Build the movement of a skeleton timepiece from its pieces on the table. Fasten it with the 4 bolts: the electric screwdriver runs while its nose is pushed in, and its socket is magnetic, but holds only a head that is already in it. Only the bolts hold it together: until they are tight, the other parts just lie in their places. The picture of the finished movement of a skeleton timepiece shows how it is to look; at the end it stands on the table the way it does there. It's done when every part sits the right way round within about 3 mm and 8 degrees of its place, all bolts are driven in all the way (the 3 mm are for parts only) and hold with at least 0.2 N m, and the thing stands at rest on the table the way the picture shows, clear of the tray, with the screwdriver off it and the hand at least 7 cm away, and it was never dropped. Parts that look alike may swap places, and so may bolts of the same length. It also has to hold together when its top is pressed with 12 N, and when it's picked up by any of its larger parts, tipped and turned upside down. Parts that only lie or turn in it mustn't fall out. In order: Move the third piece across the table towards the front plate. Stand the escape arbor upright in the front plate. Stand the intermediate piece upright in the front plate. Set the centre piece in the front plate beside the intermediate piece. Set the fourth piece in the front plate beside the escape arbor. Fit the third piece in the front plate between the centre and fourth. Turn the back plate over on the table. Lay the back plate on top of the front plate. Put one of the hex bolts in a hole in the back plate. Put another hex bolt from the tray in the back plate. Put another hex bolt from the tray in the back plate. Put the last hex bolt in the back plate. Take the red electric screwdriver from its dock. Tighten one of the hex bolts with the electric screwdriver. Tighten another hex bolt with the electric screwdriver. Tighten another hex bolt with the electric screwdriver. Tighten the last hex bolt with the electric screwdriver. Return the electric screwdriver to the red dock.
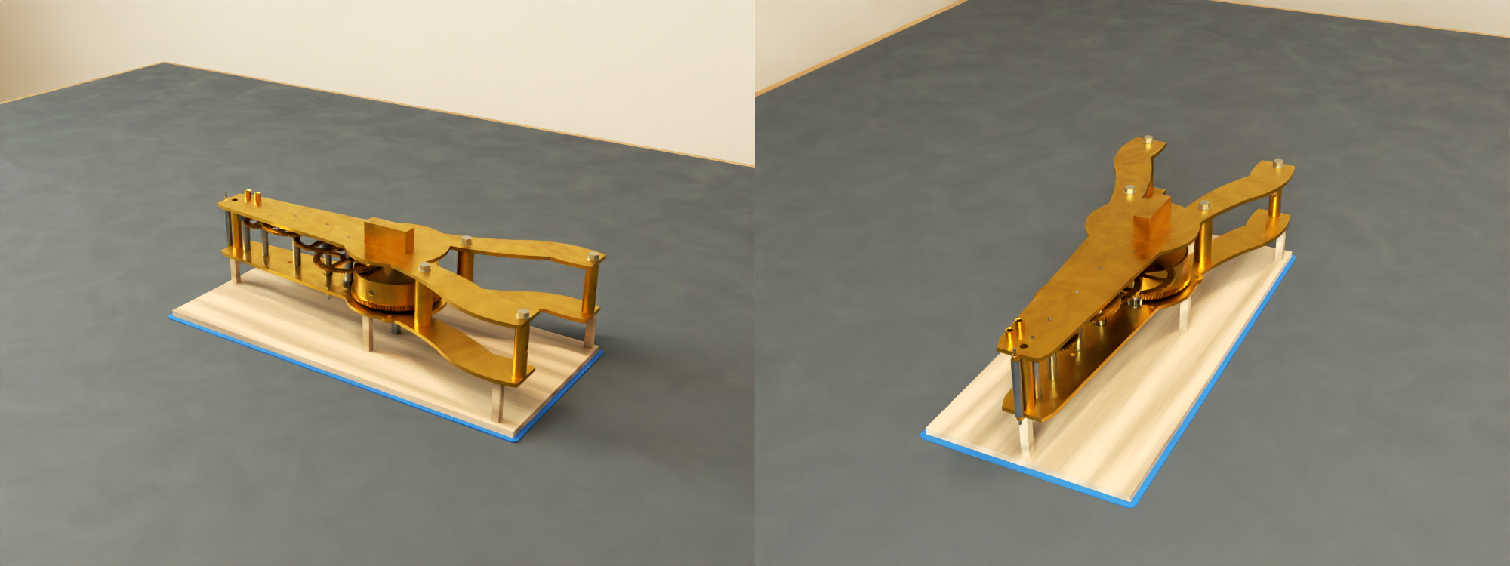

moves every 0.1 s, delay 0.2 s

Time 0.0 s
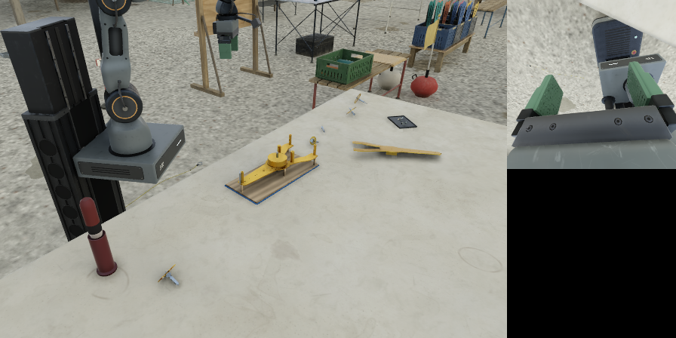C532 R487580570501600500482500402094e408529539

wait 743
R499501498
R498503493500501500500
R497506484501502501500
R495509474502503502500
R492513465502504502467
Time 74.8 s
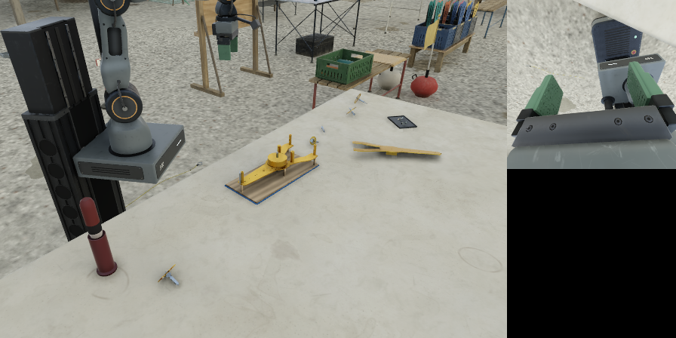C532 R486581567501600500481500402094e407529538

R491516457502505502500
R492517454503505502500
R492517452503505502500
R491517451502505501500
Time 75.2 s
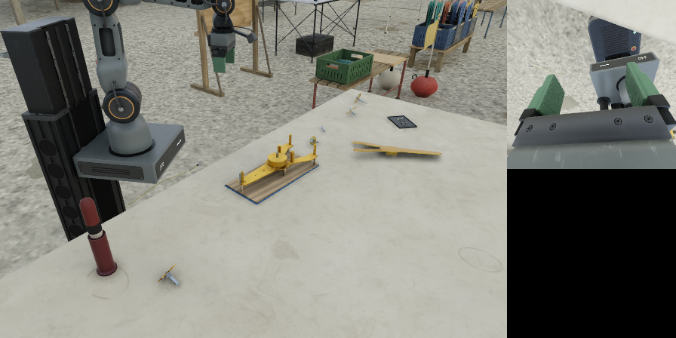C532 R483587551498600504474504403084e402529536

R491518451502505501500
R490519450503505501500
R490519450503505501500
R489518451502505500500
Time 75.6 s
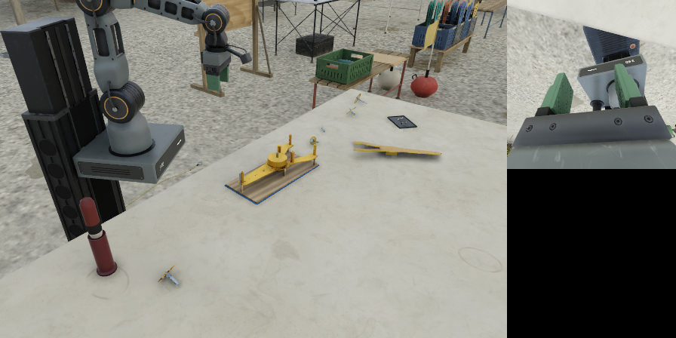C532 R479595529497600509467508406061e399529536

R490518452502505500500
R491518452502505500500
R491518452502505500500
R491518451503505499500
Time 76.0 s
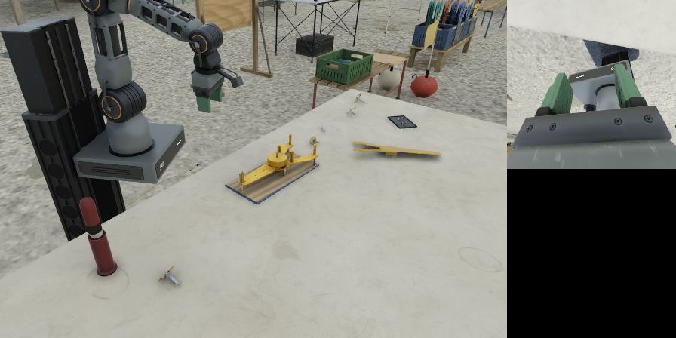C532 R474603508497599515460512409061e402529536

R490518451503505499500
R490518451502505499500
R490519451502505498500
R491521452502505498500
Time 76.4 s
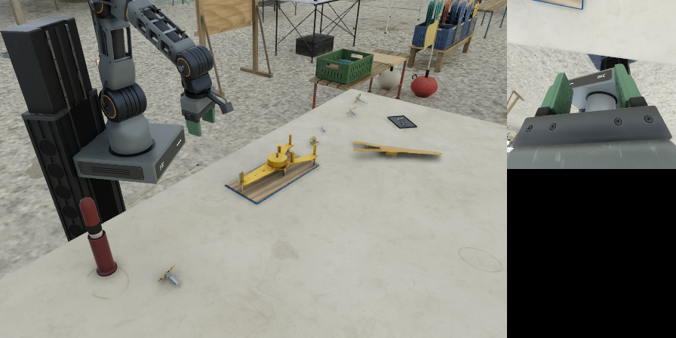C532 R469611487500598520453517413061e409530529

R492521452502505498500
R492521452502505498500
R492520452502505498500
R493520453501505497500
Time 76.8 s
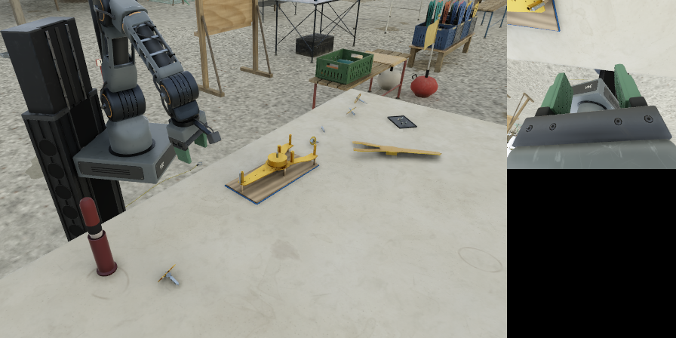C532 R465620466505597524447522418061e416533516

R493520452501506497500
R492521451501506497500
R492521451501505497500
R492520451501506497500
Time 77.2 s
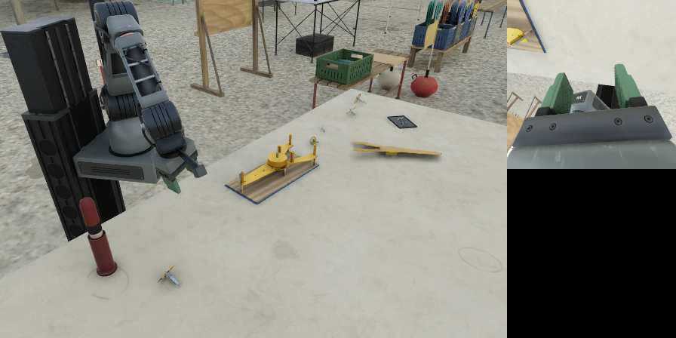C532 R461629445511596526442527424061e420540500

R492521452501506496500
R492522452500506496500
R493521453500506496500
R494521457500506496500
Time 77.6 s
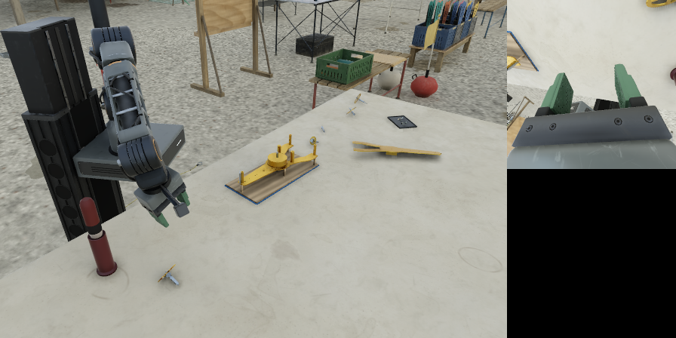C532 R456638424518595527437532429061e421552484

R494521461500505496500
R496520467500504497500
R497517475499503498500
R498513482
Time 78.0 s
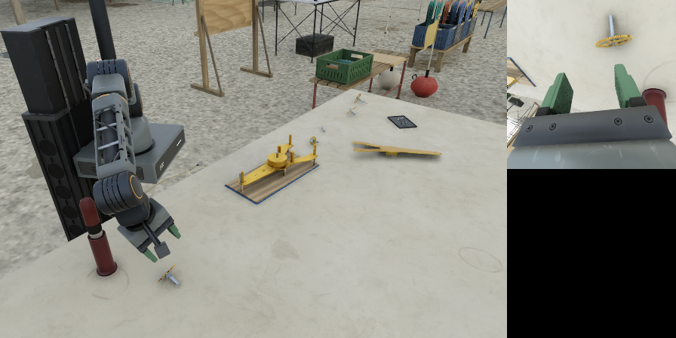C532 R453647406525593526433536435061e420569470

R499508490
R500505495
R501502498
hold
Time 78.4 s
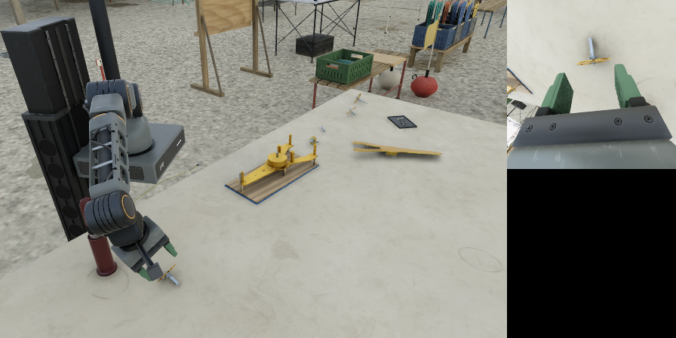C532 R452652399527593525432537436061e419579465

hold
hold
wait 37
R501503501
R501506501
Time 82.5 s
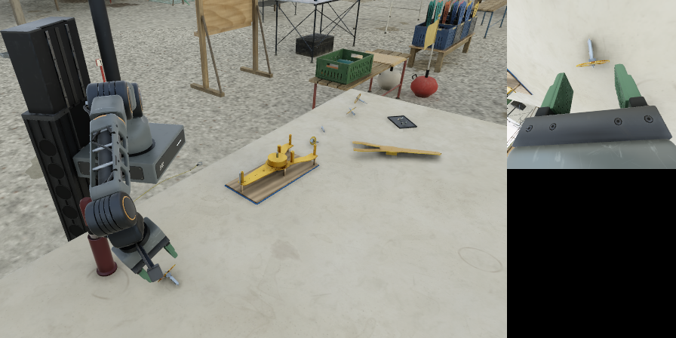C532 R452652399527593525432537436061e419580465

R502509502
R503512503
R504514503
R504514502
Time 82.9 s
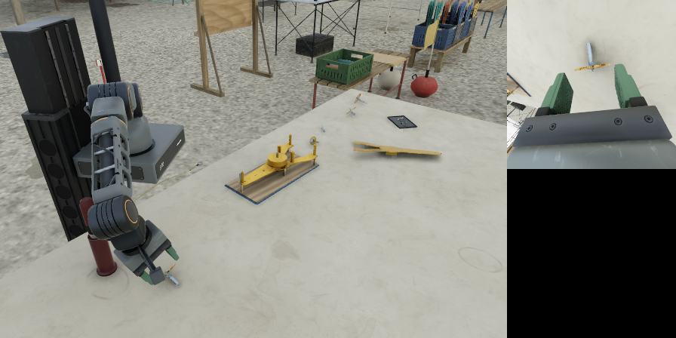C532 R453655399527593525432537436061e419581464

R503511502
R502507502
R501504501
R501503501
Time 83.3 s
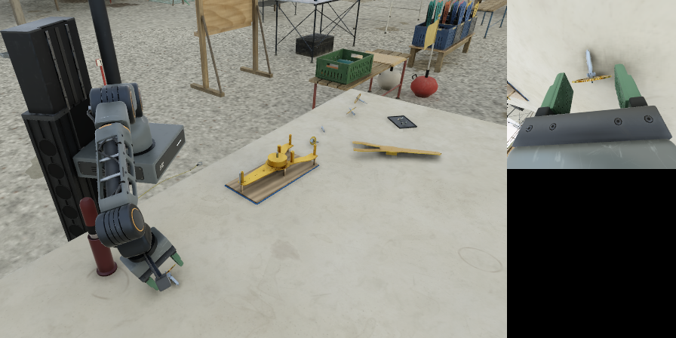C532 R454660400527593525432537436061e420583464

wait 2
R500500500500500500460
R500500500500500500460
R500500500500500500460
hold
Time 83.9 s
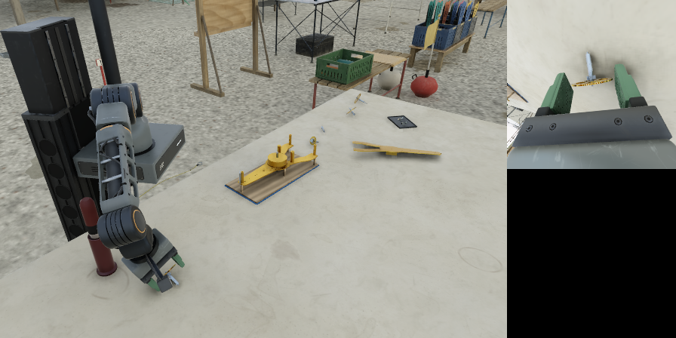C532 R455661401527593525432537436061e421583464

R500500500500500500460
R500500500500500500490
R500500500500500500490
R500500500500500500490
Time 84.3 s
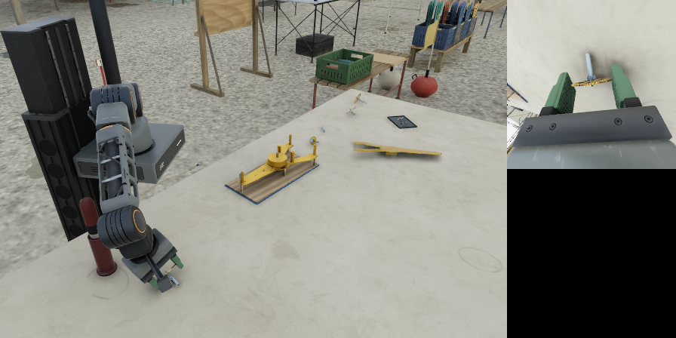C532 R455661401527593525433537436053e421583464

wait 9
R500497500
R500494500
R500488500
R501483500
R500480500
R500480500
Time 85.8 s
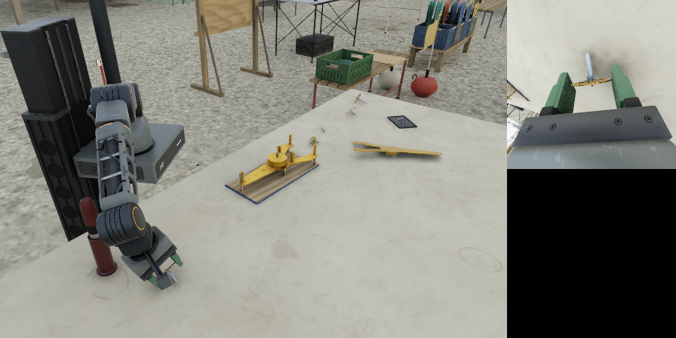C532 R455659401527593525432537436053e421582464

R500483500
R500489500
R499495500
hold
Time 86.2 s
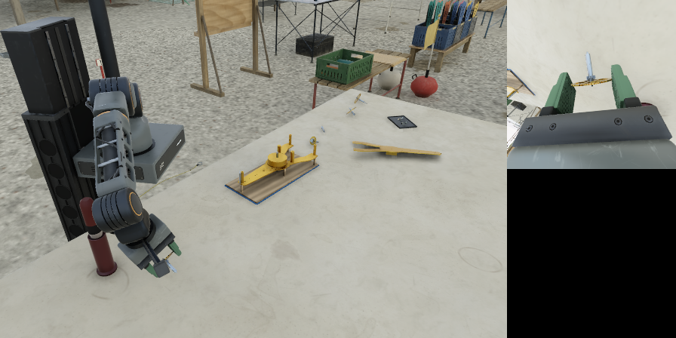C532 R455651401527593524432536436053e420578466

R500500500
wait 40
R500499500
R501495500
R502491501
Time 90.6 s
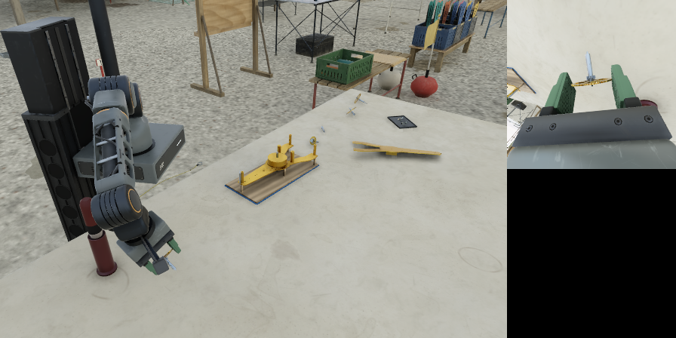C532 R455649401527593525432537436053e420577466

R507489506498497501500
R513489512496493501500
R521491518494488502500
R527495523492485503500
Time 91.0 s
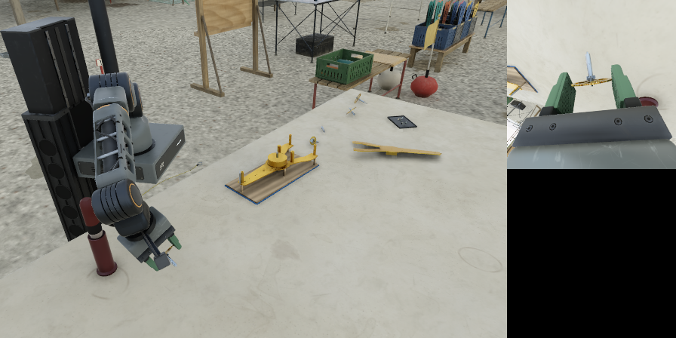C532 R456646402526593524433536434053e421575467

R535498528490482503500
R538501531490481503500
R538502531490481502500
R538502531490482502500
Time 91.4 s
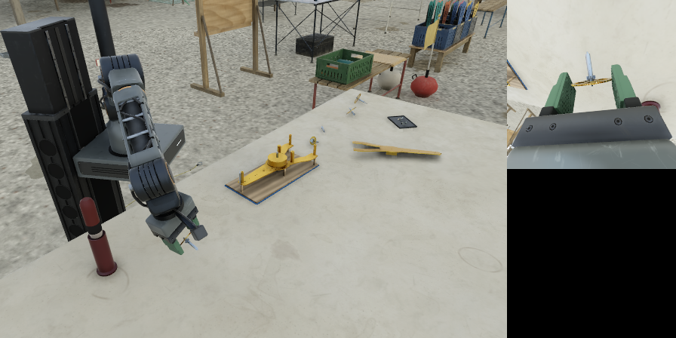C532 R468644411518597517449524418053e428566475

R539501532490482501500
R540502532491481501500
R539501531491481501500
R538501531491482500500
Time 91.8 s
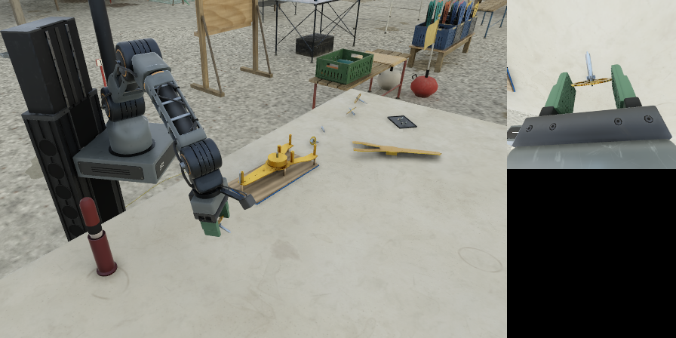C532 R486645425511599506474509404053e436559485

R538502531491482499500
R539504531491481500500
R540504532491480500500
R540503532491481499500
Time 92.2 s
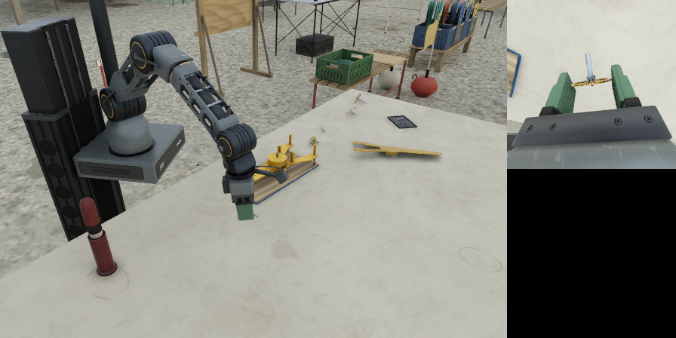C532 R503646439510599495503495400053e444557494

R540504531492481498500
R540505531492480498500
R540505531491479498500
R539505532491479498500
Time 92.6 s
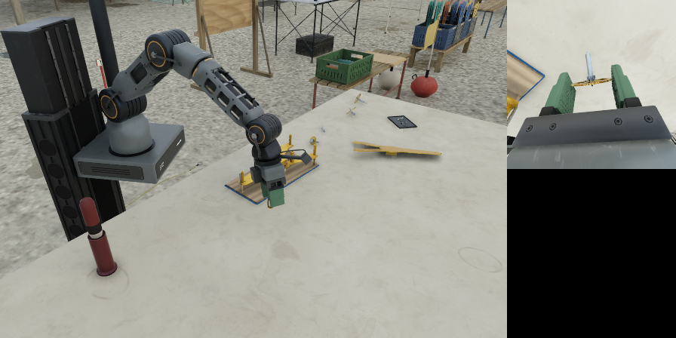C532 R521647453514598485532481407053e452559502

R538506531492480497500
R535508528493481497500
R532511524494483498500
R527514520495486498500
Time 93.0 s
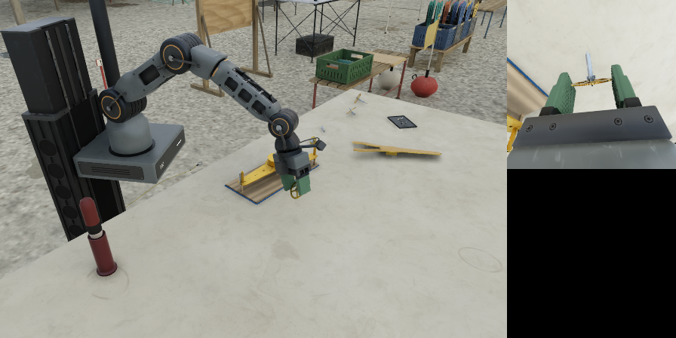C532 R539650466522595478558469425053e460563509

R518514513497491498500
R510512508498496499500
R505509504
R501507501500499500500
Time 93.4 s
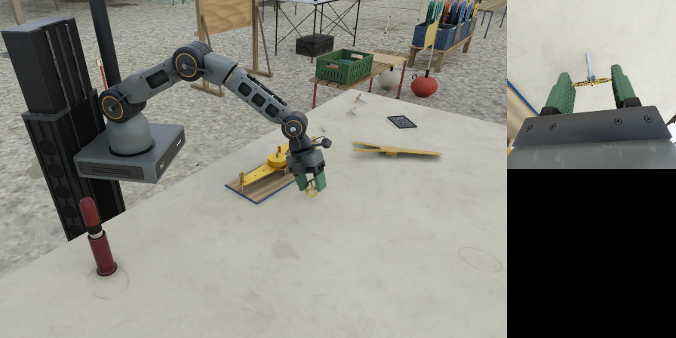C532 R550655475530592476571462441053e465570512

R500503499
hold
hold
hold
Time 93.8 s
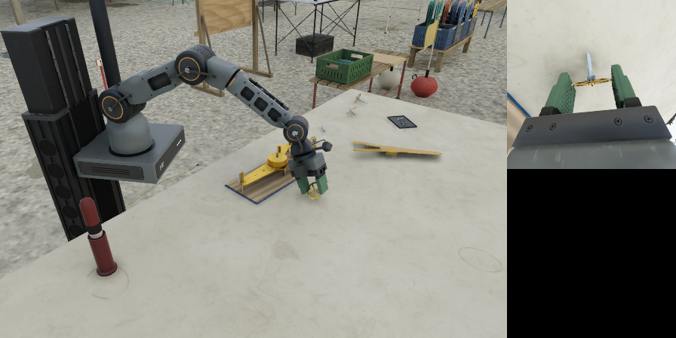C532 R552658476530592476572461443053e467572513

hold
R500501500
R500504500
R500506500
R499506500
R499505500
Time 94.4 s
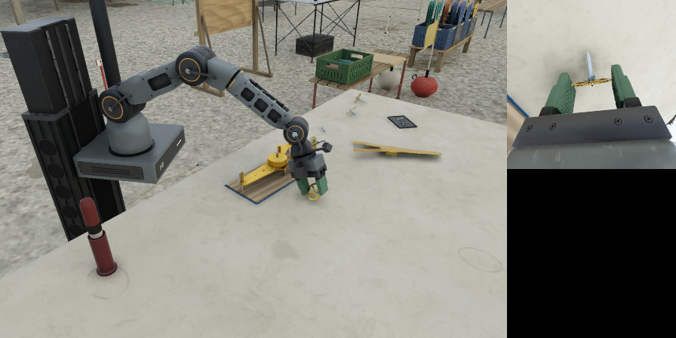C532 R552660476530592476572461443053e467572513

R500505500
R500505500
R500500500
hold
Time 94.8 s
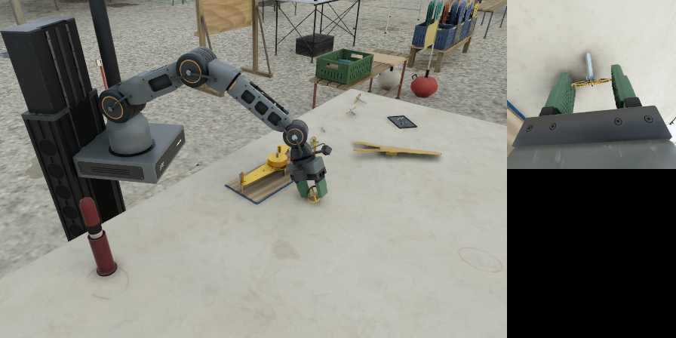C532 R552662476530592476572461443053e468573512

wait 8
R500500500500500500514
R500500500500500500508
hold
hold
hold
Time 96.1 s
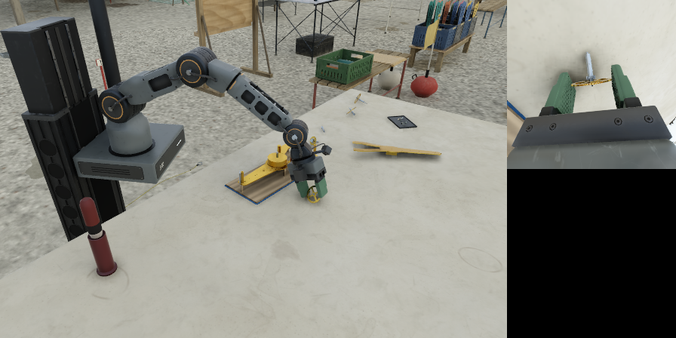C532 R552662476530592476572461443053e467573512

hold
hold
R500498500
R500496500
R499492500
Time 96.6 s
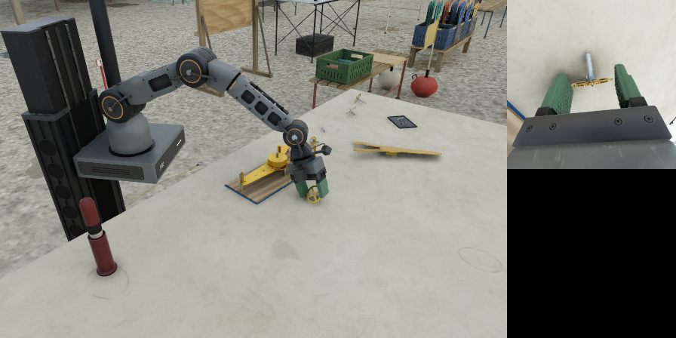C532 R552662476530592476572461443061e467573512

R498487501
R499483500
R501481500
R501484499
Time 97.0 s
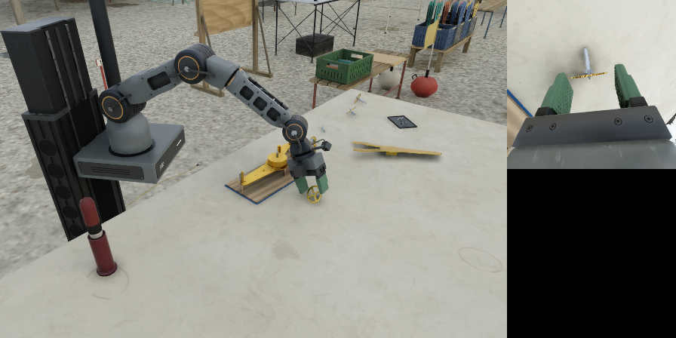C532 R551657476530592476572461443061e466571513

R501488499
R501493499
hold
hold
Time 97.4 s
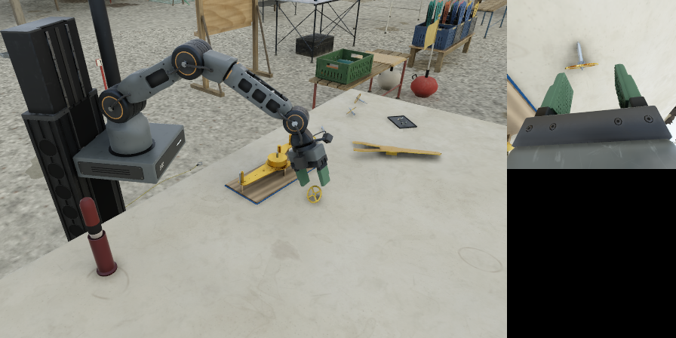C532 R552651476530592476572461443061e465568513

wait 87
R500499500
R500496500
R500491500
R500484500
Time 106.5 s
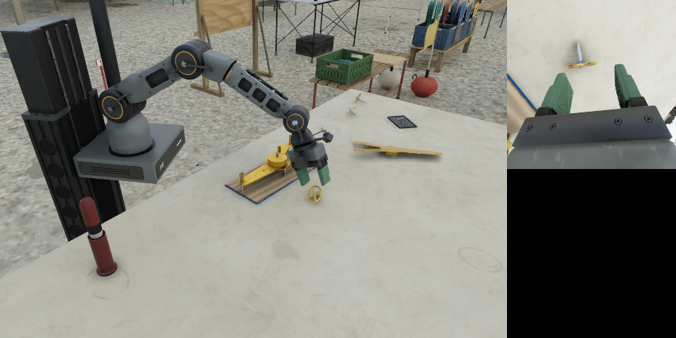C532 R552650476530592476572461443061e465568513

R500478500
R500475500
R500476500
R500481500
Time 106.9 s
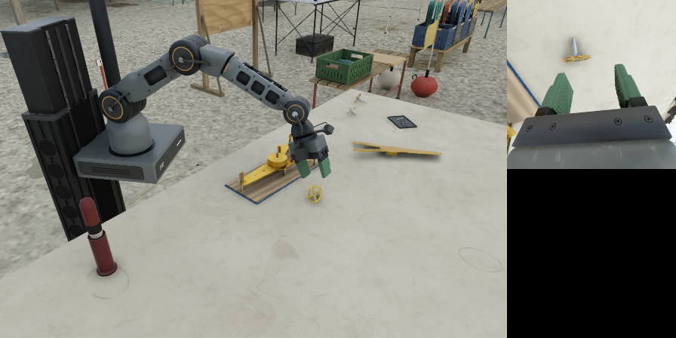C532 R552642476530592476572461443061e463565514

R499488500
R500494500
hold
hold
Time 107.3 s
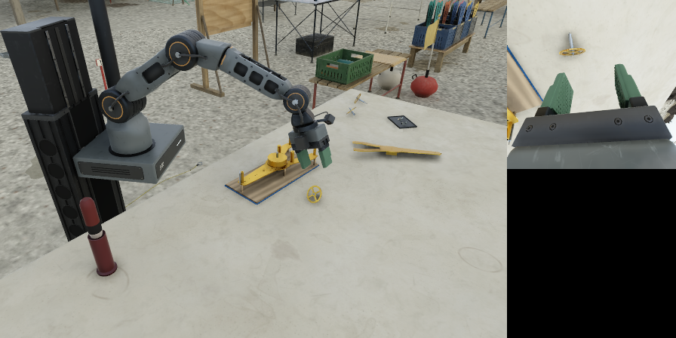C532 R551635476530592476572461443061e461562515

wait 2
R500500501 B500500503
R502500506500499500500 B500500512
R505500515500498500500 B500500524
R507500524500496500500 B500500536
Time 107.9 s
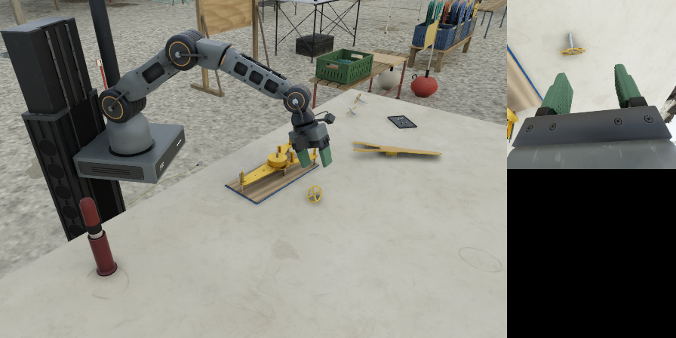C532 R552635476530592476572461443061e461562515

R508500528500495500500 B500500546
R507500528500495500500 B500500554
R505500526500496500500 B500500561
R502500522500497500500 B500500568
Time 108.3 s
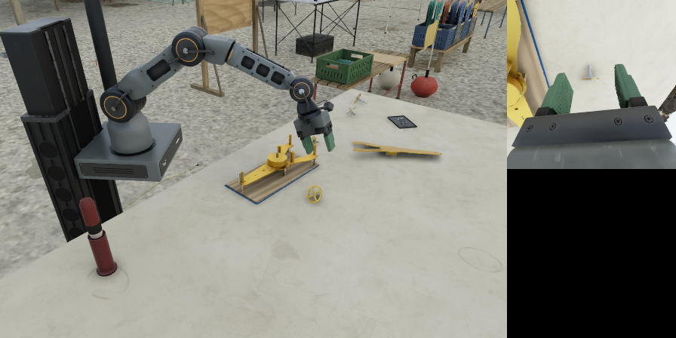C532 R559635503534592481580461455061e464562526

R500500520500497500500 B500500573
R500500517500497500500 B500500577
R499499512500498500500 B500500577
R499500506500499500500 B500500577
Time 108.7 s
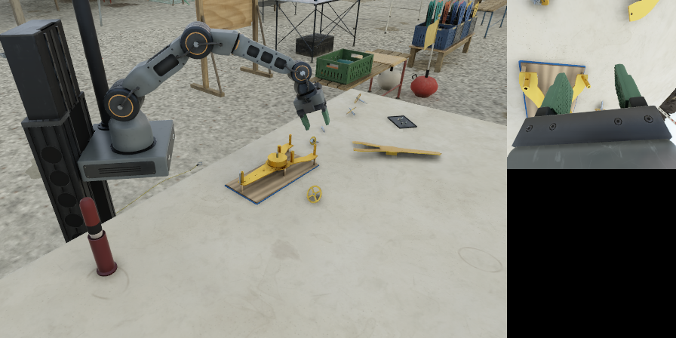C532 R563635549537592490589461477061e464562546

R499500501 B500500573
R501500497 B500500570
R503499492500501500500 B500500564
R505500488500502500500 B500500557
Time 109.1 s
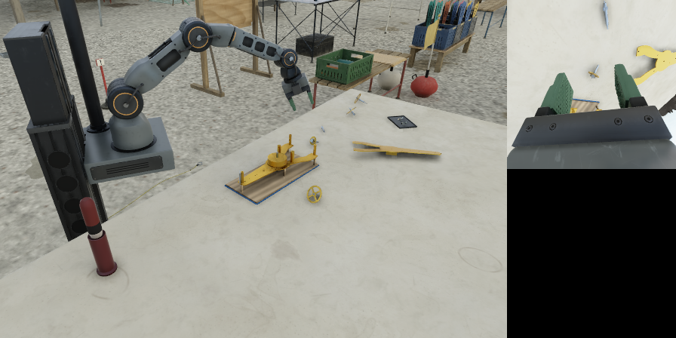C532 R554635593539592500592461500061e460562566

R507500483500503500500 B500500547
R509500479500504500500 B500500537
R511500477500504500500 B500500526
R513500474500505500500 B500500515
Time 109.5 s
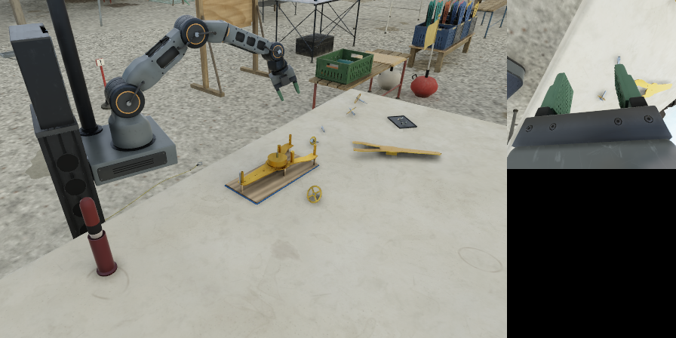C532 R545635617538592505591461514061e455562576

R514500473500505500500 B502500505
R512500475500504500500 B508500499
R509501482500503500500 B519500499
R505501491500502500500 B530500500
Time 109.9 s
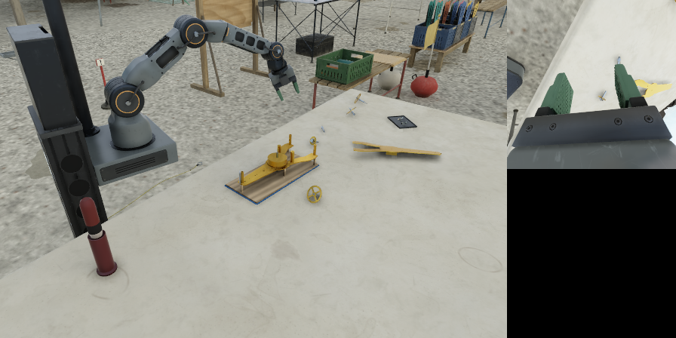C532 R546635614539592505591461512061e456562576

R503501497 B540500500
B548500500
B555500500
B561500501
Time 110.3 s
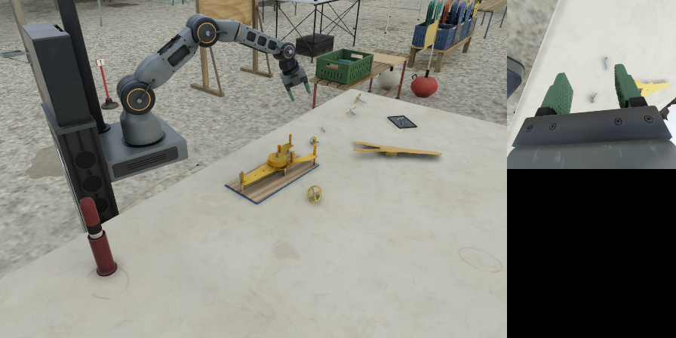C532 R559635616539592504592461509061e467562581

B565500501
R500501502 B566500501
B564500501
B561500501
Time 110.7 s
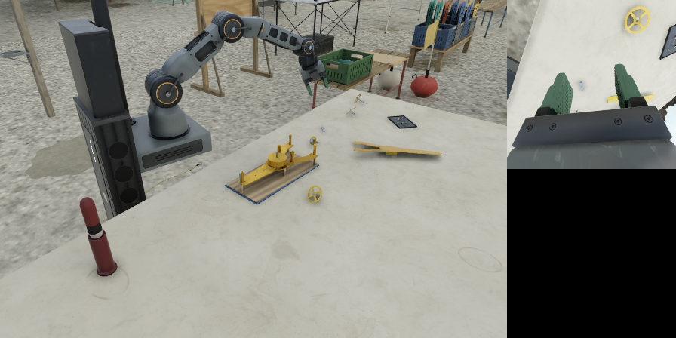C532 R584635633539592504592461509061e495562599

R500500499 B558500500
B551500500
R500499499 B543500500
B533500501
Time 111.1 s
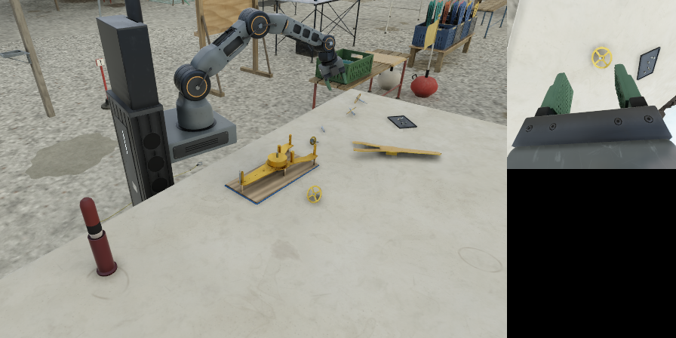C532 R603635646539592504592461510061e511562611

B522500501
B511500500
hold
hold
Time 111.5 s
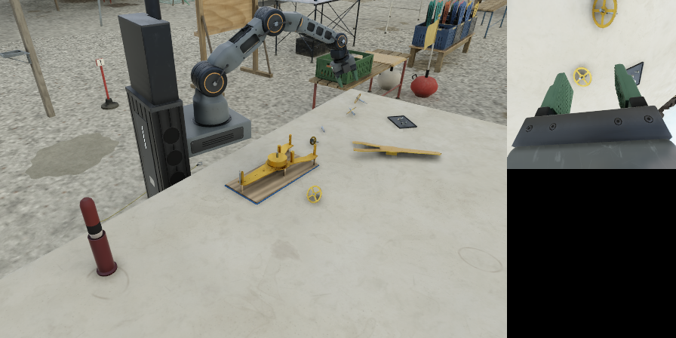C532 R616635655538592504592461510061e524562619

hold
R500500500
hold
hold
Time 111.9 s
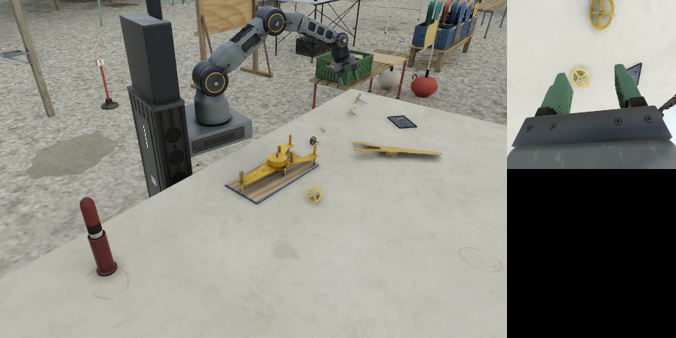C532 R616635655539592504592461510061e525562620

hold
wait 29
R499500498499500501500
R496501494497501502483
R491504488493502504500
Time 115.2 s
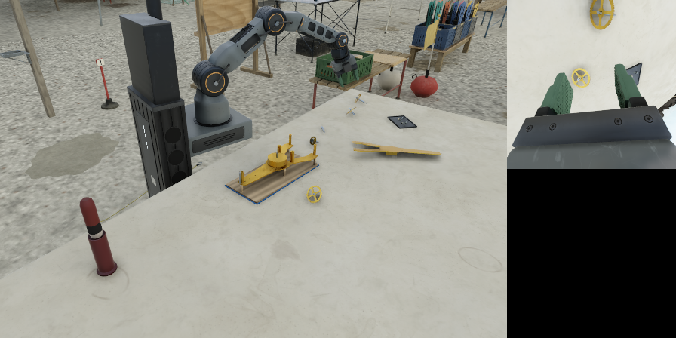C532 R616635655538592503592461510061e525562619

R486506480488503507500
R480508471483505509500
R475510462479506511500
R472511459477506511500
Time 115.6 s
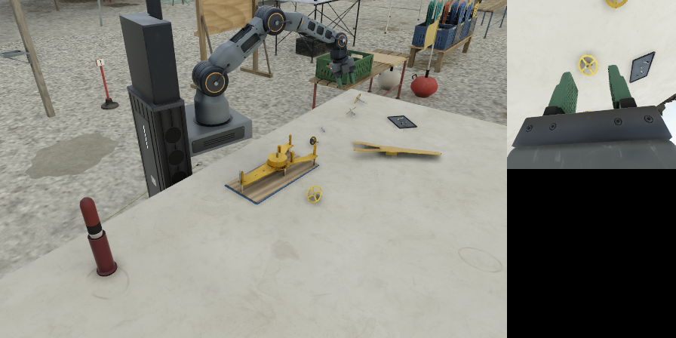C532 R611637648531595489595471511044e524561619

R471511458476506509500
R470511460476505507500
R469512459476504506500
R470513459476503504500
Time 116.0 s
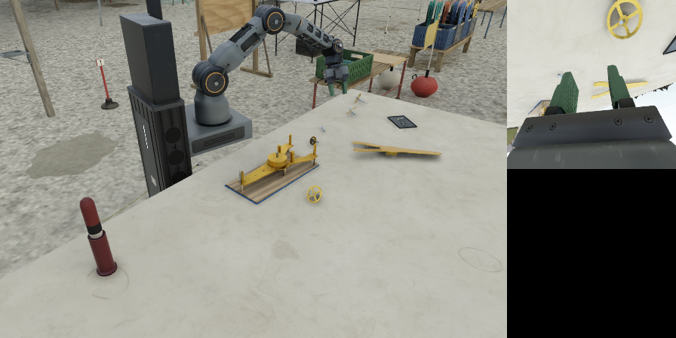C532 R599642630514589456599488509044e524561620

R473513460477502503500
R476514465479502502500
R479516470482501501500
R484516478486500501500
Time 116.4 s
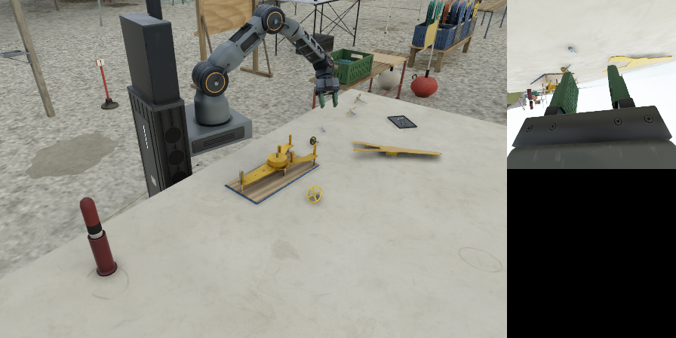C532 R586648613507569428600497507044e523560620

R488513485490500500500
R493509491494500500500
R496506496
R498503498499500500500
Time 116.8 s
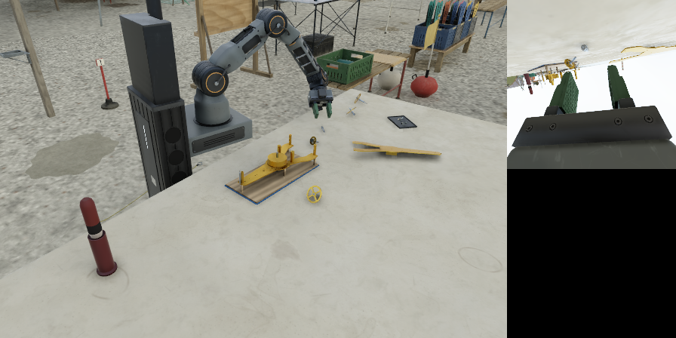C532 R580654604506555416600499507044e526564621

hold
hold
hold
hold
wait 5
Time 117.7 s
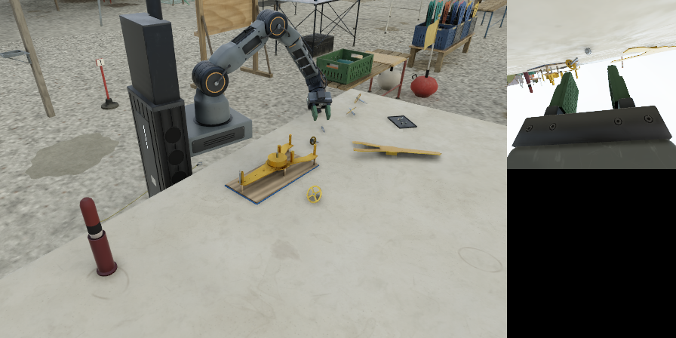C532 R579656604506553416600500507044e526565622

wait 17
R500500499500500500476
R500502497
R500504493
R500507489
R501509488
R501510490
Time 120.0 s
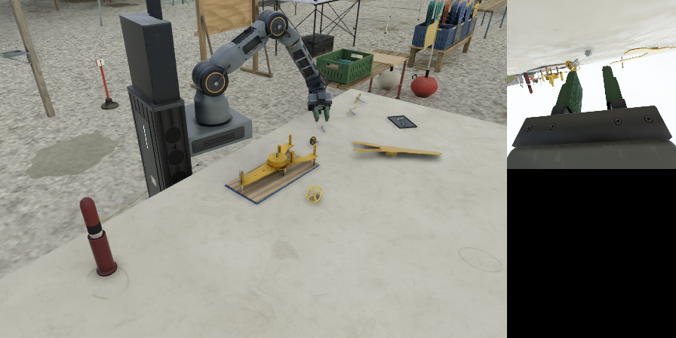C532 R579657601506553416600500507027e527565621

R500508493
R500505496
R500503499
hold
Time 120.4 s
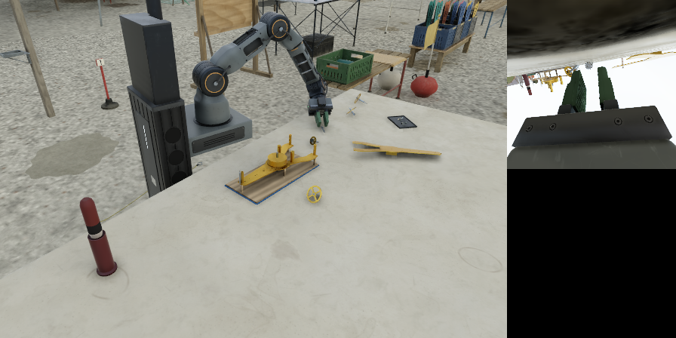C532 R579661598506553416600500507020e528567619

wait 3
R500501500
R500503500
R500504500
R500503500
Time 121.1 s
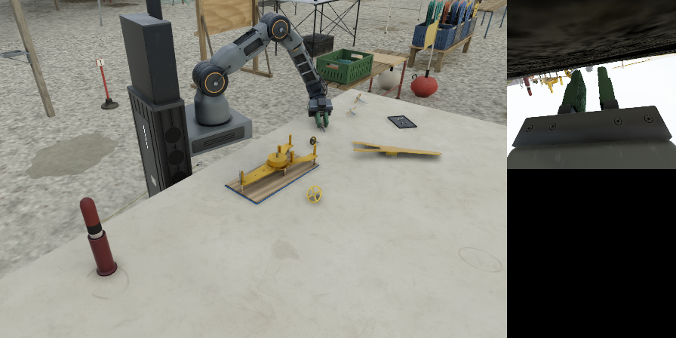C532 R579661597506553416600500507020e529567619

R500502500
hold
R500500500
hold
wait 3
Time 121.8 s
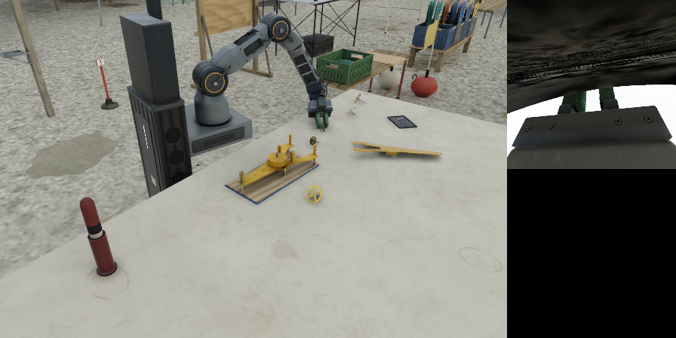C532 R579662598506553416600500507020e529568620

hold
hold
hold
hold
hold
R500500500500500500480
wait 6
R500497500
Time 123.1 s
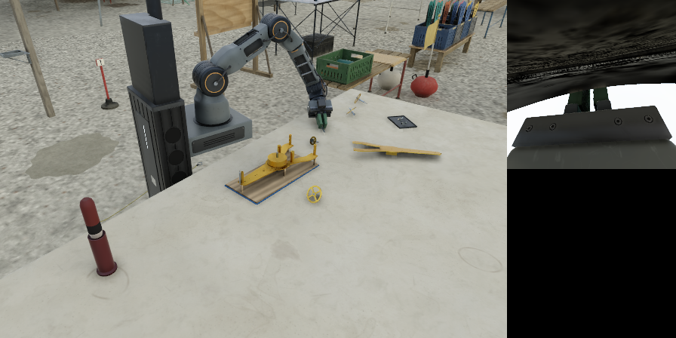C532 R579662598506553416600500507009e529568620

R500494500
R500489500
R500483500
R500480500
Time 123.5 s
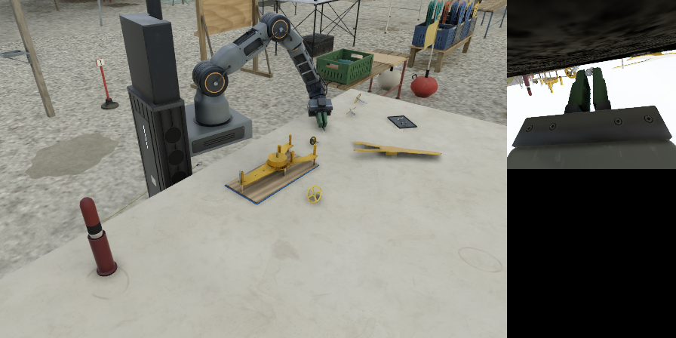C532 R579660598506553416600500507008e529567619

R501479500500501500500
R501483500
R500489500
R500495500
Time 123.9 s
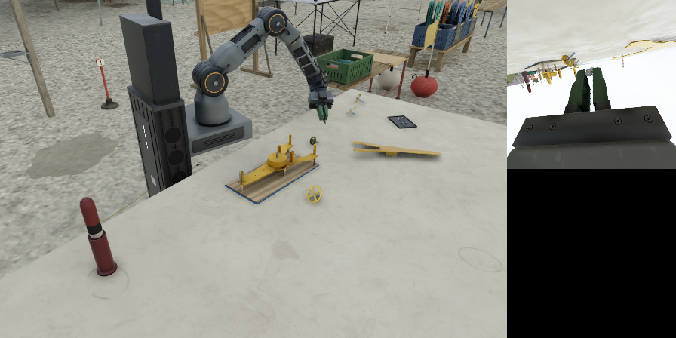C532 R579652598506553416600499507008e526562618

R500498500
hold
hold
hold
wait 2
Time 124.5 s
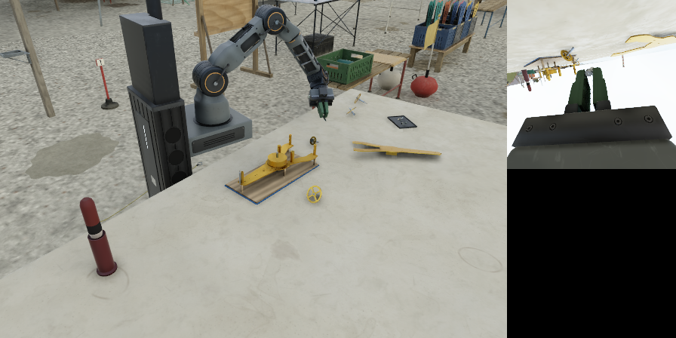C532 R579650598506553416600500506008e524560617

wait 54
R500499499
R498495498501502498500
R495490495501505495500
R491486489502510491500
R488483483503516487500
R485483477504521483500
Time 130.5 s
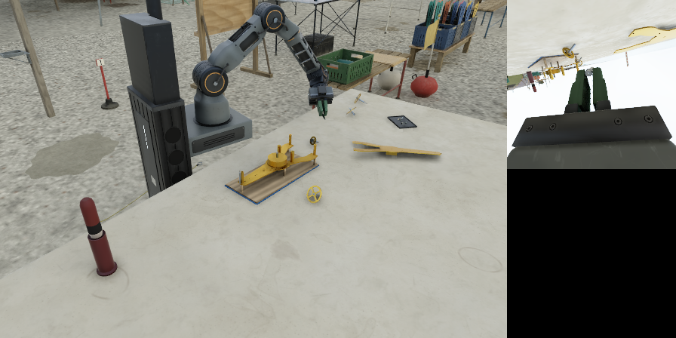C532 R578647596504554416600494501008e523558616

R482484474504524480500
R480487472503526480500
R479491471502527479500
R479494471501526479500
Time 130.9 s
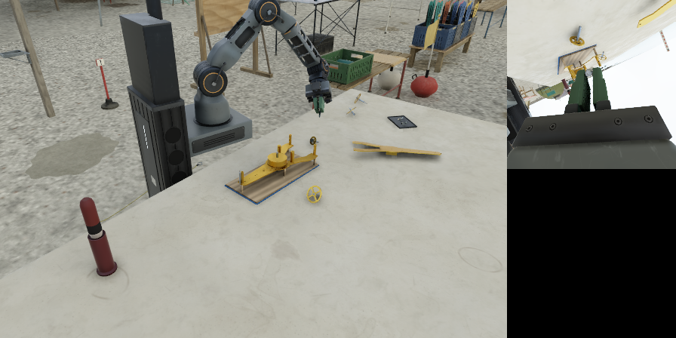C532 R570640585493560420589468468008e518551609

R478494471500526480500
R478494470499527481500
R479494469499528480500
R479494468498528480500
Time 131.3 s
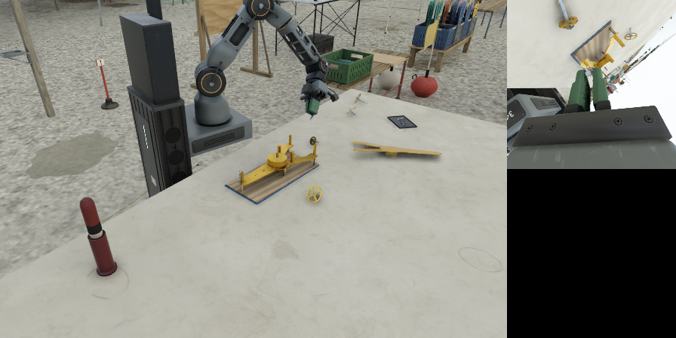C532 R561637572481565426555445437008e513544601

R479495468497527481500
R479497468497527482500
R479497468496528481500
R478497469495528482500
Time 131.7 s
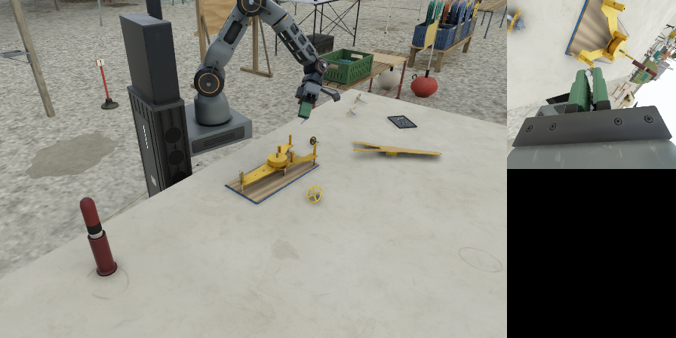C532 R551635558471570435507434426008e507540593

R477498469495528483500
R477498468495528483500
R477498469494528483500
R477499470493529484500
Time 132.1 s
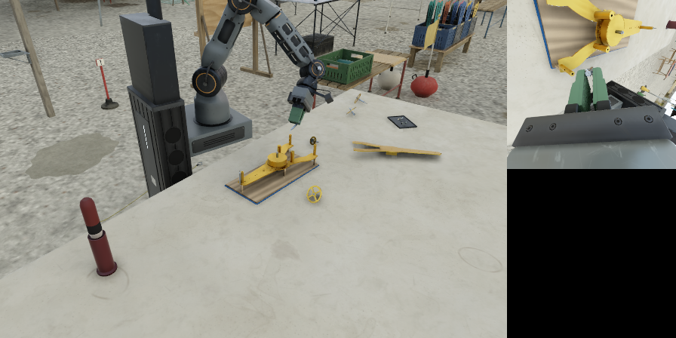C532 R541634544465575444458434438008e501537586

R478501470493529484500
R479501469492529484500
R479500470492529485500
R480501470492529486500
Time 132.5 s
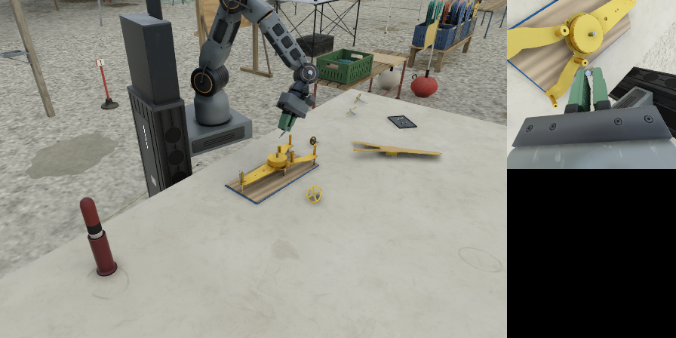C532 R531634530461579453421445472008e495535580

R480502469492529487500
R480502469491529487500
R480503470491529487500
R481504471491530487500
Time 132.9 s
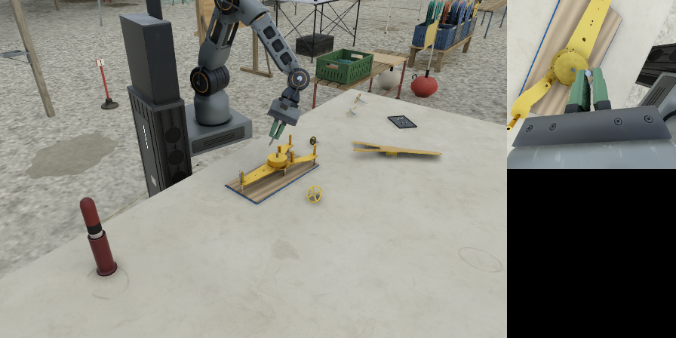C532 R521635517459583461409463518008e492535574

R481505471490530488500
R481505471490529488500
R481507472491528489500
R483510475492525491500
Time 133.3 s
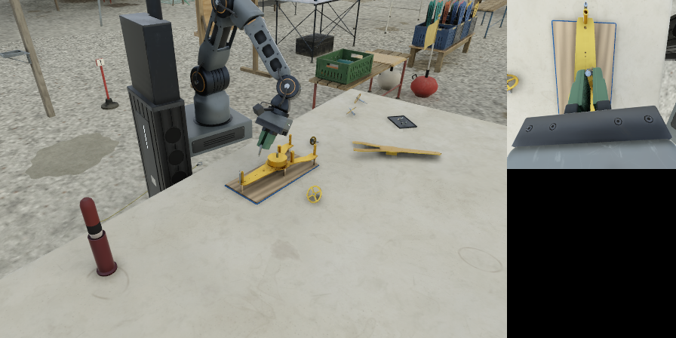C532 R512636504459586468423486562008e491537567

R486512479493519494500
R491513486495512496500
R495513492498507497500
R497510496
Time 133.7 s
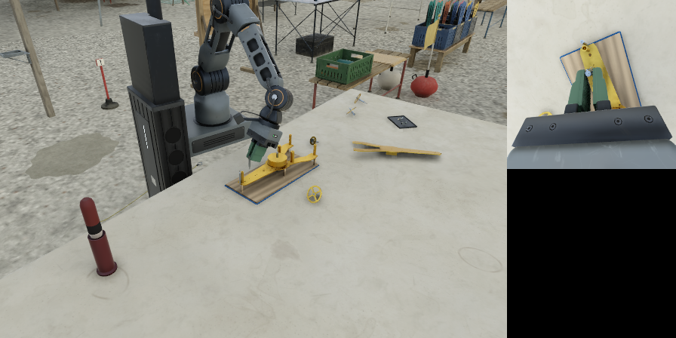C532 R505641493460587473448503585008e490540560

R499506499
hold
hold
R500500500499500500500
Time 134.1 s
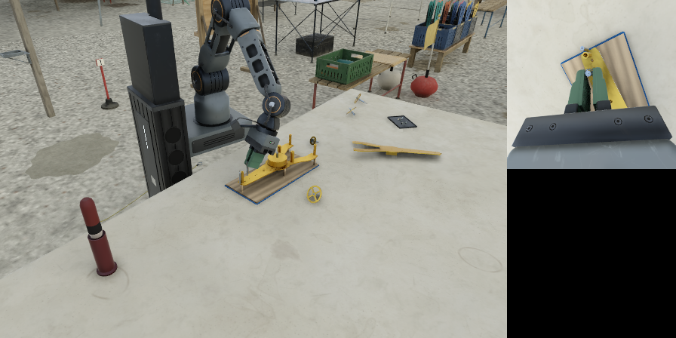C532 R504645492460588474451504587008e490542556

hold
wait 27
R499501500
R498502499
R497503498501500500500
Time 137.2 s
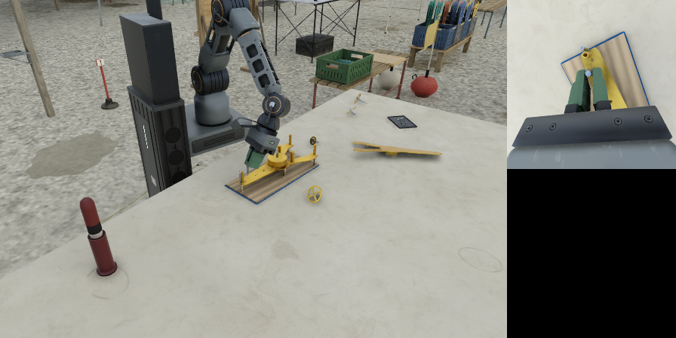C532 R504645492460588473451505587008e491542556

R496505497501500501500
R496506497501500501500
R497506497
R498504498
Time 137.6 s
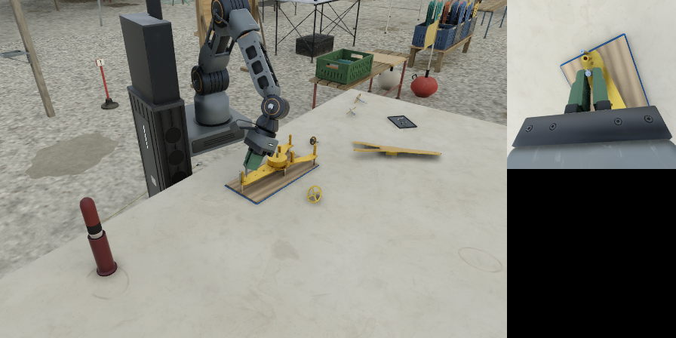C532 R502647491460588474451504587008e491543554

R499502498
hold
R500500500
hold
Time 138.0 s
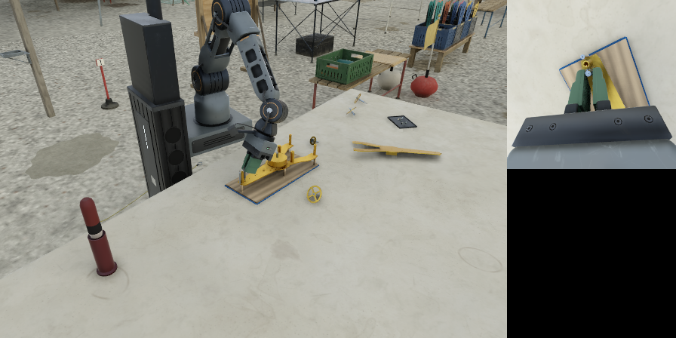C532 R502648490460588474451503587008e491544553

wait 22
R500500501499499499500
hold
hold
hold
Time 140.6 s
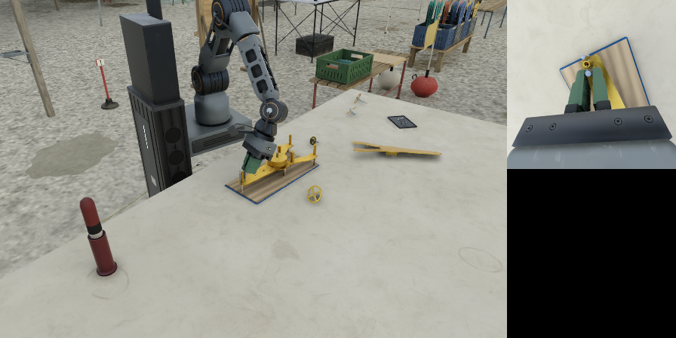C532 R502648490460588473451504587008e491543554

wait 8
R500502500
R500505500
R500506500
R499506500
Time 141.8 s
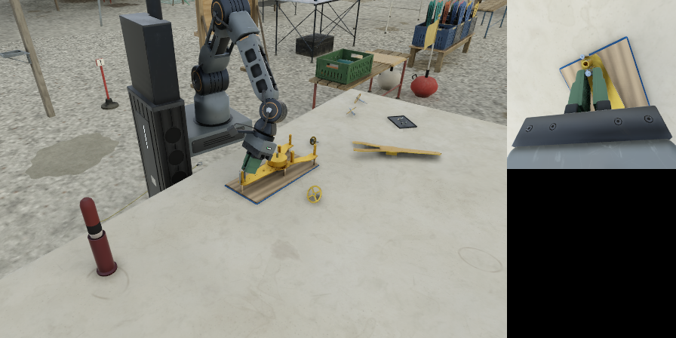C532 R502649490461588473450504587008e491543554

R499504500
R500502500
hold
hold
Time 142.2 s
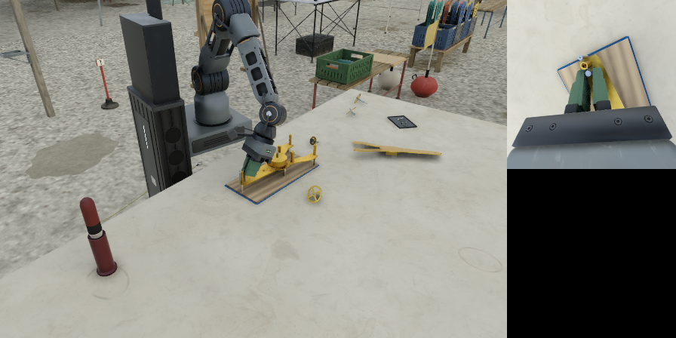C532 R501651490461588473450504587008e491544553

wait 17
R500500500500500500514
R500500500500500500506
hold
hold
hold
hold
hold
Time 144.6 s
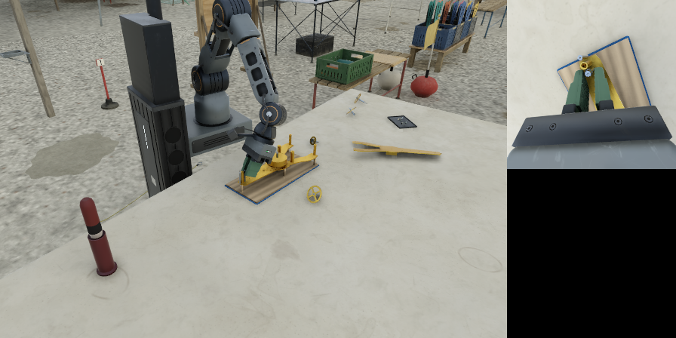C532 R501651490461588473450504587017e491545552

hold
R500498500
R500494500
R500490500
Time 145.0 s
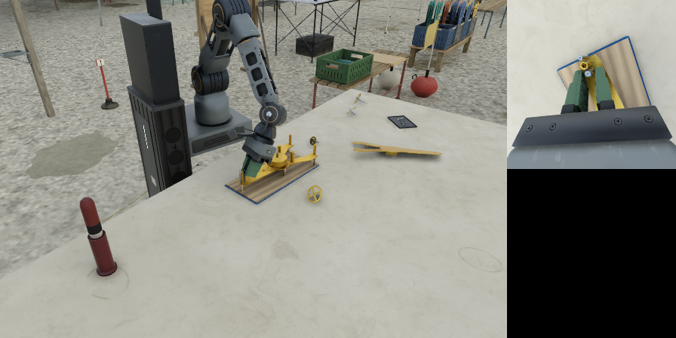C532 R501651490461588473450504587014e491545552

R500487500
R500485500
R501487500
R501490500
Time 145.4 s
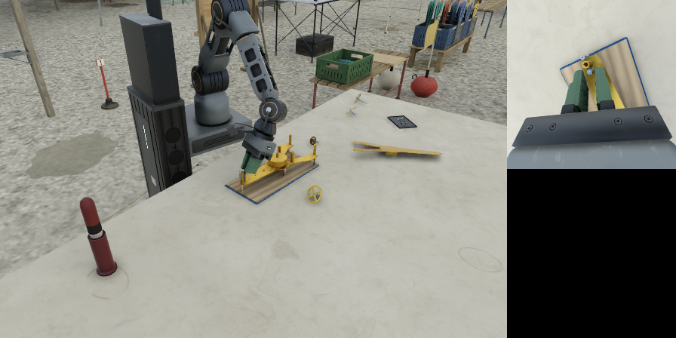C532 R501647490461588473450504587014e490543554

R501494500
hold
hold
hold
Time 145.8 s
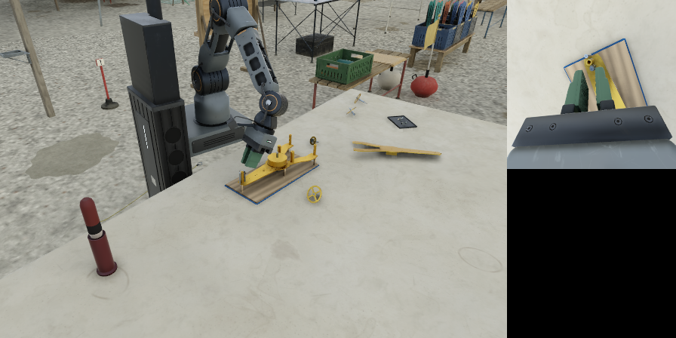C532 R502643490461588473450504587014e489541557

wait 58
R500499500
R501497502500498500500
R503495505501495501500
R507492510502490503500
R511489515504484504500
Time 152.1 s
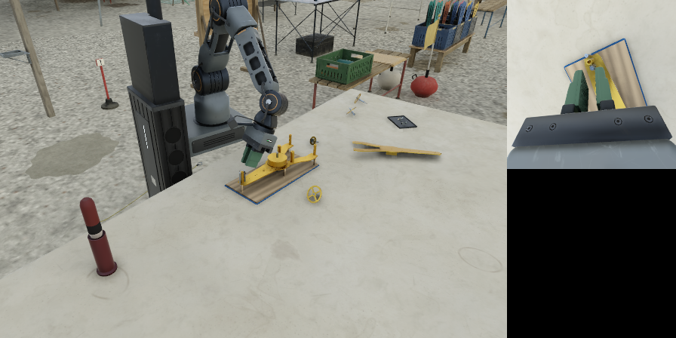C532 R502642490461588473449504586014e489541557

R514488520505477506500
R516489524506472507530
R519491526506470508500
R519492527506469509500
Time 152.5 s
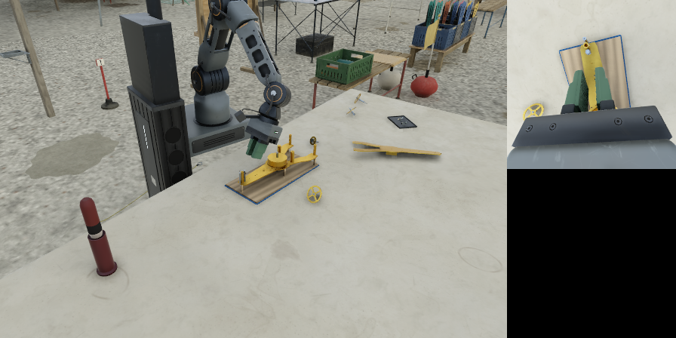C532 R507638497463587468430496571014e488538564

R521494529505469509500
R522495532505469509500
R524495532505469510500
R524495532505469511500
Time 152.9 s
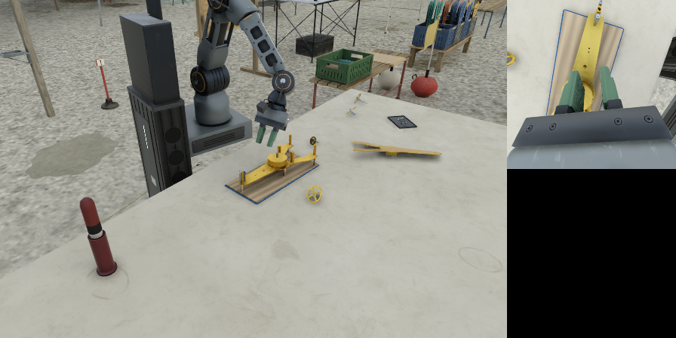C532 R515634509469585458407481531030e487534573

R525496532504469511500
R525497532503470511500
R526497533503470511500
R526498533503470511500
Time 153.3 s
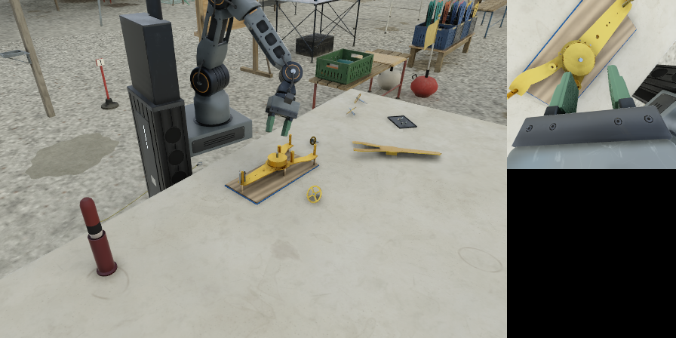C532 R526632523477584451408464483044e486532581

R526499534502470512500
R525500535501470512500
R525500536501470512500
R526501536500470513500
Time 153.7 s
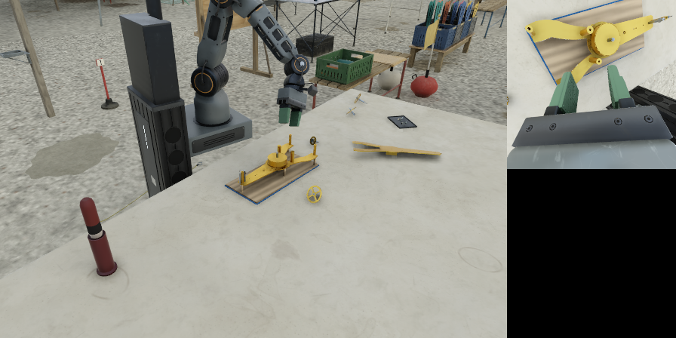C532 R538631538486582445433451444044e487532586

R527502536499470513500
R527503536499470513500
R527502536499470513500
R527502536498470513500
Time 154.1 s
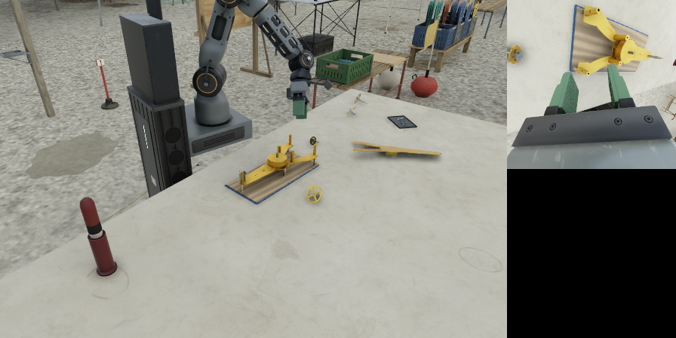C532 R550632554497580440476441423044e491533590

R528502536497470512500
R527502535496470512500
R527502536496470513500
R527503537495471513500
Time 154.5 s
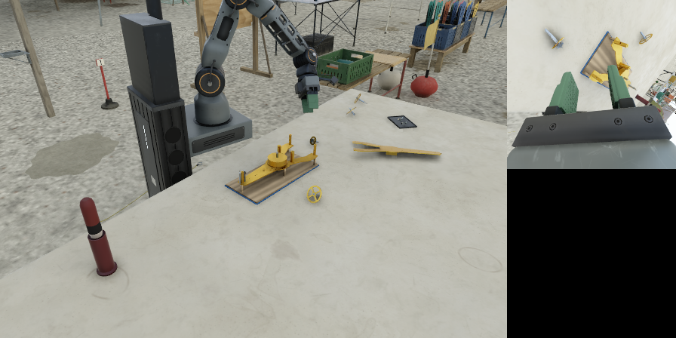C532 R562632570509578439524438425044e496535595

R527504537494471512500
R527504537494470512500
R527505537493470512500
R527506536492471512500
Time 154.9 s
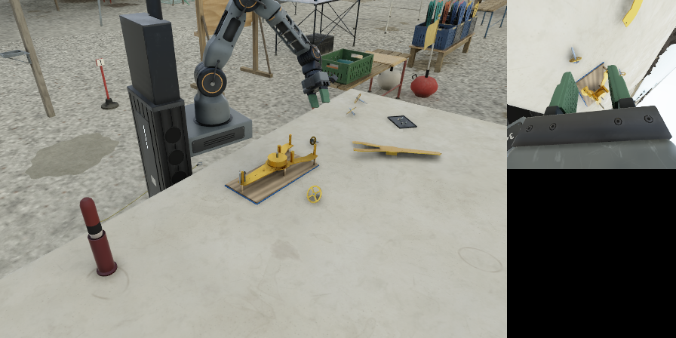C532 R574633586522576439565442451044e502538602

R528505537491471512500
R528504538491470511500
R527506539490470511500
R525508538490471511500
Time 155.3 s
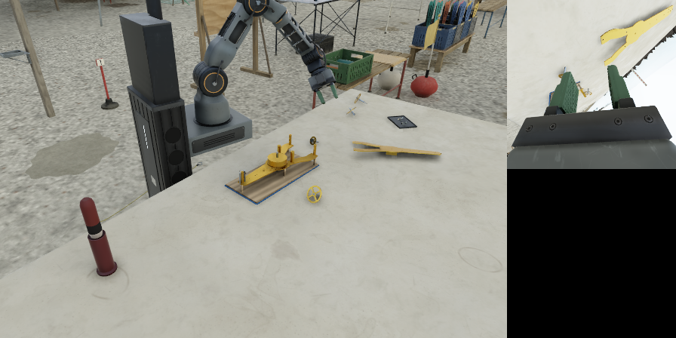C532 R586636603534574442589454493044e509543609

R525510537489471510500
R526511535488471509500
R526513534488472509500
R525515533488474508500
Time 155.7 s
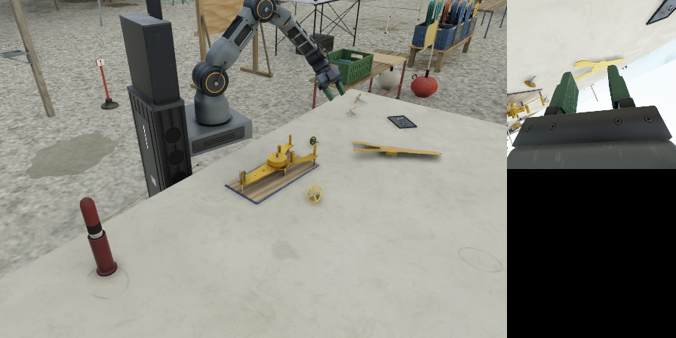C532 R598639620546572449587473540044e515550616

R521517529490477506500
R517519525492482505500
R512518518495488503500
R508516512498494502500
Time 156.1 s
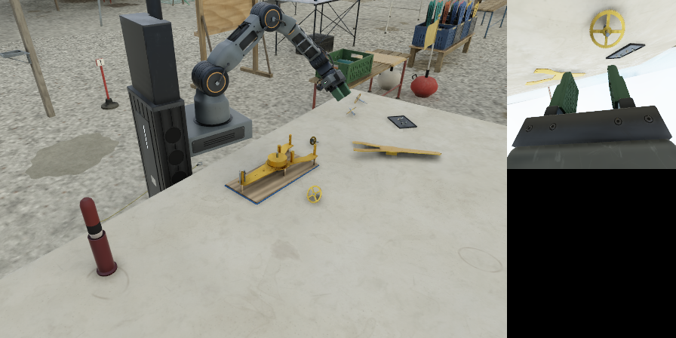C532 R608645634556570456566493574044e521560623

R504511505499498500500
R502507502
hold
hold
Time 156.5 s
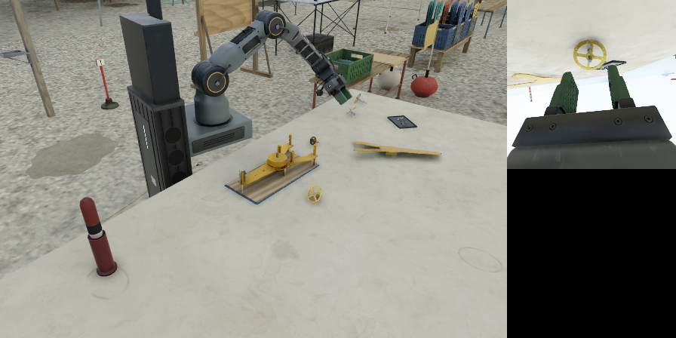C532 R612652640559570459557500582044e525567626

hold
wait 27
R501501500
R501503499
R502505497500500500476
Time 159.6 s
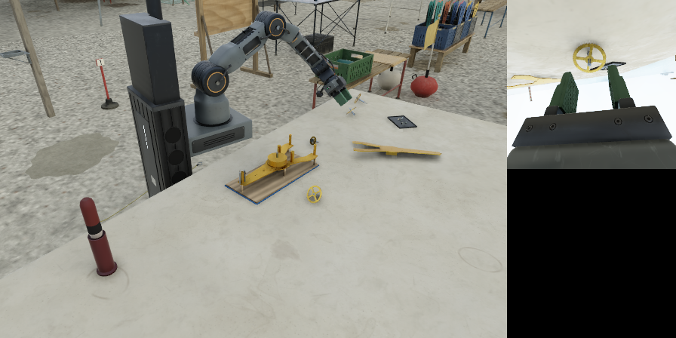C532 R613653640559570459557499582044e525567627

R504508495
R506511495
R507513495500501501500
R506513494
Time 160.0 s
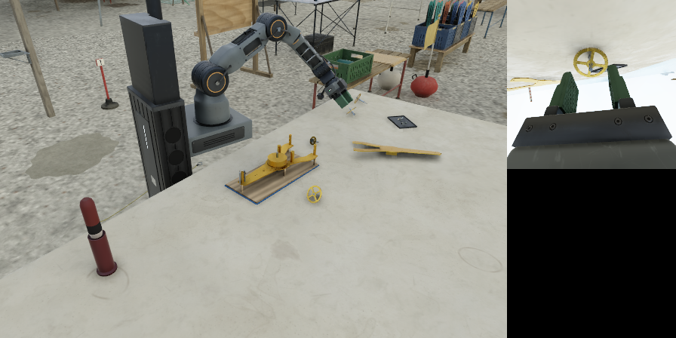C532 R614656639559570459558500582044e526569626

R505510495
R503506497
R502503499
R502501499
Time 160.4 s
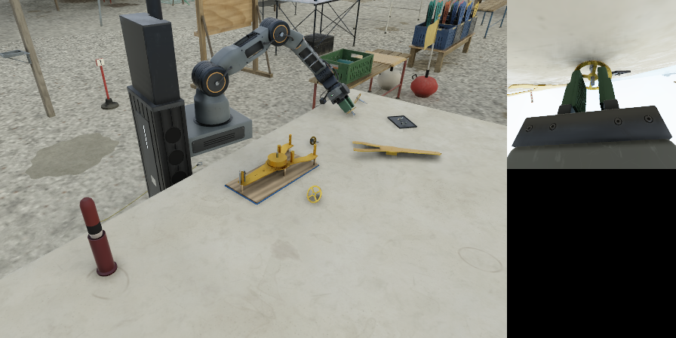C532 R616661636558570458558500581020e529573626

hold
R500500500
R499500500500500500480
hold
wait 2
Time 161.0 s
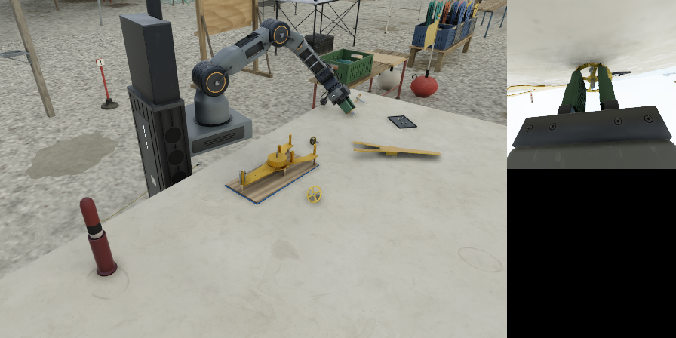C532 R617661636558570458558500581020e529574626

hold
hold
hold
hold
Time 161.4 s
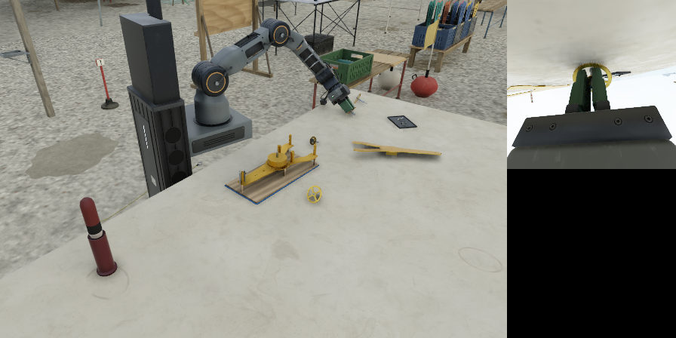C532 R617661636558570458558500581005e529574626

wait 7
R500498500
R500494501
R501488501
R501482501
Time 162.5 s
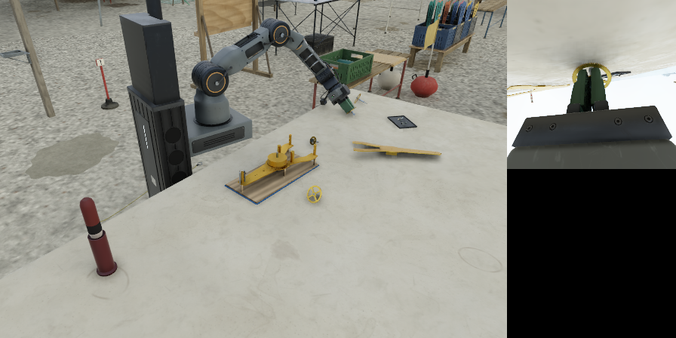C532 R617661636558570458558500581005e529574626

R500479500
R499479500
R500483500
R500489500
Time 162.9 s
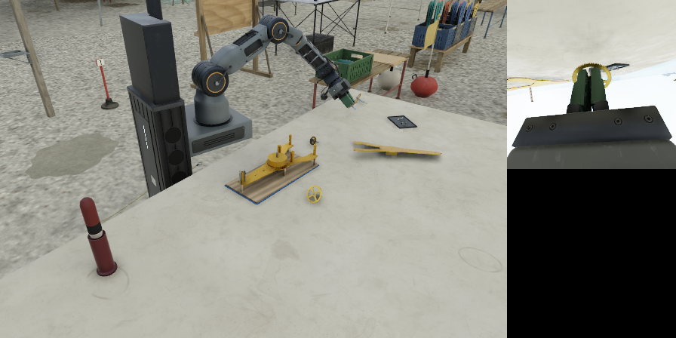C532 R617654636558570458558500581005e527570625

R500494500
hold
hold
hold
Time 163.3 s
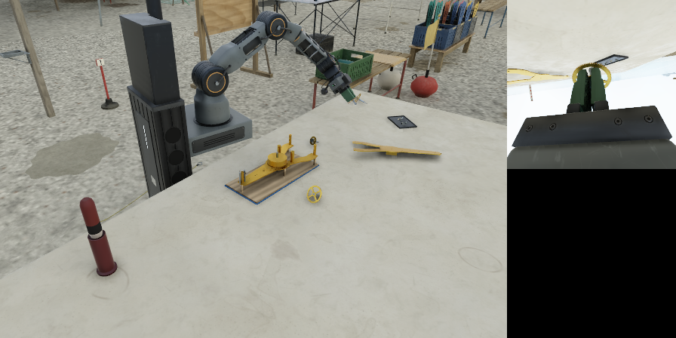C532 R617649636558570458558500581005e526567624

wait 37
R499496498501501499500
R497492496502503499500
R494486491504508499500
R490482485507514498500
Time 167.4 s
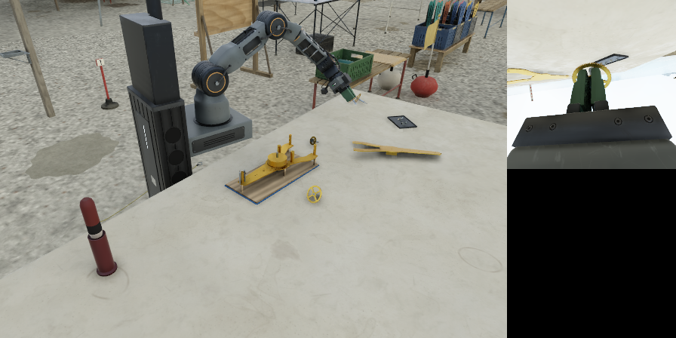C532 R617648636558570458559499581005e526566624

R485480478510520497500
R481480472512526496500
R479483469513529496500
R477486468513530495500
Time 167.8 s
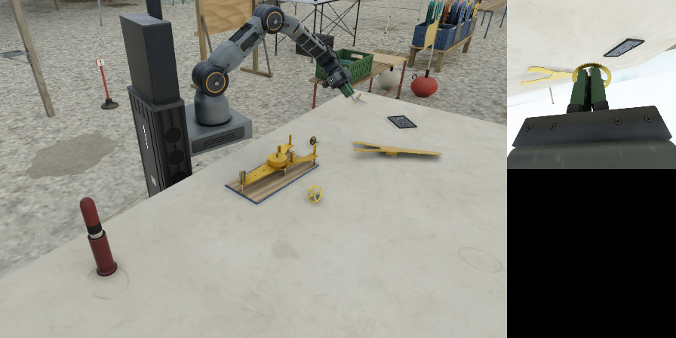C532 R612641630552573455573489567005e522559620

R475489467513530494500
R474491466512531494500
R474492465511531494500
R474493464511531494500
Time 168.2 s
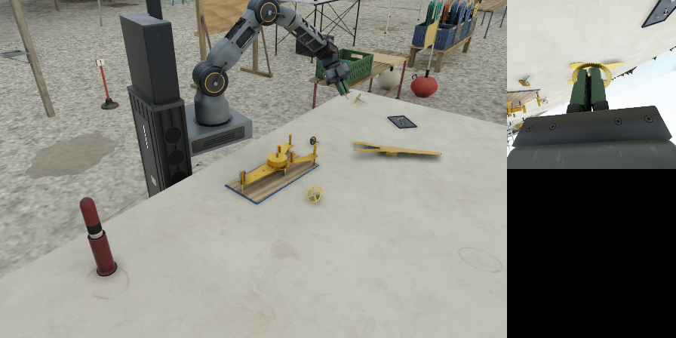C532 R602634616537579451593472525005e517551613

R474493464511532493500
R475494464510532493500
R475495464509531493500
R474496464508532493500
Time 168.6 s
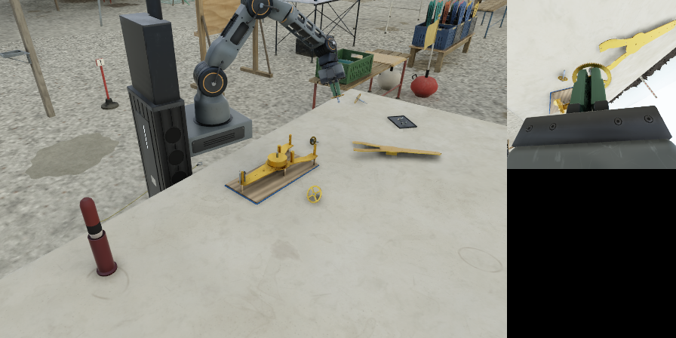C532 R590631601522584451589462475005e511544605

R474496464508532493500
R474497465508531493500
R474498464507531493500
R474498464506532493500
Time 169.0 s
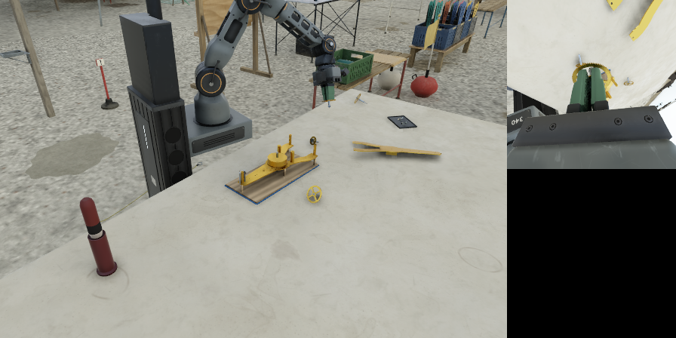C532 R579629585509589455562460432005e504539598

R474499464506533493500
R473500464505532493500
R474500464505531493500
R474499464505532493500
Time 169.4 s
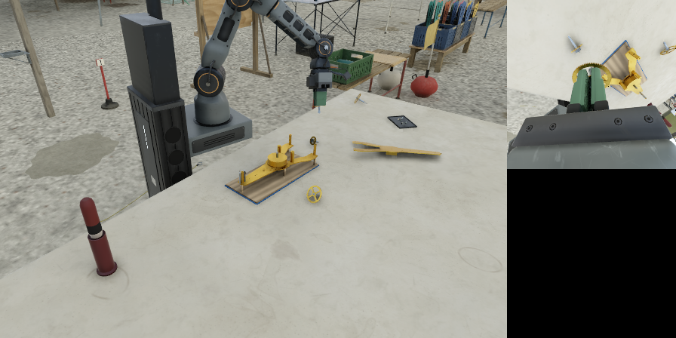C532 R567628569500593463517464408005e497535591

R474499464504532493500
R474501465504532494500
R475502465504532494500
R476503465503532494500
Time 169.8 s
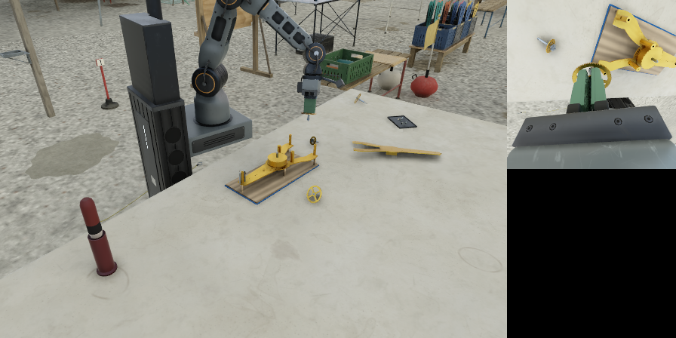C532 R555628553494596472467472410005e491533586

R476503465503532494500
R476503465503532494500
R476504465503533495500
R477505466503532495500
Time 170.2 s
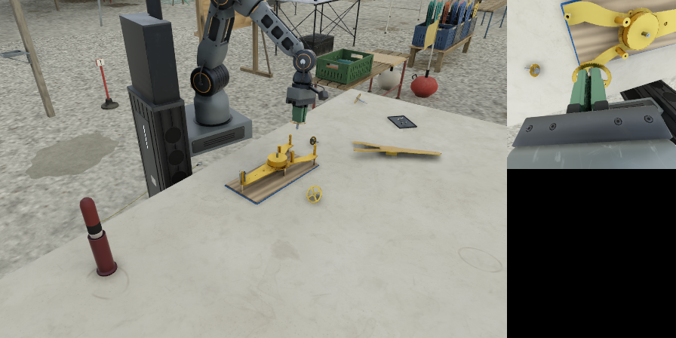C532 R542630535493598483421484440005e487533579

R477507467503532495500
R477508468503532495500
R479509469503532495500
R479511470503531496500
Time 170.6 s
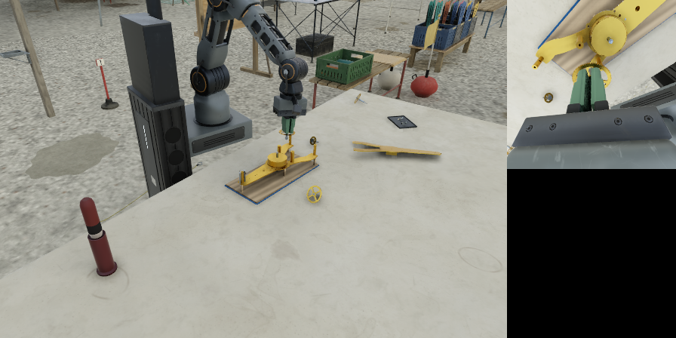C532 R533632522494599491402492480005e486533574

R481514473502526497500
R485517477501520497500
R490518483500513498500
R493517489500507499500
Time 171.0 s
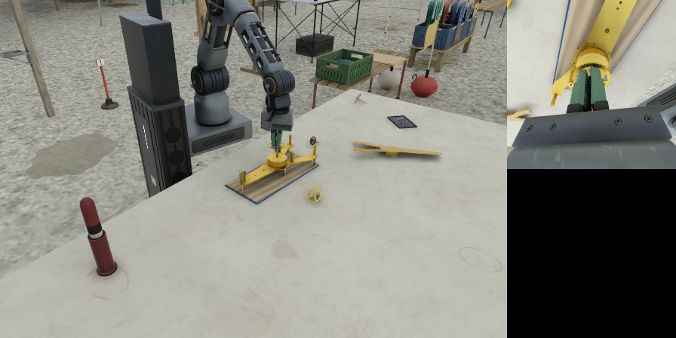C532 R523637509498600498403499525005e486536566

R496513495500503500500
R499508498500501500500
R500504500
hold
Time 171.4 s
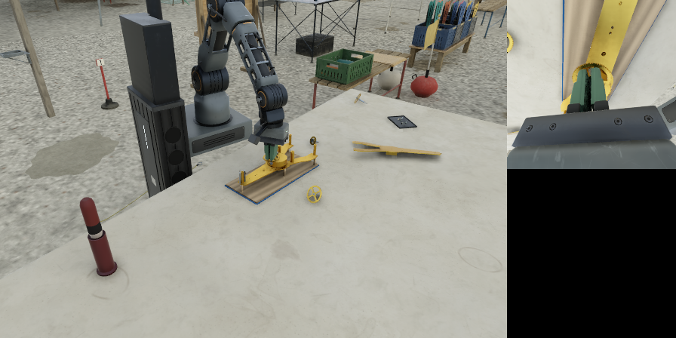C532 R520644503500600498408501538005e487539559

hold
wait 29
R500500501
R501501502
R502502504
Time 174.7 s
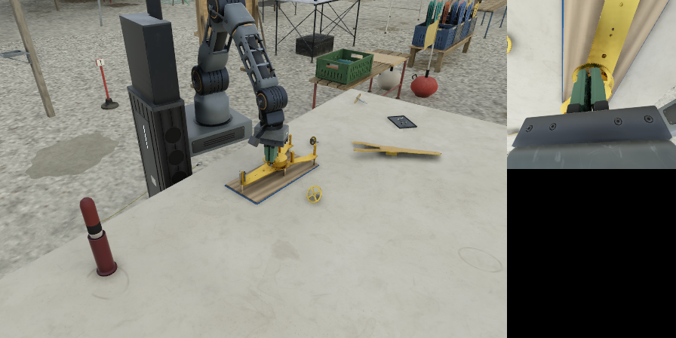C532 R520645503500600498408501538005e487539559

R502503505500500499500
R502504505
R501504504
R501503503
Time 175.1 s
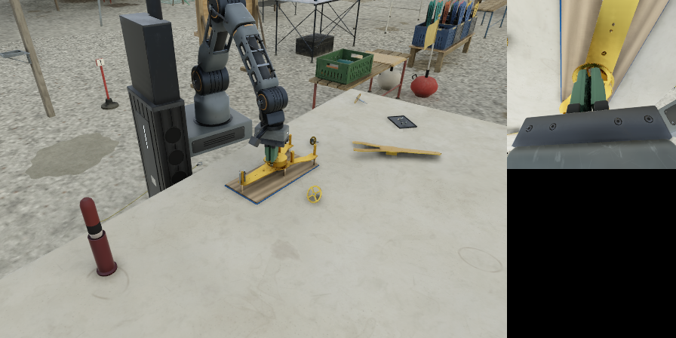C532 R521647505501600498408502538005e487539559

R501502501
hold
hold
hold
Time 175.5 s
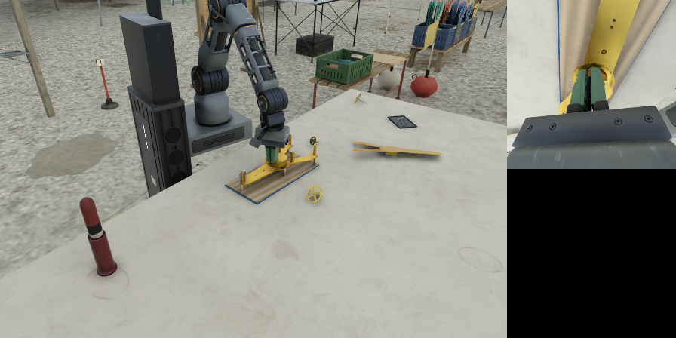C532 R521648506501600498408501538005e488540559

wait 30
R500500500500500501500
R500500500501500502500
hold
hold
hold
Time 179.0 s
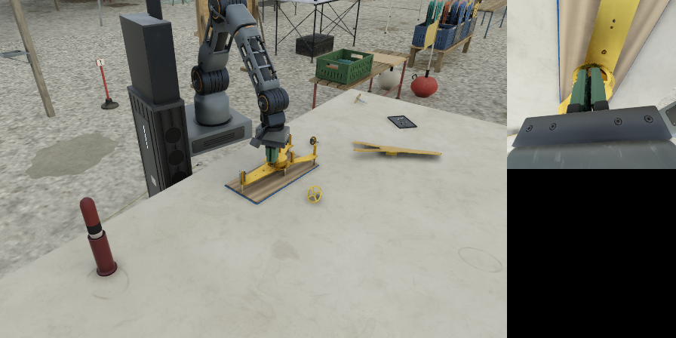C532 R521648506500600499408500538005e488540559

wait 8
R500503500
R500505500
R500505500
hold
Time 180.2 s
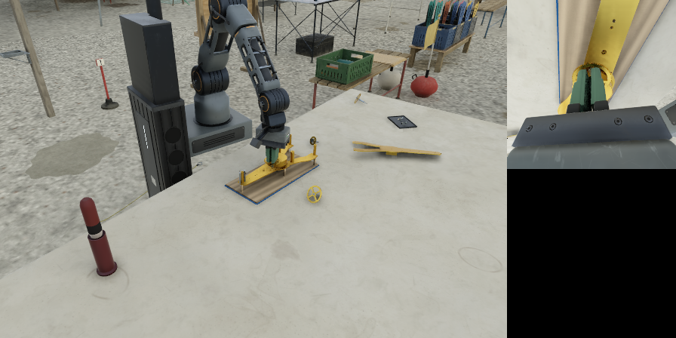C532 R521649506499600499408500538005e489540558

R500500500
hold
hold
hold
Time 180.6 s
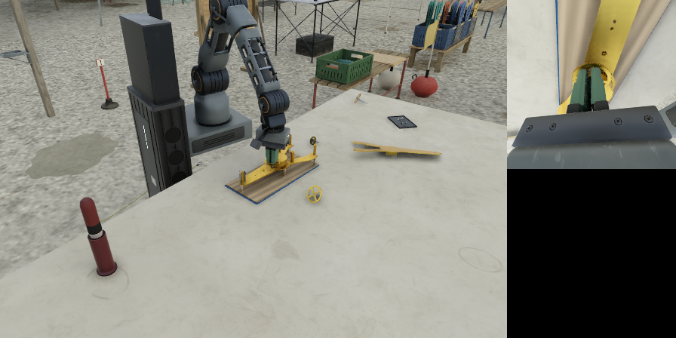C532 R521649506499600499408500538005e489540558

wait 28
R500499500
R500498500
R500497500
hold
hold
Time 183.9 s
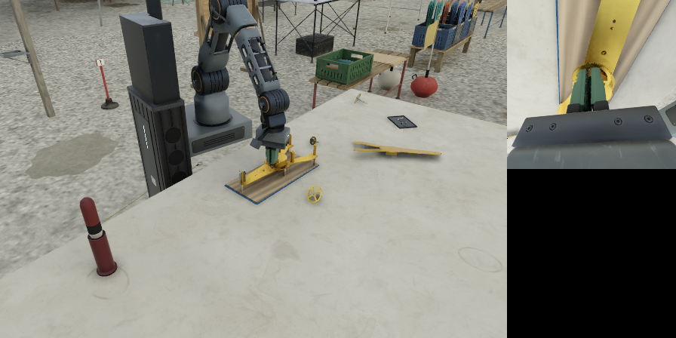C532 R521648506499600499408500538005e489540558

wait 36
R500501500
R500503500
R500504500
R500503500
hold
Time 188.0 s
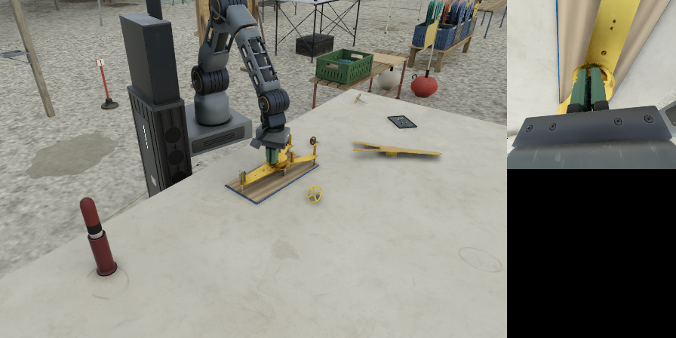C532 R521649506499600499408500538005e489540558

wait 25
R500502500
R500500500
R500499500
R500498500501500500500
hold
hold
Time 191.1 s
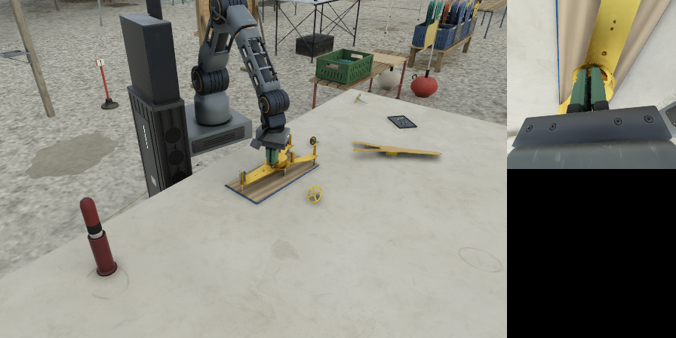C532 R521649506499600500408499538005e489540558

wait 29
R500502500
R501504500
hold
hold
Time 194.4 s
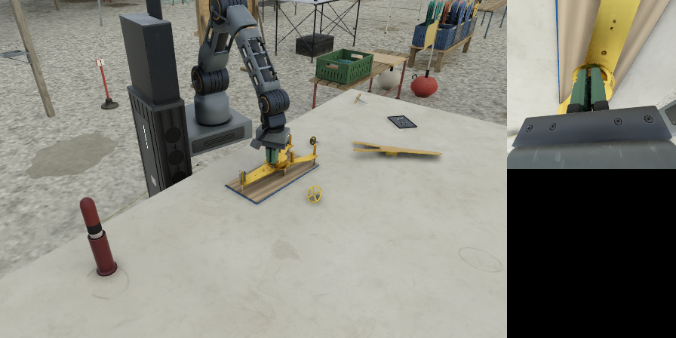C532 R521649506499600500408499538005e489540558

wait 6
R500502501
hold
hold
hold
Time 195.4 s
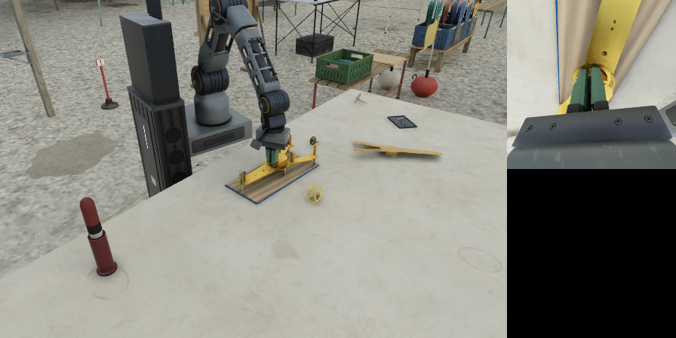C532 R521649506499600500408499538005e489540558

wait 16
R500501500
R499497500500500499500
R499496499
R500498499500500499500
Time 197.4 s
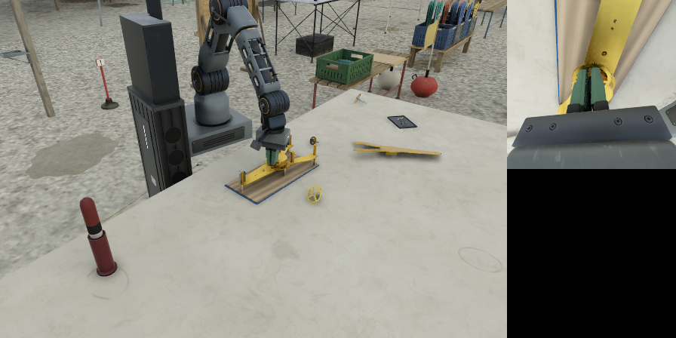C532 R521649506499600500408499538005e489541558

R500499500
hold
hold
hold
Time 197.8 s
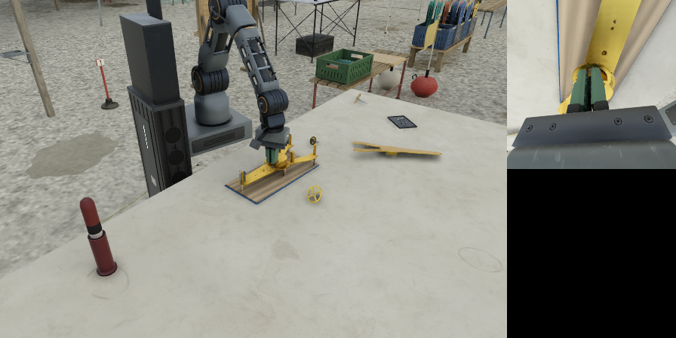C532 R521648506501600500408501538005e488540558

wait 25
R501500500
R501500500500500501500
R501499500500500502500
hold
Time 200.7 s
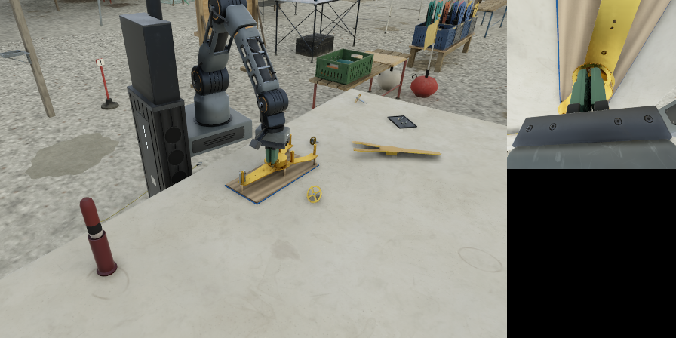C532 R521648506501600500408500538005e488540558

hold
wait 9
R500500499500500499500
R499500499
hold
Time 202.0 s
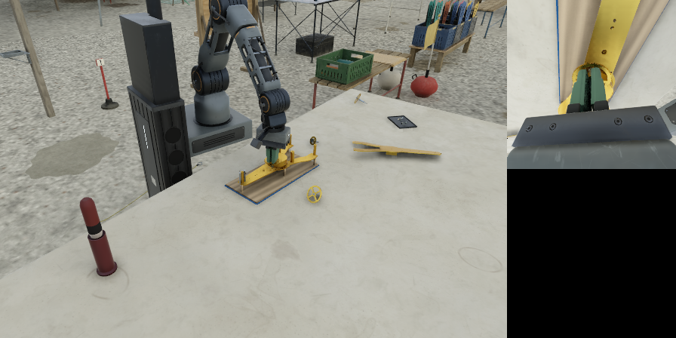C532 R521648506499600500408499538005e489540558

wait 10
R500500501
hold
hold
hold
hold
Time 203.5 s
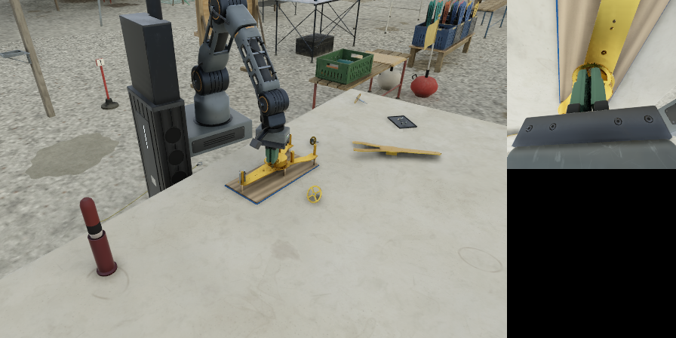C532 R521648506500600500408500538005e488540558

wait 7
R500502500
R500504500
R500504500
R500503500
hold
R500500500
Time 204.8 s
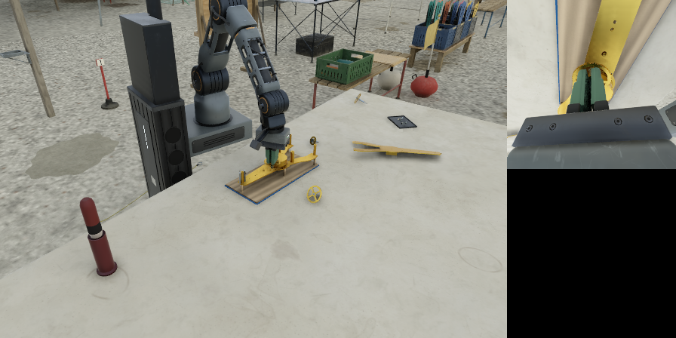C532 R521649506500600500408500538005e489540558

hold
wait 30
R500499501
R500498501499500500500
R500498500498500500500
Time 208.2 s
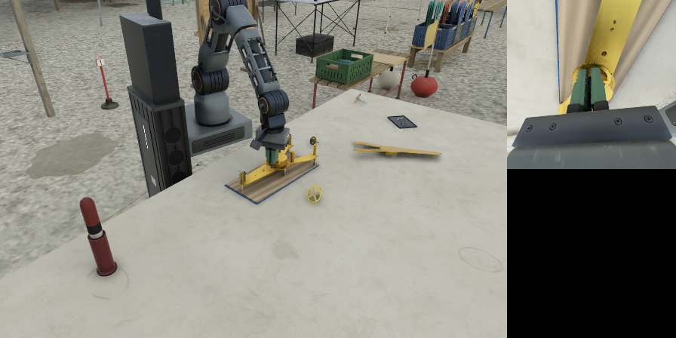C532 R521649506500600500408500538005e489540558

R500499500
hold
hold
hold
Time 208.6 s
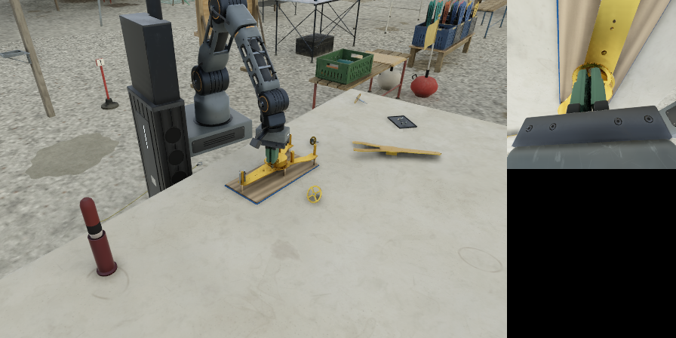C532 R521648506500600499408500538005e488540559

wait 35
R500502500
R500504500
R500504500
R500500500
hold
hold
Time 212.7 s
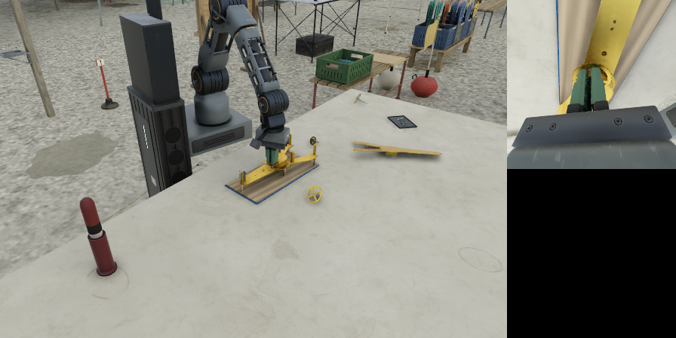C532 R521649506500600499408500538005e489540558

hold
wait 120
R500500500500500499500
hold
hold
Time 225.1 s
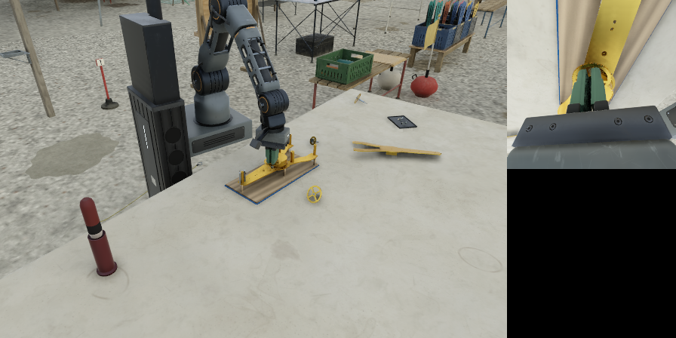C532 R521649506500600499408501538005e489540558

hold
hold
hold
hold
hold
hold
hold
hold
hold
R500500501
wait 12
R500501500
R500502500
hold
hold
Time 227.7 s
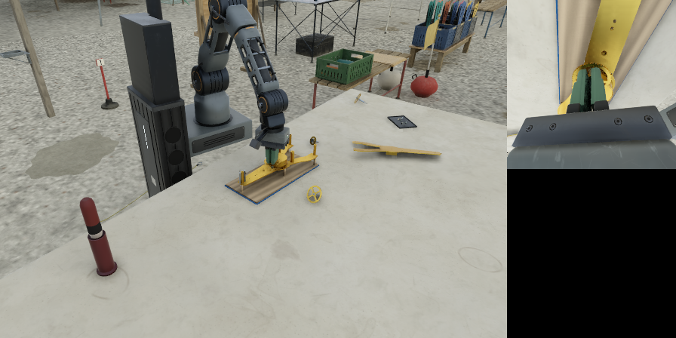C532 R521649506501600499408501538005e488540558

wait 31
R500500500500500500515
R500500500500500500506
hold
hold
hold
hold
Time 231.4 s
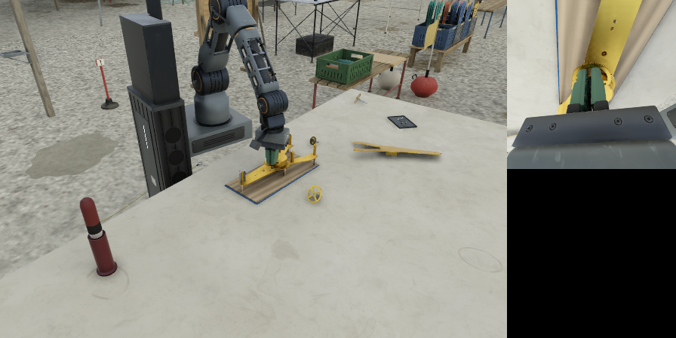C532 R521650506501600499408501538005e488540558

hold
R500498500
R500495500
R499491500
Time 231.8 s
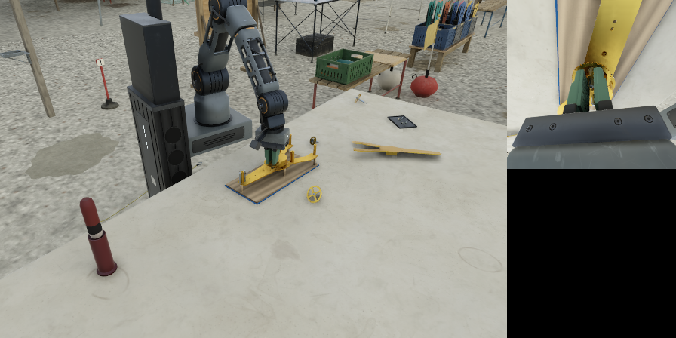C532 R521650506501600499408501538011e488540558

R499487500
R500485500
R501487500
R501490500
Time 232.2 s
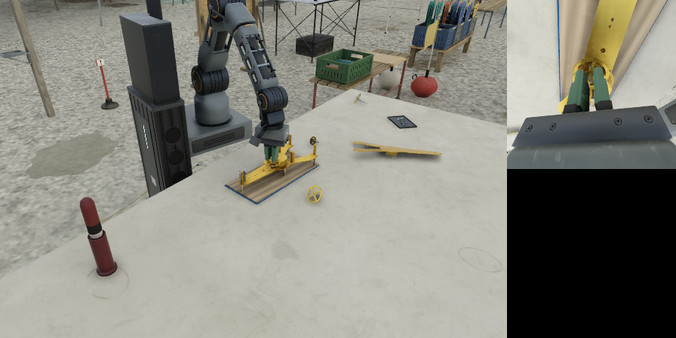C532 R521646506501600499408501538011e487539560

R501493500
hold
hold
hold
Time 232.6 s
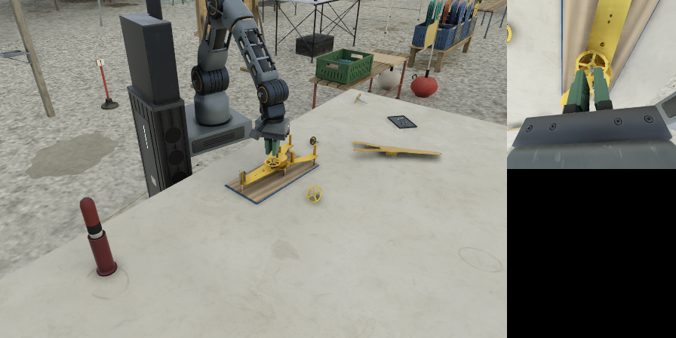C532 R521641506501600499408501538011e486537562

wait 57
R501499502499498500500
R503499506499495501500
R506498512499489502500
R510497517498483503500
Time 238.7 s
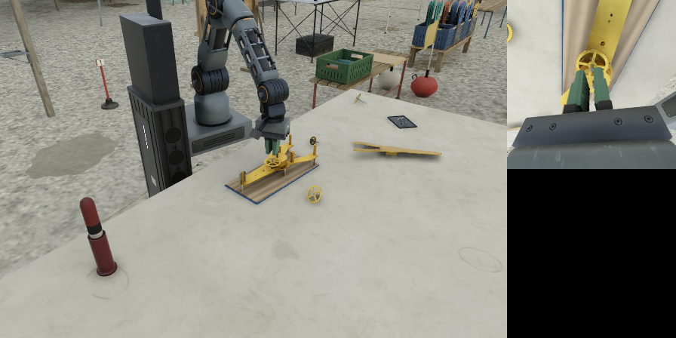C532 R521641506501600498407501537011e486537563

R514495523496477504500
R517495528495471505533
R518496530495468506500
R518498532496468506500
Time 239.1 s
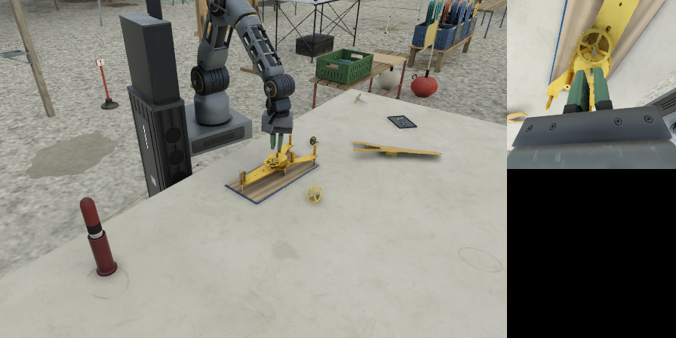C532 R526639514497600494401498513011e487536568

R519498534496468506500
R521498535495468506500
R522499536495468506500
R522499537495468507500
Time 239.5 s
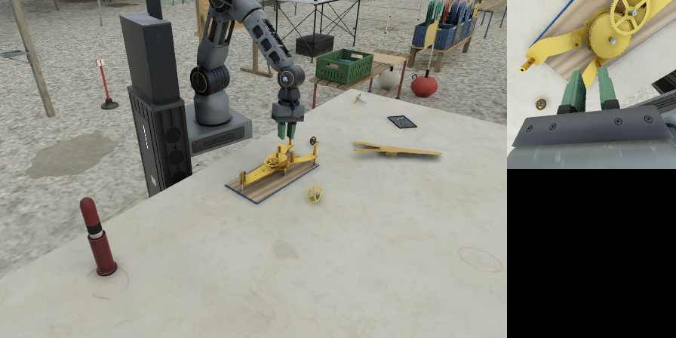C532 R534638528493598484407487465026e488534576

R522499537495469507500
R523500537495469507500
R524500538495468507500
R524500539494468507500
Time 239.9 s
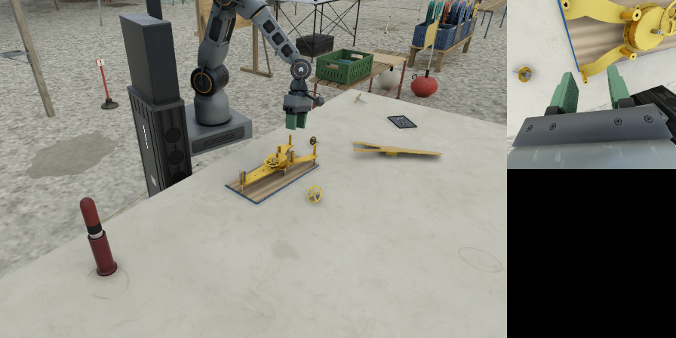C532 R544638544493596472436474427044e490533583

R524500540494469507500
R524500540493469507500
R524501539493469507500
R525502540492469507500
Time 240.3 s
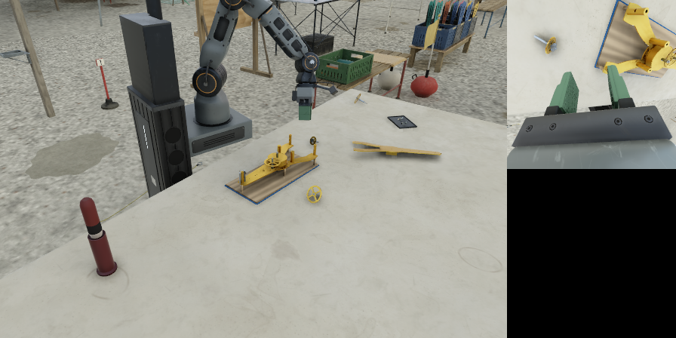C532 R555638562499592461481461410044e494534589

R526502540492469508500
R527501540491469508500
R527501539491470507500
R527501540491470507500
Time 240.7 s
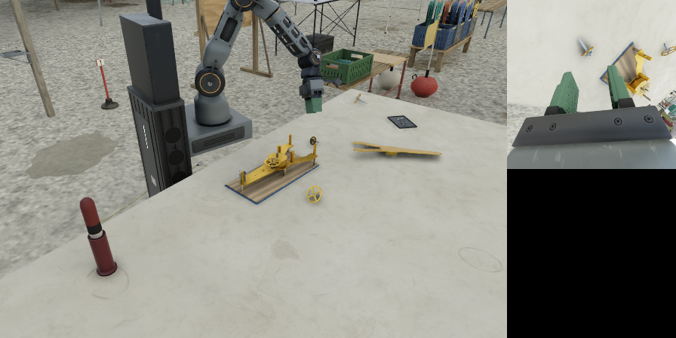C532 R567638580509587451529451418044e501537597

R528501541490469507500
R529502541489469507500
R529502542488470506500
R529502543487470506500
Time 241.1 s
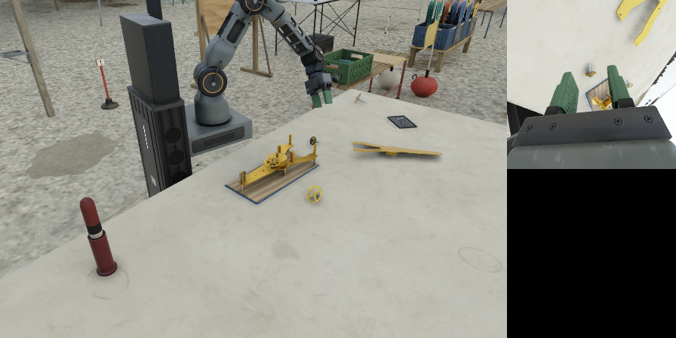C532 R579638597524581446567446449044e507541605

R528502543487470506500
R528504543486470505500
R528504543486471505500
R527504545485471505500
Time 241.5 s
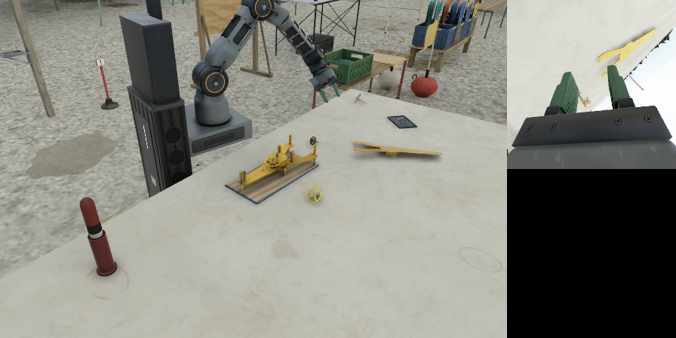C532 R592639616541573446586449496044e513548615

R527504545485471504500
R526505543484471503500
R527506543483471502500
R527507543483472501500
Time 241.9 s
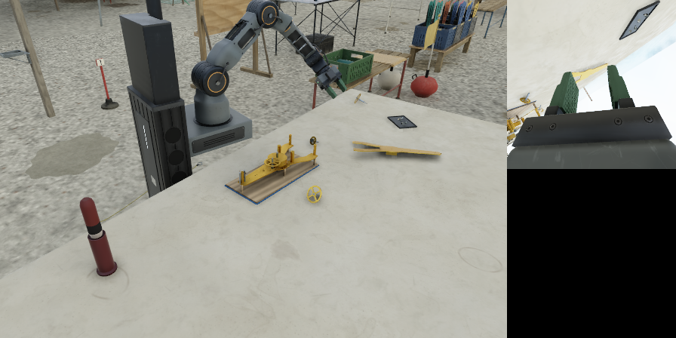C532 R604641636559565452580461545044e518557625

R526509542483473500500
R525510539484474500500
R523512535486477500500
R520515530488481499500
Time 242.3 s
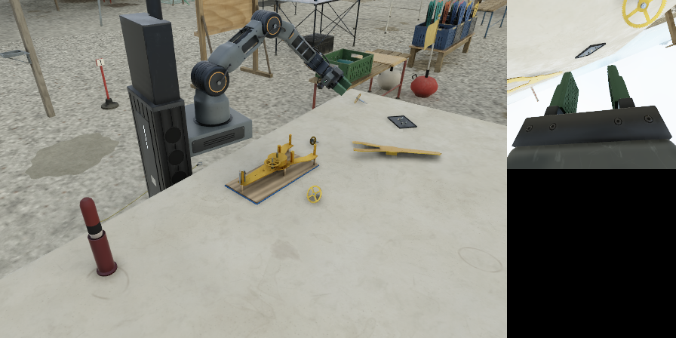C532 R616644655575555464554481582044e522568633

R515515523491486499500
R511513516495492499500
R507510509498496499500
R503507505
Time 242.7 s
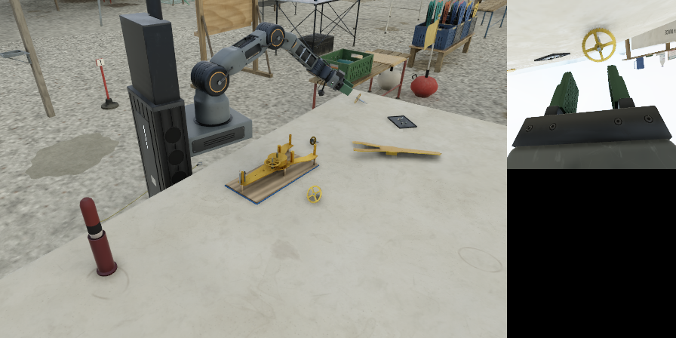C532 R624650669584550477527498596044e525580637

R501503502
hold
R501500499
hold
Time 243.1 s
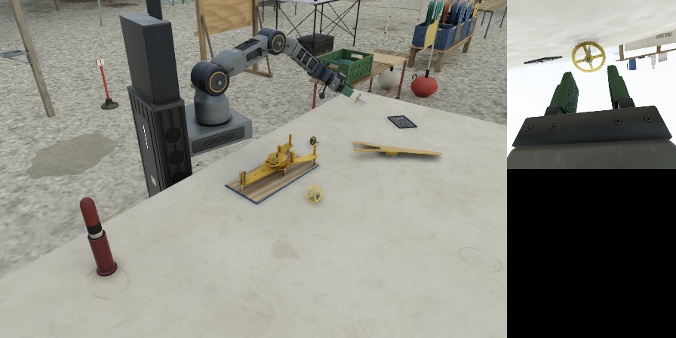C532 R626653672585548479524500597044e526585639

hold
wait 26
R501501499
R503503499500500500476
R505507498
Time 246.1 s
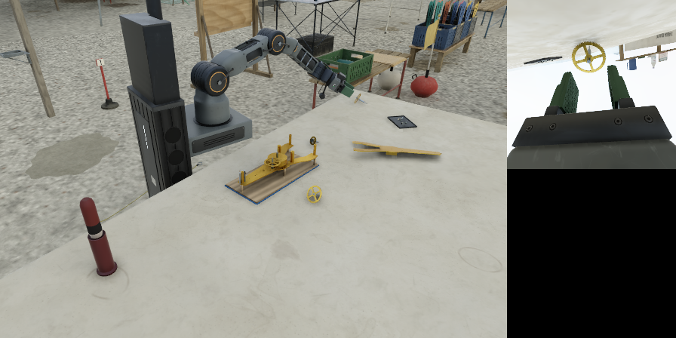C532 R626653672585548479524500597044e526585638

R507510497
R509511497
R509510497500501500500
R508509497
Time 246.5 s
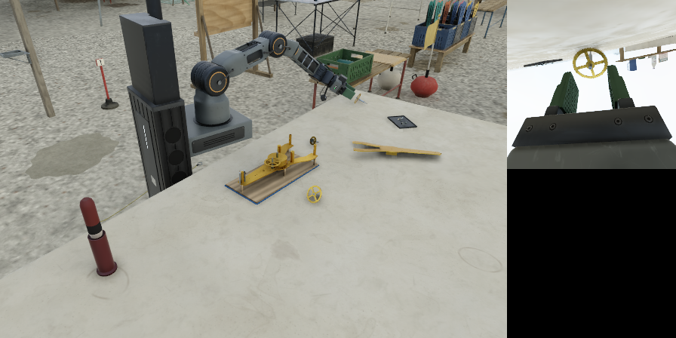C532 R628656671585548479524500597040e528588638

R506506498
R504503499
R502501499
hold
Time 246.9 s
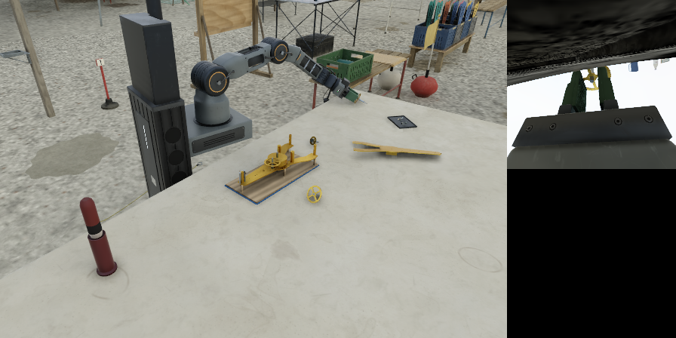C532 R632660670585549478525500597020e530594638

hold
R500500500500500500480
hold
hold
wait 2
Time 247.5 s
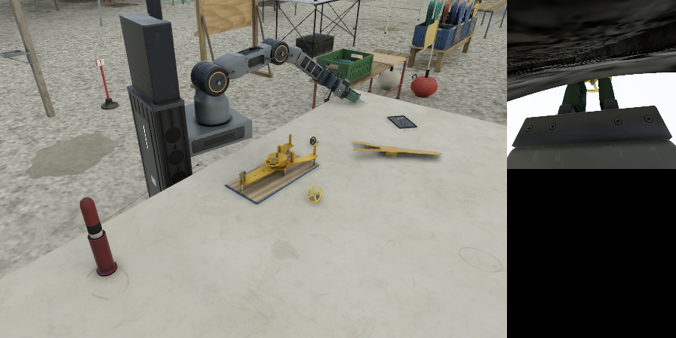C532 R632660669585548478525500597020e530595638

hold
hold
hold
hold
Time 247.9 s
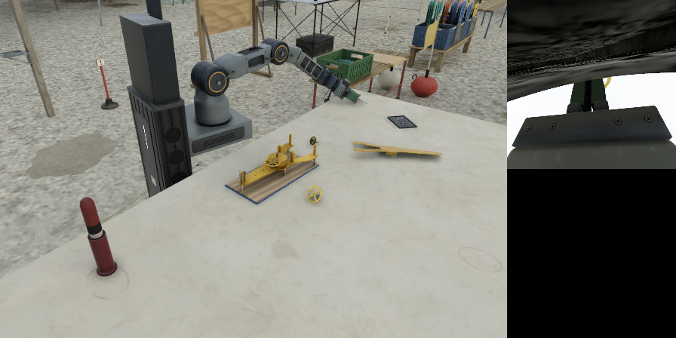C532 R632660669585548478525500597005e530595638

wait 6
R500498500
R500495500
R500489500
R500483499
R500480499
R500480500
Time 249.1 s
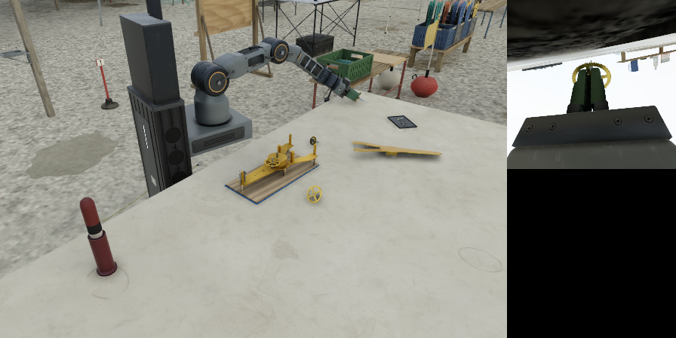C532 R632658669585548478525500597005e530593637

R500483500
R500488500
R500494500
hold
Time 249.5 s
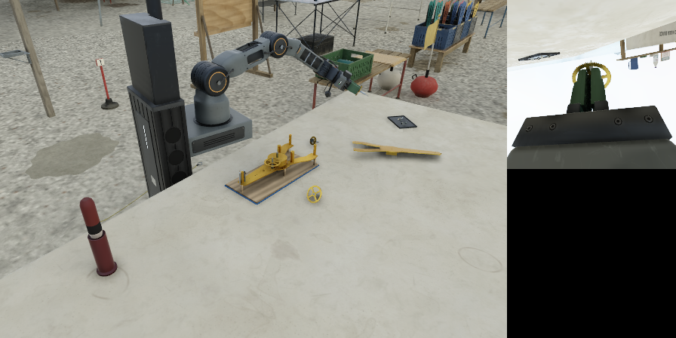C532 R632650669585548478525500597005e529587637

hold
hold
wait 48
R499495499
R497489497500501500500
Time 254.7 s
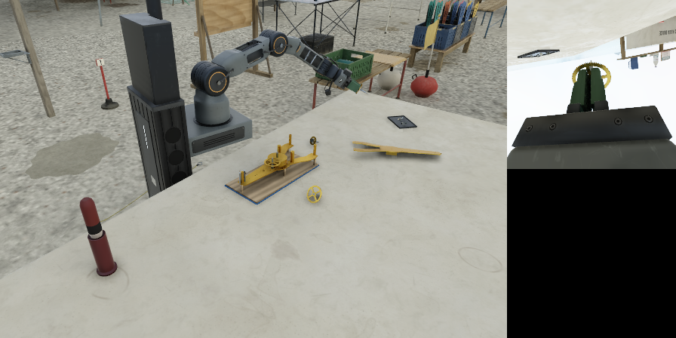C532 R632648669585548478525500597005e528586636

R494480491500503501500
R490473485501506503500
R485468477502511505500
R480467470503515507500
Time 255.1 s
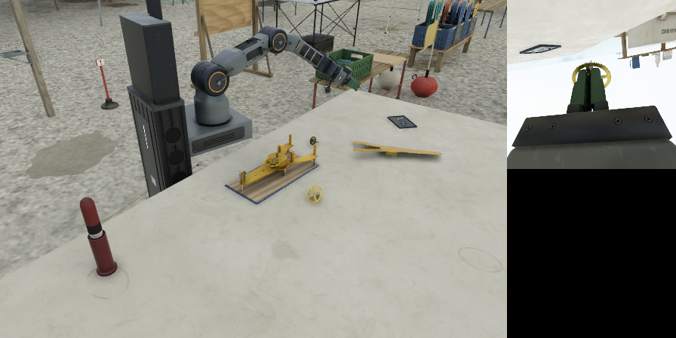C532 R631643668584549477527500596005e527581635

R475471465503516508500
R472475461504517508500
R471480459504518508500
R471483458505518508500
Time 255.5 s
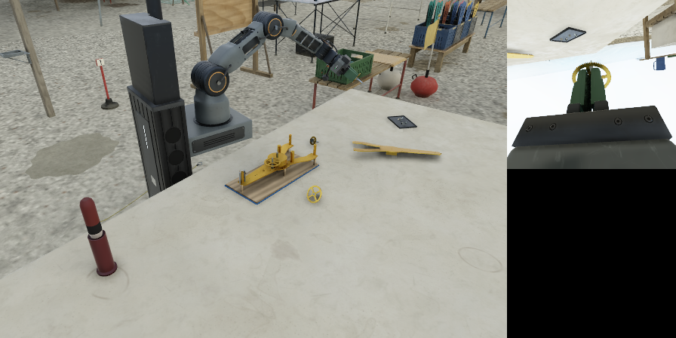C532 R622630655574557464545499589005e522566630

R471486457505518507500
R470488456505517507500
R469489455506517507500
R468489454507517506500
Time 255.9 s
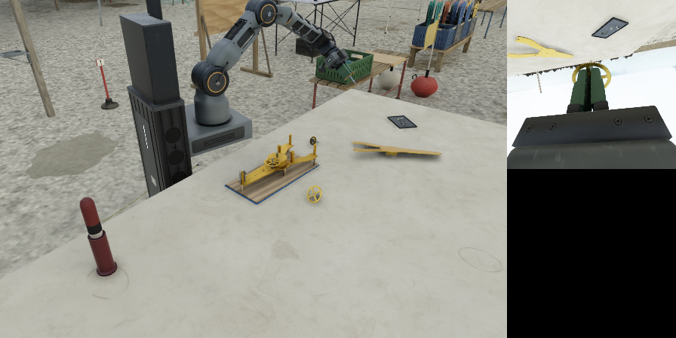C532 R609622637556568452567498575005e515553622

R468491454507517506500
R467493455507517506500
R468493455507516505500
R468492455507516504500
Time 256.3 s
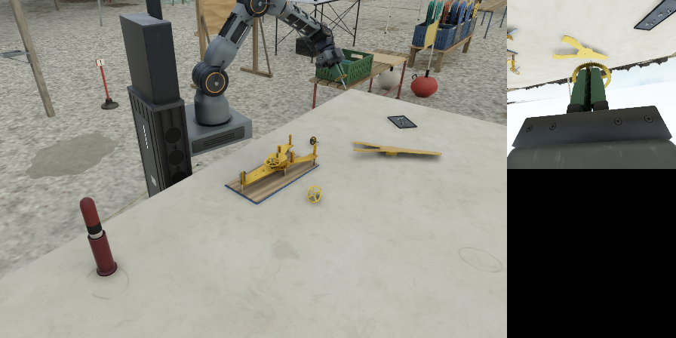C532 R595618618537577448583498556005e507543612

R469494456507516504500
R469496456508516504500
R468498456508516503500
R468499456508516502500
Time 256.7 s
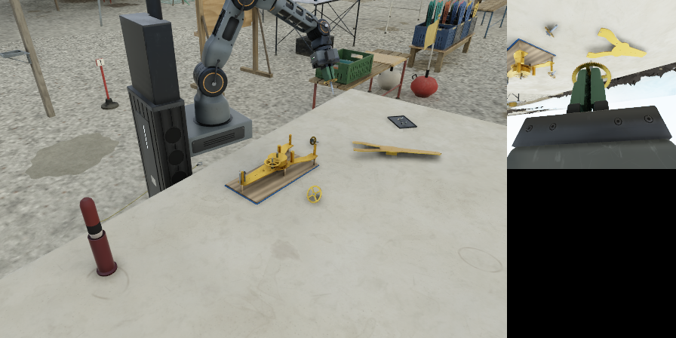C532 R581615598520585450594499535005e498536602

R469499458508516501500
R469499458508516501500
R468499458508516501500
R468500458508515500500
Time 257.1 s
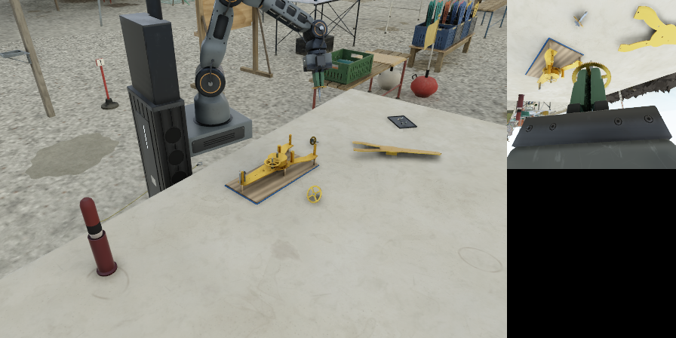C532 R567614580506591459599498511005e488532594

R468501457508515499500
R470502456508515499500
R471504456508515499500
R471505456508516498500
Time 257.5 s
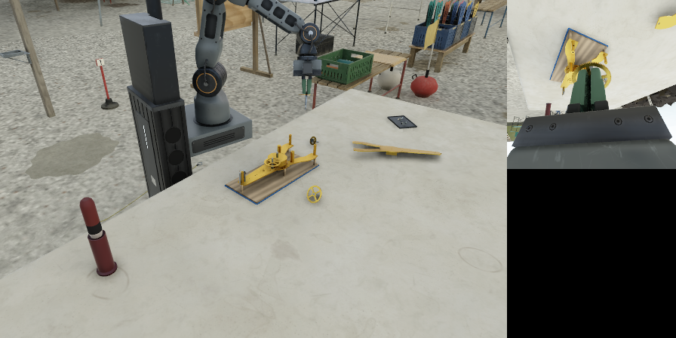C532 R552614561499595470599498488005e478530590

R470505457508516497500
R471505457507515497500
R470507456507515496500
R470509457506515496500
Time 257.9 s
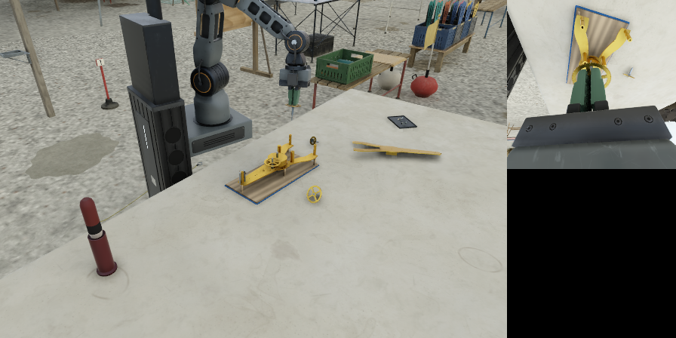C532 R539616542497599484594497465005e475529588

R471511457506516495500
R473513458506516495500
R473518460505515495500
R475521462504514495500
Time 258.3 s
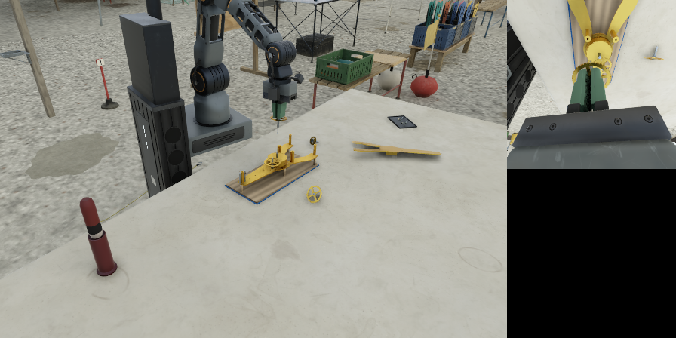C532 R526620524501600494583496444005e476530582

R479525468504511495500
R484527474503508496500
R489526482501505498500
R494522490
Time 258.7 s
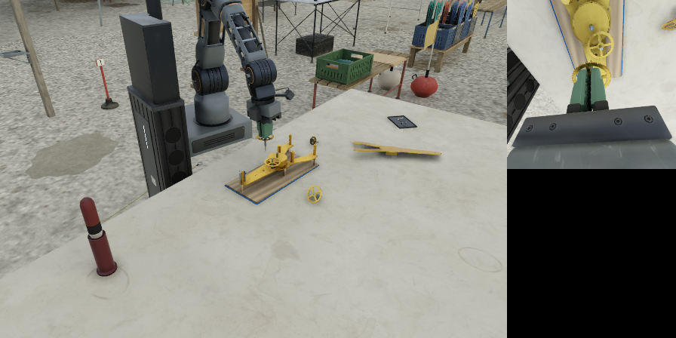C532 R515629508509600501569495428005e478533571

R497515495
R499510498
R500505499
hold
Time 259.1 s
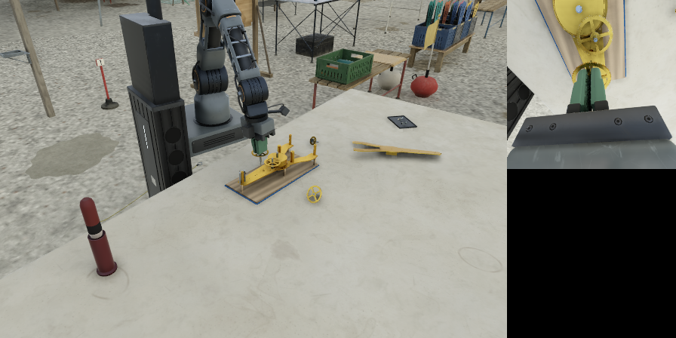C532 R511638503510599502566495425005e480536563

hold
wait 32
R500501500500502500500
R501501501500503500500
R503502502500505501500
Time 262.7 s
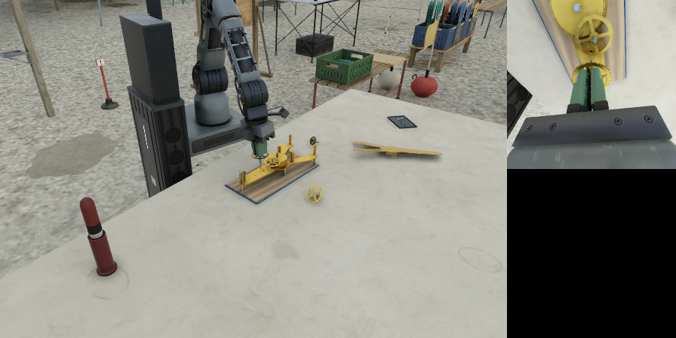C532 R511640502510599502566495425005e480536562

R504503503501507501500
R505504503501507501500
R504505502500506501500
R503504502500505500500
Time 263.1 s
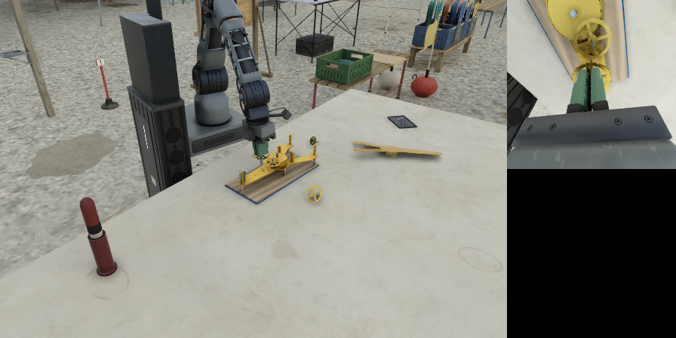C532 R512641503510600502560496420005e481537562

R503503501
R502502501
R501502500
hold
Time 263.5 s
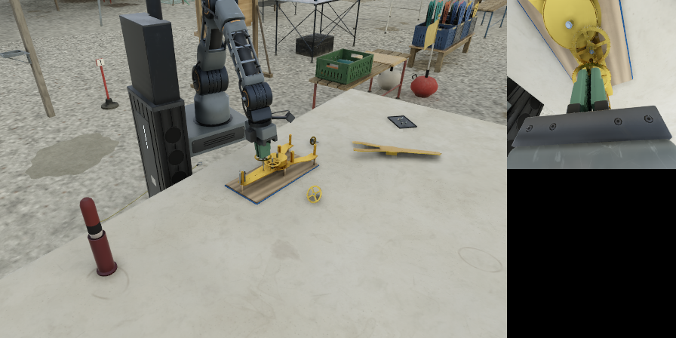C532 R514643504509600501554496416005e482537561

R500500500
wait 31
R499500499501500500500
R499500499501500499500
hold
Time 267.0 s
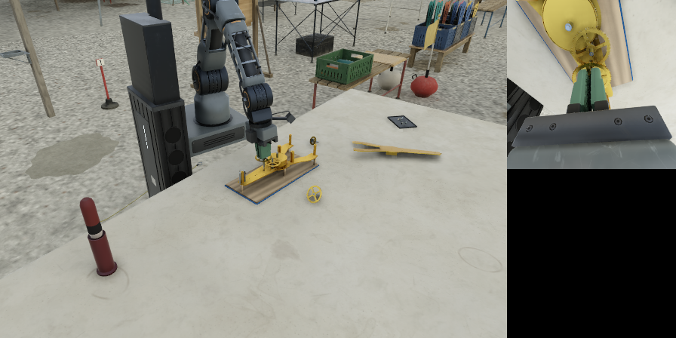C532 R514643504509600501554496416005e482537561

R500500500
hold
hold
hold
hold
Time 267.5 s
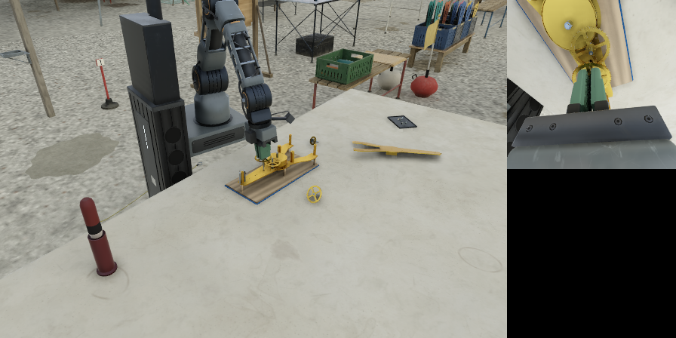C532 R514643504510599502554496416005e482537560

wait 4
R500502500
R500504500
R500505500
R501506500
R501506500
R501505500
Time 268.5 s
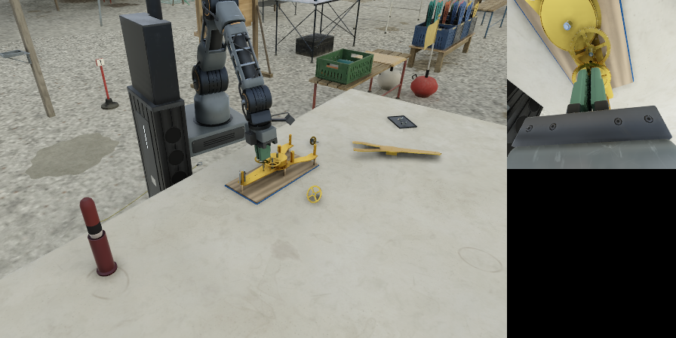C532 R514645504510599502554496416005e482538559

R501505500
R501504501499500502500
R502502501497500505500
R502502501496500505500
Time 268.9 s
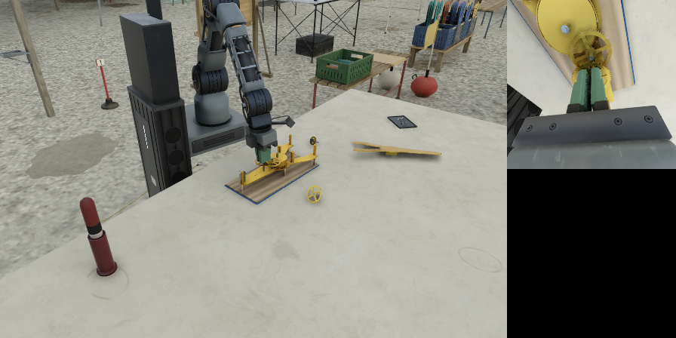C532 R514647504510599502554497416005e483539558

R501502501
R500502500
hold
hold
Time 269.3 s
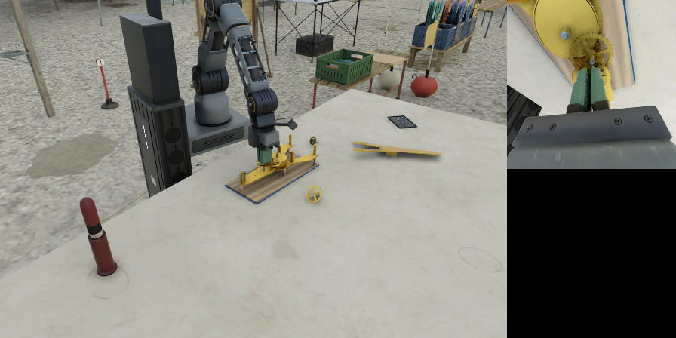C532 R515648504504600498554496416005e485539559

hold
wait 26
R500500500501500500500
R500500500502500499500
hold
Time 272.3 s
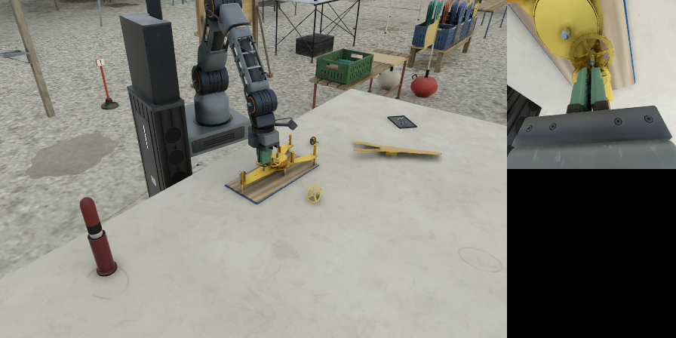C532 R515648504504600499555497416005e485539559

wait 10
R500500500500500500514
R500500500500500500506
hold
hold
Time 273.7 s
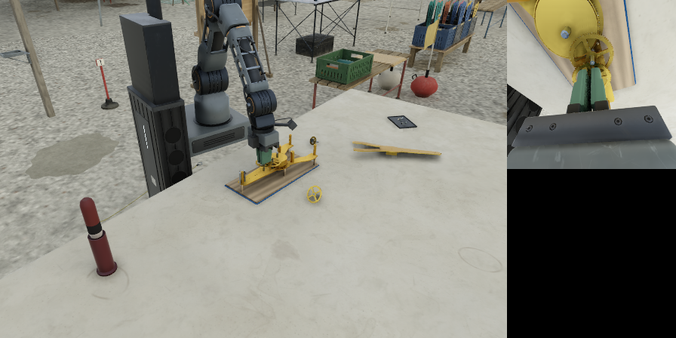C532 R515648504505600500555497416005e485539558

hold
hold
hold
hold
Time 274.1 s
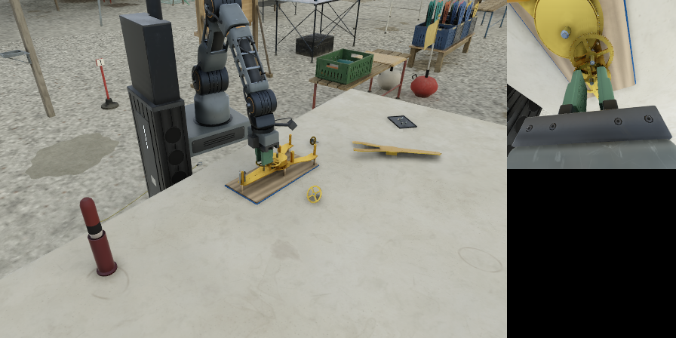C532 R515648504505600500555497416019e485539558

hold
hold
R500499500
R500498500
R499495500
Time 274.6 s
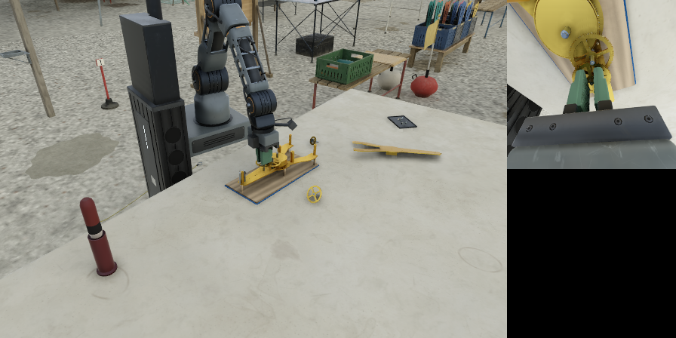C532 R515648504505600500555497416011e485539558

R499490500
R499486499
R500485499
R500487499
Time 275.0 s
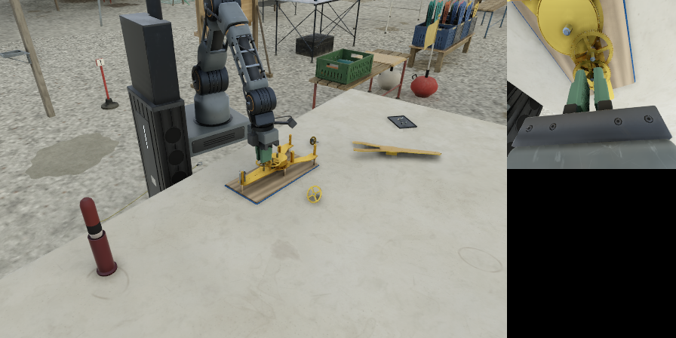C532 R515646504505600500555497416011e484538560

R500489499
R500493500
hold
hold
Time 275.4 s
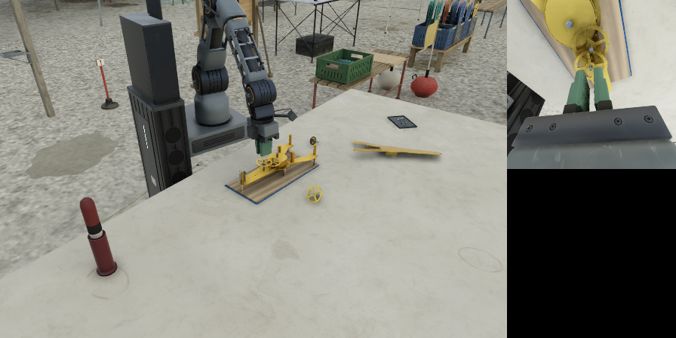C532 R514640504505600500555497416011e482536563

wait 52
R500501500
R501503500
R501507500
R501510501
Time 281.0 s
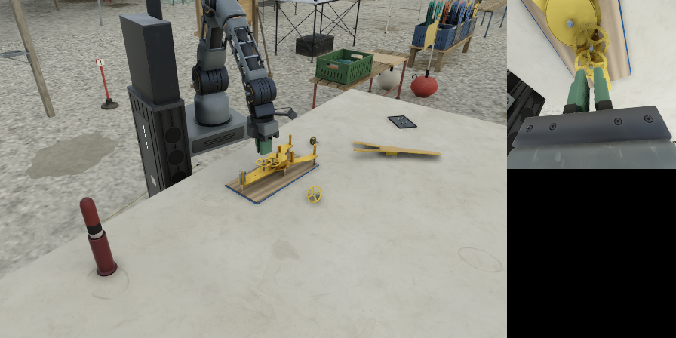C532 R514639504505600500554497416011e482536563

R501512501
R501513501
R500512501
R500510501
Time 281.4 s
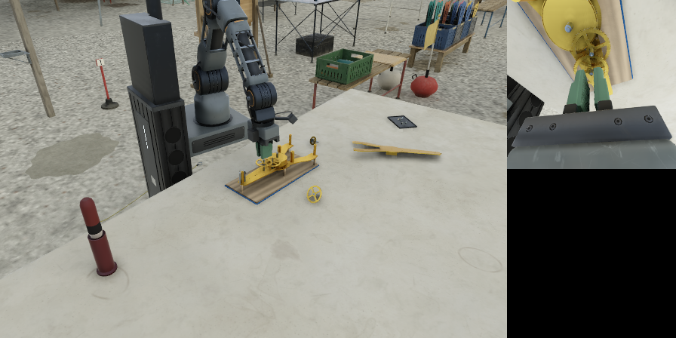C532 R515643504505600500554497416011e483538561

R500506500
R500503500
hold
R500501501500500500489
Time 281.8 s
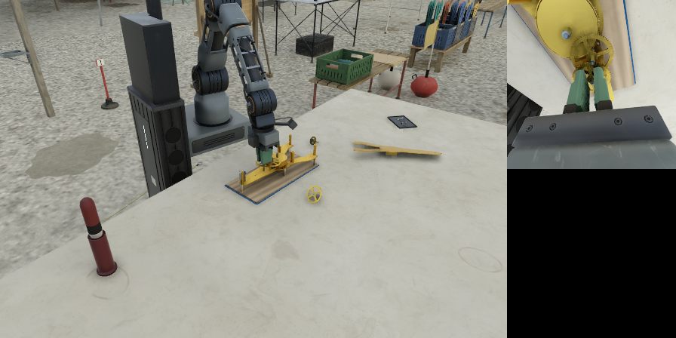C532 R515648504505600500554497416011e485539559

hold
R500500500
hold
hold
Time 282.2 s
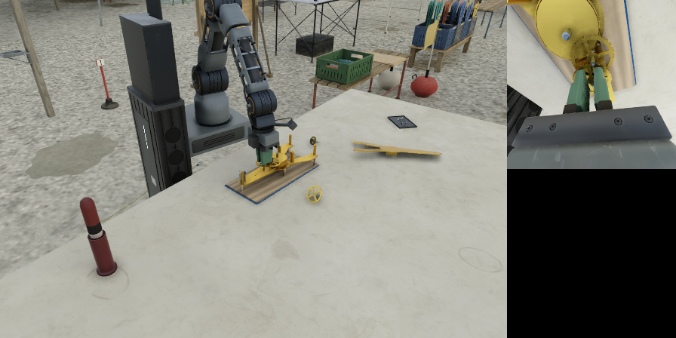C532 R515648505505600500554497416011e485539558

hold
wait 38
R500500500500499500500
R500499500500498500500
R500500500500497500500
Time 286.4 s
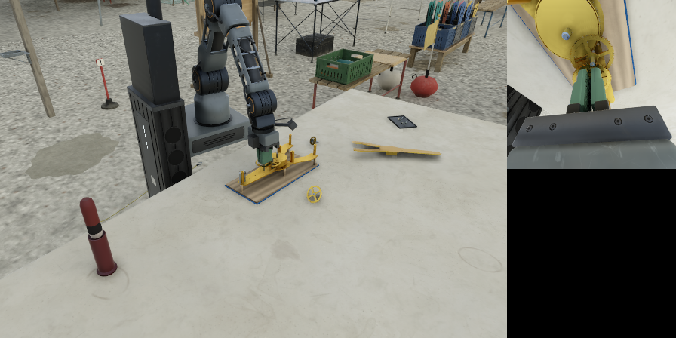C532 R515648504505600500554497416005e485539558

R500500500500496500500
R500500500500496500500
R500500500501496500500
R500500500501496499500
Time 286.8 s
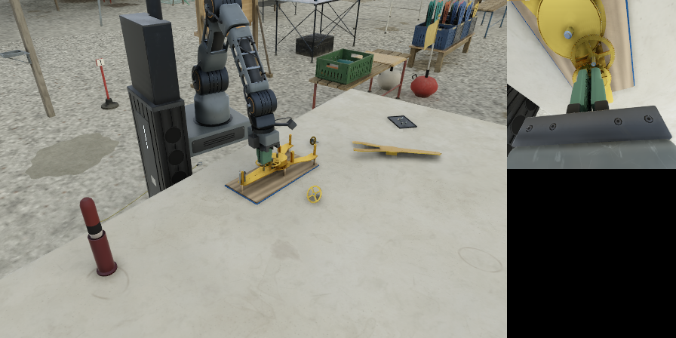C532 R515648504505600501558498419005e485539558

R500500500500496499500
R500500500500495500500
R500501500500496500500
R500501500500497500500
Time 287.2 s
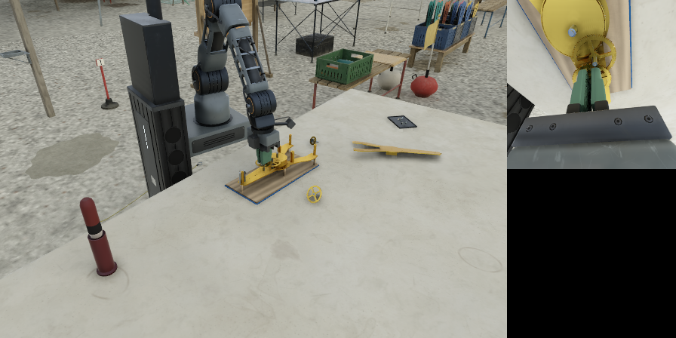C532 R515648504506600502563498423005e485539558

R500500500500498499500
hold
R500500500500499500500
hold
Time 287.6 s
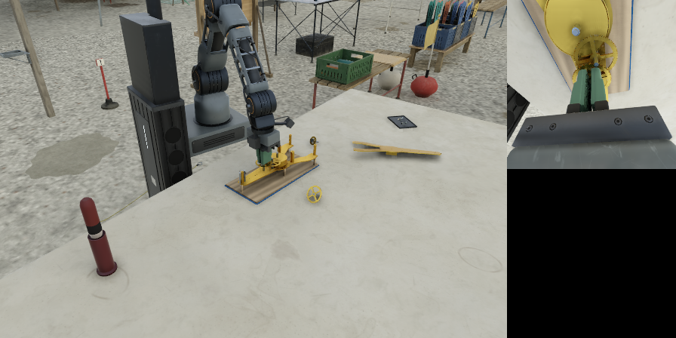C532 R515648504506600502567498426005e485539558

R500500500500500500500
hold
hold
hold
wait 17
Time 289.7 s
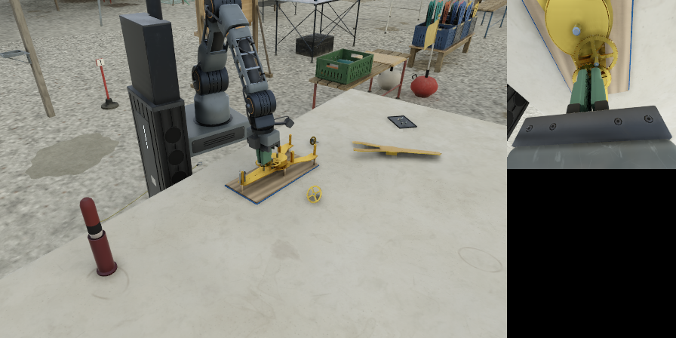C532 R515648504506600502568498426005e484539558

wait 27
R500500500500500500514
R500500500500500500506
hold
hold
hold
hold
hold
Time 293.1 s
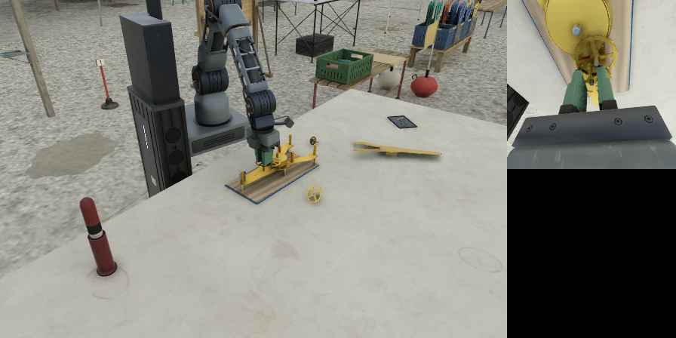C532 R515648504506600502568498426014e484539558

R500499500
R500497500
R500493500
R500489500
R501486500
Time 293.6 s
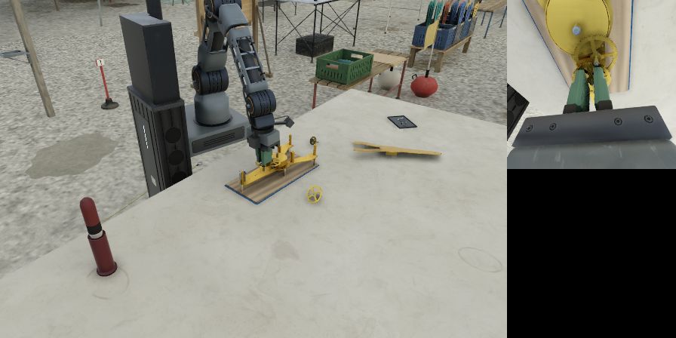C532 R515648504506600502568498426011e484539558

R501485500
R500488500
R500491500
R500494500
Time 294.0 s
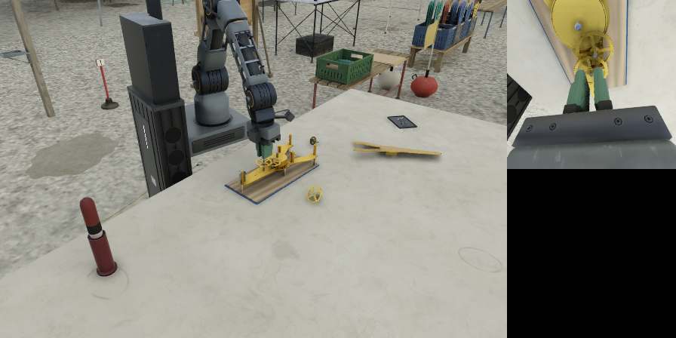C532 R515642505506600502568498426011e483537561

hold
hold
hold
hold
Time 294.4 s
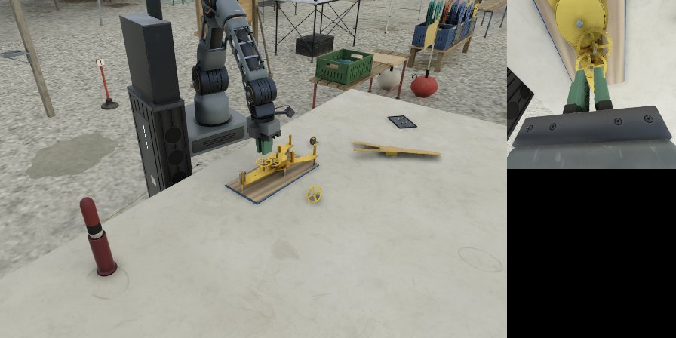C532 R515639504506600502568498426011e482536563

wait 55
R501499501500501500500
R502496503501504499500
R504493506503509499500
R506491508504515498500
R510490512506521497533
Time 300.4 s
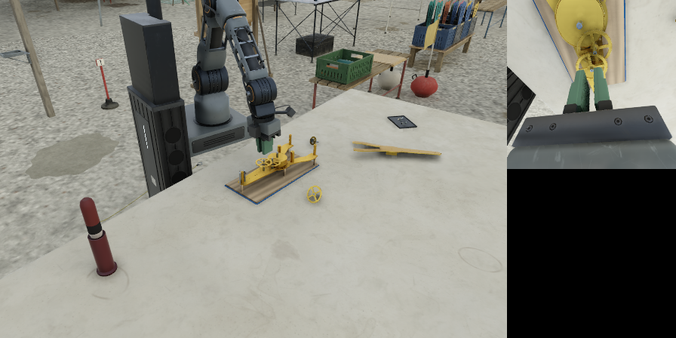C532 R515639505507600503566498425011e482536563

R513490516508527496500
R514491518510531496500
R515493519511531497500
R515496519511530498500
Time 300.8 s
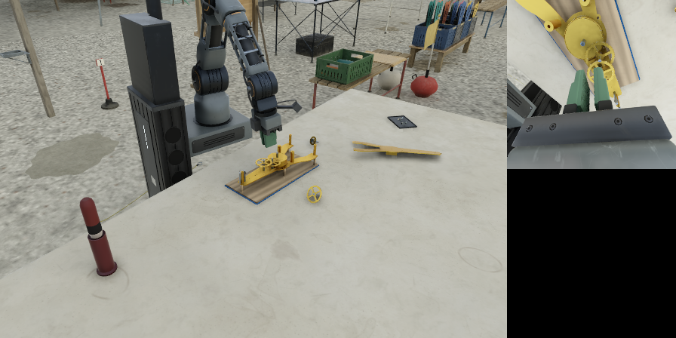C532 R520634510513599508539503408011e481535566

R515497520512531499500
R516496521513531500500
R516497521513530501500
R516498521513530501500
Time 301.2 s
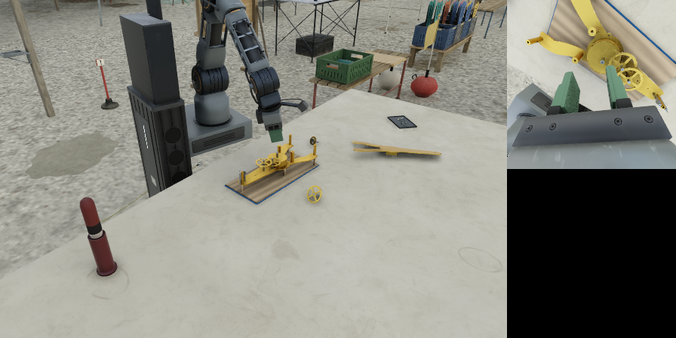C532 R526632519523596516492519402044e481534569

R516499521514530501500
R516501521514530502500
R516502520515529504500
R516502521515529504500
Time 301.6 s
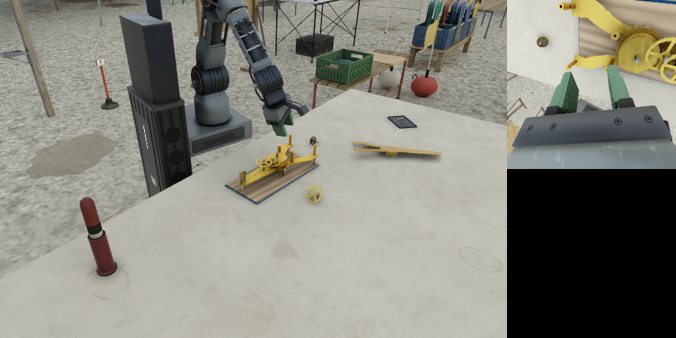C532 R534631528531592523450537422044e481533572

R516502521515529504500
R515503521516529505500
R515503520516528506500
R516504520516528506500
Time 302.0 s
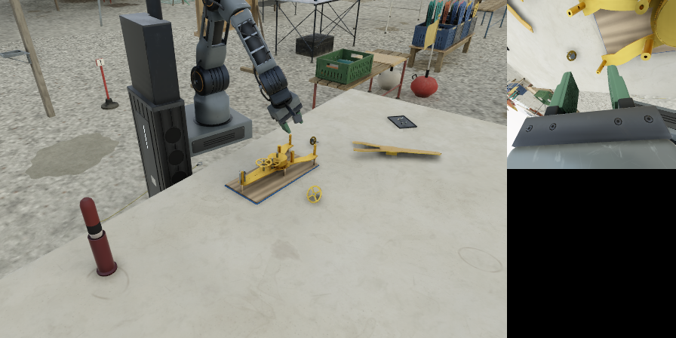C532 R541632537538588528420547462044e482533573

R515505521516528506500
R514506520517527507500
R514507519517527507500
R515509519517528508500
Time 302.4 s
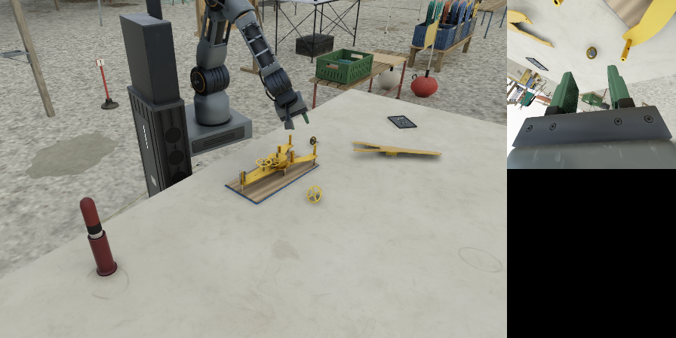C532 R548634546544584532410542511044e484533574

R514510519517527508500
R514513519517527508500
R514516518517526509500
R512519516515523508500
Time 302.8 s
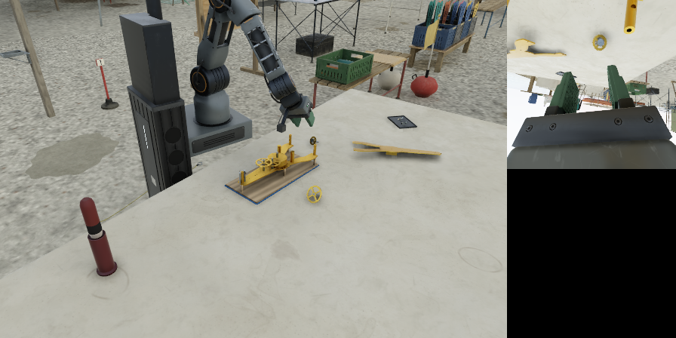C532 R555638555548581534421523557044e488534574

R511522514513520507500
R508522512510515505500
R506520508506509503500
R504514504503505501500
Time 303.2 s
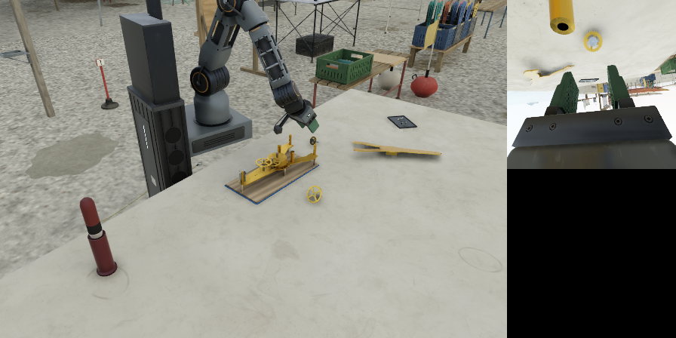C532 R560647562551578535445498584044e496537572

R502509502
hold
R500501501
hold
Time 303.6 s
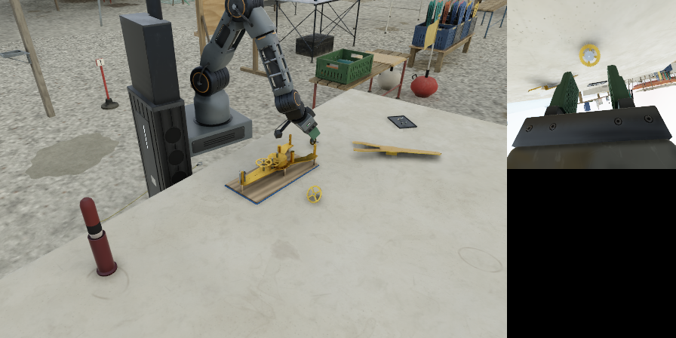C532 R562653564552578535454491588044e501541570

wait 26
R500501500
R501503501
R502505501500500500497
R504509503500500500507
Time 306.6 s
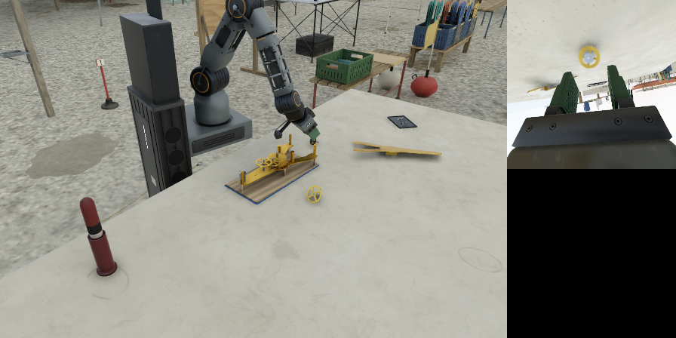C532 R562654565552578535453492588044e502541570

R506512504
R506512504
R505511503
R504509503
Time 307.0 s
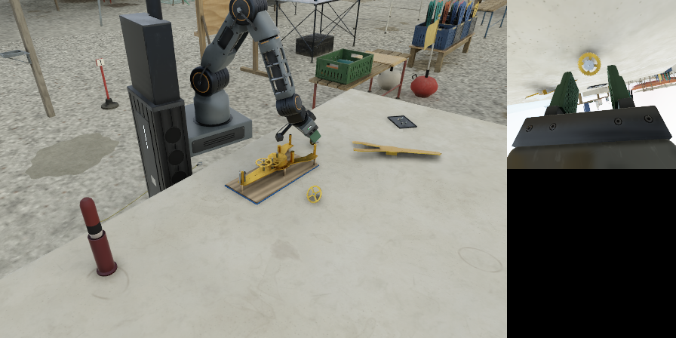C532 R564658566552578535453491588041e505543569

R503506503500500501500
hold
R500501500
R500500500500500500460
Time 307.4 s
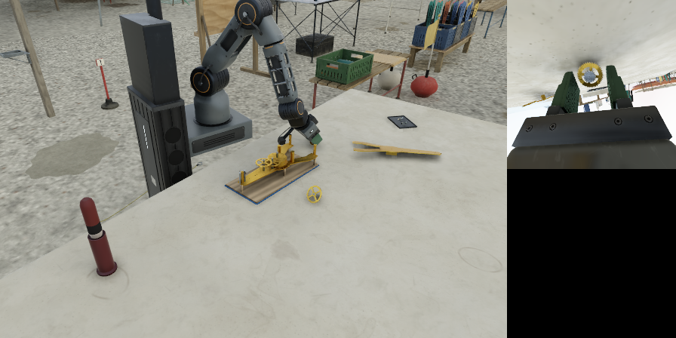C532 R566662567552578535453491588041e509546568

hold
hold
hold
hold
hold
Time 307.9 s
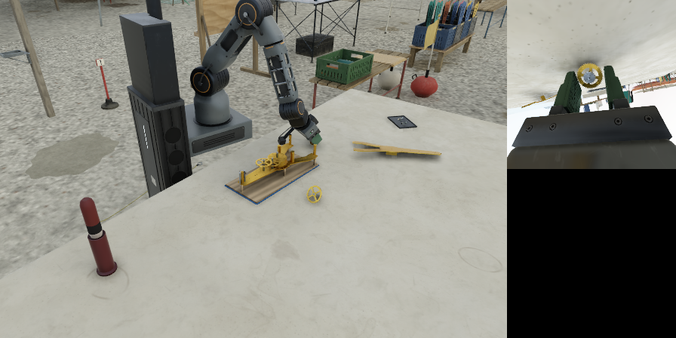C532 R566662567551578535453491588034e509546568

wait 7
R500498500
R500494500
R500489500
R500484499
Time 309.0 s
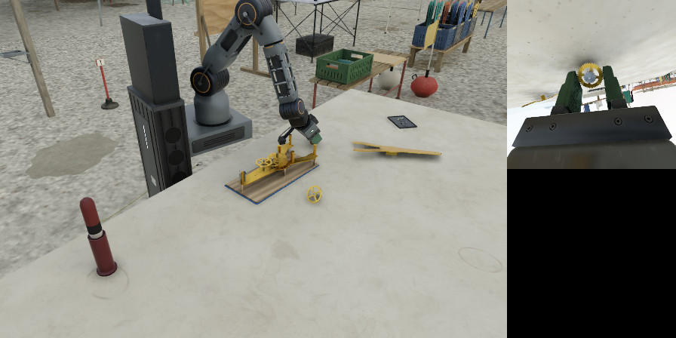C532 R566661567551578535453491588033e509546568

R499480499
R499479499
R500483500
R501489500
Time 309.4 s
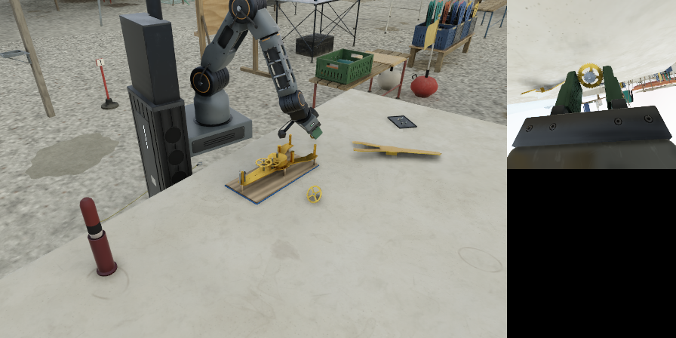C532 R566653567552578535453491588033e504542571

R500495500
R500498500
hold
hold
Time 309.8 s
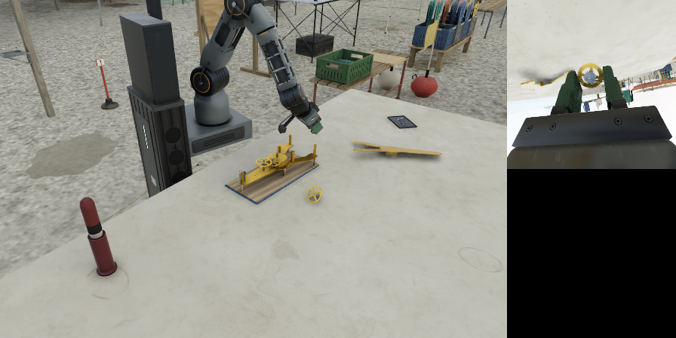C532 R566649567552578535453491588033e500539573

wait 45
R499496499499499499500
R498491498498497498500
R496485495496493497500
R494480492493488495500
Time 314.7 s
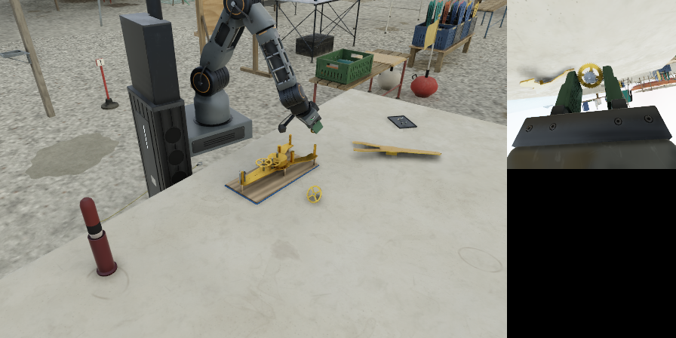C532 R566648567552578535452493587033e500539573

R491478488488482491500
R488479485485477489500
R486482482484474489500
R485485480484473488500
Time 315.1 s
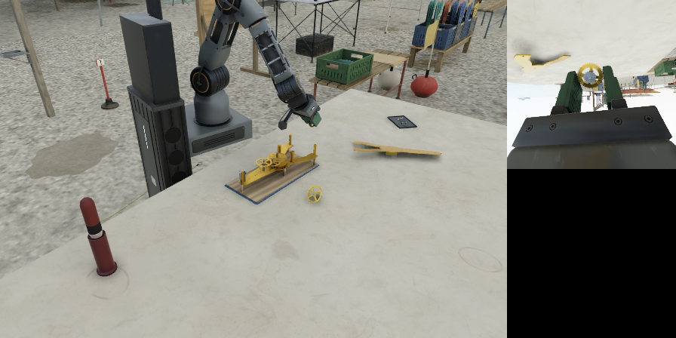C532 R562639562552578535434510575033e493535575

R484488479483474488500
R483490479483474489500
R483490478483473489500
R482491477483473489500
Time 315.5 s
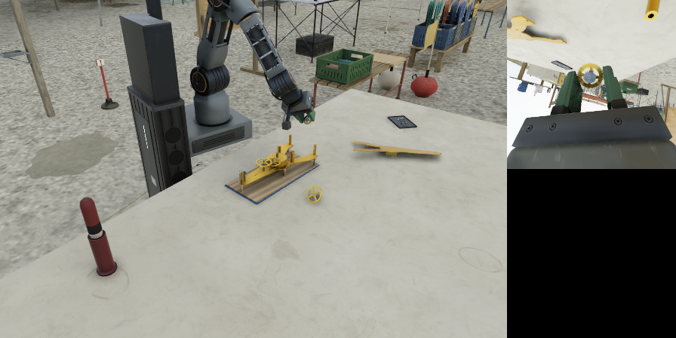C532 R555633554551578536415539537033e486533575

R482493477483473490500
R482496478484473490500
R482497477484472490500
R481498477483472490500
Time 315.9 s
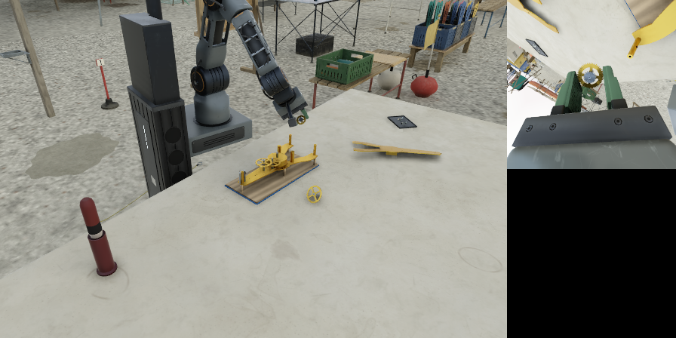C532 R547629544548580536418555488033e483533574

R481498477484472490500
R481498476484472491500
R480499474484472491500
R479500474485471491500
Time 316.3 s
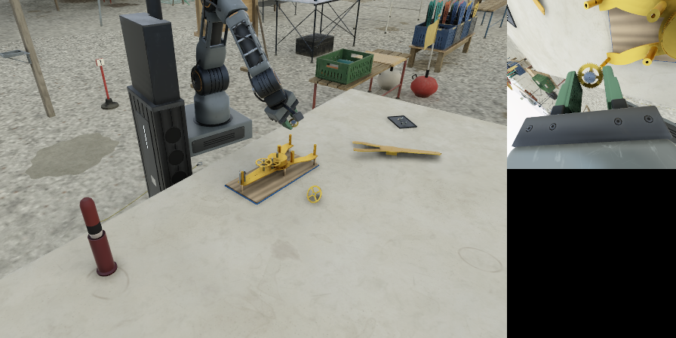C532 R538628534545582537442558443033e481533571

R479500474485471492500
R480501475485470492500
R480503476486470492500
R479503475487470493500
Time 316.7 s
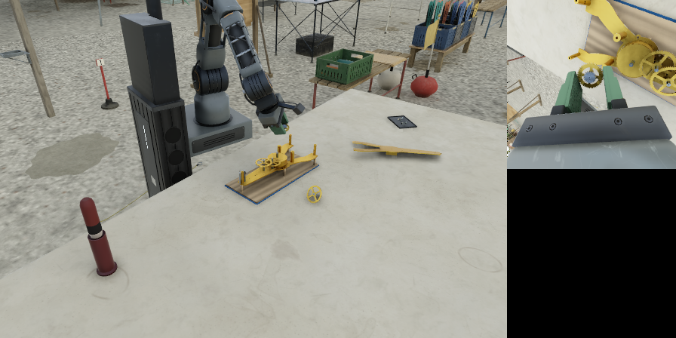C532 R529628522539585535481545413033e480535566

R479504475487470493500
R480505474488470493500
R480507474489469494500
R479508475489468494500
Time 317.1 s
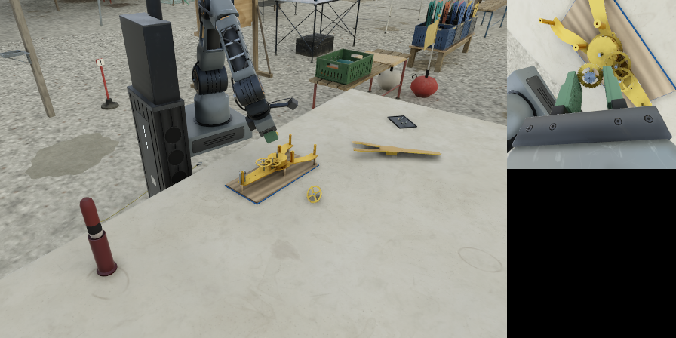C532 R519630511532588535528526408033e479537560

R479510476490469494500
R479512475491470495500
R482517478492473496500
R485521483494478497500
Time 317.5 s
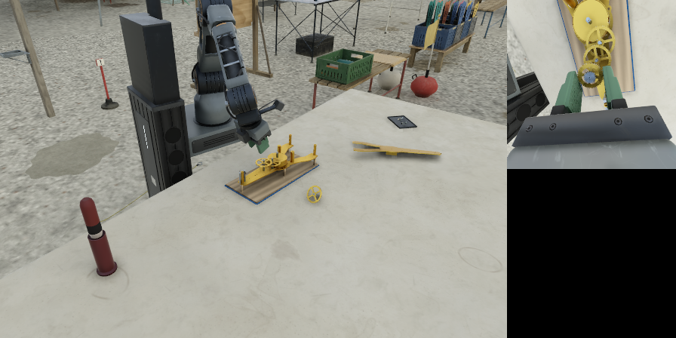C532 R510633500523591535570509429033e479541552

R489522488496486498500
R493521492498492499500
R497516495
R499511498
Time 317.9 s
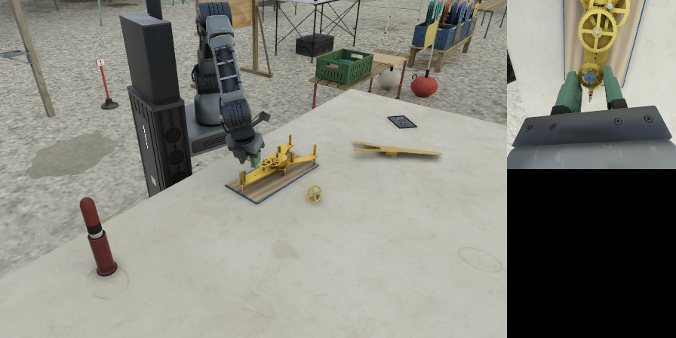C532 R503643493517593533587502452033e479547544

hold
hold
R500500500
hold
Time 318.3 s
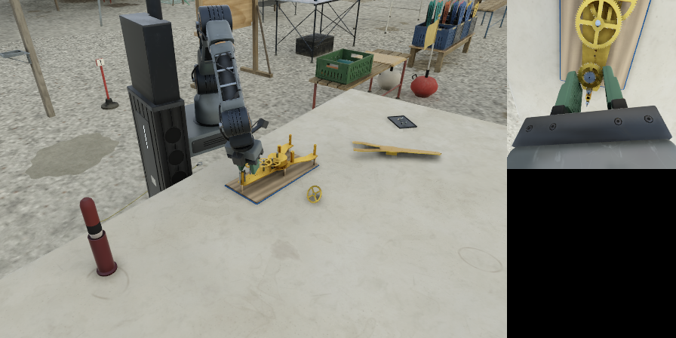C532 R503646492516593533588501453033e479549541

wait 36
R500501499
R499503499501500499500
R498505498
R498505498
R499504499501500500500
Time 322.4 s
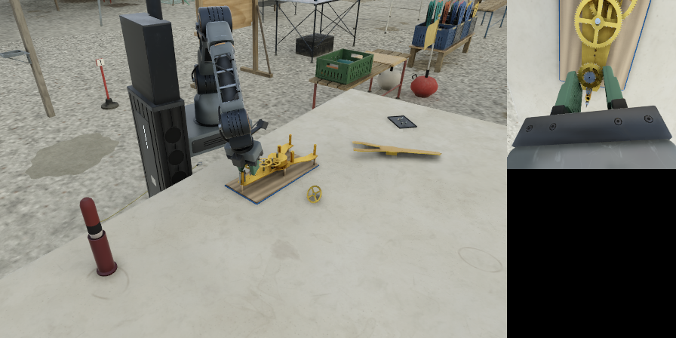C532 R502648492517592534588501453033e479550541

R499503499
hold
hold
R500500500
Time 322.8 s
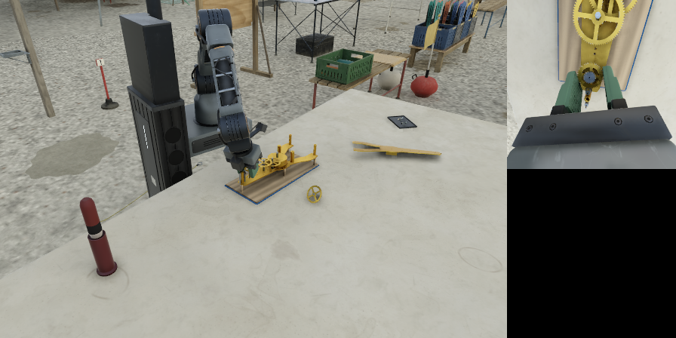C532 R502649491517592535588502453033e479551539

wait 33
R501500500500500501500
R501500500500500502500
R501500500
hold
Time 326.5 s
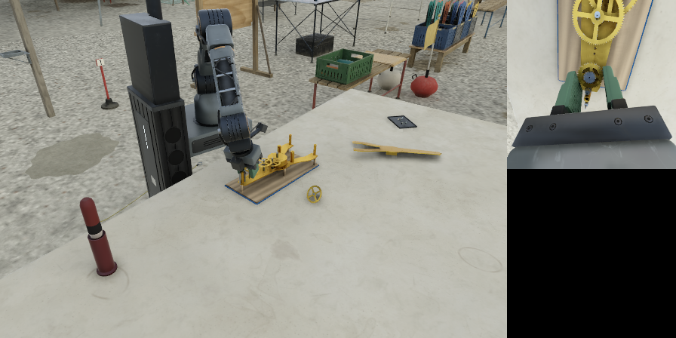C532 R502649491516592535588502453033e479551539

hold
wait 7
R500500500499500499500
R499500501498501498500
hold
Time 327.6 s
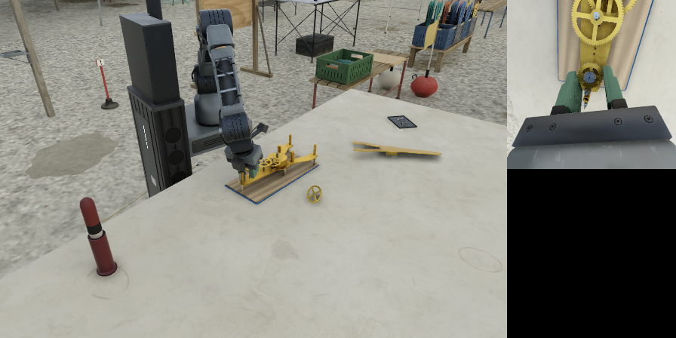C532 R502649491516592535588503453033e479551539

hold
hold
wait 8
R500502500
R501503499
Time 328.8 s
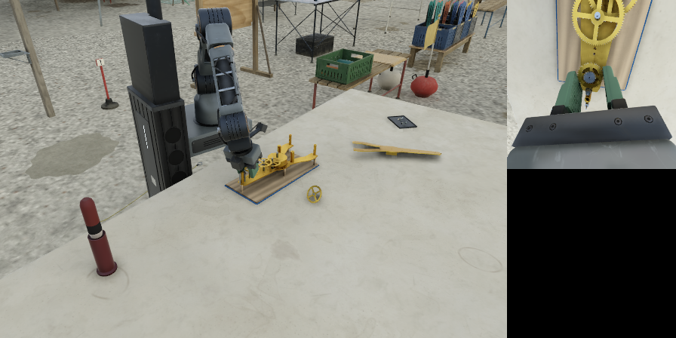C532 R502649491517593533588501452033e479550540

R501502499
R500501500
hold
hold
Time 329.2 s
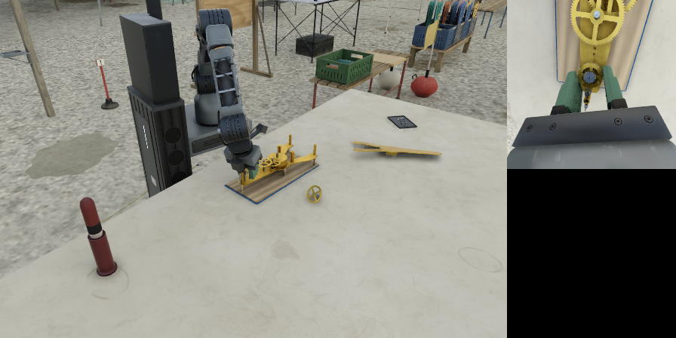C532 R502650491517593534588501452033e479551539

hold
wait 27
R500500500501500499500
R500500499502500498500
R500500499502499498500
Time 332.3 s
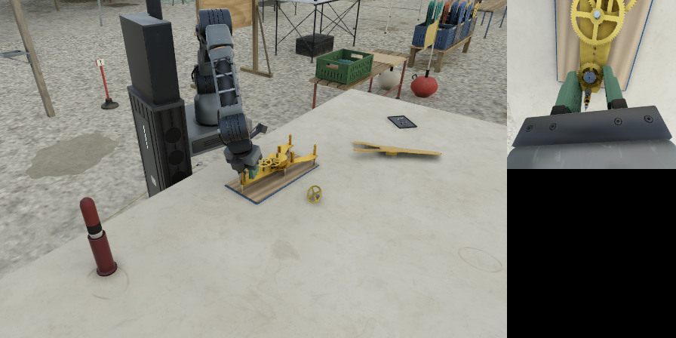C532 R502650491518593533588501452033e479551539

R500500499502499498500
R500500499502500498500
hold
R500500500
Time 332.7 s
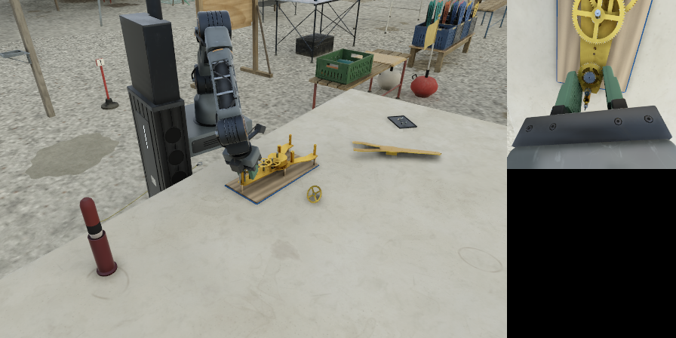C532 R502650491520591537588500453033e479552538

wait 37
R499500499501500499500
R499500499502500499500
R499500499502500499500
R500500499501500499500
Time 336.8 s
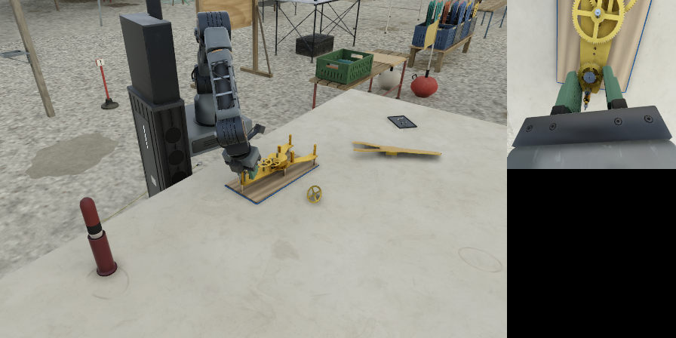C532 R502650491521590538588499453033e478553537

hold
hold
hold
hold
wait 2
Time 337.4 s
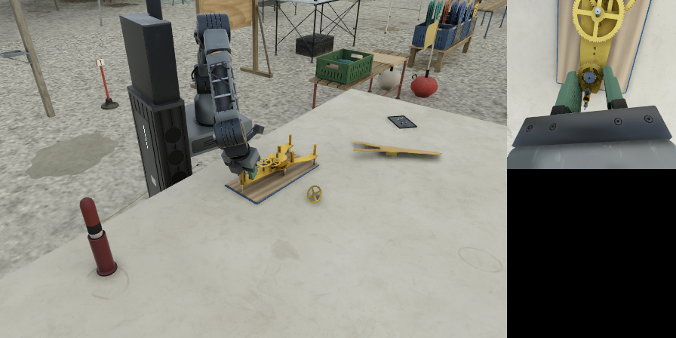C532 R502650491522589540588499453033e478554536

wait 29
R499500500500500500514
R499500500500500500503
R500499500
R500498500
R501495500
R500490500
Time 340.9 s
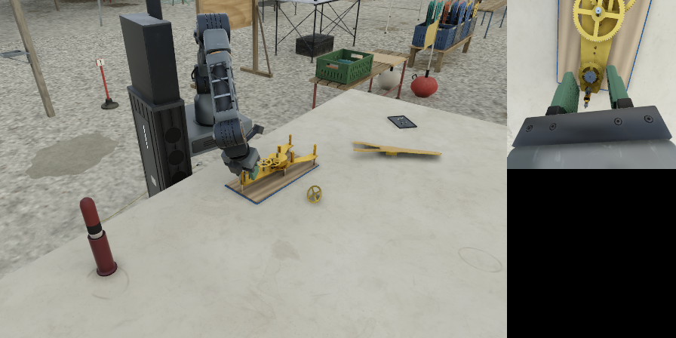C532 R501650491522589540588499453039e478554536

R500487500
R501485501
R501486500
R500489500
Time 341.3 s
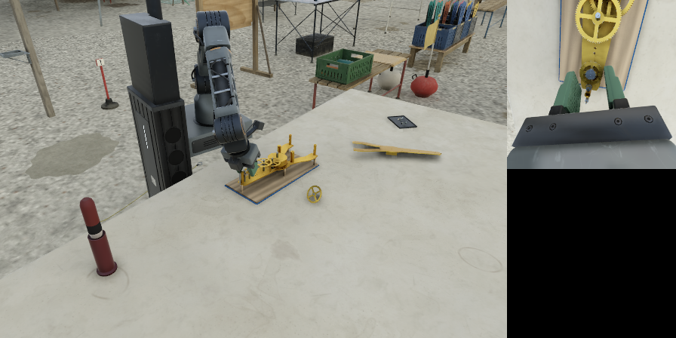C532 R502646491522589540588499453036e478552538

R500494500
hold
R500499500
hold
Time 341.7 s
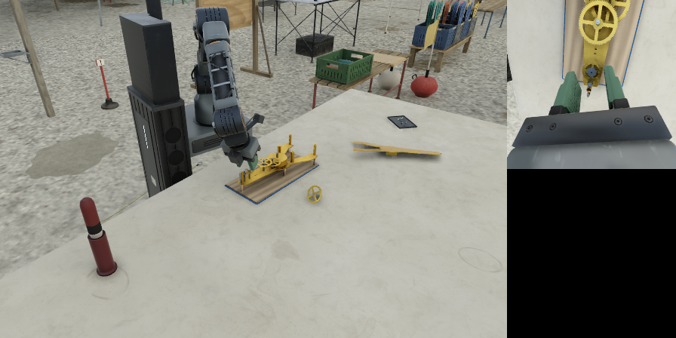C532 R502642491522589540588499453036e477550540

hold
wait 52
R501500500501502500500
R502500500502506501500
R504500498503512504500
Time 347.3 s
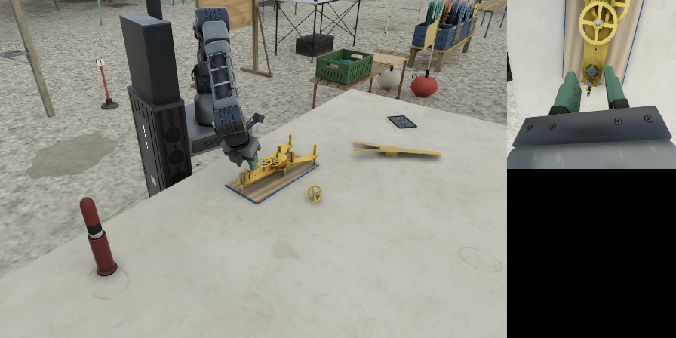C532 R502641491522589540588499452036e477550540

R506500497505517506526
R509500496508523507500
R512499496509527508500
R513499496510528509500
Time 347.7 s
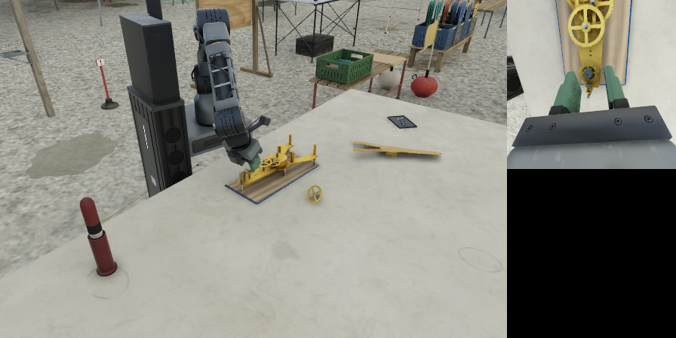C532 R504641490525588541576508435036e478551539

R513500495511529509500
R513501495512529509500
R514500495512529509500
R515500495513529510500
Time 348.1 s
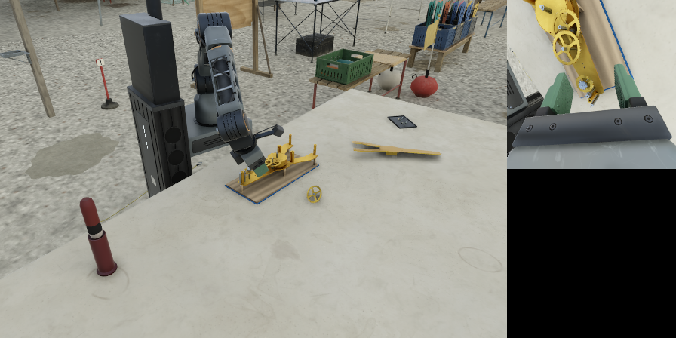C532 R510641487532585542539528412062e479553537

R514500495514528510500
R514501495514527509500
R514502495514527509500
R515502495515527510500
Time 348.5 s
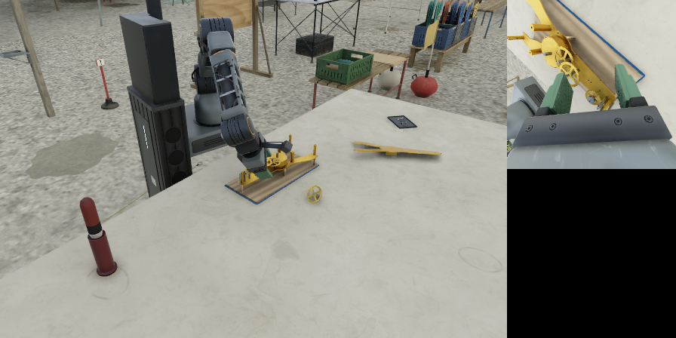C532 R516641485539581543494549413062e480556534

R515502495516527510500
R515502494516526510500
R515502494516526510500
R516502494517526510500
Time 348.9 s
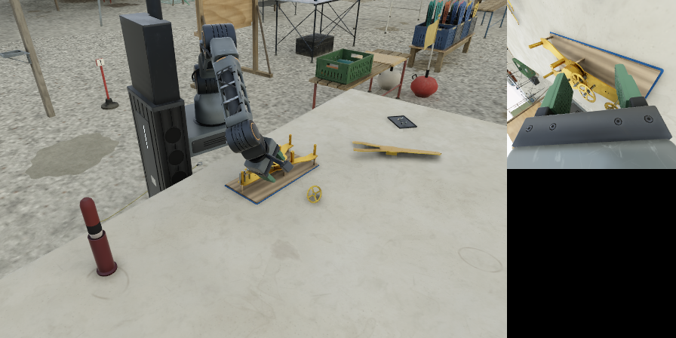C532 R523642483546577544454563438062e482560532

R516502494518525510500
R515502494519525510500
R515502494519525510500
R515503494519524510500
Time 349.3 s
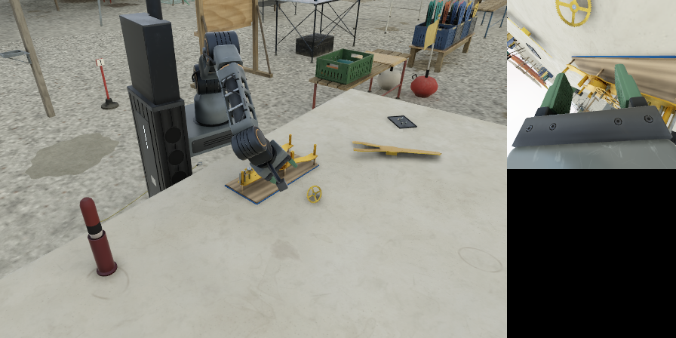C532 R530643480552572545427565480062e484565529

R515503494520523510500
R515504495521523511500
R515505495521522511500
R514506494521522510500
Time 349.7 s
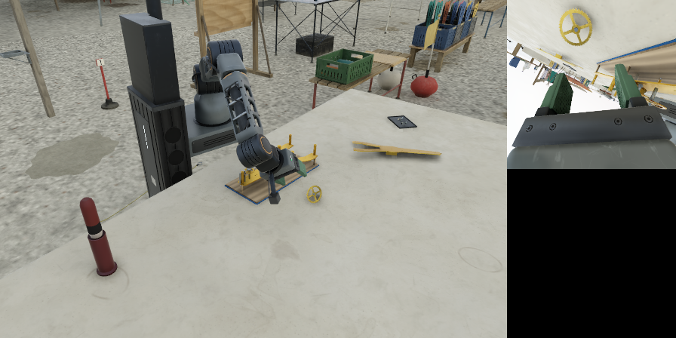C532 R536645477558567546419552527062e486570526

R513508494521521510500
R513510495521520510500
R513512496520518509500
R510513496516514507500
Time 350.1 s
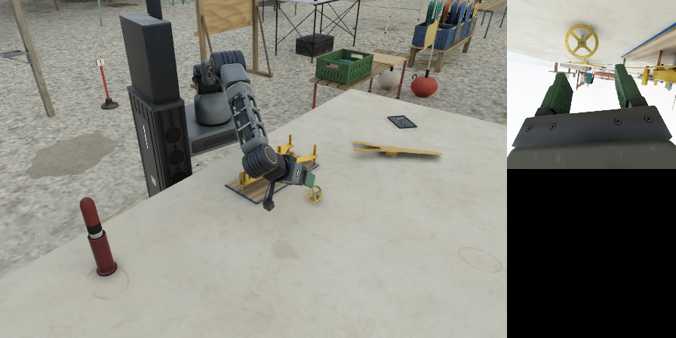C532 R542648474564561547428524565062e488577523

R508512497511510505500
R505509498506505503500
R503506499502502501500
R501503499
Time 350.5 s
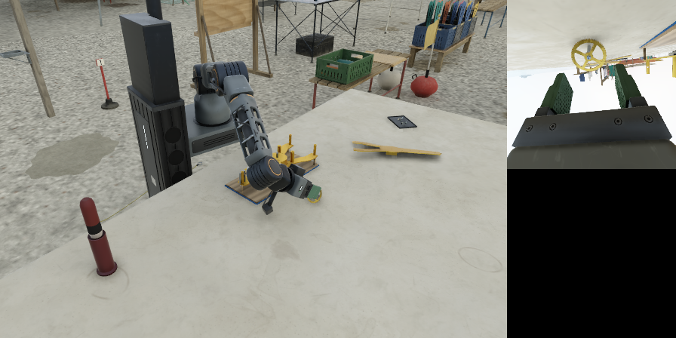C532 R547653473567557548441502581062e490585521

R500501500
hold
hold
hold
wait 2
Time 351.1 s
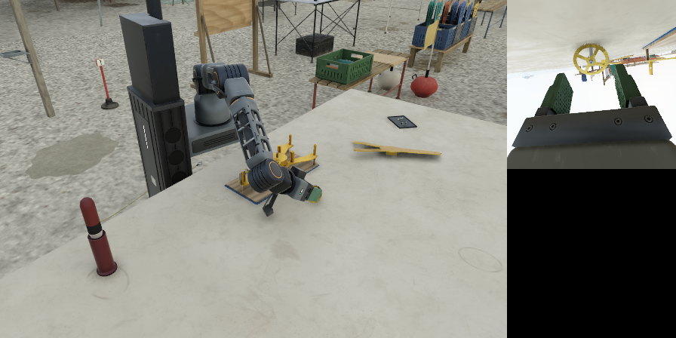C532 R547654473568557547442501581062e490587521

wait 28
R501502501
R502504502
R505507504
R506509505
R507510505
R507510506
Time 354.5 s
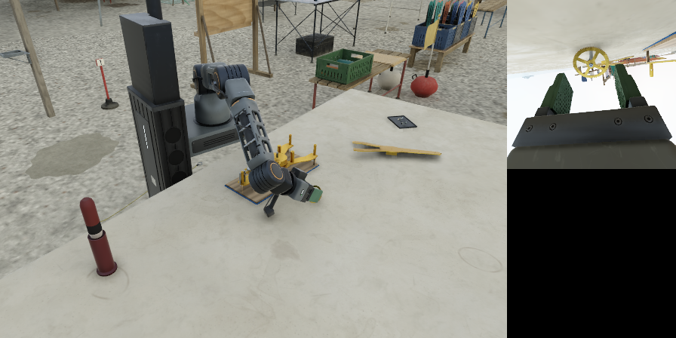C532 R548656474568556547442501581062e491587521

R506509505500501501500
R504506503
R502503502500500500500
R502502501
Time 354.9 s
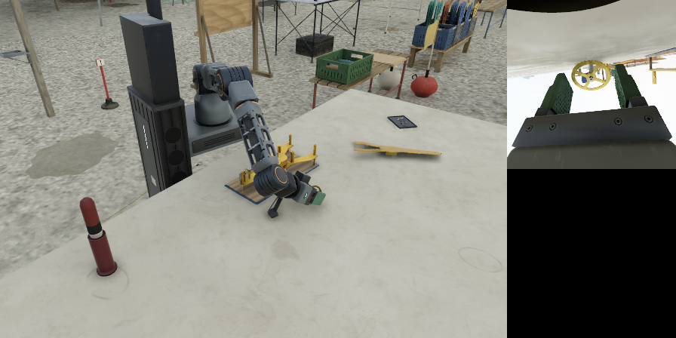C532 R551660476567557547442501582062e493588521

hold
hold
R499499500500500500460
R500499500500500500460
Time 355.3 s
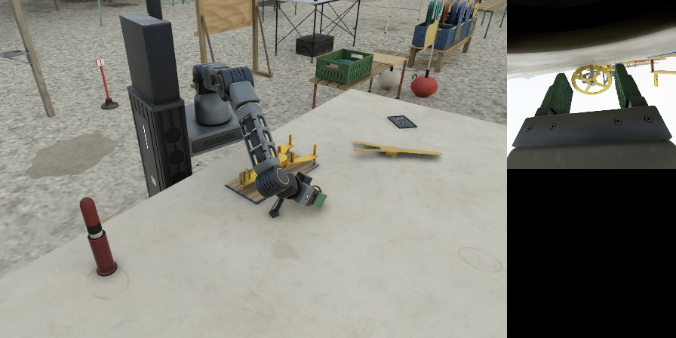C532 R552661476567557547442501582062e493589521

R500500500500500500460
R500500500500500500460
R500500500500500500490
R500500500500500500490
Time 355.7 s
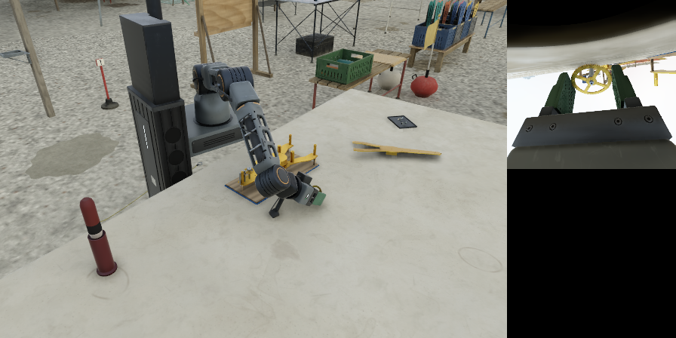C532 R552661476567557547442501582053e493589521

R500500500500500500490
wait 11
R500497500
R500492500
R500485500
R500480500
R500478500
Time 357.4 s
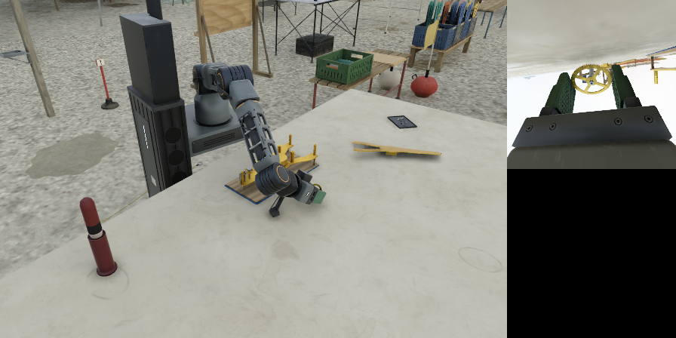C532 R552659476567557547442501582053e493588521

R500480501
R500485501
R500491500
R500497500
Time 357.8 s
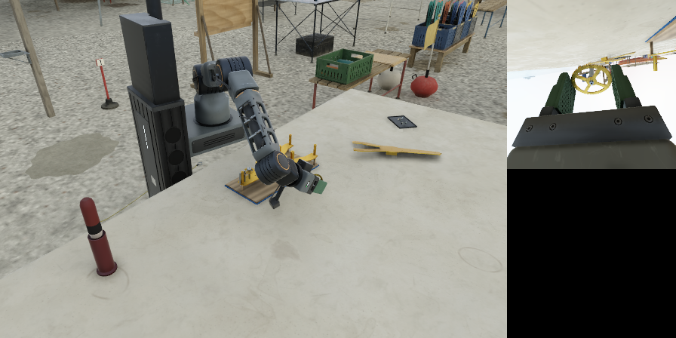C532 R552649476567557547442501582053e492581523

hold
R500499500
hold
hold
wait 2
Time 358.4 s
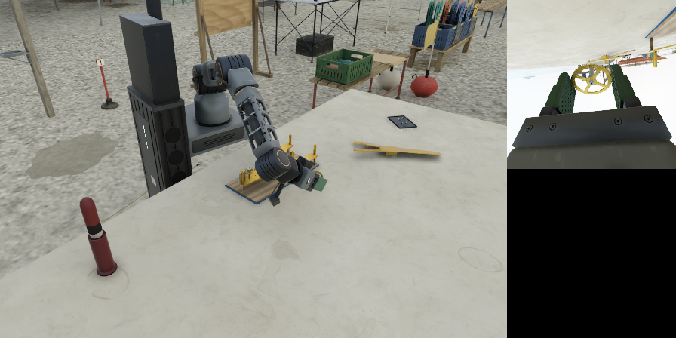C532 R552648476567557547442501582053e492580523

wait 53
R499498500
R498494501499500501500
R495488503497498503500
R489482506493496506500
R481478509489494509500
R472477513485491513500
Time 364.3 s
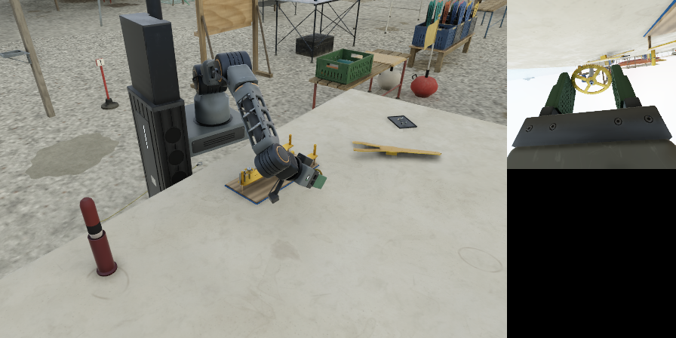C532 R550645477565561546441502581053e491574526

R466480516482488515500
R463484518480485516500
R461489519479483516500
R460495518479481516500
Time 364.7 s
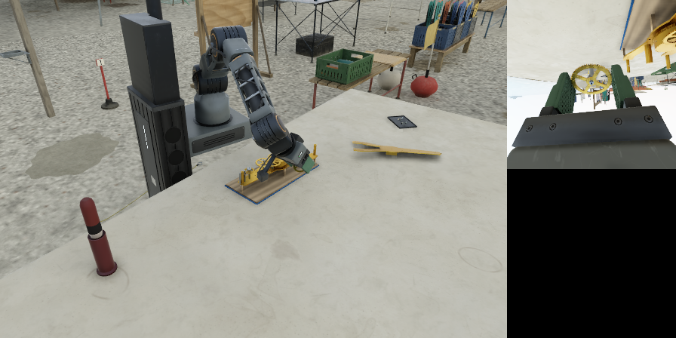C532 R539637482548579539431507572053e489560534

R460500517480480515500
R461504516481479514500
R465508514483479512500
R471513512486482510500
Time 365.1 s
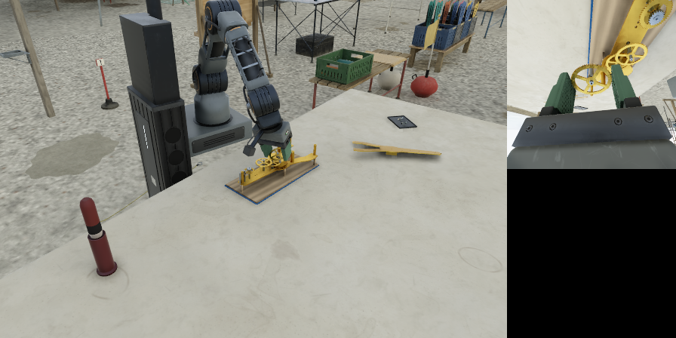C532 R522634490520596520413508548053e485545549

R478516510490486507500
R486517507493491505500
R493515503496495503500
R497511501
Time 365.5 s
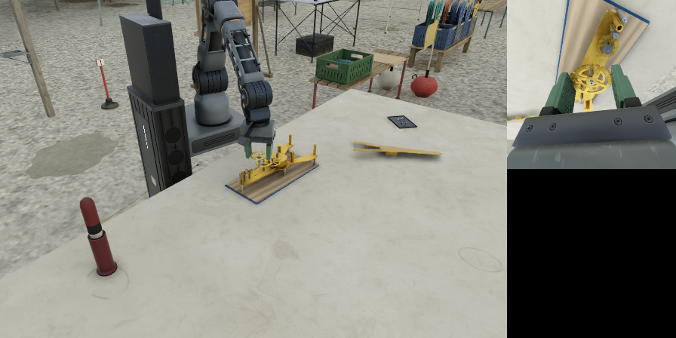C532 R509639496502600501402502522053e482539558

R499506500
hold
hold
hold
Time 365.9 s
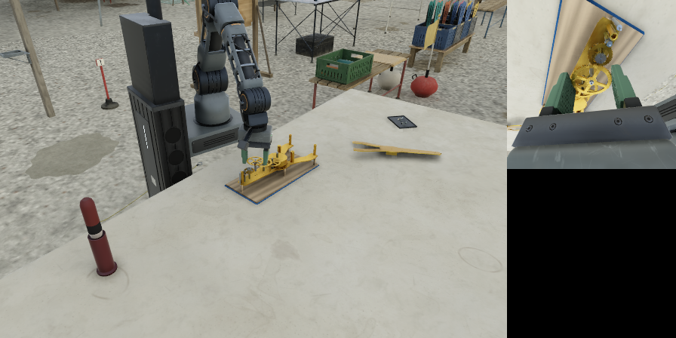C532 R507644497499600498402500517053e482539557

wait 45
R501501501
R502503502
R502504503501499501500
R502504503
R502504503
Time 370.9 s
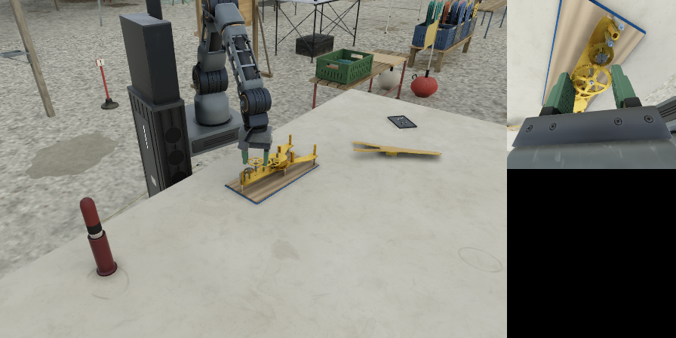C532 R508645497499600498402500517053e482539557

R501504502
R500503501
hold
hold
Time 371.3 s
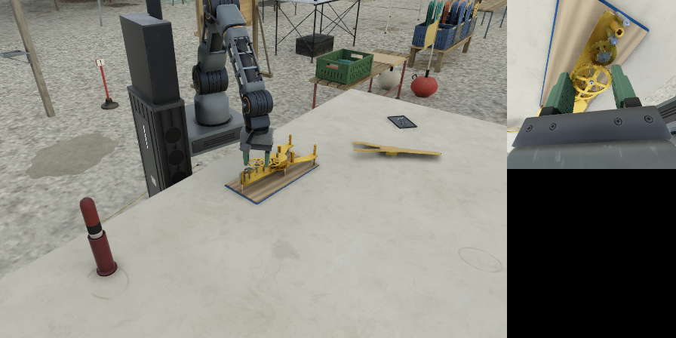C532 R509647498498600499401499517053e483540556

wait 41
R501500500
R501500499501501500500
hold
hold
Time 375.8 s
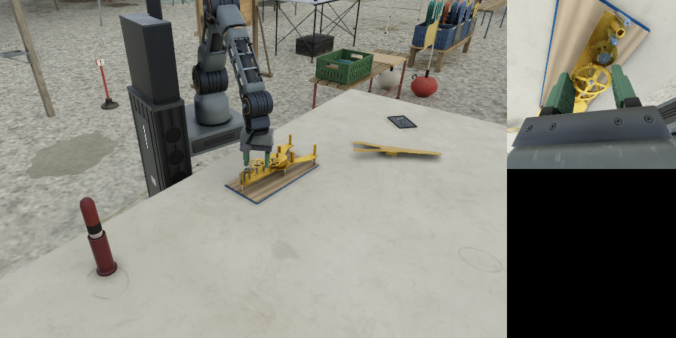C532 R509647498499600499401499517053e483540556

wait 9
R500501500
R500504500
R500505500
R500500500
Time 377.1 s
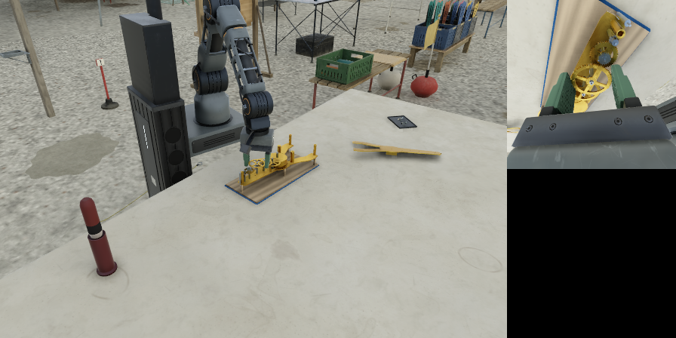C532 R509647498499600500402499517053e484540556

hold
hold
hold
hold
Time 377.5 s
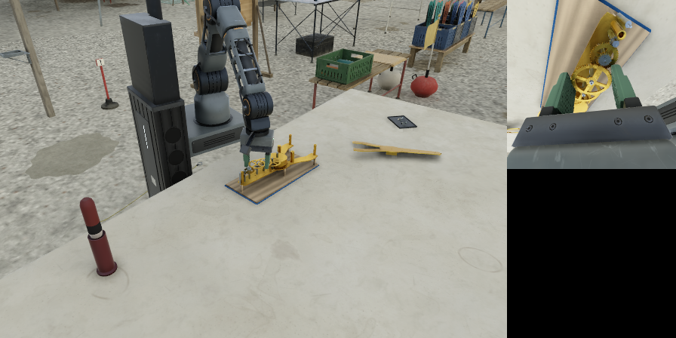C532 R509647498499600500402499517053e484540555

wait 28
R500499500
R500499501499499500500
hold
hold
hold
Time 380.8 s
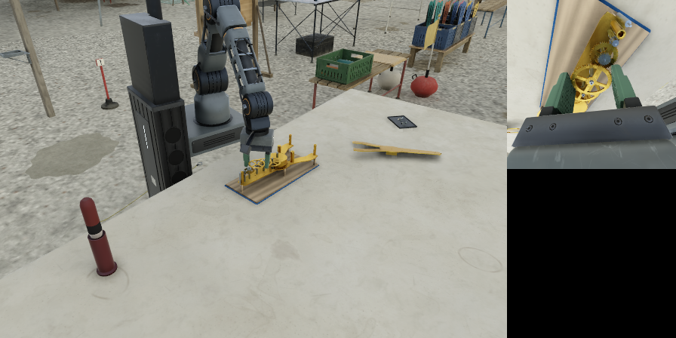C532 R509647498499600499401499517053e484540556

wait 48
R500501500
R500503500
hold
R500500500
hold
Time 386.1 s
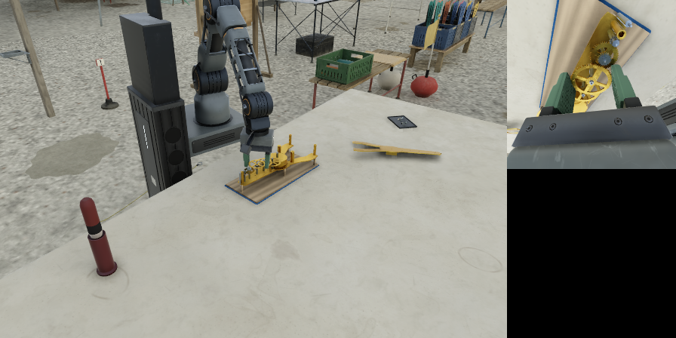C532 R509647498499600499401499517053e484540556

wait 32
R500499500
hold
R500499500501501499500
R500499500
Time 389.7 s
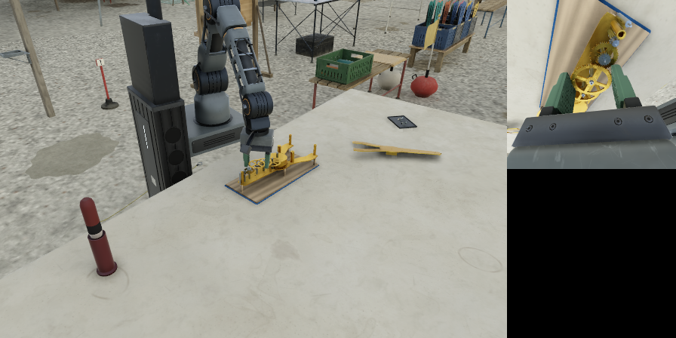C532 R509647498499600499401499517053e484540556

hold
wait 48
R500501500
R500503500
R500504500
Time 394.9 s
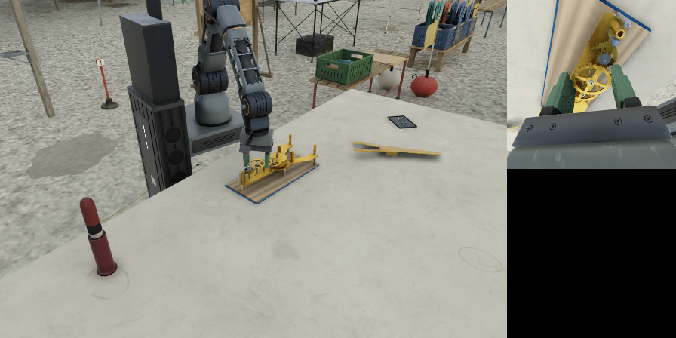C532 R509647498499600500402499517053e483540556

hold
R500500500
hold
hold
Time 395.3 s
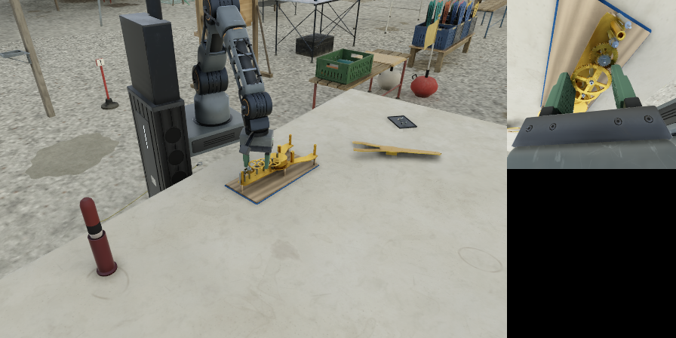C532 R509648498499600500402500517053e483540555

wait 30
R500499500
R500499501499499499500
R500499501499498499500
hold
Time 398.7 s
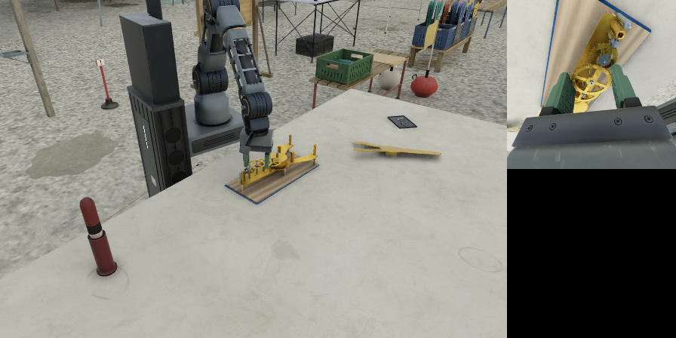C532 R509647498500600500401500517053e483540555

hold
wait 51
R500502500
R500504500
hold
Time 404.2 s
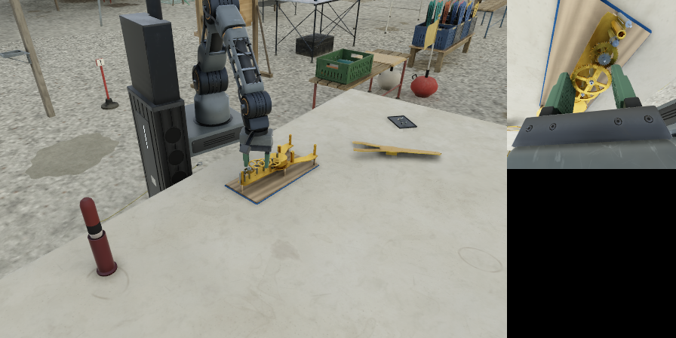C532 R509647498500600499401500516053e483540556

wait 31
R500500500500500500514
R500500500500500500504
hold
R500499500
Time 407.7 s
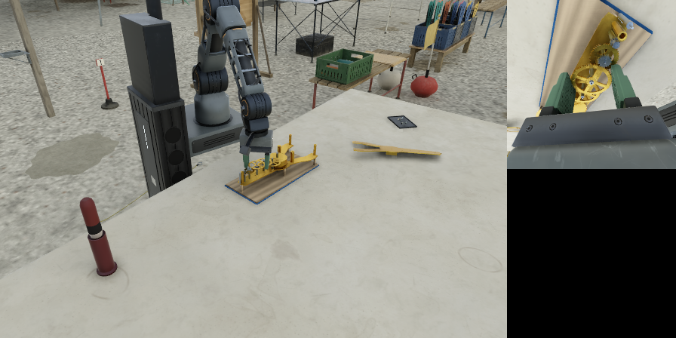C532 R509648498500600499401500516053e483540555

R500497500
R500492500
R500488500
R500485500
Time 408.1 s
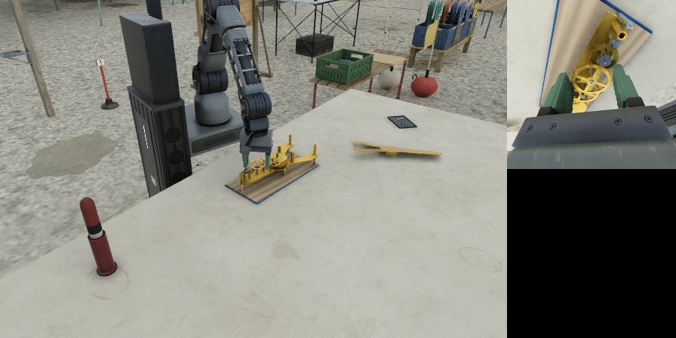C532 R509648498500600499401500516057e483540556

R500484500
R500488501
R500493501
R501497500
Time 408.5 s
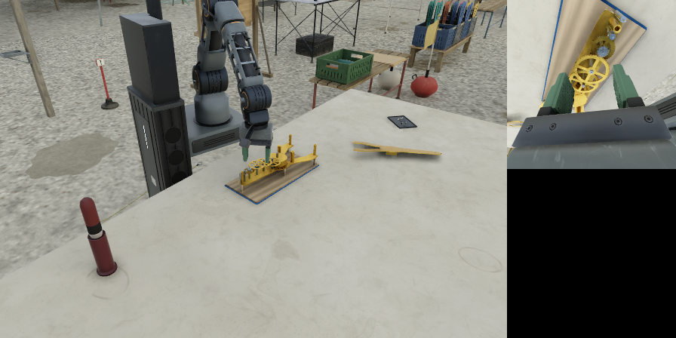C532 R509641498500600499401501516057e482538559

hold
R500500500
hold
hold
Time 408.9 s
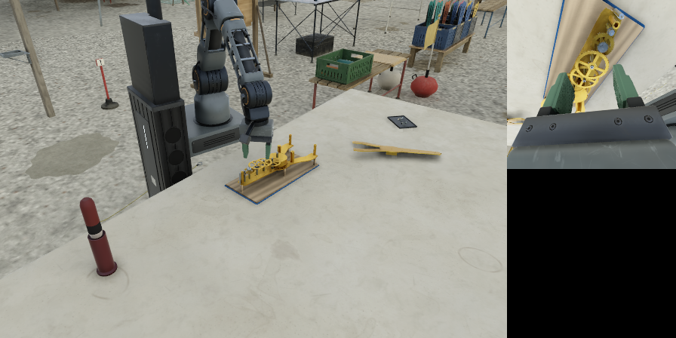C532 R509639498500600499401500516057e481537560

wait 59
R500498500
R500492500e500492500
R500483500e500483500
R500477500e500476499
R500474500e500473499
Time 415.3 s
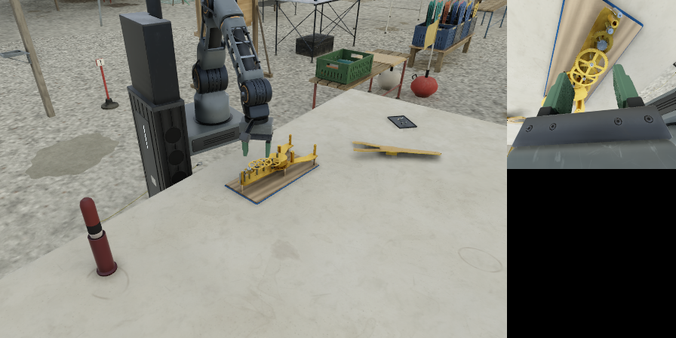C532 R509637498500600499401500516057e481536560

R500472500e501470499
R500473500e501470498
R500478500e502472497
R500485500e502478496
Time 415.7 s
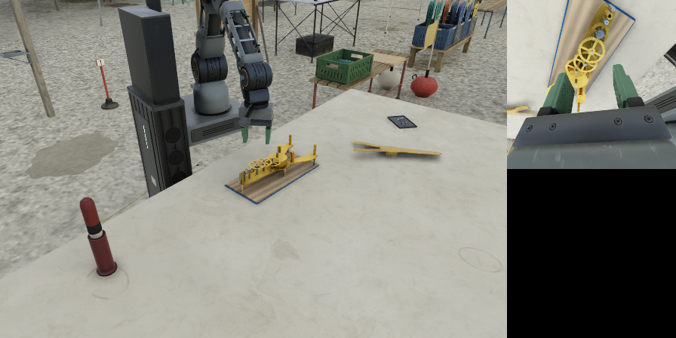C532 R509625498500600499401500516057e481526561

R500493500
hold
hold
hold
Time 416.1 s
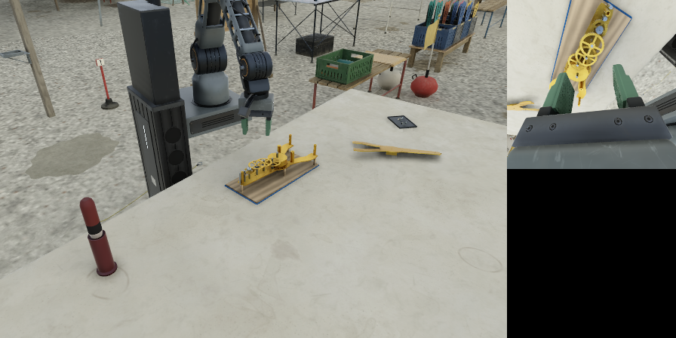C532 R509620498500600499401500516057e481518560

hold
hold
R501500501 B499500504
R504500503500499500500 B495500516
R510500507500496500500 B489500535
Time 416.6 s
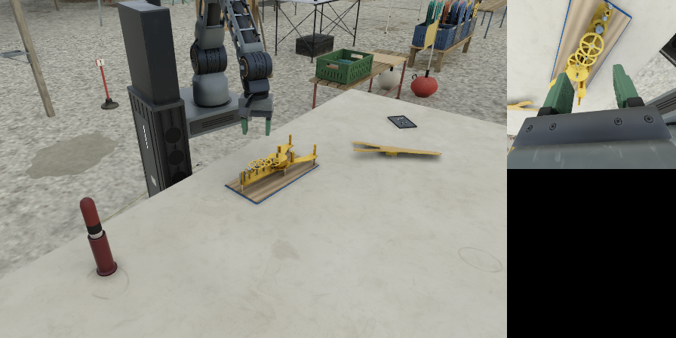C532 R509619498500600499401500516057e481518560

R516500512500494500500 B484499551
R516499514500494500500 B481499559
R512499512500495500500 B481499558
R505500506 B484499551
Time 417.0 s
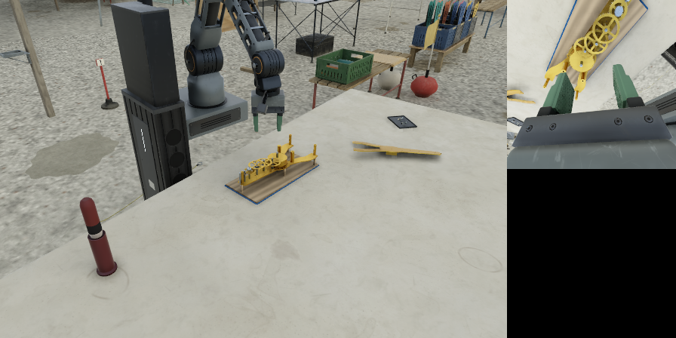C532 R519620506500600499400500498057e481518562

R499500498500501500500 B488499538
R493500490500504500500 B493500520
R487500483500506500500 B501500504
R487500483500506500500 B511500498
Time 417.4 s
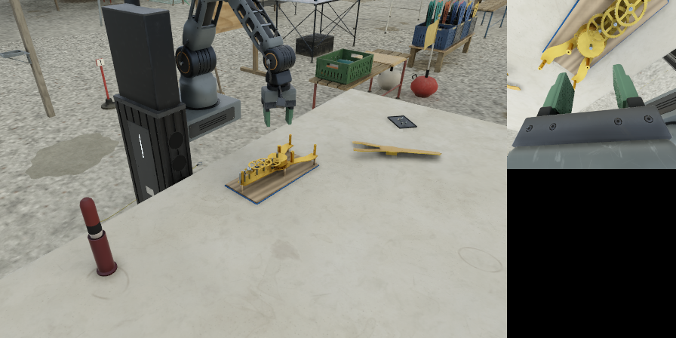C532 R525619514500600499402500482057e479517563

R491500489500504500500 B522500499
R496500496500502500500 B533500501
B543500501
B551500501
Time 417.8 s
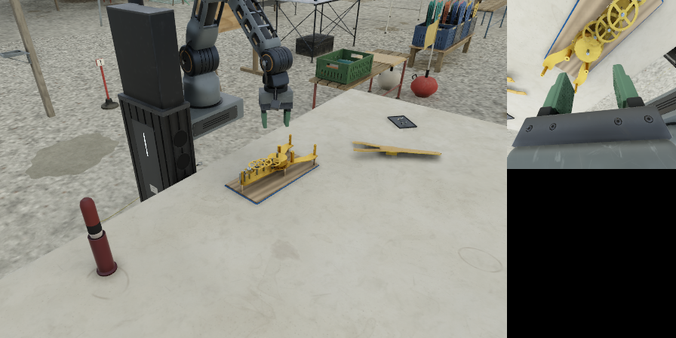C532 R524620512501600499401501489057e481518564

B557500501
R500500500 B562500500
R500500500 B564500500
B566500500
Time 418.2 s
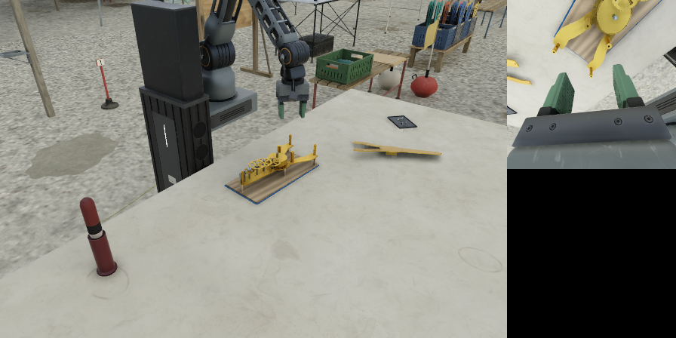C532 R540620530501600499401501490057e495518580

B564500500
B561500500
B557500499
B551500499
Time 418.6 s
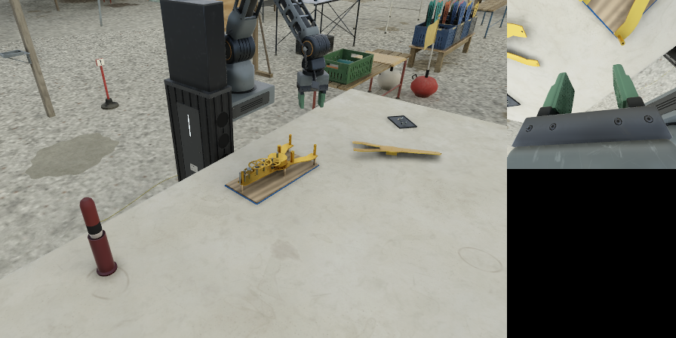C532 R559620551501600499401500490057e514518601

B542500500
B533500500
B522500500
B511500500
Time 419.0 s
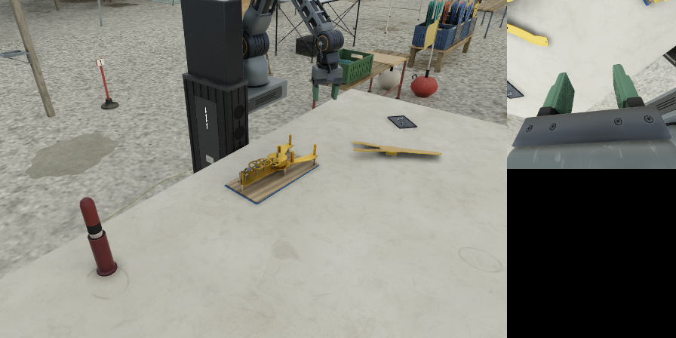C532 R572620567500600499401500490057e529518618

B503500498
R497500497500501500500 B502500493
R496500496500502500500 B504500485
R495500495500503500500 B506500478
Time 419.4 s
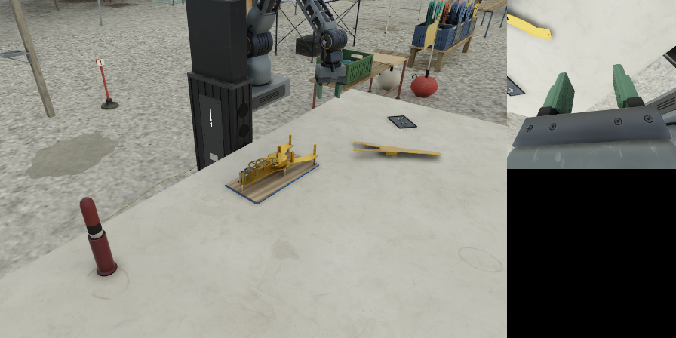C532 R575620569501600499400500490057e533518623

R493500493500503500500 B508500472
R493499493500503500500 B510500466
R493499494500503500500 B512500460
R492500494500503500500 B514499454
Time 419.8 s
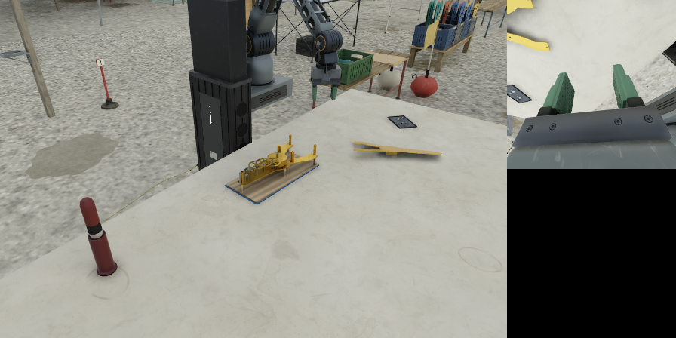C532 R569620564500600499400500501057e533518622

R492500494500502500500 B516499449
R493500495500502500500 B517499445
R494500496500502500500 B519499441
R493500497500502500500 B521499434
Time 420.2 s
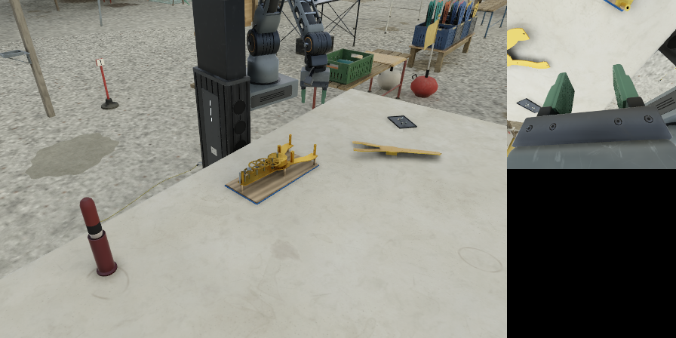C532 R558619557500600499402501520057e533518621

R493500498500502500500 B522499430
R493500497500502500500 B522498427
R494500497500502500500 B523498424
R495500499 B524498423
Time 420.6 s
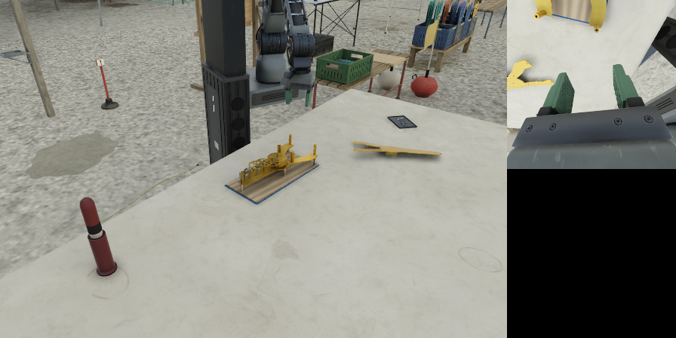C532 R544619553500600499409501542057e534518621

R497500500500501500500 B525498422
R497500500 B526498419
R497500500500501501500 B526498418
R498500500 B526498417
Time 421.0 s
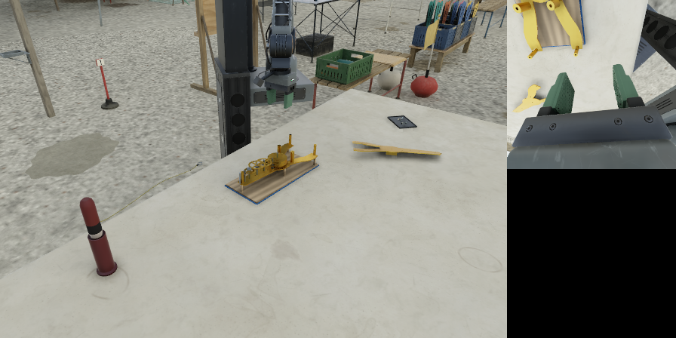C532 R528619552500600499424501565057e536519620

R499500500500501500500 B526498417
R499500500 B526498417
R500500500 B525498419
R501500499 B524498422
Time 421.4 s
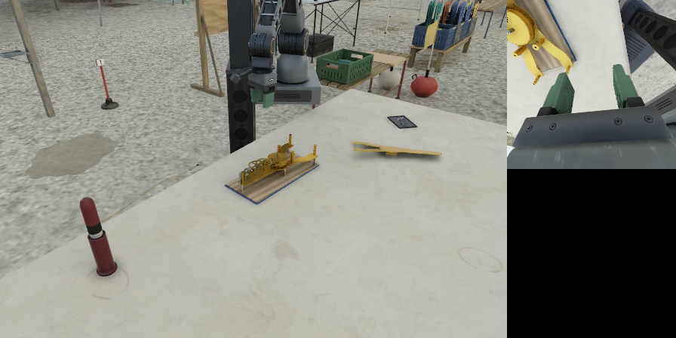C532 R513619556500600499444500583057e539519619

R503500498500499500500 B524498424
R504500498 B523498427
R503500498500499500500 B522498429
R503500498499498500500 B521498434
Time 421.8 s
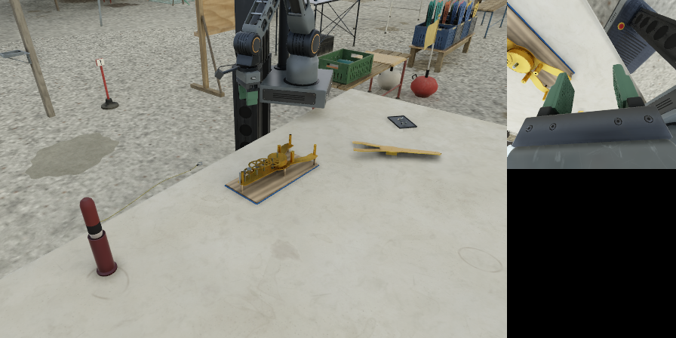C532 R501619562499600500464500593057e541519618

R505500497 B519498439
R506500496500498500500 B518498444
R506500495 B516498449
R506500494500498500500 B514498454
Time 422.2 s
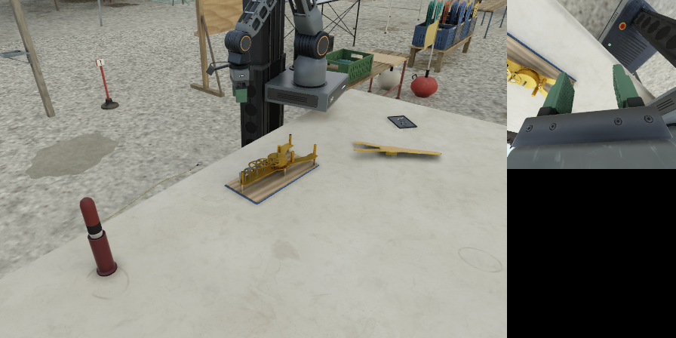C532 R494619568499600499482501598057e543518616

R506500495500497500500 B513499460
R506500495500497500500 B511499465
R507500493500498500500 B509499471
R505500494500498500500 B507499476
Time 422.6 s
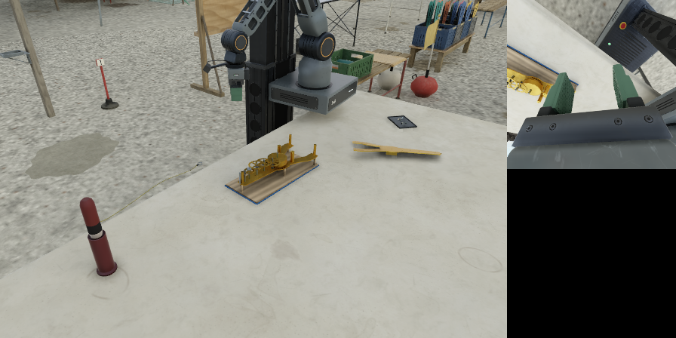C532 R491619571499600499492501600057e545518614

R506500494500497500500 B505499483
R507500493500497500500 B503499490
R507500493500497500500
R507500494500497500500
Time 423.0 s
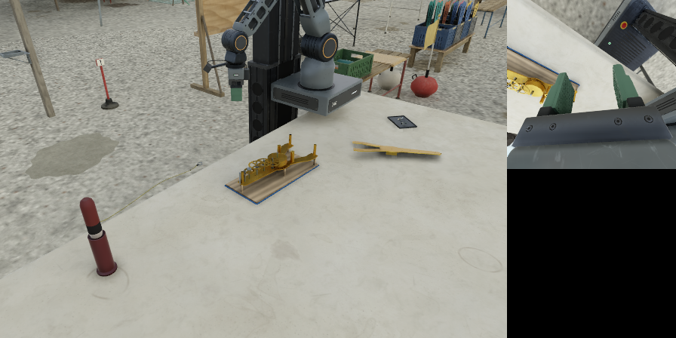C532 R492620571499600499494501600057e547518612

R505500495
hold
R501500499
hold
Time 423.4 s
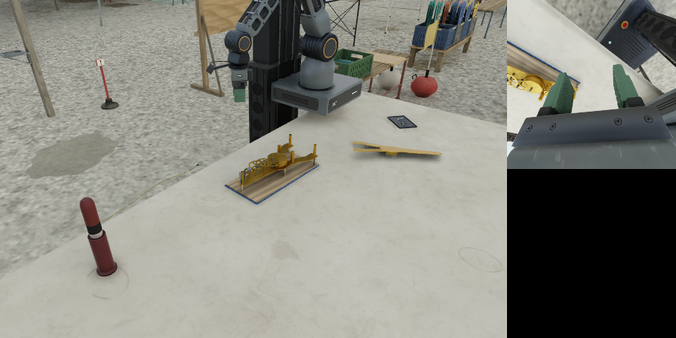C532 R494620569499600499491501600057e548518611

hold
hold
R500499500500499500500
hold
R500500500500500500500 B500500500
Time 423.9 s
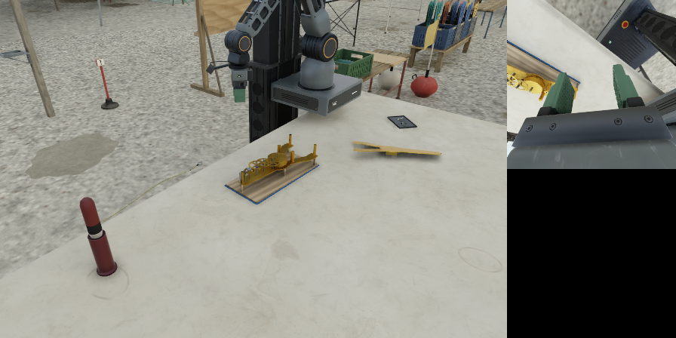C532 R494620569499600499491501600057e548518611

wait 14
R501500500
R507501499501501499500
R514503497501502497500
R525504494502504494500
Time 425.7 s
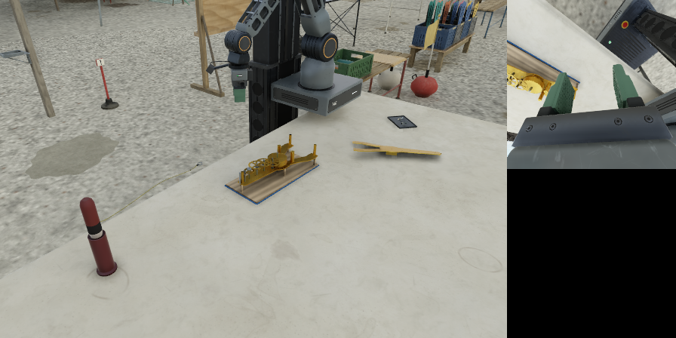C532 R494619569499600499491501600057e548518611

R534505492504505492503
R544506489506505491500
R550508487507506490500
R551508488508506490500
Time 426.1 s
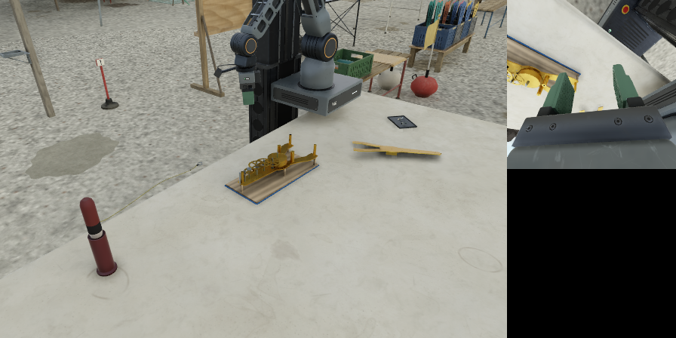C532 R505621566507600503496498600057e550518609

R550509488509505491500
R552509488509505492500
R552508488509505493500
R552507489510504493500
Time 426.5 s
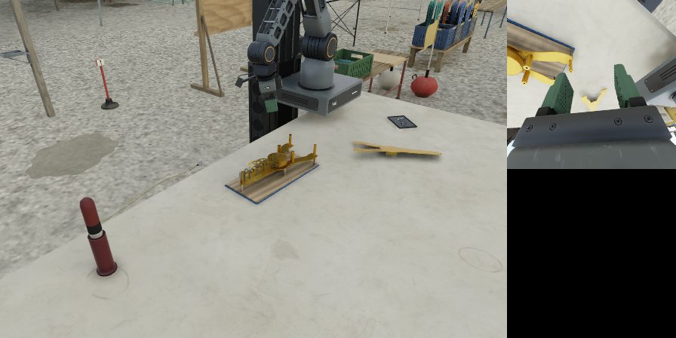C532 R527625560522597513503486599060e553519603

R552507489511503494500
R552508489512503495500
R551508489512503495500
R551508488512503496500
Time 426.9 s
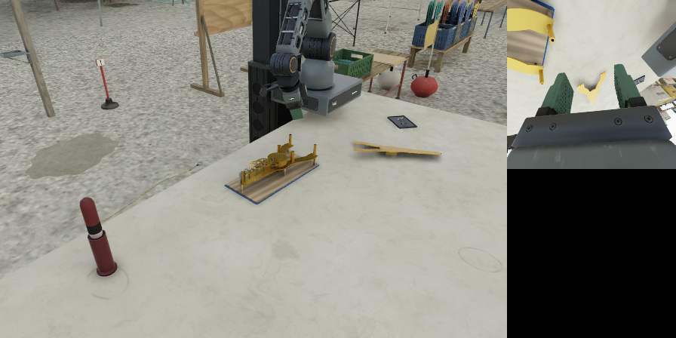C532 R550628555532591526507470595060e558521595

R551508488513502497500
R551509488513501498500
R551511488513501499500
R549510489514501500500
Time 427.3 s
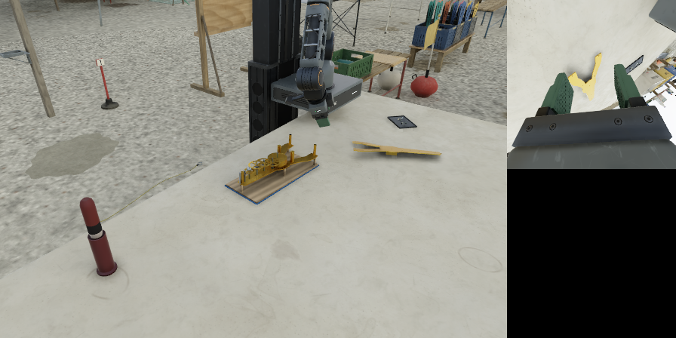C532 R572632550538583542509452587060e565527584

R549509490514500501500
R549509489514499502500
R548510488515499502500
R547510488514499503500
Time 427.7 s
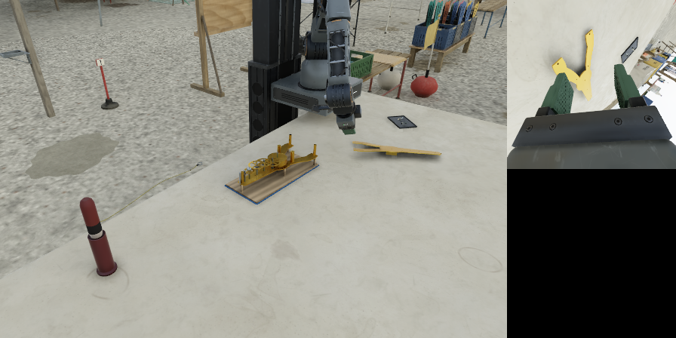C532 R594636545538572558510435575060e576537573

R546511490513498504500
R541512491512497504500
R535512491511498504500
R527510493508499503500
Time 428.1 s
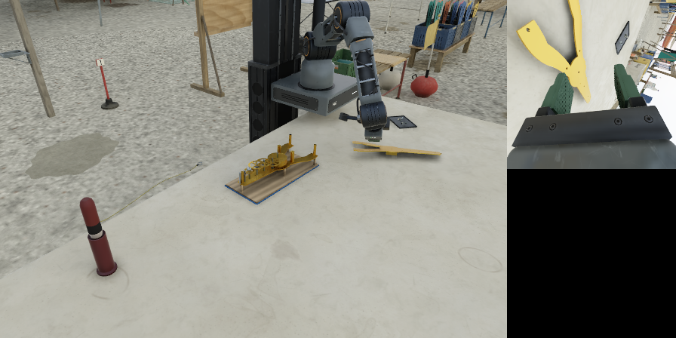C532 R617641540531558575512419558060e591557562

R520509496505499502500
R512507498
R506504499
R502502499
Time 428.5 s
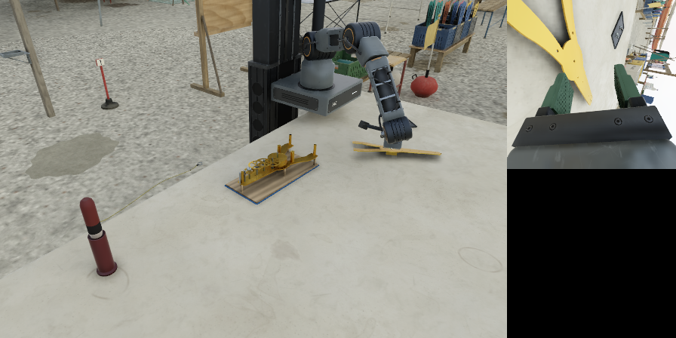C532 R628645537527551581514414549060e596567560

hold
hold
hold
hold
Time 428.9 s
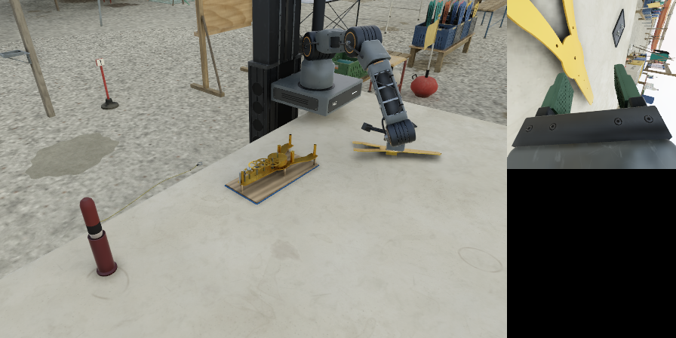C532 R629646537527551581514414549060e597568560

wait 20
R500502501
R500505501
R501509503
R503512504
R504515506501500500500
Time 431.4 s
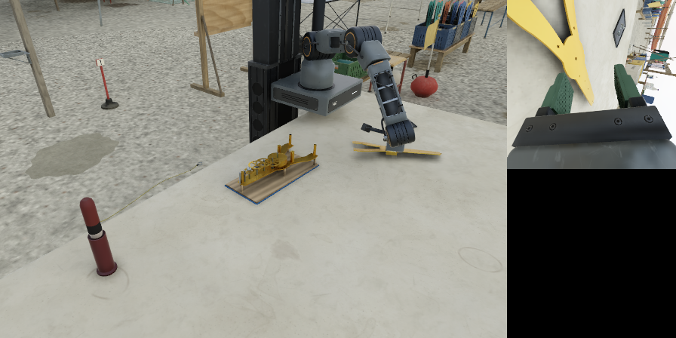C532 R629647537528551581514414549060e597569560

R504515507
R503513508
R503509509
R503506509
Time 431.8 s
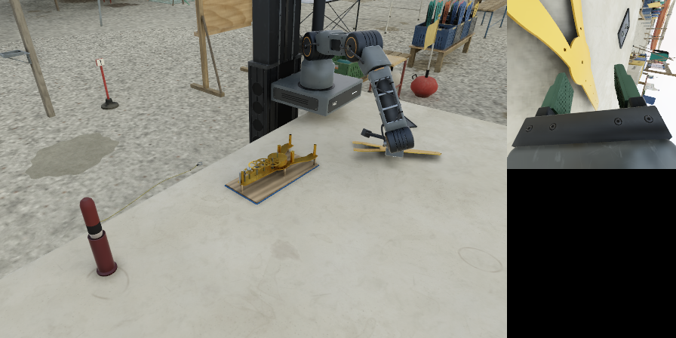C532 R631653539528550582514414548060e598572559

R502504508
R501503505
R501502503
hold
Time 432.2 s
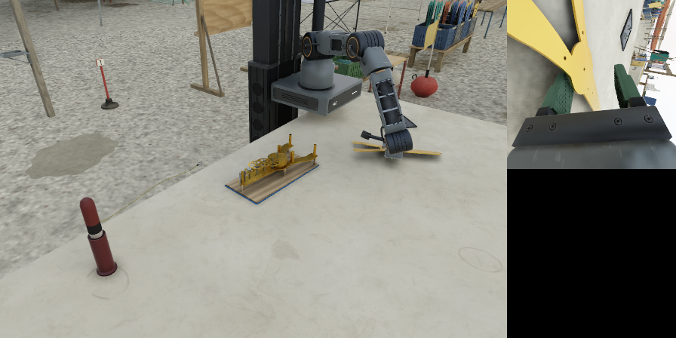C532 R632656543528550582514414548060e599572560

hold
R499500500500500500460
R500500500500500500460
R500500500500500500460
R500500500500500500460
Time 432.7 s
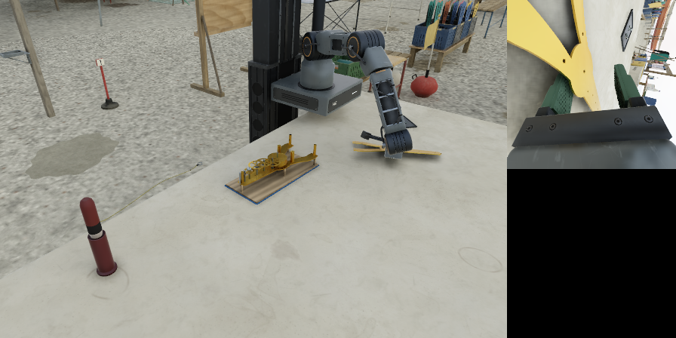C532 R632657544528550582514414548060e600572560

R500500500500500500460
R500499500500500500461
R500499501
hold
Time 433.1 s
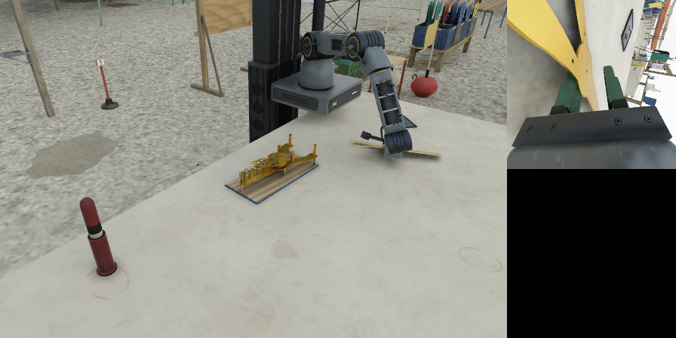C532 R632657544528551582514414549026e599572560

hold
hold
hold
R499500499
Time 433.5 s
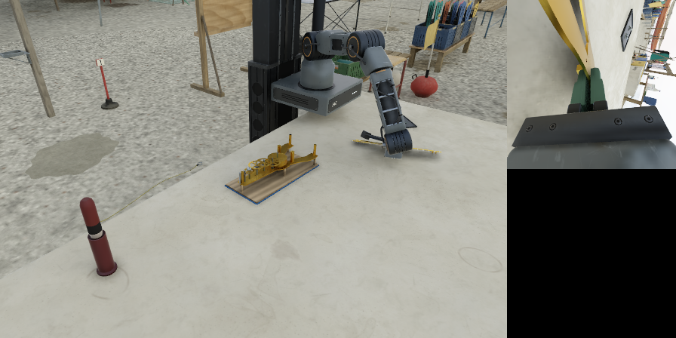C532 R632657544528550582515413548003e600572560

hold
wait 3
R500499499
R499496499
R499490500
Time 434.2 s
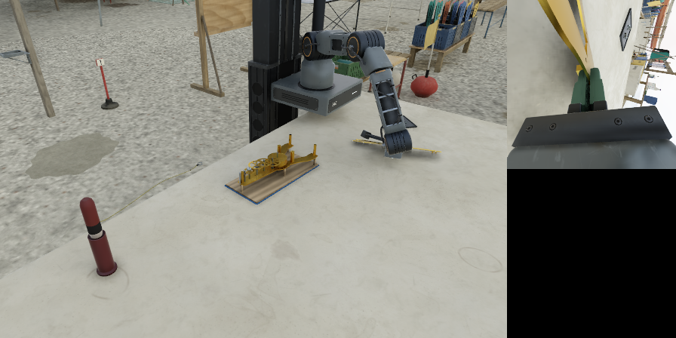C532 R632656544528549582515413547003e599572560

R500483500
R500479500
R500478499
R500480499
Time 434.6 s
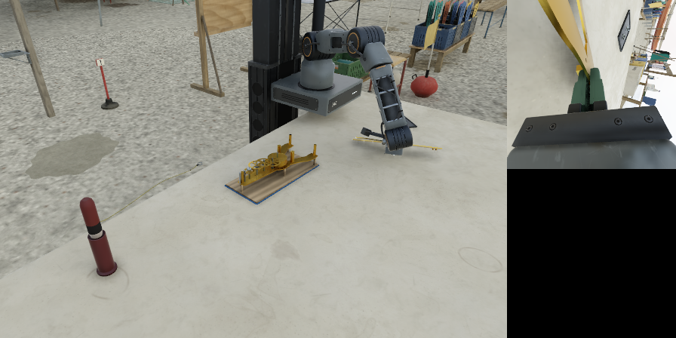C532 R632653544528551581514414549003e599568561

R501485499
R500492500
R500496500
hold
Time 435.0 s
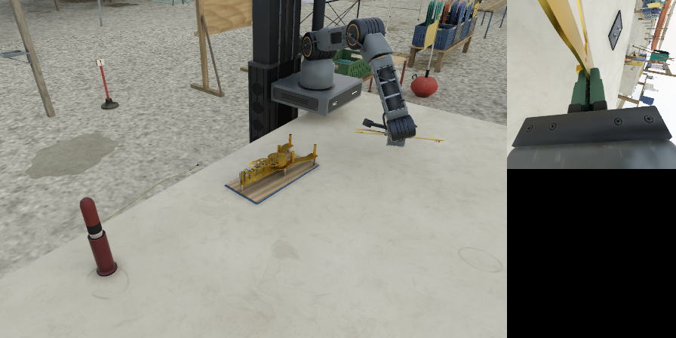C532 R632645544528551581514414549003e599562562

hold
hold
R500499500501500499500
hold
hold
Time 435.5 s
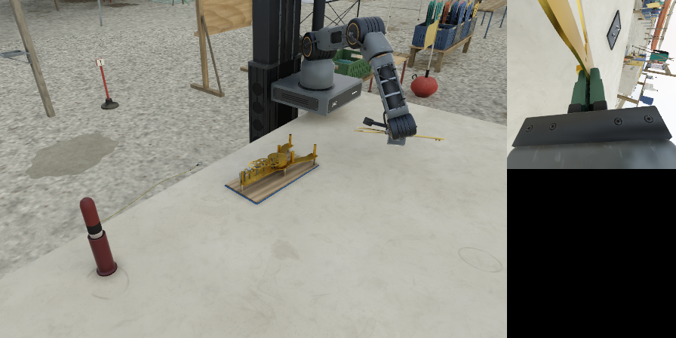C532 R632644544528551582514414549003e599562563

hold
R500499500501500500500
hold
hold
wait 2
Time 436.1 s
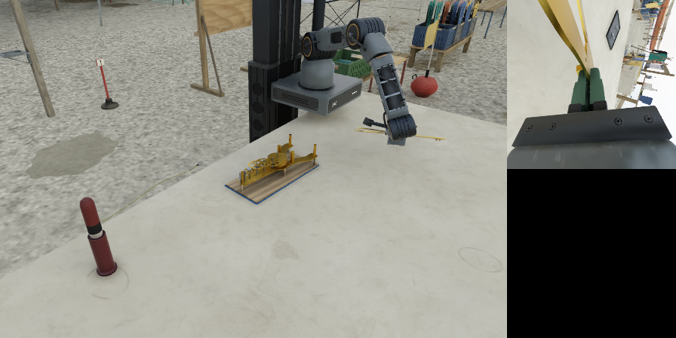C532 R632644544528550582514414548003e599562562

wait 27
R499495500500500499500
R500490499500500498500
R500480499498500494500
R499471498495499488500
R498466497492497481500
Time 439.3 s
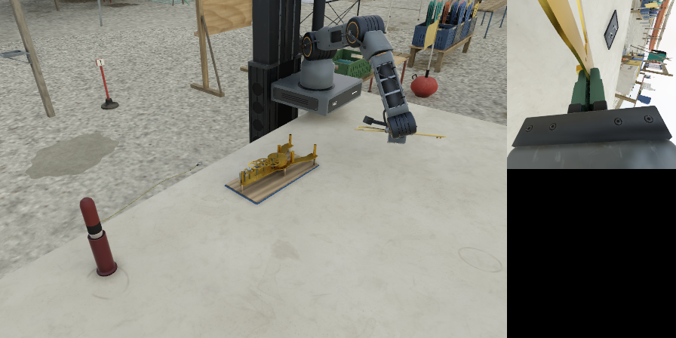C532 R632641543529550582512414549003e598561563

R499466496489496476500
R499470496486496473500
R498476496484496473500
R499481495482495474500
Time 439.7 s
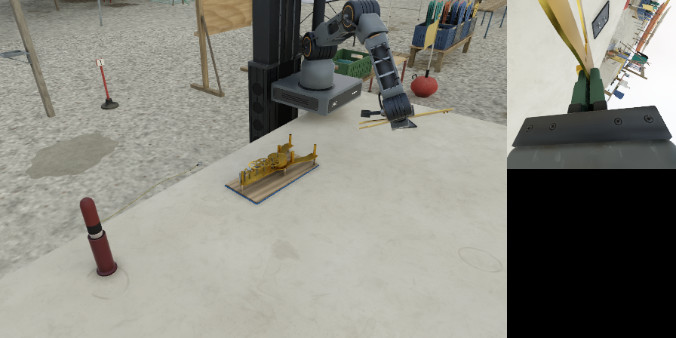C532 R632627542541552575483423562003e594549567

R499484494481495475500
R498487494479496476500
R497490494478496477500
R497492494476495479500
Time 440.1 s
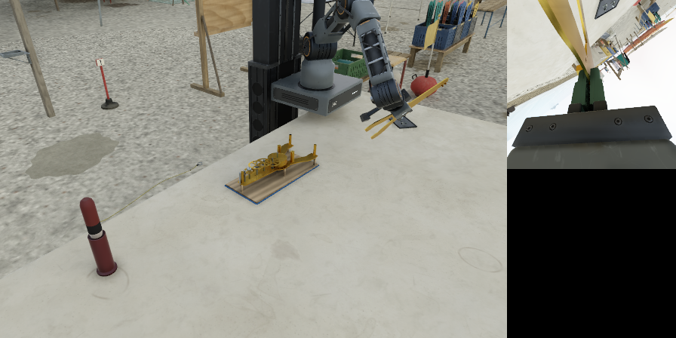C532 R631620540557553563454457578003e589541572

R497495494475495480500
R496497494473495482500
R496499493472495484500
R496501493471495486500
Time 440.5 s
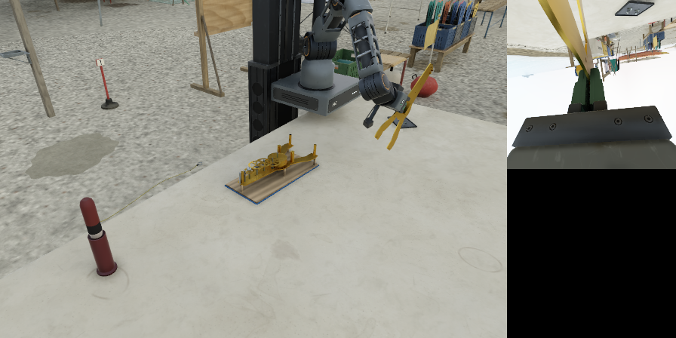C532 R630617537570555547441506581003e585535576

R496505493471495488500
R495508493470494490500
R495511493469493493500
R495516493469493496500
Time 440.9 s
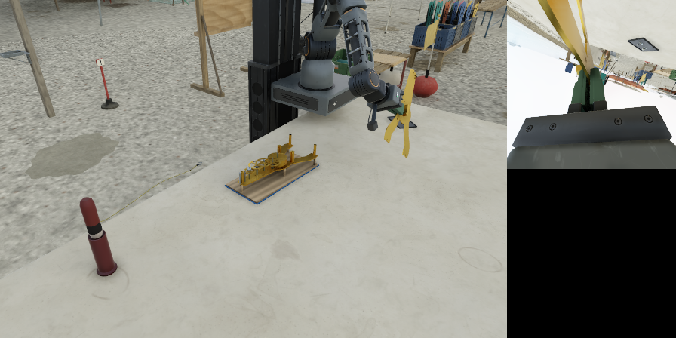C532 R629619534577558526441551562003e582531580

R495521493469493498500
R495528494471493499500
R495534495475493501500
R496538496481494502500
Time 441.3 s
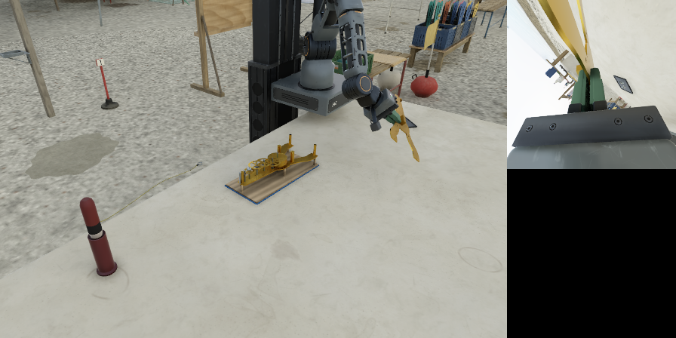C532 R626627530578562506438575524003e581530580

R498538497487496501500
R499533499493498500500
R499525500
R500516500
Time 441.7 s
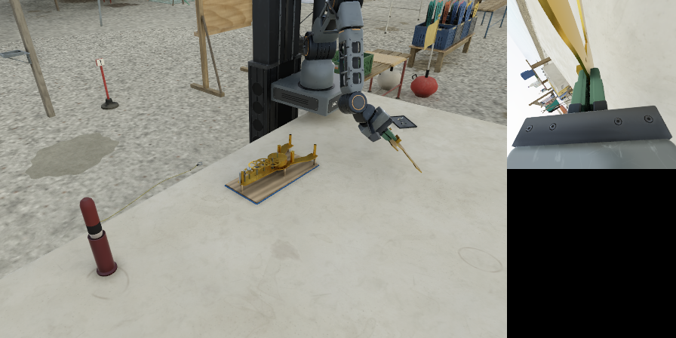C532 R625644529576565495435576499003e582537574

R500509501500500500500
R500503501
hold
R500499500
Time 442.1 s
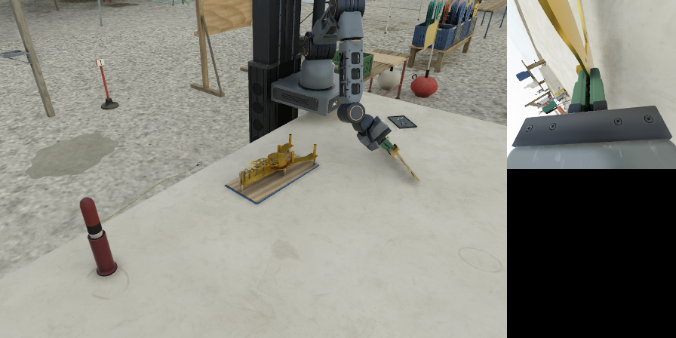C532 R625651529576565495435576498003e583543569

hold
hold
R500498500499500499500
hold
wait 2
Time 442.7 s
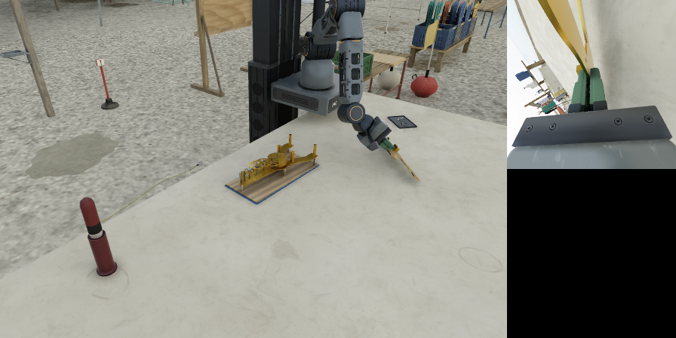C532 R625651529576565494435576498003e583543569

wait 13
R499500500
R499501500
R500503500
R500505500
R500506500
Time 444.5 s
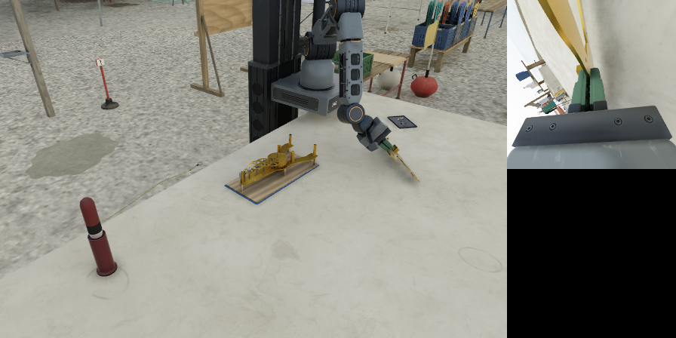C532 R625652529576565494435576498003e583543569

R500505500
R500504500500500500540
R500502500500500500540
R500501500500500500540
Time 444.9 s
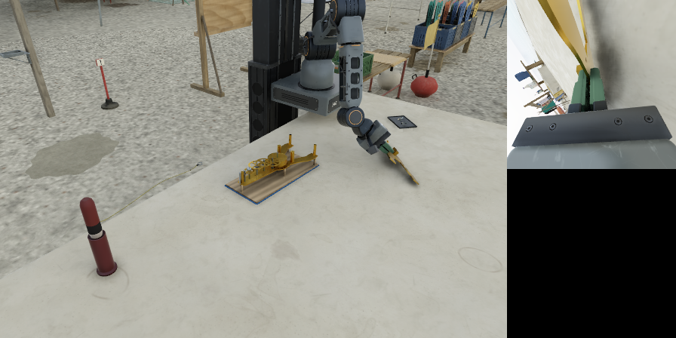C532 R625655529576565494435576498003e583545567

R500500500500500500540
R500500500500500500532
hold
hold
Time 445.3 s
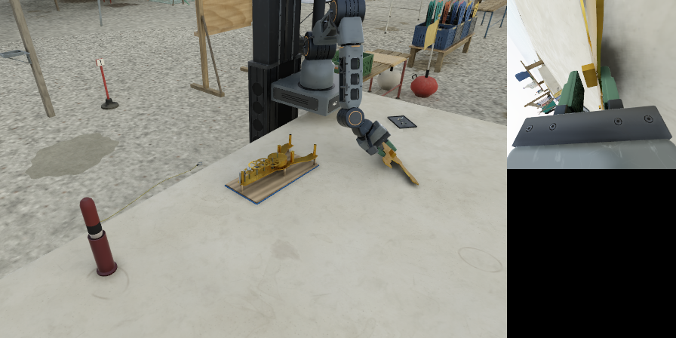C532 R625655529576565494435576498032e583546567

hold
hold
R499501500
R499503500
R498505500
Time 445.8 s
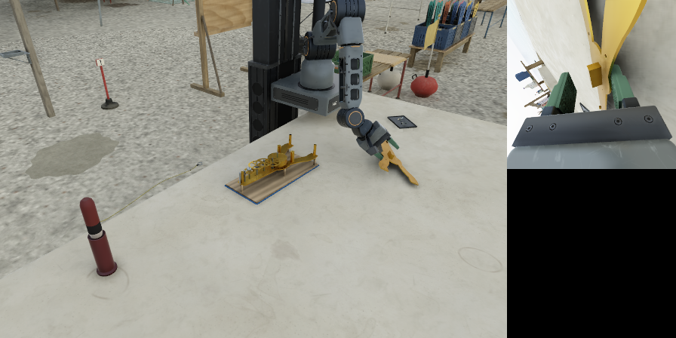C532 R625655529576565494435576498050e583546567

R497507500
R496506501500500501500
R495505501500500502500
R493504501500500505500
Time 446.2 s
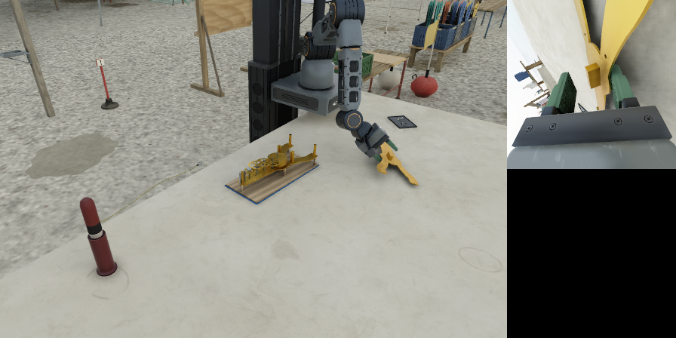C532 R624658529576565494435576498050e582548566

R492503500500500507500
R492501500500500508500
R492501500500500508500
R494501500500500507500
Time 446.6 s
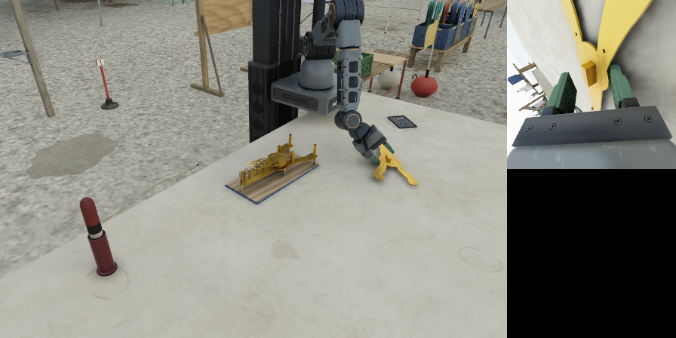C532 R621660529572570495430572498050e582547566

R496500501500499505500
hold
R500500500
hold
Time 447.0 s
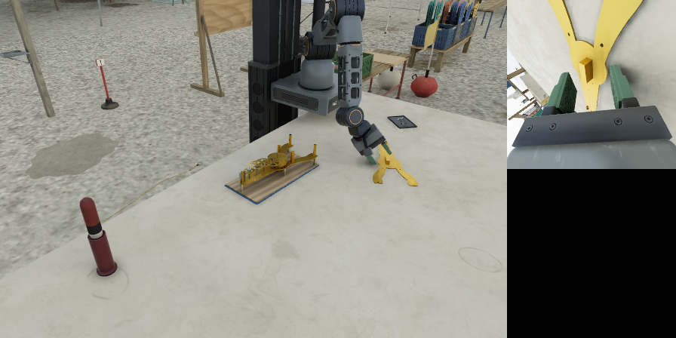C532 R619660529564576495423564498050e582545568

hold
hold
R500498500
R499494500
R498489500
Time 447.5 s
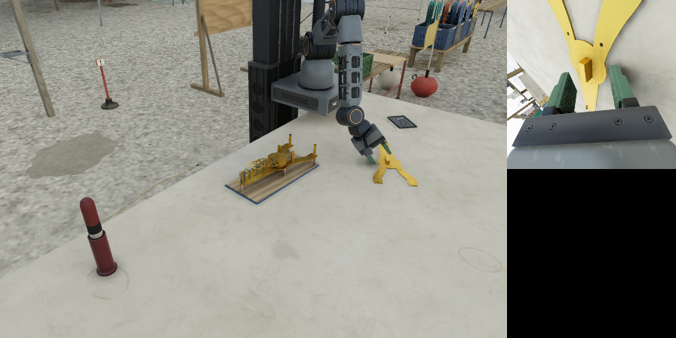C532 R619660529564577495423564498050e583545568

R496484501
R496482501
R497482500
R498485499
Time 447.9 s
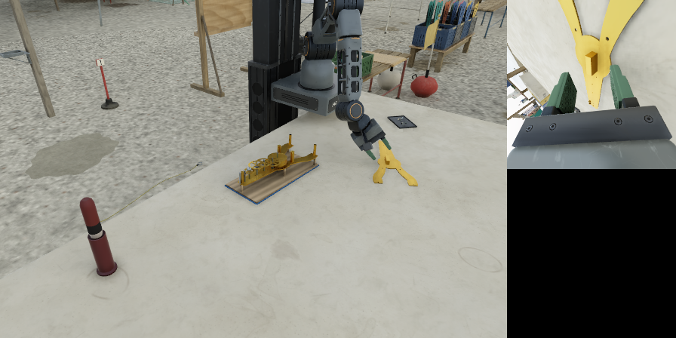C532 R617654529564577495423564498050e582541570

R498490500
hold
R500499500
hold
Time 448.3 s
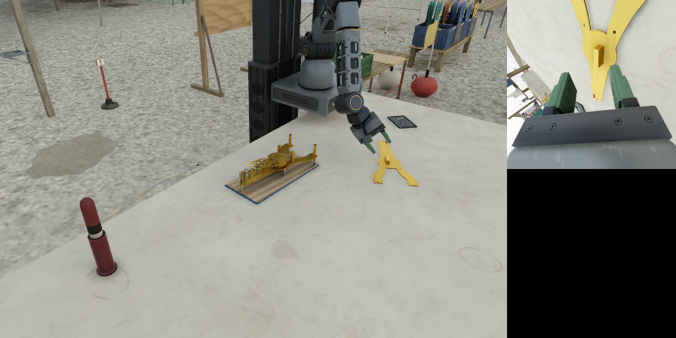C532 R616649529564577495423564498050e581537573

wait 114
R500499500500499500500
R500498500499497501500
R501497500496492502500
R502496501493485503500
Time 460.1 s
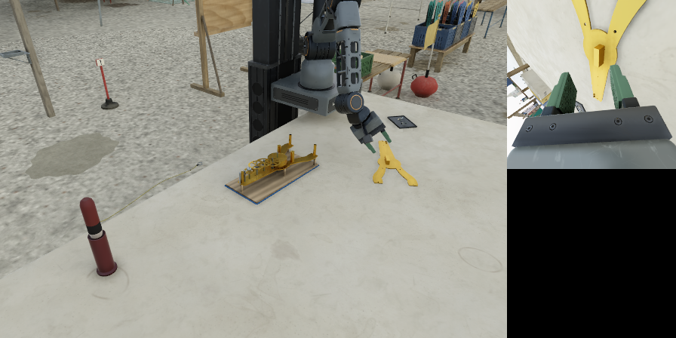C532 R616648529564577496423564497050e581537574

R502496501490479505494
R502496501487474506500
R503497502487471506500
R503498501487469505504
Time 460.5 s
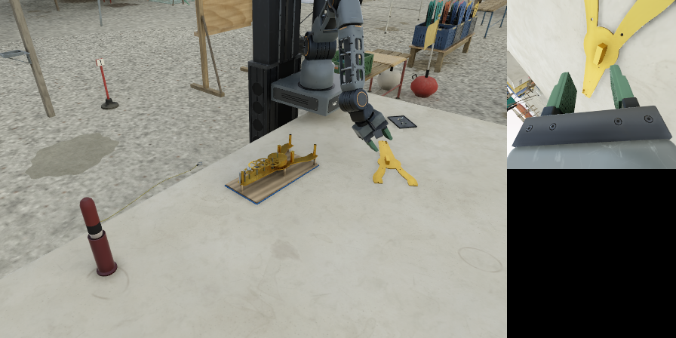C532 R617647530559581502424557469050e582536575

R503499500487469505500
R504500500487469505500
R503500501487470505500
R503500501488470504500
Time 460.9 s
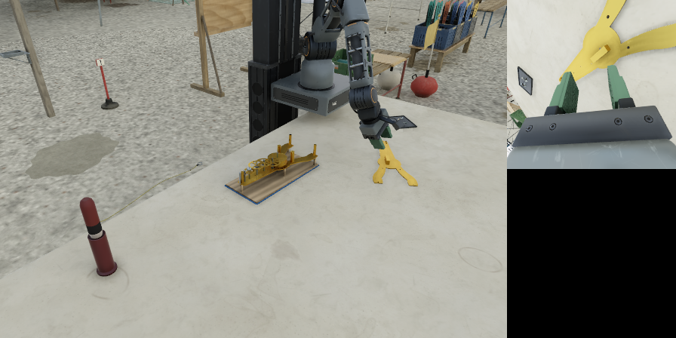C532 R618646530549587511445540427044e585536575

R503500500488469504500
R503501500488468504500
R503502500489468504500
R503502500490469504500
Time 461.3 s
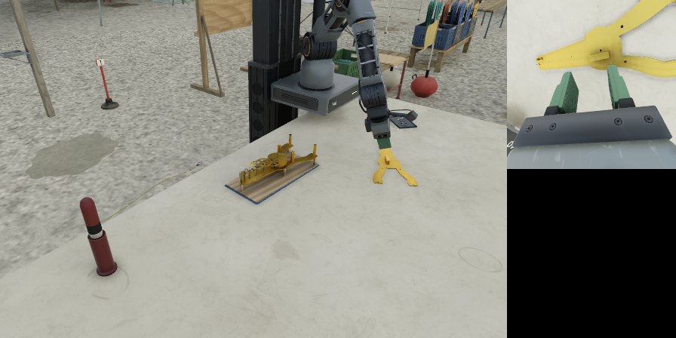C532 R620646530537592514484521404044e588536576

R503502500490469504500
R503501500490468503500
R504501500490468503500
R504503499491469504500
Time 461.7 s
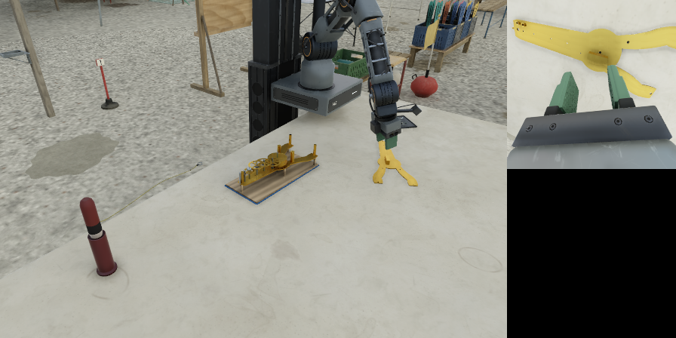C532 R621647530523596514532506405044e592536577

R503504499491468504500
R503504500492468504500
R503505500492468504500
R503507499493469504500
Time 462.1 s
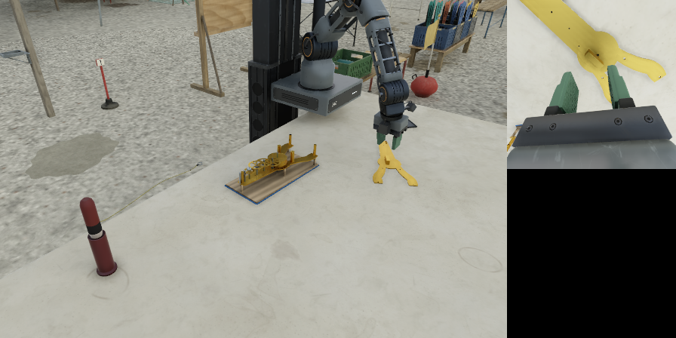C532 R623648530512599509573498432044e596536578

R502508499493471504500
R502509500495477504500
R502508500496484503500
R501506499498491501500
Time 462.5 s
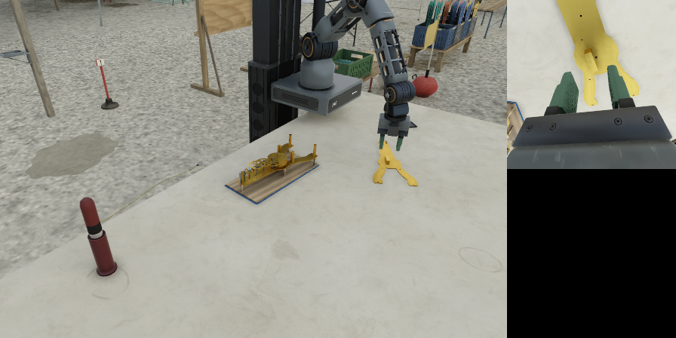C532 R624651529503600502596498472044e600537579

R500504500499496500500
hold
hold
hold
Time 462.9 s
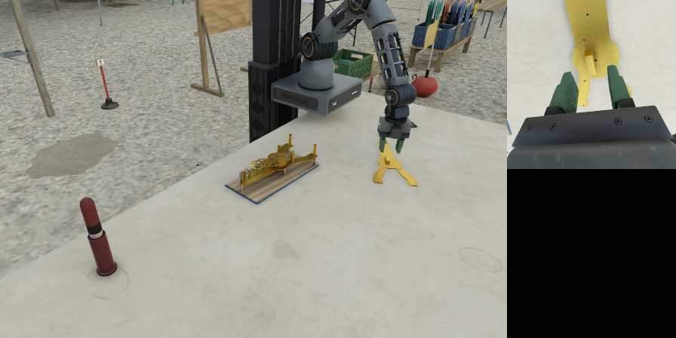C532 R624654529501600499599499484044e601538578

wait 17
R500502500
R500505500500500501482
R500508500
R499512501501500500500
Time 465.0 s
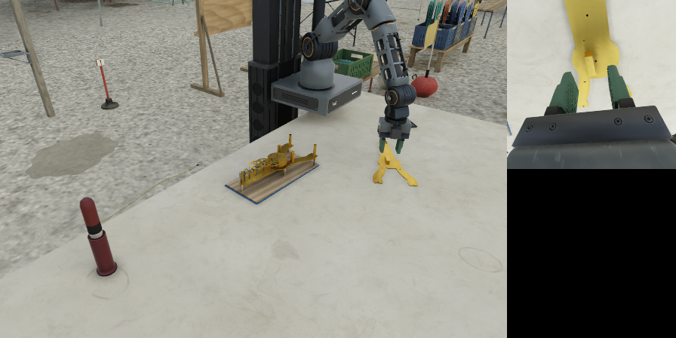C532 R624655529501600499599499483044e601538578

R499514501
R499516500
R499515500
R500512500
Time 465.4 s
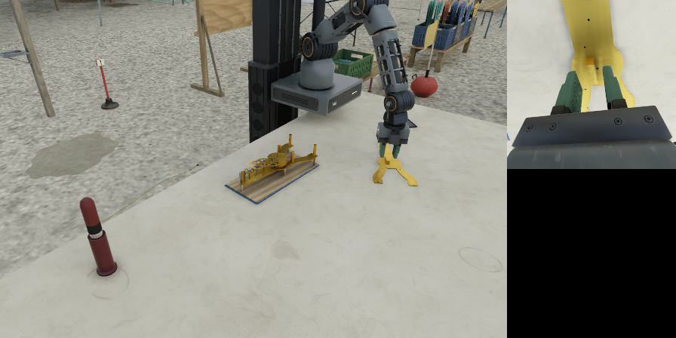C532 R624660530500600500599500483028e602541576

R500508500
R500505500
hold
hold
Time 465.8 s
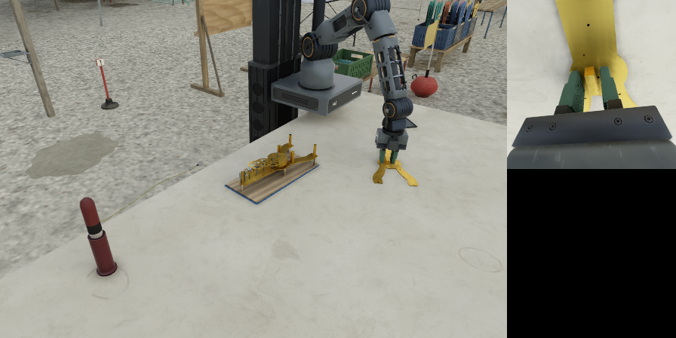C532 R624665530500600500599500483026e603545573

R500500500500500500474
hold
hold
hold
hold
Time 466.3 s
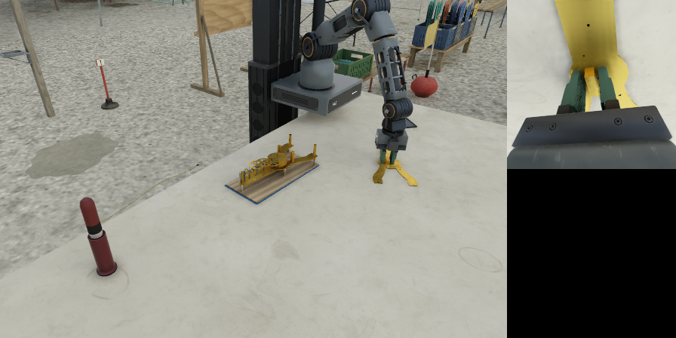C532 R624665529500600500599500483017e603545573

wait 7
R500499500
R500496500
R500490500
R500483500
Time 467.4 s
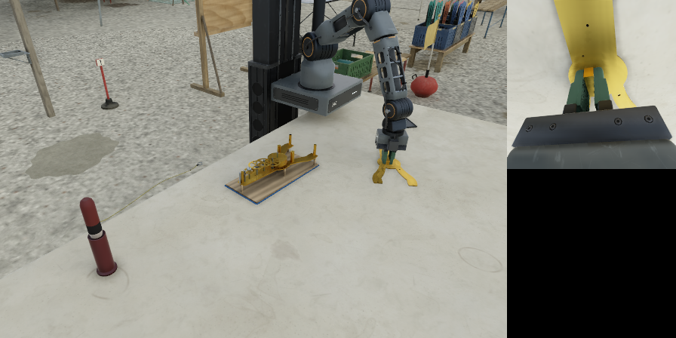C532 R624665530500600500599500484011e603545573

R500478501
R500477500
R500480500
R500486501
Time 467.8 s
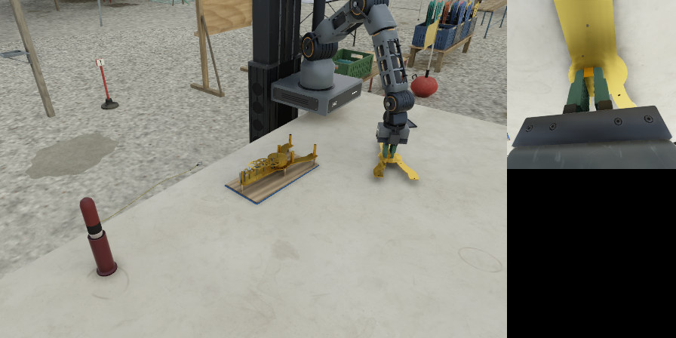C532 R624658530500600500599500483011e602541576

R500490500
hold
hold
hold
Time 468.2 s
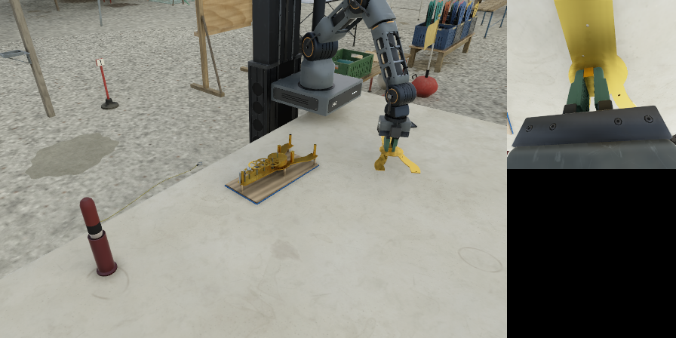C532 R624653530500600500599500483011e601537579

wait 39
R500498500
R499495500500501500500
R496491499500504500500
R491486498500511500500
R487483496501517500500
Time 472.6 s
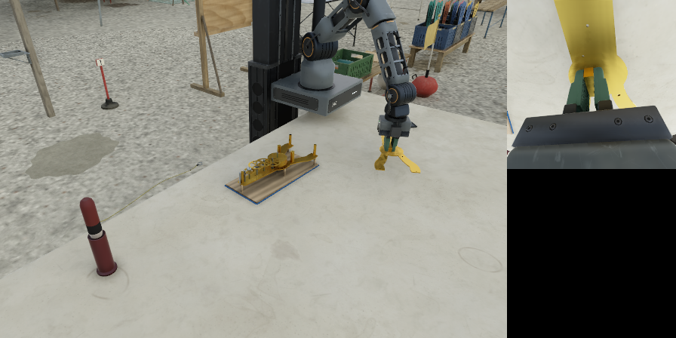C532 R624652530500600500599500483011e601537579

R483481496501523500500
R478481496500529501500
R475483496500532501500
R474485496501532500500
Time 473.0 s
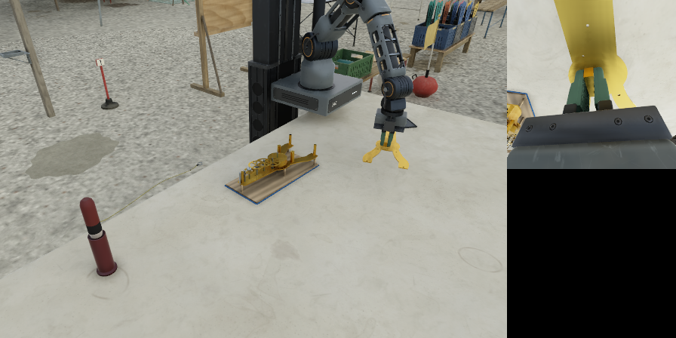C532 R618646528500600501591500459011e597533581

R472488495501532500500
R471489495501532501500
R471491496501533501500
R472492496500533501500
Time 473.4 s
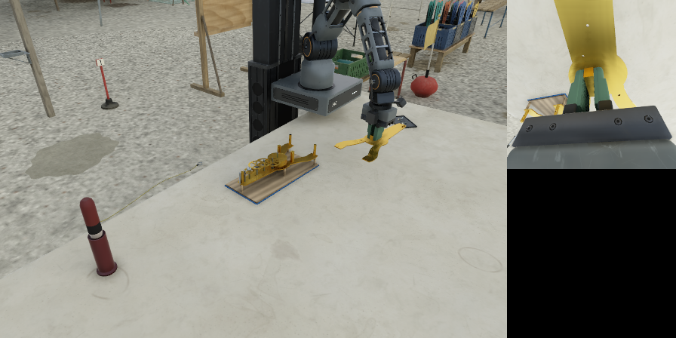C532 R606640527500600502560501420011e590529583

R471492495500532501500
R471492495501532501500
R471493494501532501500
R471494495501532501500
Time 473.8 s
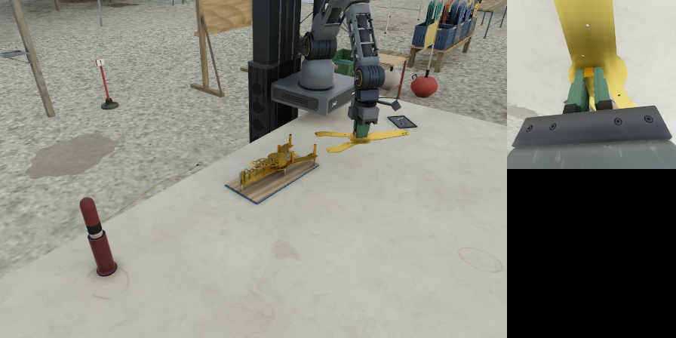C532 R594636525501600503513503401011e583528584

R470494495501533501500
R470494495501532501500
R470494495501532501500
R470495495500532501500
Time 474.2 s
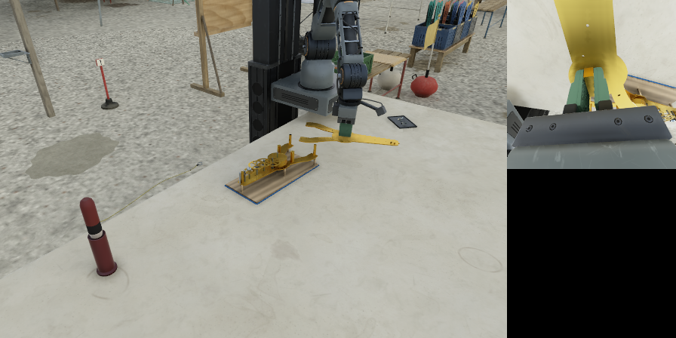C532 R580634523501600504462504408011e577527583

R470495495501532501500
R471495494501532501500
R469496494501533502500
R468497495501532502500
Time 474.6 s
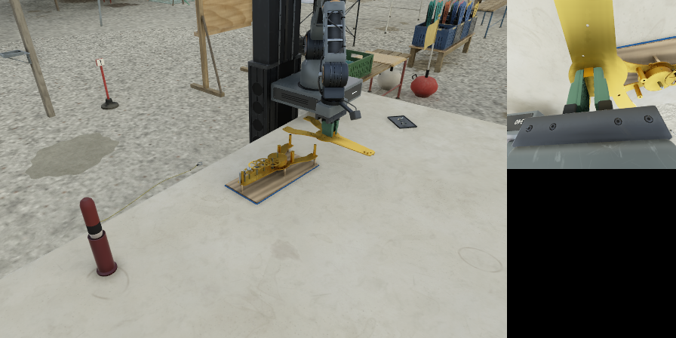C532 R567632521503600505422505437011e571528583

R468498495501532501500
R469498494501532501500
R470497495502532501500
R470496495502533501500
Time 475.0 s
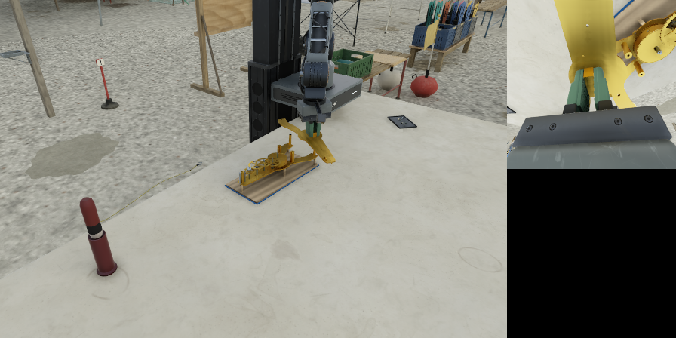C532 R553631518504600505401504484011e565530581

R470498496502533502500
R471500495501531502500
R474503495501528501500
R476505495501525501500
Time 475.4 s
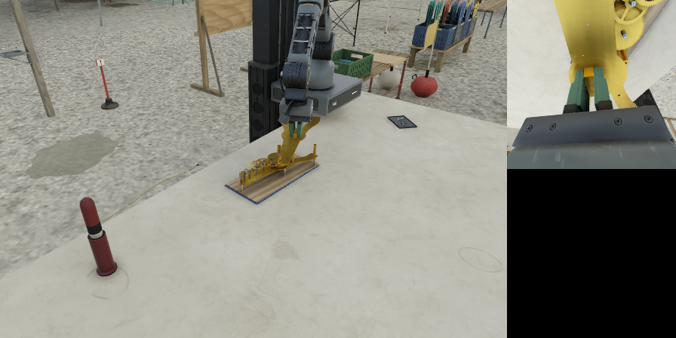C532 R539631516505600506406503534011e558533580

R481508497501519501500
R487509498501512501500
R493507498501506501500
R497504499
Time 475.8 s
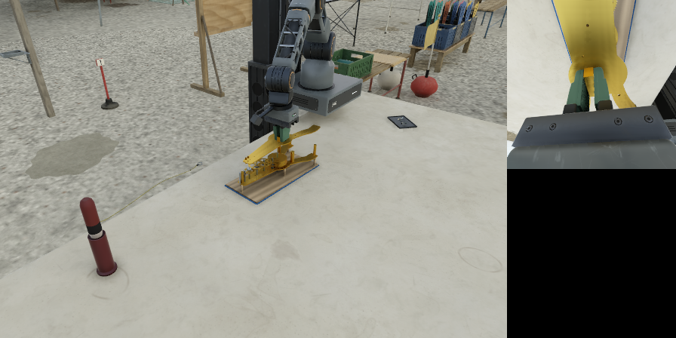C532 R528634514506600505426501567011e553538577

R500501500
hold
hold
hold
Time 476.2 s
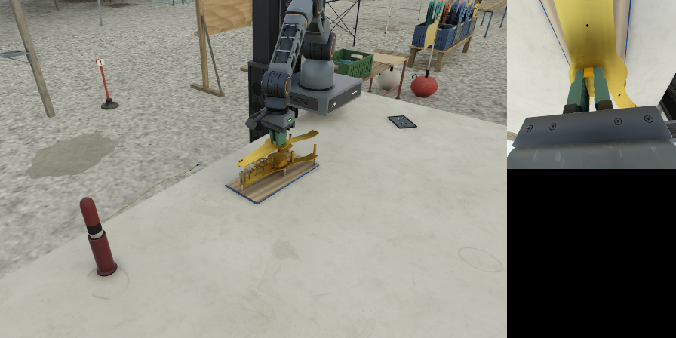C532 R526637514506600506430500571011e551540576

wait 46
R500499500
R500500500
R501502499
R501503499
R501503499500501499500
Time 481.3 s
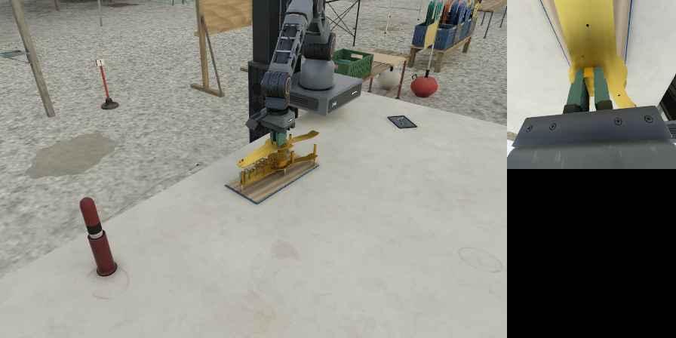C532 R527637514506600506429500571011e551540576

R501502499
R501501499
R501500499501500500500
hold
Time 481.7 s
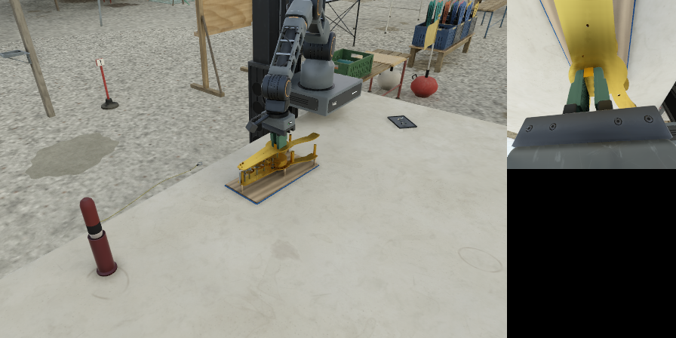C532 R527639513507600506430501572011e551541575

R500499500
hold
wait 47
R499499501500499501500
hold
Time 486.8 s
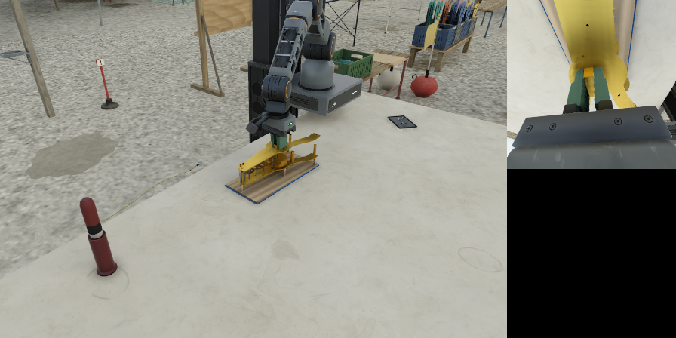C532 R527639513507600506430500572011e551542574

R500498501
hold
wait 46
R500500500
R500502500
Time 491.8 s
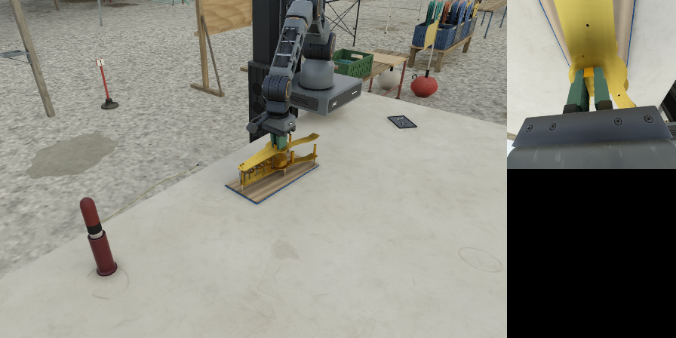C532 R527639513506600506429500571011e551542574

R500503500
hold
R500498500
hold
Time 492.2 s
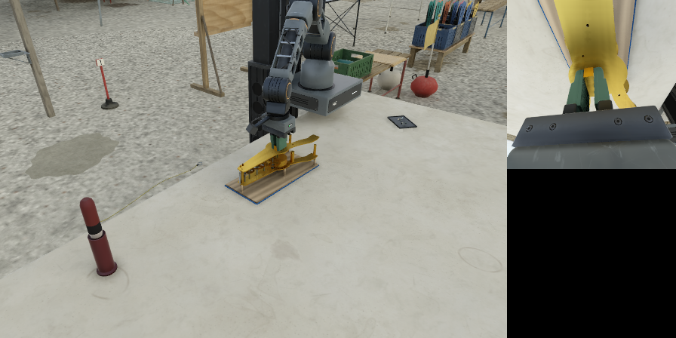C532 R527641513505600506430500571011e551542574

hold
hold
hold
hold
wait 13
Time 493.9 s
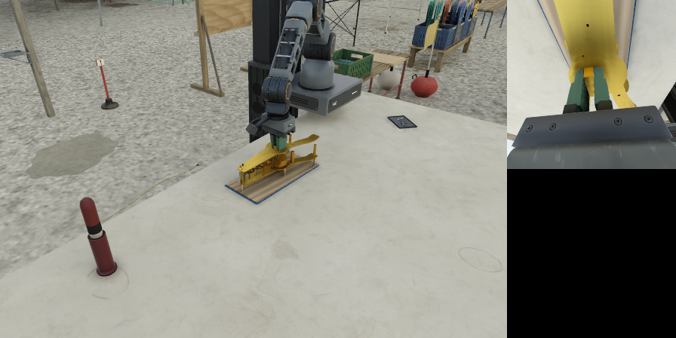C532 R527640513506600506430500571011e551542574

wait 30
R500500500
R500501500
R500502499
R500502499
R500502500
R499502500
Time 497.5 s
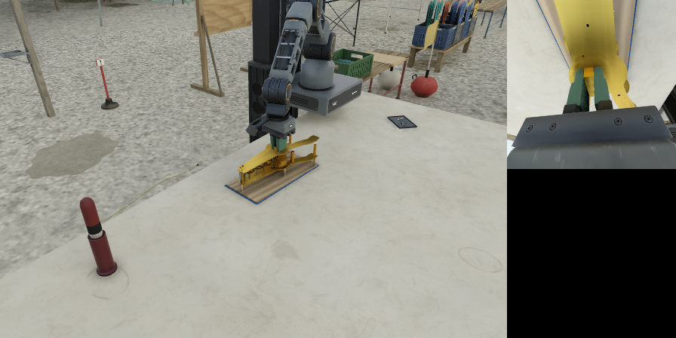C532 R527641513506600506430499571011e551543574

R500501500
R500500500
hold
hold
hold
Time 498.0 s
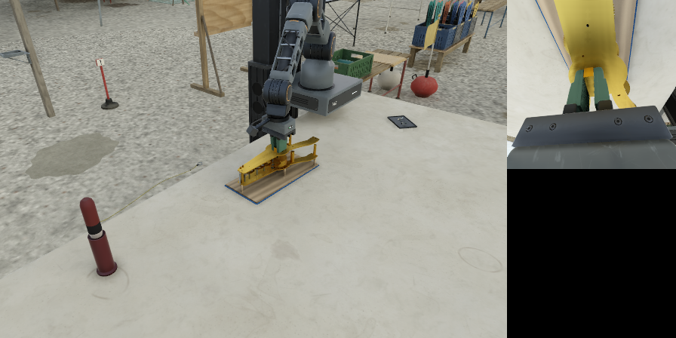C532 R527642513505600506430500571011e551543574

hold
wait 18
R500499500
hold
hold
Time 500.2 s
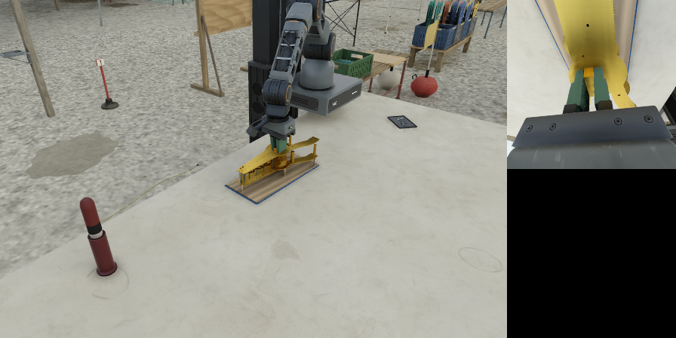C532 R527642513505600506430500571011e551543573

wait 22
R501499500500500500500
R501499499
R501500499499501500500
R501501499
R500501500499500501500
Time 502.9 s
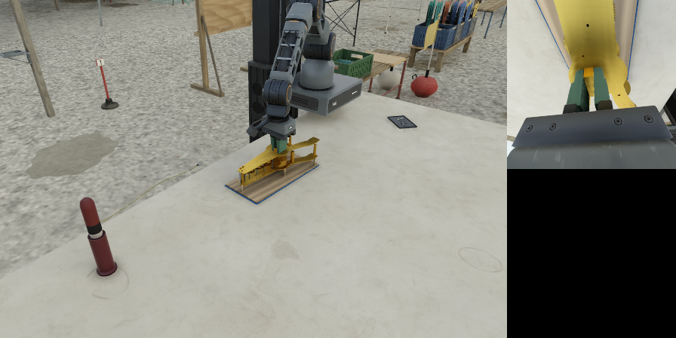C532 R527642513505600506430500572011e551543573

R500501500
R501501500499500501500
hold
hold
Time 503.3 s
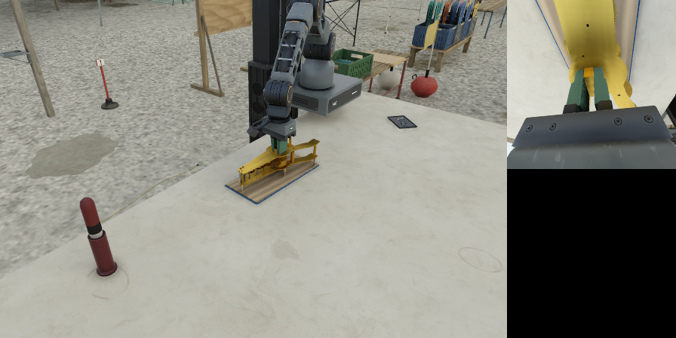C532 R527644513504600503431500572011e551542574

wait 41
R500498501500499500500
R499499501
R499499501501498500500
R499500501
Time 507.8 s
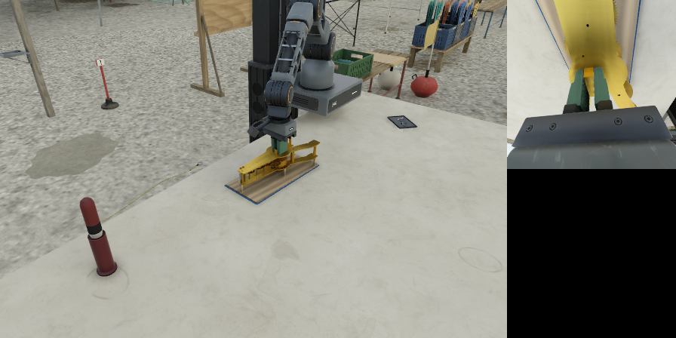C532 R527644513503600503431500572011e551542574

R500501501500499500500
R500502500499499500500
R500501500
R500500500500499500500
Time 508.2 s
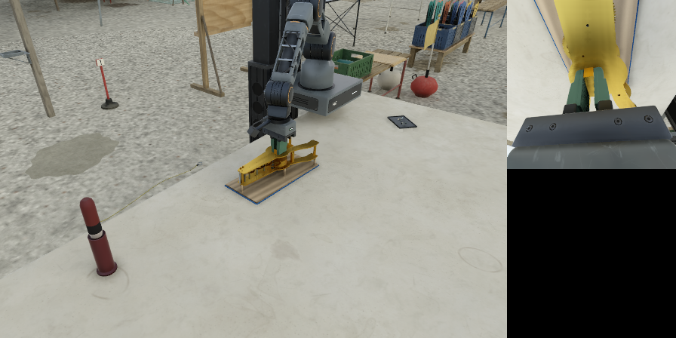C532 R527644513502600503430500571011e551542574

R500500500
R500500500
hold
hold
hold
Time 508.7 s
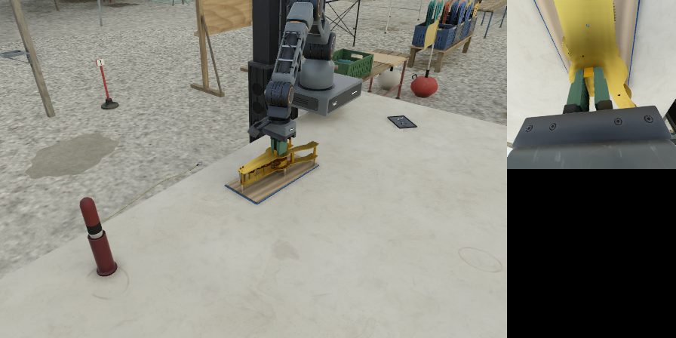C532 R527645513501600501429500571011e551542574

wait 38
R500500500500500500500
R500501500
hold
R500500500
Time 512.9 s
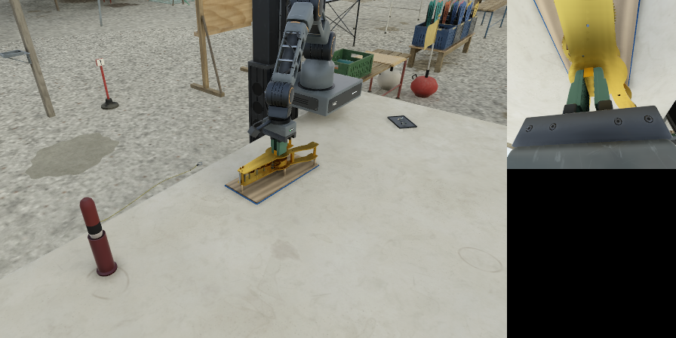C532 R527645513501600501429500571011e551542574

R500500500500500500500
hold
hold
hold
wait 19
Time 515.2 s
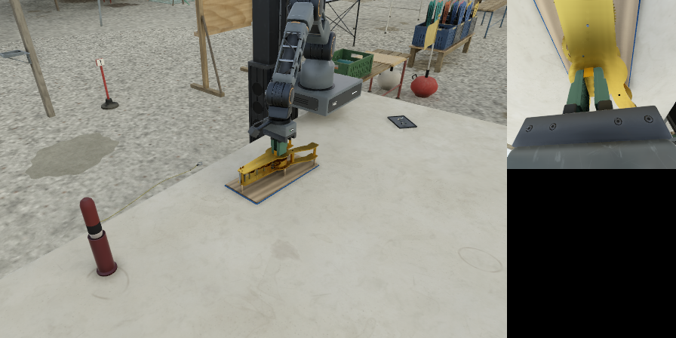C532 R527645513501600500430500571011e552542574

hold
hold
hold
hold
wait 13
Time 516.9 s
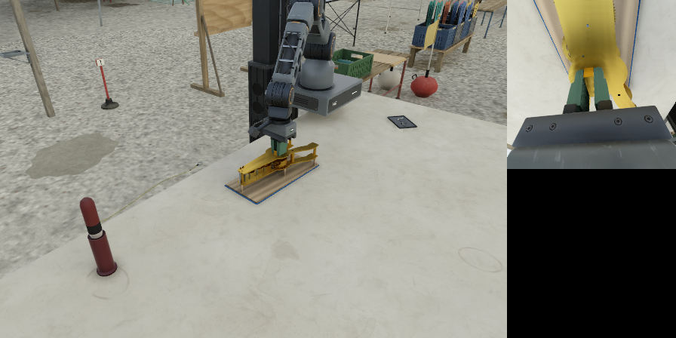C532 R527645513501600500430500571011e552542574

hold
hold
R500501500500500500515
hold
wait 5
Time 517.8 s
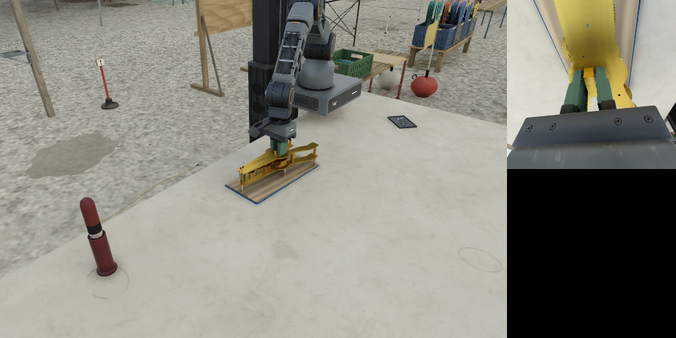C532 R527646513501600500430500571021e552542574

R500499500
R500497500
R501493500
R501489500
R501486500
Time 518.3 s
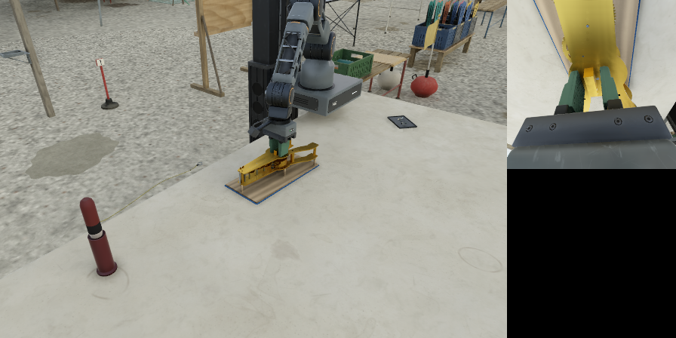C532 R527645513501600500430500571026e552542574

R500485500
R500488500
R500491500
R500495500
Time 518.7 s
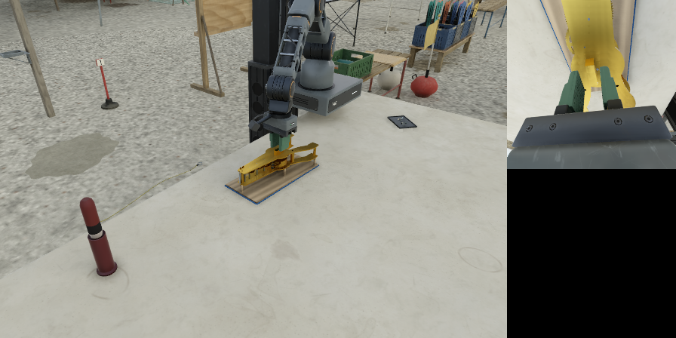C532 R527640513501600500430500571026e553539576

hold
hold
hold
hold
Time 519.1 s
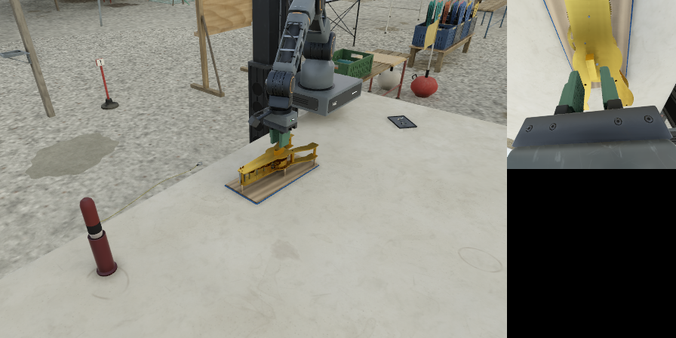C532 R527637513501600500430500571026e553538577

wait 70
R502499502501499500500
R507497505502498499500
R515496510503496498500
R525496516504493497500
R533496522506490495497
R540496527508488494507
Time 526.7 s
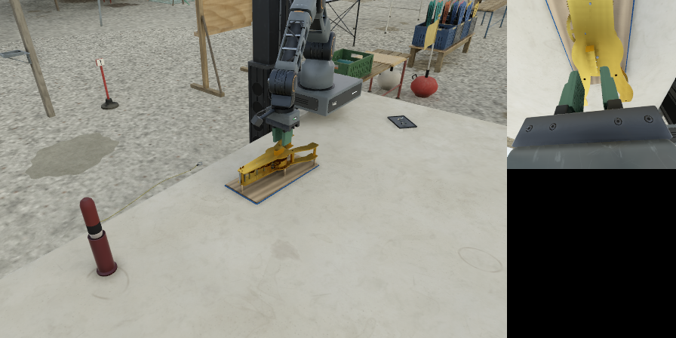C532 R531636515502600503427499569026e554536578

R544497530509487494500
R545498531509487495500
R545498532509487496500
R545499531509488496500
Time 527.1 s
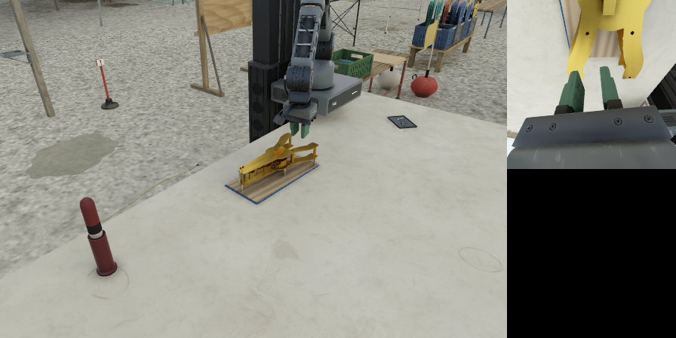C532 R548635527508599514416499555025e561530581

R545500532510488496500
R545500532510488496500
R545500533509488497500
R545500532509489497500
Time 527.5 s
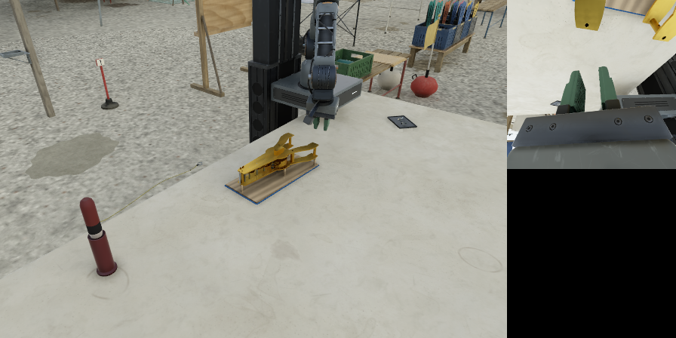C532 R568634540509595529407498538023e570526585

R545501531509489497500
R544503531509488498500
R544504531509488499500
R544504530509489499500
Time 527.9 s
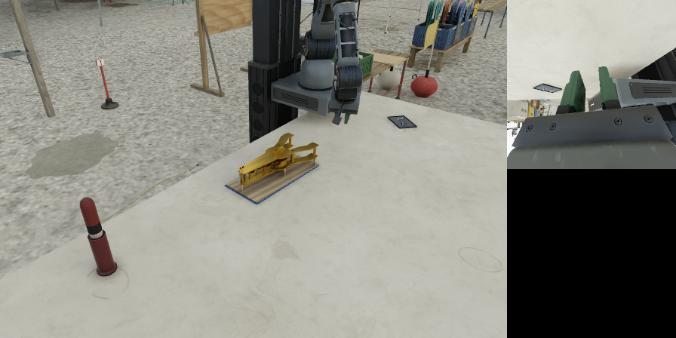C532 R588635554507590543402498520023e579525587

R543503529509489499500
R542502530510489499500
R543502531510489499500
R545503530509489500500
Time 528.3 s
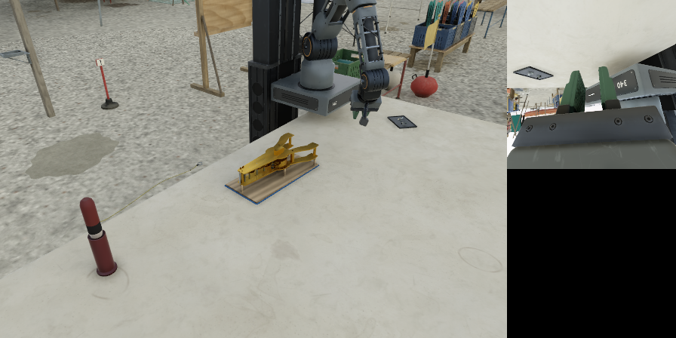C532 R607636567499583555400497502023e591526587

R545503529509489501500
R545504530509488501500
R545506531509488501500
R544507531509489501500
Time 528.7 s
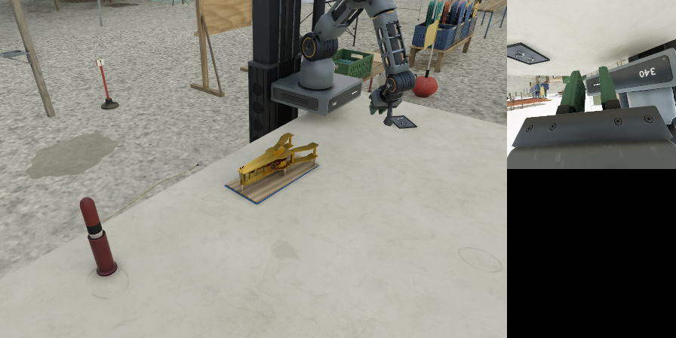C532 R626637580488575565401498484023e605531588

R543509529509489502500
R543510528509489502500
R541513527509489502500
R537516525508490503500
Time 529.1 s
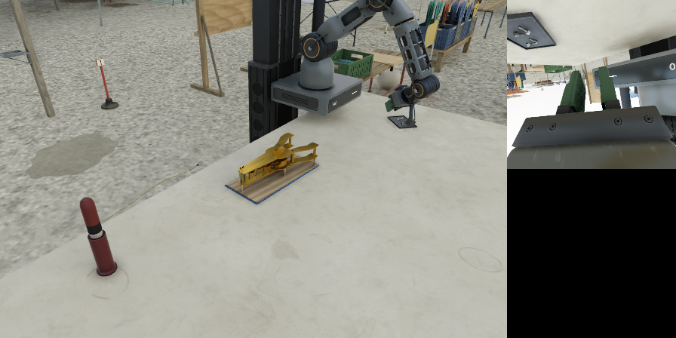C532 R646640594473565571406498466023e621539592

R533519522507491503500
R529521519506492502500
R523521516504494501500
R516520511503497501500
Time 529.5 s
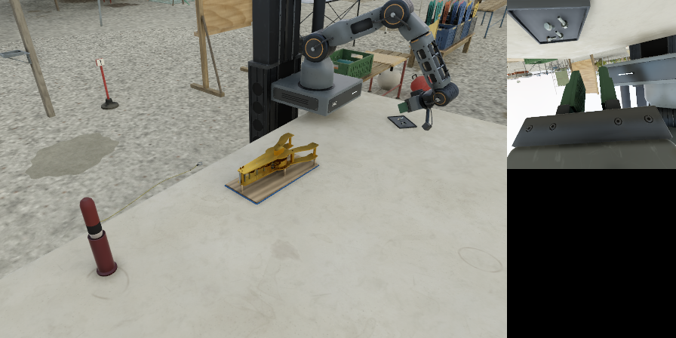C532 R662647604459555573413499451023e636554596

R510516507
R505511503
R502506501
hold
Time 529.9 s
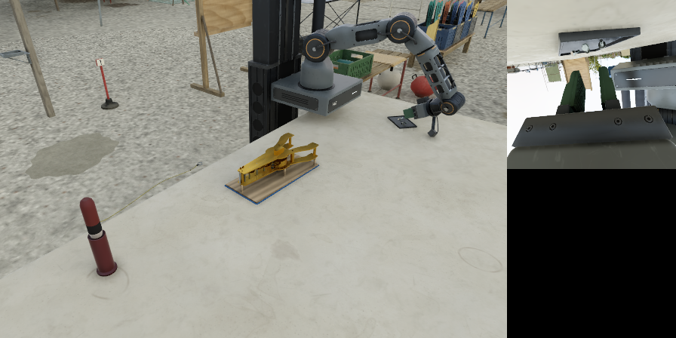C532 R670655610454551573416500446023e643566599

hold
hold
hold
hold
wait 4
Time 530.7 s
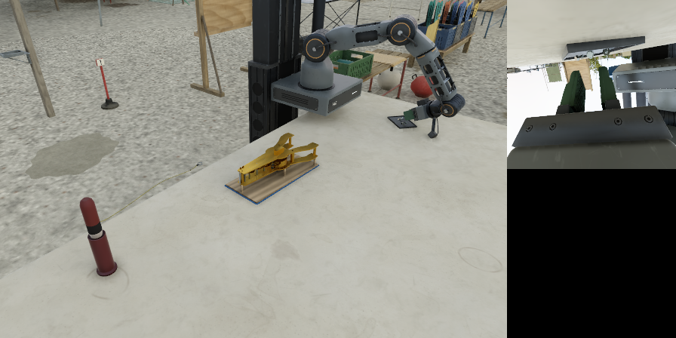C532 R670656610454551573416501446023e643567598

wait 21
R499501500500500500490
R498503500500499500500
R497506500500498500500
R497508501500498500500
R497508501500498500500
R498507501
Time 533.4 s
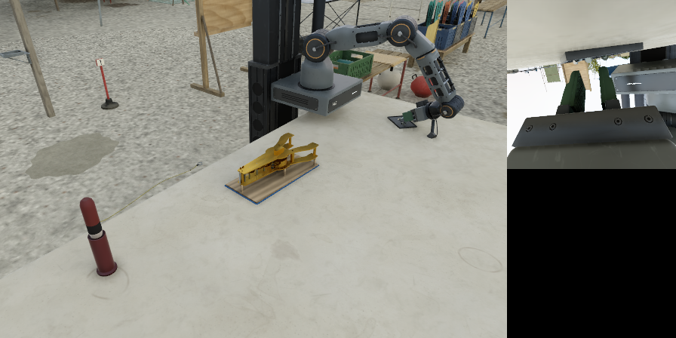C532 R669658610453551572417500445020e643568599

R499504500
hold
R500500500
hold
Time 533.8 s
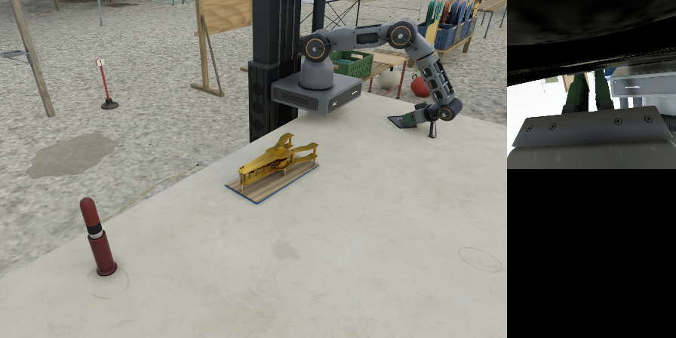C532 R668661610452551571418500443013e644570599

hold
R500501500
R500503500
R500505500
R500504500
R500500500
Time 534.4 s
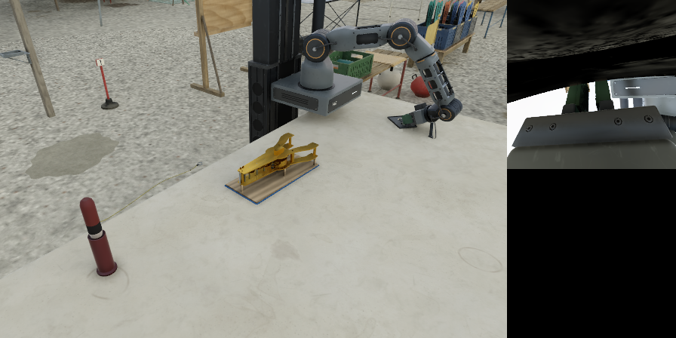C532 R669661610452551571417500444013e644571599

hold
hold
hold
hold
hold
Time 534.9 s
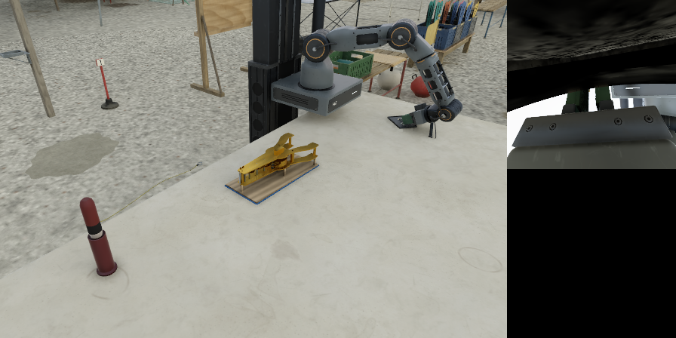C532 R669662610452551571417500444013e644571599

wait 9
R500500500500500500487
hold
hold
hold
hold
hold
hold
R500498500
R500495500
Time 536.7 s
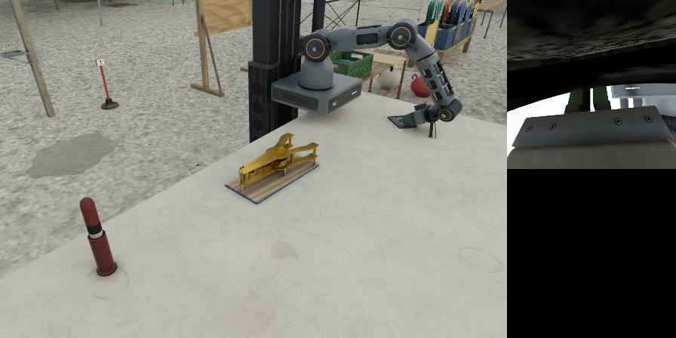C532 R669662610452551571417500444008e644571599

R500492500
R500489500
R500487500
R501486500
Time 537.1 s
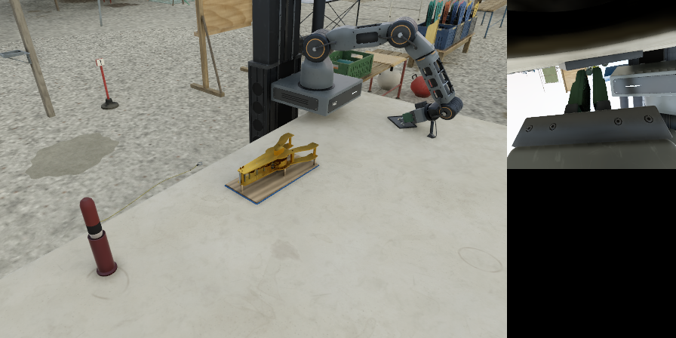C532 R669659610452551571417500444008e644569599

R501488500
R500492500
R499496500
hold
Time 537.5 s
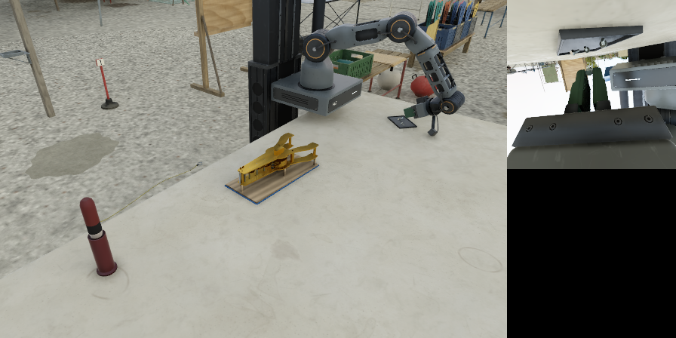C532 R669654610452551571417500444008e643565599

hold
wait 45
R500499499
R496497497500501498500
R490495495500502495500
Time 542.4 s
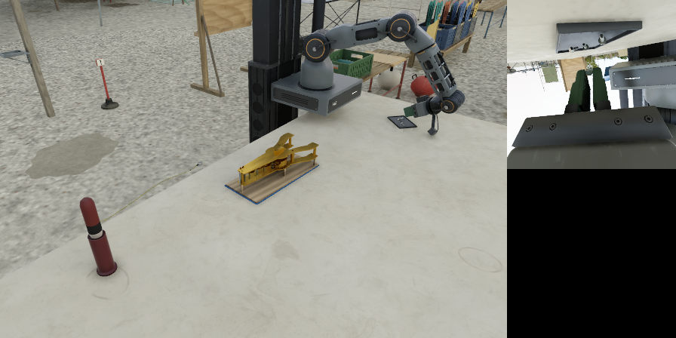C532 R669653610452551571417500444008e642564599

R481493491500503491500
R473491486500505487500
R466489481499506484500
R461489479498506483500
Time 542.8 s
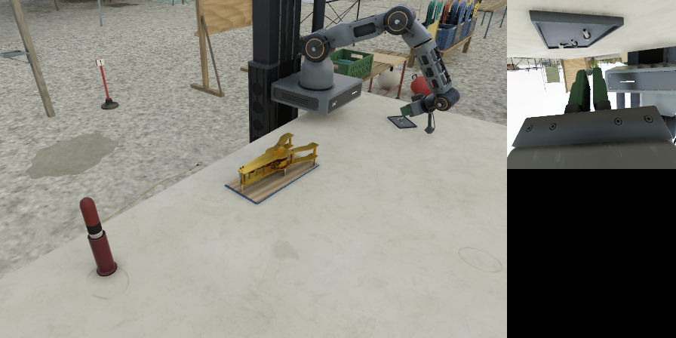C532 R663651607460556573416509447008e639558597

R459490477497506483500
R459492477496506483500
R460494478495505484500
R459495477494504485500
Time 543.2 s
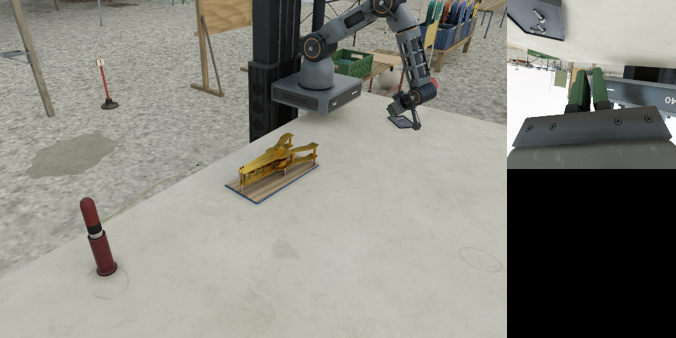C532 R645646598484566573416530455008e623542591

R459495476492504487500
R459494475491504488500
R458494474491503488500
R458494474491502489500
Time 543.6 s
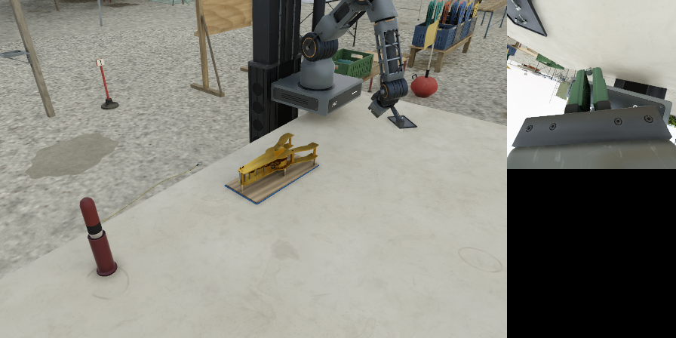C532 R627644588505575566421543456008e606532587

R457496473490502491500
R456497473489502492500
R457497473488502492500
R457496474488502493500
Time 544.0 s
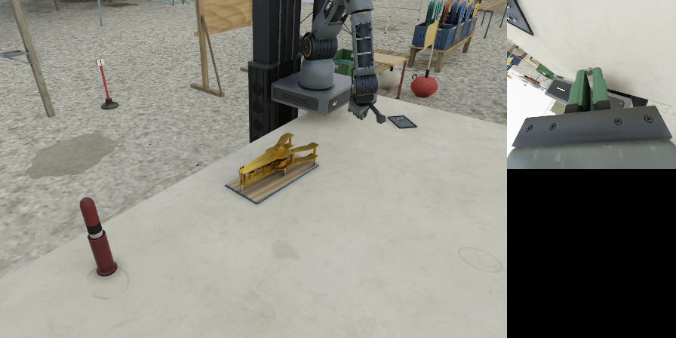C532 R608642577520582554427549453008e590526587

R457497473488502495500
R457497472488502496500
R456496472487501497500
R456496472487501498500
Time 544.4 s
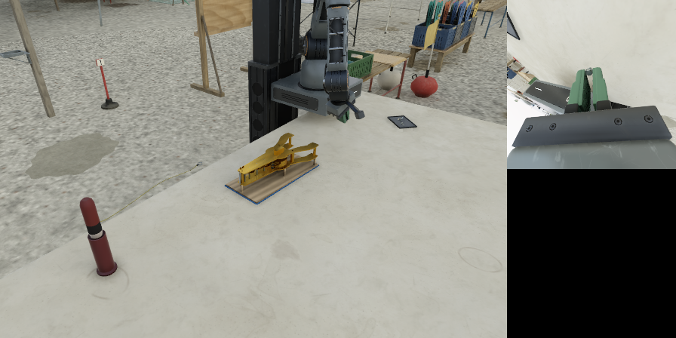C532 R588640565530588538430547446008e576523589

R455496472487501499500
R454496473487500500500
R453495473488500501500
R453496472488501502500
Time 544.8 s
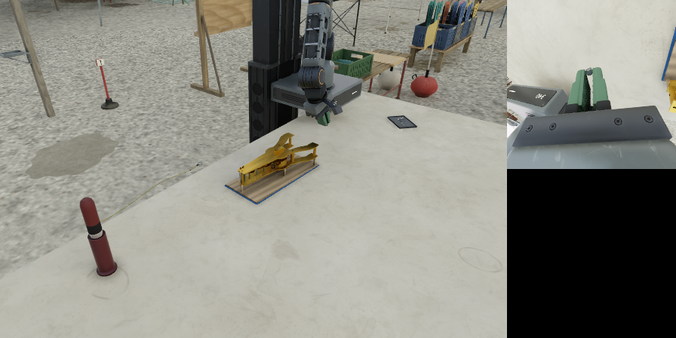C532 R568638554533592520431538439008e566523591

R454498472488501503500
R455498474488500505500
R455499475489500506500
R457501476490500506500
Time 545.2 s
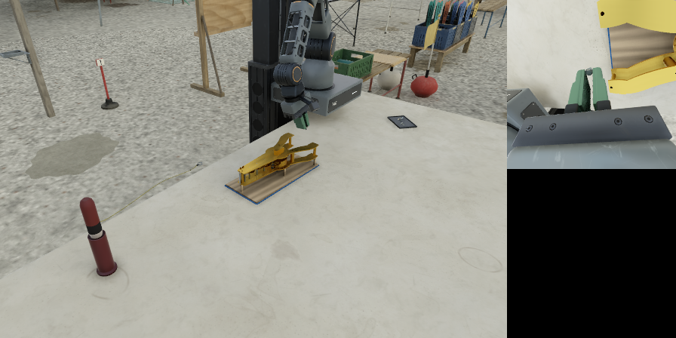C532 R548637543530595502429524434008e557524591

R463503479491500505500
R470505482493500504500
R480507487496500503500
R488509492498500502500
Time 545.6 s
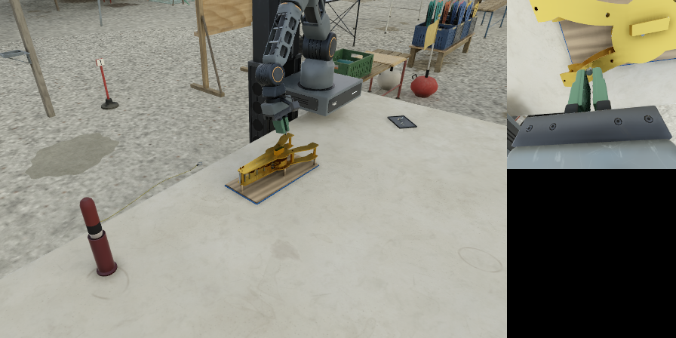C532 R530637534522597489428509431008e550527590

R495508496
R498506498
hold
hold
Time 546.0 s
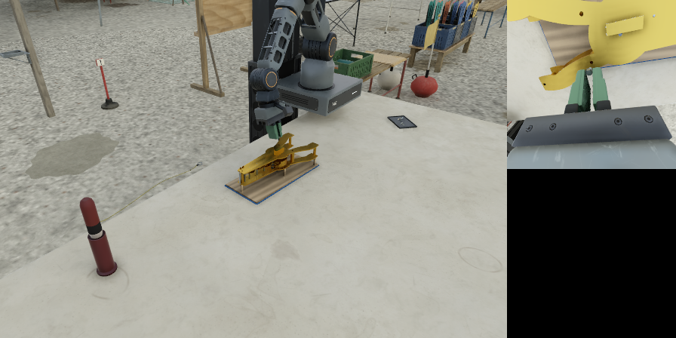C532 R526641531520597486428505431008e547531587

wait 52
R500501500
R501503500
R501505499
R502505499501501500500
R501504500
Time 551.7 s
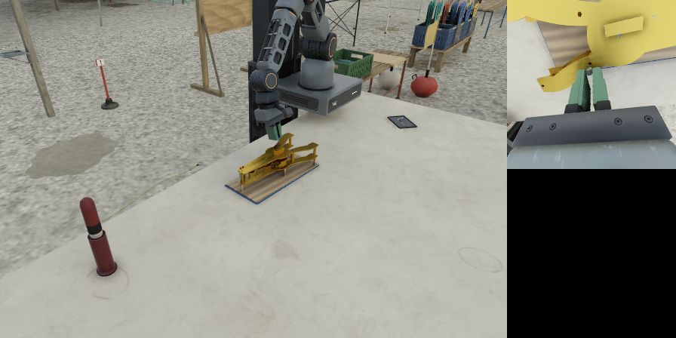C532 R525642531520597486428505431008e547531587

R501502500
hold
hold
hold
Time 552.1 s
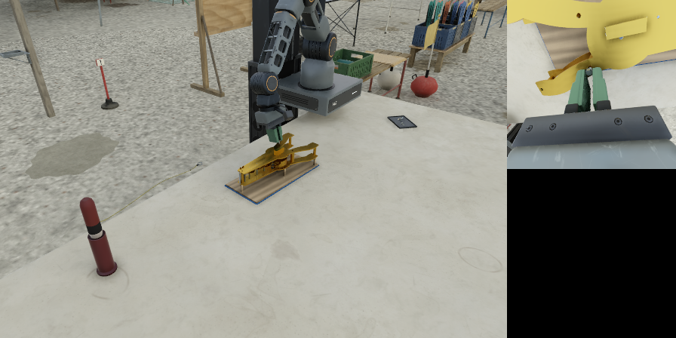C532 R526643530520597487427506432008e546532586

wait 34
R500501500
R500502500
R500502500
R500502500
R500502500
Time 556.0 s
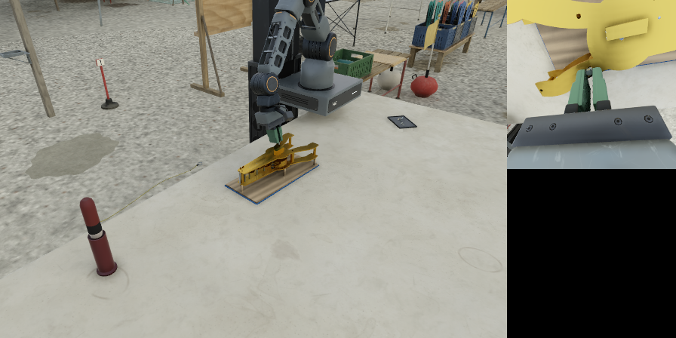C532 R526644530520597487427506432008e546533585

hold
R500501500
R500503500
R500504500
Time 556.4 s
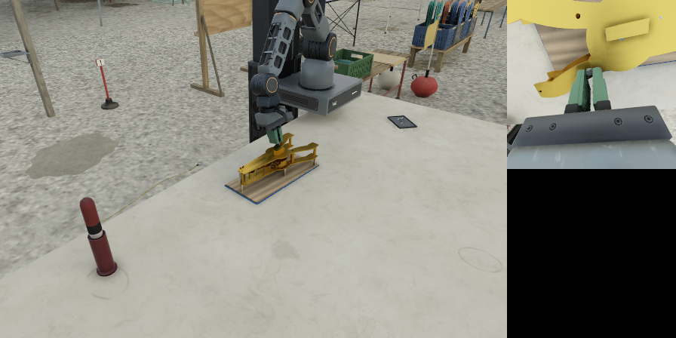C532 R526644530520597487427506432008e546533585

hold
hold
hold
hold
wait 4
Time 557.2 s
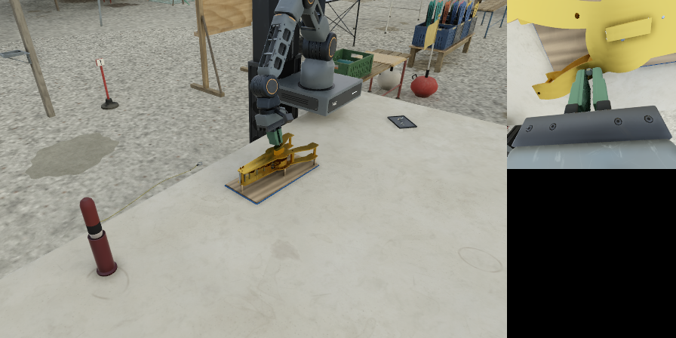C532 R526646530520597487427506432008e546534585

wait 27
R500500500500500500515
R500500500500500500504
hold
R500499500
R500498500
R500495500
R501492500
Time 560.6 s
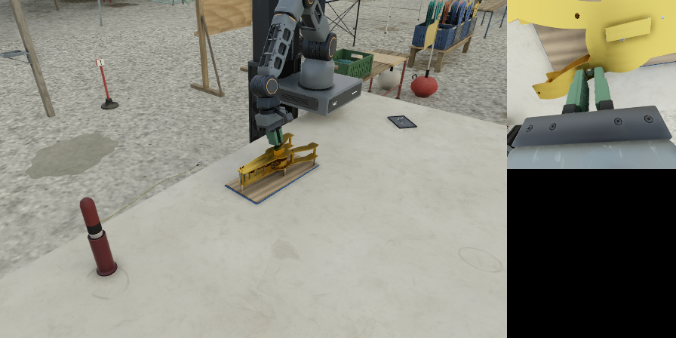C532 R526645530520597487427506432012e546534585

R501490500
R501489500
R500490500
R500492500
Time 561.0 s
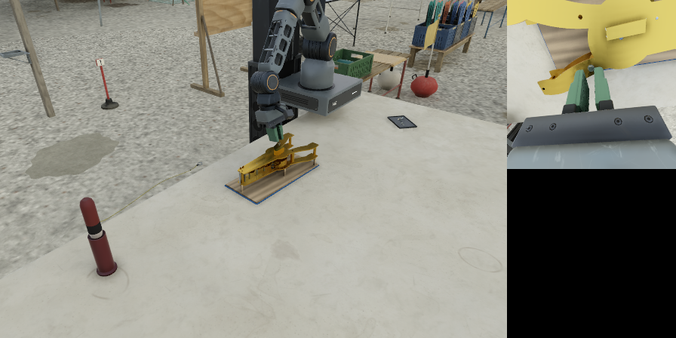C532 R526642530520597487427506432012e547532586

R500495500
hold
hold
hold
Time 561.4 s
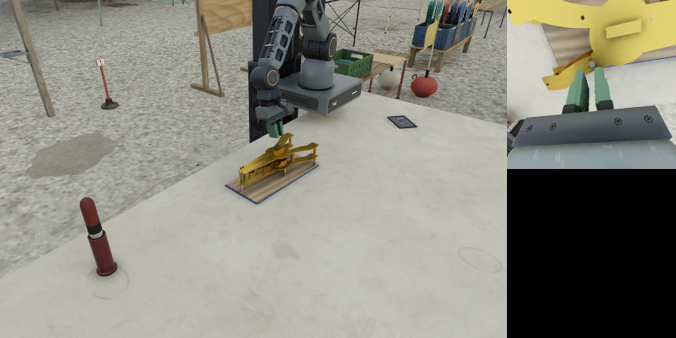C532 R526639530520597487427506432012e548530588

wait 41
R504499503501500499500
R509497507502499499500
R518495512505497498500
R527494517508496496511
R534494522510495496500
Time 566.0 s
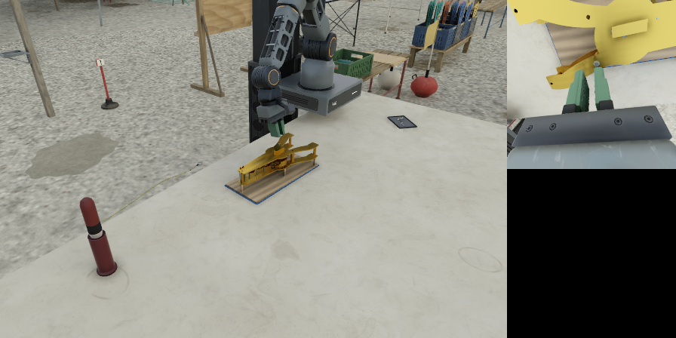C532 R528638532521597488428507431012e549529588

R540495527512494496500
R543495529512494497500
R545496529513494498500
R544498530513494500500
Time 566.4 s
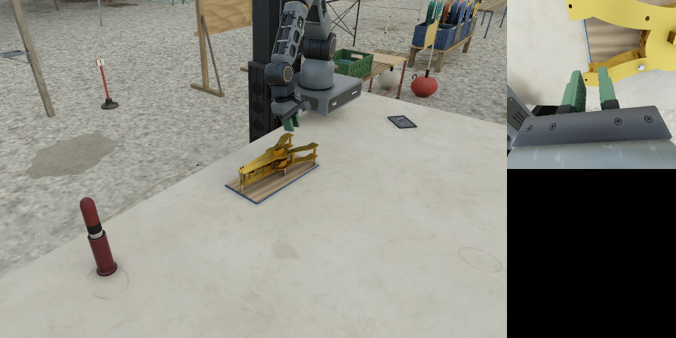C532 R543636541527596504434522428023e555525590

R543500530513494501500
R543501529512494502500
R545501530512494504500
R544500529511494505500
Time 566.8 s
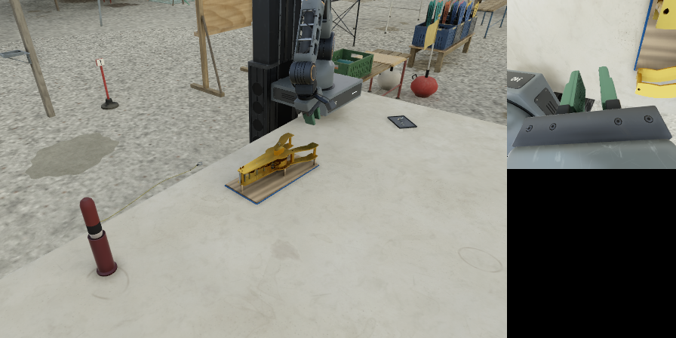C532 R562635554526593525440535428023e564522592

R541500529511494505500
R540500529510494506500
R541501528509494508500
R542501528509494509500
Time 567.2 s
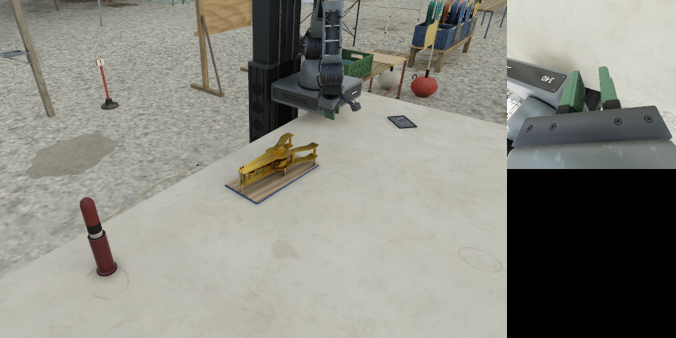C532 R582635567516589542444544430023e575521593

R542502526508493509500
R542503526508493510500
R542503526507494511500
R540503526505494511500
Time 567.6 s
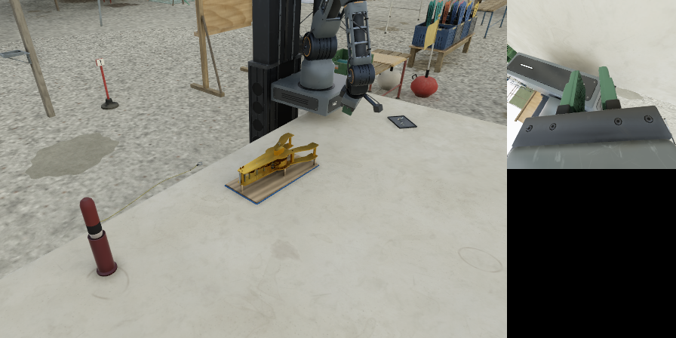C532 R600636578500584554445545430023e587521593

R538503526504493512500
R539505526504493513500
R541506526503493513500
R541507525501492513500
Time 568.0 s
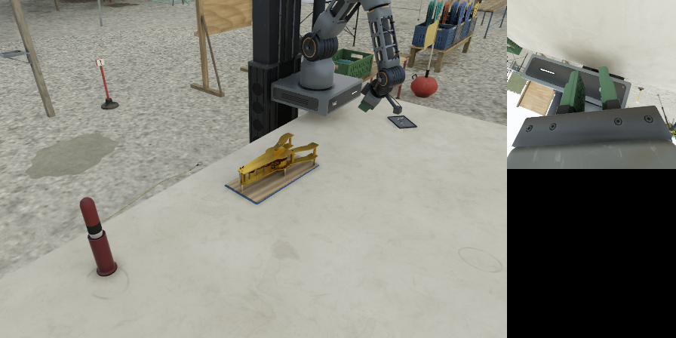C532 R618637590479577560445541428023e603525595

R541508526500492513500
R541509525499492514500
R540510524498492514500
R540511524496492514500
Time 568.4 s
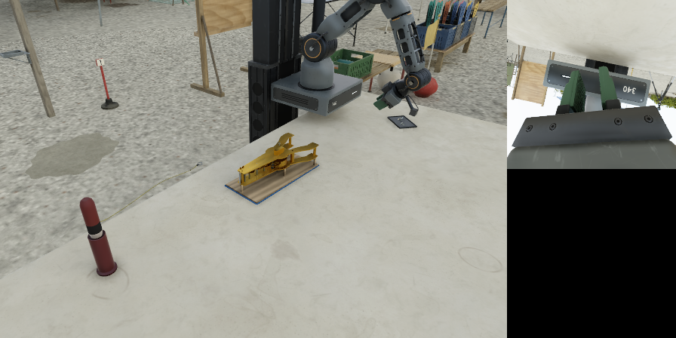C532 R636640601457569558446532422023e621534599

R539512524495491513500
R537514522495491513500
R535517520494492512500
R531519518495493509500
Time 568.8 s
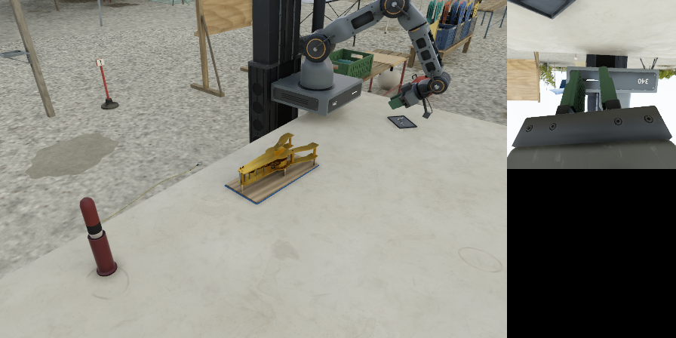C532 R653644612435560547452516414023e637547607

R525520515496494507500
R518519510497496504500
R512516507498499502500
R507511504
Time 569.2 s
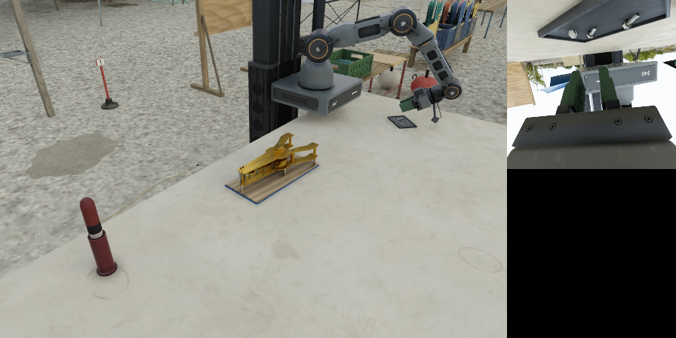C532 R667652619422552535461502408023e648565615

R503507502500500500500
hold
hold
hold
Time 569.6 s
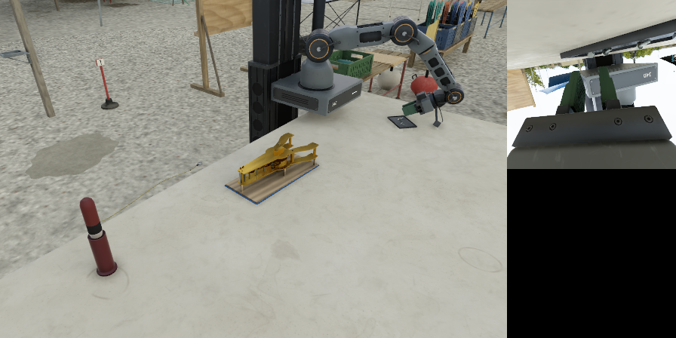C532 R670657621420551533462500408023e651572617

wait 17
R500500500500500500490
R499502499500498500500
R497504498500496500500
R495506499500495500500
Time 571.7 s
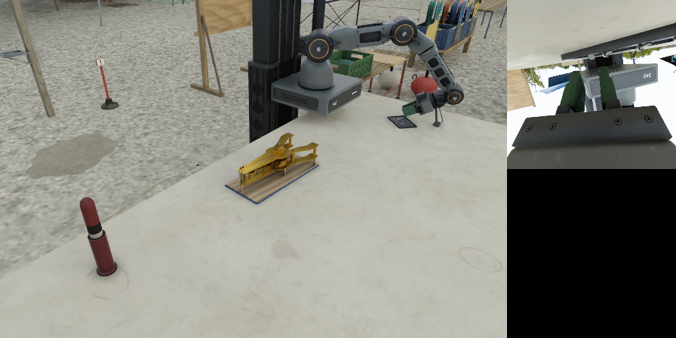C532 R670657621420551532462500407023e651572617

R494507499500495500500
R496507499
R499505499500499500500
hold
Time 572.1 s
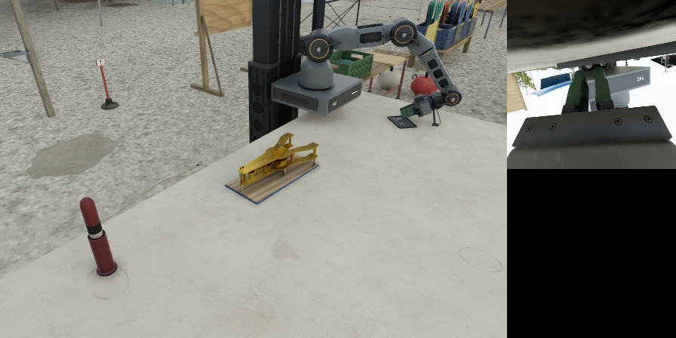C532 R668660621418551527469500405013e651573618

R500501500
hold
hold
hold
R500501500
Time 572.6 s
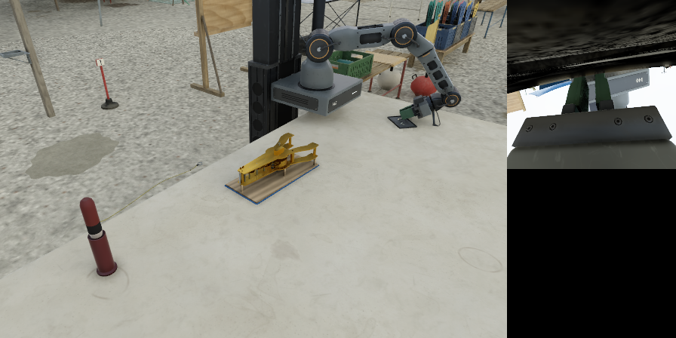C532 R668661621418551527469500405013e651574618

R500503500
R500505500
hold
R500500500
hold
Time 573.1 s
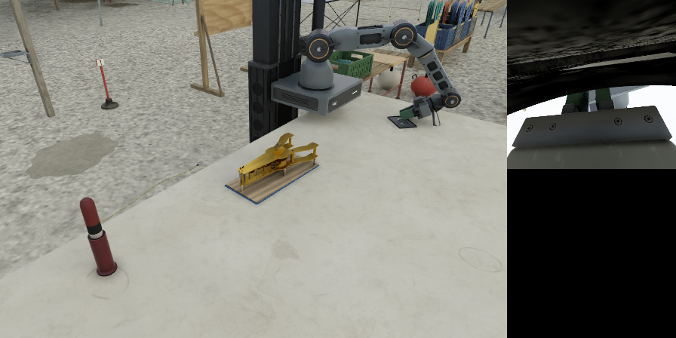C532 R668662621418551527469500405013e652575618

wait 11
R499500500500500500487
hold
R500500500
hold
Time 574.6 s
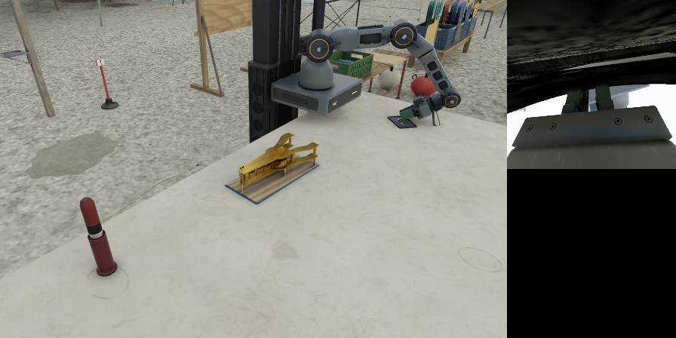C532 R668662621418551527469500405013e651575618

hold
hold
hold
R500498500
R500496500
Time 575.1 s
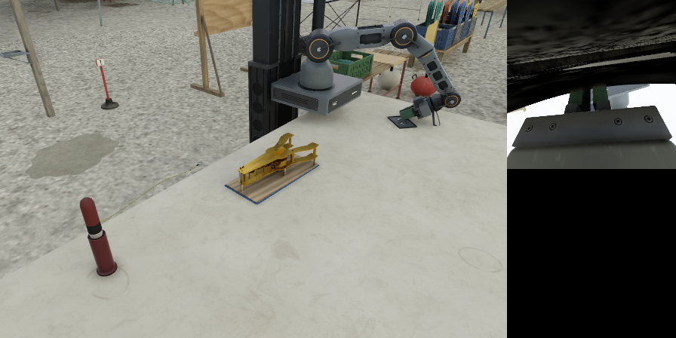C532 R668661621418551527469500405008e651575618

R500492500
R499488500
R500486500
R500486499
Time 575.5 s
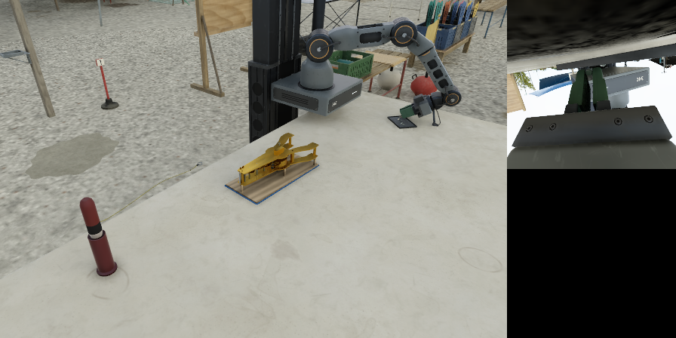C532 R668659621418551527469500405008e651573618

R500489499
R500492499
R500496500
hold
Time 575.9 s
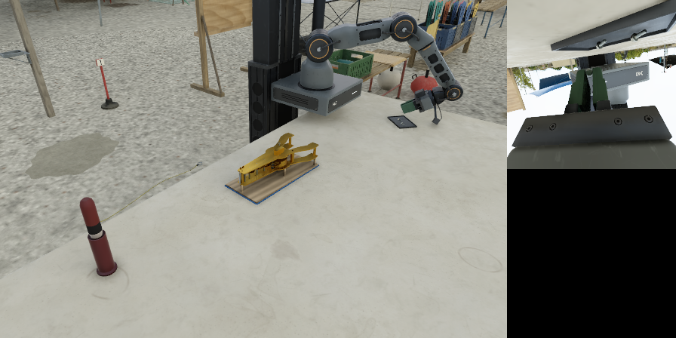C532 R668654621418551527469500405008e650569618

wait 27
R500499499
R497497498500501498500
R492495495501504497500
R484492489501507494500
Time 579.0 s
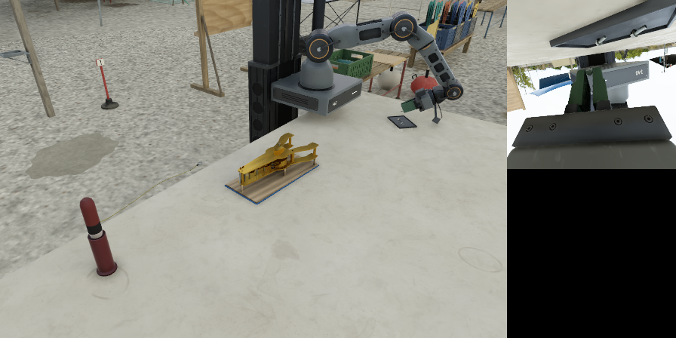C532 R668653620418551527469500405008e650568618

R477490483501510491500
R470490479502513488500
R466490475501515487500
R464490472500515486500
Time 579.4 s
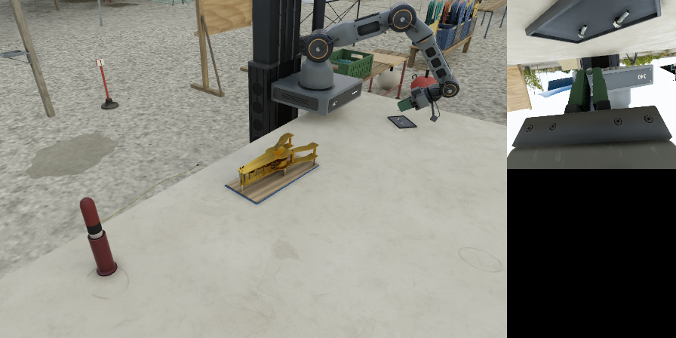C532 R661650616426558535460505409008e645557613

R463491470498515487500
R462493469497514488500
R461493468497513488500
R461493469496513489500
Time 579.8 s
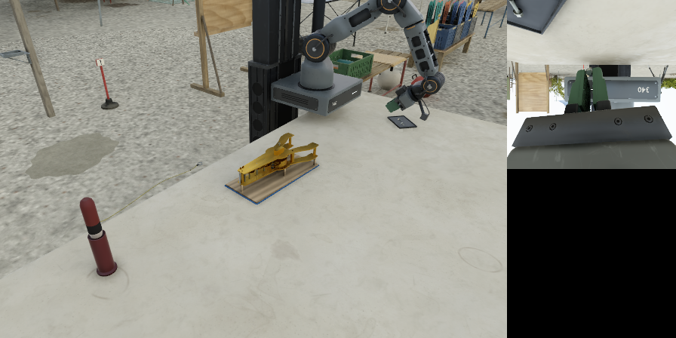C532 R645646604450571550442515420008e629540602

R462494471495513490500
R462496470494512490500
R462496469493512490500
R462496469492512492500
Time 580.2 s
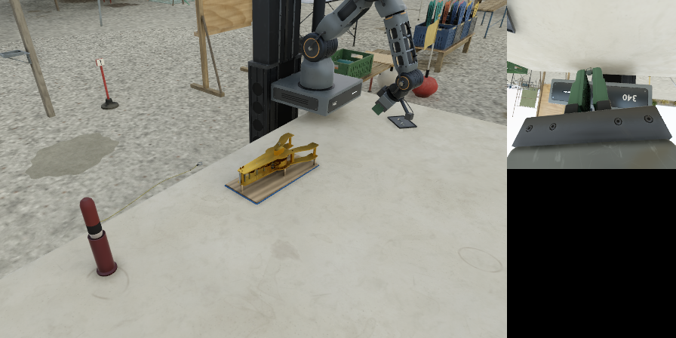C532 R628643591474581553430522432008e612529595

R461495468491512493500
R461496467491512493500
R461497467491512493500
R461497467490512495500
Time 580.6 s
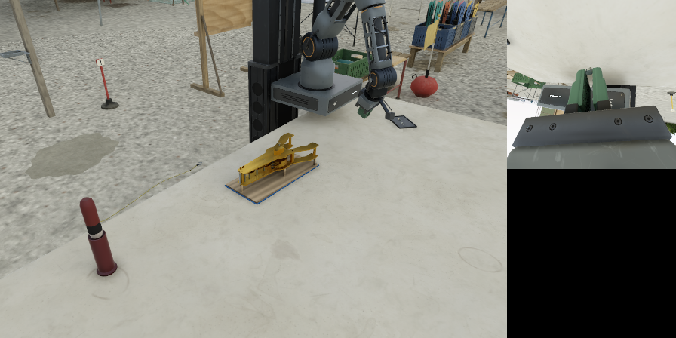C532 R611641578495589546421525444008e595523593

R462496467490512496500
R462496466490512496500
R461496466489512497500
R460496466489512499500
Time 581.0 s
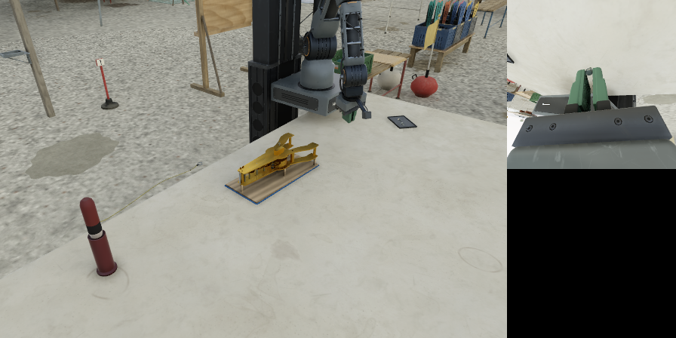C532 R593639564511594532414525456008e581521593

R460496465489512499500
R459496464488512500500
R459496465488512501500
R460497466489513502500
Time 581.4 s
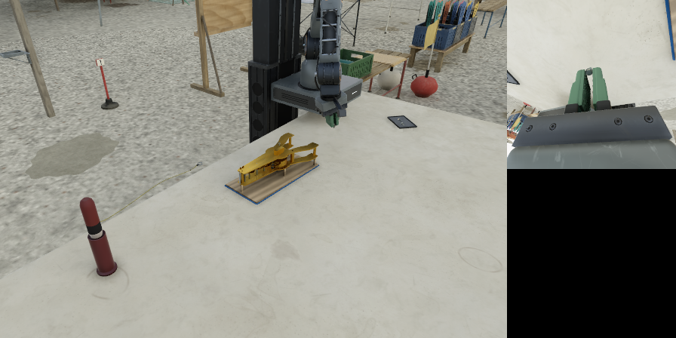C532 R575638549519597513408522469008e571521593

R460498467489513503500
R460498468489512504500
R462499470490512504500
R467502473492510504500
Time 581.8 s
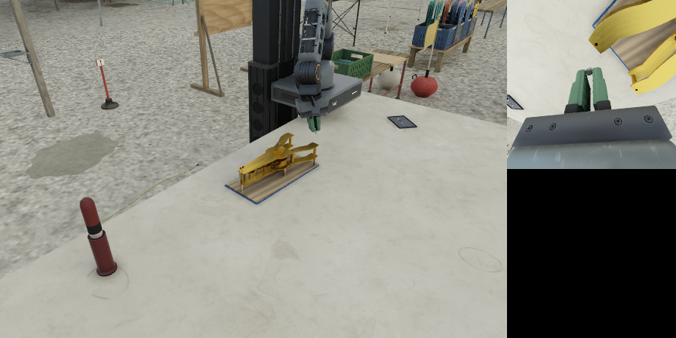C532 R557636535517598493403516484008e564522591

R473506476493508504500
R480508482495505503500
R488508488497503501500
R494507494
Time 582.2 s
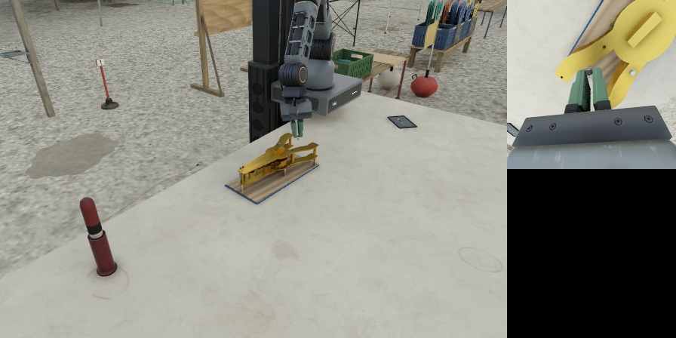C532 R542637524509597479400509498008e558526588

R498506497
hold
hold
hold
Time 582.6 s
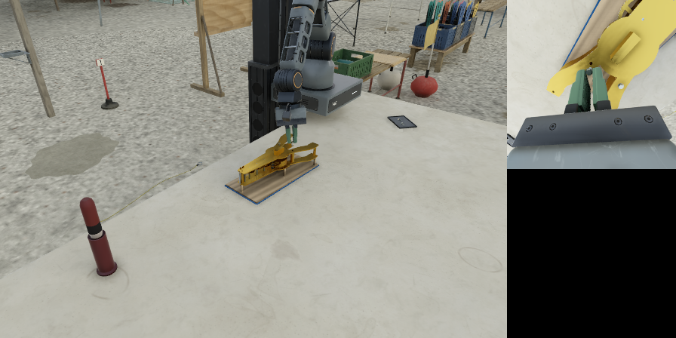C532 R538640521507597476400508500008e556529585

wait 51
R500501500
R500503500
R500505499501500500500
R501506499
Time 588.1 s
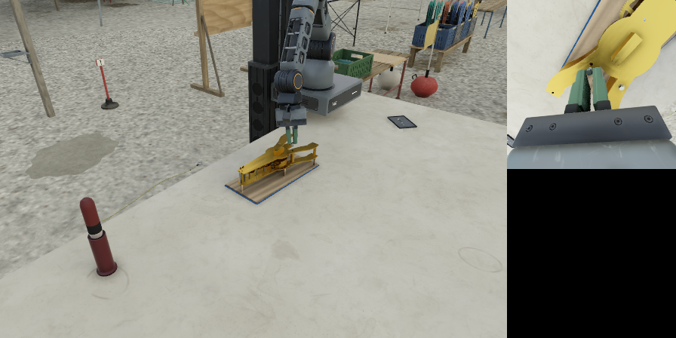C532 R538641521508597476400508500008e556529585

R501506500501500500500
R500504500
hold
hold
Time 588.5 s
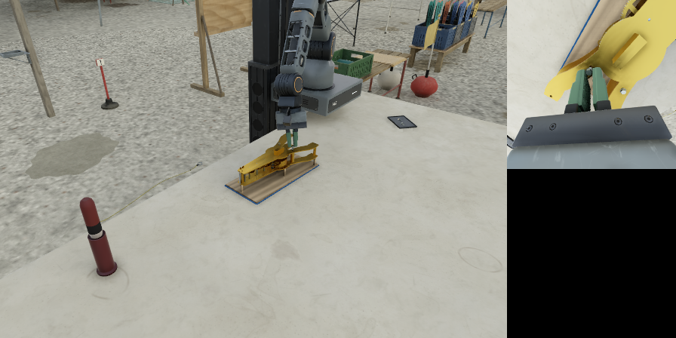C532 R539643521508597478400508500008e556530583

R500500500
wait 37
R500501500
R500502500
R500502500
R500502500
hold
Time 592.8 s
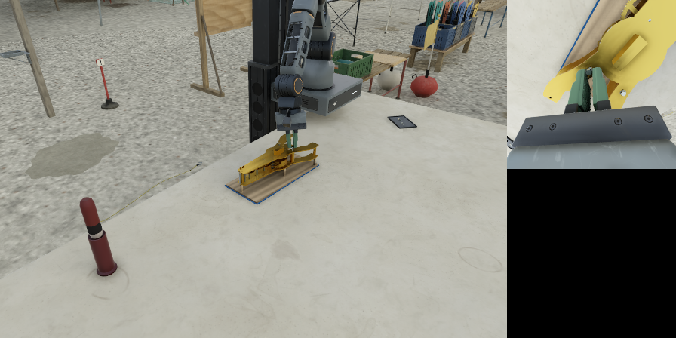C532 R539644520508597477400508500008e556531583

R500502500
R500503500
R500504500
hold
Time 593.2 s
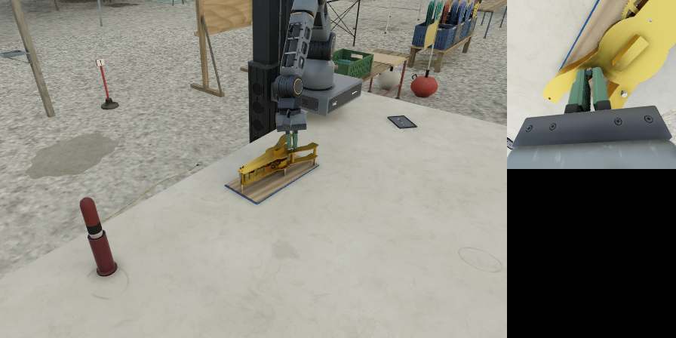C532 R539645520508597477400508500008e555531583

hold
hold
hold
hold
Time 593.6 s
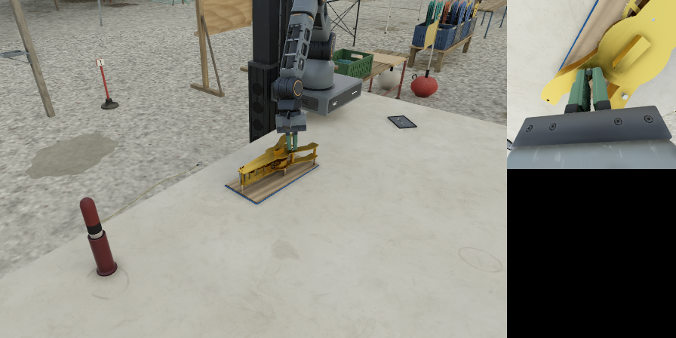C532 R539646521508597478400508500008e555532582

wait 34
R500500499500500500515
R500500499500500500504
hold
R500499500
R500496500
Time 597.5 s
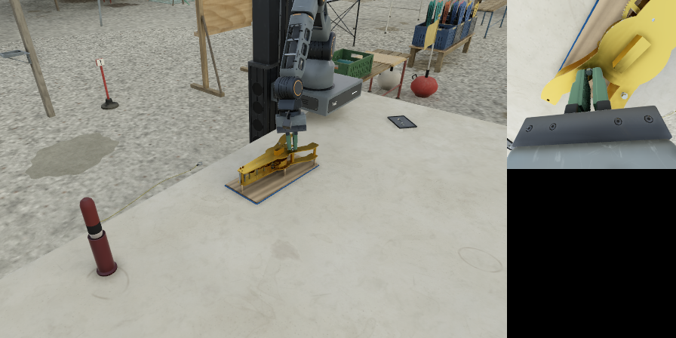C532 R539646520508597478400508500008e555532582

R500490500
R500485500
R499481500
R499479500
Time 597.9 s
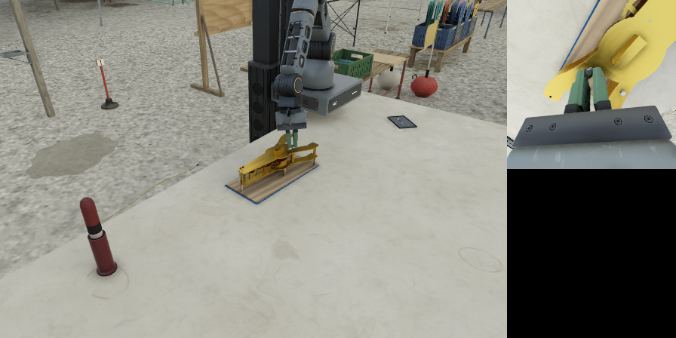C532 R539642520508597477400508500012e556531583

R500482500
R500488500
R500494500
hold
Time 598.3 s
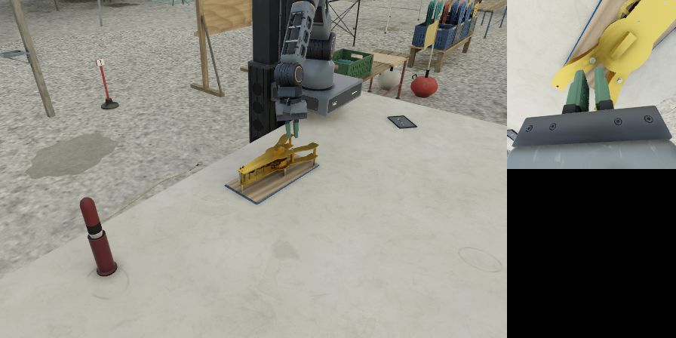C532 R538634521508597477400508500012e557527587

hold
hold
hold
hold
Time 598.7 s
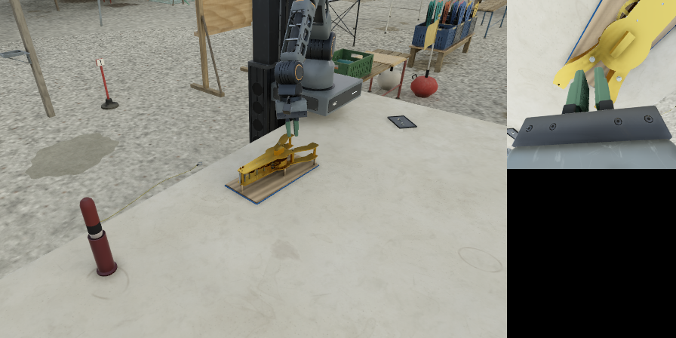C532 R538633521508597478400508500012e558526588

hold
hold
hold
hold
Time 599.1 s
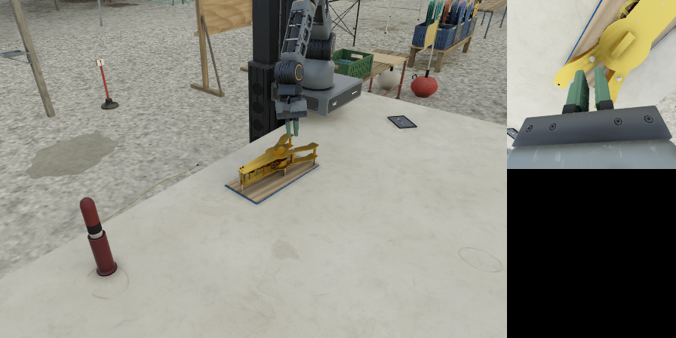C532 R538633521508597478400508500012e558526588

hold
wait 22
R501500500 B499500503
R504500499500499500500 B497500510
R508500498500498500500 B494500517
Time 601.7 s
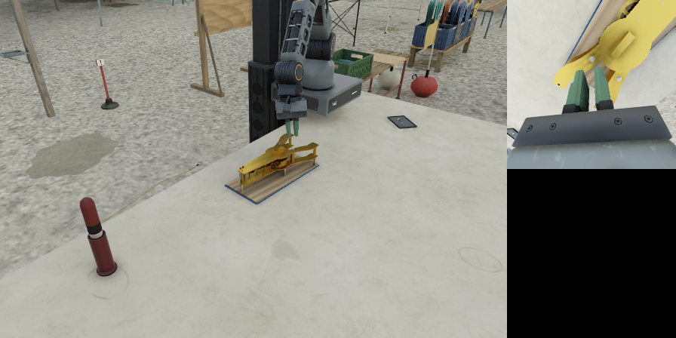C532 R538633521508597478400508500012e558526588

R511499498500497500500 B491500524
R512499499500497500500 B489500530
R513500499500497500500 B487500537
R513500499500497500500 B485499543
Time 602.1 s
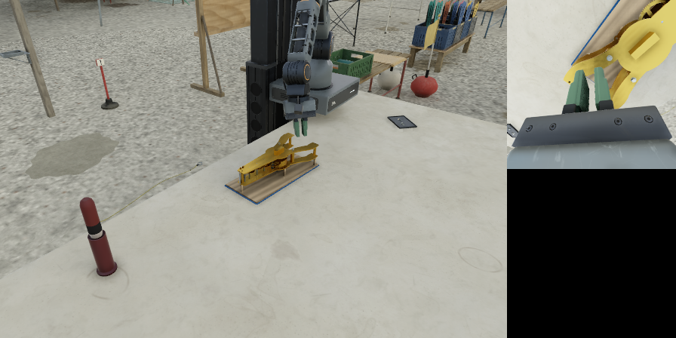C532 R547633521510597478401508491012e559526589

R512500500500497500500 B482499549
R511500501 B480499553
R510500501500498500500 B479499558
R510500502500497500500 B477499563
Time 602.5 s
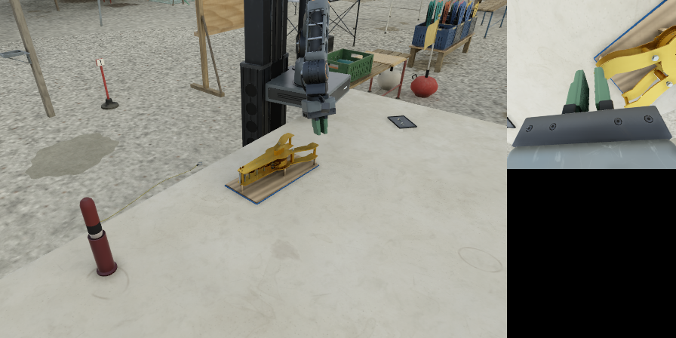C532 R564633524513597481404508473012e564526593

R510500502 B476498566
R508500503500498500500 B474498572
R508500503500498500500 B473498574
R506500502 B472498575
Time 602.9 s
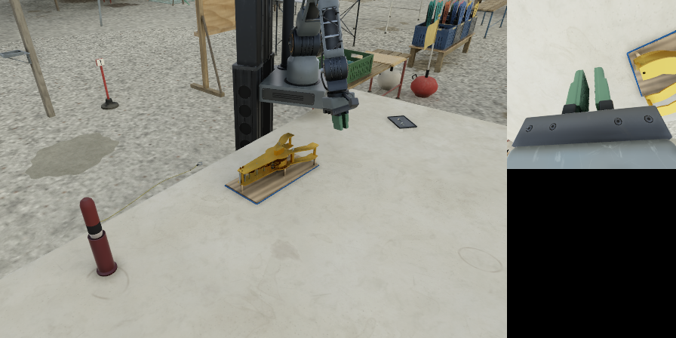C532 R584633534517597484413508452012e567525601

R505500502500499499500 B471498579
R504500503500498500500 B470498581
R504500503 B470498582
R504500502 B470497584
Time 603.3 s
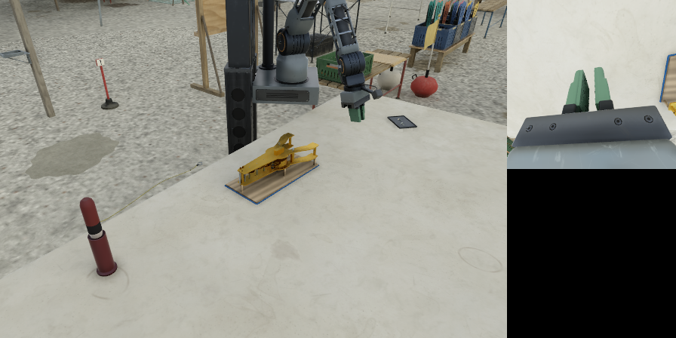C532 R601633551521597489428508431012e567525610

B470497583
B470497581
R498500499 B470498579
R498500498 B471498577
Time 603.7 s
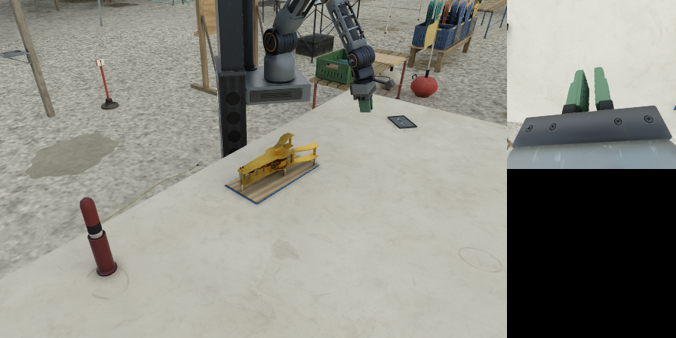C532 R613633572523597495449507414012e565525620

R499500497 B472498577
R499500498 B473498576
R499500498500501500500 B474498572
R498500495 B475498567
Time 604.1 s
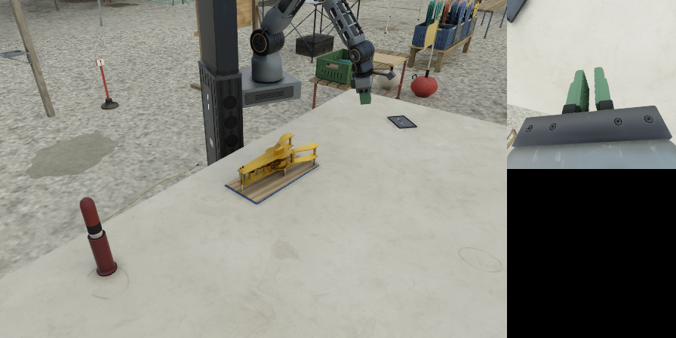C532 R618633592523597500471507405012e560525628

R498500493500502500500 B477498563
R497500491 B479498557
R497500491500502500500 B481498552
R498500491500503500500 B482499548
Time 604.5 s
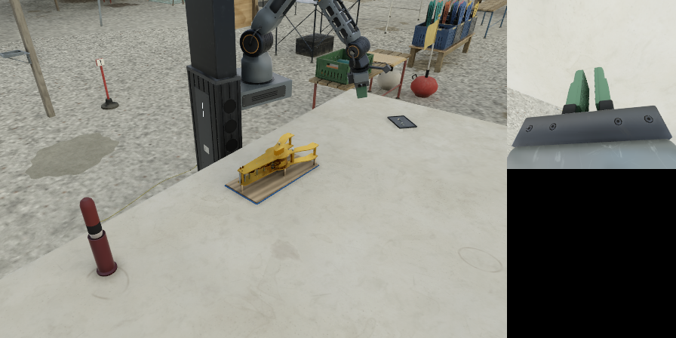C532 R618633608523597505489508401012e554525633

R498500491 B484499543
R498500490500502500500 B487499537
R498500489500503500500 B489499531
R499500489500503500500 B491499524
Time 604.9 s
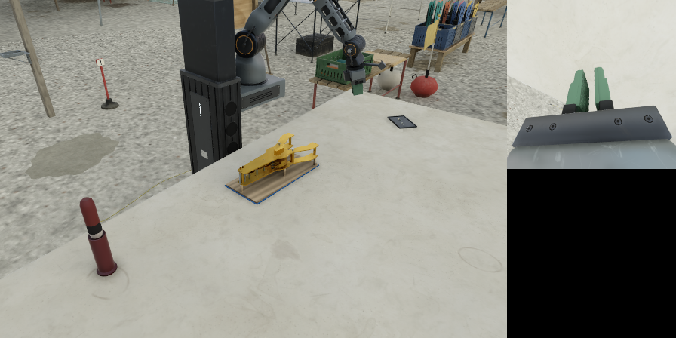C532 R615633616522597507500508400012e549525635

R498500488500503500500 B494499518
R498500488500503500500 B496499512
R499500488500502500500
R498500488500502500500
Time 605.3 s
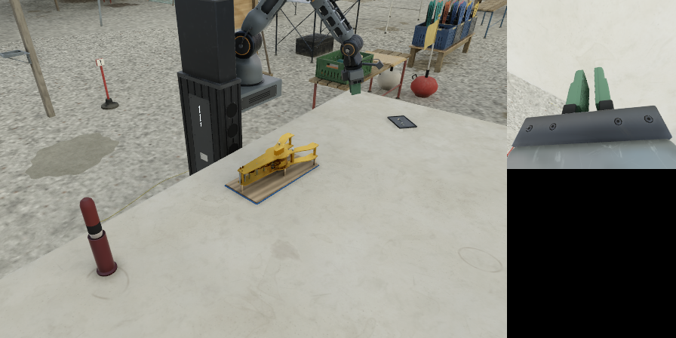C532 R614633617522597508502508400012e546526634

R498500491500502500500
R499500495500502500500
R500500497
R500500499
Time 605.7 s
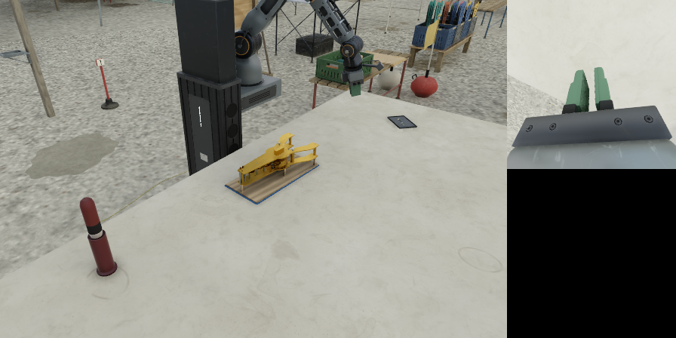C532 R613633612522597508499508400012e545526632

hold
hold
R500500500
hold
B500500500
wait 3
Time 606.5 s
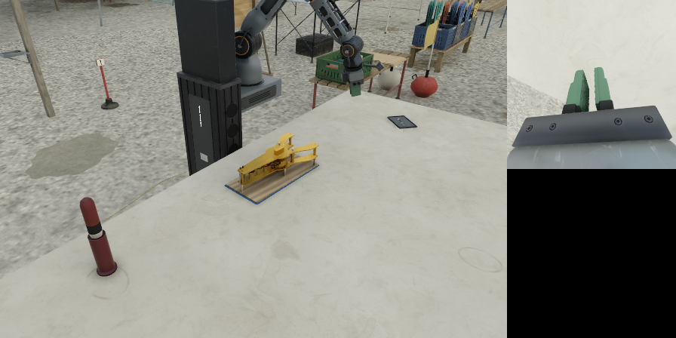C532 R613633612522597507499508400012e545526632

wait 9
R502500500499498501500
R504501500497494502500
R507503499494488503500
R511505498490483504511
R516506497487478506500
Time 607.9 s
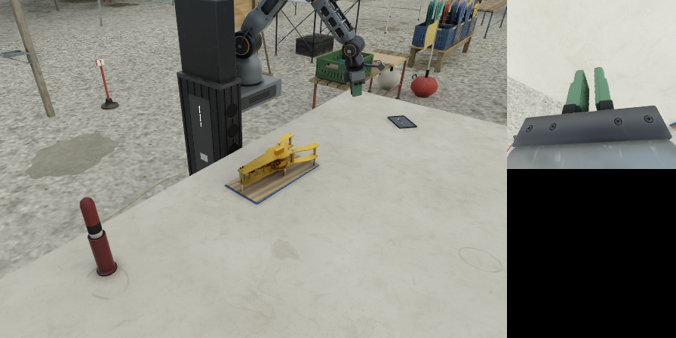C532 R614634612520598506505505400012e546527632

R519507497485473508500
R521508497483472508500
R522508496483472507500
R523508496483472507500
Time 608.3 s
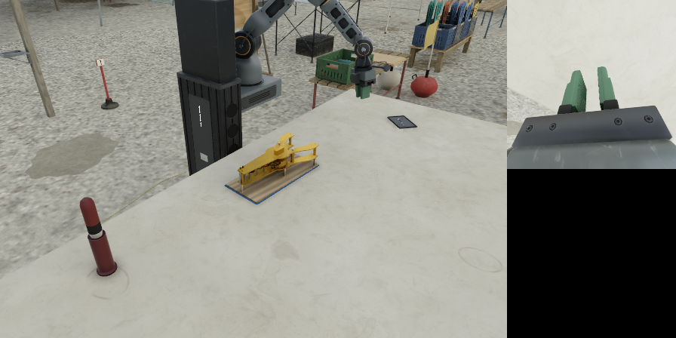C532 R621637611510599491541487410023e553532634

R524508496482472508500
R525509496481473508500
R526509496481473507500
R527509496481473507500
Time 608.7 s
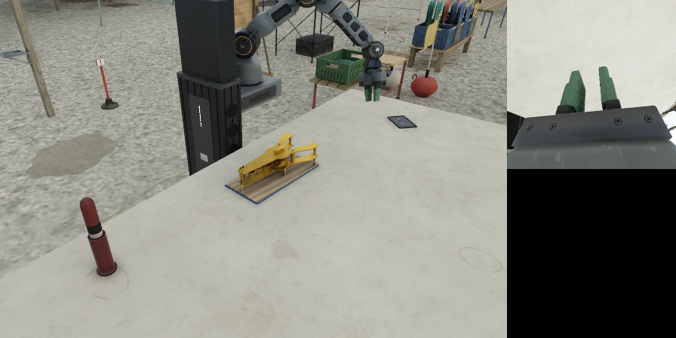C532 R632640609507594468576474441023e561540637

R527508496481473506500
R527509497480473506500
R527511497480473506500
R528511498479474505500
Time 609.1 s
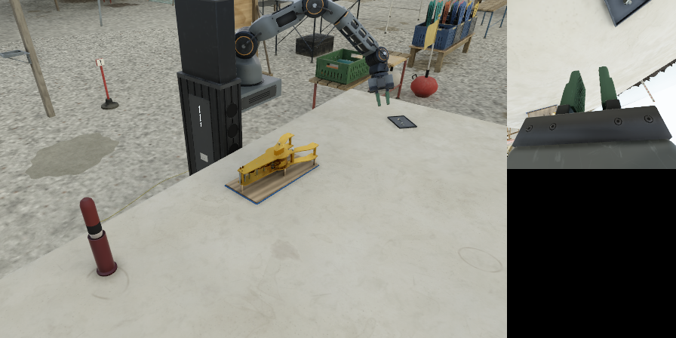C532 R644644607515583446595473485023e569550642

R529510497479474505500
R527511498480475504500
R525513498480476503500
R521514499483480503500
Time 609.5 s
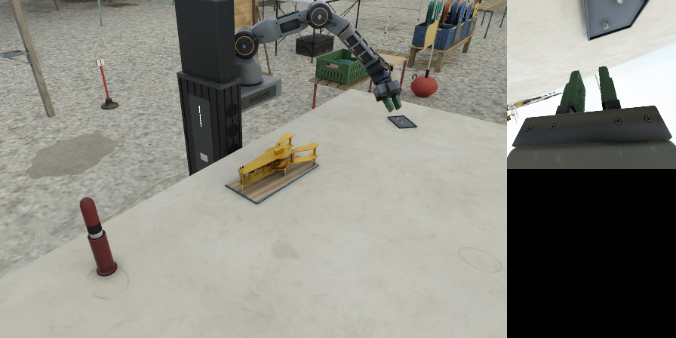C532 R656649605533565432594485530023e574561645

R516513499488485502500
R510509499493491501500
R505506498497496500500
hold
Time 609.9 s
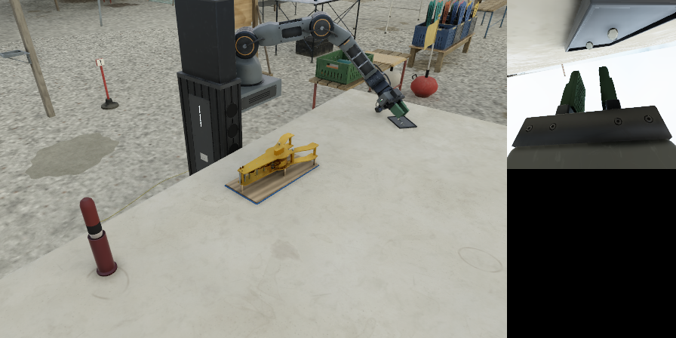C532 R665654605549551429583499556023e577571645

R500501500
hold
hold
hold
hold
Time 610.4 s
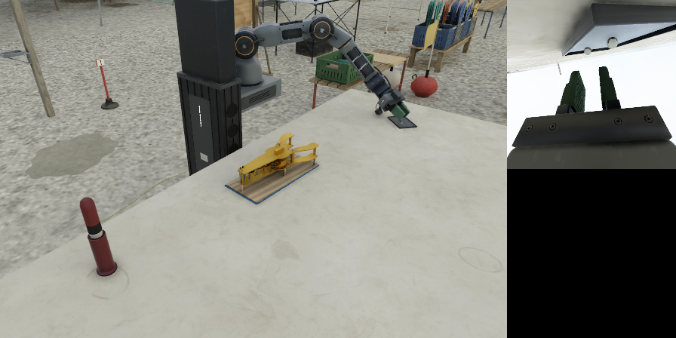C532 R665655605550550430581500558023e578573645

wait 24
R500501500500500500490
R501503500500501500500
R501506500500502500500
R501509500500502500500
R501510499500502500500
R500509499
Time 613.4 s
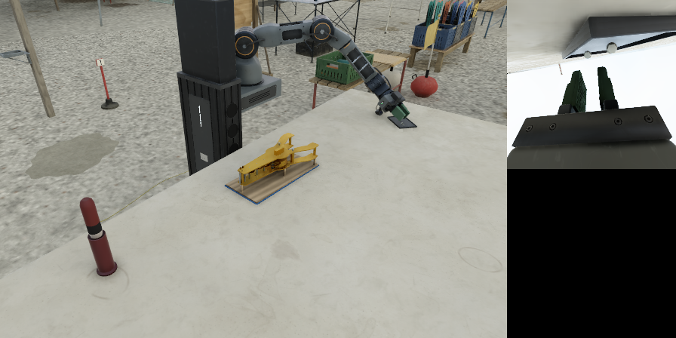C532 R666657605549550429582500557015e578575645

R501505500
R500502500
R500501500
hold
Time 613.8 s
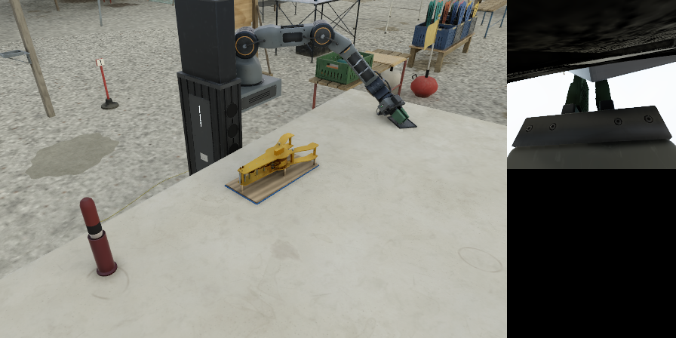C532 R666660604548550428583500555013e579579645

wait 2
R500501500
R500504500
R500505500
hold
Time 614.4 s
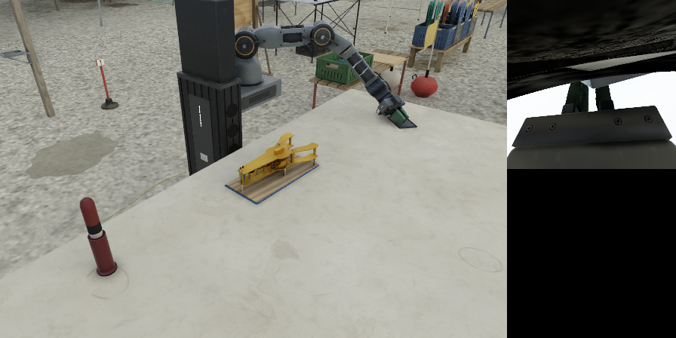C532 R666661604548550428583500555013e579580645

R500500500
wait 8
R499500500500500500487
hold
hold
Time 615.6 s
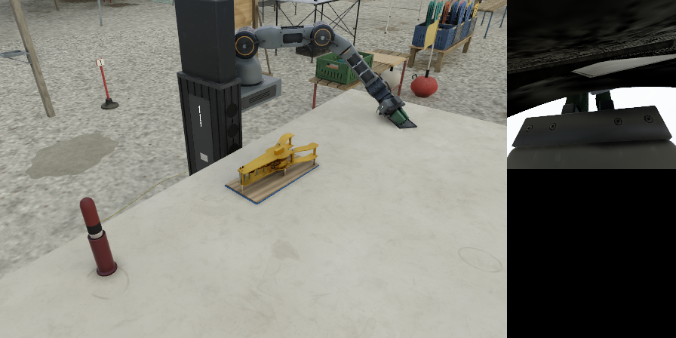C532 R666661604548550428583500555013e579581645

hold
hold
hold
R500499500
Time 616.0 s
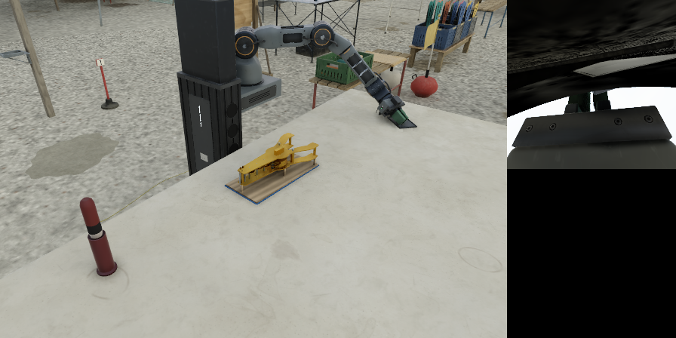C532 R666661604548550428583500555008e579580645

R500497500
R500493500
R500489500
R500486500
R499486500
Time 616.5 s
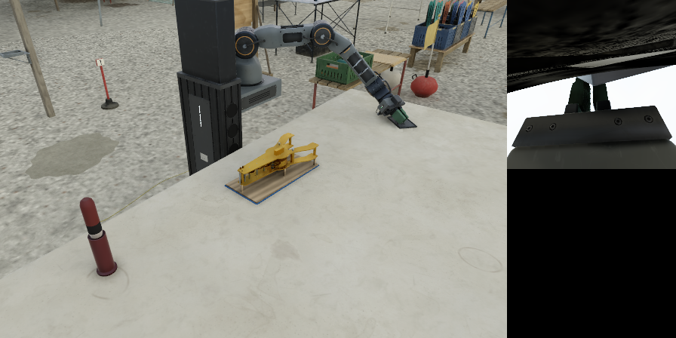C532 R666660604548550428583500555008e578579645

R500487500
R500491500
R501495500
hold
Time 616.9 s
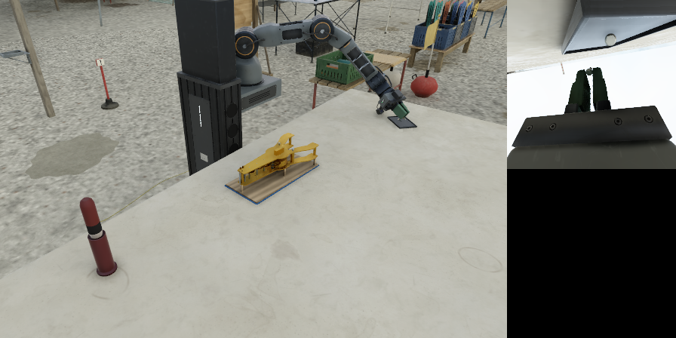C532 R666654604548550428583500555008e578574645

R500499500
hold
hold
hold
hold
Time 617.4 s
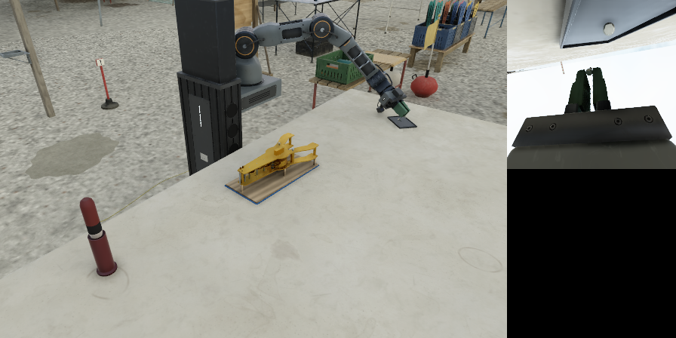C532 R666653604548550428583500555008e577573645

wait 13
R500499500500501500500
R498498499501503498500
R495496496503506496500
R490493492506510493500
R486492489509515489500
R482491486511521486500
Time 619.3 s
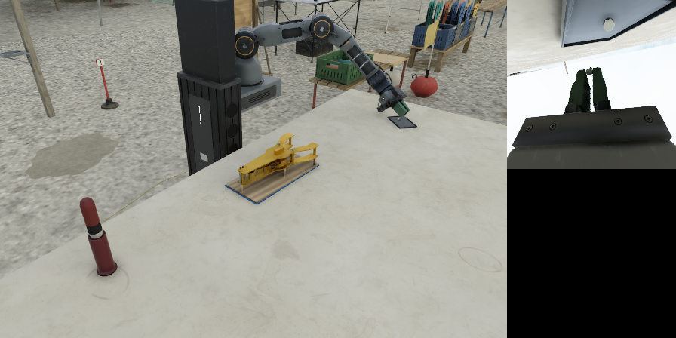C532 R665652604546550427586496551008e577572645

R480492484512524484500
R478492483512525482500
R477494483512525482500
R477494482511526482500
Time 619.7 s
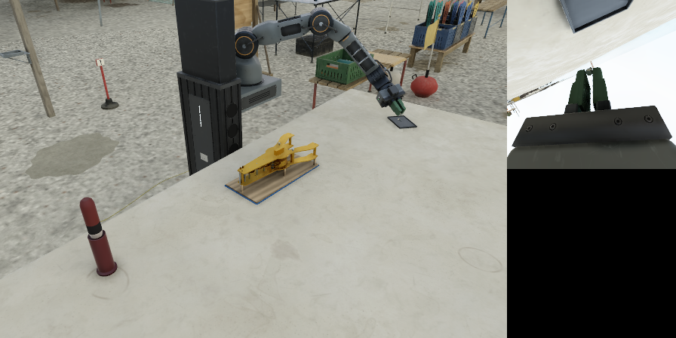C532 R657648598535554423593471522008e576566643

R477495482510526482500
R476496482509526482500
R475496481508526482500
R475495481508526482500
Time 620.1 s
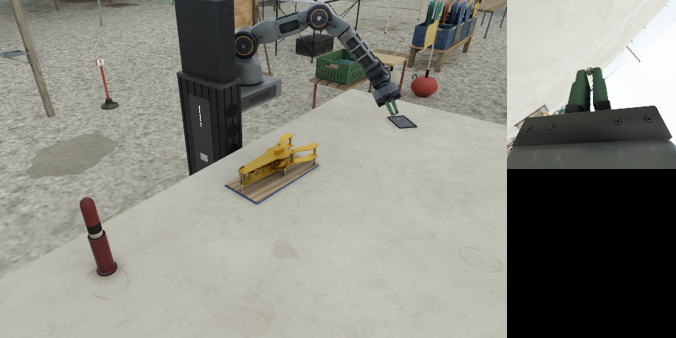C532 R647646590521559422581445480008e573561639

R475495482507527481500
R475495482506527482500
R476496482506527482500
R475496481505527482500
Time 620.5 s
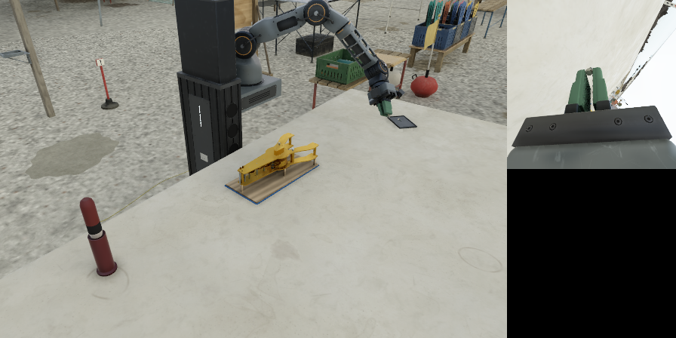C532 R634643581506565424542429443008e569554633

R475496481504527482500
R474496482504528482500
R474496482503528483500
R474497481502528483500
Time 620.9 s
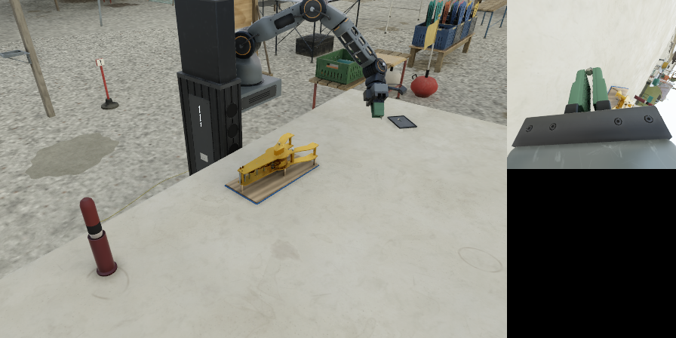C532 R625642574495570429500428430008e567551629

R475497481502528484500
R474497481502529484500
R474496481501529484500
R474496481500529484500
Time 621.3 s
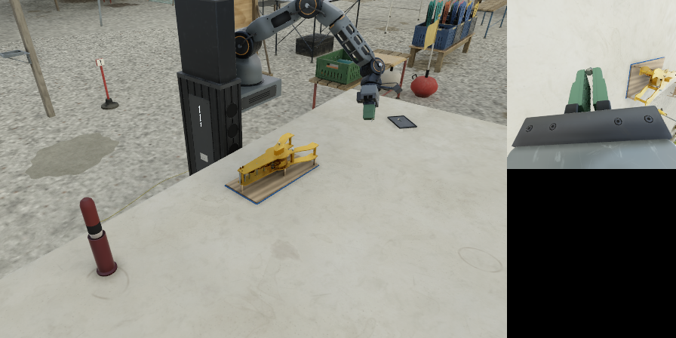C532 R613640565485575436452438438008e562547623

R475497483500529485500
R474497483500530486500
R474497482499530486500
R475497482499530486500
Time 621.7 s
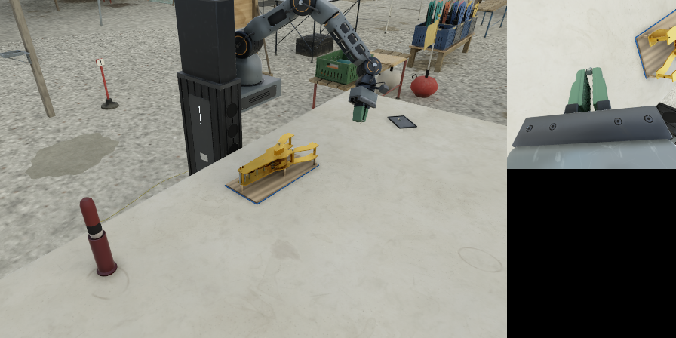C532 R602639557478580445417455468008e557544618

R476498482499529487500
R476498481498530487500
R476498481498530488500
R476497481498530488500
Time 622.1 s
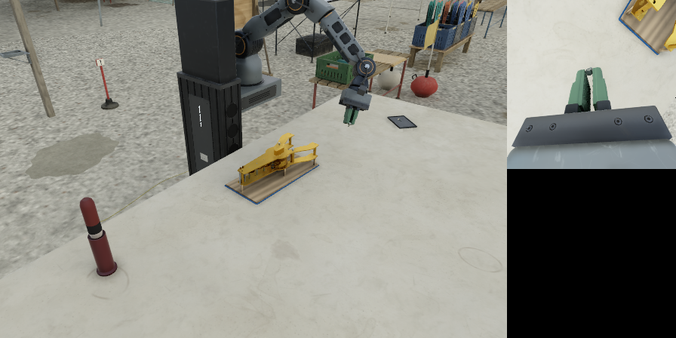C532 R590638549472585456404474510008e551542612

R476497481498531488500
R476497482498531489500
R476498482498531490500
R477499482497531490500
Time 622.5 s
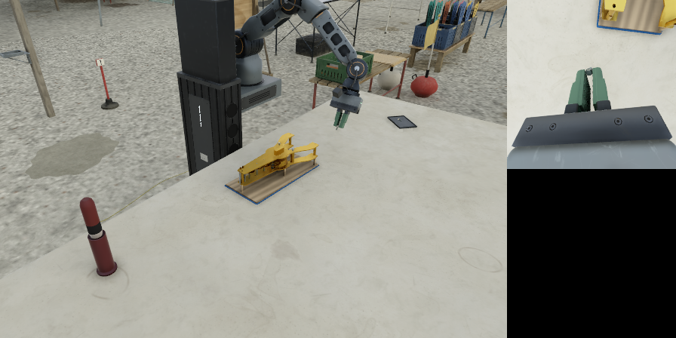C532 R579637541471590467416493555008e546542606

R479500483497530491500
R480503485498527492500
R482506487499522493500
R487508490499516496500
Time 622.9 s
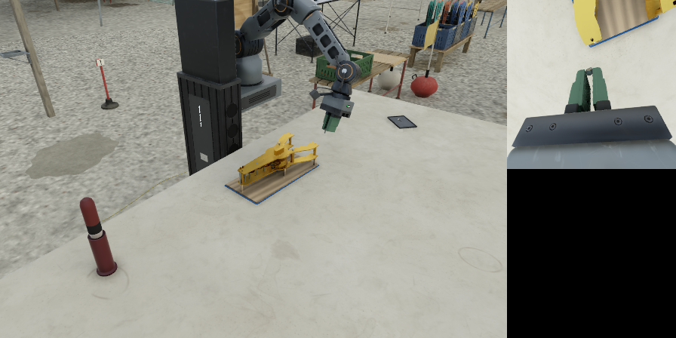C532 R569636533472593477451506587008e540542600

R491508493499510498500
R495508497
R498506499500501499500
hold
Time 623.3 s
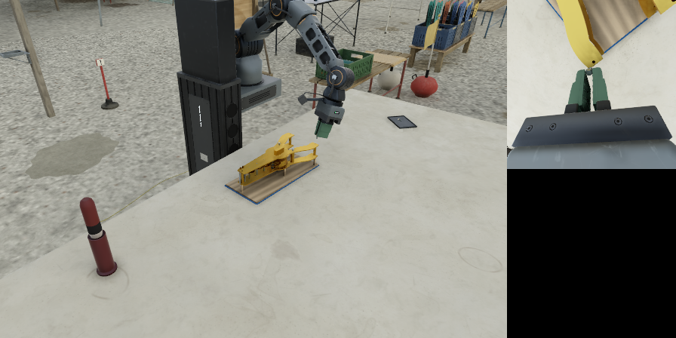C532 R563639529473595483476510596008e537545596

hold
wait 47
R500501500
R500502501
R500503501
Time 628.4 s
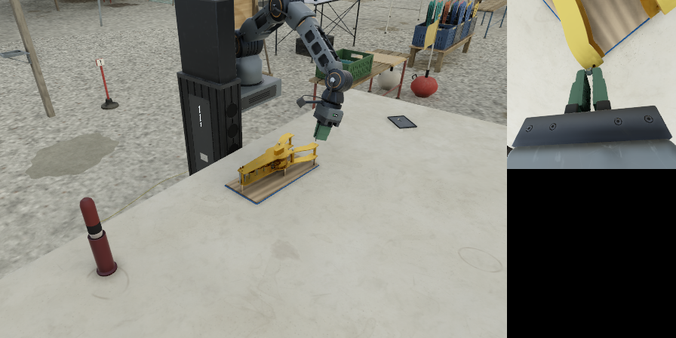C532 R562641528474595483477511597008e537545595

R500505502500499501500
R500505502501499501500
R500504502
hold
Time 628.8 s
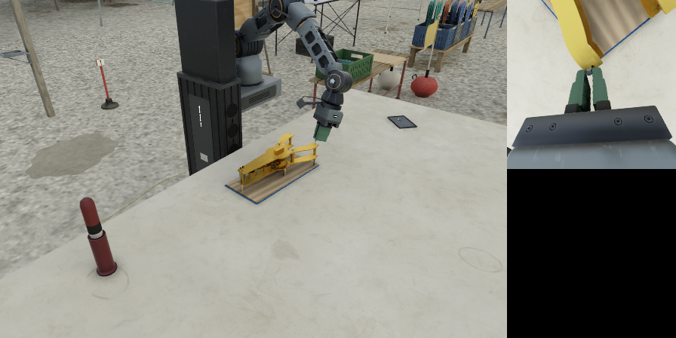C532 R562642529474595483476511597008e537546595

hold
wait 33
R500501500
R500502500
R500502500
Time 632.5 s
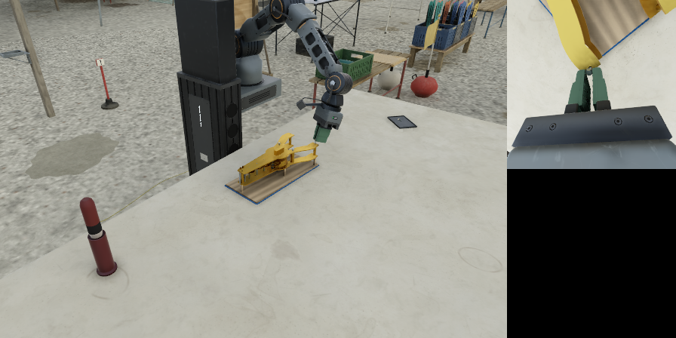C532 R562644529473595484476510597008e538546595

R500502500
hold
R500502500
R500502500
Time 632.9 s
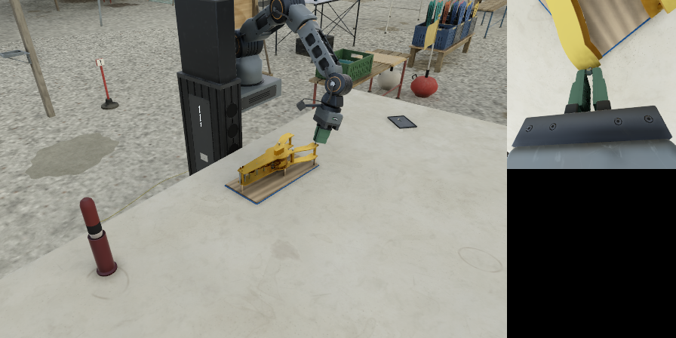C532 R562644529473595484476510597008e538547595

R500504500
R500504501
hold
hold
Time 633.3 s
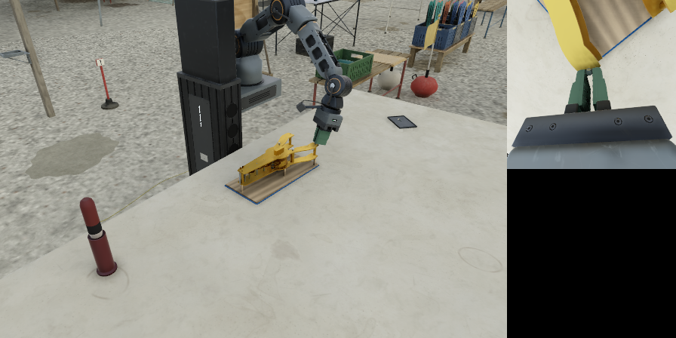C532 R562646529473595484476510597008e538548594

hold
hold
hold
hold
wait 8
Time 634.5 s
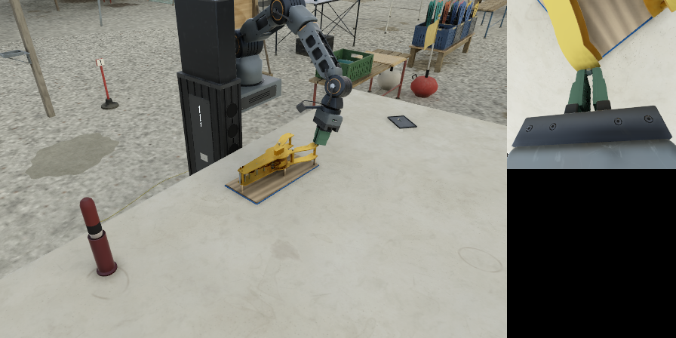C532 R562646529473595483476510596008e538548594

hold
hold
hold
hold
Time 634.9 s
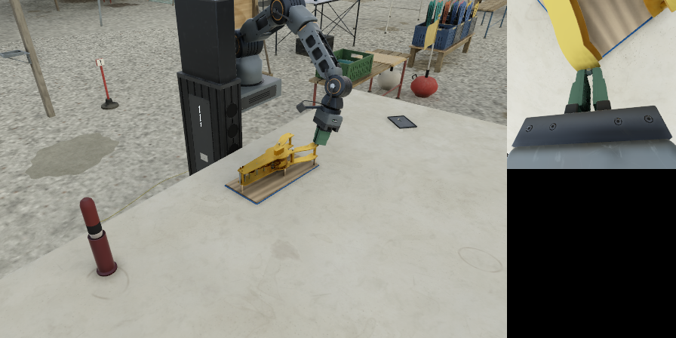C532 R562646529473595483476510596008e538548594

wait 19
R499501500500500500515
R499501500500500500504
hold
hold
R500499500
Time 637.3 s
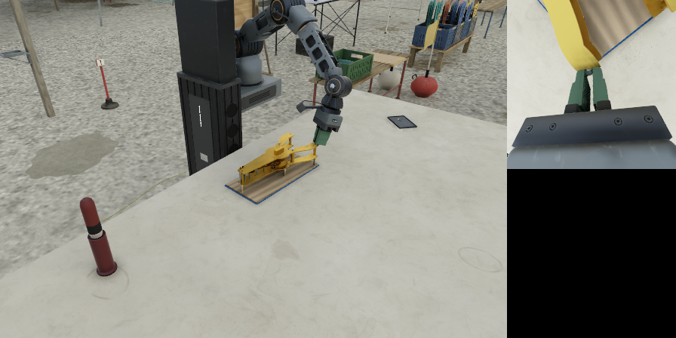C532 R562646529473595483475510596013e538548594

hold
R500498500
R500494500
R500490500
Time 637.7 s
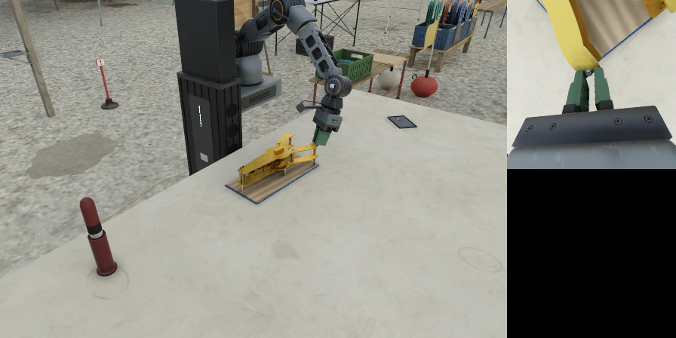C532 R562646529473595484476510596012e538548594

R500489500
R500489500
R500491500
R501493500
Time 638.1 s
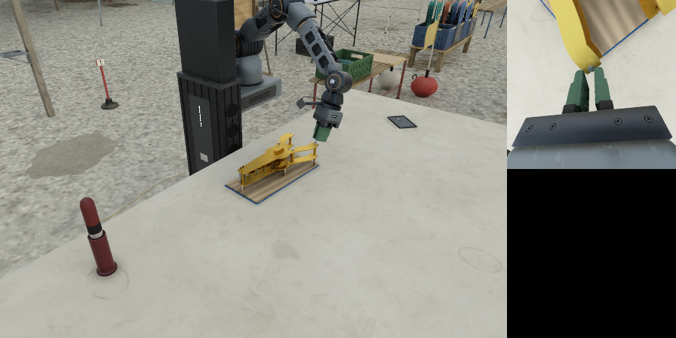C532 R562642529474595483475510596012e537546595

R501496500
hold
hold
hold
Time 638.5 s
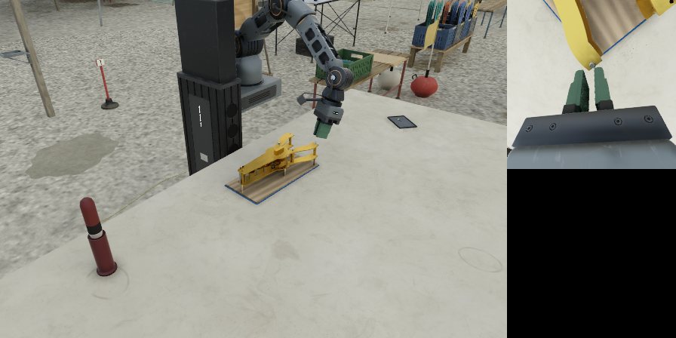C532 R562639529473595484476510596012e537544596

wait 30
R501500501500498500500
R503500503500496501500
R506500506501490503500
R510500509501483505500
R513501511501477507500
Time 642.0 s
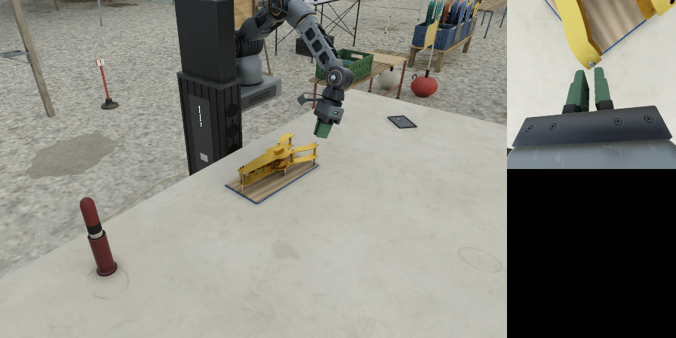C532 R563639530473595483473510596012e537544597

R516501514502472509511
R518501516502470510500
R520501516502469510500
R521502517502469511500
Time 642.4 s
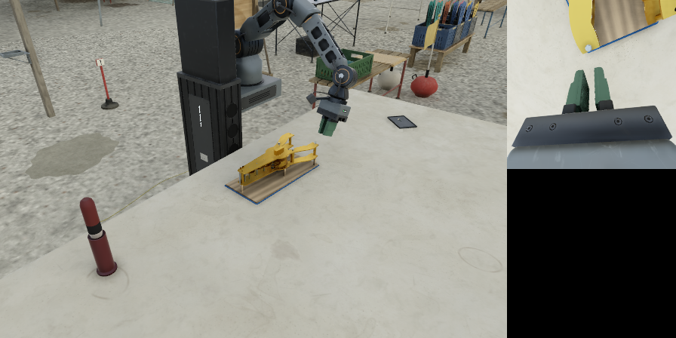C532 R568640535470592475442503581012e541543600

R521502519502469512500
R521502519502469512500
R521502518502470512500
R523502519502470512500
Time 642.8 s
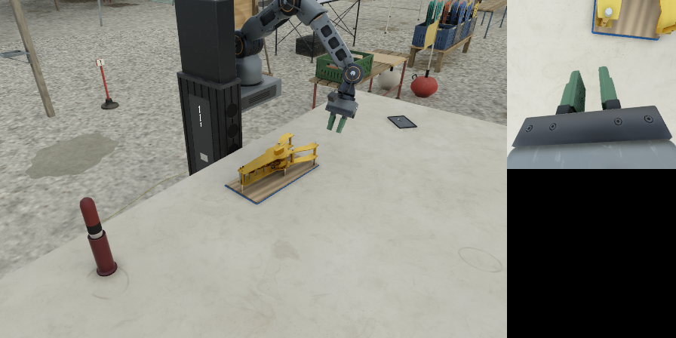C532 R578640542469588463411488545023e546542606

R523502519502470513500
R523503519501471514500
R524504520501471514500
R525504521501470514500
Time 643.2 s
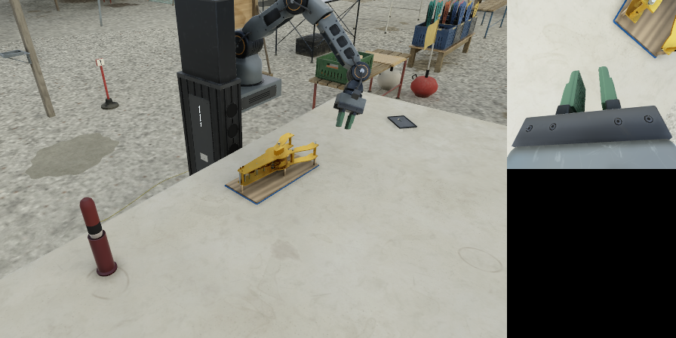C532 R588641550473583452405469500023e552542612

R524503521500471514500
R524503521500471515500
R524503521499471516500
R524502521499471516500
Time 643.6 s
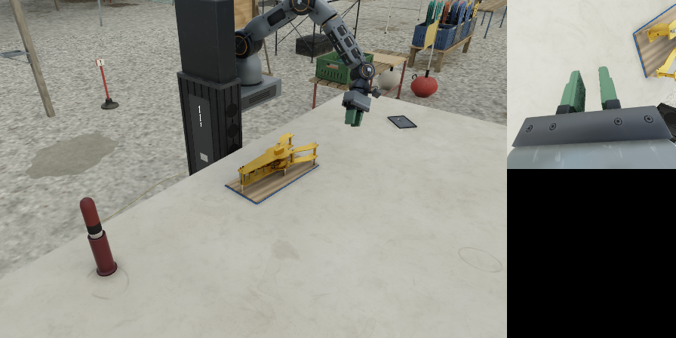C532 R599643559479578442423450460023e557544618

R525501521499471516500
R526501521498472516500
R526502521497472517500
R525504521496472517500
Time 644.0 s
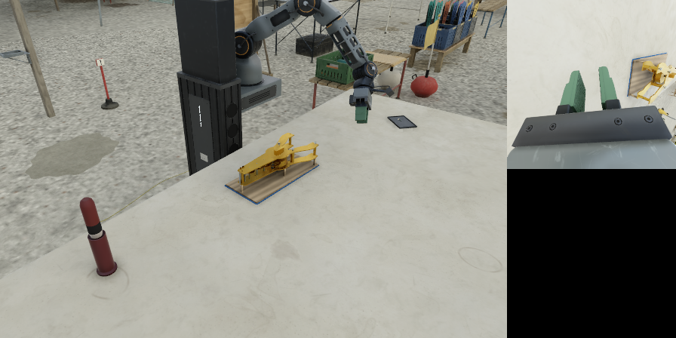C532 R610644569488573433463434435023e562546625

R525504520496472517500
R525504520496473517500
R525503521495473517500
R525503522494473518500
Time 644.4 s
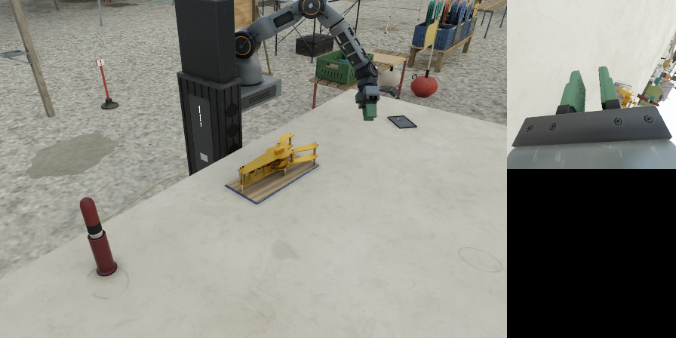C532 R623646579501567426517427434023e567550633

R525504522493473518500
R525504521492473517500
R525504521492474517500
R526504522491474517500
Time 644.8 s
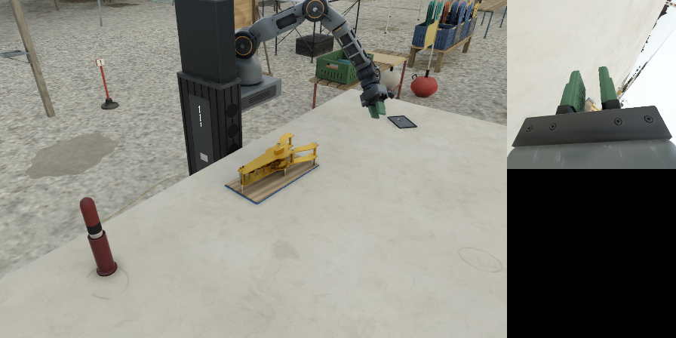C532 R633647587513563423556431453023e570553637

R526505523490474518500
R525505523490474518500
R525505523489474517500
R525505522488474517500
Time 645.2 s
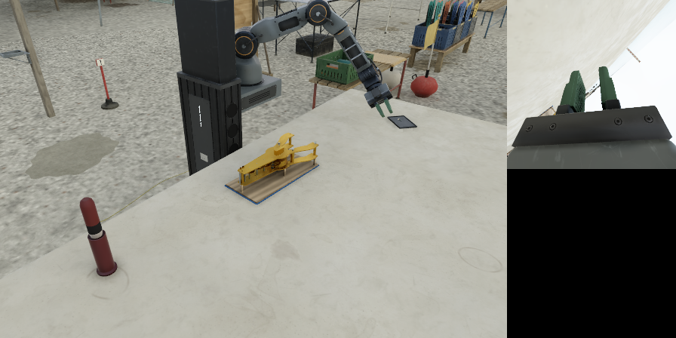C532 R644649597527557423584447491023e573558642

R525506521487475516500
R523507520487476515500
R523508521488477515500
R520509518490481512500
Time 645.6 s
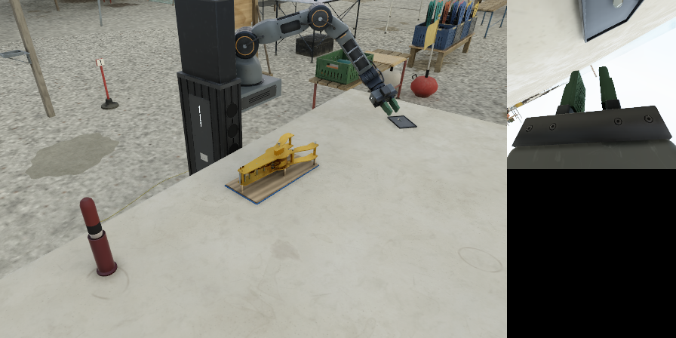C532 R655651606542553426591473533023e575564647

R516508514492486508500
R511507509495492505500
R506505505498496502500
R502503502
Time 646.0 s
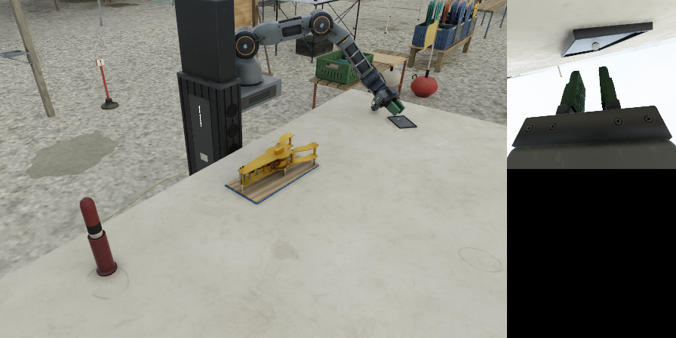C532 R664655614553551432580497560023e577570649

hold
R500500500500500500500
hold
hold
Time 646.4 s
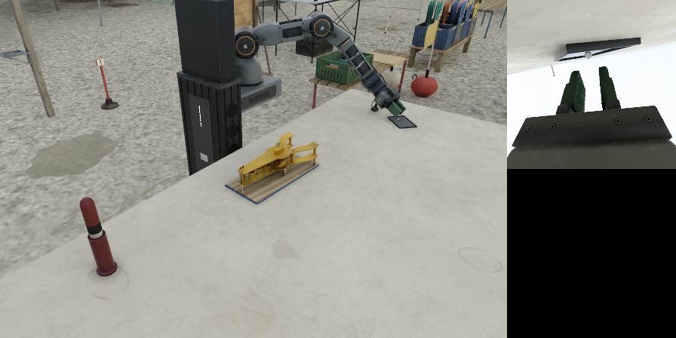C532 R666656616555550433578500563023e578572650

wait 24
R500500500500500500490
R500502499500502500500
R501504499500503500500
R503506499500504500500
R503508499500505500500
R502508499500504500500
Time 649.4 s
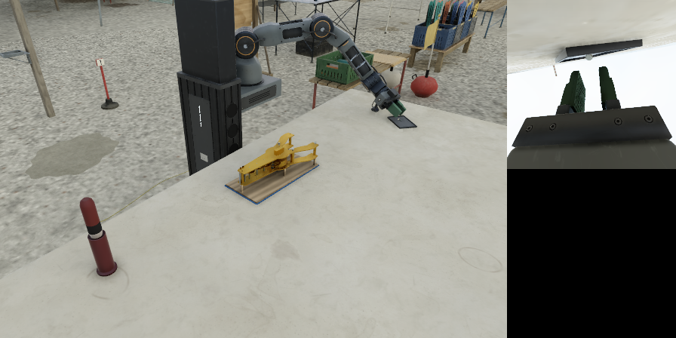C532 R666657615553550432579500561022e578574650

R500506499
R500503500
hold
hold
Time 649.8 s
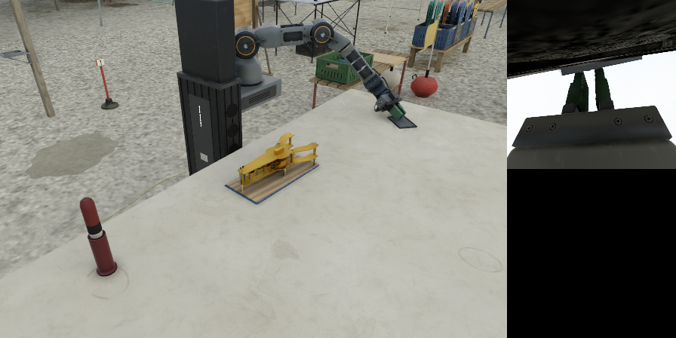C532 R667660615549550429582500557013e579579650

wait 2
R500501500
R500503500
R500505500
hold
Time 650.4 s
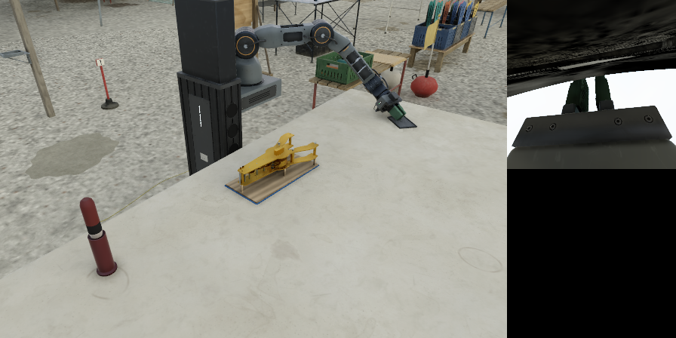C532 R667661615549550429582500557013e579580650

R500500500
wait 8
R500500500500500500487
hold
hold
hold
hold
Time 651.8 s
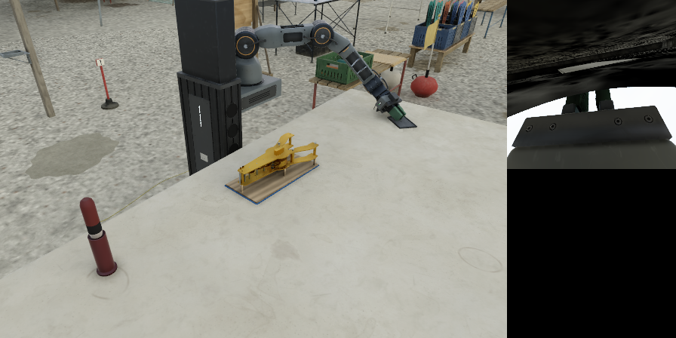C532 R667661615549550429582500557013e579580651

hold
hold
R499498500
R499495500
R500490500
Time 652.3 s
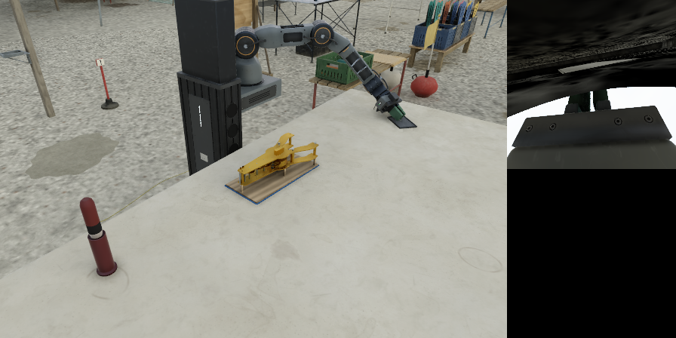C532 R667661615549550429582500557008e579580651

R501487500
R501487500
R500487500
R500490500
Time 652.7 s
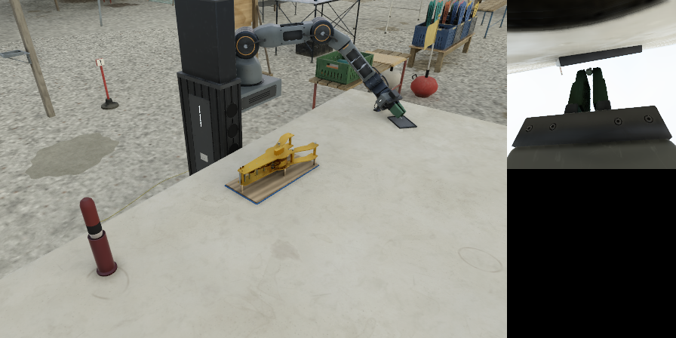C532 R667658615549550429582500557008e578577650

R500492500
R500496500
hold
hold
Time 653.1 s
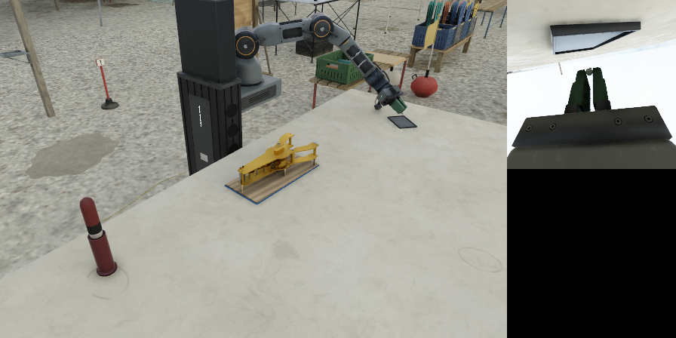C532 R667653615549550429582500557008e578573650

hold
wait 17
R498498499500502499500
R495496498502504498500
R490494495505508495500
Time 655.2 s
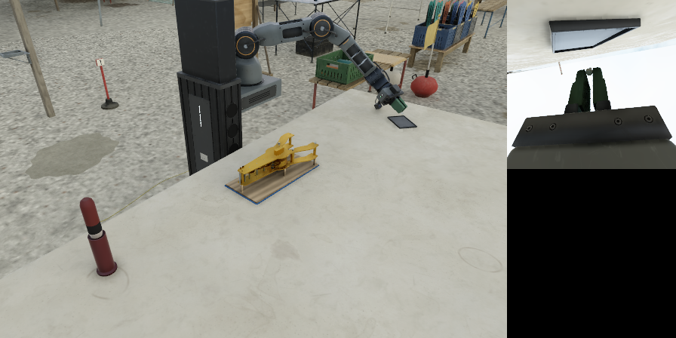C532 R666653615549550428583499556008e578573651

R485493491508513492500
R479492488512518489500
R475493486514523486500
R472493485514525484500
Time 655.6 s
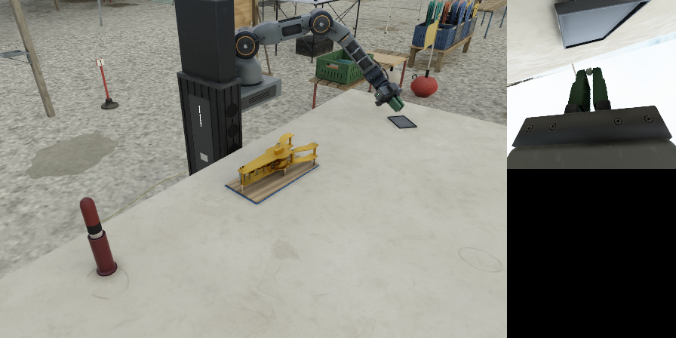C532 R662650612543553427589486543008e577569650

R471494484513526484500
R469494483513527484500
R469494483512527483500
R468494484511527483500
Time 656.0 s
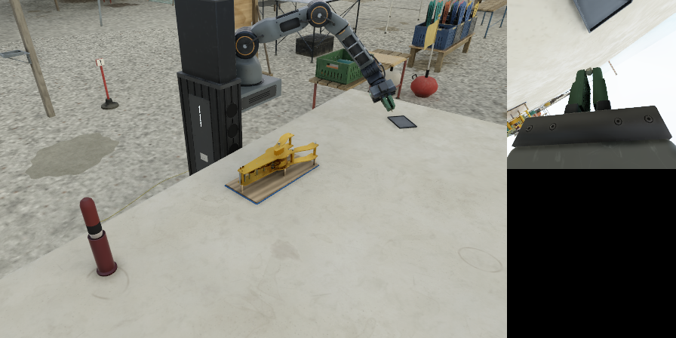C532 R649647605529560425591459502008e574560647

R467495484511528484500
R467496483510528484500
R468496482508528483500
R468496482507529483500
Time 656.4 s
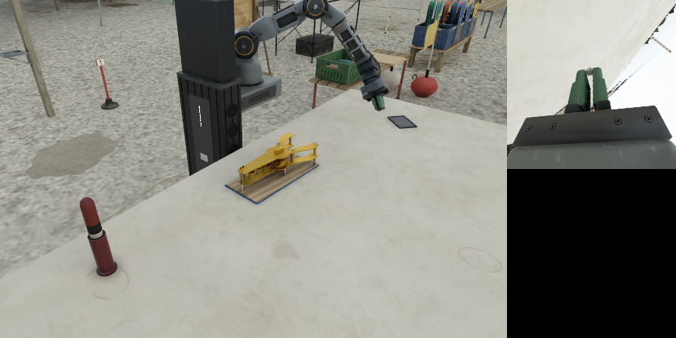C532 R635645598514567427569441459008e570551643

R467495482507529484500
R467495482506529484500
R468494483505529484500
R469495483505529484500
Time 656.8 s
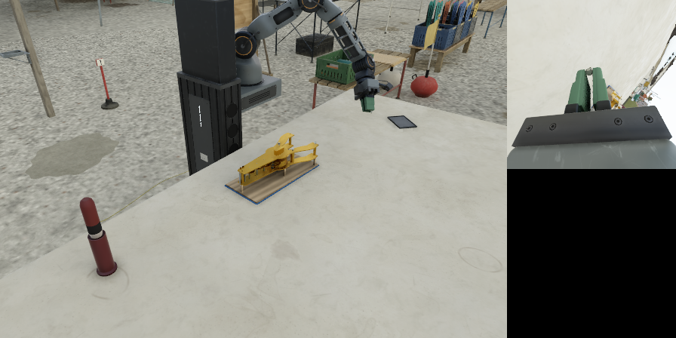C532 R620643590501573432527434430008e565545638

R469496482504529484500
R468497481503530485500
R468497482503530485500
R468497483502530485500
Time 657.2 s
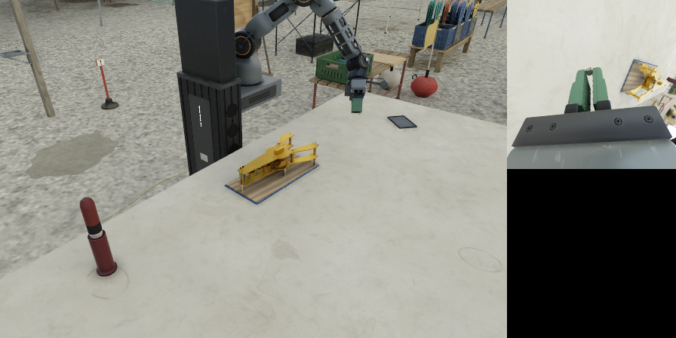C532 R606641583491578439477438425008e559538632

R467497484502530486500
R468497484501530486500
R469497483500531487500
R470497483500531487500
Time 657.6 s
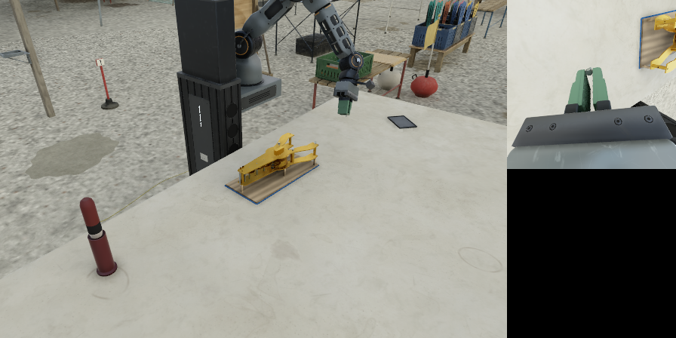C532 R591640575483584448433451444008e552534626

R470497482500531487500
R469497482500531488500
R469497483499531489500
R469498484498531489500
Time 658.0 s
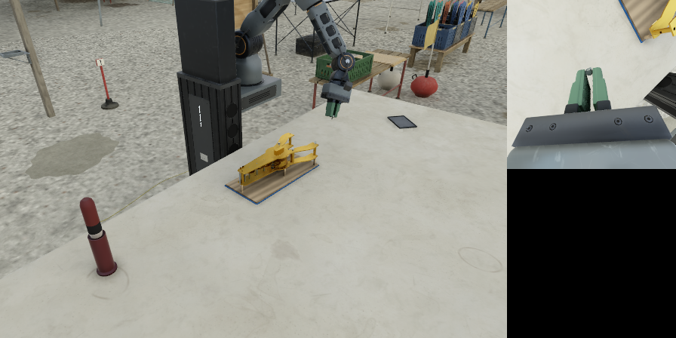C532 R578638567478588458406468484008e545530621

R470498485498531489500
R471497486499532490500
R472498486498532490500
R473498485497531491500
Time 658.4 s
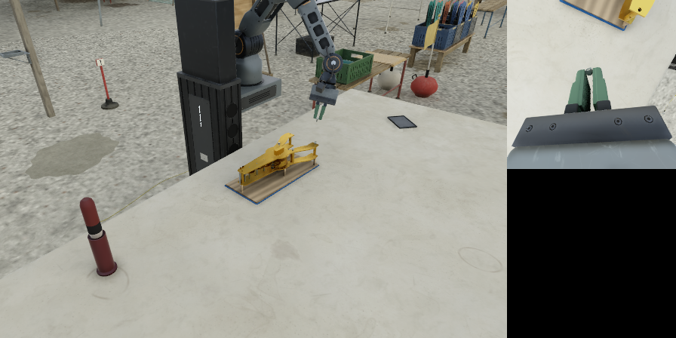C532 R564637560475591468406485532008e537528616

R472498485498531491500
R473499485498530492500
R475502486498527493500
R480506489498520495500
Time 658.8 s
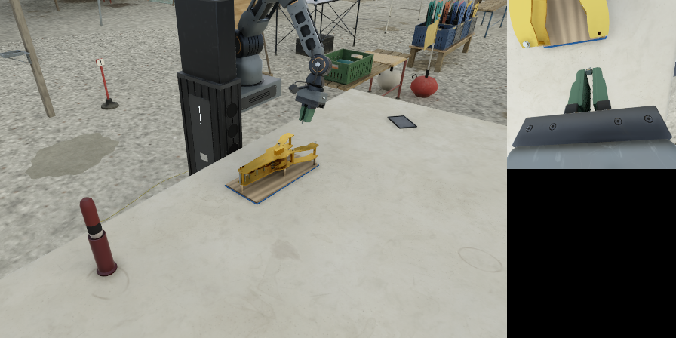C532 R551637554475594477431499572008e531527612

R485509492499513497500
R491509495500507499500
R497508498
R500505500
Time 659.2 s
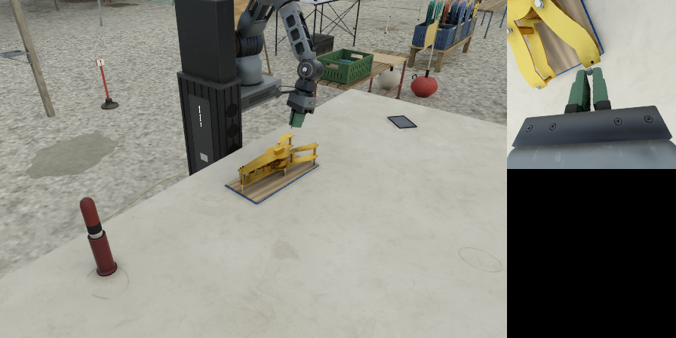C532 R543640549476595482454505589008e527528607

R500501500499500500500
R500500500
hold
hold
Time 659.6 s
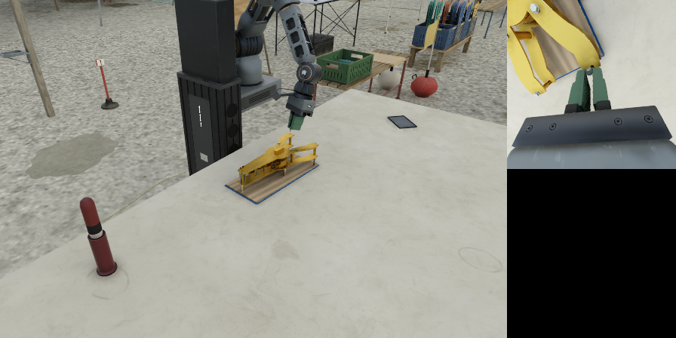C532 R542641549476595482455505589008e527529606

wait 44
R500501500
R500502500
R500503501500499499500
R500504501
R500504501501499499500
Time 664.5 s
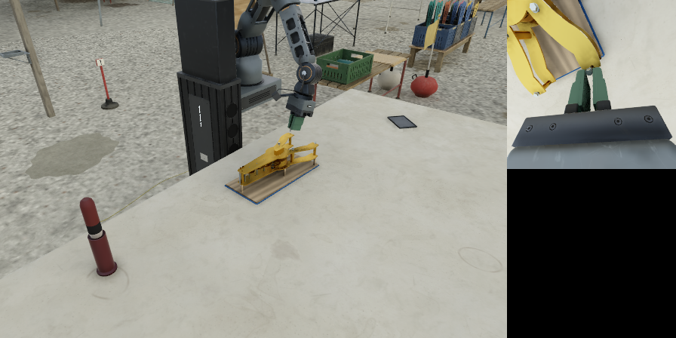C532 R543642549476595482455505589008e527529606

R500504501501499499500
hold
R500501501
hold
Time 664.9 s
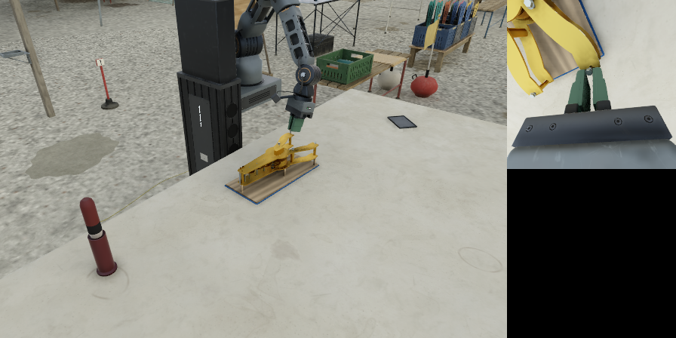C532 R543643550478596482453505588008e527530605

hold
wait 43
R500500500501501501500
R500500499501502502500
hold
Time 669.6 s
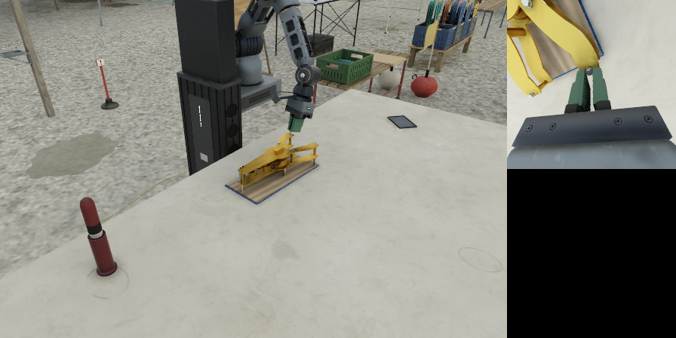C532 R543644550477596482453505588008e527530605

hold
hold
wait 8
R500502500
hold
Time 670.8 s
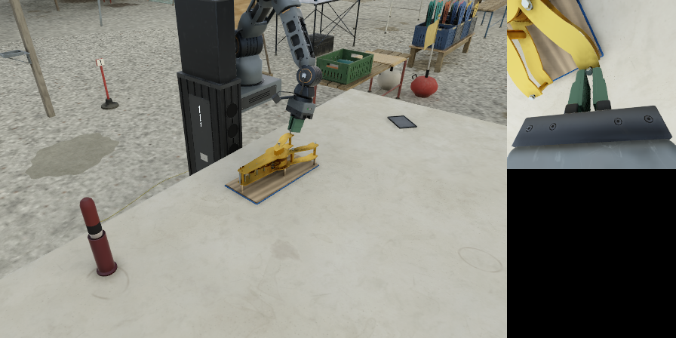C532 R543644550476596484455504589008e528530605

R500502500
hold
R500502500
R500503500
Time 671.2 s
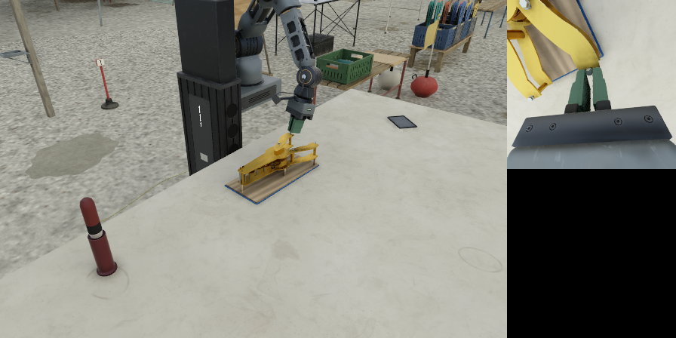C532 R543645550476596484455504589008e528531604

R500505500
R500504500
hold
hold
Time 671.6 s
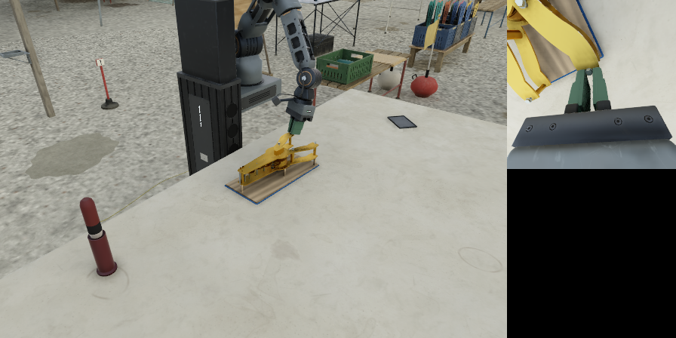C532 R543646550476596484455504589008e528532603

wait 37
R499501499500500500514
R499501499500500500504
hold
R499499500
R500497500
R500491500
R500485500
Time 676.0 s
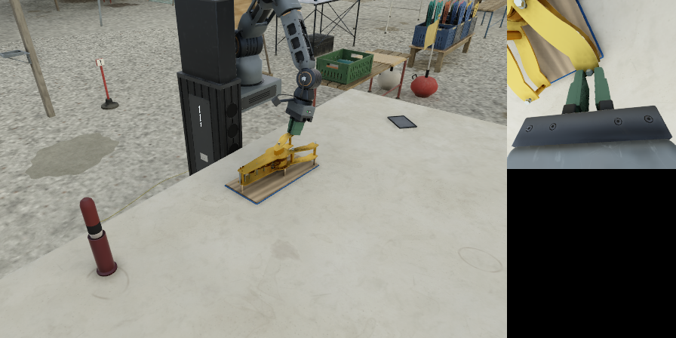C532 R543646549476596484455504589012e528532603

R500481501
R500479501
R500482500
R500488499
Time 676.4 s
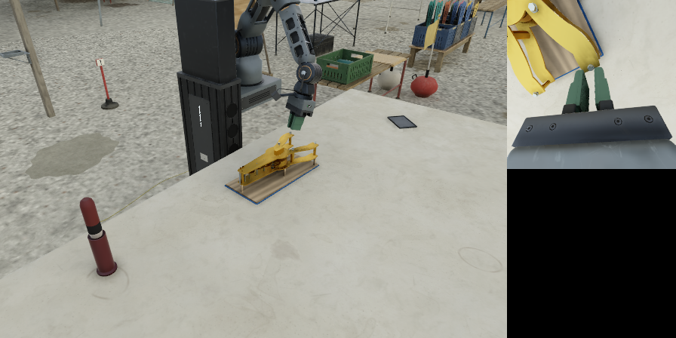C532 R543640550476596483455504589012e527528606

R500494499
R500498500
hold
hold
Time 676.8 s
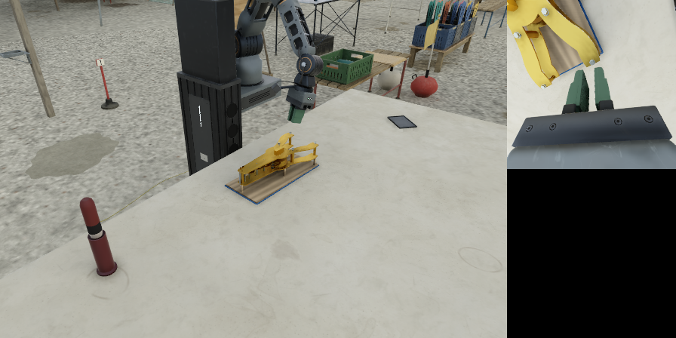C532 R542634550476596484455504589012e525526609

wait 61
B495500500
B486500500
B476500501
B467500501
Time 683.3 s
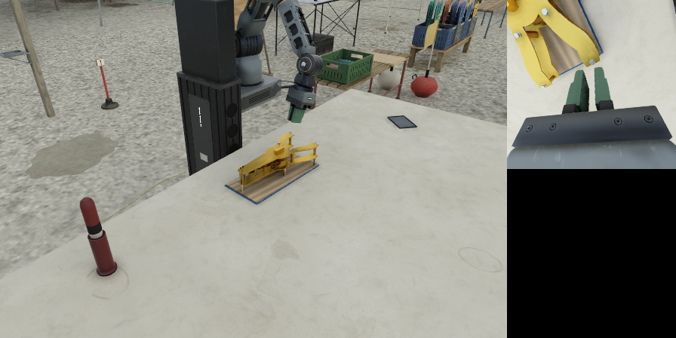C532 R542634549476596483455504589012e524526609

R500500500 B458500501
B451500501
B444500501
B439500501
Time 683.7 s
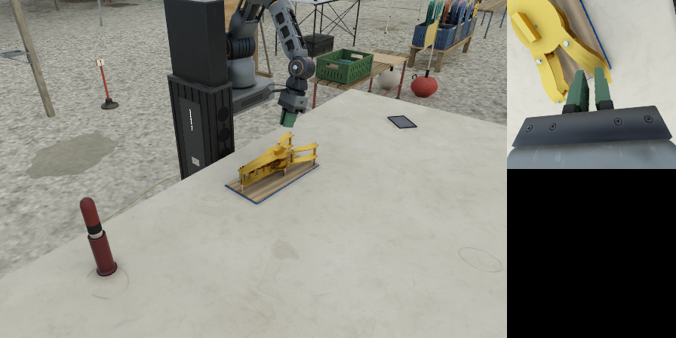C532 R533634539476596483454504589012e515526598

B435500502
R500500500 B433500502
B433500502
B434500502
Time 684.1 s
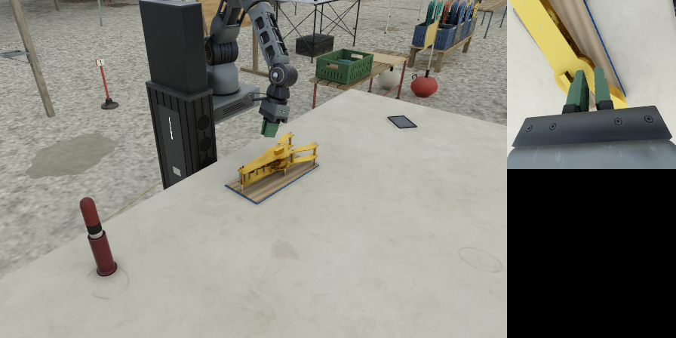C532 R515634520476596483454504589012e497526579

B436500501
B440500501
B445500501
B451500501
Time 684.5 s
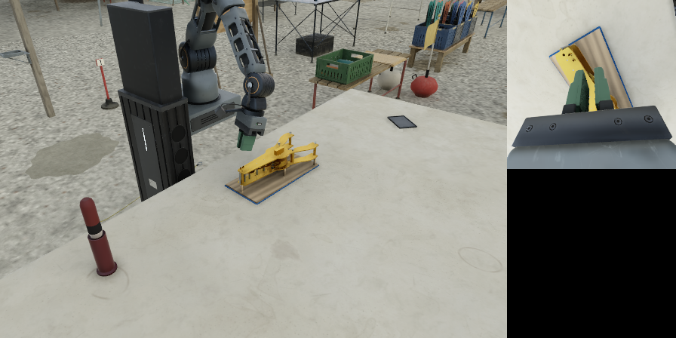C532 R496634498476596483454504589012e478526558

B459500501
B468500501
B477500501
B487500500
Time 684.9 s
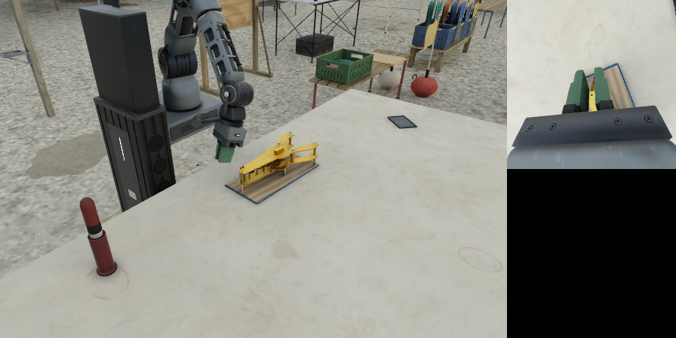C532 R482634482476596483453504588012e464526541

R500499500 B495500498
R498499499500501500500 B496500489
R492500495500503500500 B493500475
R484501490500505500500 B488500459
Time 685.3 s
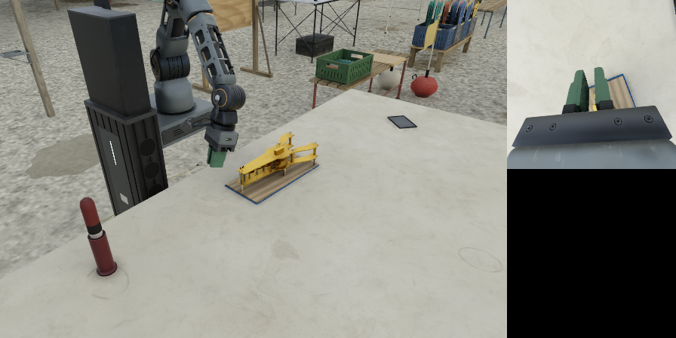C532 R478634477476596483453504588012e459526536

R482500490500505500500 B484501448
R482500492500505500500 B481501439
R484500494500505500500 B478501433
R487500496500504500500 B477501429
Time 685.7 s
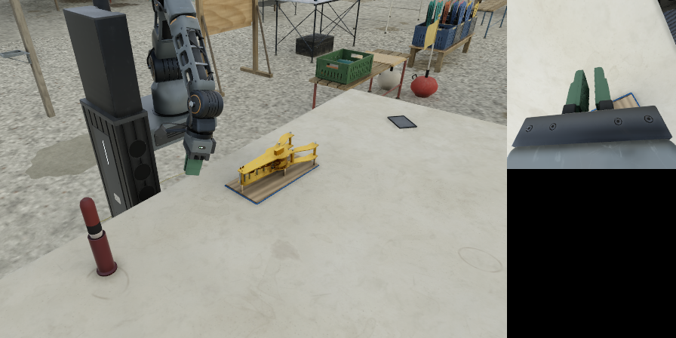C532 R458634465473596488469504595012e450526527

R491500497500502500500 B477502428
R496500499 B478502430
R500500500 B479501437
R506500501500499500500 B482501446
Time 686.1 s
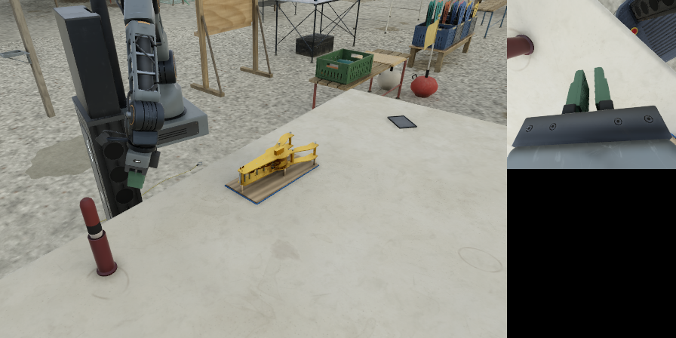C532 R423634453471596495496504600012e431527515

R511499501500497500500 B486501455
R515499501500496500500 B489501467
R518500501500495500500 B494500483
R521500500500494500500
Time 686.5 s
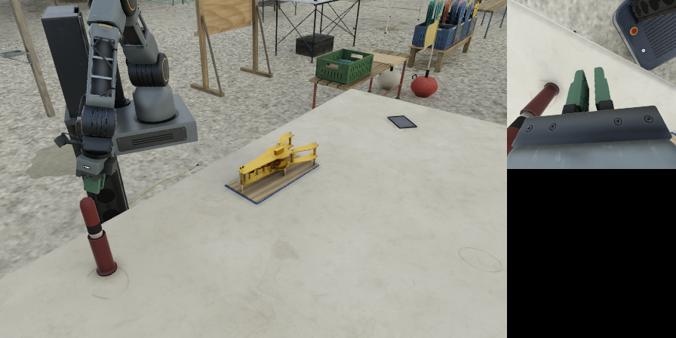C532 R399634449471596500511504599012e417526510

R521500500500495501500
R514500500500496501500
R506500500
R503500500
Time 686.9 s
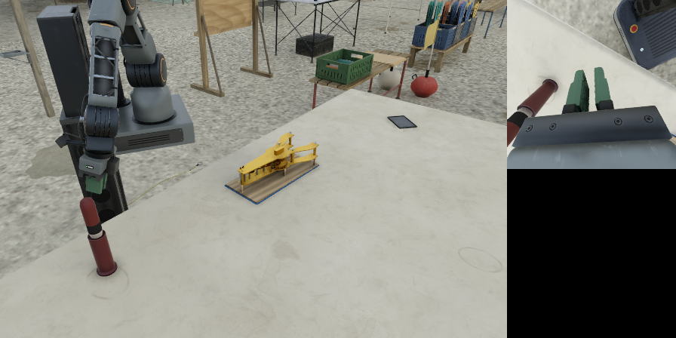C532 R403634449470596498507504600012e418526509

hold
R500500500
hold
hold
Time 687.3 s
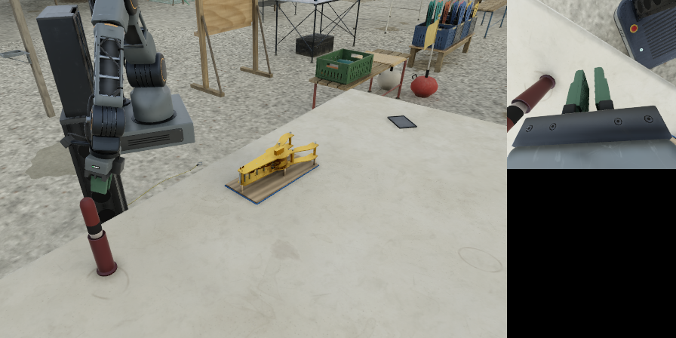C532 R405634449470595498505504600012e419526509

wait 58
R500499500
R500495499
R501489498
R502480495500501499500
R504472491500501499538
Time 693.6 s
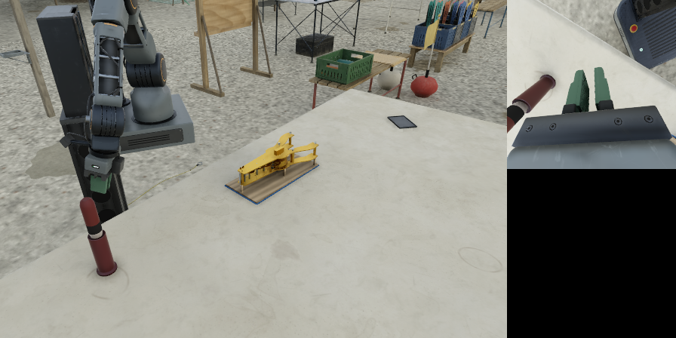C532 R405634449470595498505504600012e419526510

R505467483501502498500
R506464475501502496500
R507468467501502494500
R509473462501502493500
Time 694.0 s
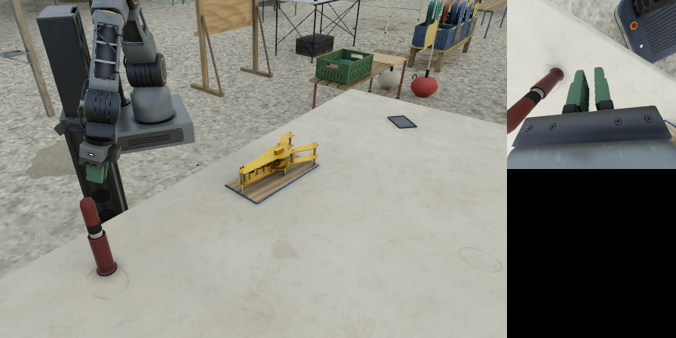C532 R407622444472596499507503600012e419523513

R510481459501501492500
R510488458500500491500
R509495461500498490500
R509499465499497490500
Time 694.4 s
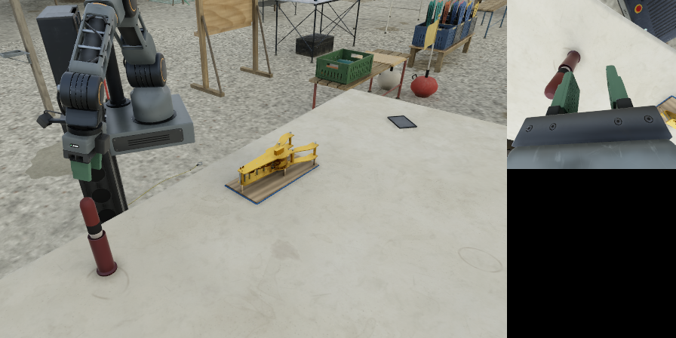C532 R411609426484599501509501600050e419531503

R508502473499497492500
R506503481499498495500
R503504488499499497500
R501503494
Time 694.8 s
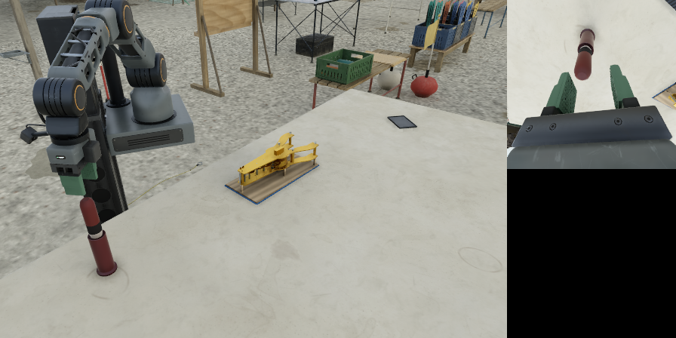C532 R414608412497600500505500600050e417541494

R500501497500500499500
hold
R500500500
hold
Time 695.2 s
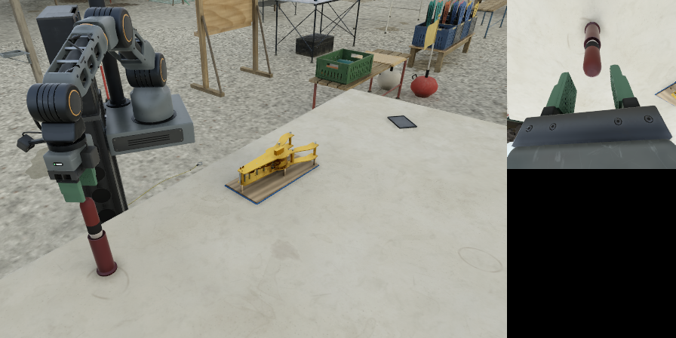C532 R415609410499600500505500600050e417543493

hold
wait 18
R500501500
R500505500
R501510500
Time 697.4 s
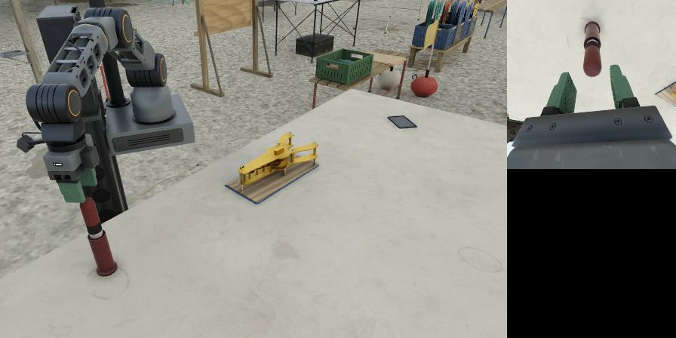C532 R415609410499600500505500600050e417543493

R501515501
R501520501
R501525500499500500500
R501526500
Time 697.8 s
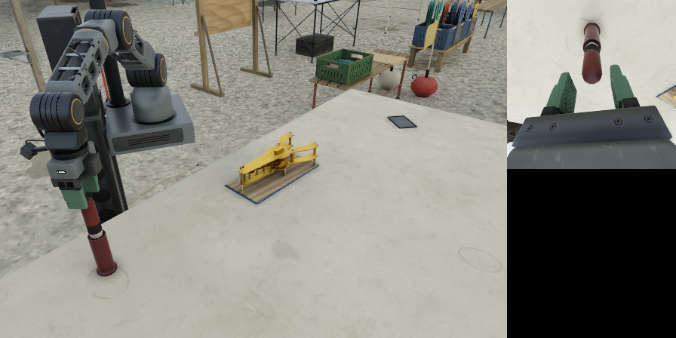C532 R415615410499600500505500600050e417544492

R501523500
R501517501
R500511501
R500505500
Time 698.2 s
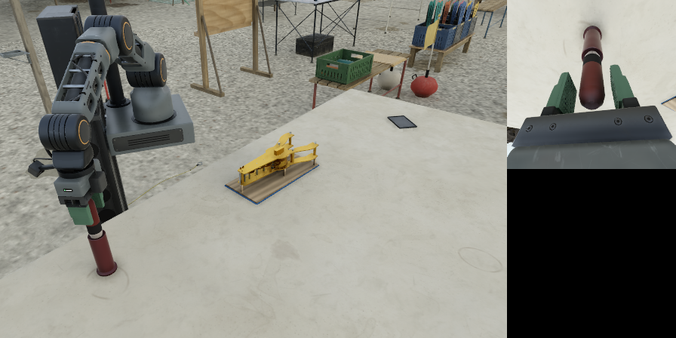C532 R415625410499600499505501600050e417547490

R500502500
hold
hold
R500500500500500500460
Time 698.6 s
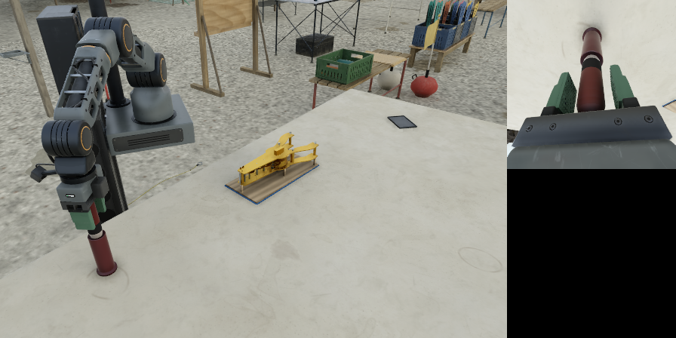C532 R416628410499600499505501600050e417548490

R500500500500500500460
R500500500500500500460
R500500500500500500460
R500500500500500500464
hold
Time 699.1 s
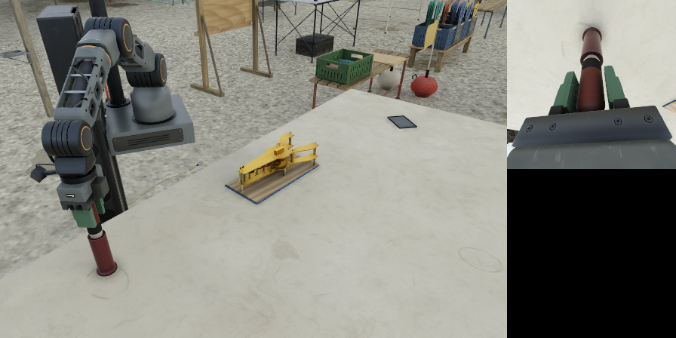C532 R416628410499600499505501600032e417548490

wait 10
R500499500
R500496499
R500492499
R500485500
R500479501
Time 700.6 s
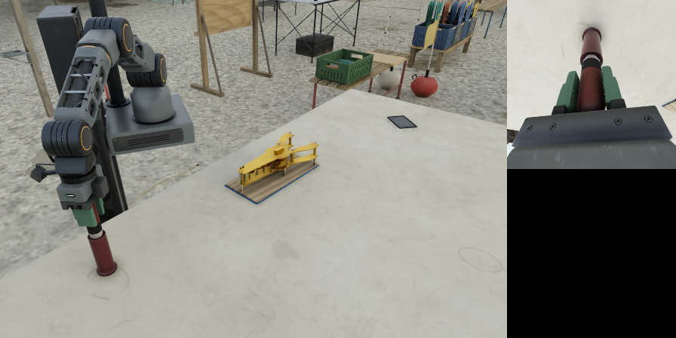C532 R416627410499600499505501600031e417548490

R500473501
R500469501
R500468501
R500468500
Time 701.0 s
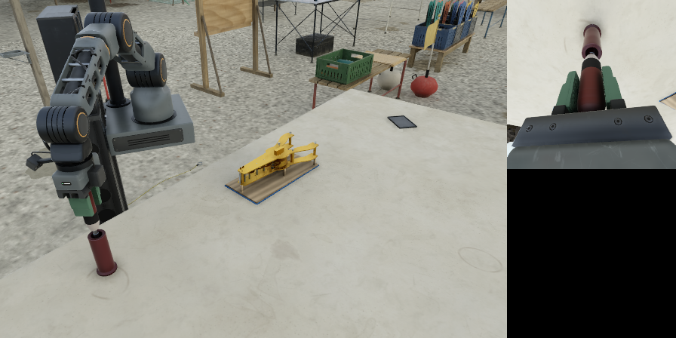C532 R416619410499600499505501600031e417545492

R500468500
R501469501
R501472501
R500477500
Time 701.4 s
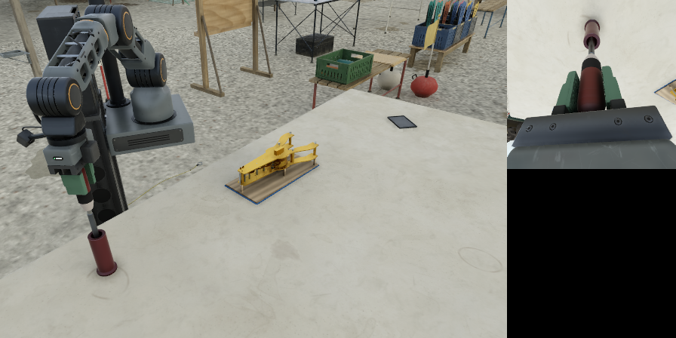C532 R415605410499600499505501600031e418541494

R500484499
R500491499
R500496500
R500498500
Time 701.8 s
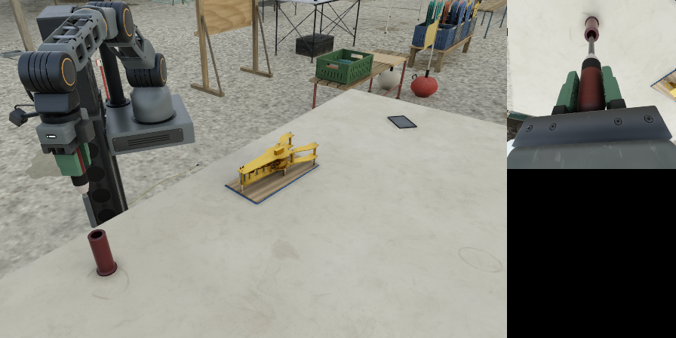C532 R416595410499600499505501600031e418540495

hold
hold
hold
hold
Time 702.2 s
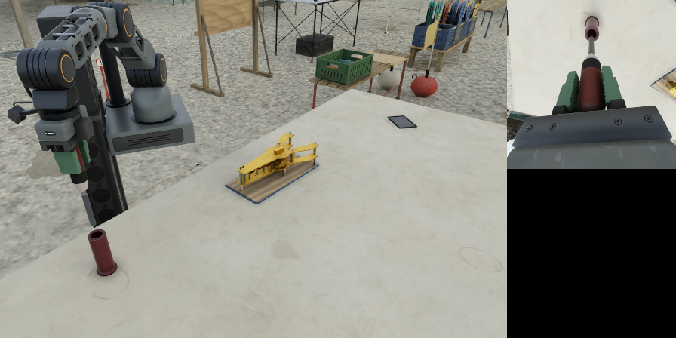C532 R416594410499600499505501600031e418540495

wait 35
R501499502
R504498506500499500500
R511497512
R520496521500498500500
R527496529500497500500
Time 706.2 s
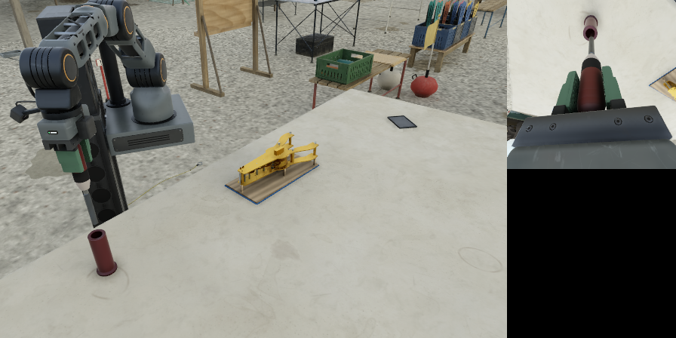C532 R417594412499600499504501600031e418539496

R531496535500497500500
R534496538500496500500
R536497539501496499500
R536498538501497499500
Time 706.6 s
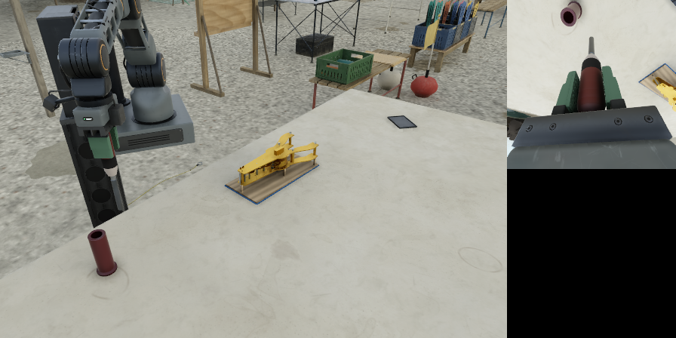C532 R430593425499600498500502600031e422528507

R537499538500497500500
R538499539500497500500
R536499538501497500500
R535499537501497500500
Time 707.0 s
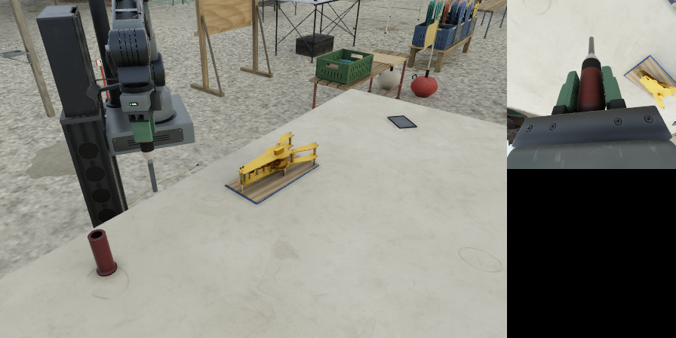C532 R446592442499600498495502600031e427519520

R535499538501497500500
R535498538500496500500
R535499538500496500500
R535500538501497500500
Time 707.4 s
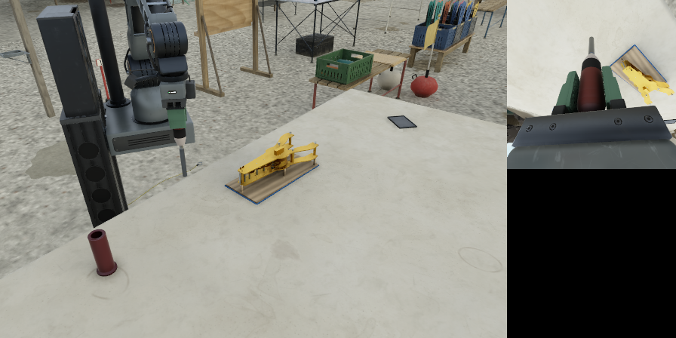C532 R462592458499600499490501599031e430515531

R536500538501497499500
R537500538500497499500
R536501539500497500500
R537501540500497500500
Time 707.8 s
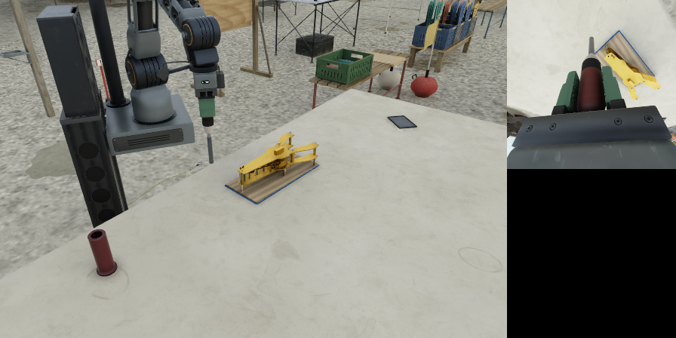C532 R478593475500600499484501599031e431513539

R538501539501497500500
R538502539501497500500
R538503539500497499500
R537502539500497499500
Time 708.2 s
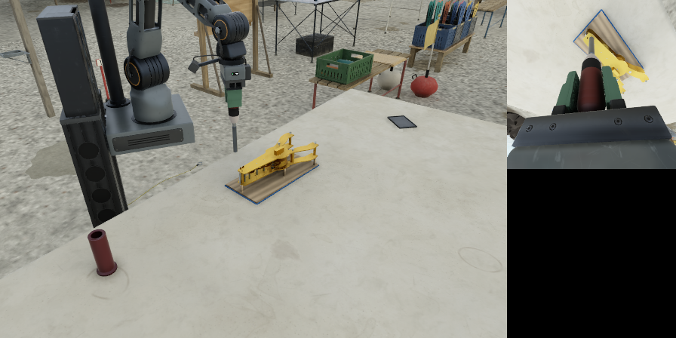C532 R495594493500600499480501598031e434512543

R536502539501497500500
R537503538501497500500
R537504537500497500500
R534505535500497500500
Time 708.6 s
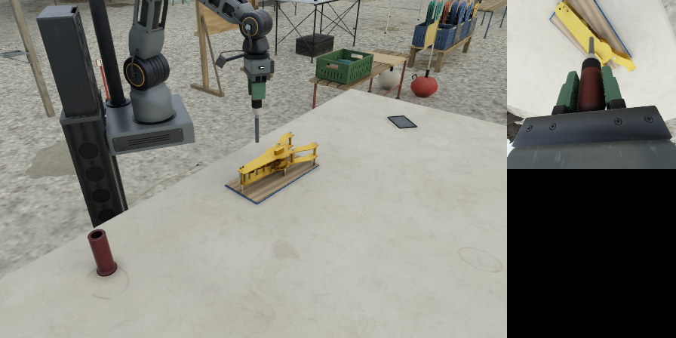C532 R511595510500600499475501597031e440514546

R530507530500497500500
R525510524
R518512516501499499500
R510512510
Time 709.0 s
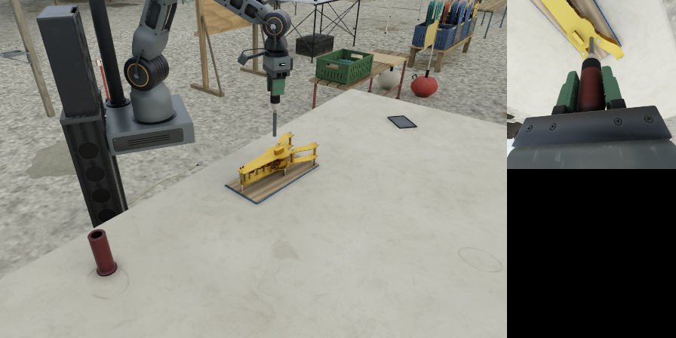C532 R525598524500600499471501596031e449516547

R504509504
R501505501
R500502500
R500500500
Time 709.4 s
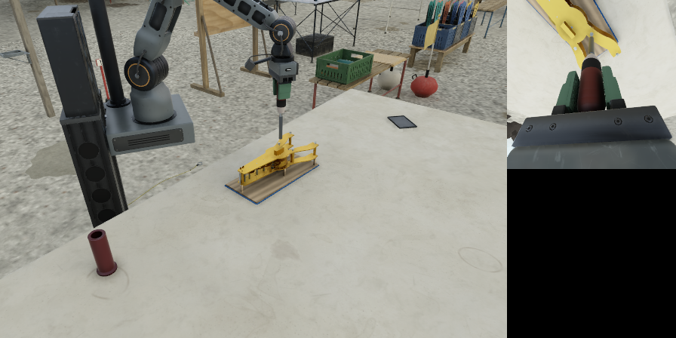C532 R529603528500600500471501596031e454519548

hold
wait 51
R499500500
R498500500500500501500
hold
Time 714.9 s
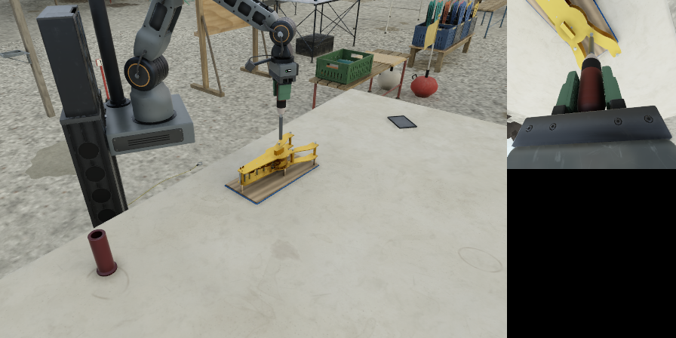C532 R529603528501600500471501596031e454519548

R499499499
hold
R499499500
hold
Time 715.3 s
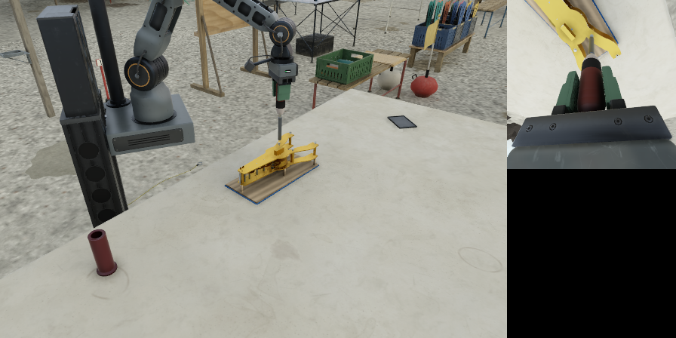C532 R528604528500600500471500596031e454519548

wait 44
R500501500
R500503499
R500505499501500500500
R500505499
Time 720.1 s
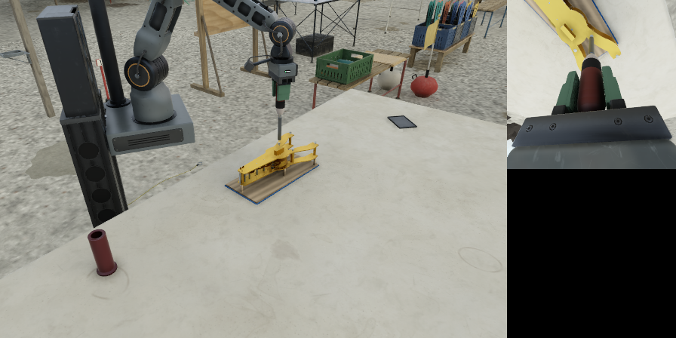C532 R528604528500600500471500596031e454519548

R500505500
R499505500
R499505500
R500506500
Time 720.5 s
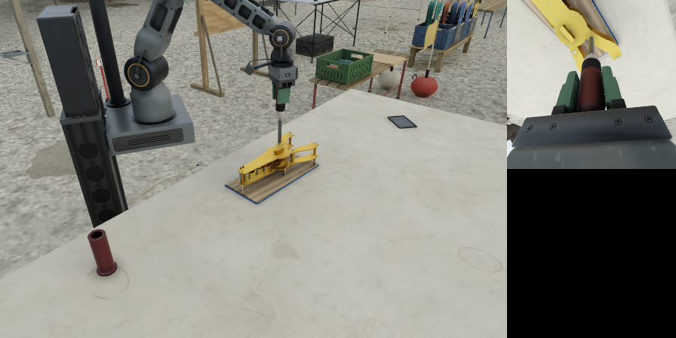C532 R528606527500600501471499596031e455519547

R500506500
hold
hold
R500503500
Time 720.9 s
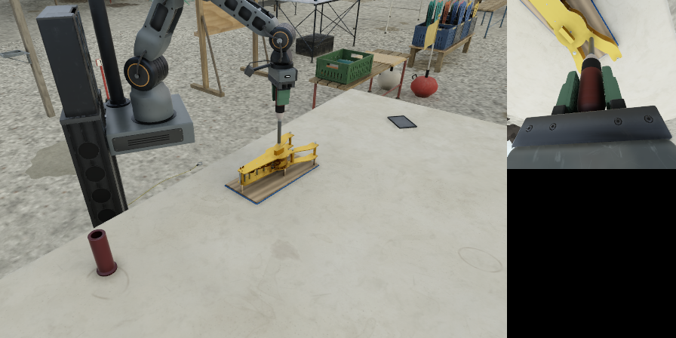C532 R528607528499600501471499596031e456520547

R500504500
R500505500
hold
R500505500
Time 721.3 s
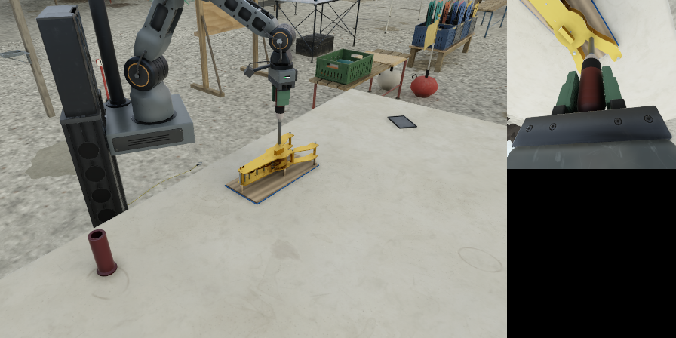C532 R528608528500600501471499596031e456520547

hold
hold
R500505500
hold
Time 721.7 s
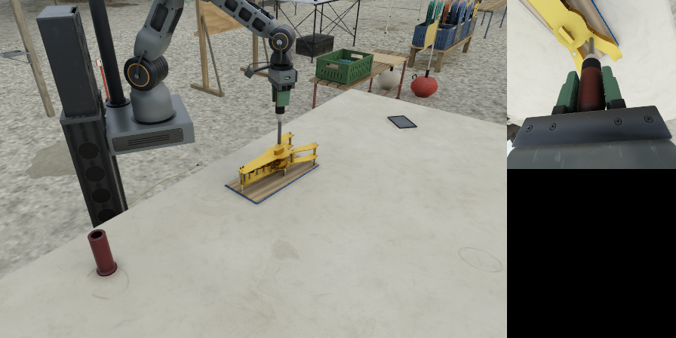C532 R528608528500600500471499596031e456520547

hold
R500505500
hold
hold
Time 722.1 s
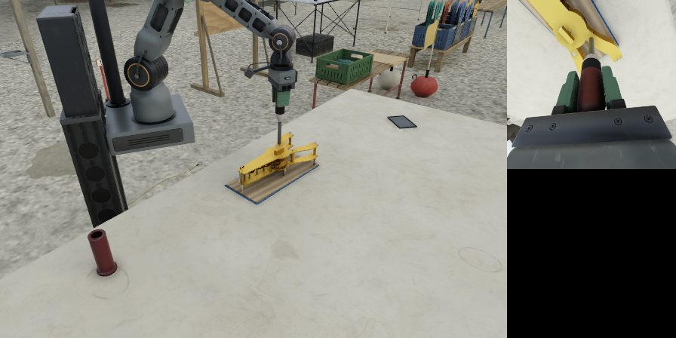C532 R528608528500600501471499596031e456520547

R500505500
hold
R500505500
hold
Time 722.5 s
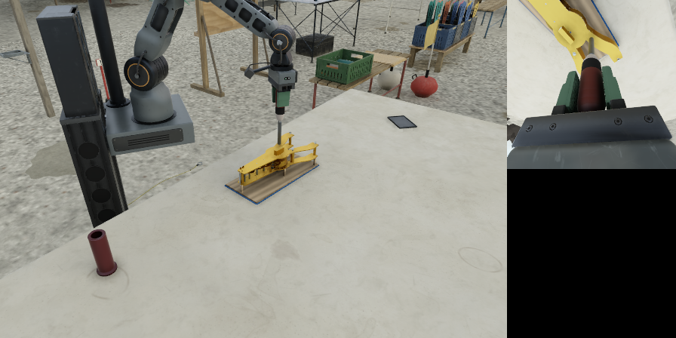C532 R528609528500600501471499596031e456520547

R500505500
hold
R500505500
hold
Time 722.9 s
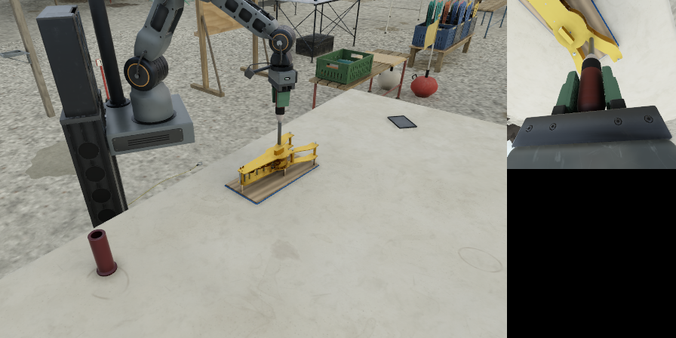C532 R528609528500600501471499596031e456520547

R500505500
hold
R500505500
hold
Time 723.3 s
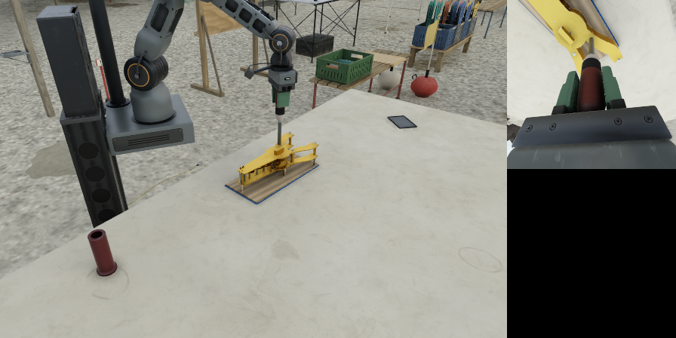C532 R528609528500600501471499596031e456520547

R500505500
hold
R500505500
hold
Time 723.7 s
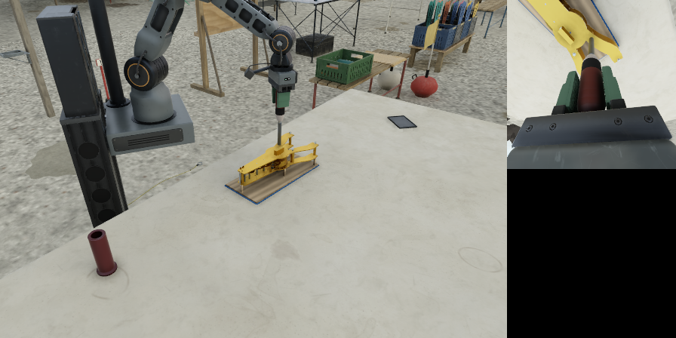C532 R528609528500600501471499596031e456520547

R500505500
hold
hold
hold
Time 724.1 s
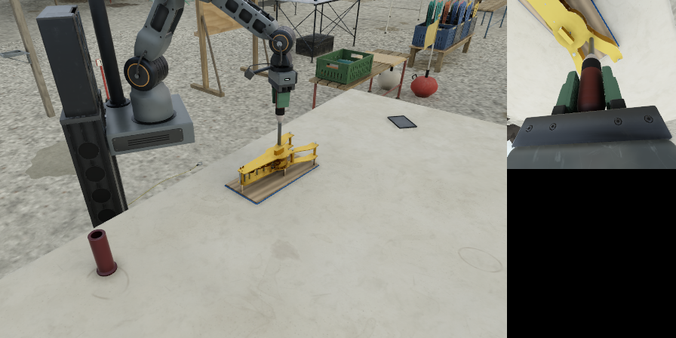C532 R528609528500600501471499596031e456520547

hold
hold
hold
hold
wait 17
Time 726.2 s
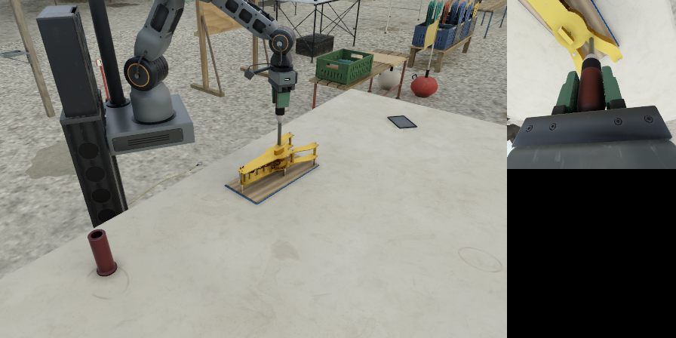C532 R528609528500600500471499596031e456520547

hold
hold
hold
hold
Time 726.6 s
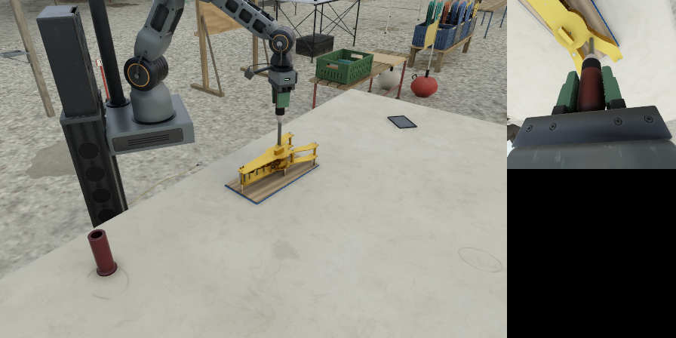C532 R528609528500600500471499596031e456520547

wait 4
R500503500
R499500499
R500494499
R501489498
R506485493
R512486488
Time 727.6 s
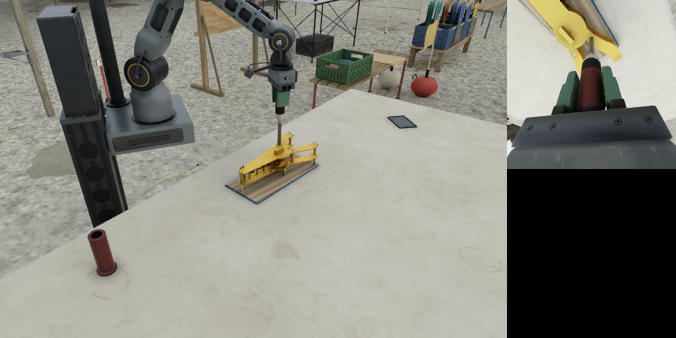C532 R528608527500600501470499596031e456520547

R517492483499500500500
R521498481
R517501484
R511501489
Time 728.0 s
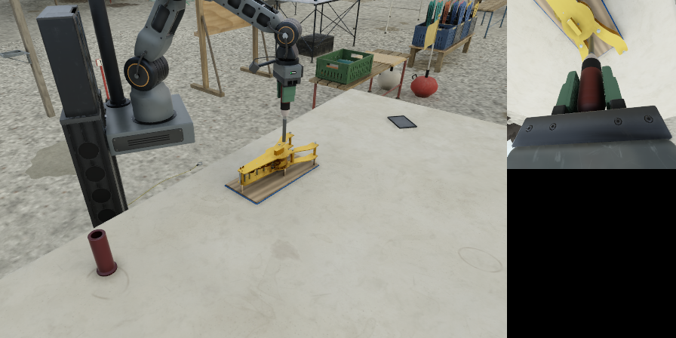C532 R533603522499600500471500596031e458522545

R505500494
hold
hold
hold
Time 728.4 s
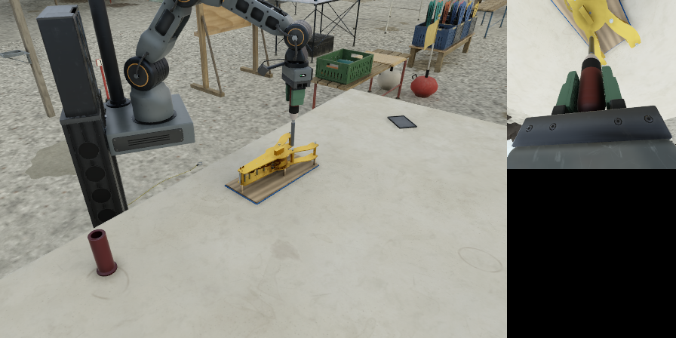C532 R538604517499600500471500596031e463525542

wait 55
R500500500
R501503500
R501506500501500500500
R500506500
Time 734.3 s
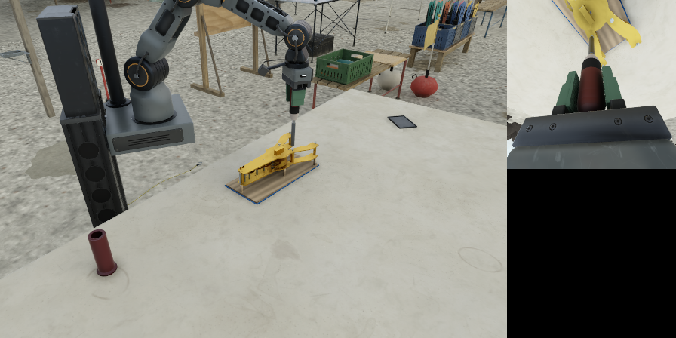C532 R538604517500600500471500596031e463525542

R499505500
R500505500
R500506500
R500506500
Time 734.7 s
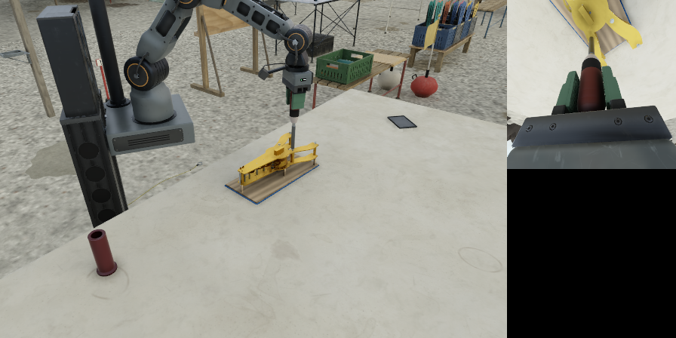C532 R538607517500600500471499596031e464526542

R500506500
R500505500
R500505500
hold
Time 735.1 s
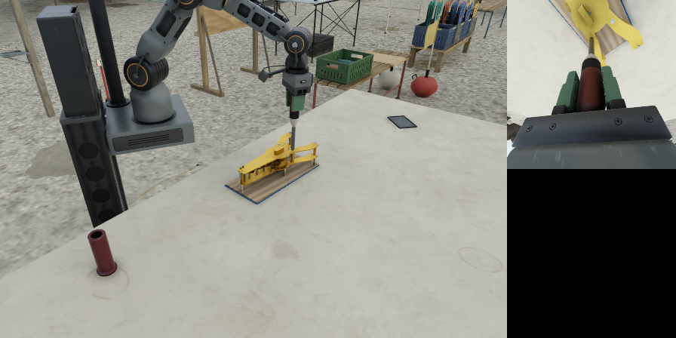C532 R538608517500600501471499596031e465526542

R500505500
R500506500
hold
hold
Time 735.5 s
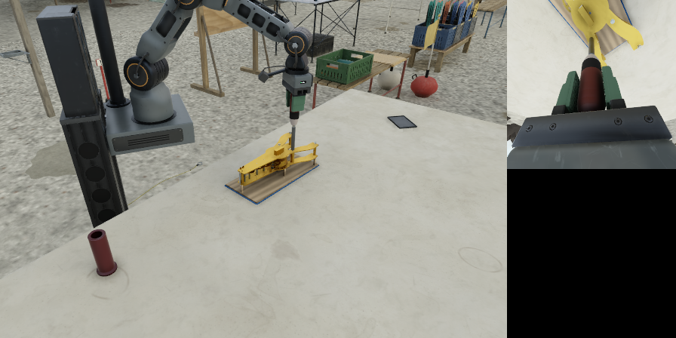C532 R539608517500600501471499596031e465527542

hold
R500505500
hold
R500506500
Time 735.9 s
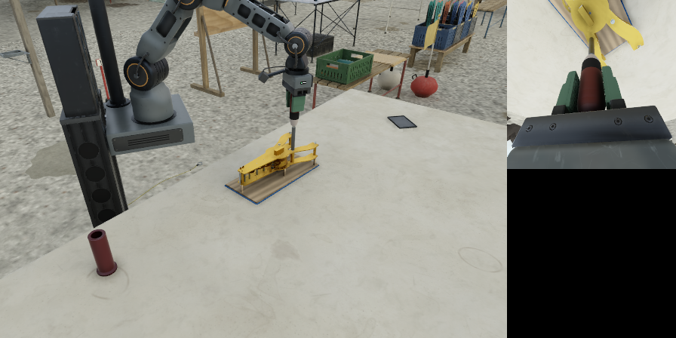C532 R539609517500600501471499596031e465527542

hold
hold
hold
hold
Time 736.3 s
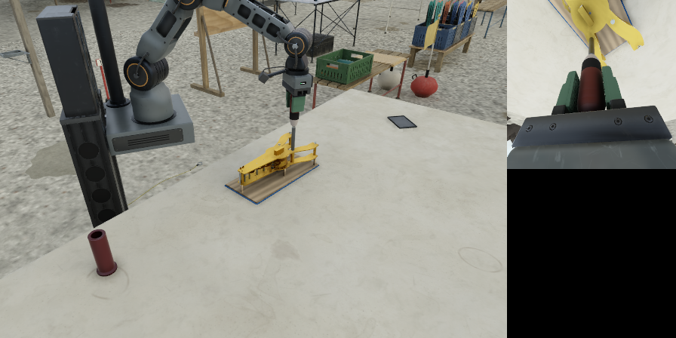C532 R539609517500600501471499596031e465527542

hold
R500505500
R500506500
hold
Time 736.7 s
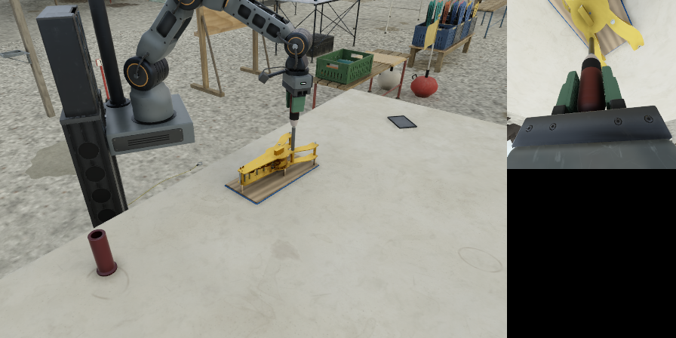C532 R539609517500600501471499596031e465527542

hold
hold
hold
hold
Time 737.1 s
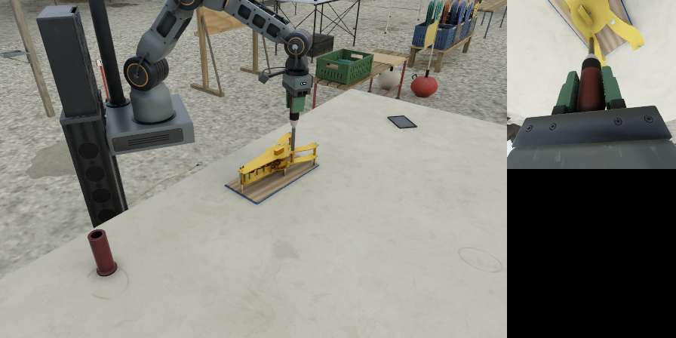C532 R539609517500600501471499596031e465527542

hold
R499506500
hold
hold
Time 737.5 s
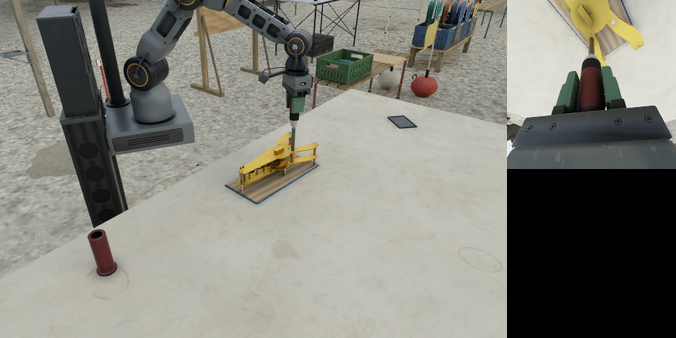C532 R539609517500600501471499596031e465527542

hold
hold
hold
hold
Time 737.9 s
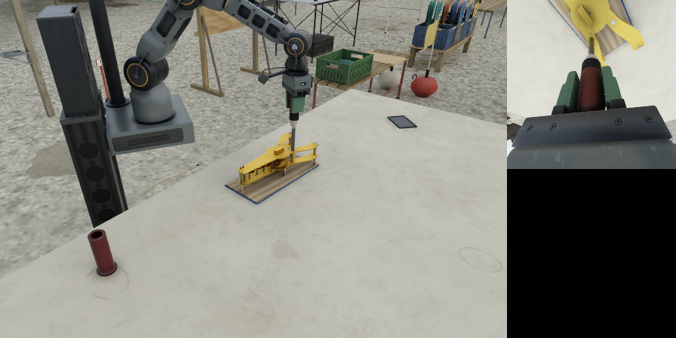C532 R538609517500600500470500596031e465527542

R500506500
hold
hold
hold
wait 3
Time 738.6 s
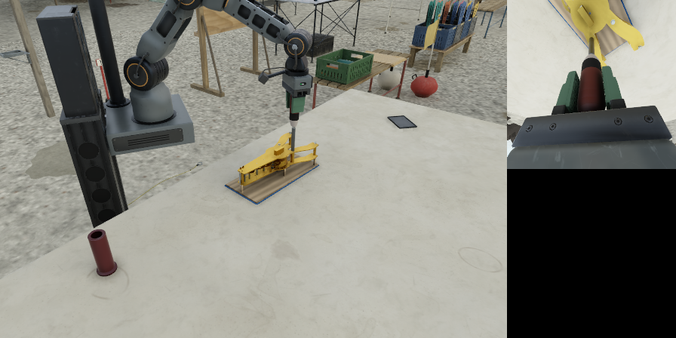C532 R538609517500600500470500596031e465527542

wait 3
R500505500
R500503500
R500499500
R501492501
R503488502
R509484506
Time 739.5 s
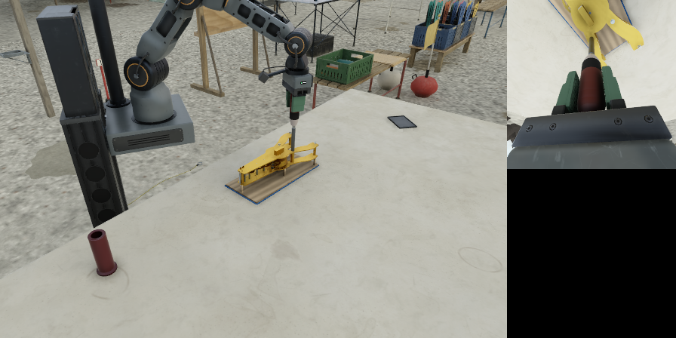C532 R539608517500600500471499596031e465527542

R516487510
R525494514
R532498518499500500500
R532500519
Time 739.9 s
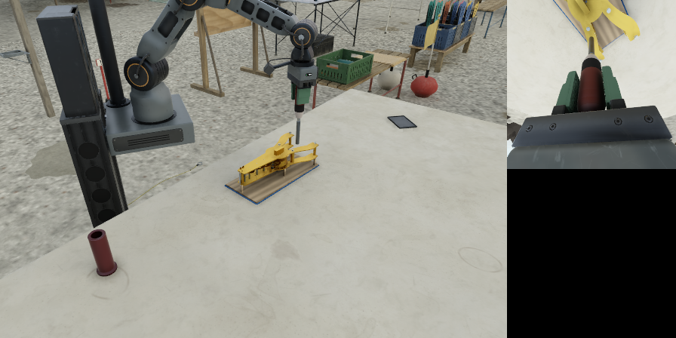C532 R544603520499600500471499596031e466527543

R528501517
R519502511
R511501506
R504500502
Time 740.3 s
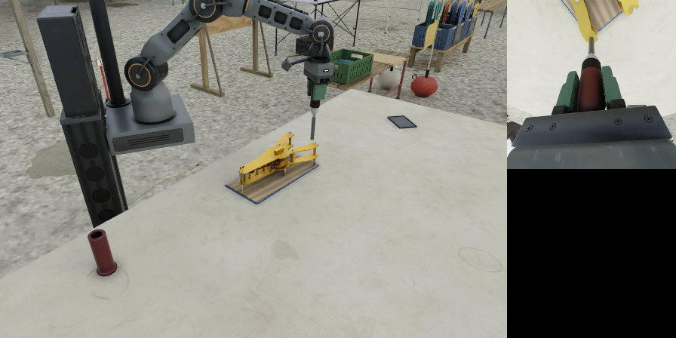C532 R558604528499600500471500596031e477537545

hold
R500500500
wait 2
R500499500
hold
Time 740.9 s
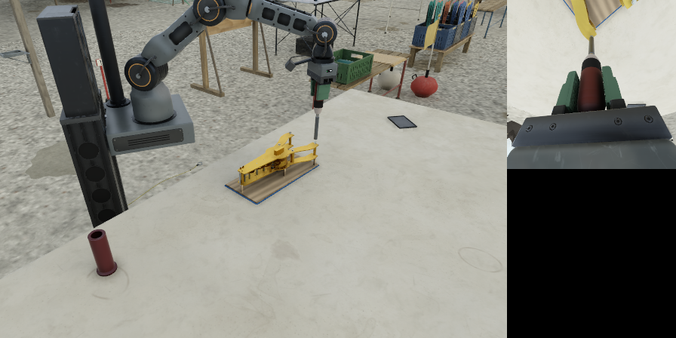C532 R559604529500600500471500596031e478538545

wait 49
R500501500
R500504500
R500506500
R500506500
R499506500
R499506500
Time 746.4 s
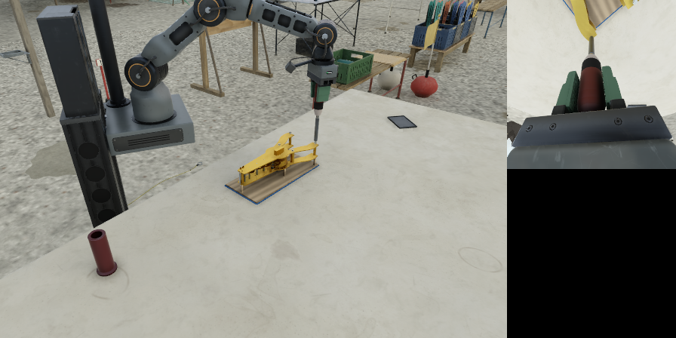C532 R559606529500600500471500596031e478539545

R500507500
hold
R500504500
R500505500
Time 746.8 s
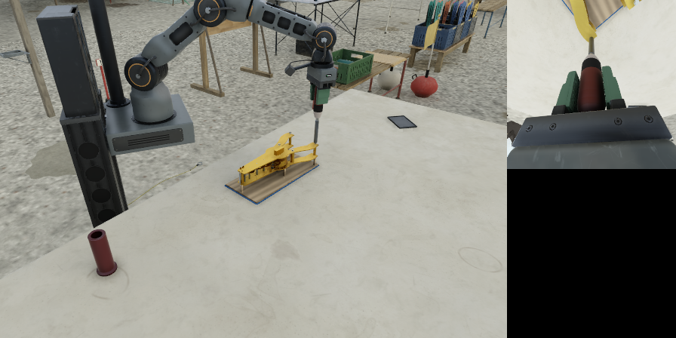C532 R559608529500600500471500596031e478539545

hold
R500505500
hold
R500506500
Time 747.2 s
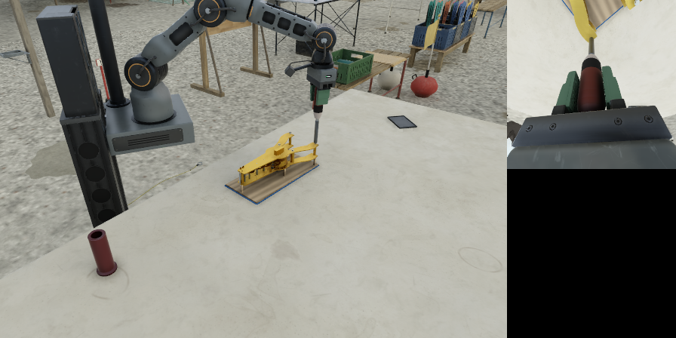C532 R559608529500600500471500596031e479539545

hold
hold
hold
R500505500
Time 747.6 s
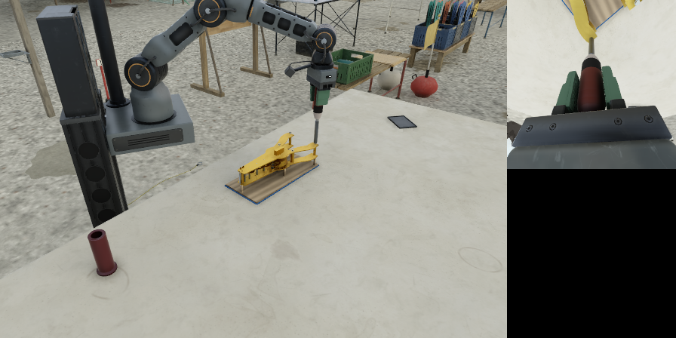C532 R559608529500600500471500596031e479539545

R500506500
hold
hold
hold
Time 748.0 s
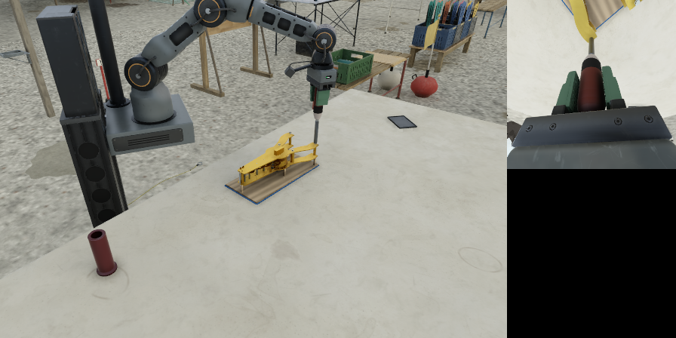C532 R559609529500600500471500596031e479539545

hold
R500506500
hold
hold
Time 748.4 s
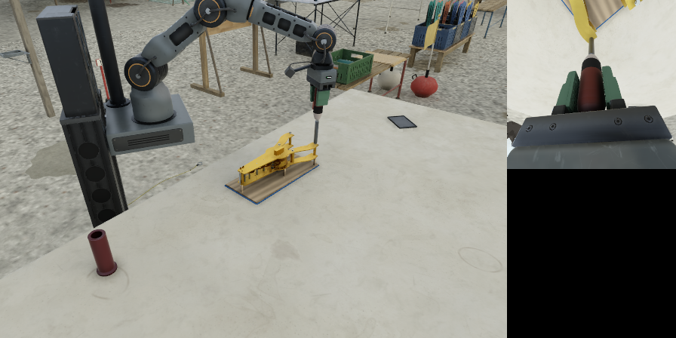C532 R559609529500600500471500596031e479539545

hold
hold
hold
R500506500
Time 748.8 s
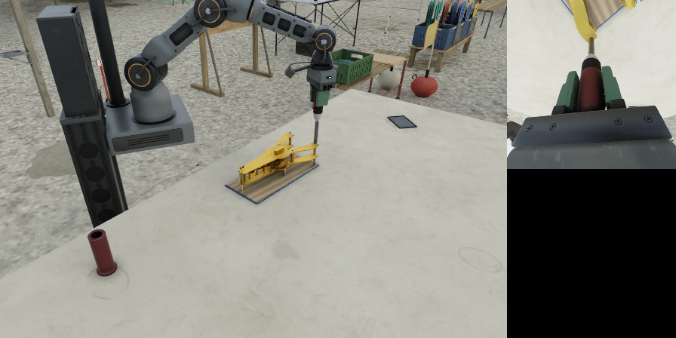C532 R559609529500600500471500596031e479539545

hold
hold
hold
R500506500
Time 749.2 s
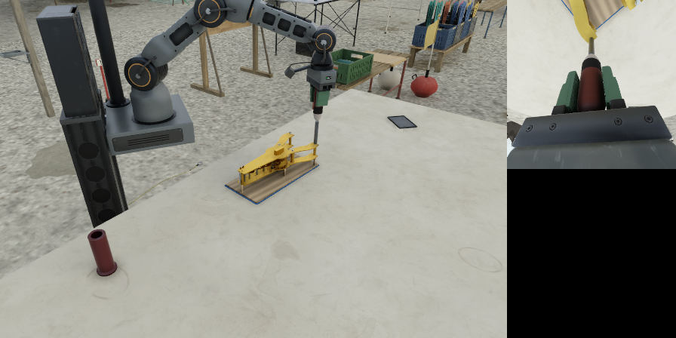C532 R559609529500600500471500596031e479539545

hold
hold
hold
R500506500
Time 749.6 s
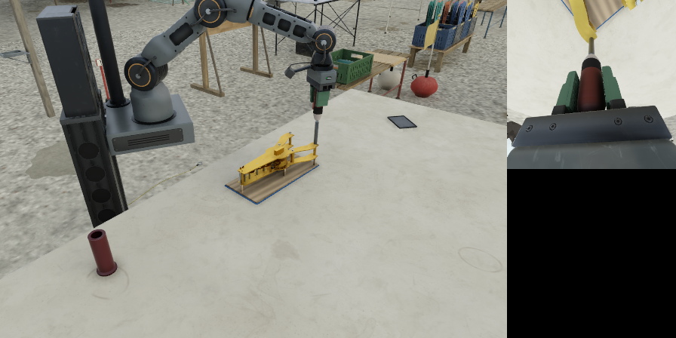C532 R559609529500600500471500596031e479539545

hold
hold
hold
hold
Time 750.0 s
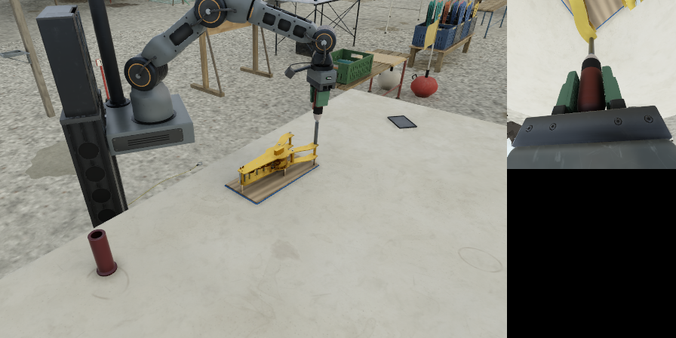C532 R559609529500600500470500596031e479540545

hold
hold
hold
hold
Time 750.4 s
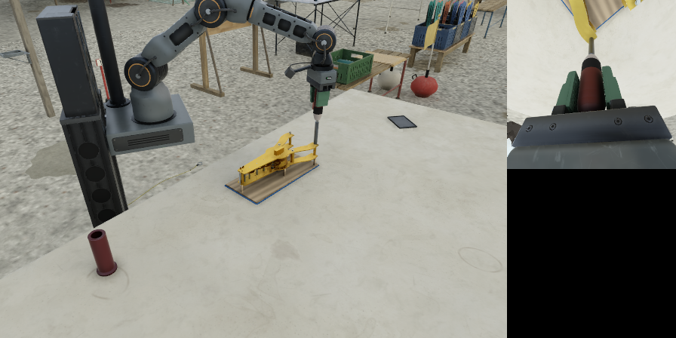C532 R559609529500600500471500596031e479540545

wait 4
R500503500
R500499500
R499493501
R498486503
R491482509500498500500
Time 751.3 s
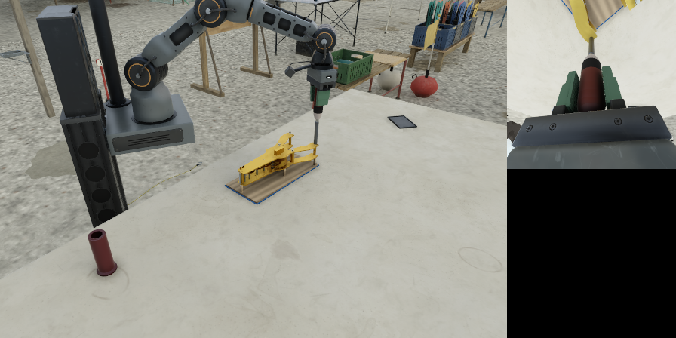C532 R559608529500600500471500596031e479539545

R483486517500495500500
R476493524500494500500
R471496528500493501500
R469498529500493501500
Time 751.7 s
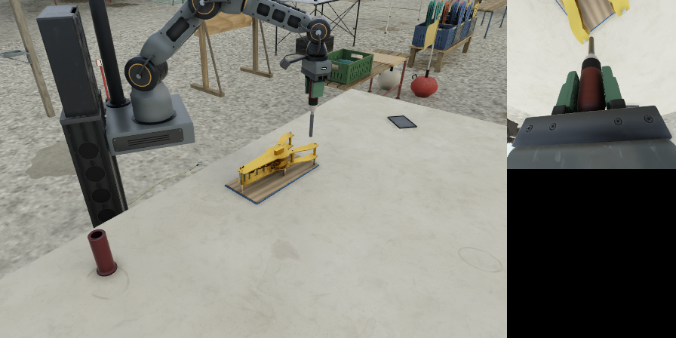C532 R552603536500600499465501594031e472531549

R471501527500493500500
R479502519500495500500
R488501512500497501500
R495500505
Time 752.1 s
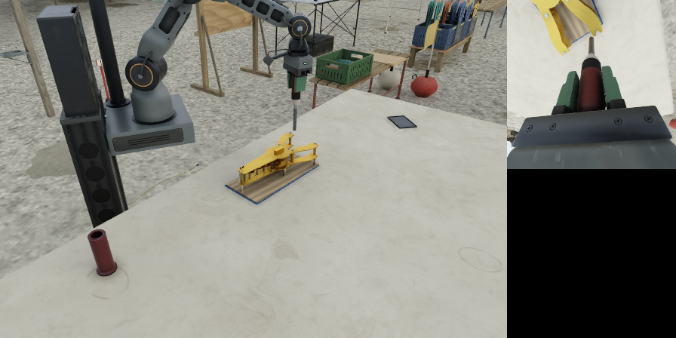C532 R541603546500600499456501590031e464524553

R498500502500499500500
hold
hold
hold
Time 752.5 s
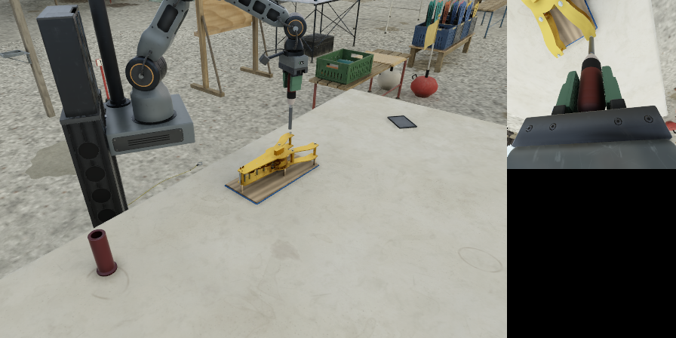C532 R539604549500600499454501589031e461522554

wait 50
R501502500500499500500
R503505500500498501500
R502506500
R501505500
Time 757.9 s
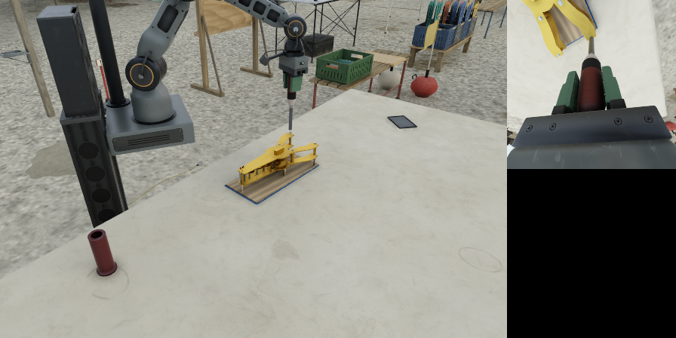C532 R540605549500600499453501588031e461523554

R499505500
R500506500
R500506500
R500507500
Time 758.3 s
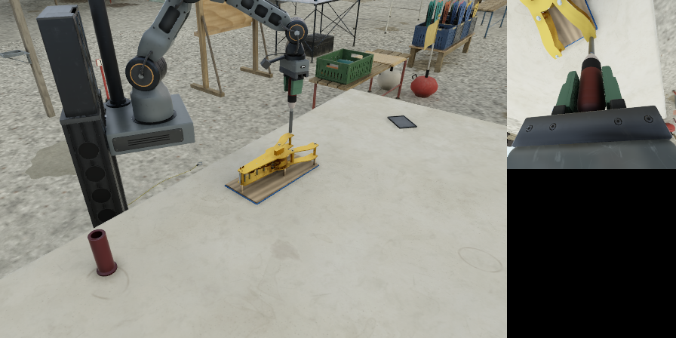C532 R540607549499600499453501588031e463524554

hold
hold
hold
R500505499
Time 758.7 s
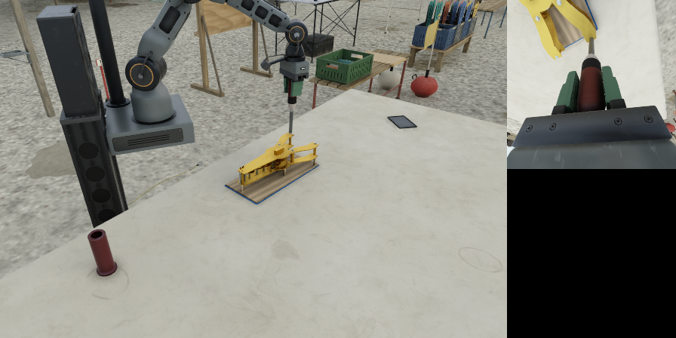C532 R540608549499600499453501588031e464524554

hold
R500505500
hold
hold
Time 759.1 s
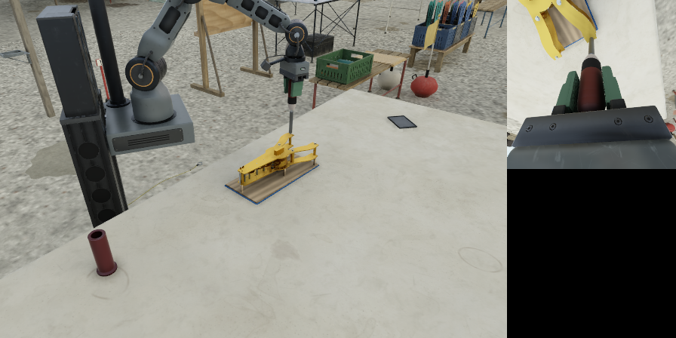C532 R540608548499600499453500588031e464524554

R500505500
hold
hold
R500505500
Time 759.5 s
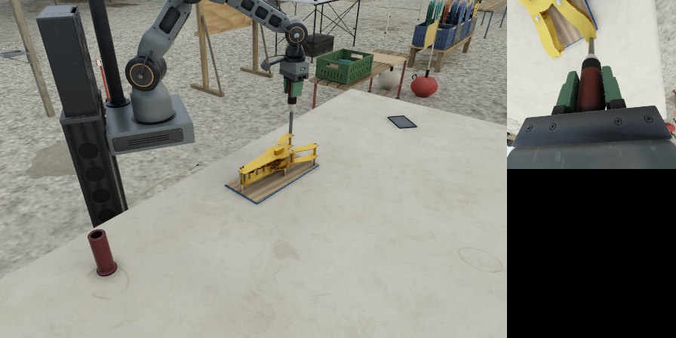C532 R540609549499600499453500588031e464524554

hold
R500505500
hold
hold
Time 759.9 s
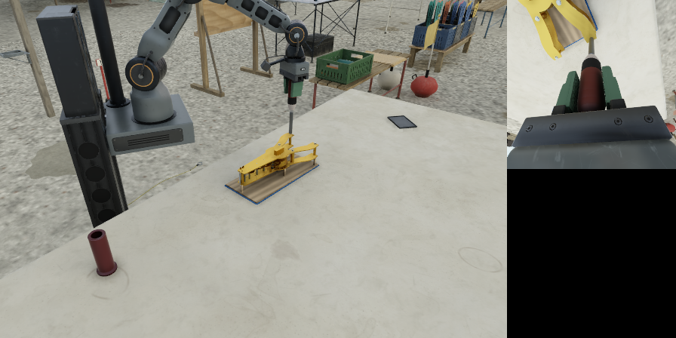C532 R540609549499600499453500588031e464524554

R500505500
hold
R499505500
hold
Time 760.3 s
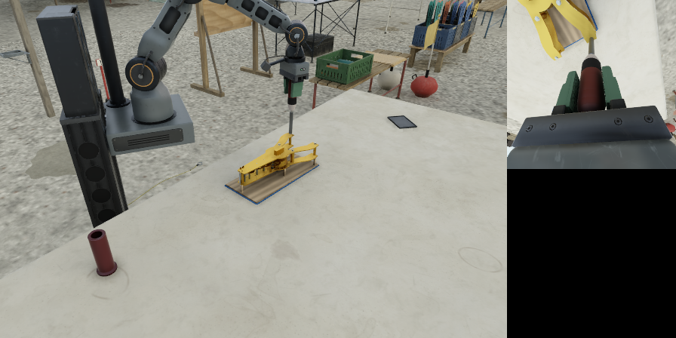C532 R540609549499600499453500588031e464524554

R500505500
hold
R500505500
hold
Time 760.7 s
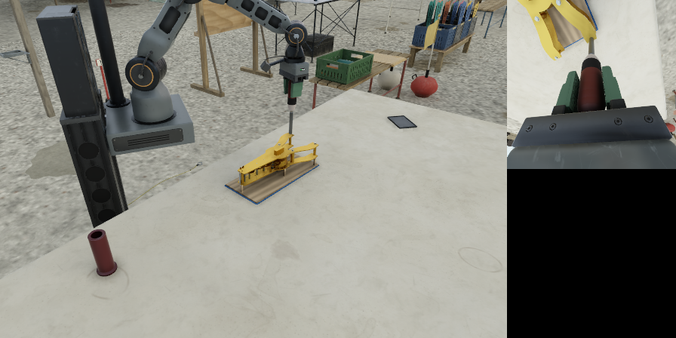C532 R540609549499600499453501588031e464524554

R500506500
hold
hold
hold
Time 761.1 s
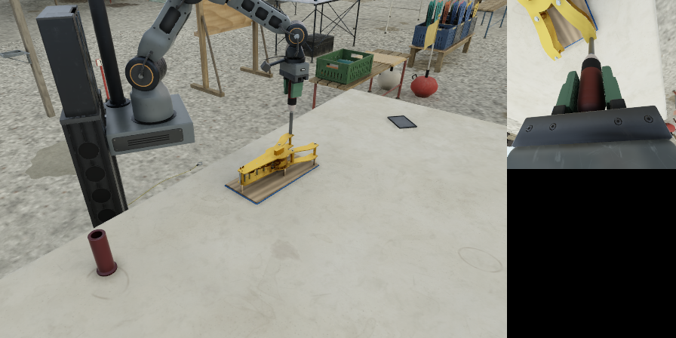C532 R540609549499600499453501588031e464524554

hold
hold
hold
R500506500
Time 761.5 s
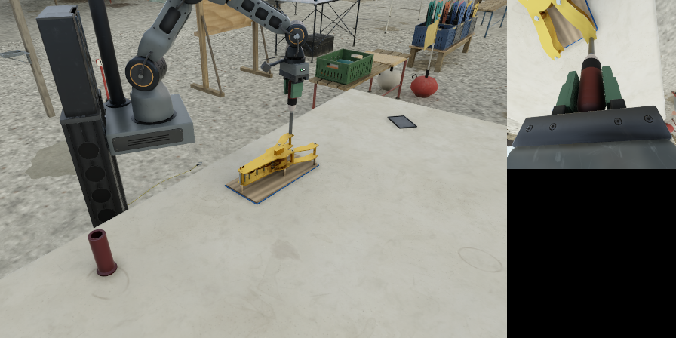C532 R540609548499600499452500588031e464524554

hold
hold
hold
hold
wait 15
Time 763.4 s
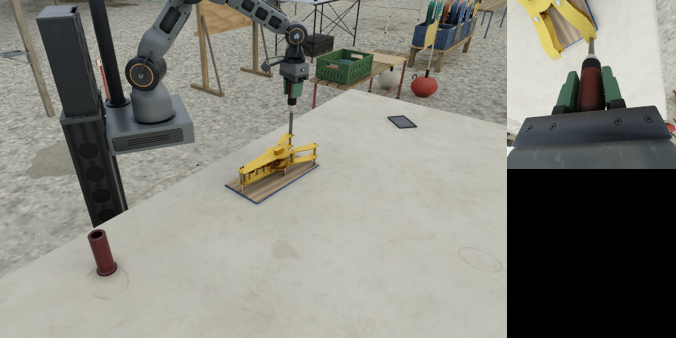C532 R540609548499600499453500588031e464524554

hold
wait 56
R499505500
R499501500
R498496498
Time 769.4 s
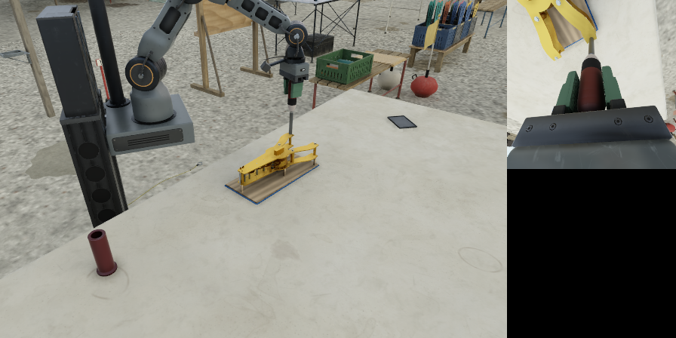C532 R540609548499600499453500588031e464524554

R494489493
R487483486
R478480476
R474484470
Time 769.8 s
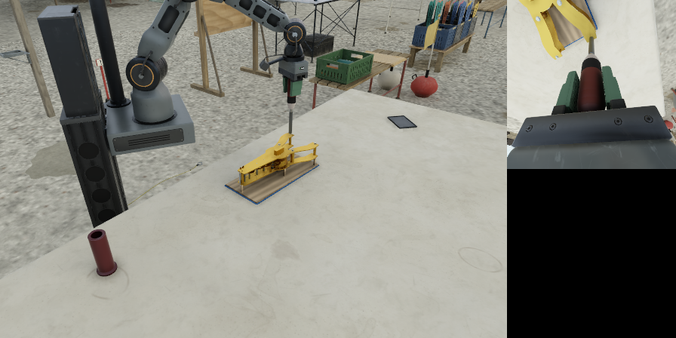C532 R538606547500600500453500588031e462523554

R470488465
R466491462
R466493462
R466494462500500500500
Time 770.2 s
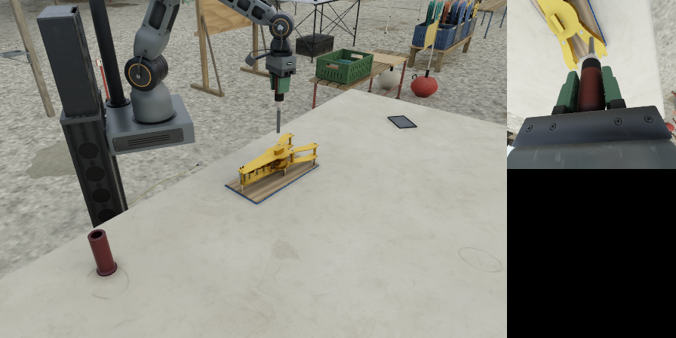C532 R526600533499600499453500588031e452517551

R466494461
R466493460
R467494460
R466495460
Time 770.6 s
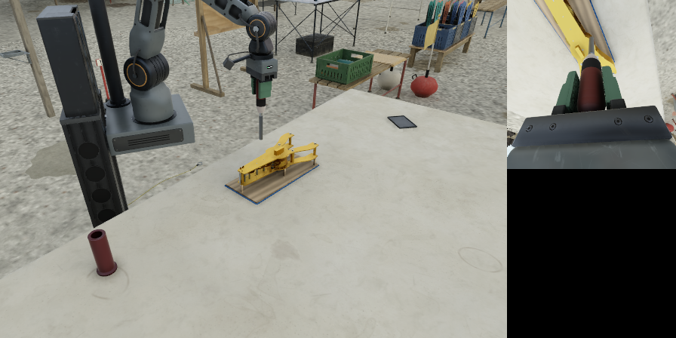C532 R511597516499600499453501588031e441514548

R465496460
R465496459
R465496460
R465495460500500500500
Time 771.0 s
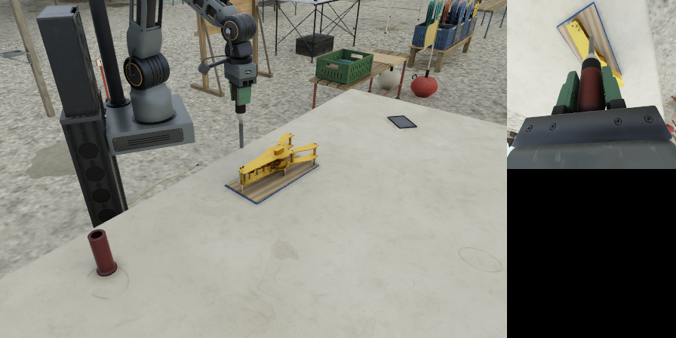C532 R495596499499600499453501588031e434512546

R465495460
R464496460
R466497461
R467498461
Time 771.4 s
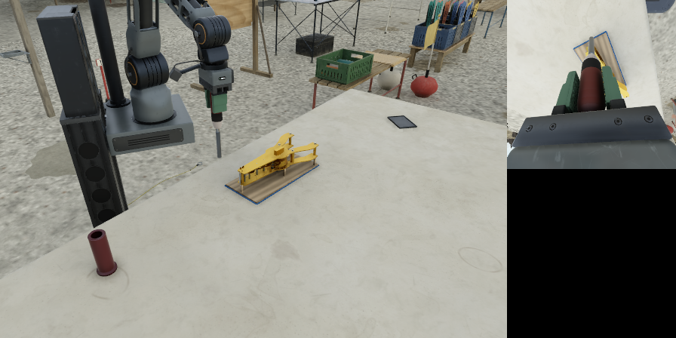C532 R479594481499600499453500588031e431512543

R467499461
R466498462
R466497461499500500500
R466497460
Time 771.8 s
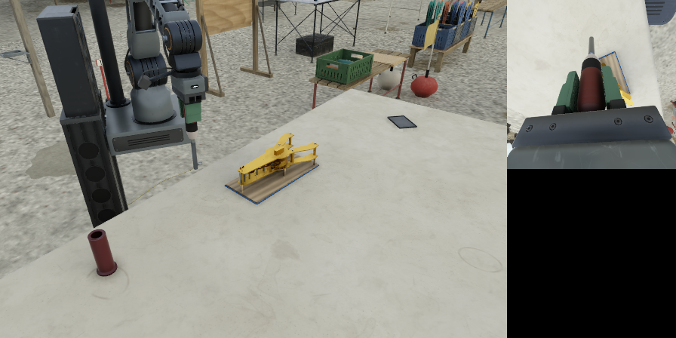C532 R464593465499600499453500588031e429513537

R466498460
R465499460
R465500460
R464501459
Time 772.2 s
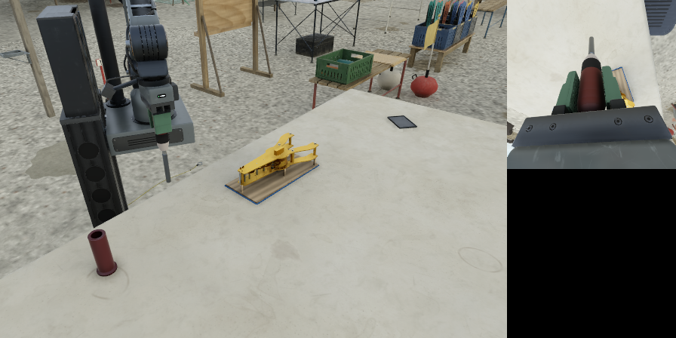C532 R449592448499600499453501588031e428516527

R465501460
R466501461
R468501462
R469501463
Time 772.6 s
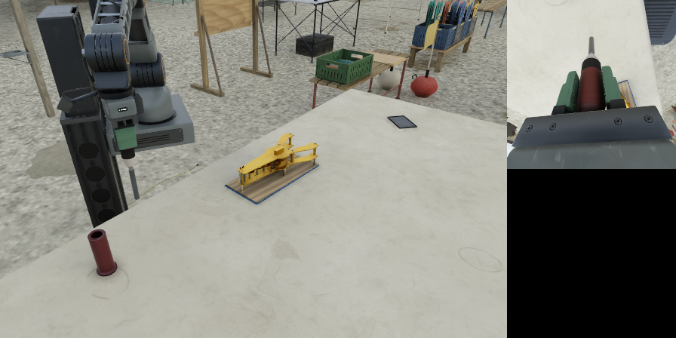C532 R433593430499600499453500588031e424522515

R472502467
R477503472
R483505479
R489506486
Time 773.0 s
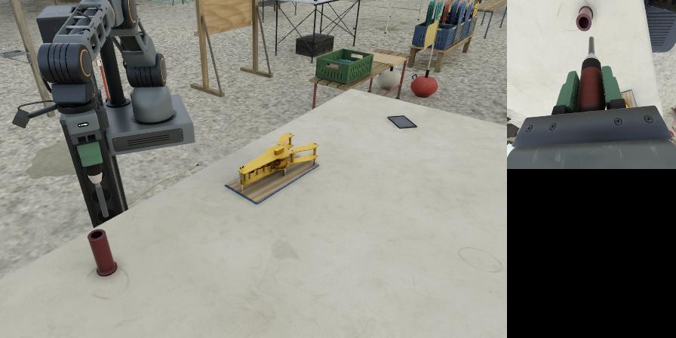C532 R420594415499600499453500588031e420533501

R494505493
R498503497
hold
R500500500
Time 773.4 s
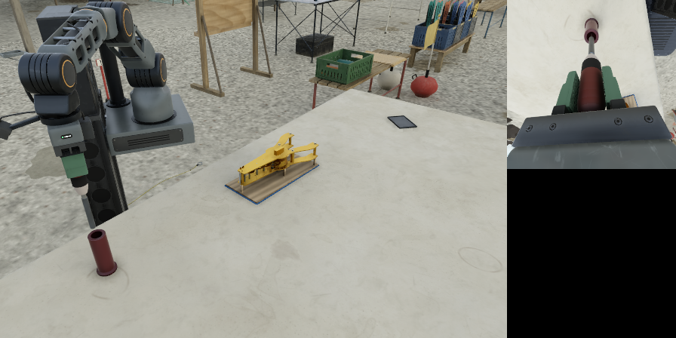C532 R415596410499600499453501588031e418540495

hold
R500499500
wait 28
R500500500
R500501501
R501504501501500499500
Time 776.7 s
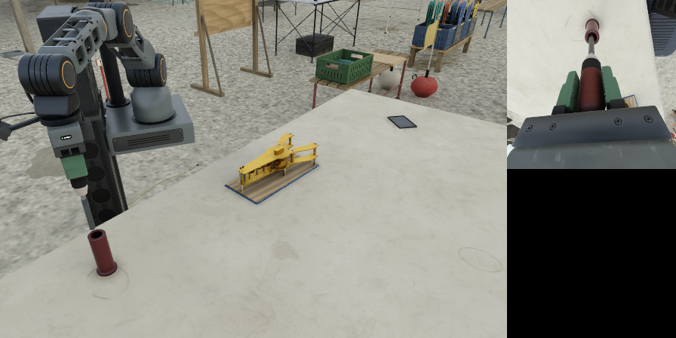C532 R415596410498600498453501588031e417540495

R501506502
R501512501
R501517500
R500522500
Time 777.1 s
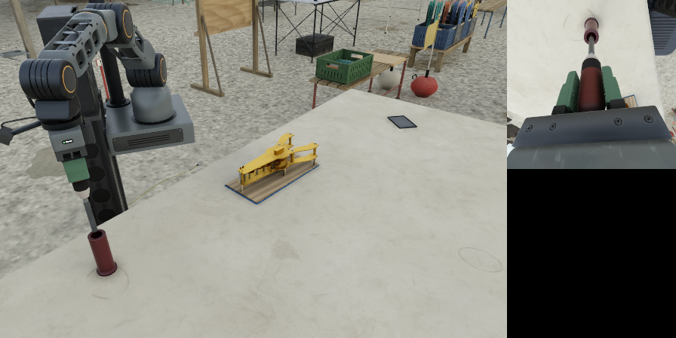C532 R415599410499600499453500588031e417540495

R499525501
R499528501
R500531501
R501529501
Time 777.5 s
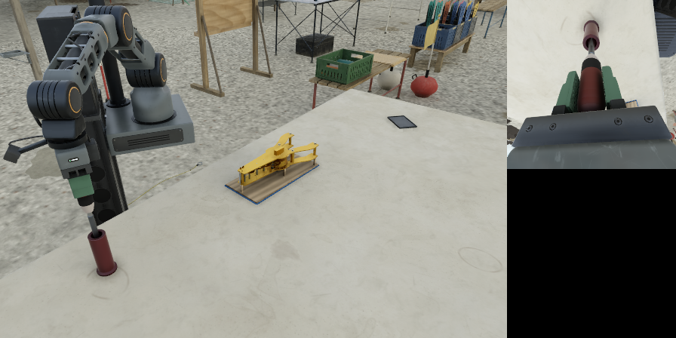C532 R415610410499600499453500588031e417542494

R501524501
R501518501
R500512500
R500505500
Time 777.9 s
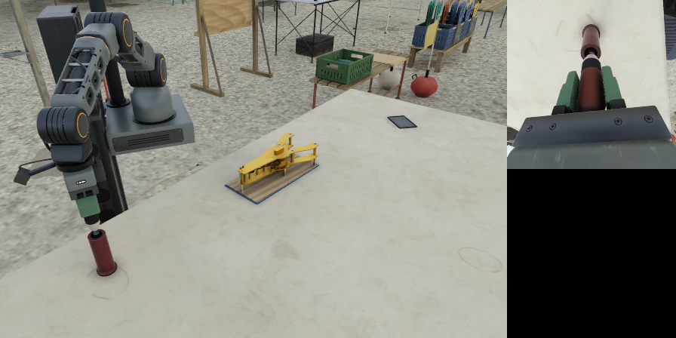C532 R416622410499600499453500588031e417545491

hold
hold
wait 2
R500500500
R500503500
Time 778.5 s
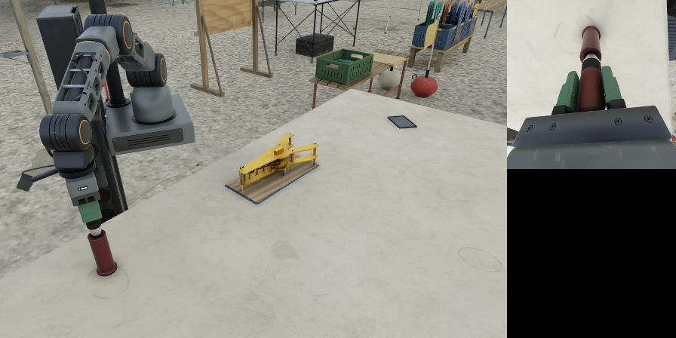C532 R416625410499600499453500588031e417546491

R500505500
R500505500
R500504500
R500504500
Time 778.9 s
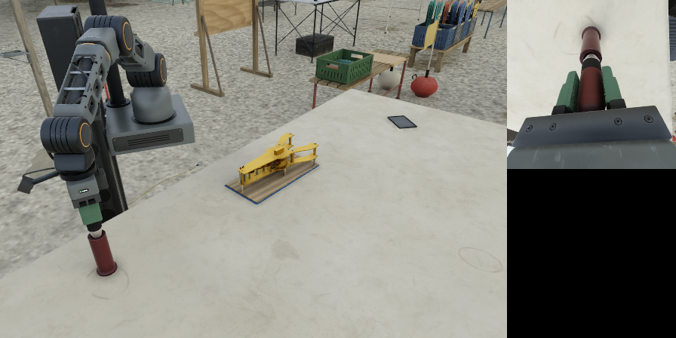C532 R416626410499600499453500588031e417547490

hold
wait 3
R501500501500500500519
hold
hold
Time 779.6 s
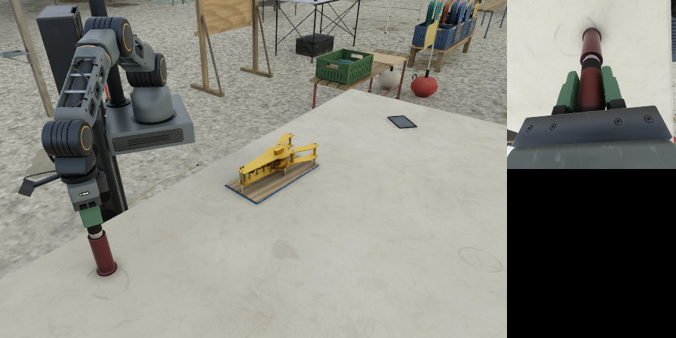C532 R416628410499600499453501588031e417547490

R500500500
hold
hold
hold
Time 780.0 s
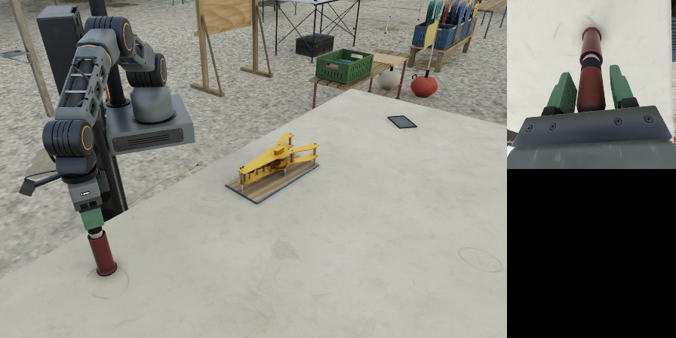C532 R416628410499600499453501588050e418547490

R500497500
R500493500
R500486500
R499480501
R499472501
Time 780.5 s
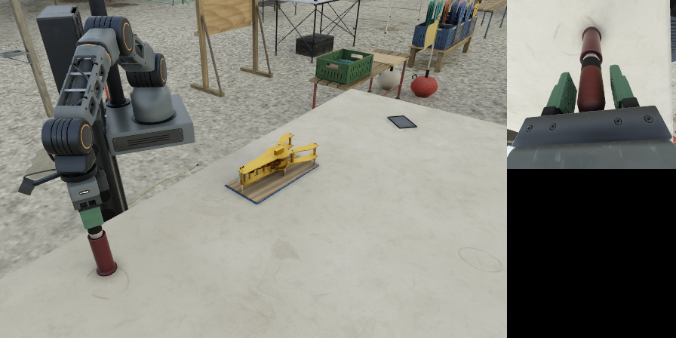C532 R416626410499600499453501588050e417547490

R499466501
R500468501
R500473501
R500481500
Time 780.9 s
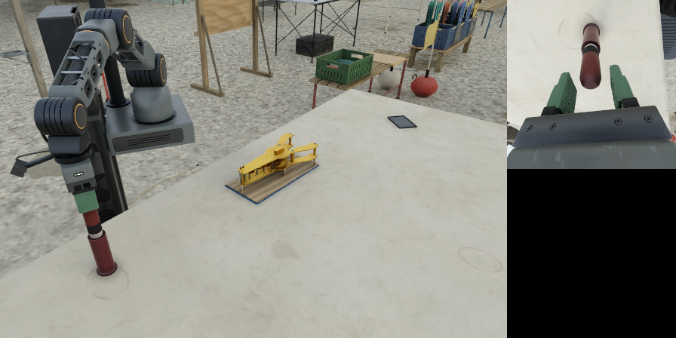C532 R415615410499600499453501588050e417543493

R501488499
R501495499
hold
R500500501
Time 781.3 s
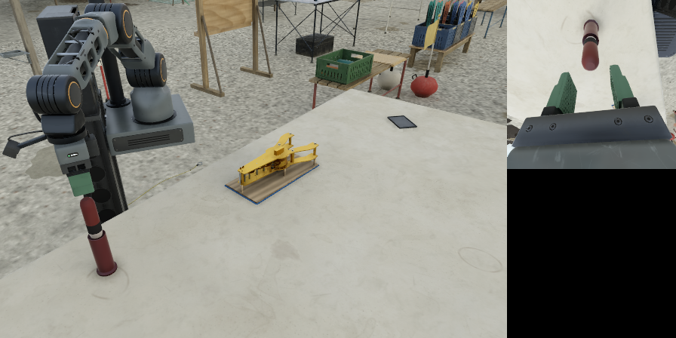C532 R415606411499600499453501588050e417541495

hold
hold
hold
hold
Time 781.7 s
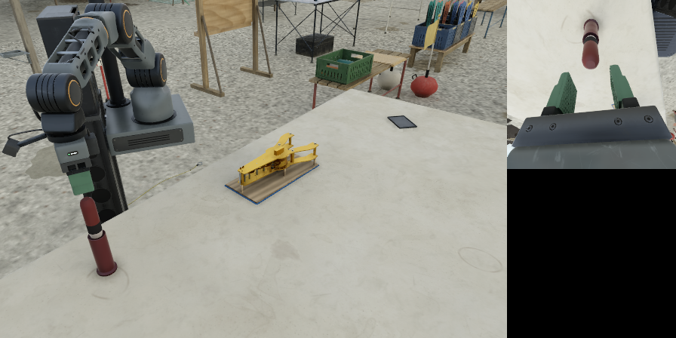C532 R416605411499600499453501588050e418540495

hold
hold
hold
hold
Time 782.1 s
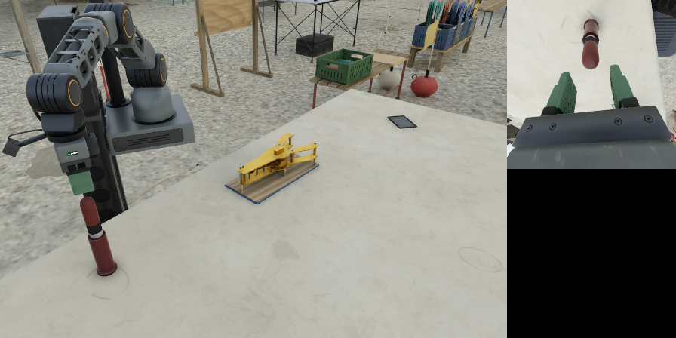C532 R416605411499600499453501588050e417540495

hold
hold
hold
hold
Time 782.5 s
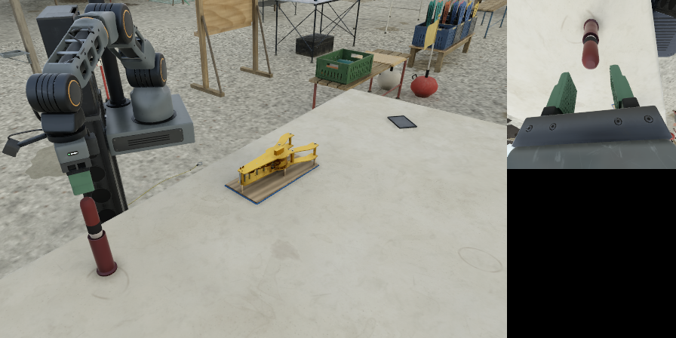C532 R416605411499600499453501588050e418540495

done
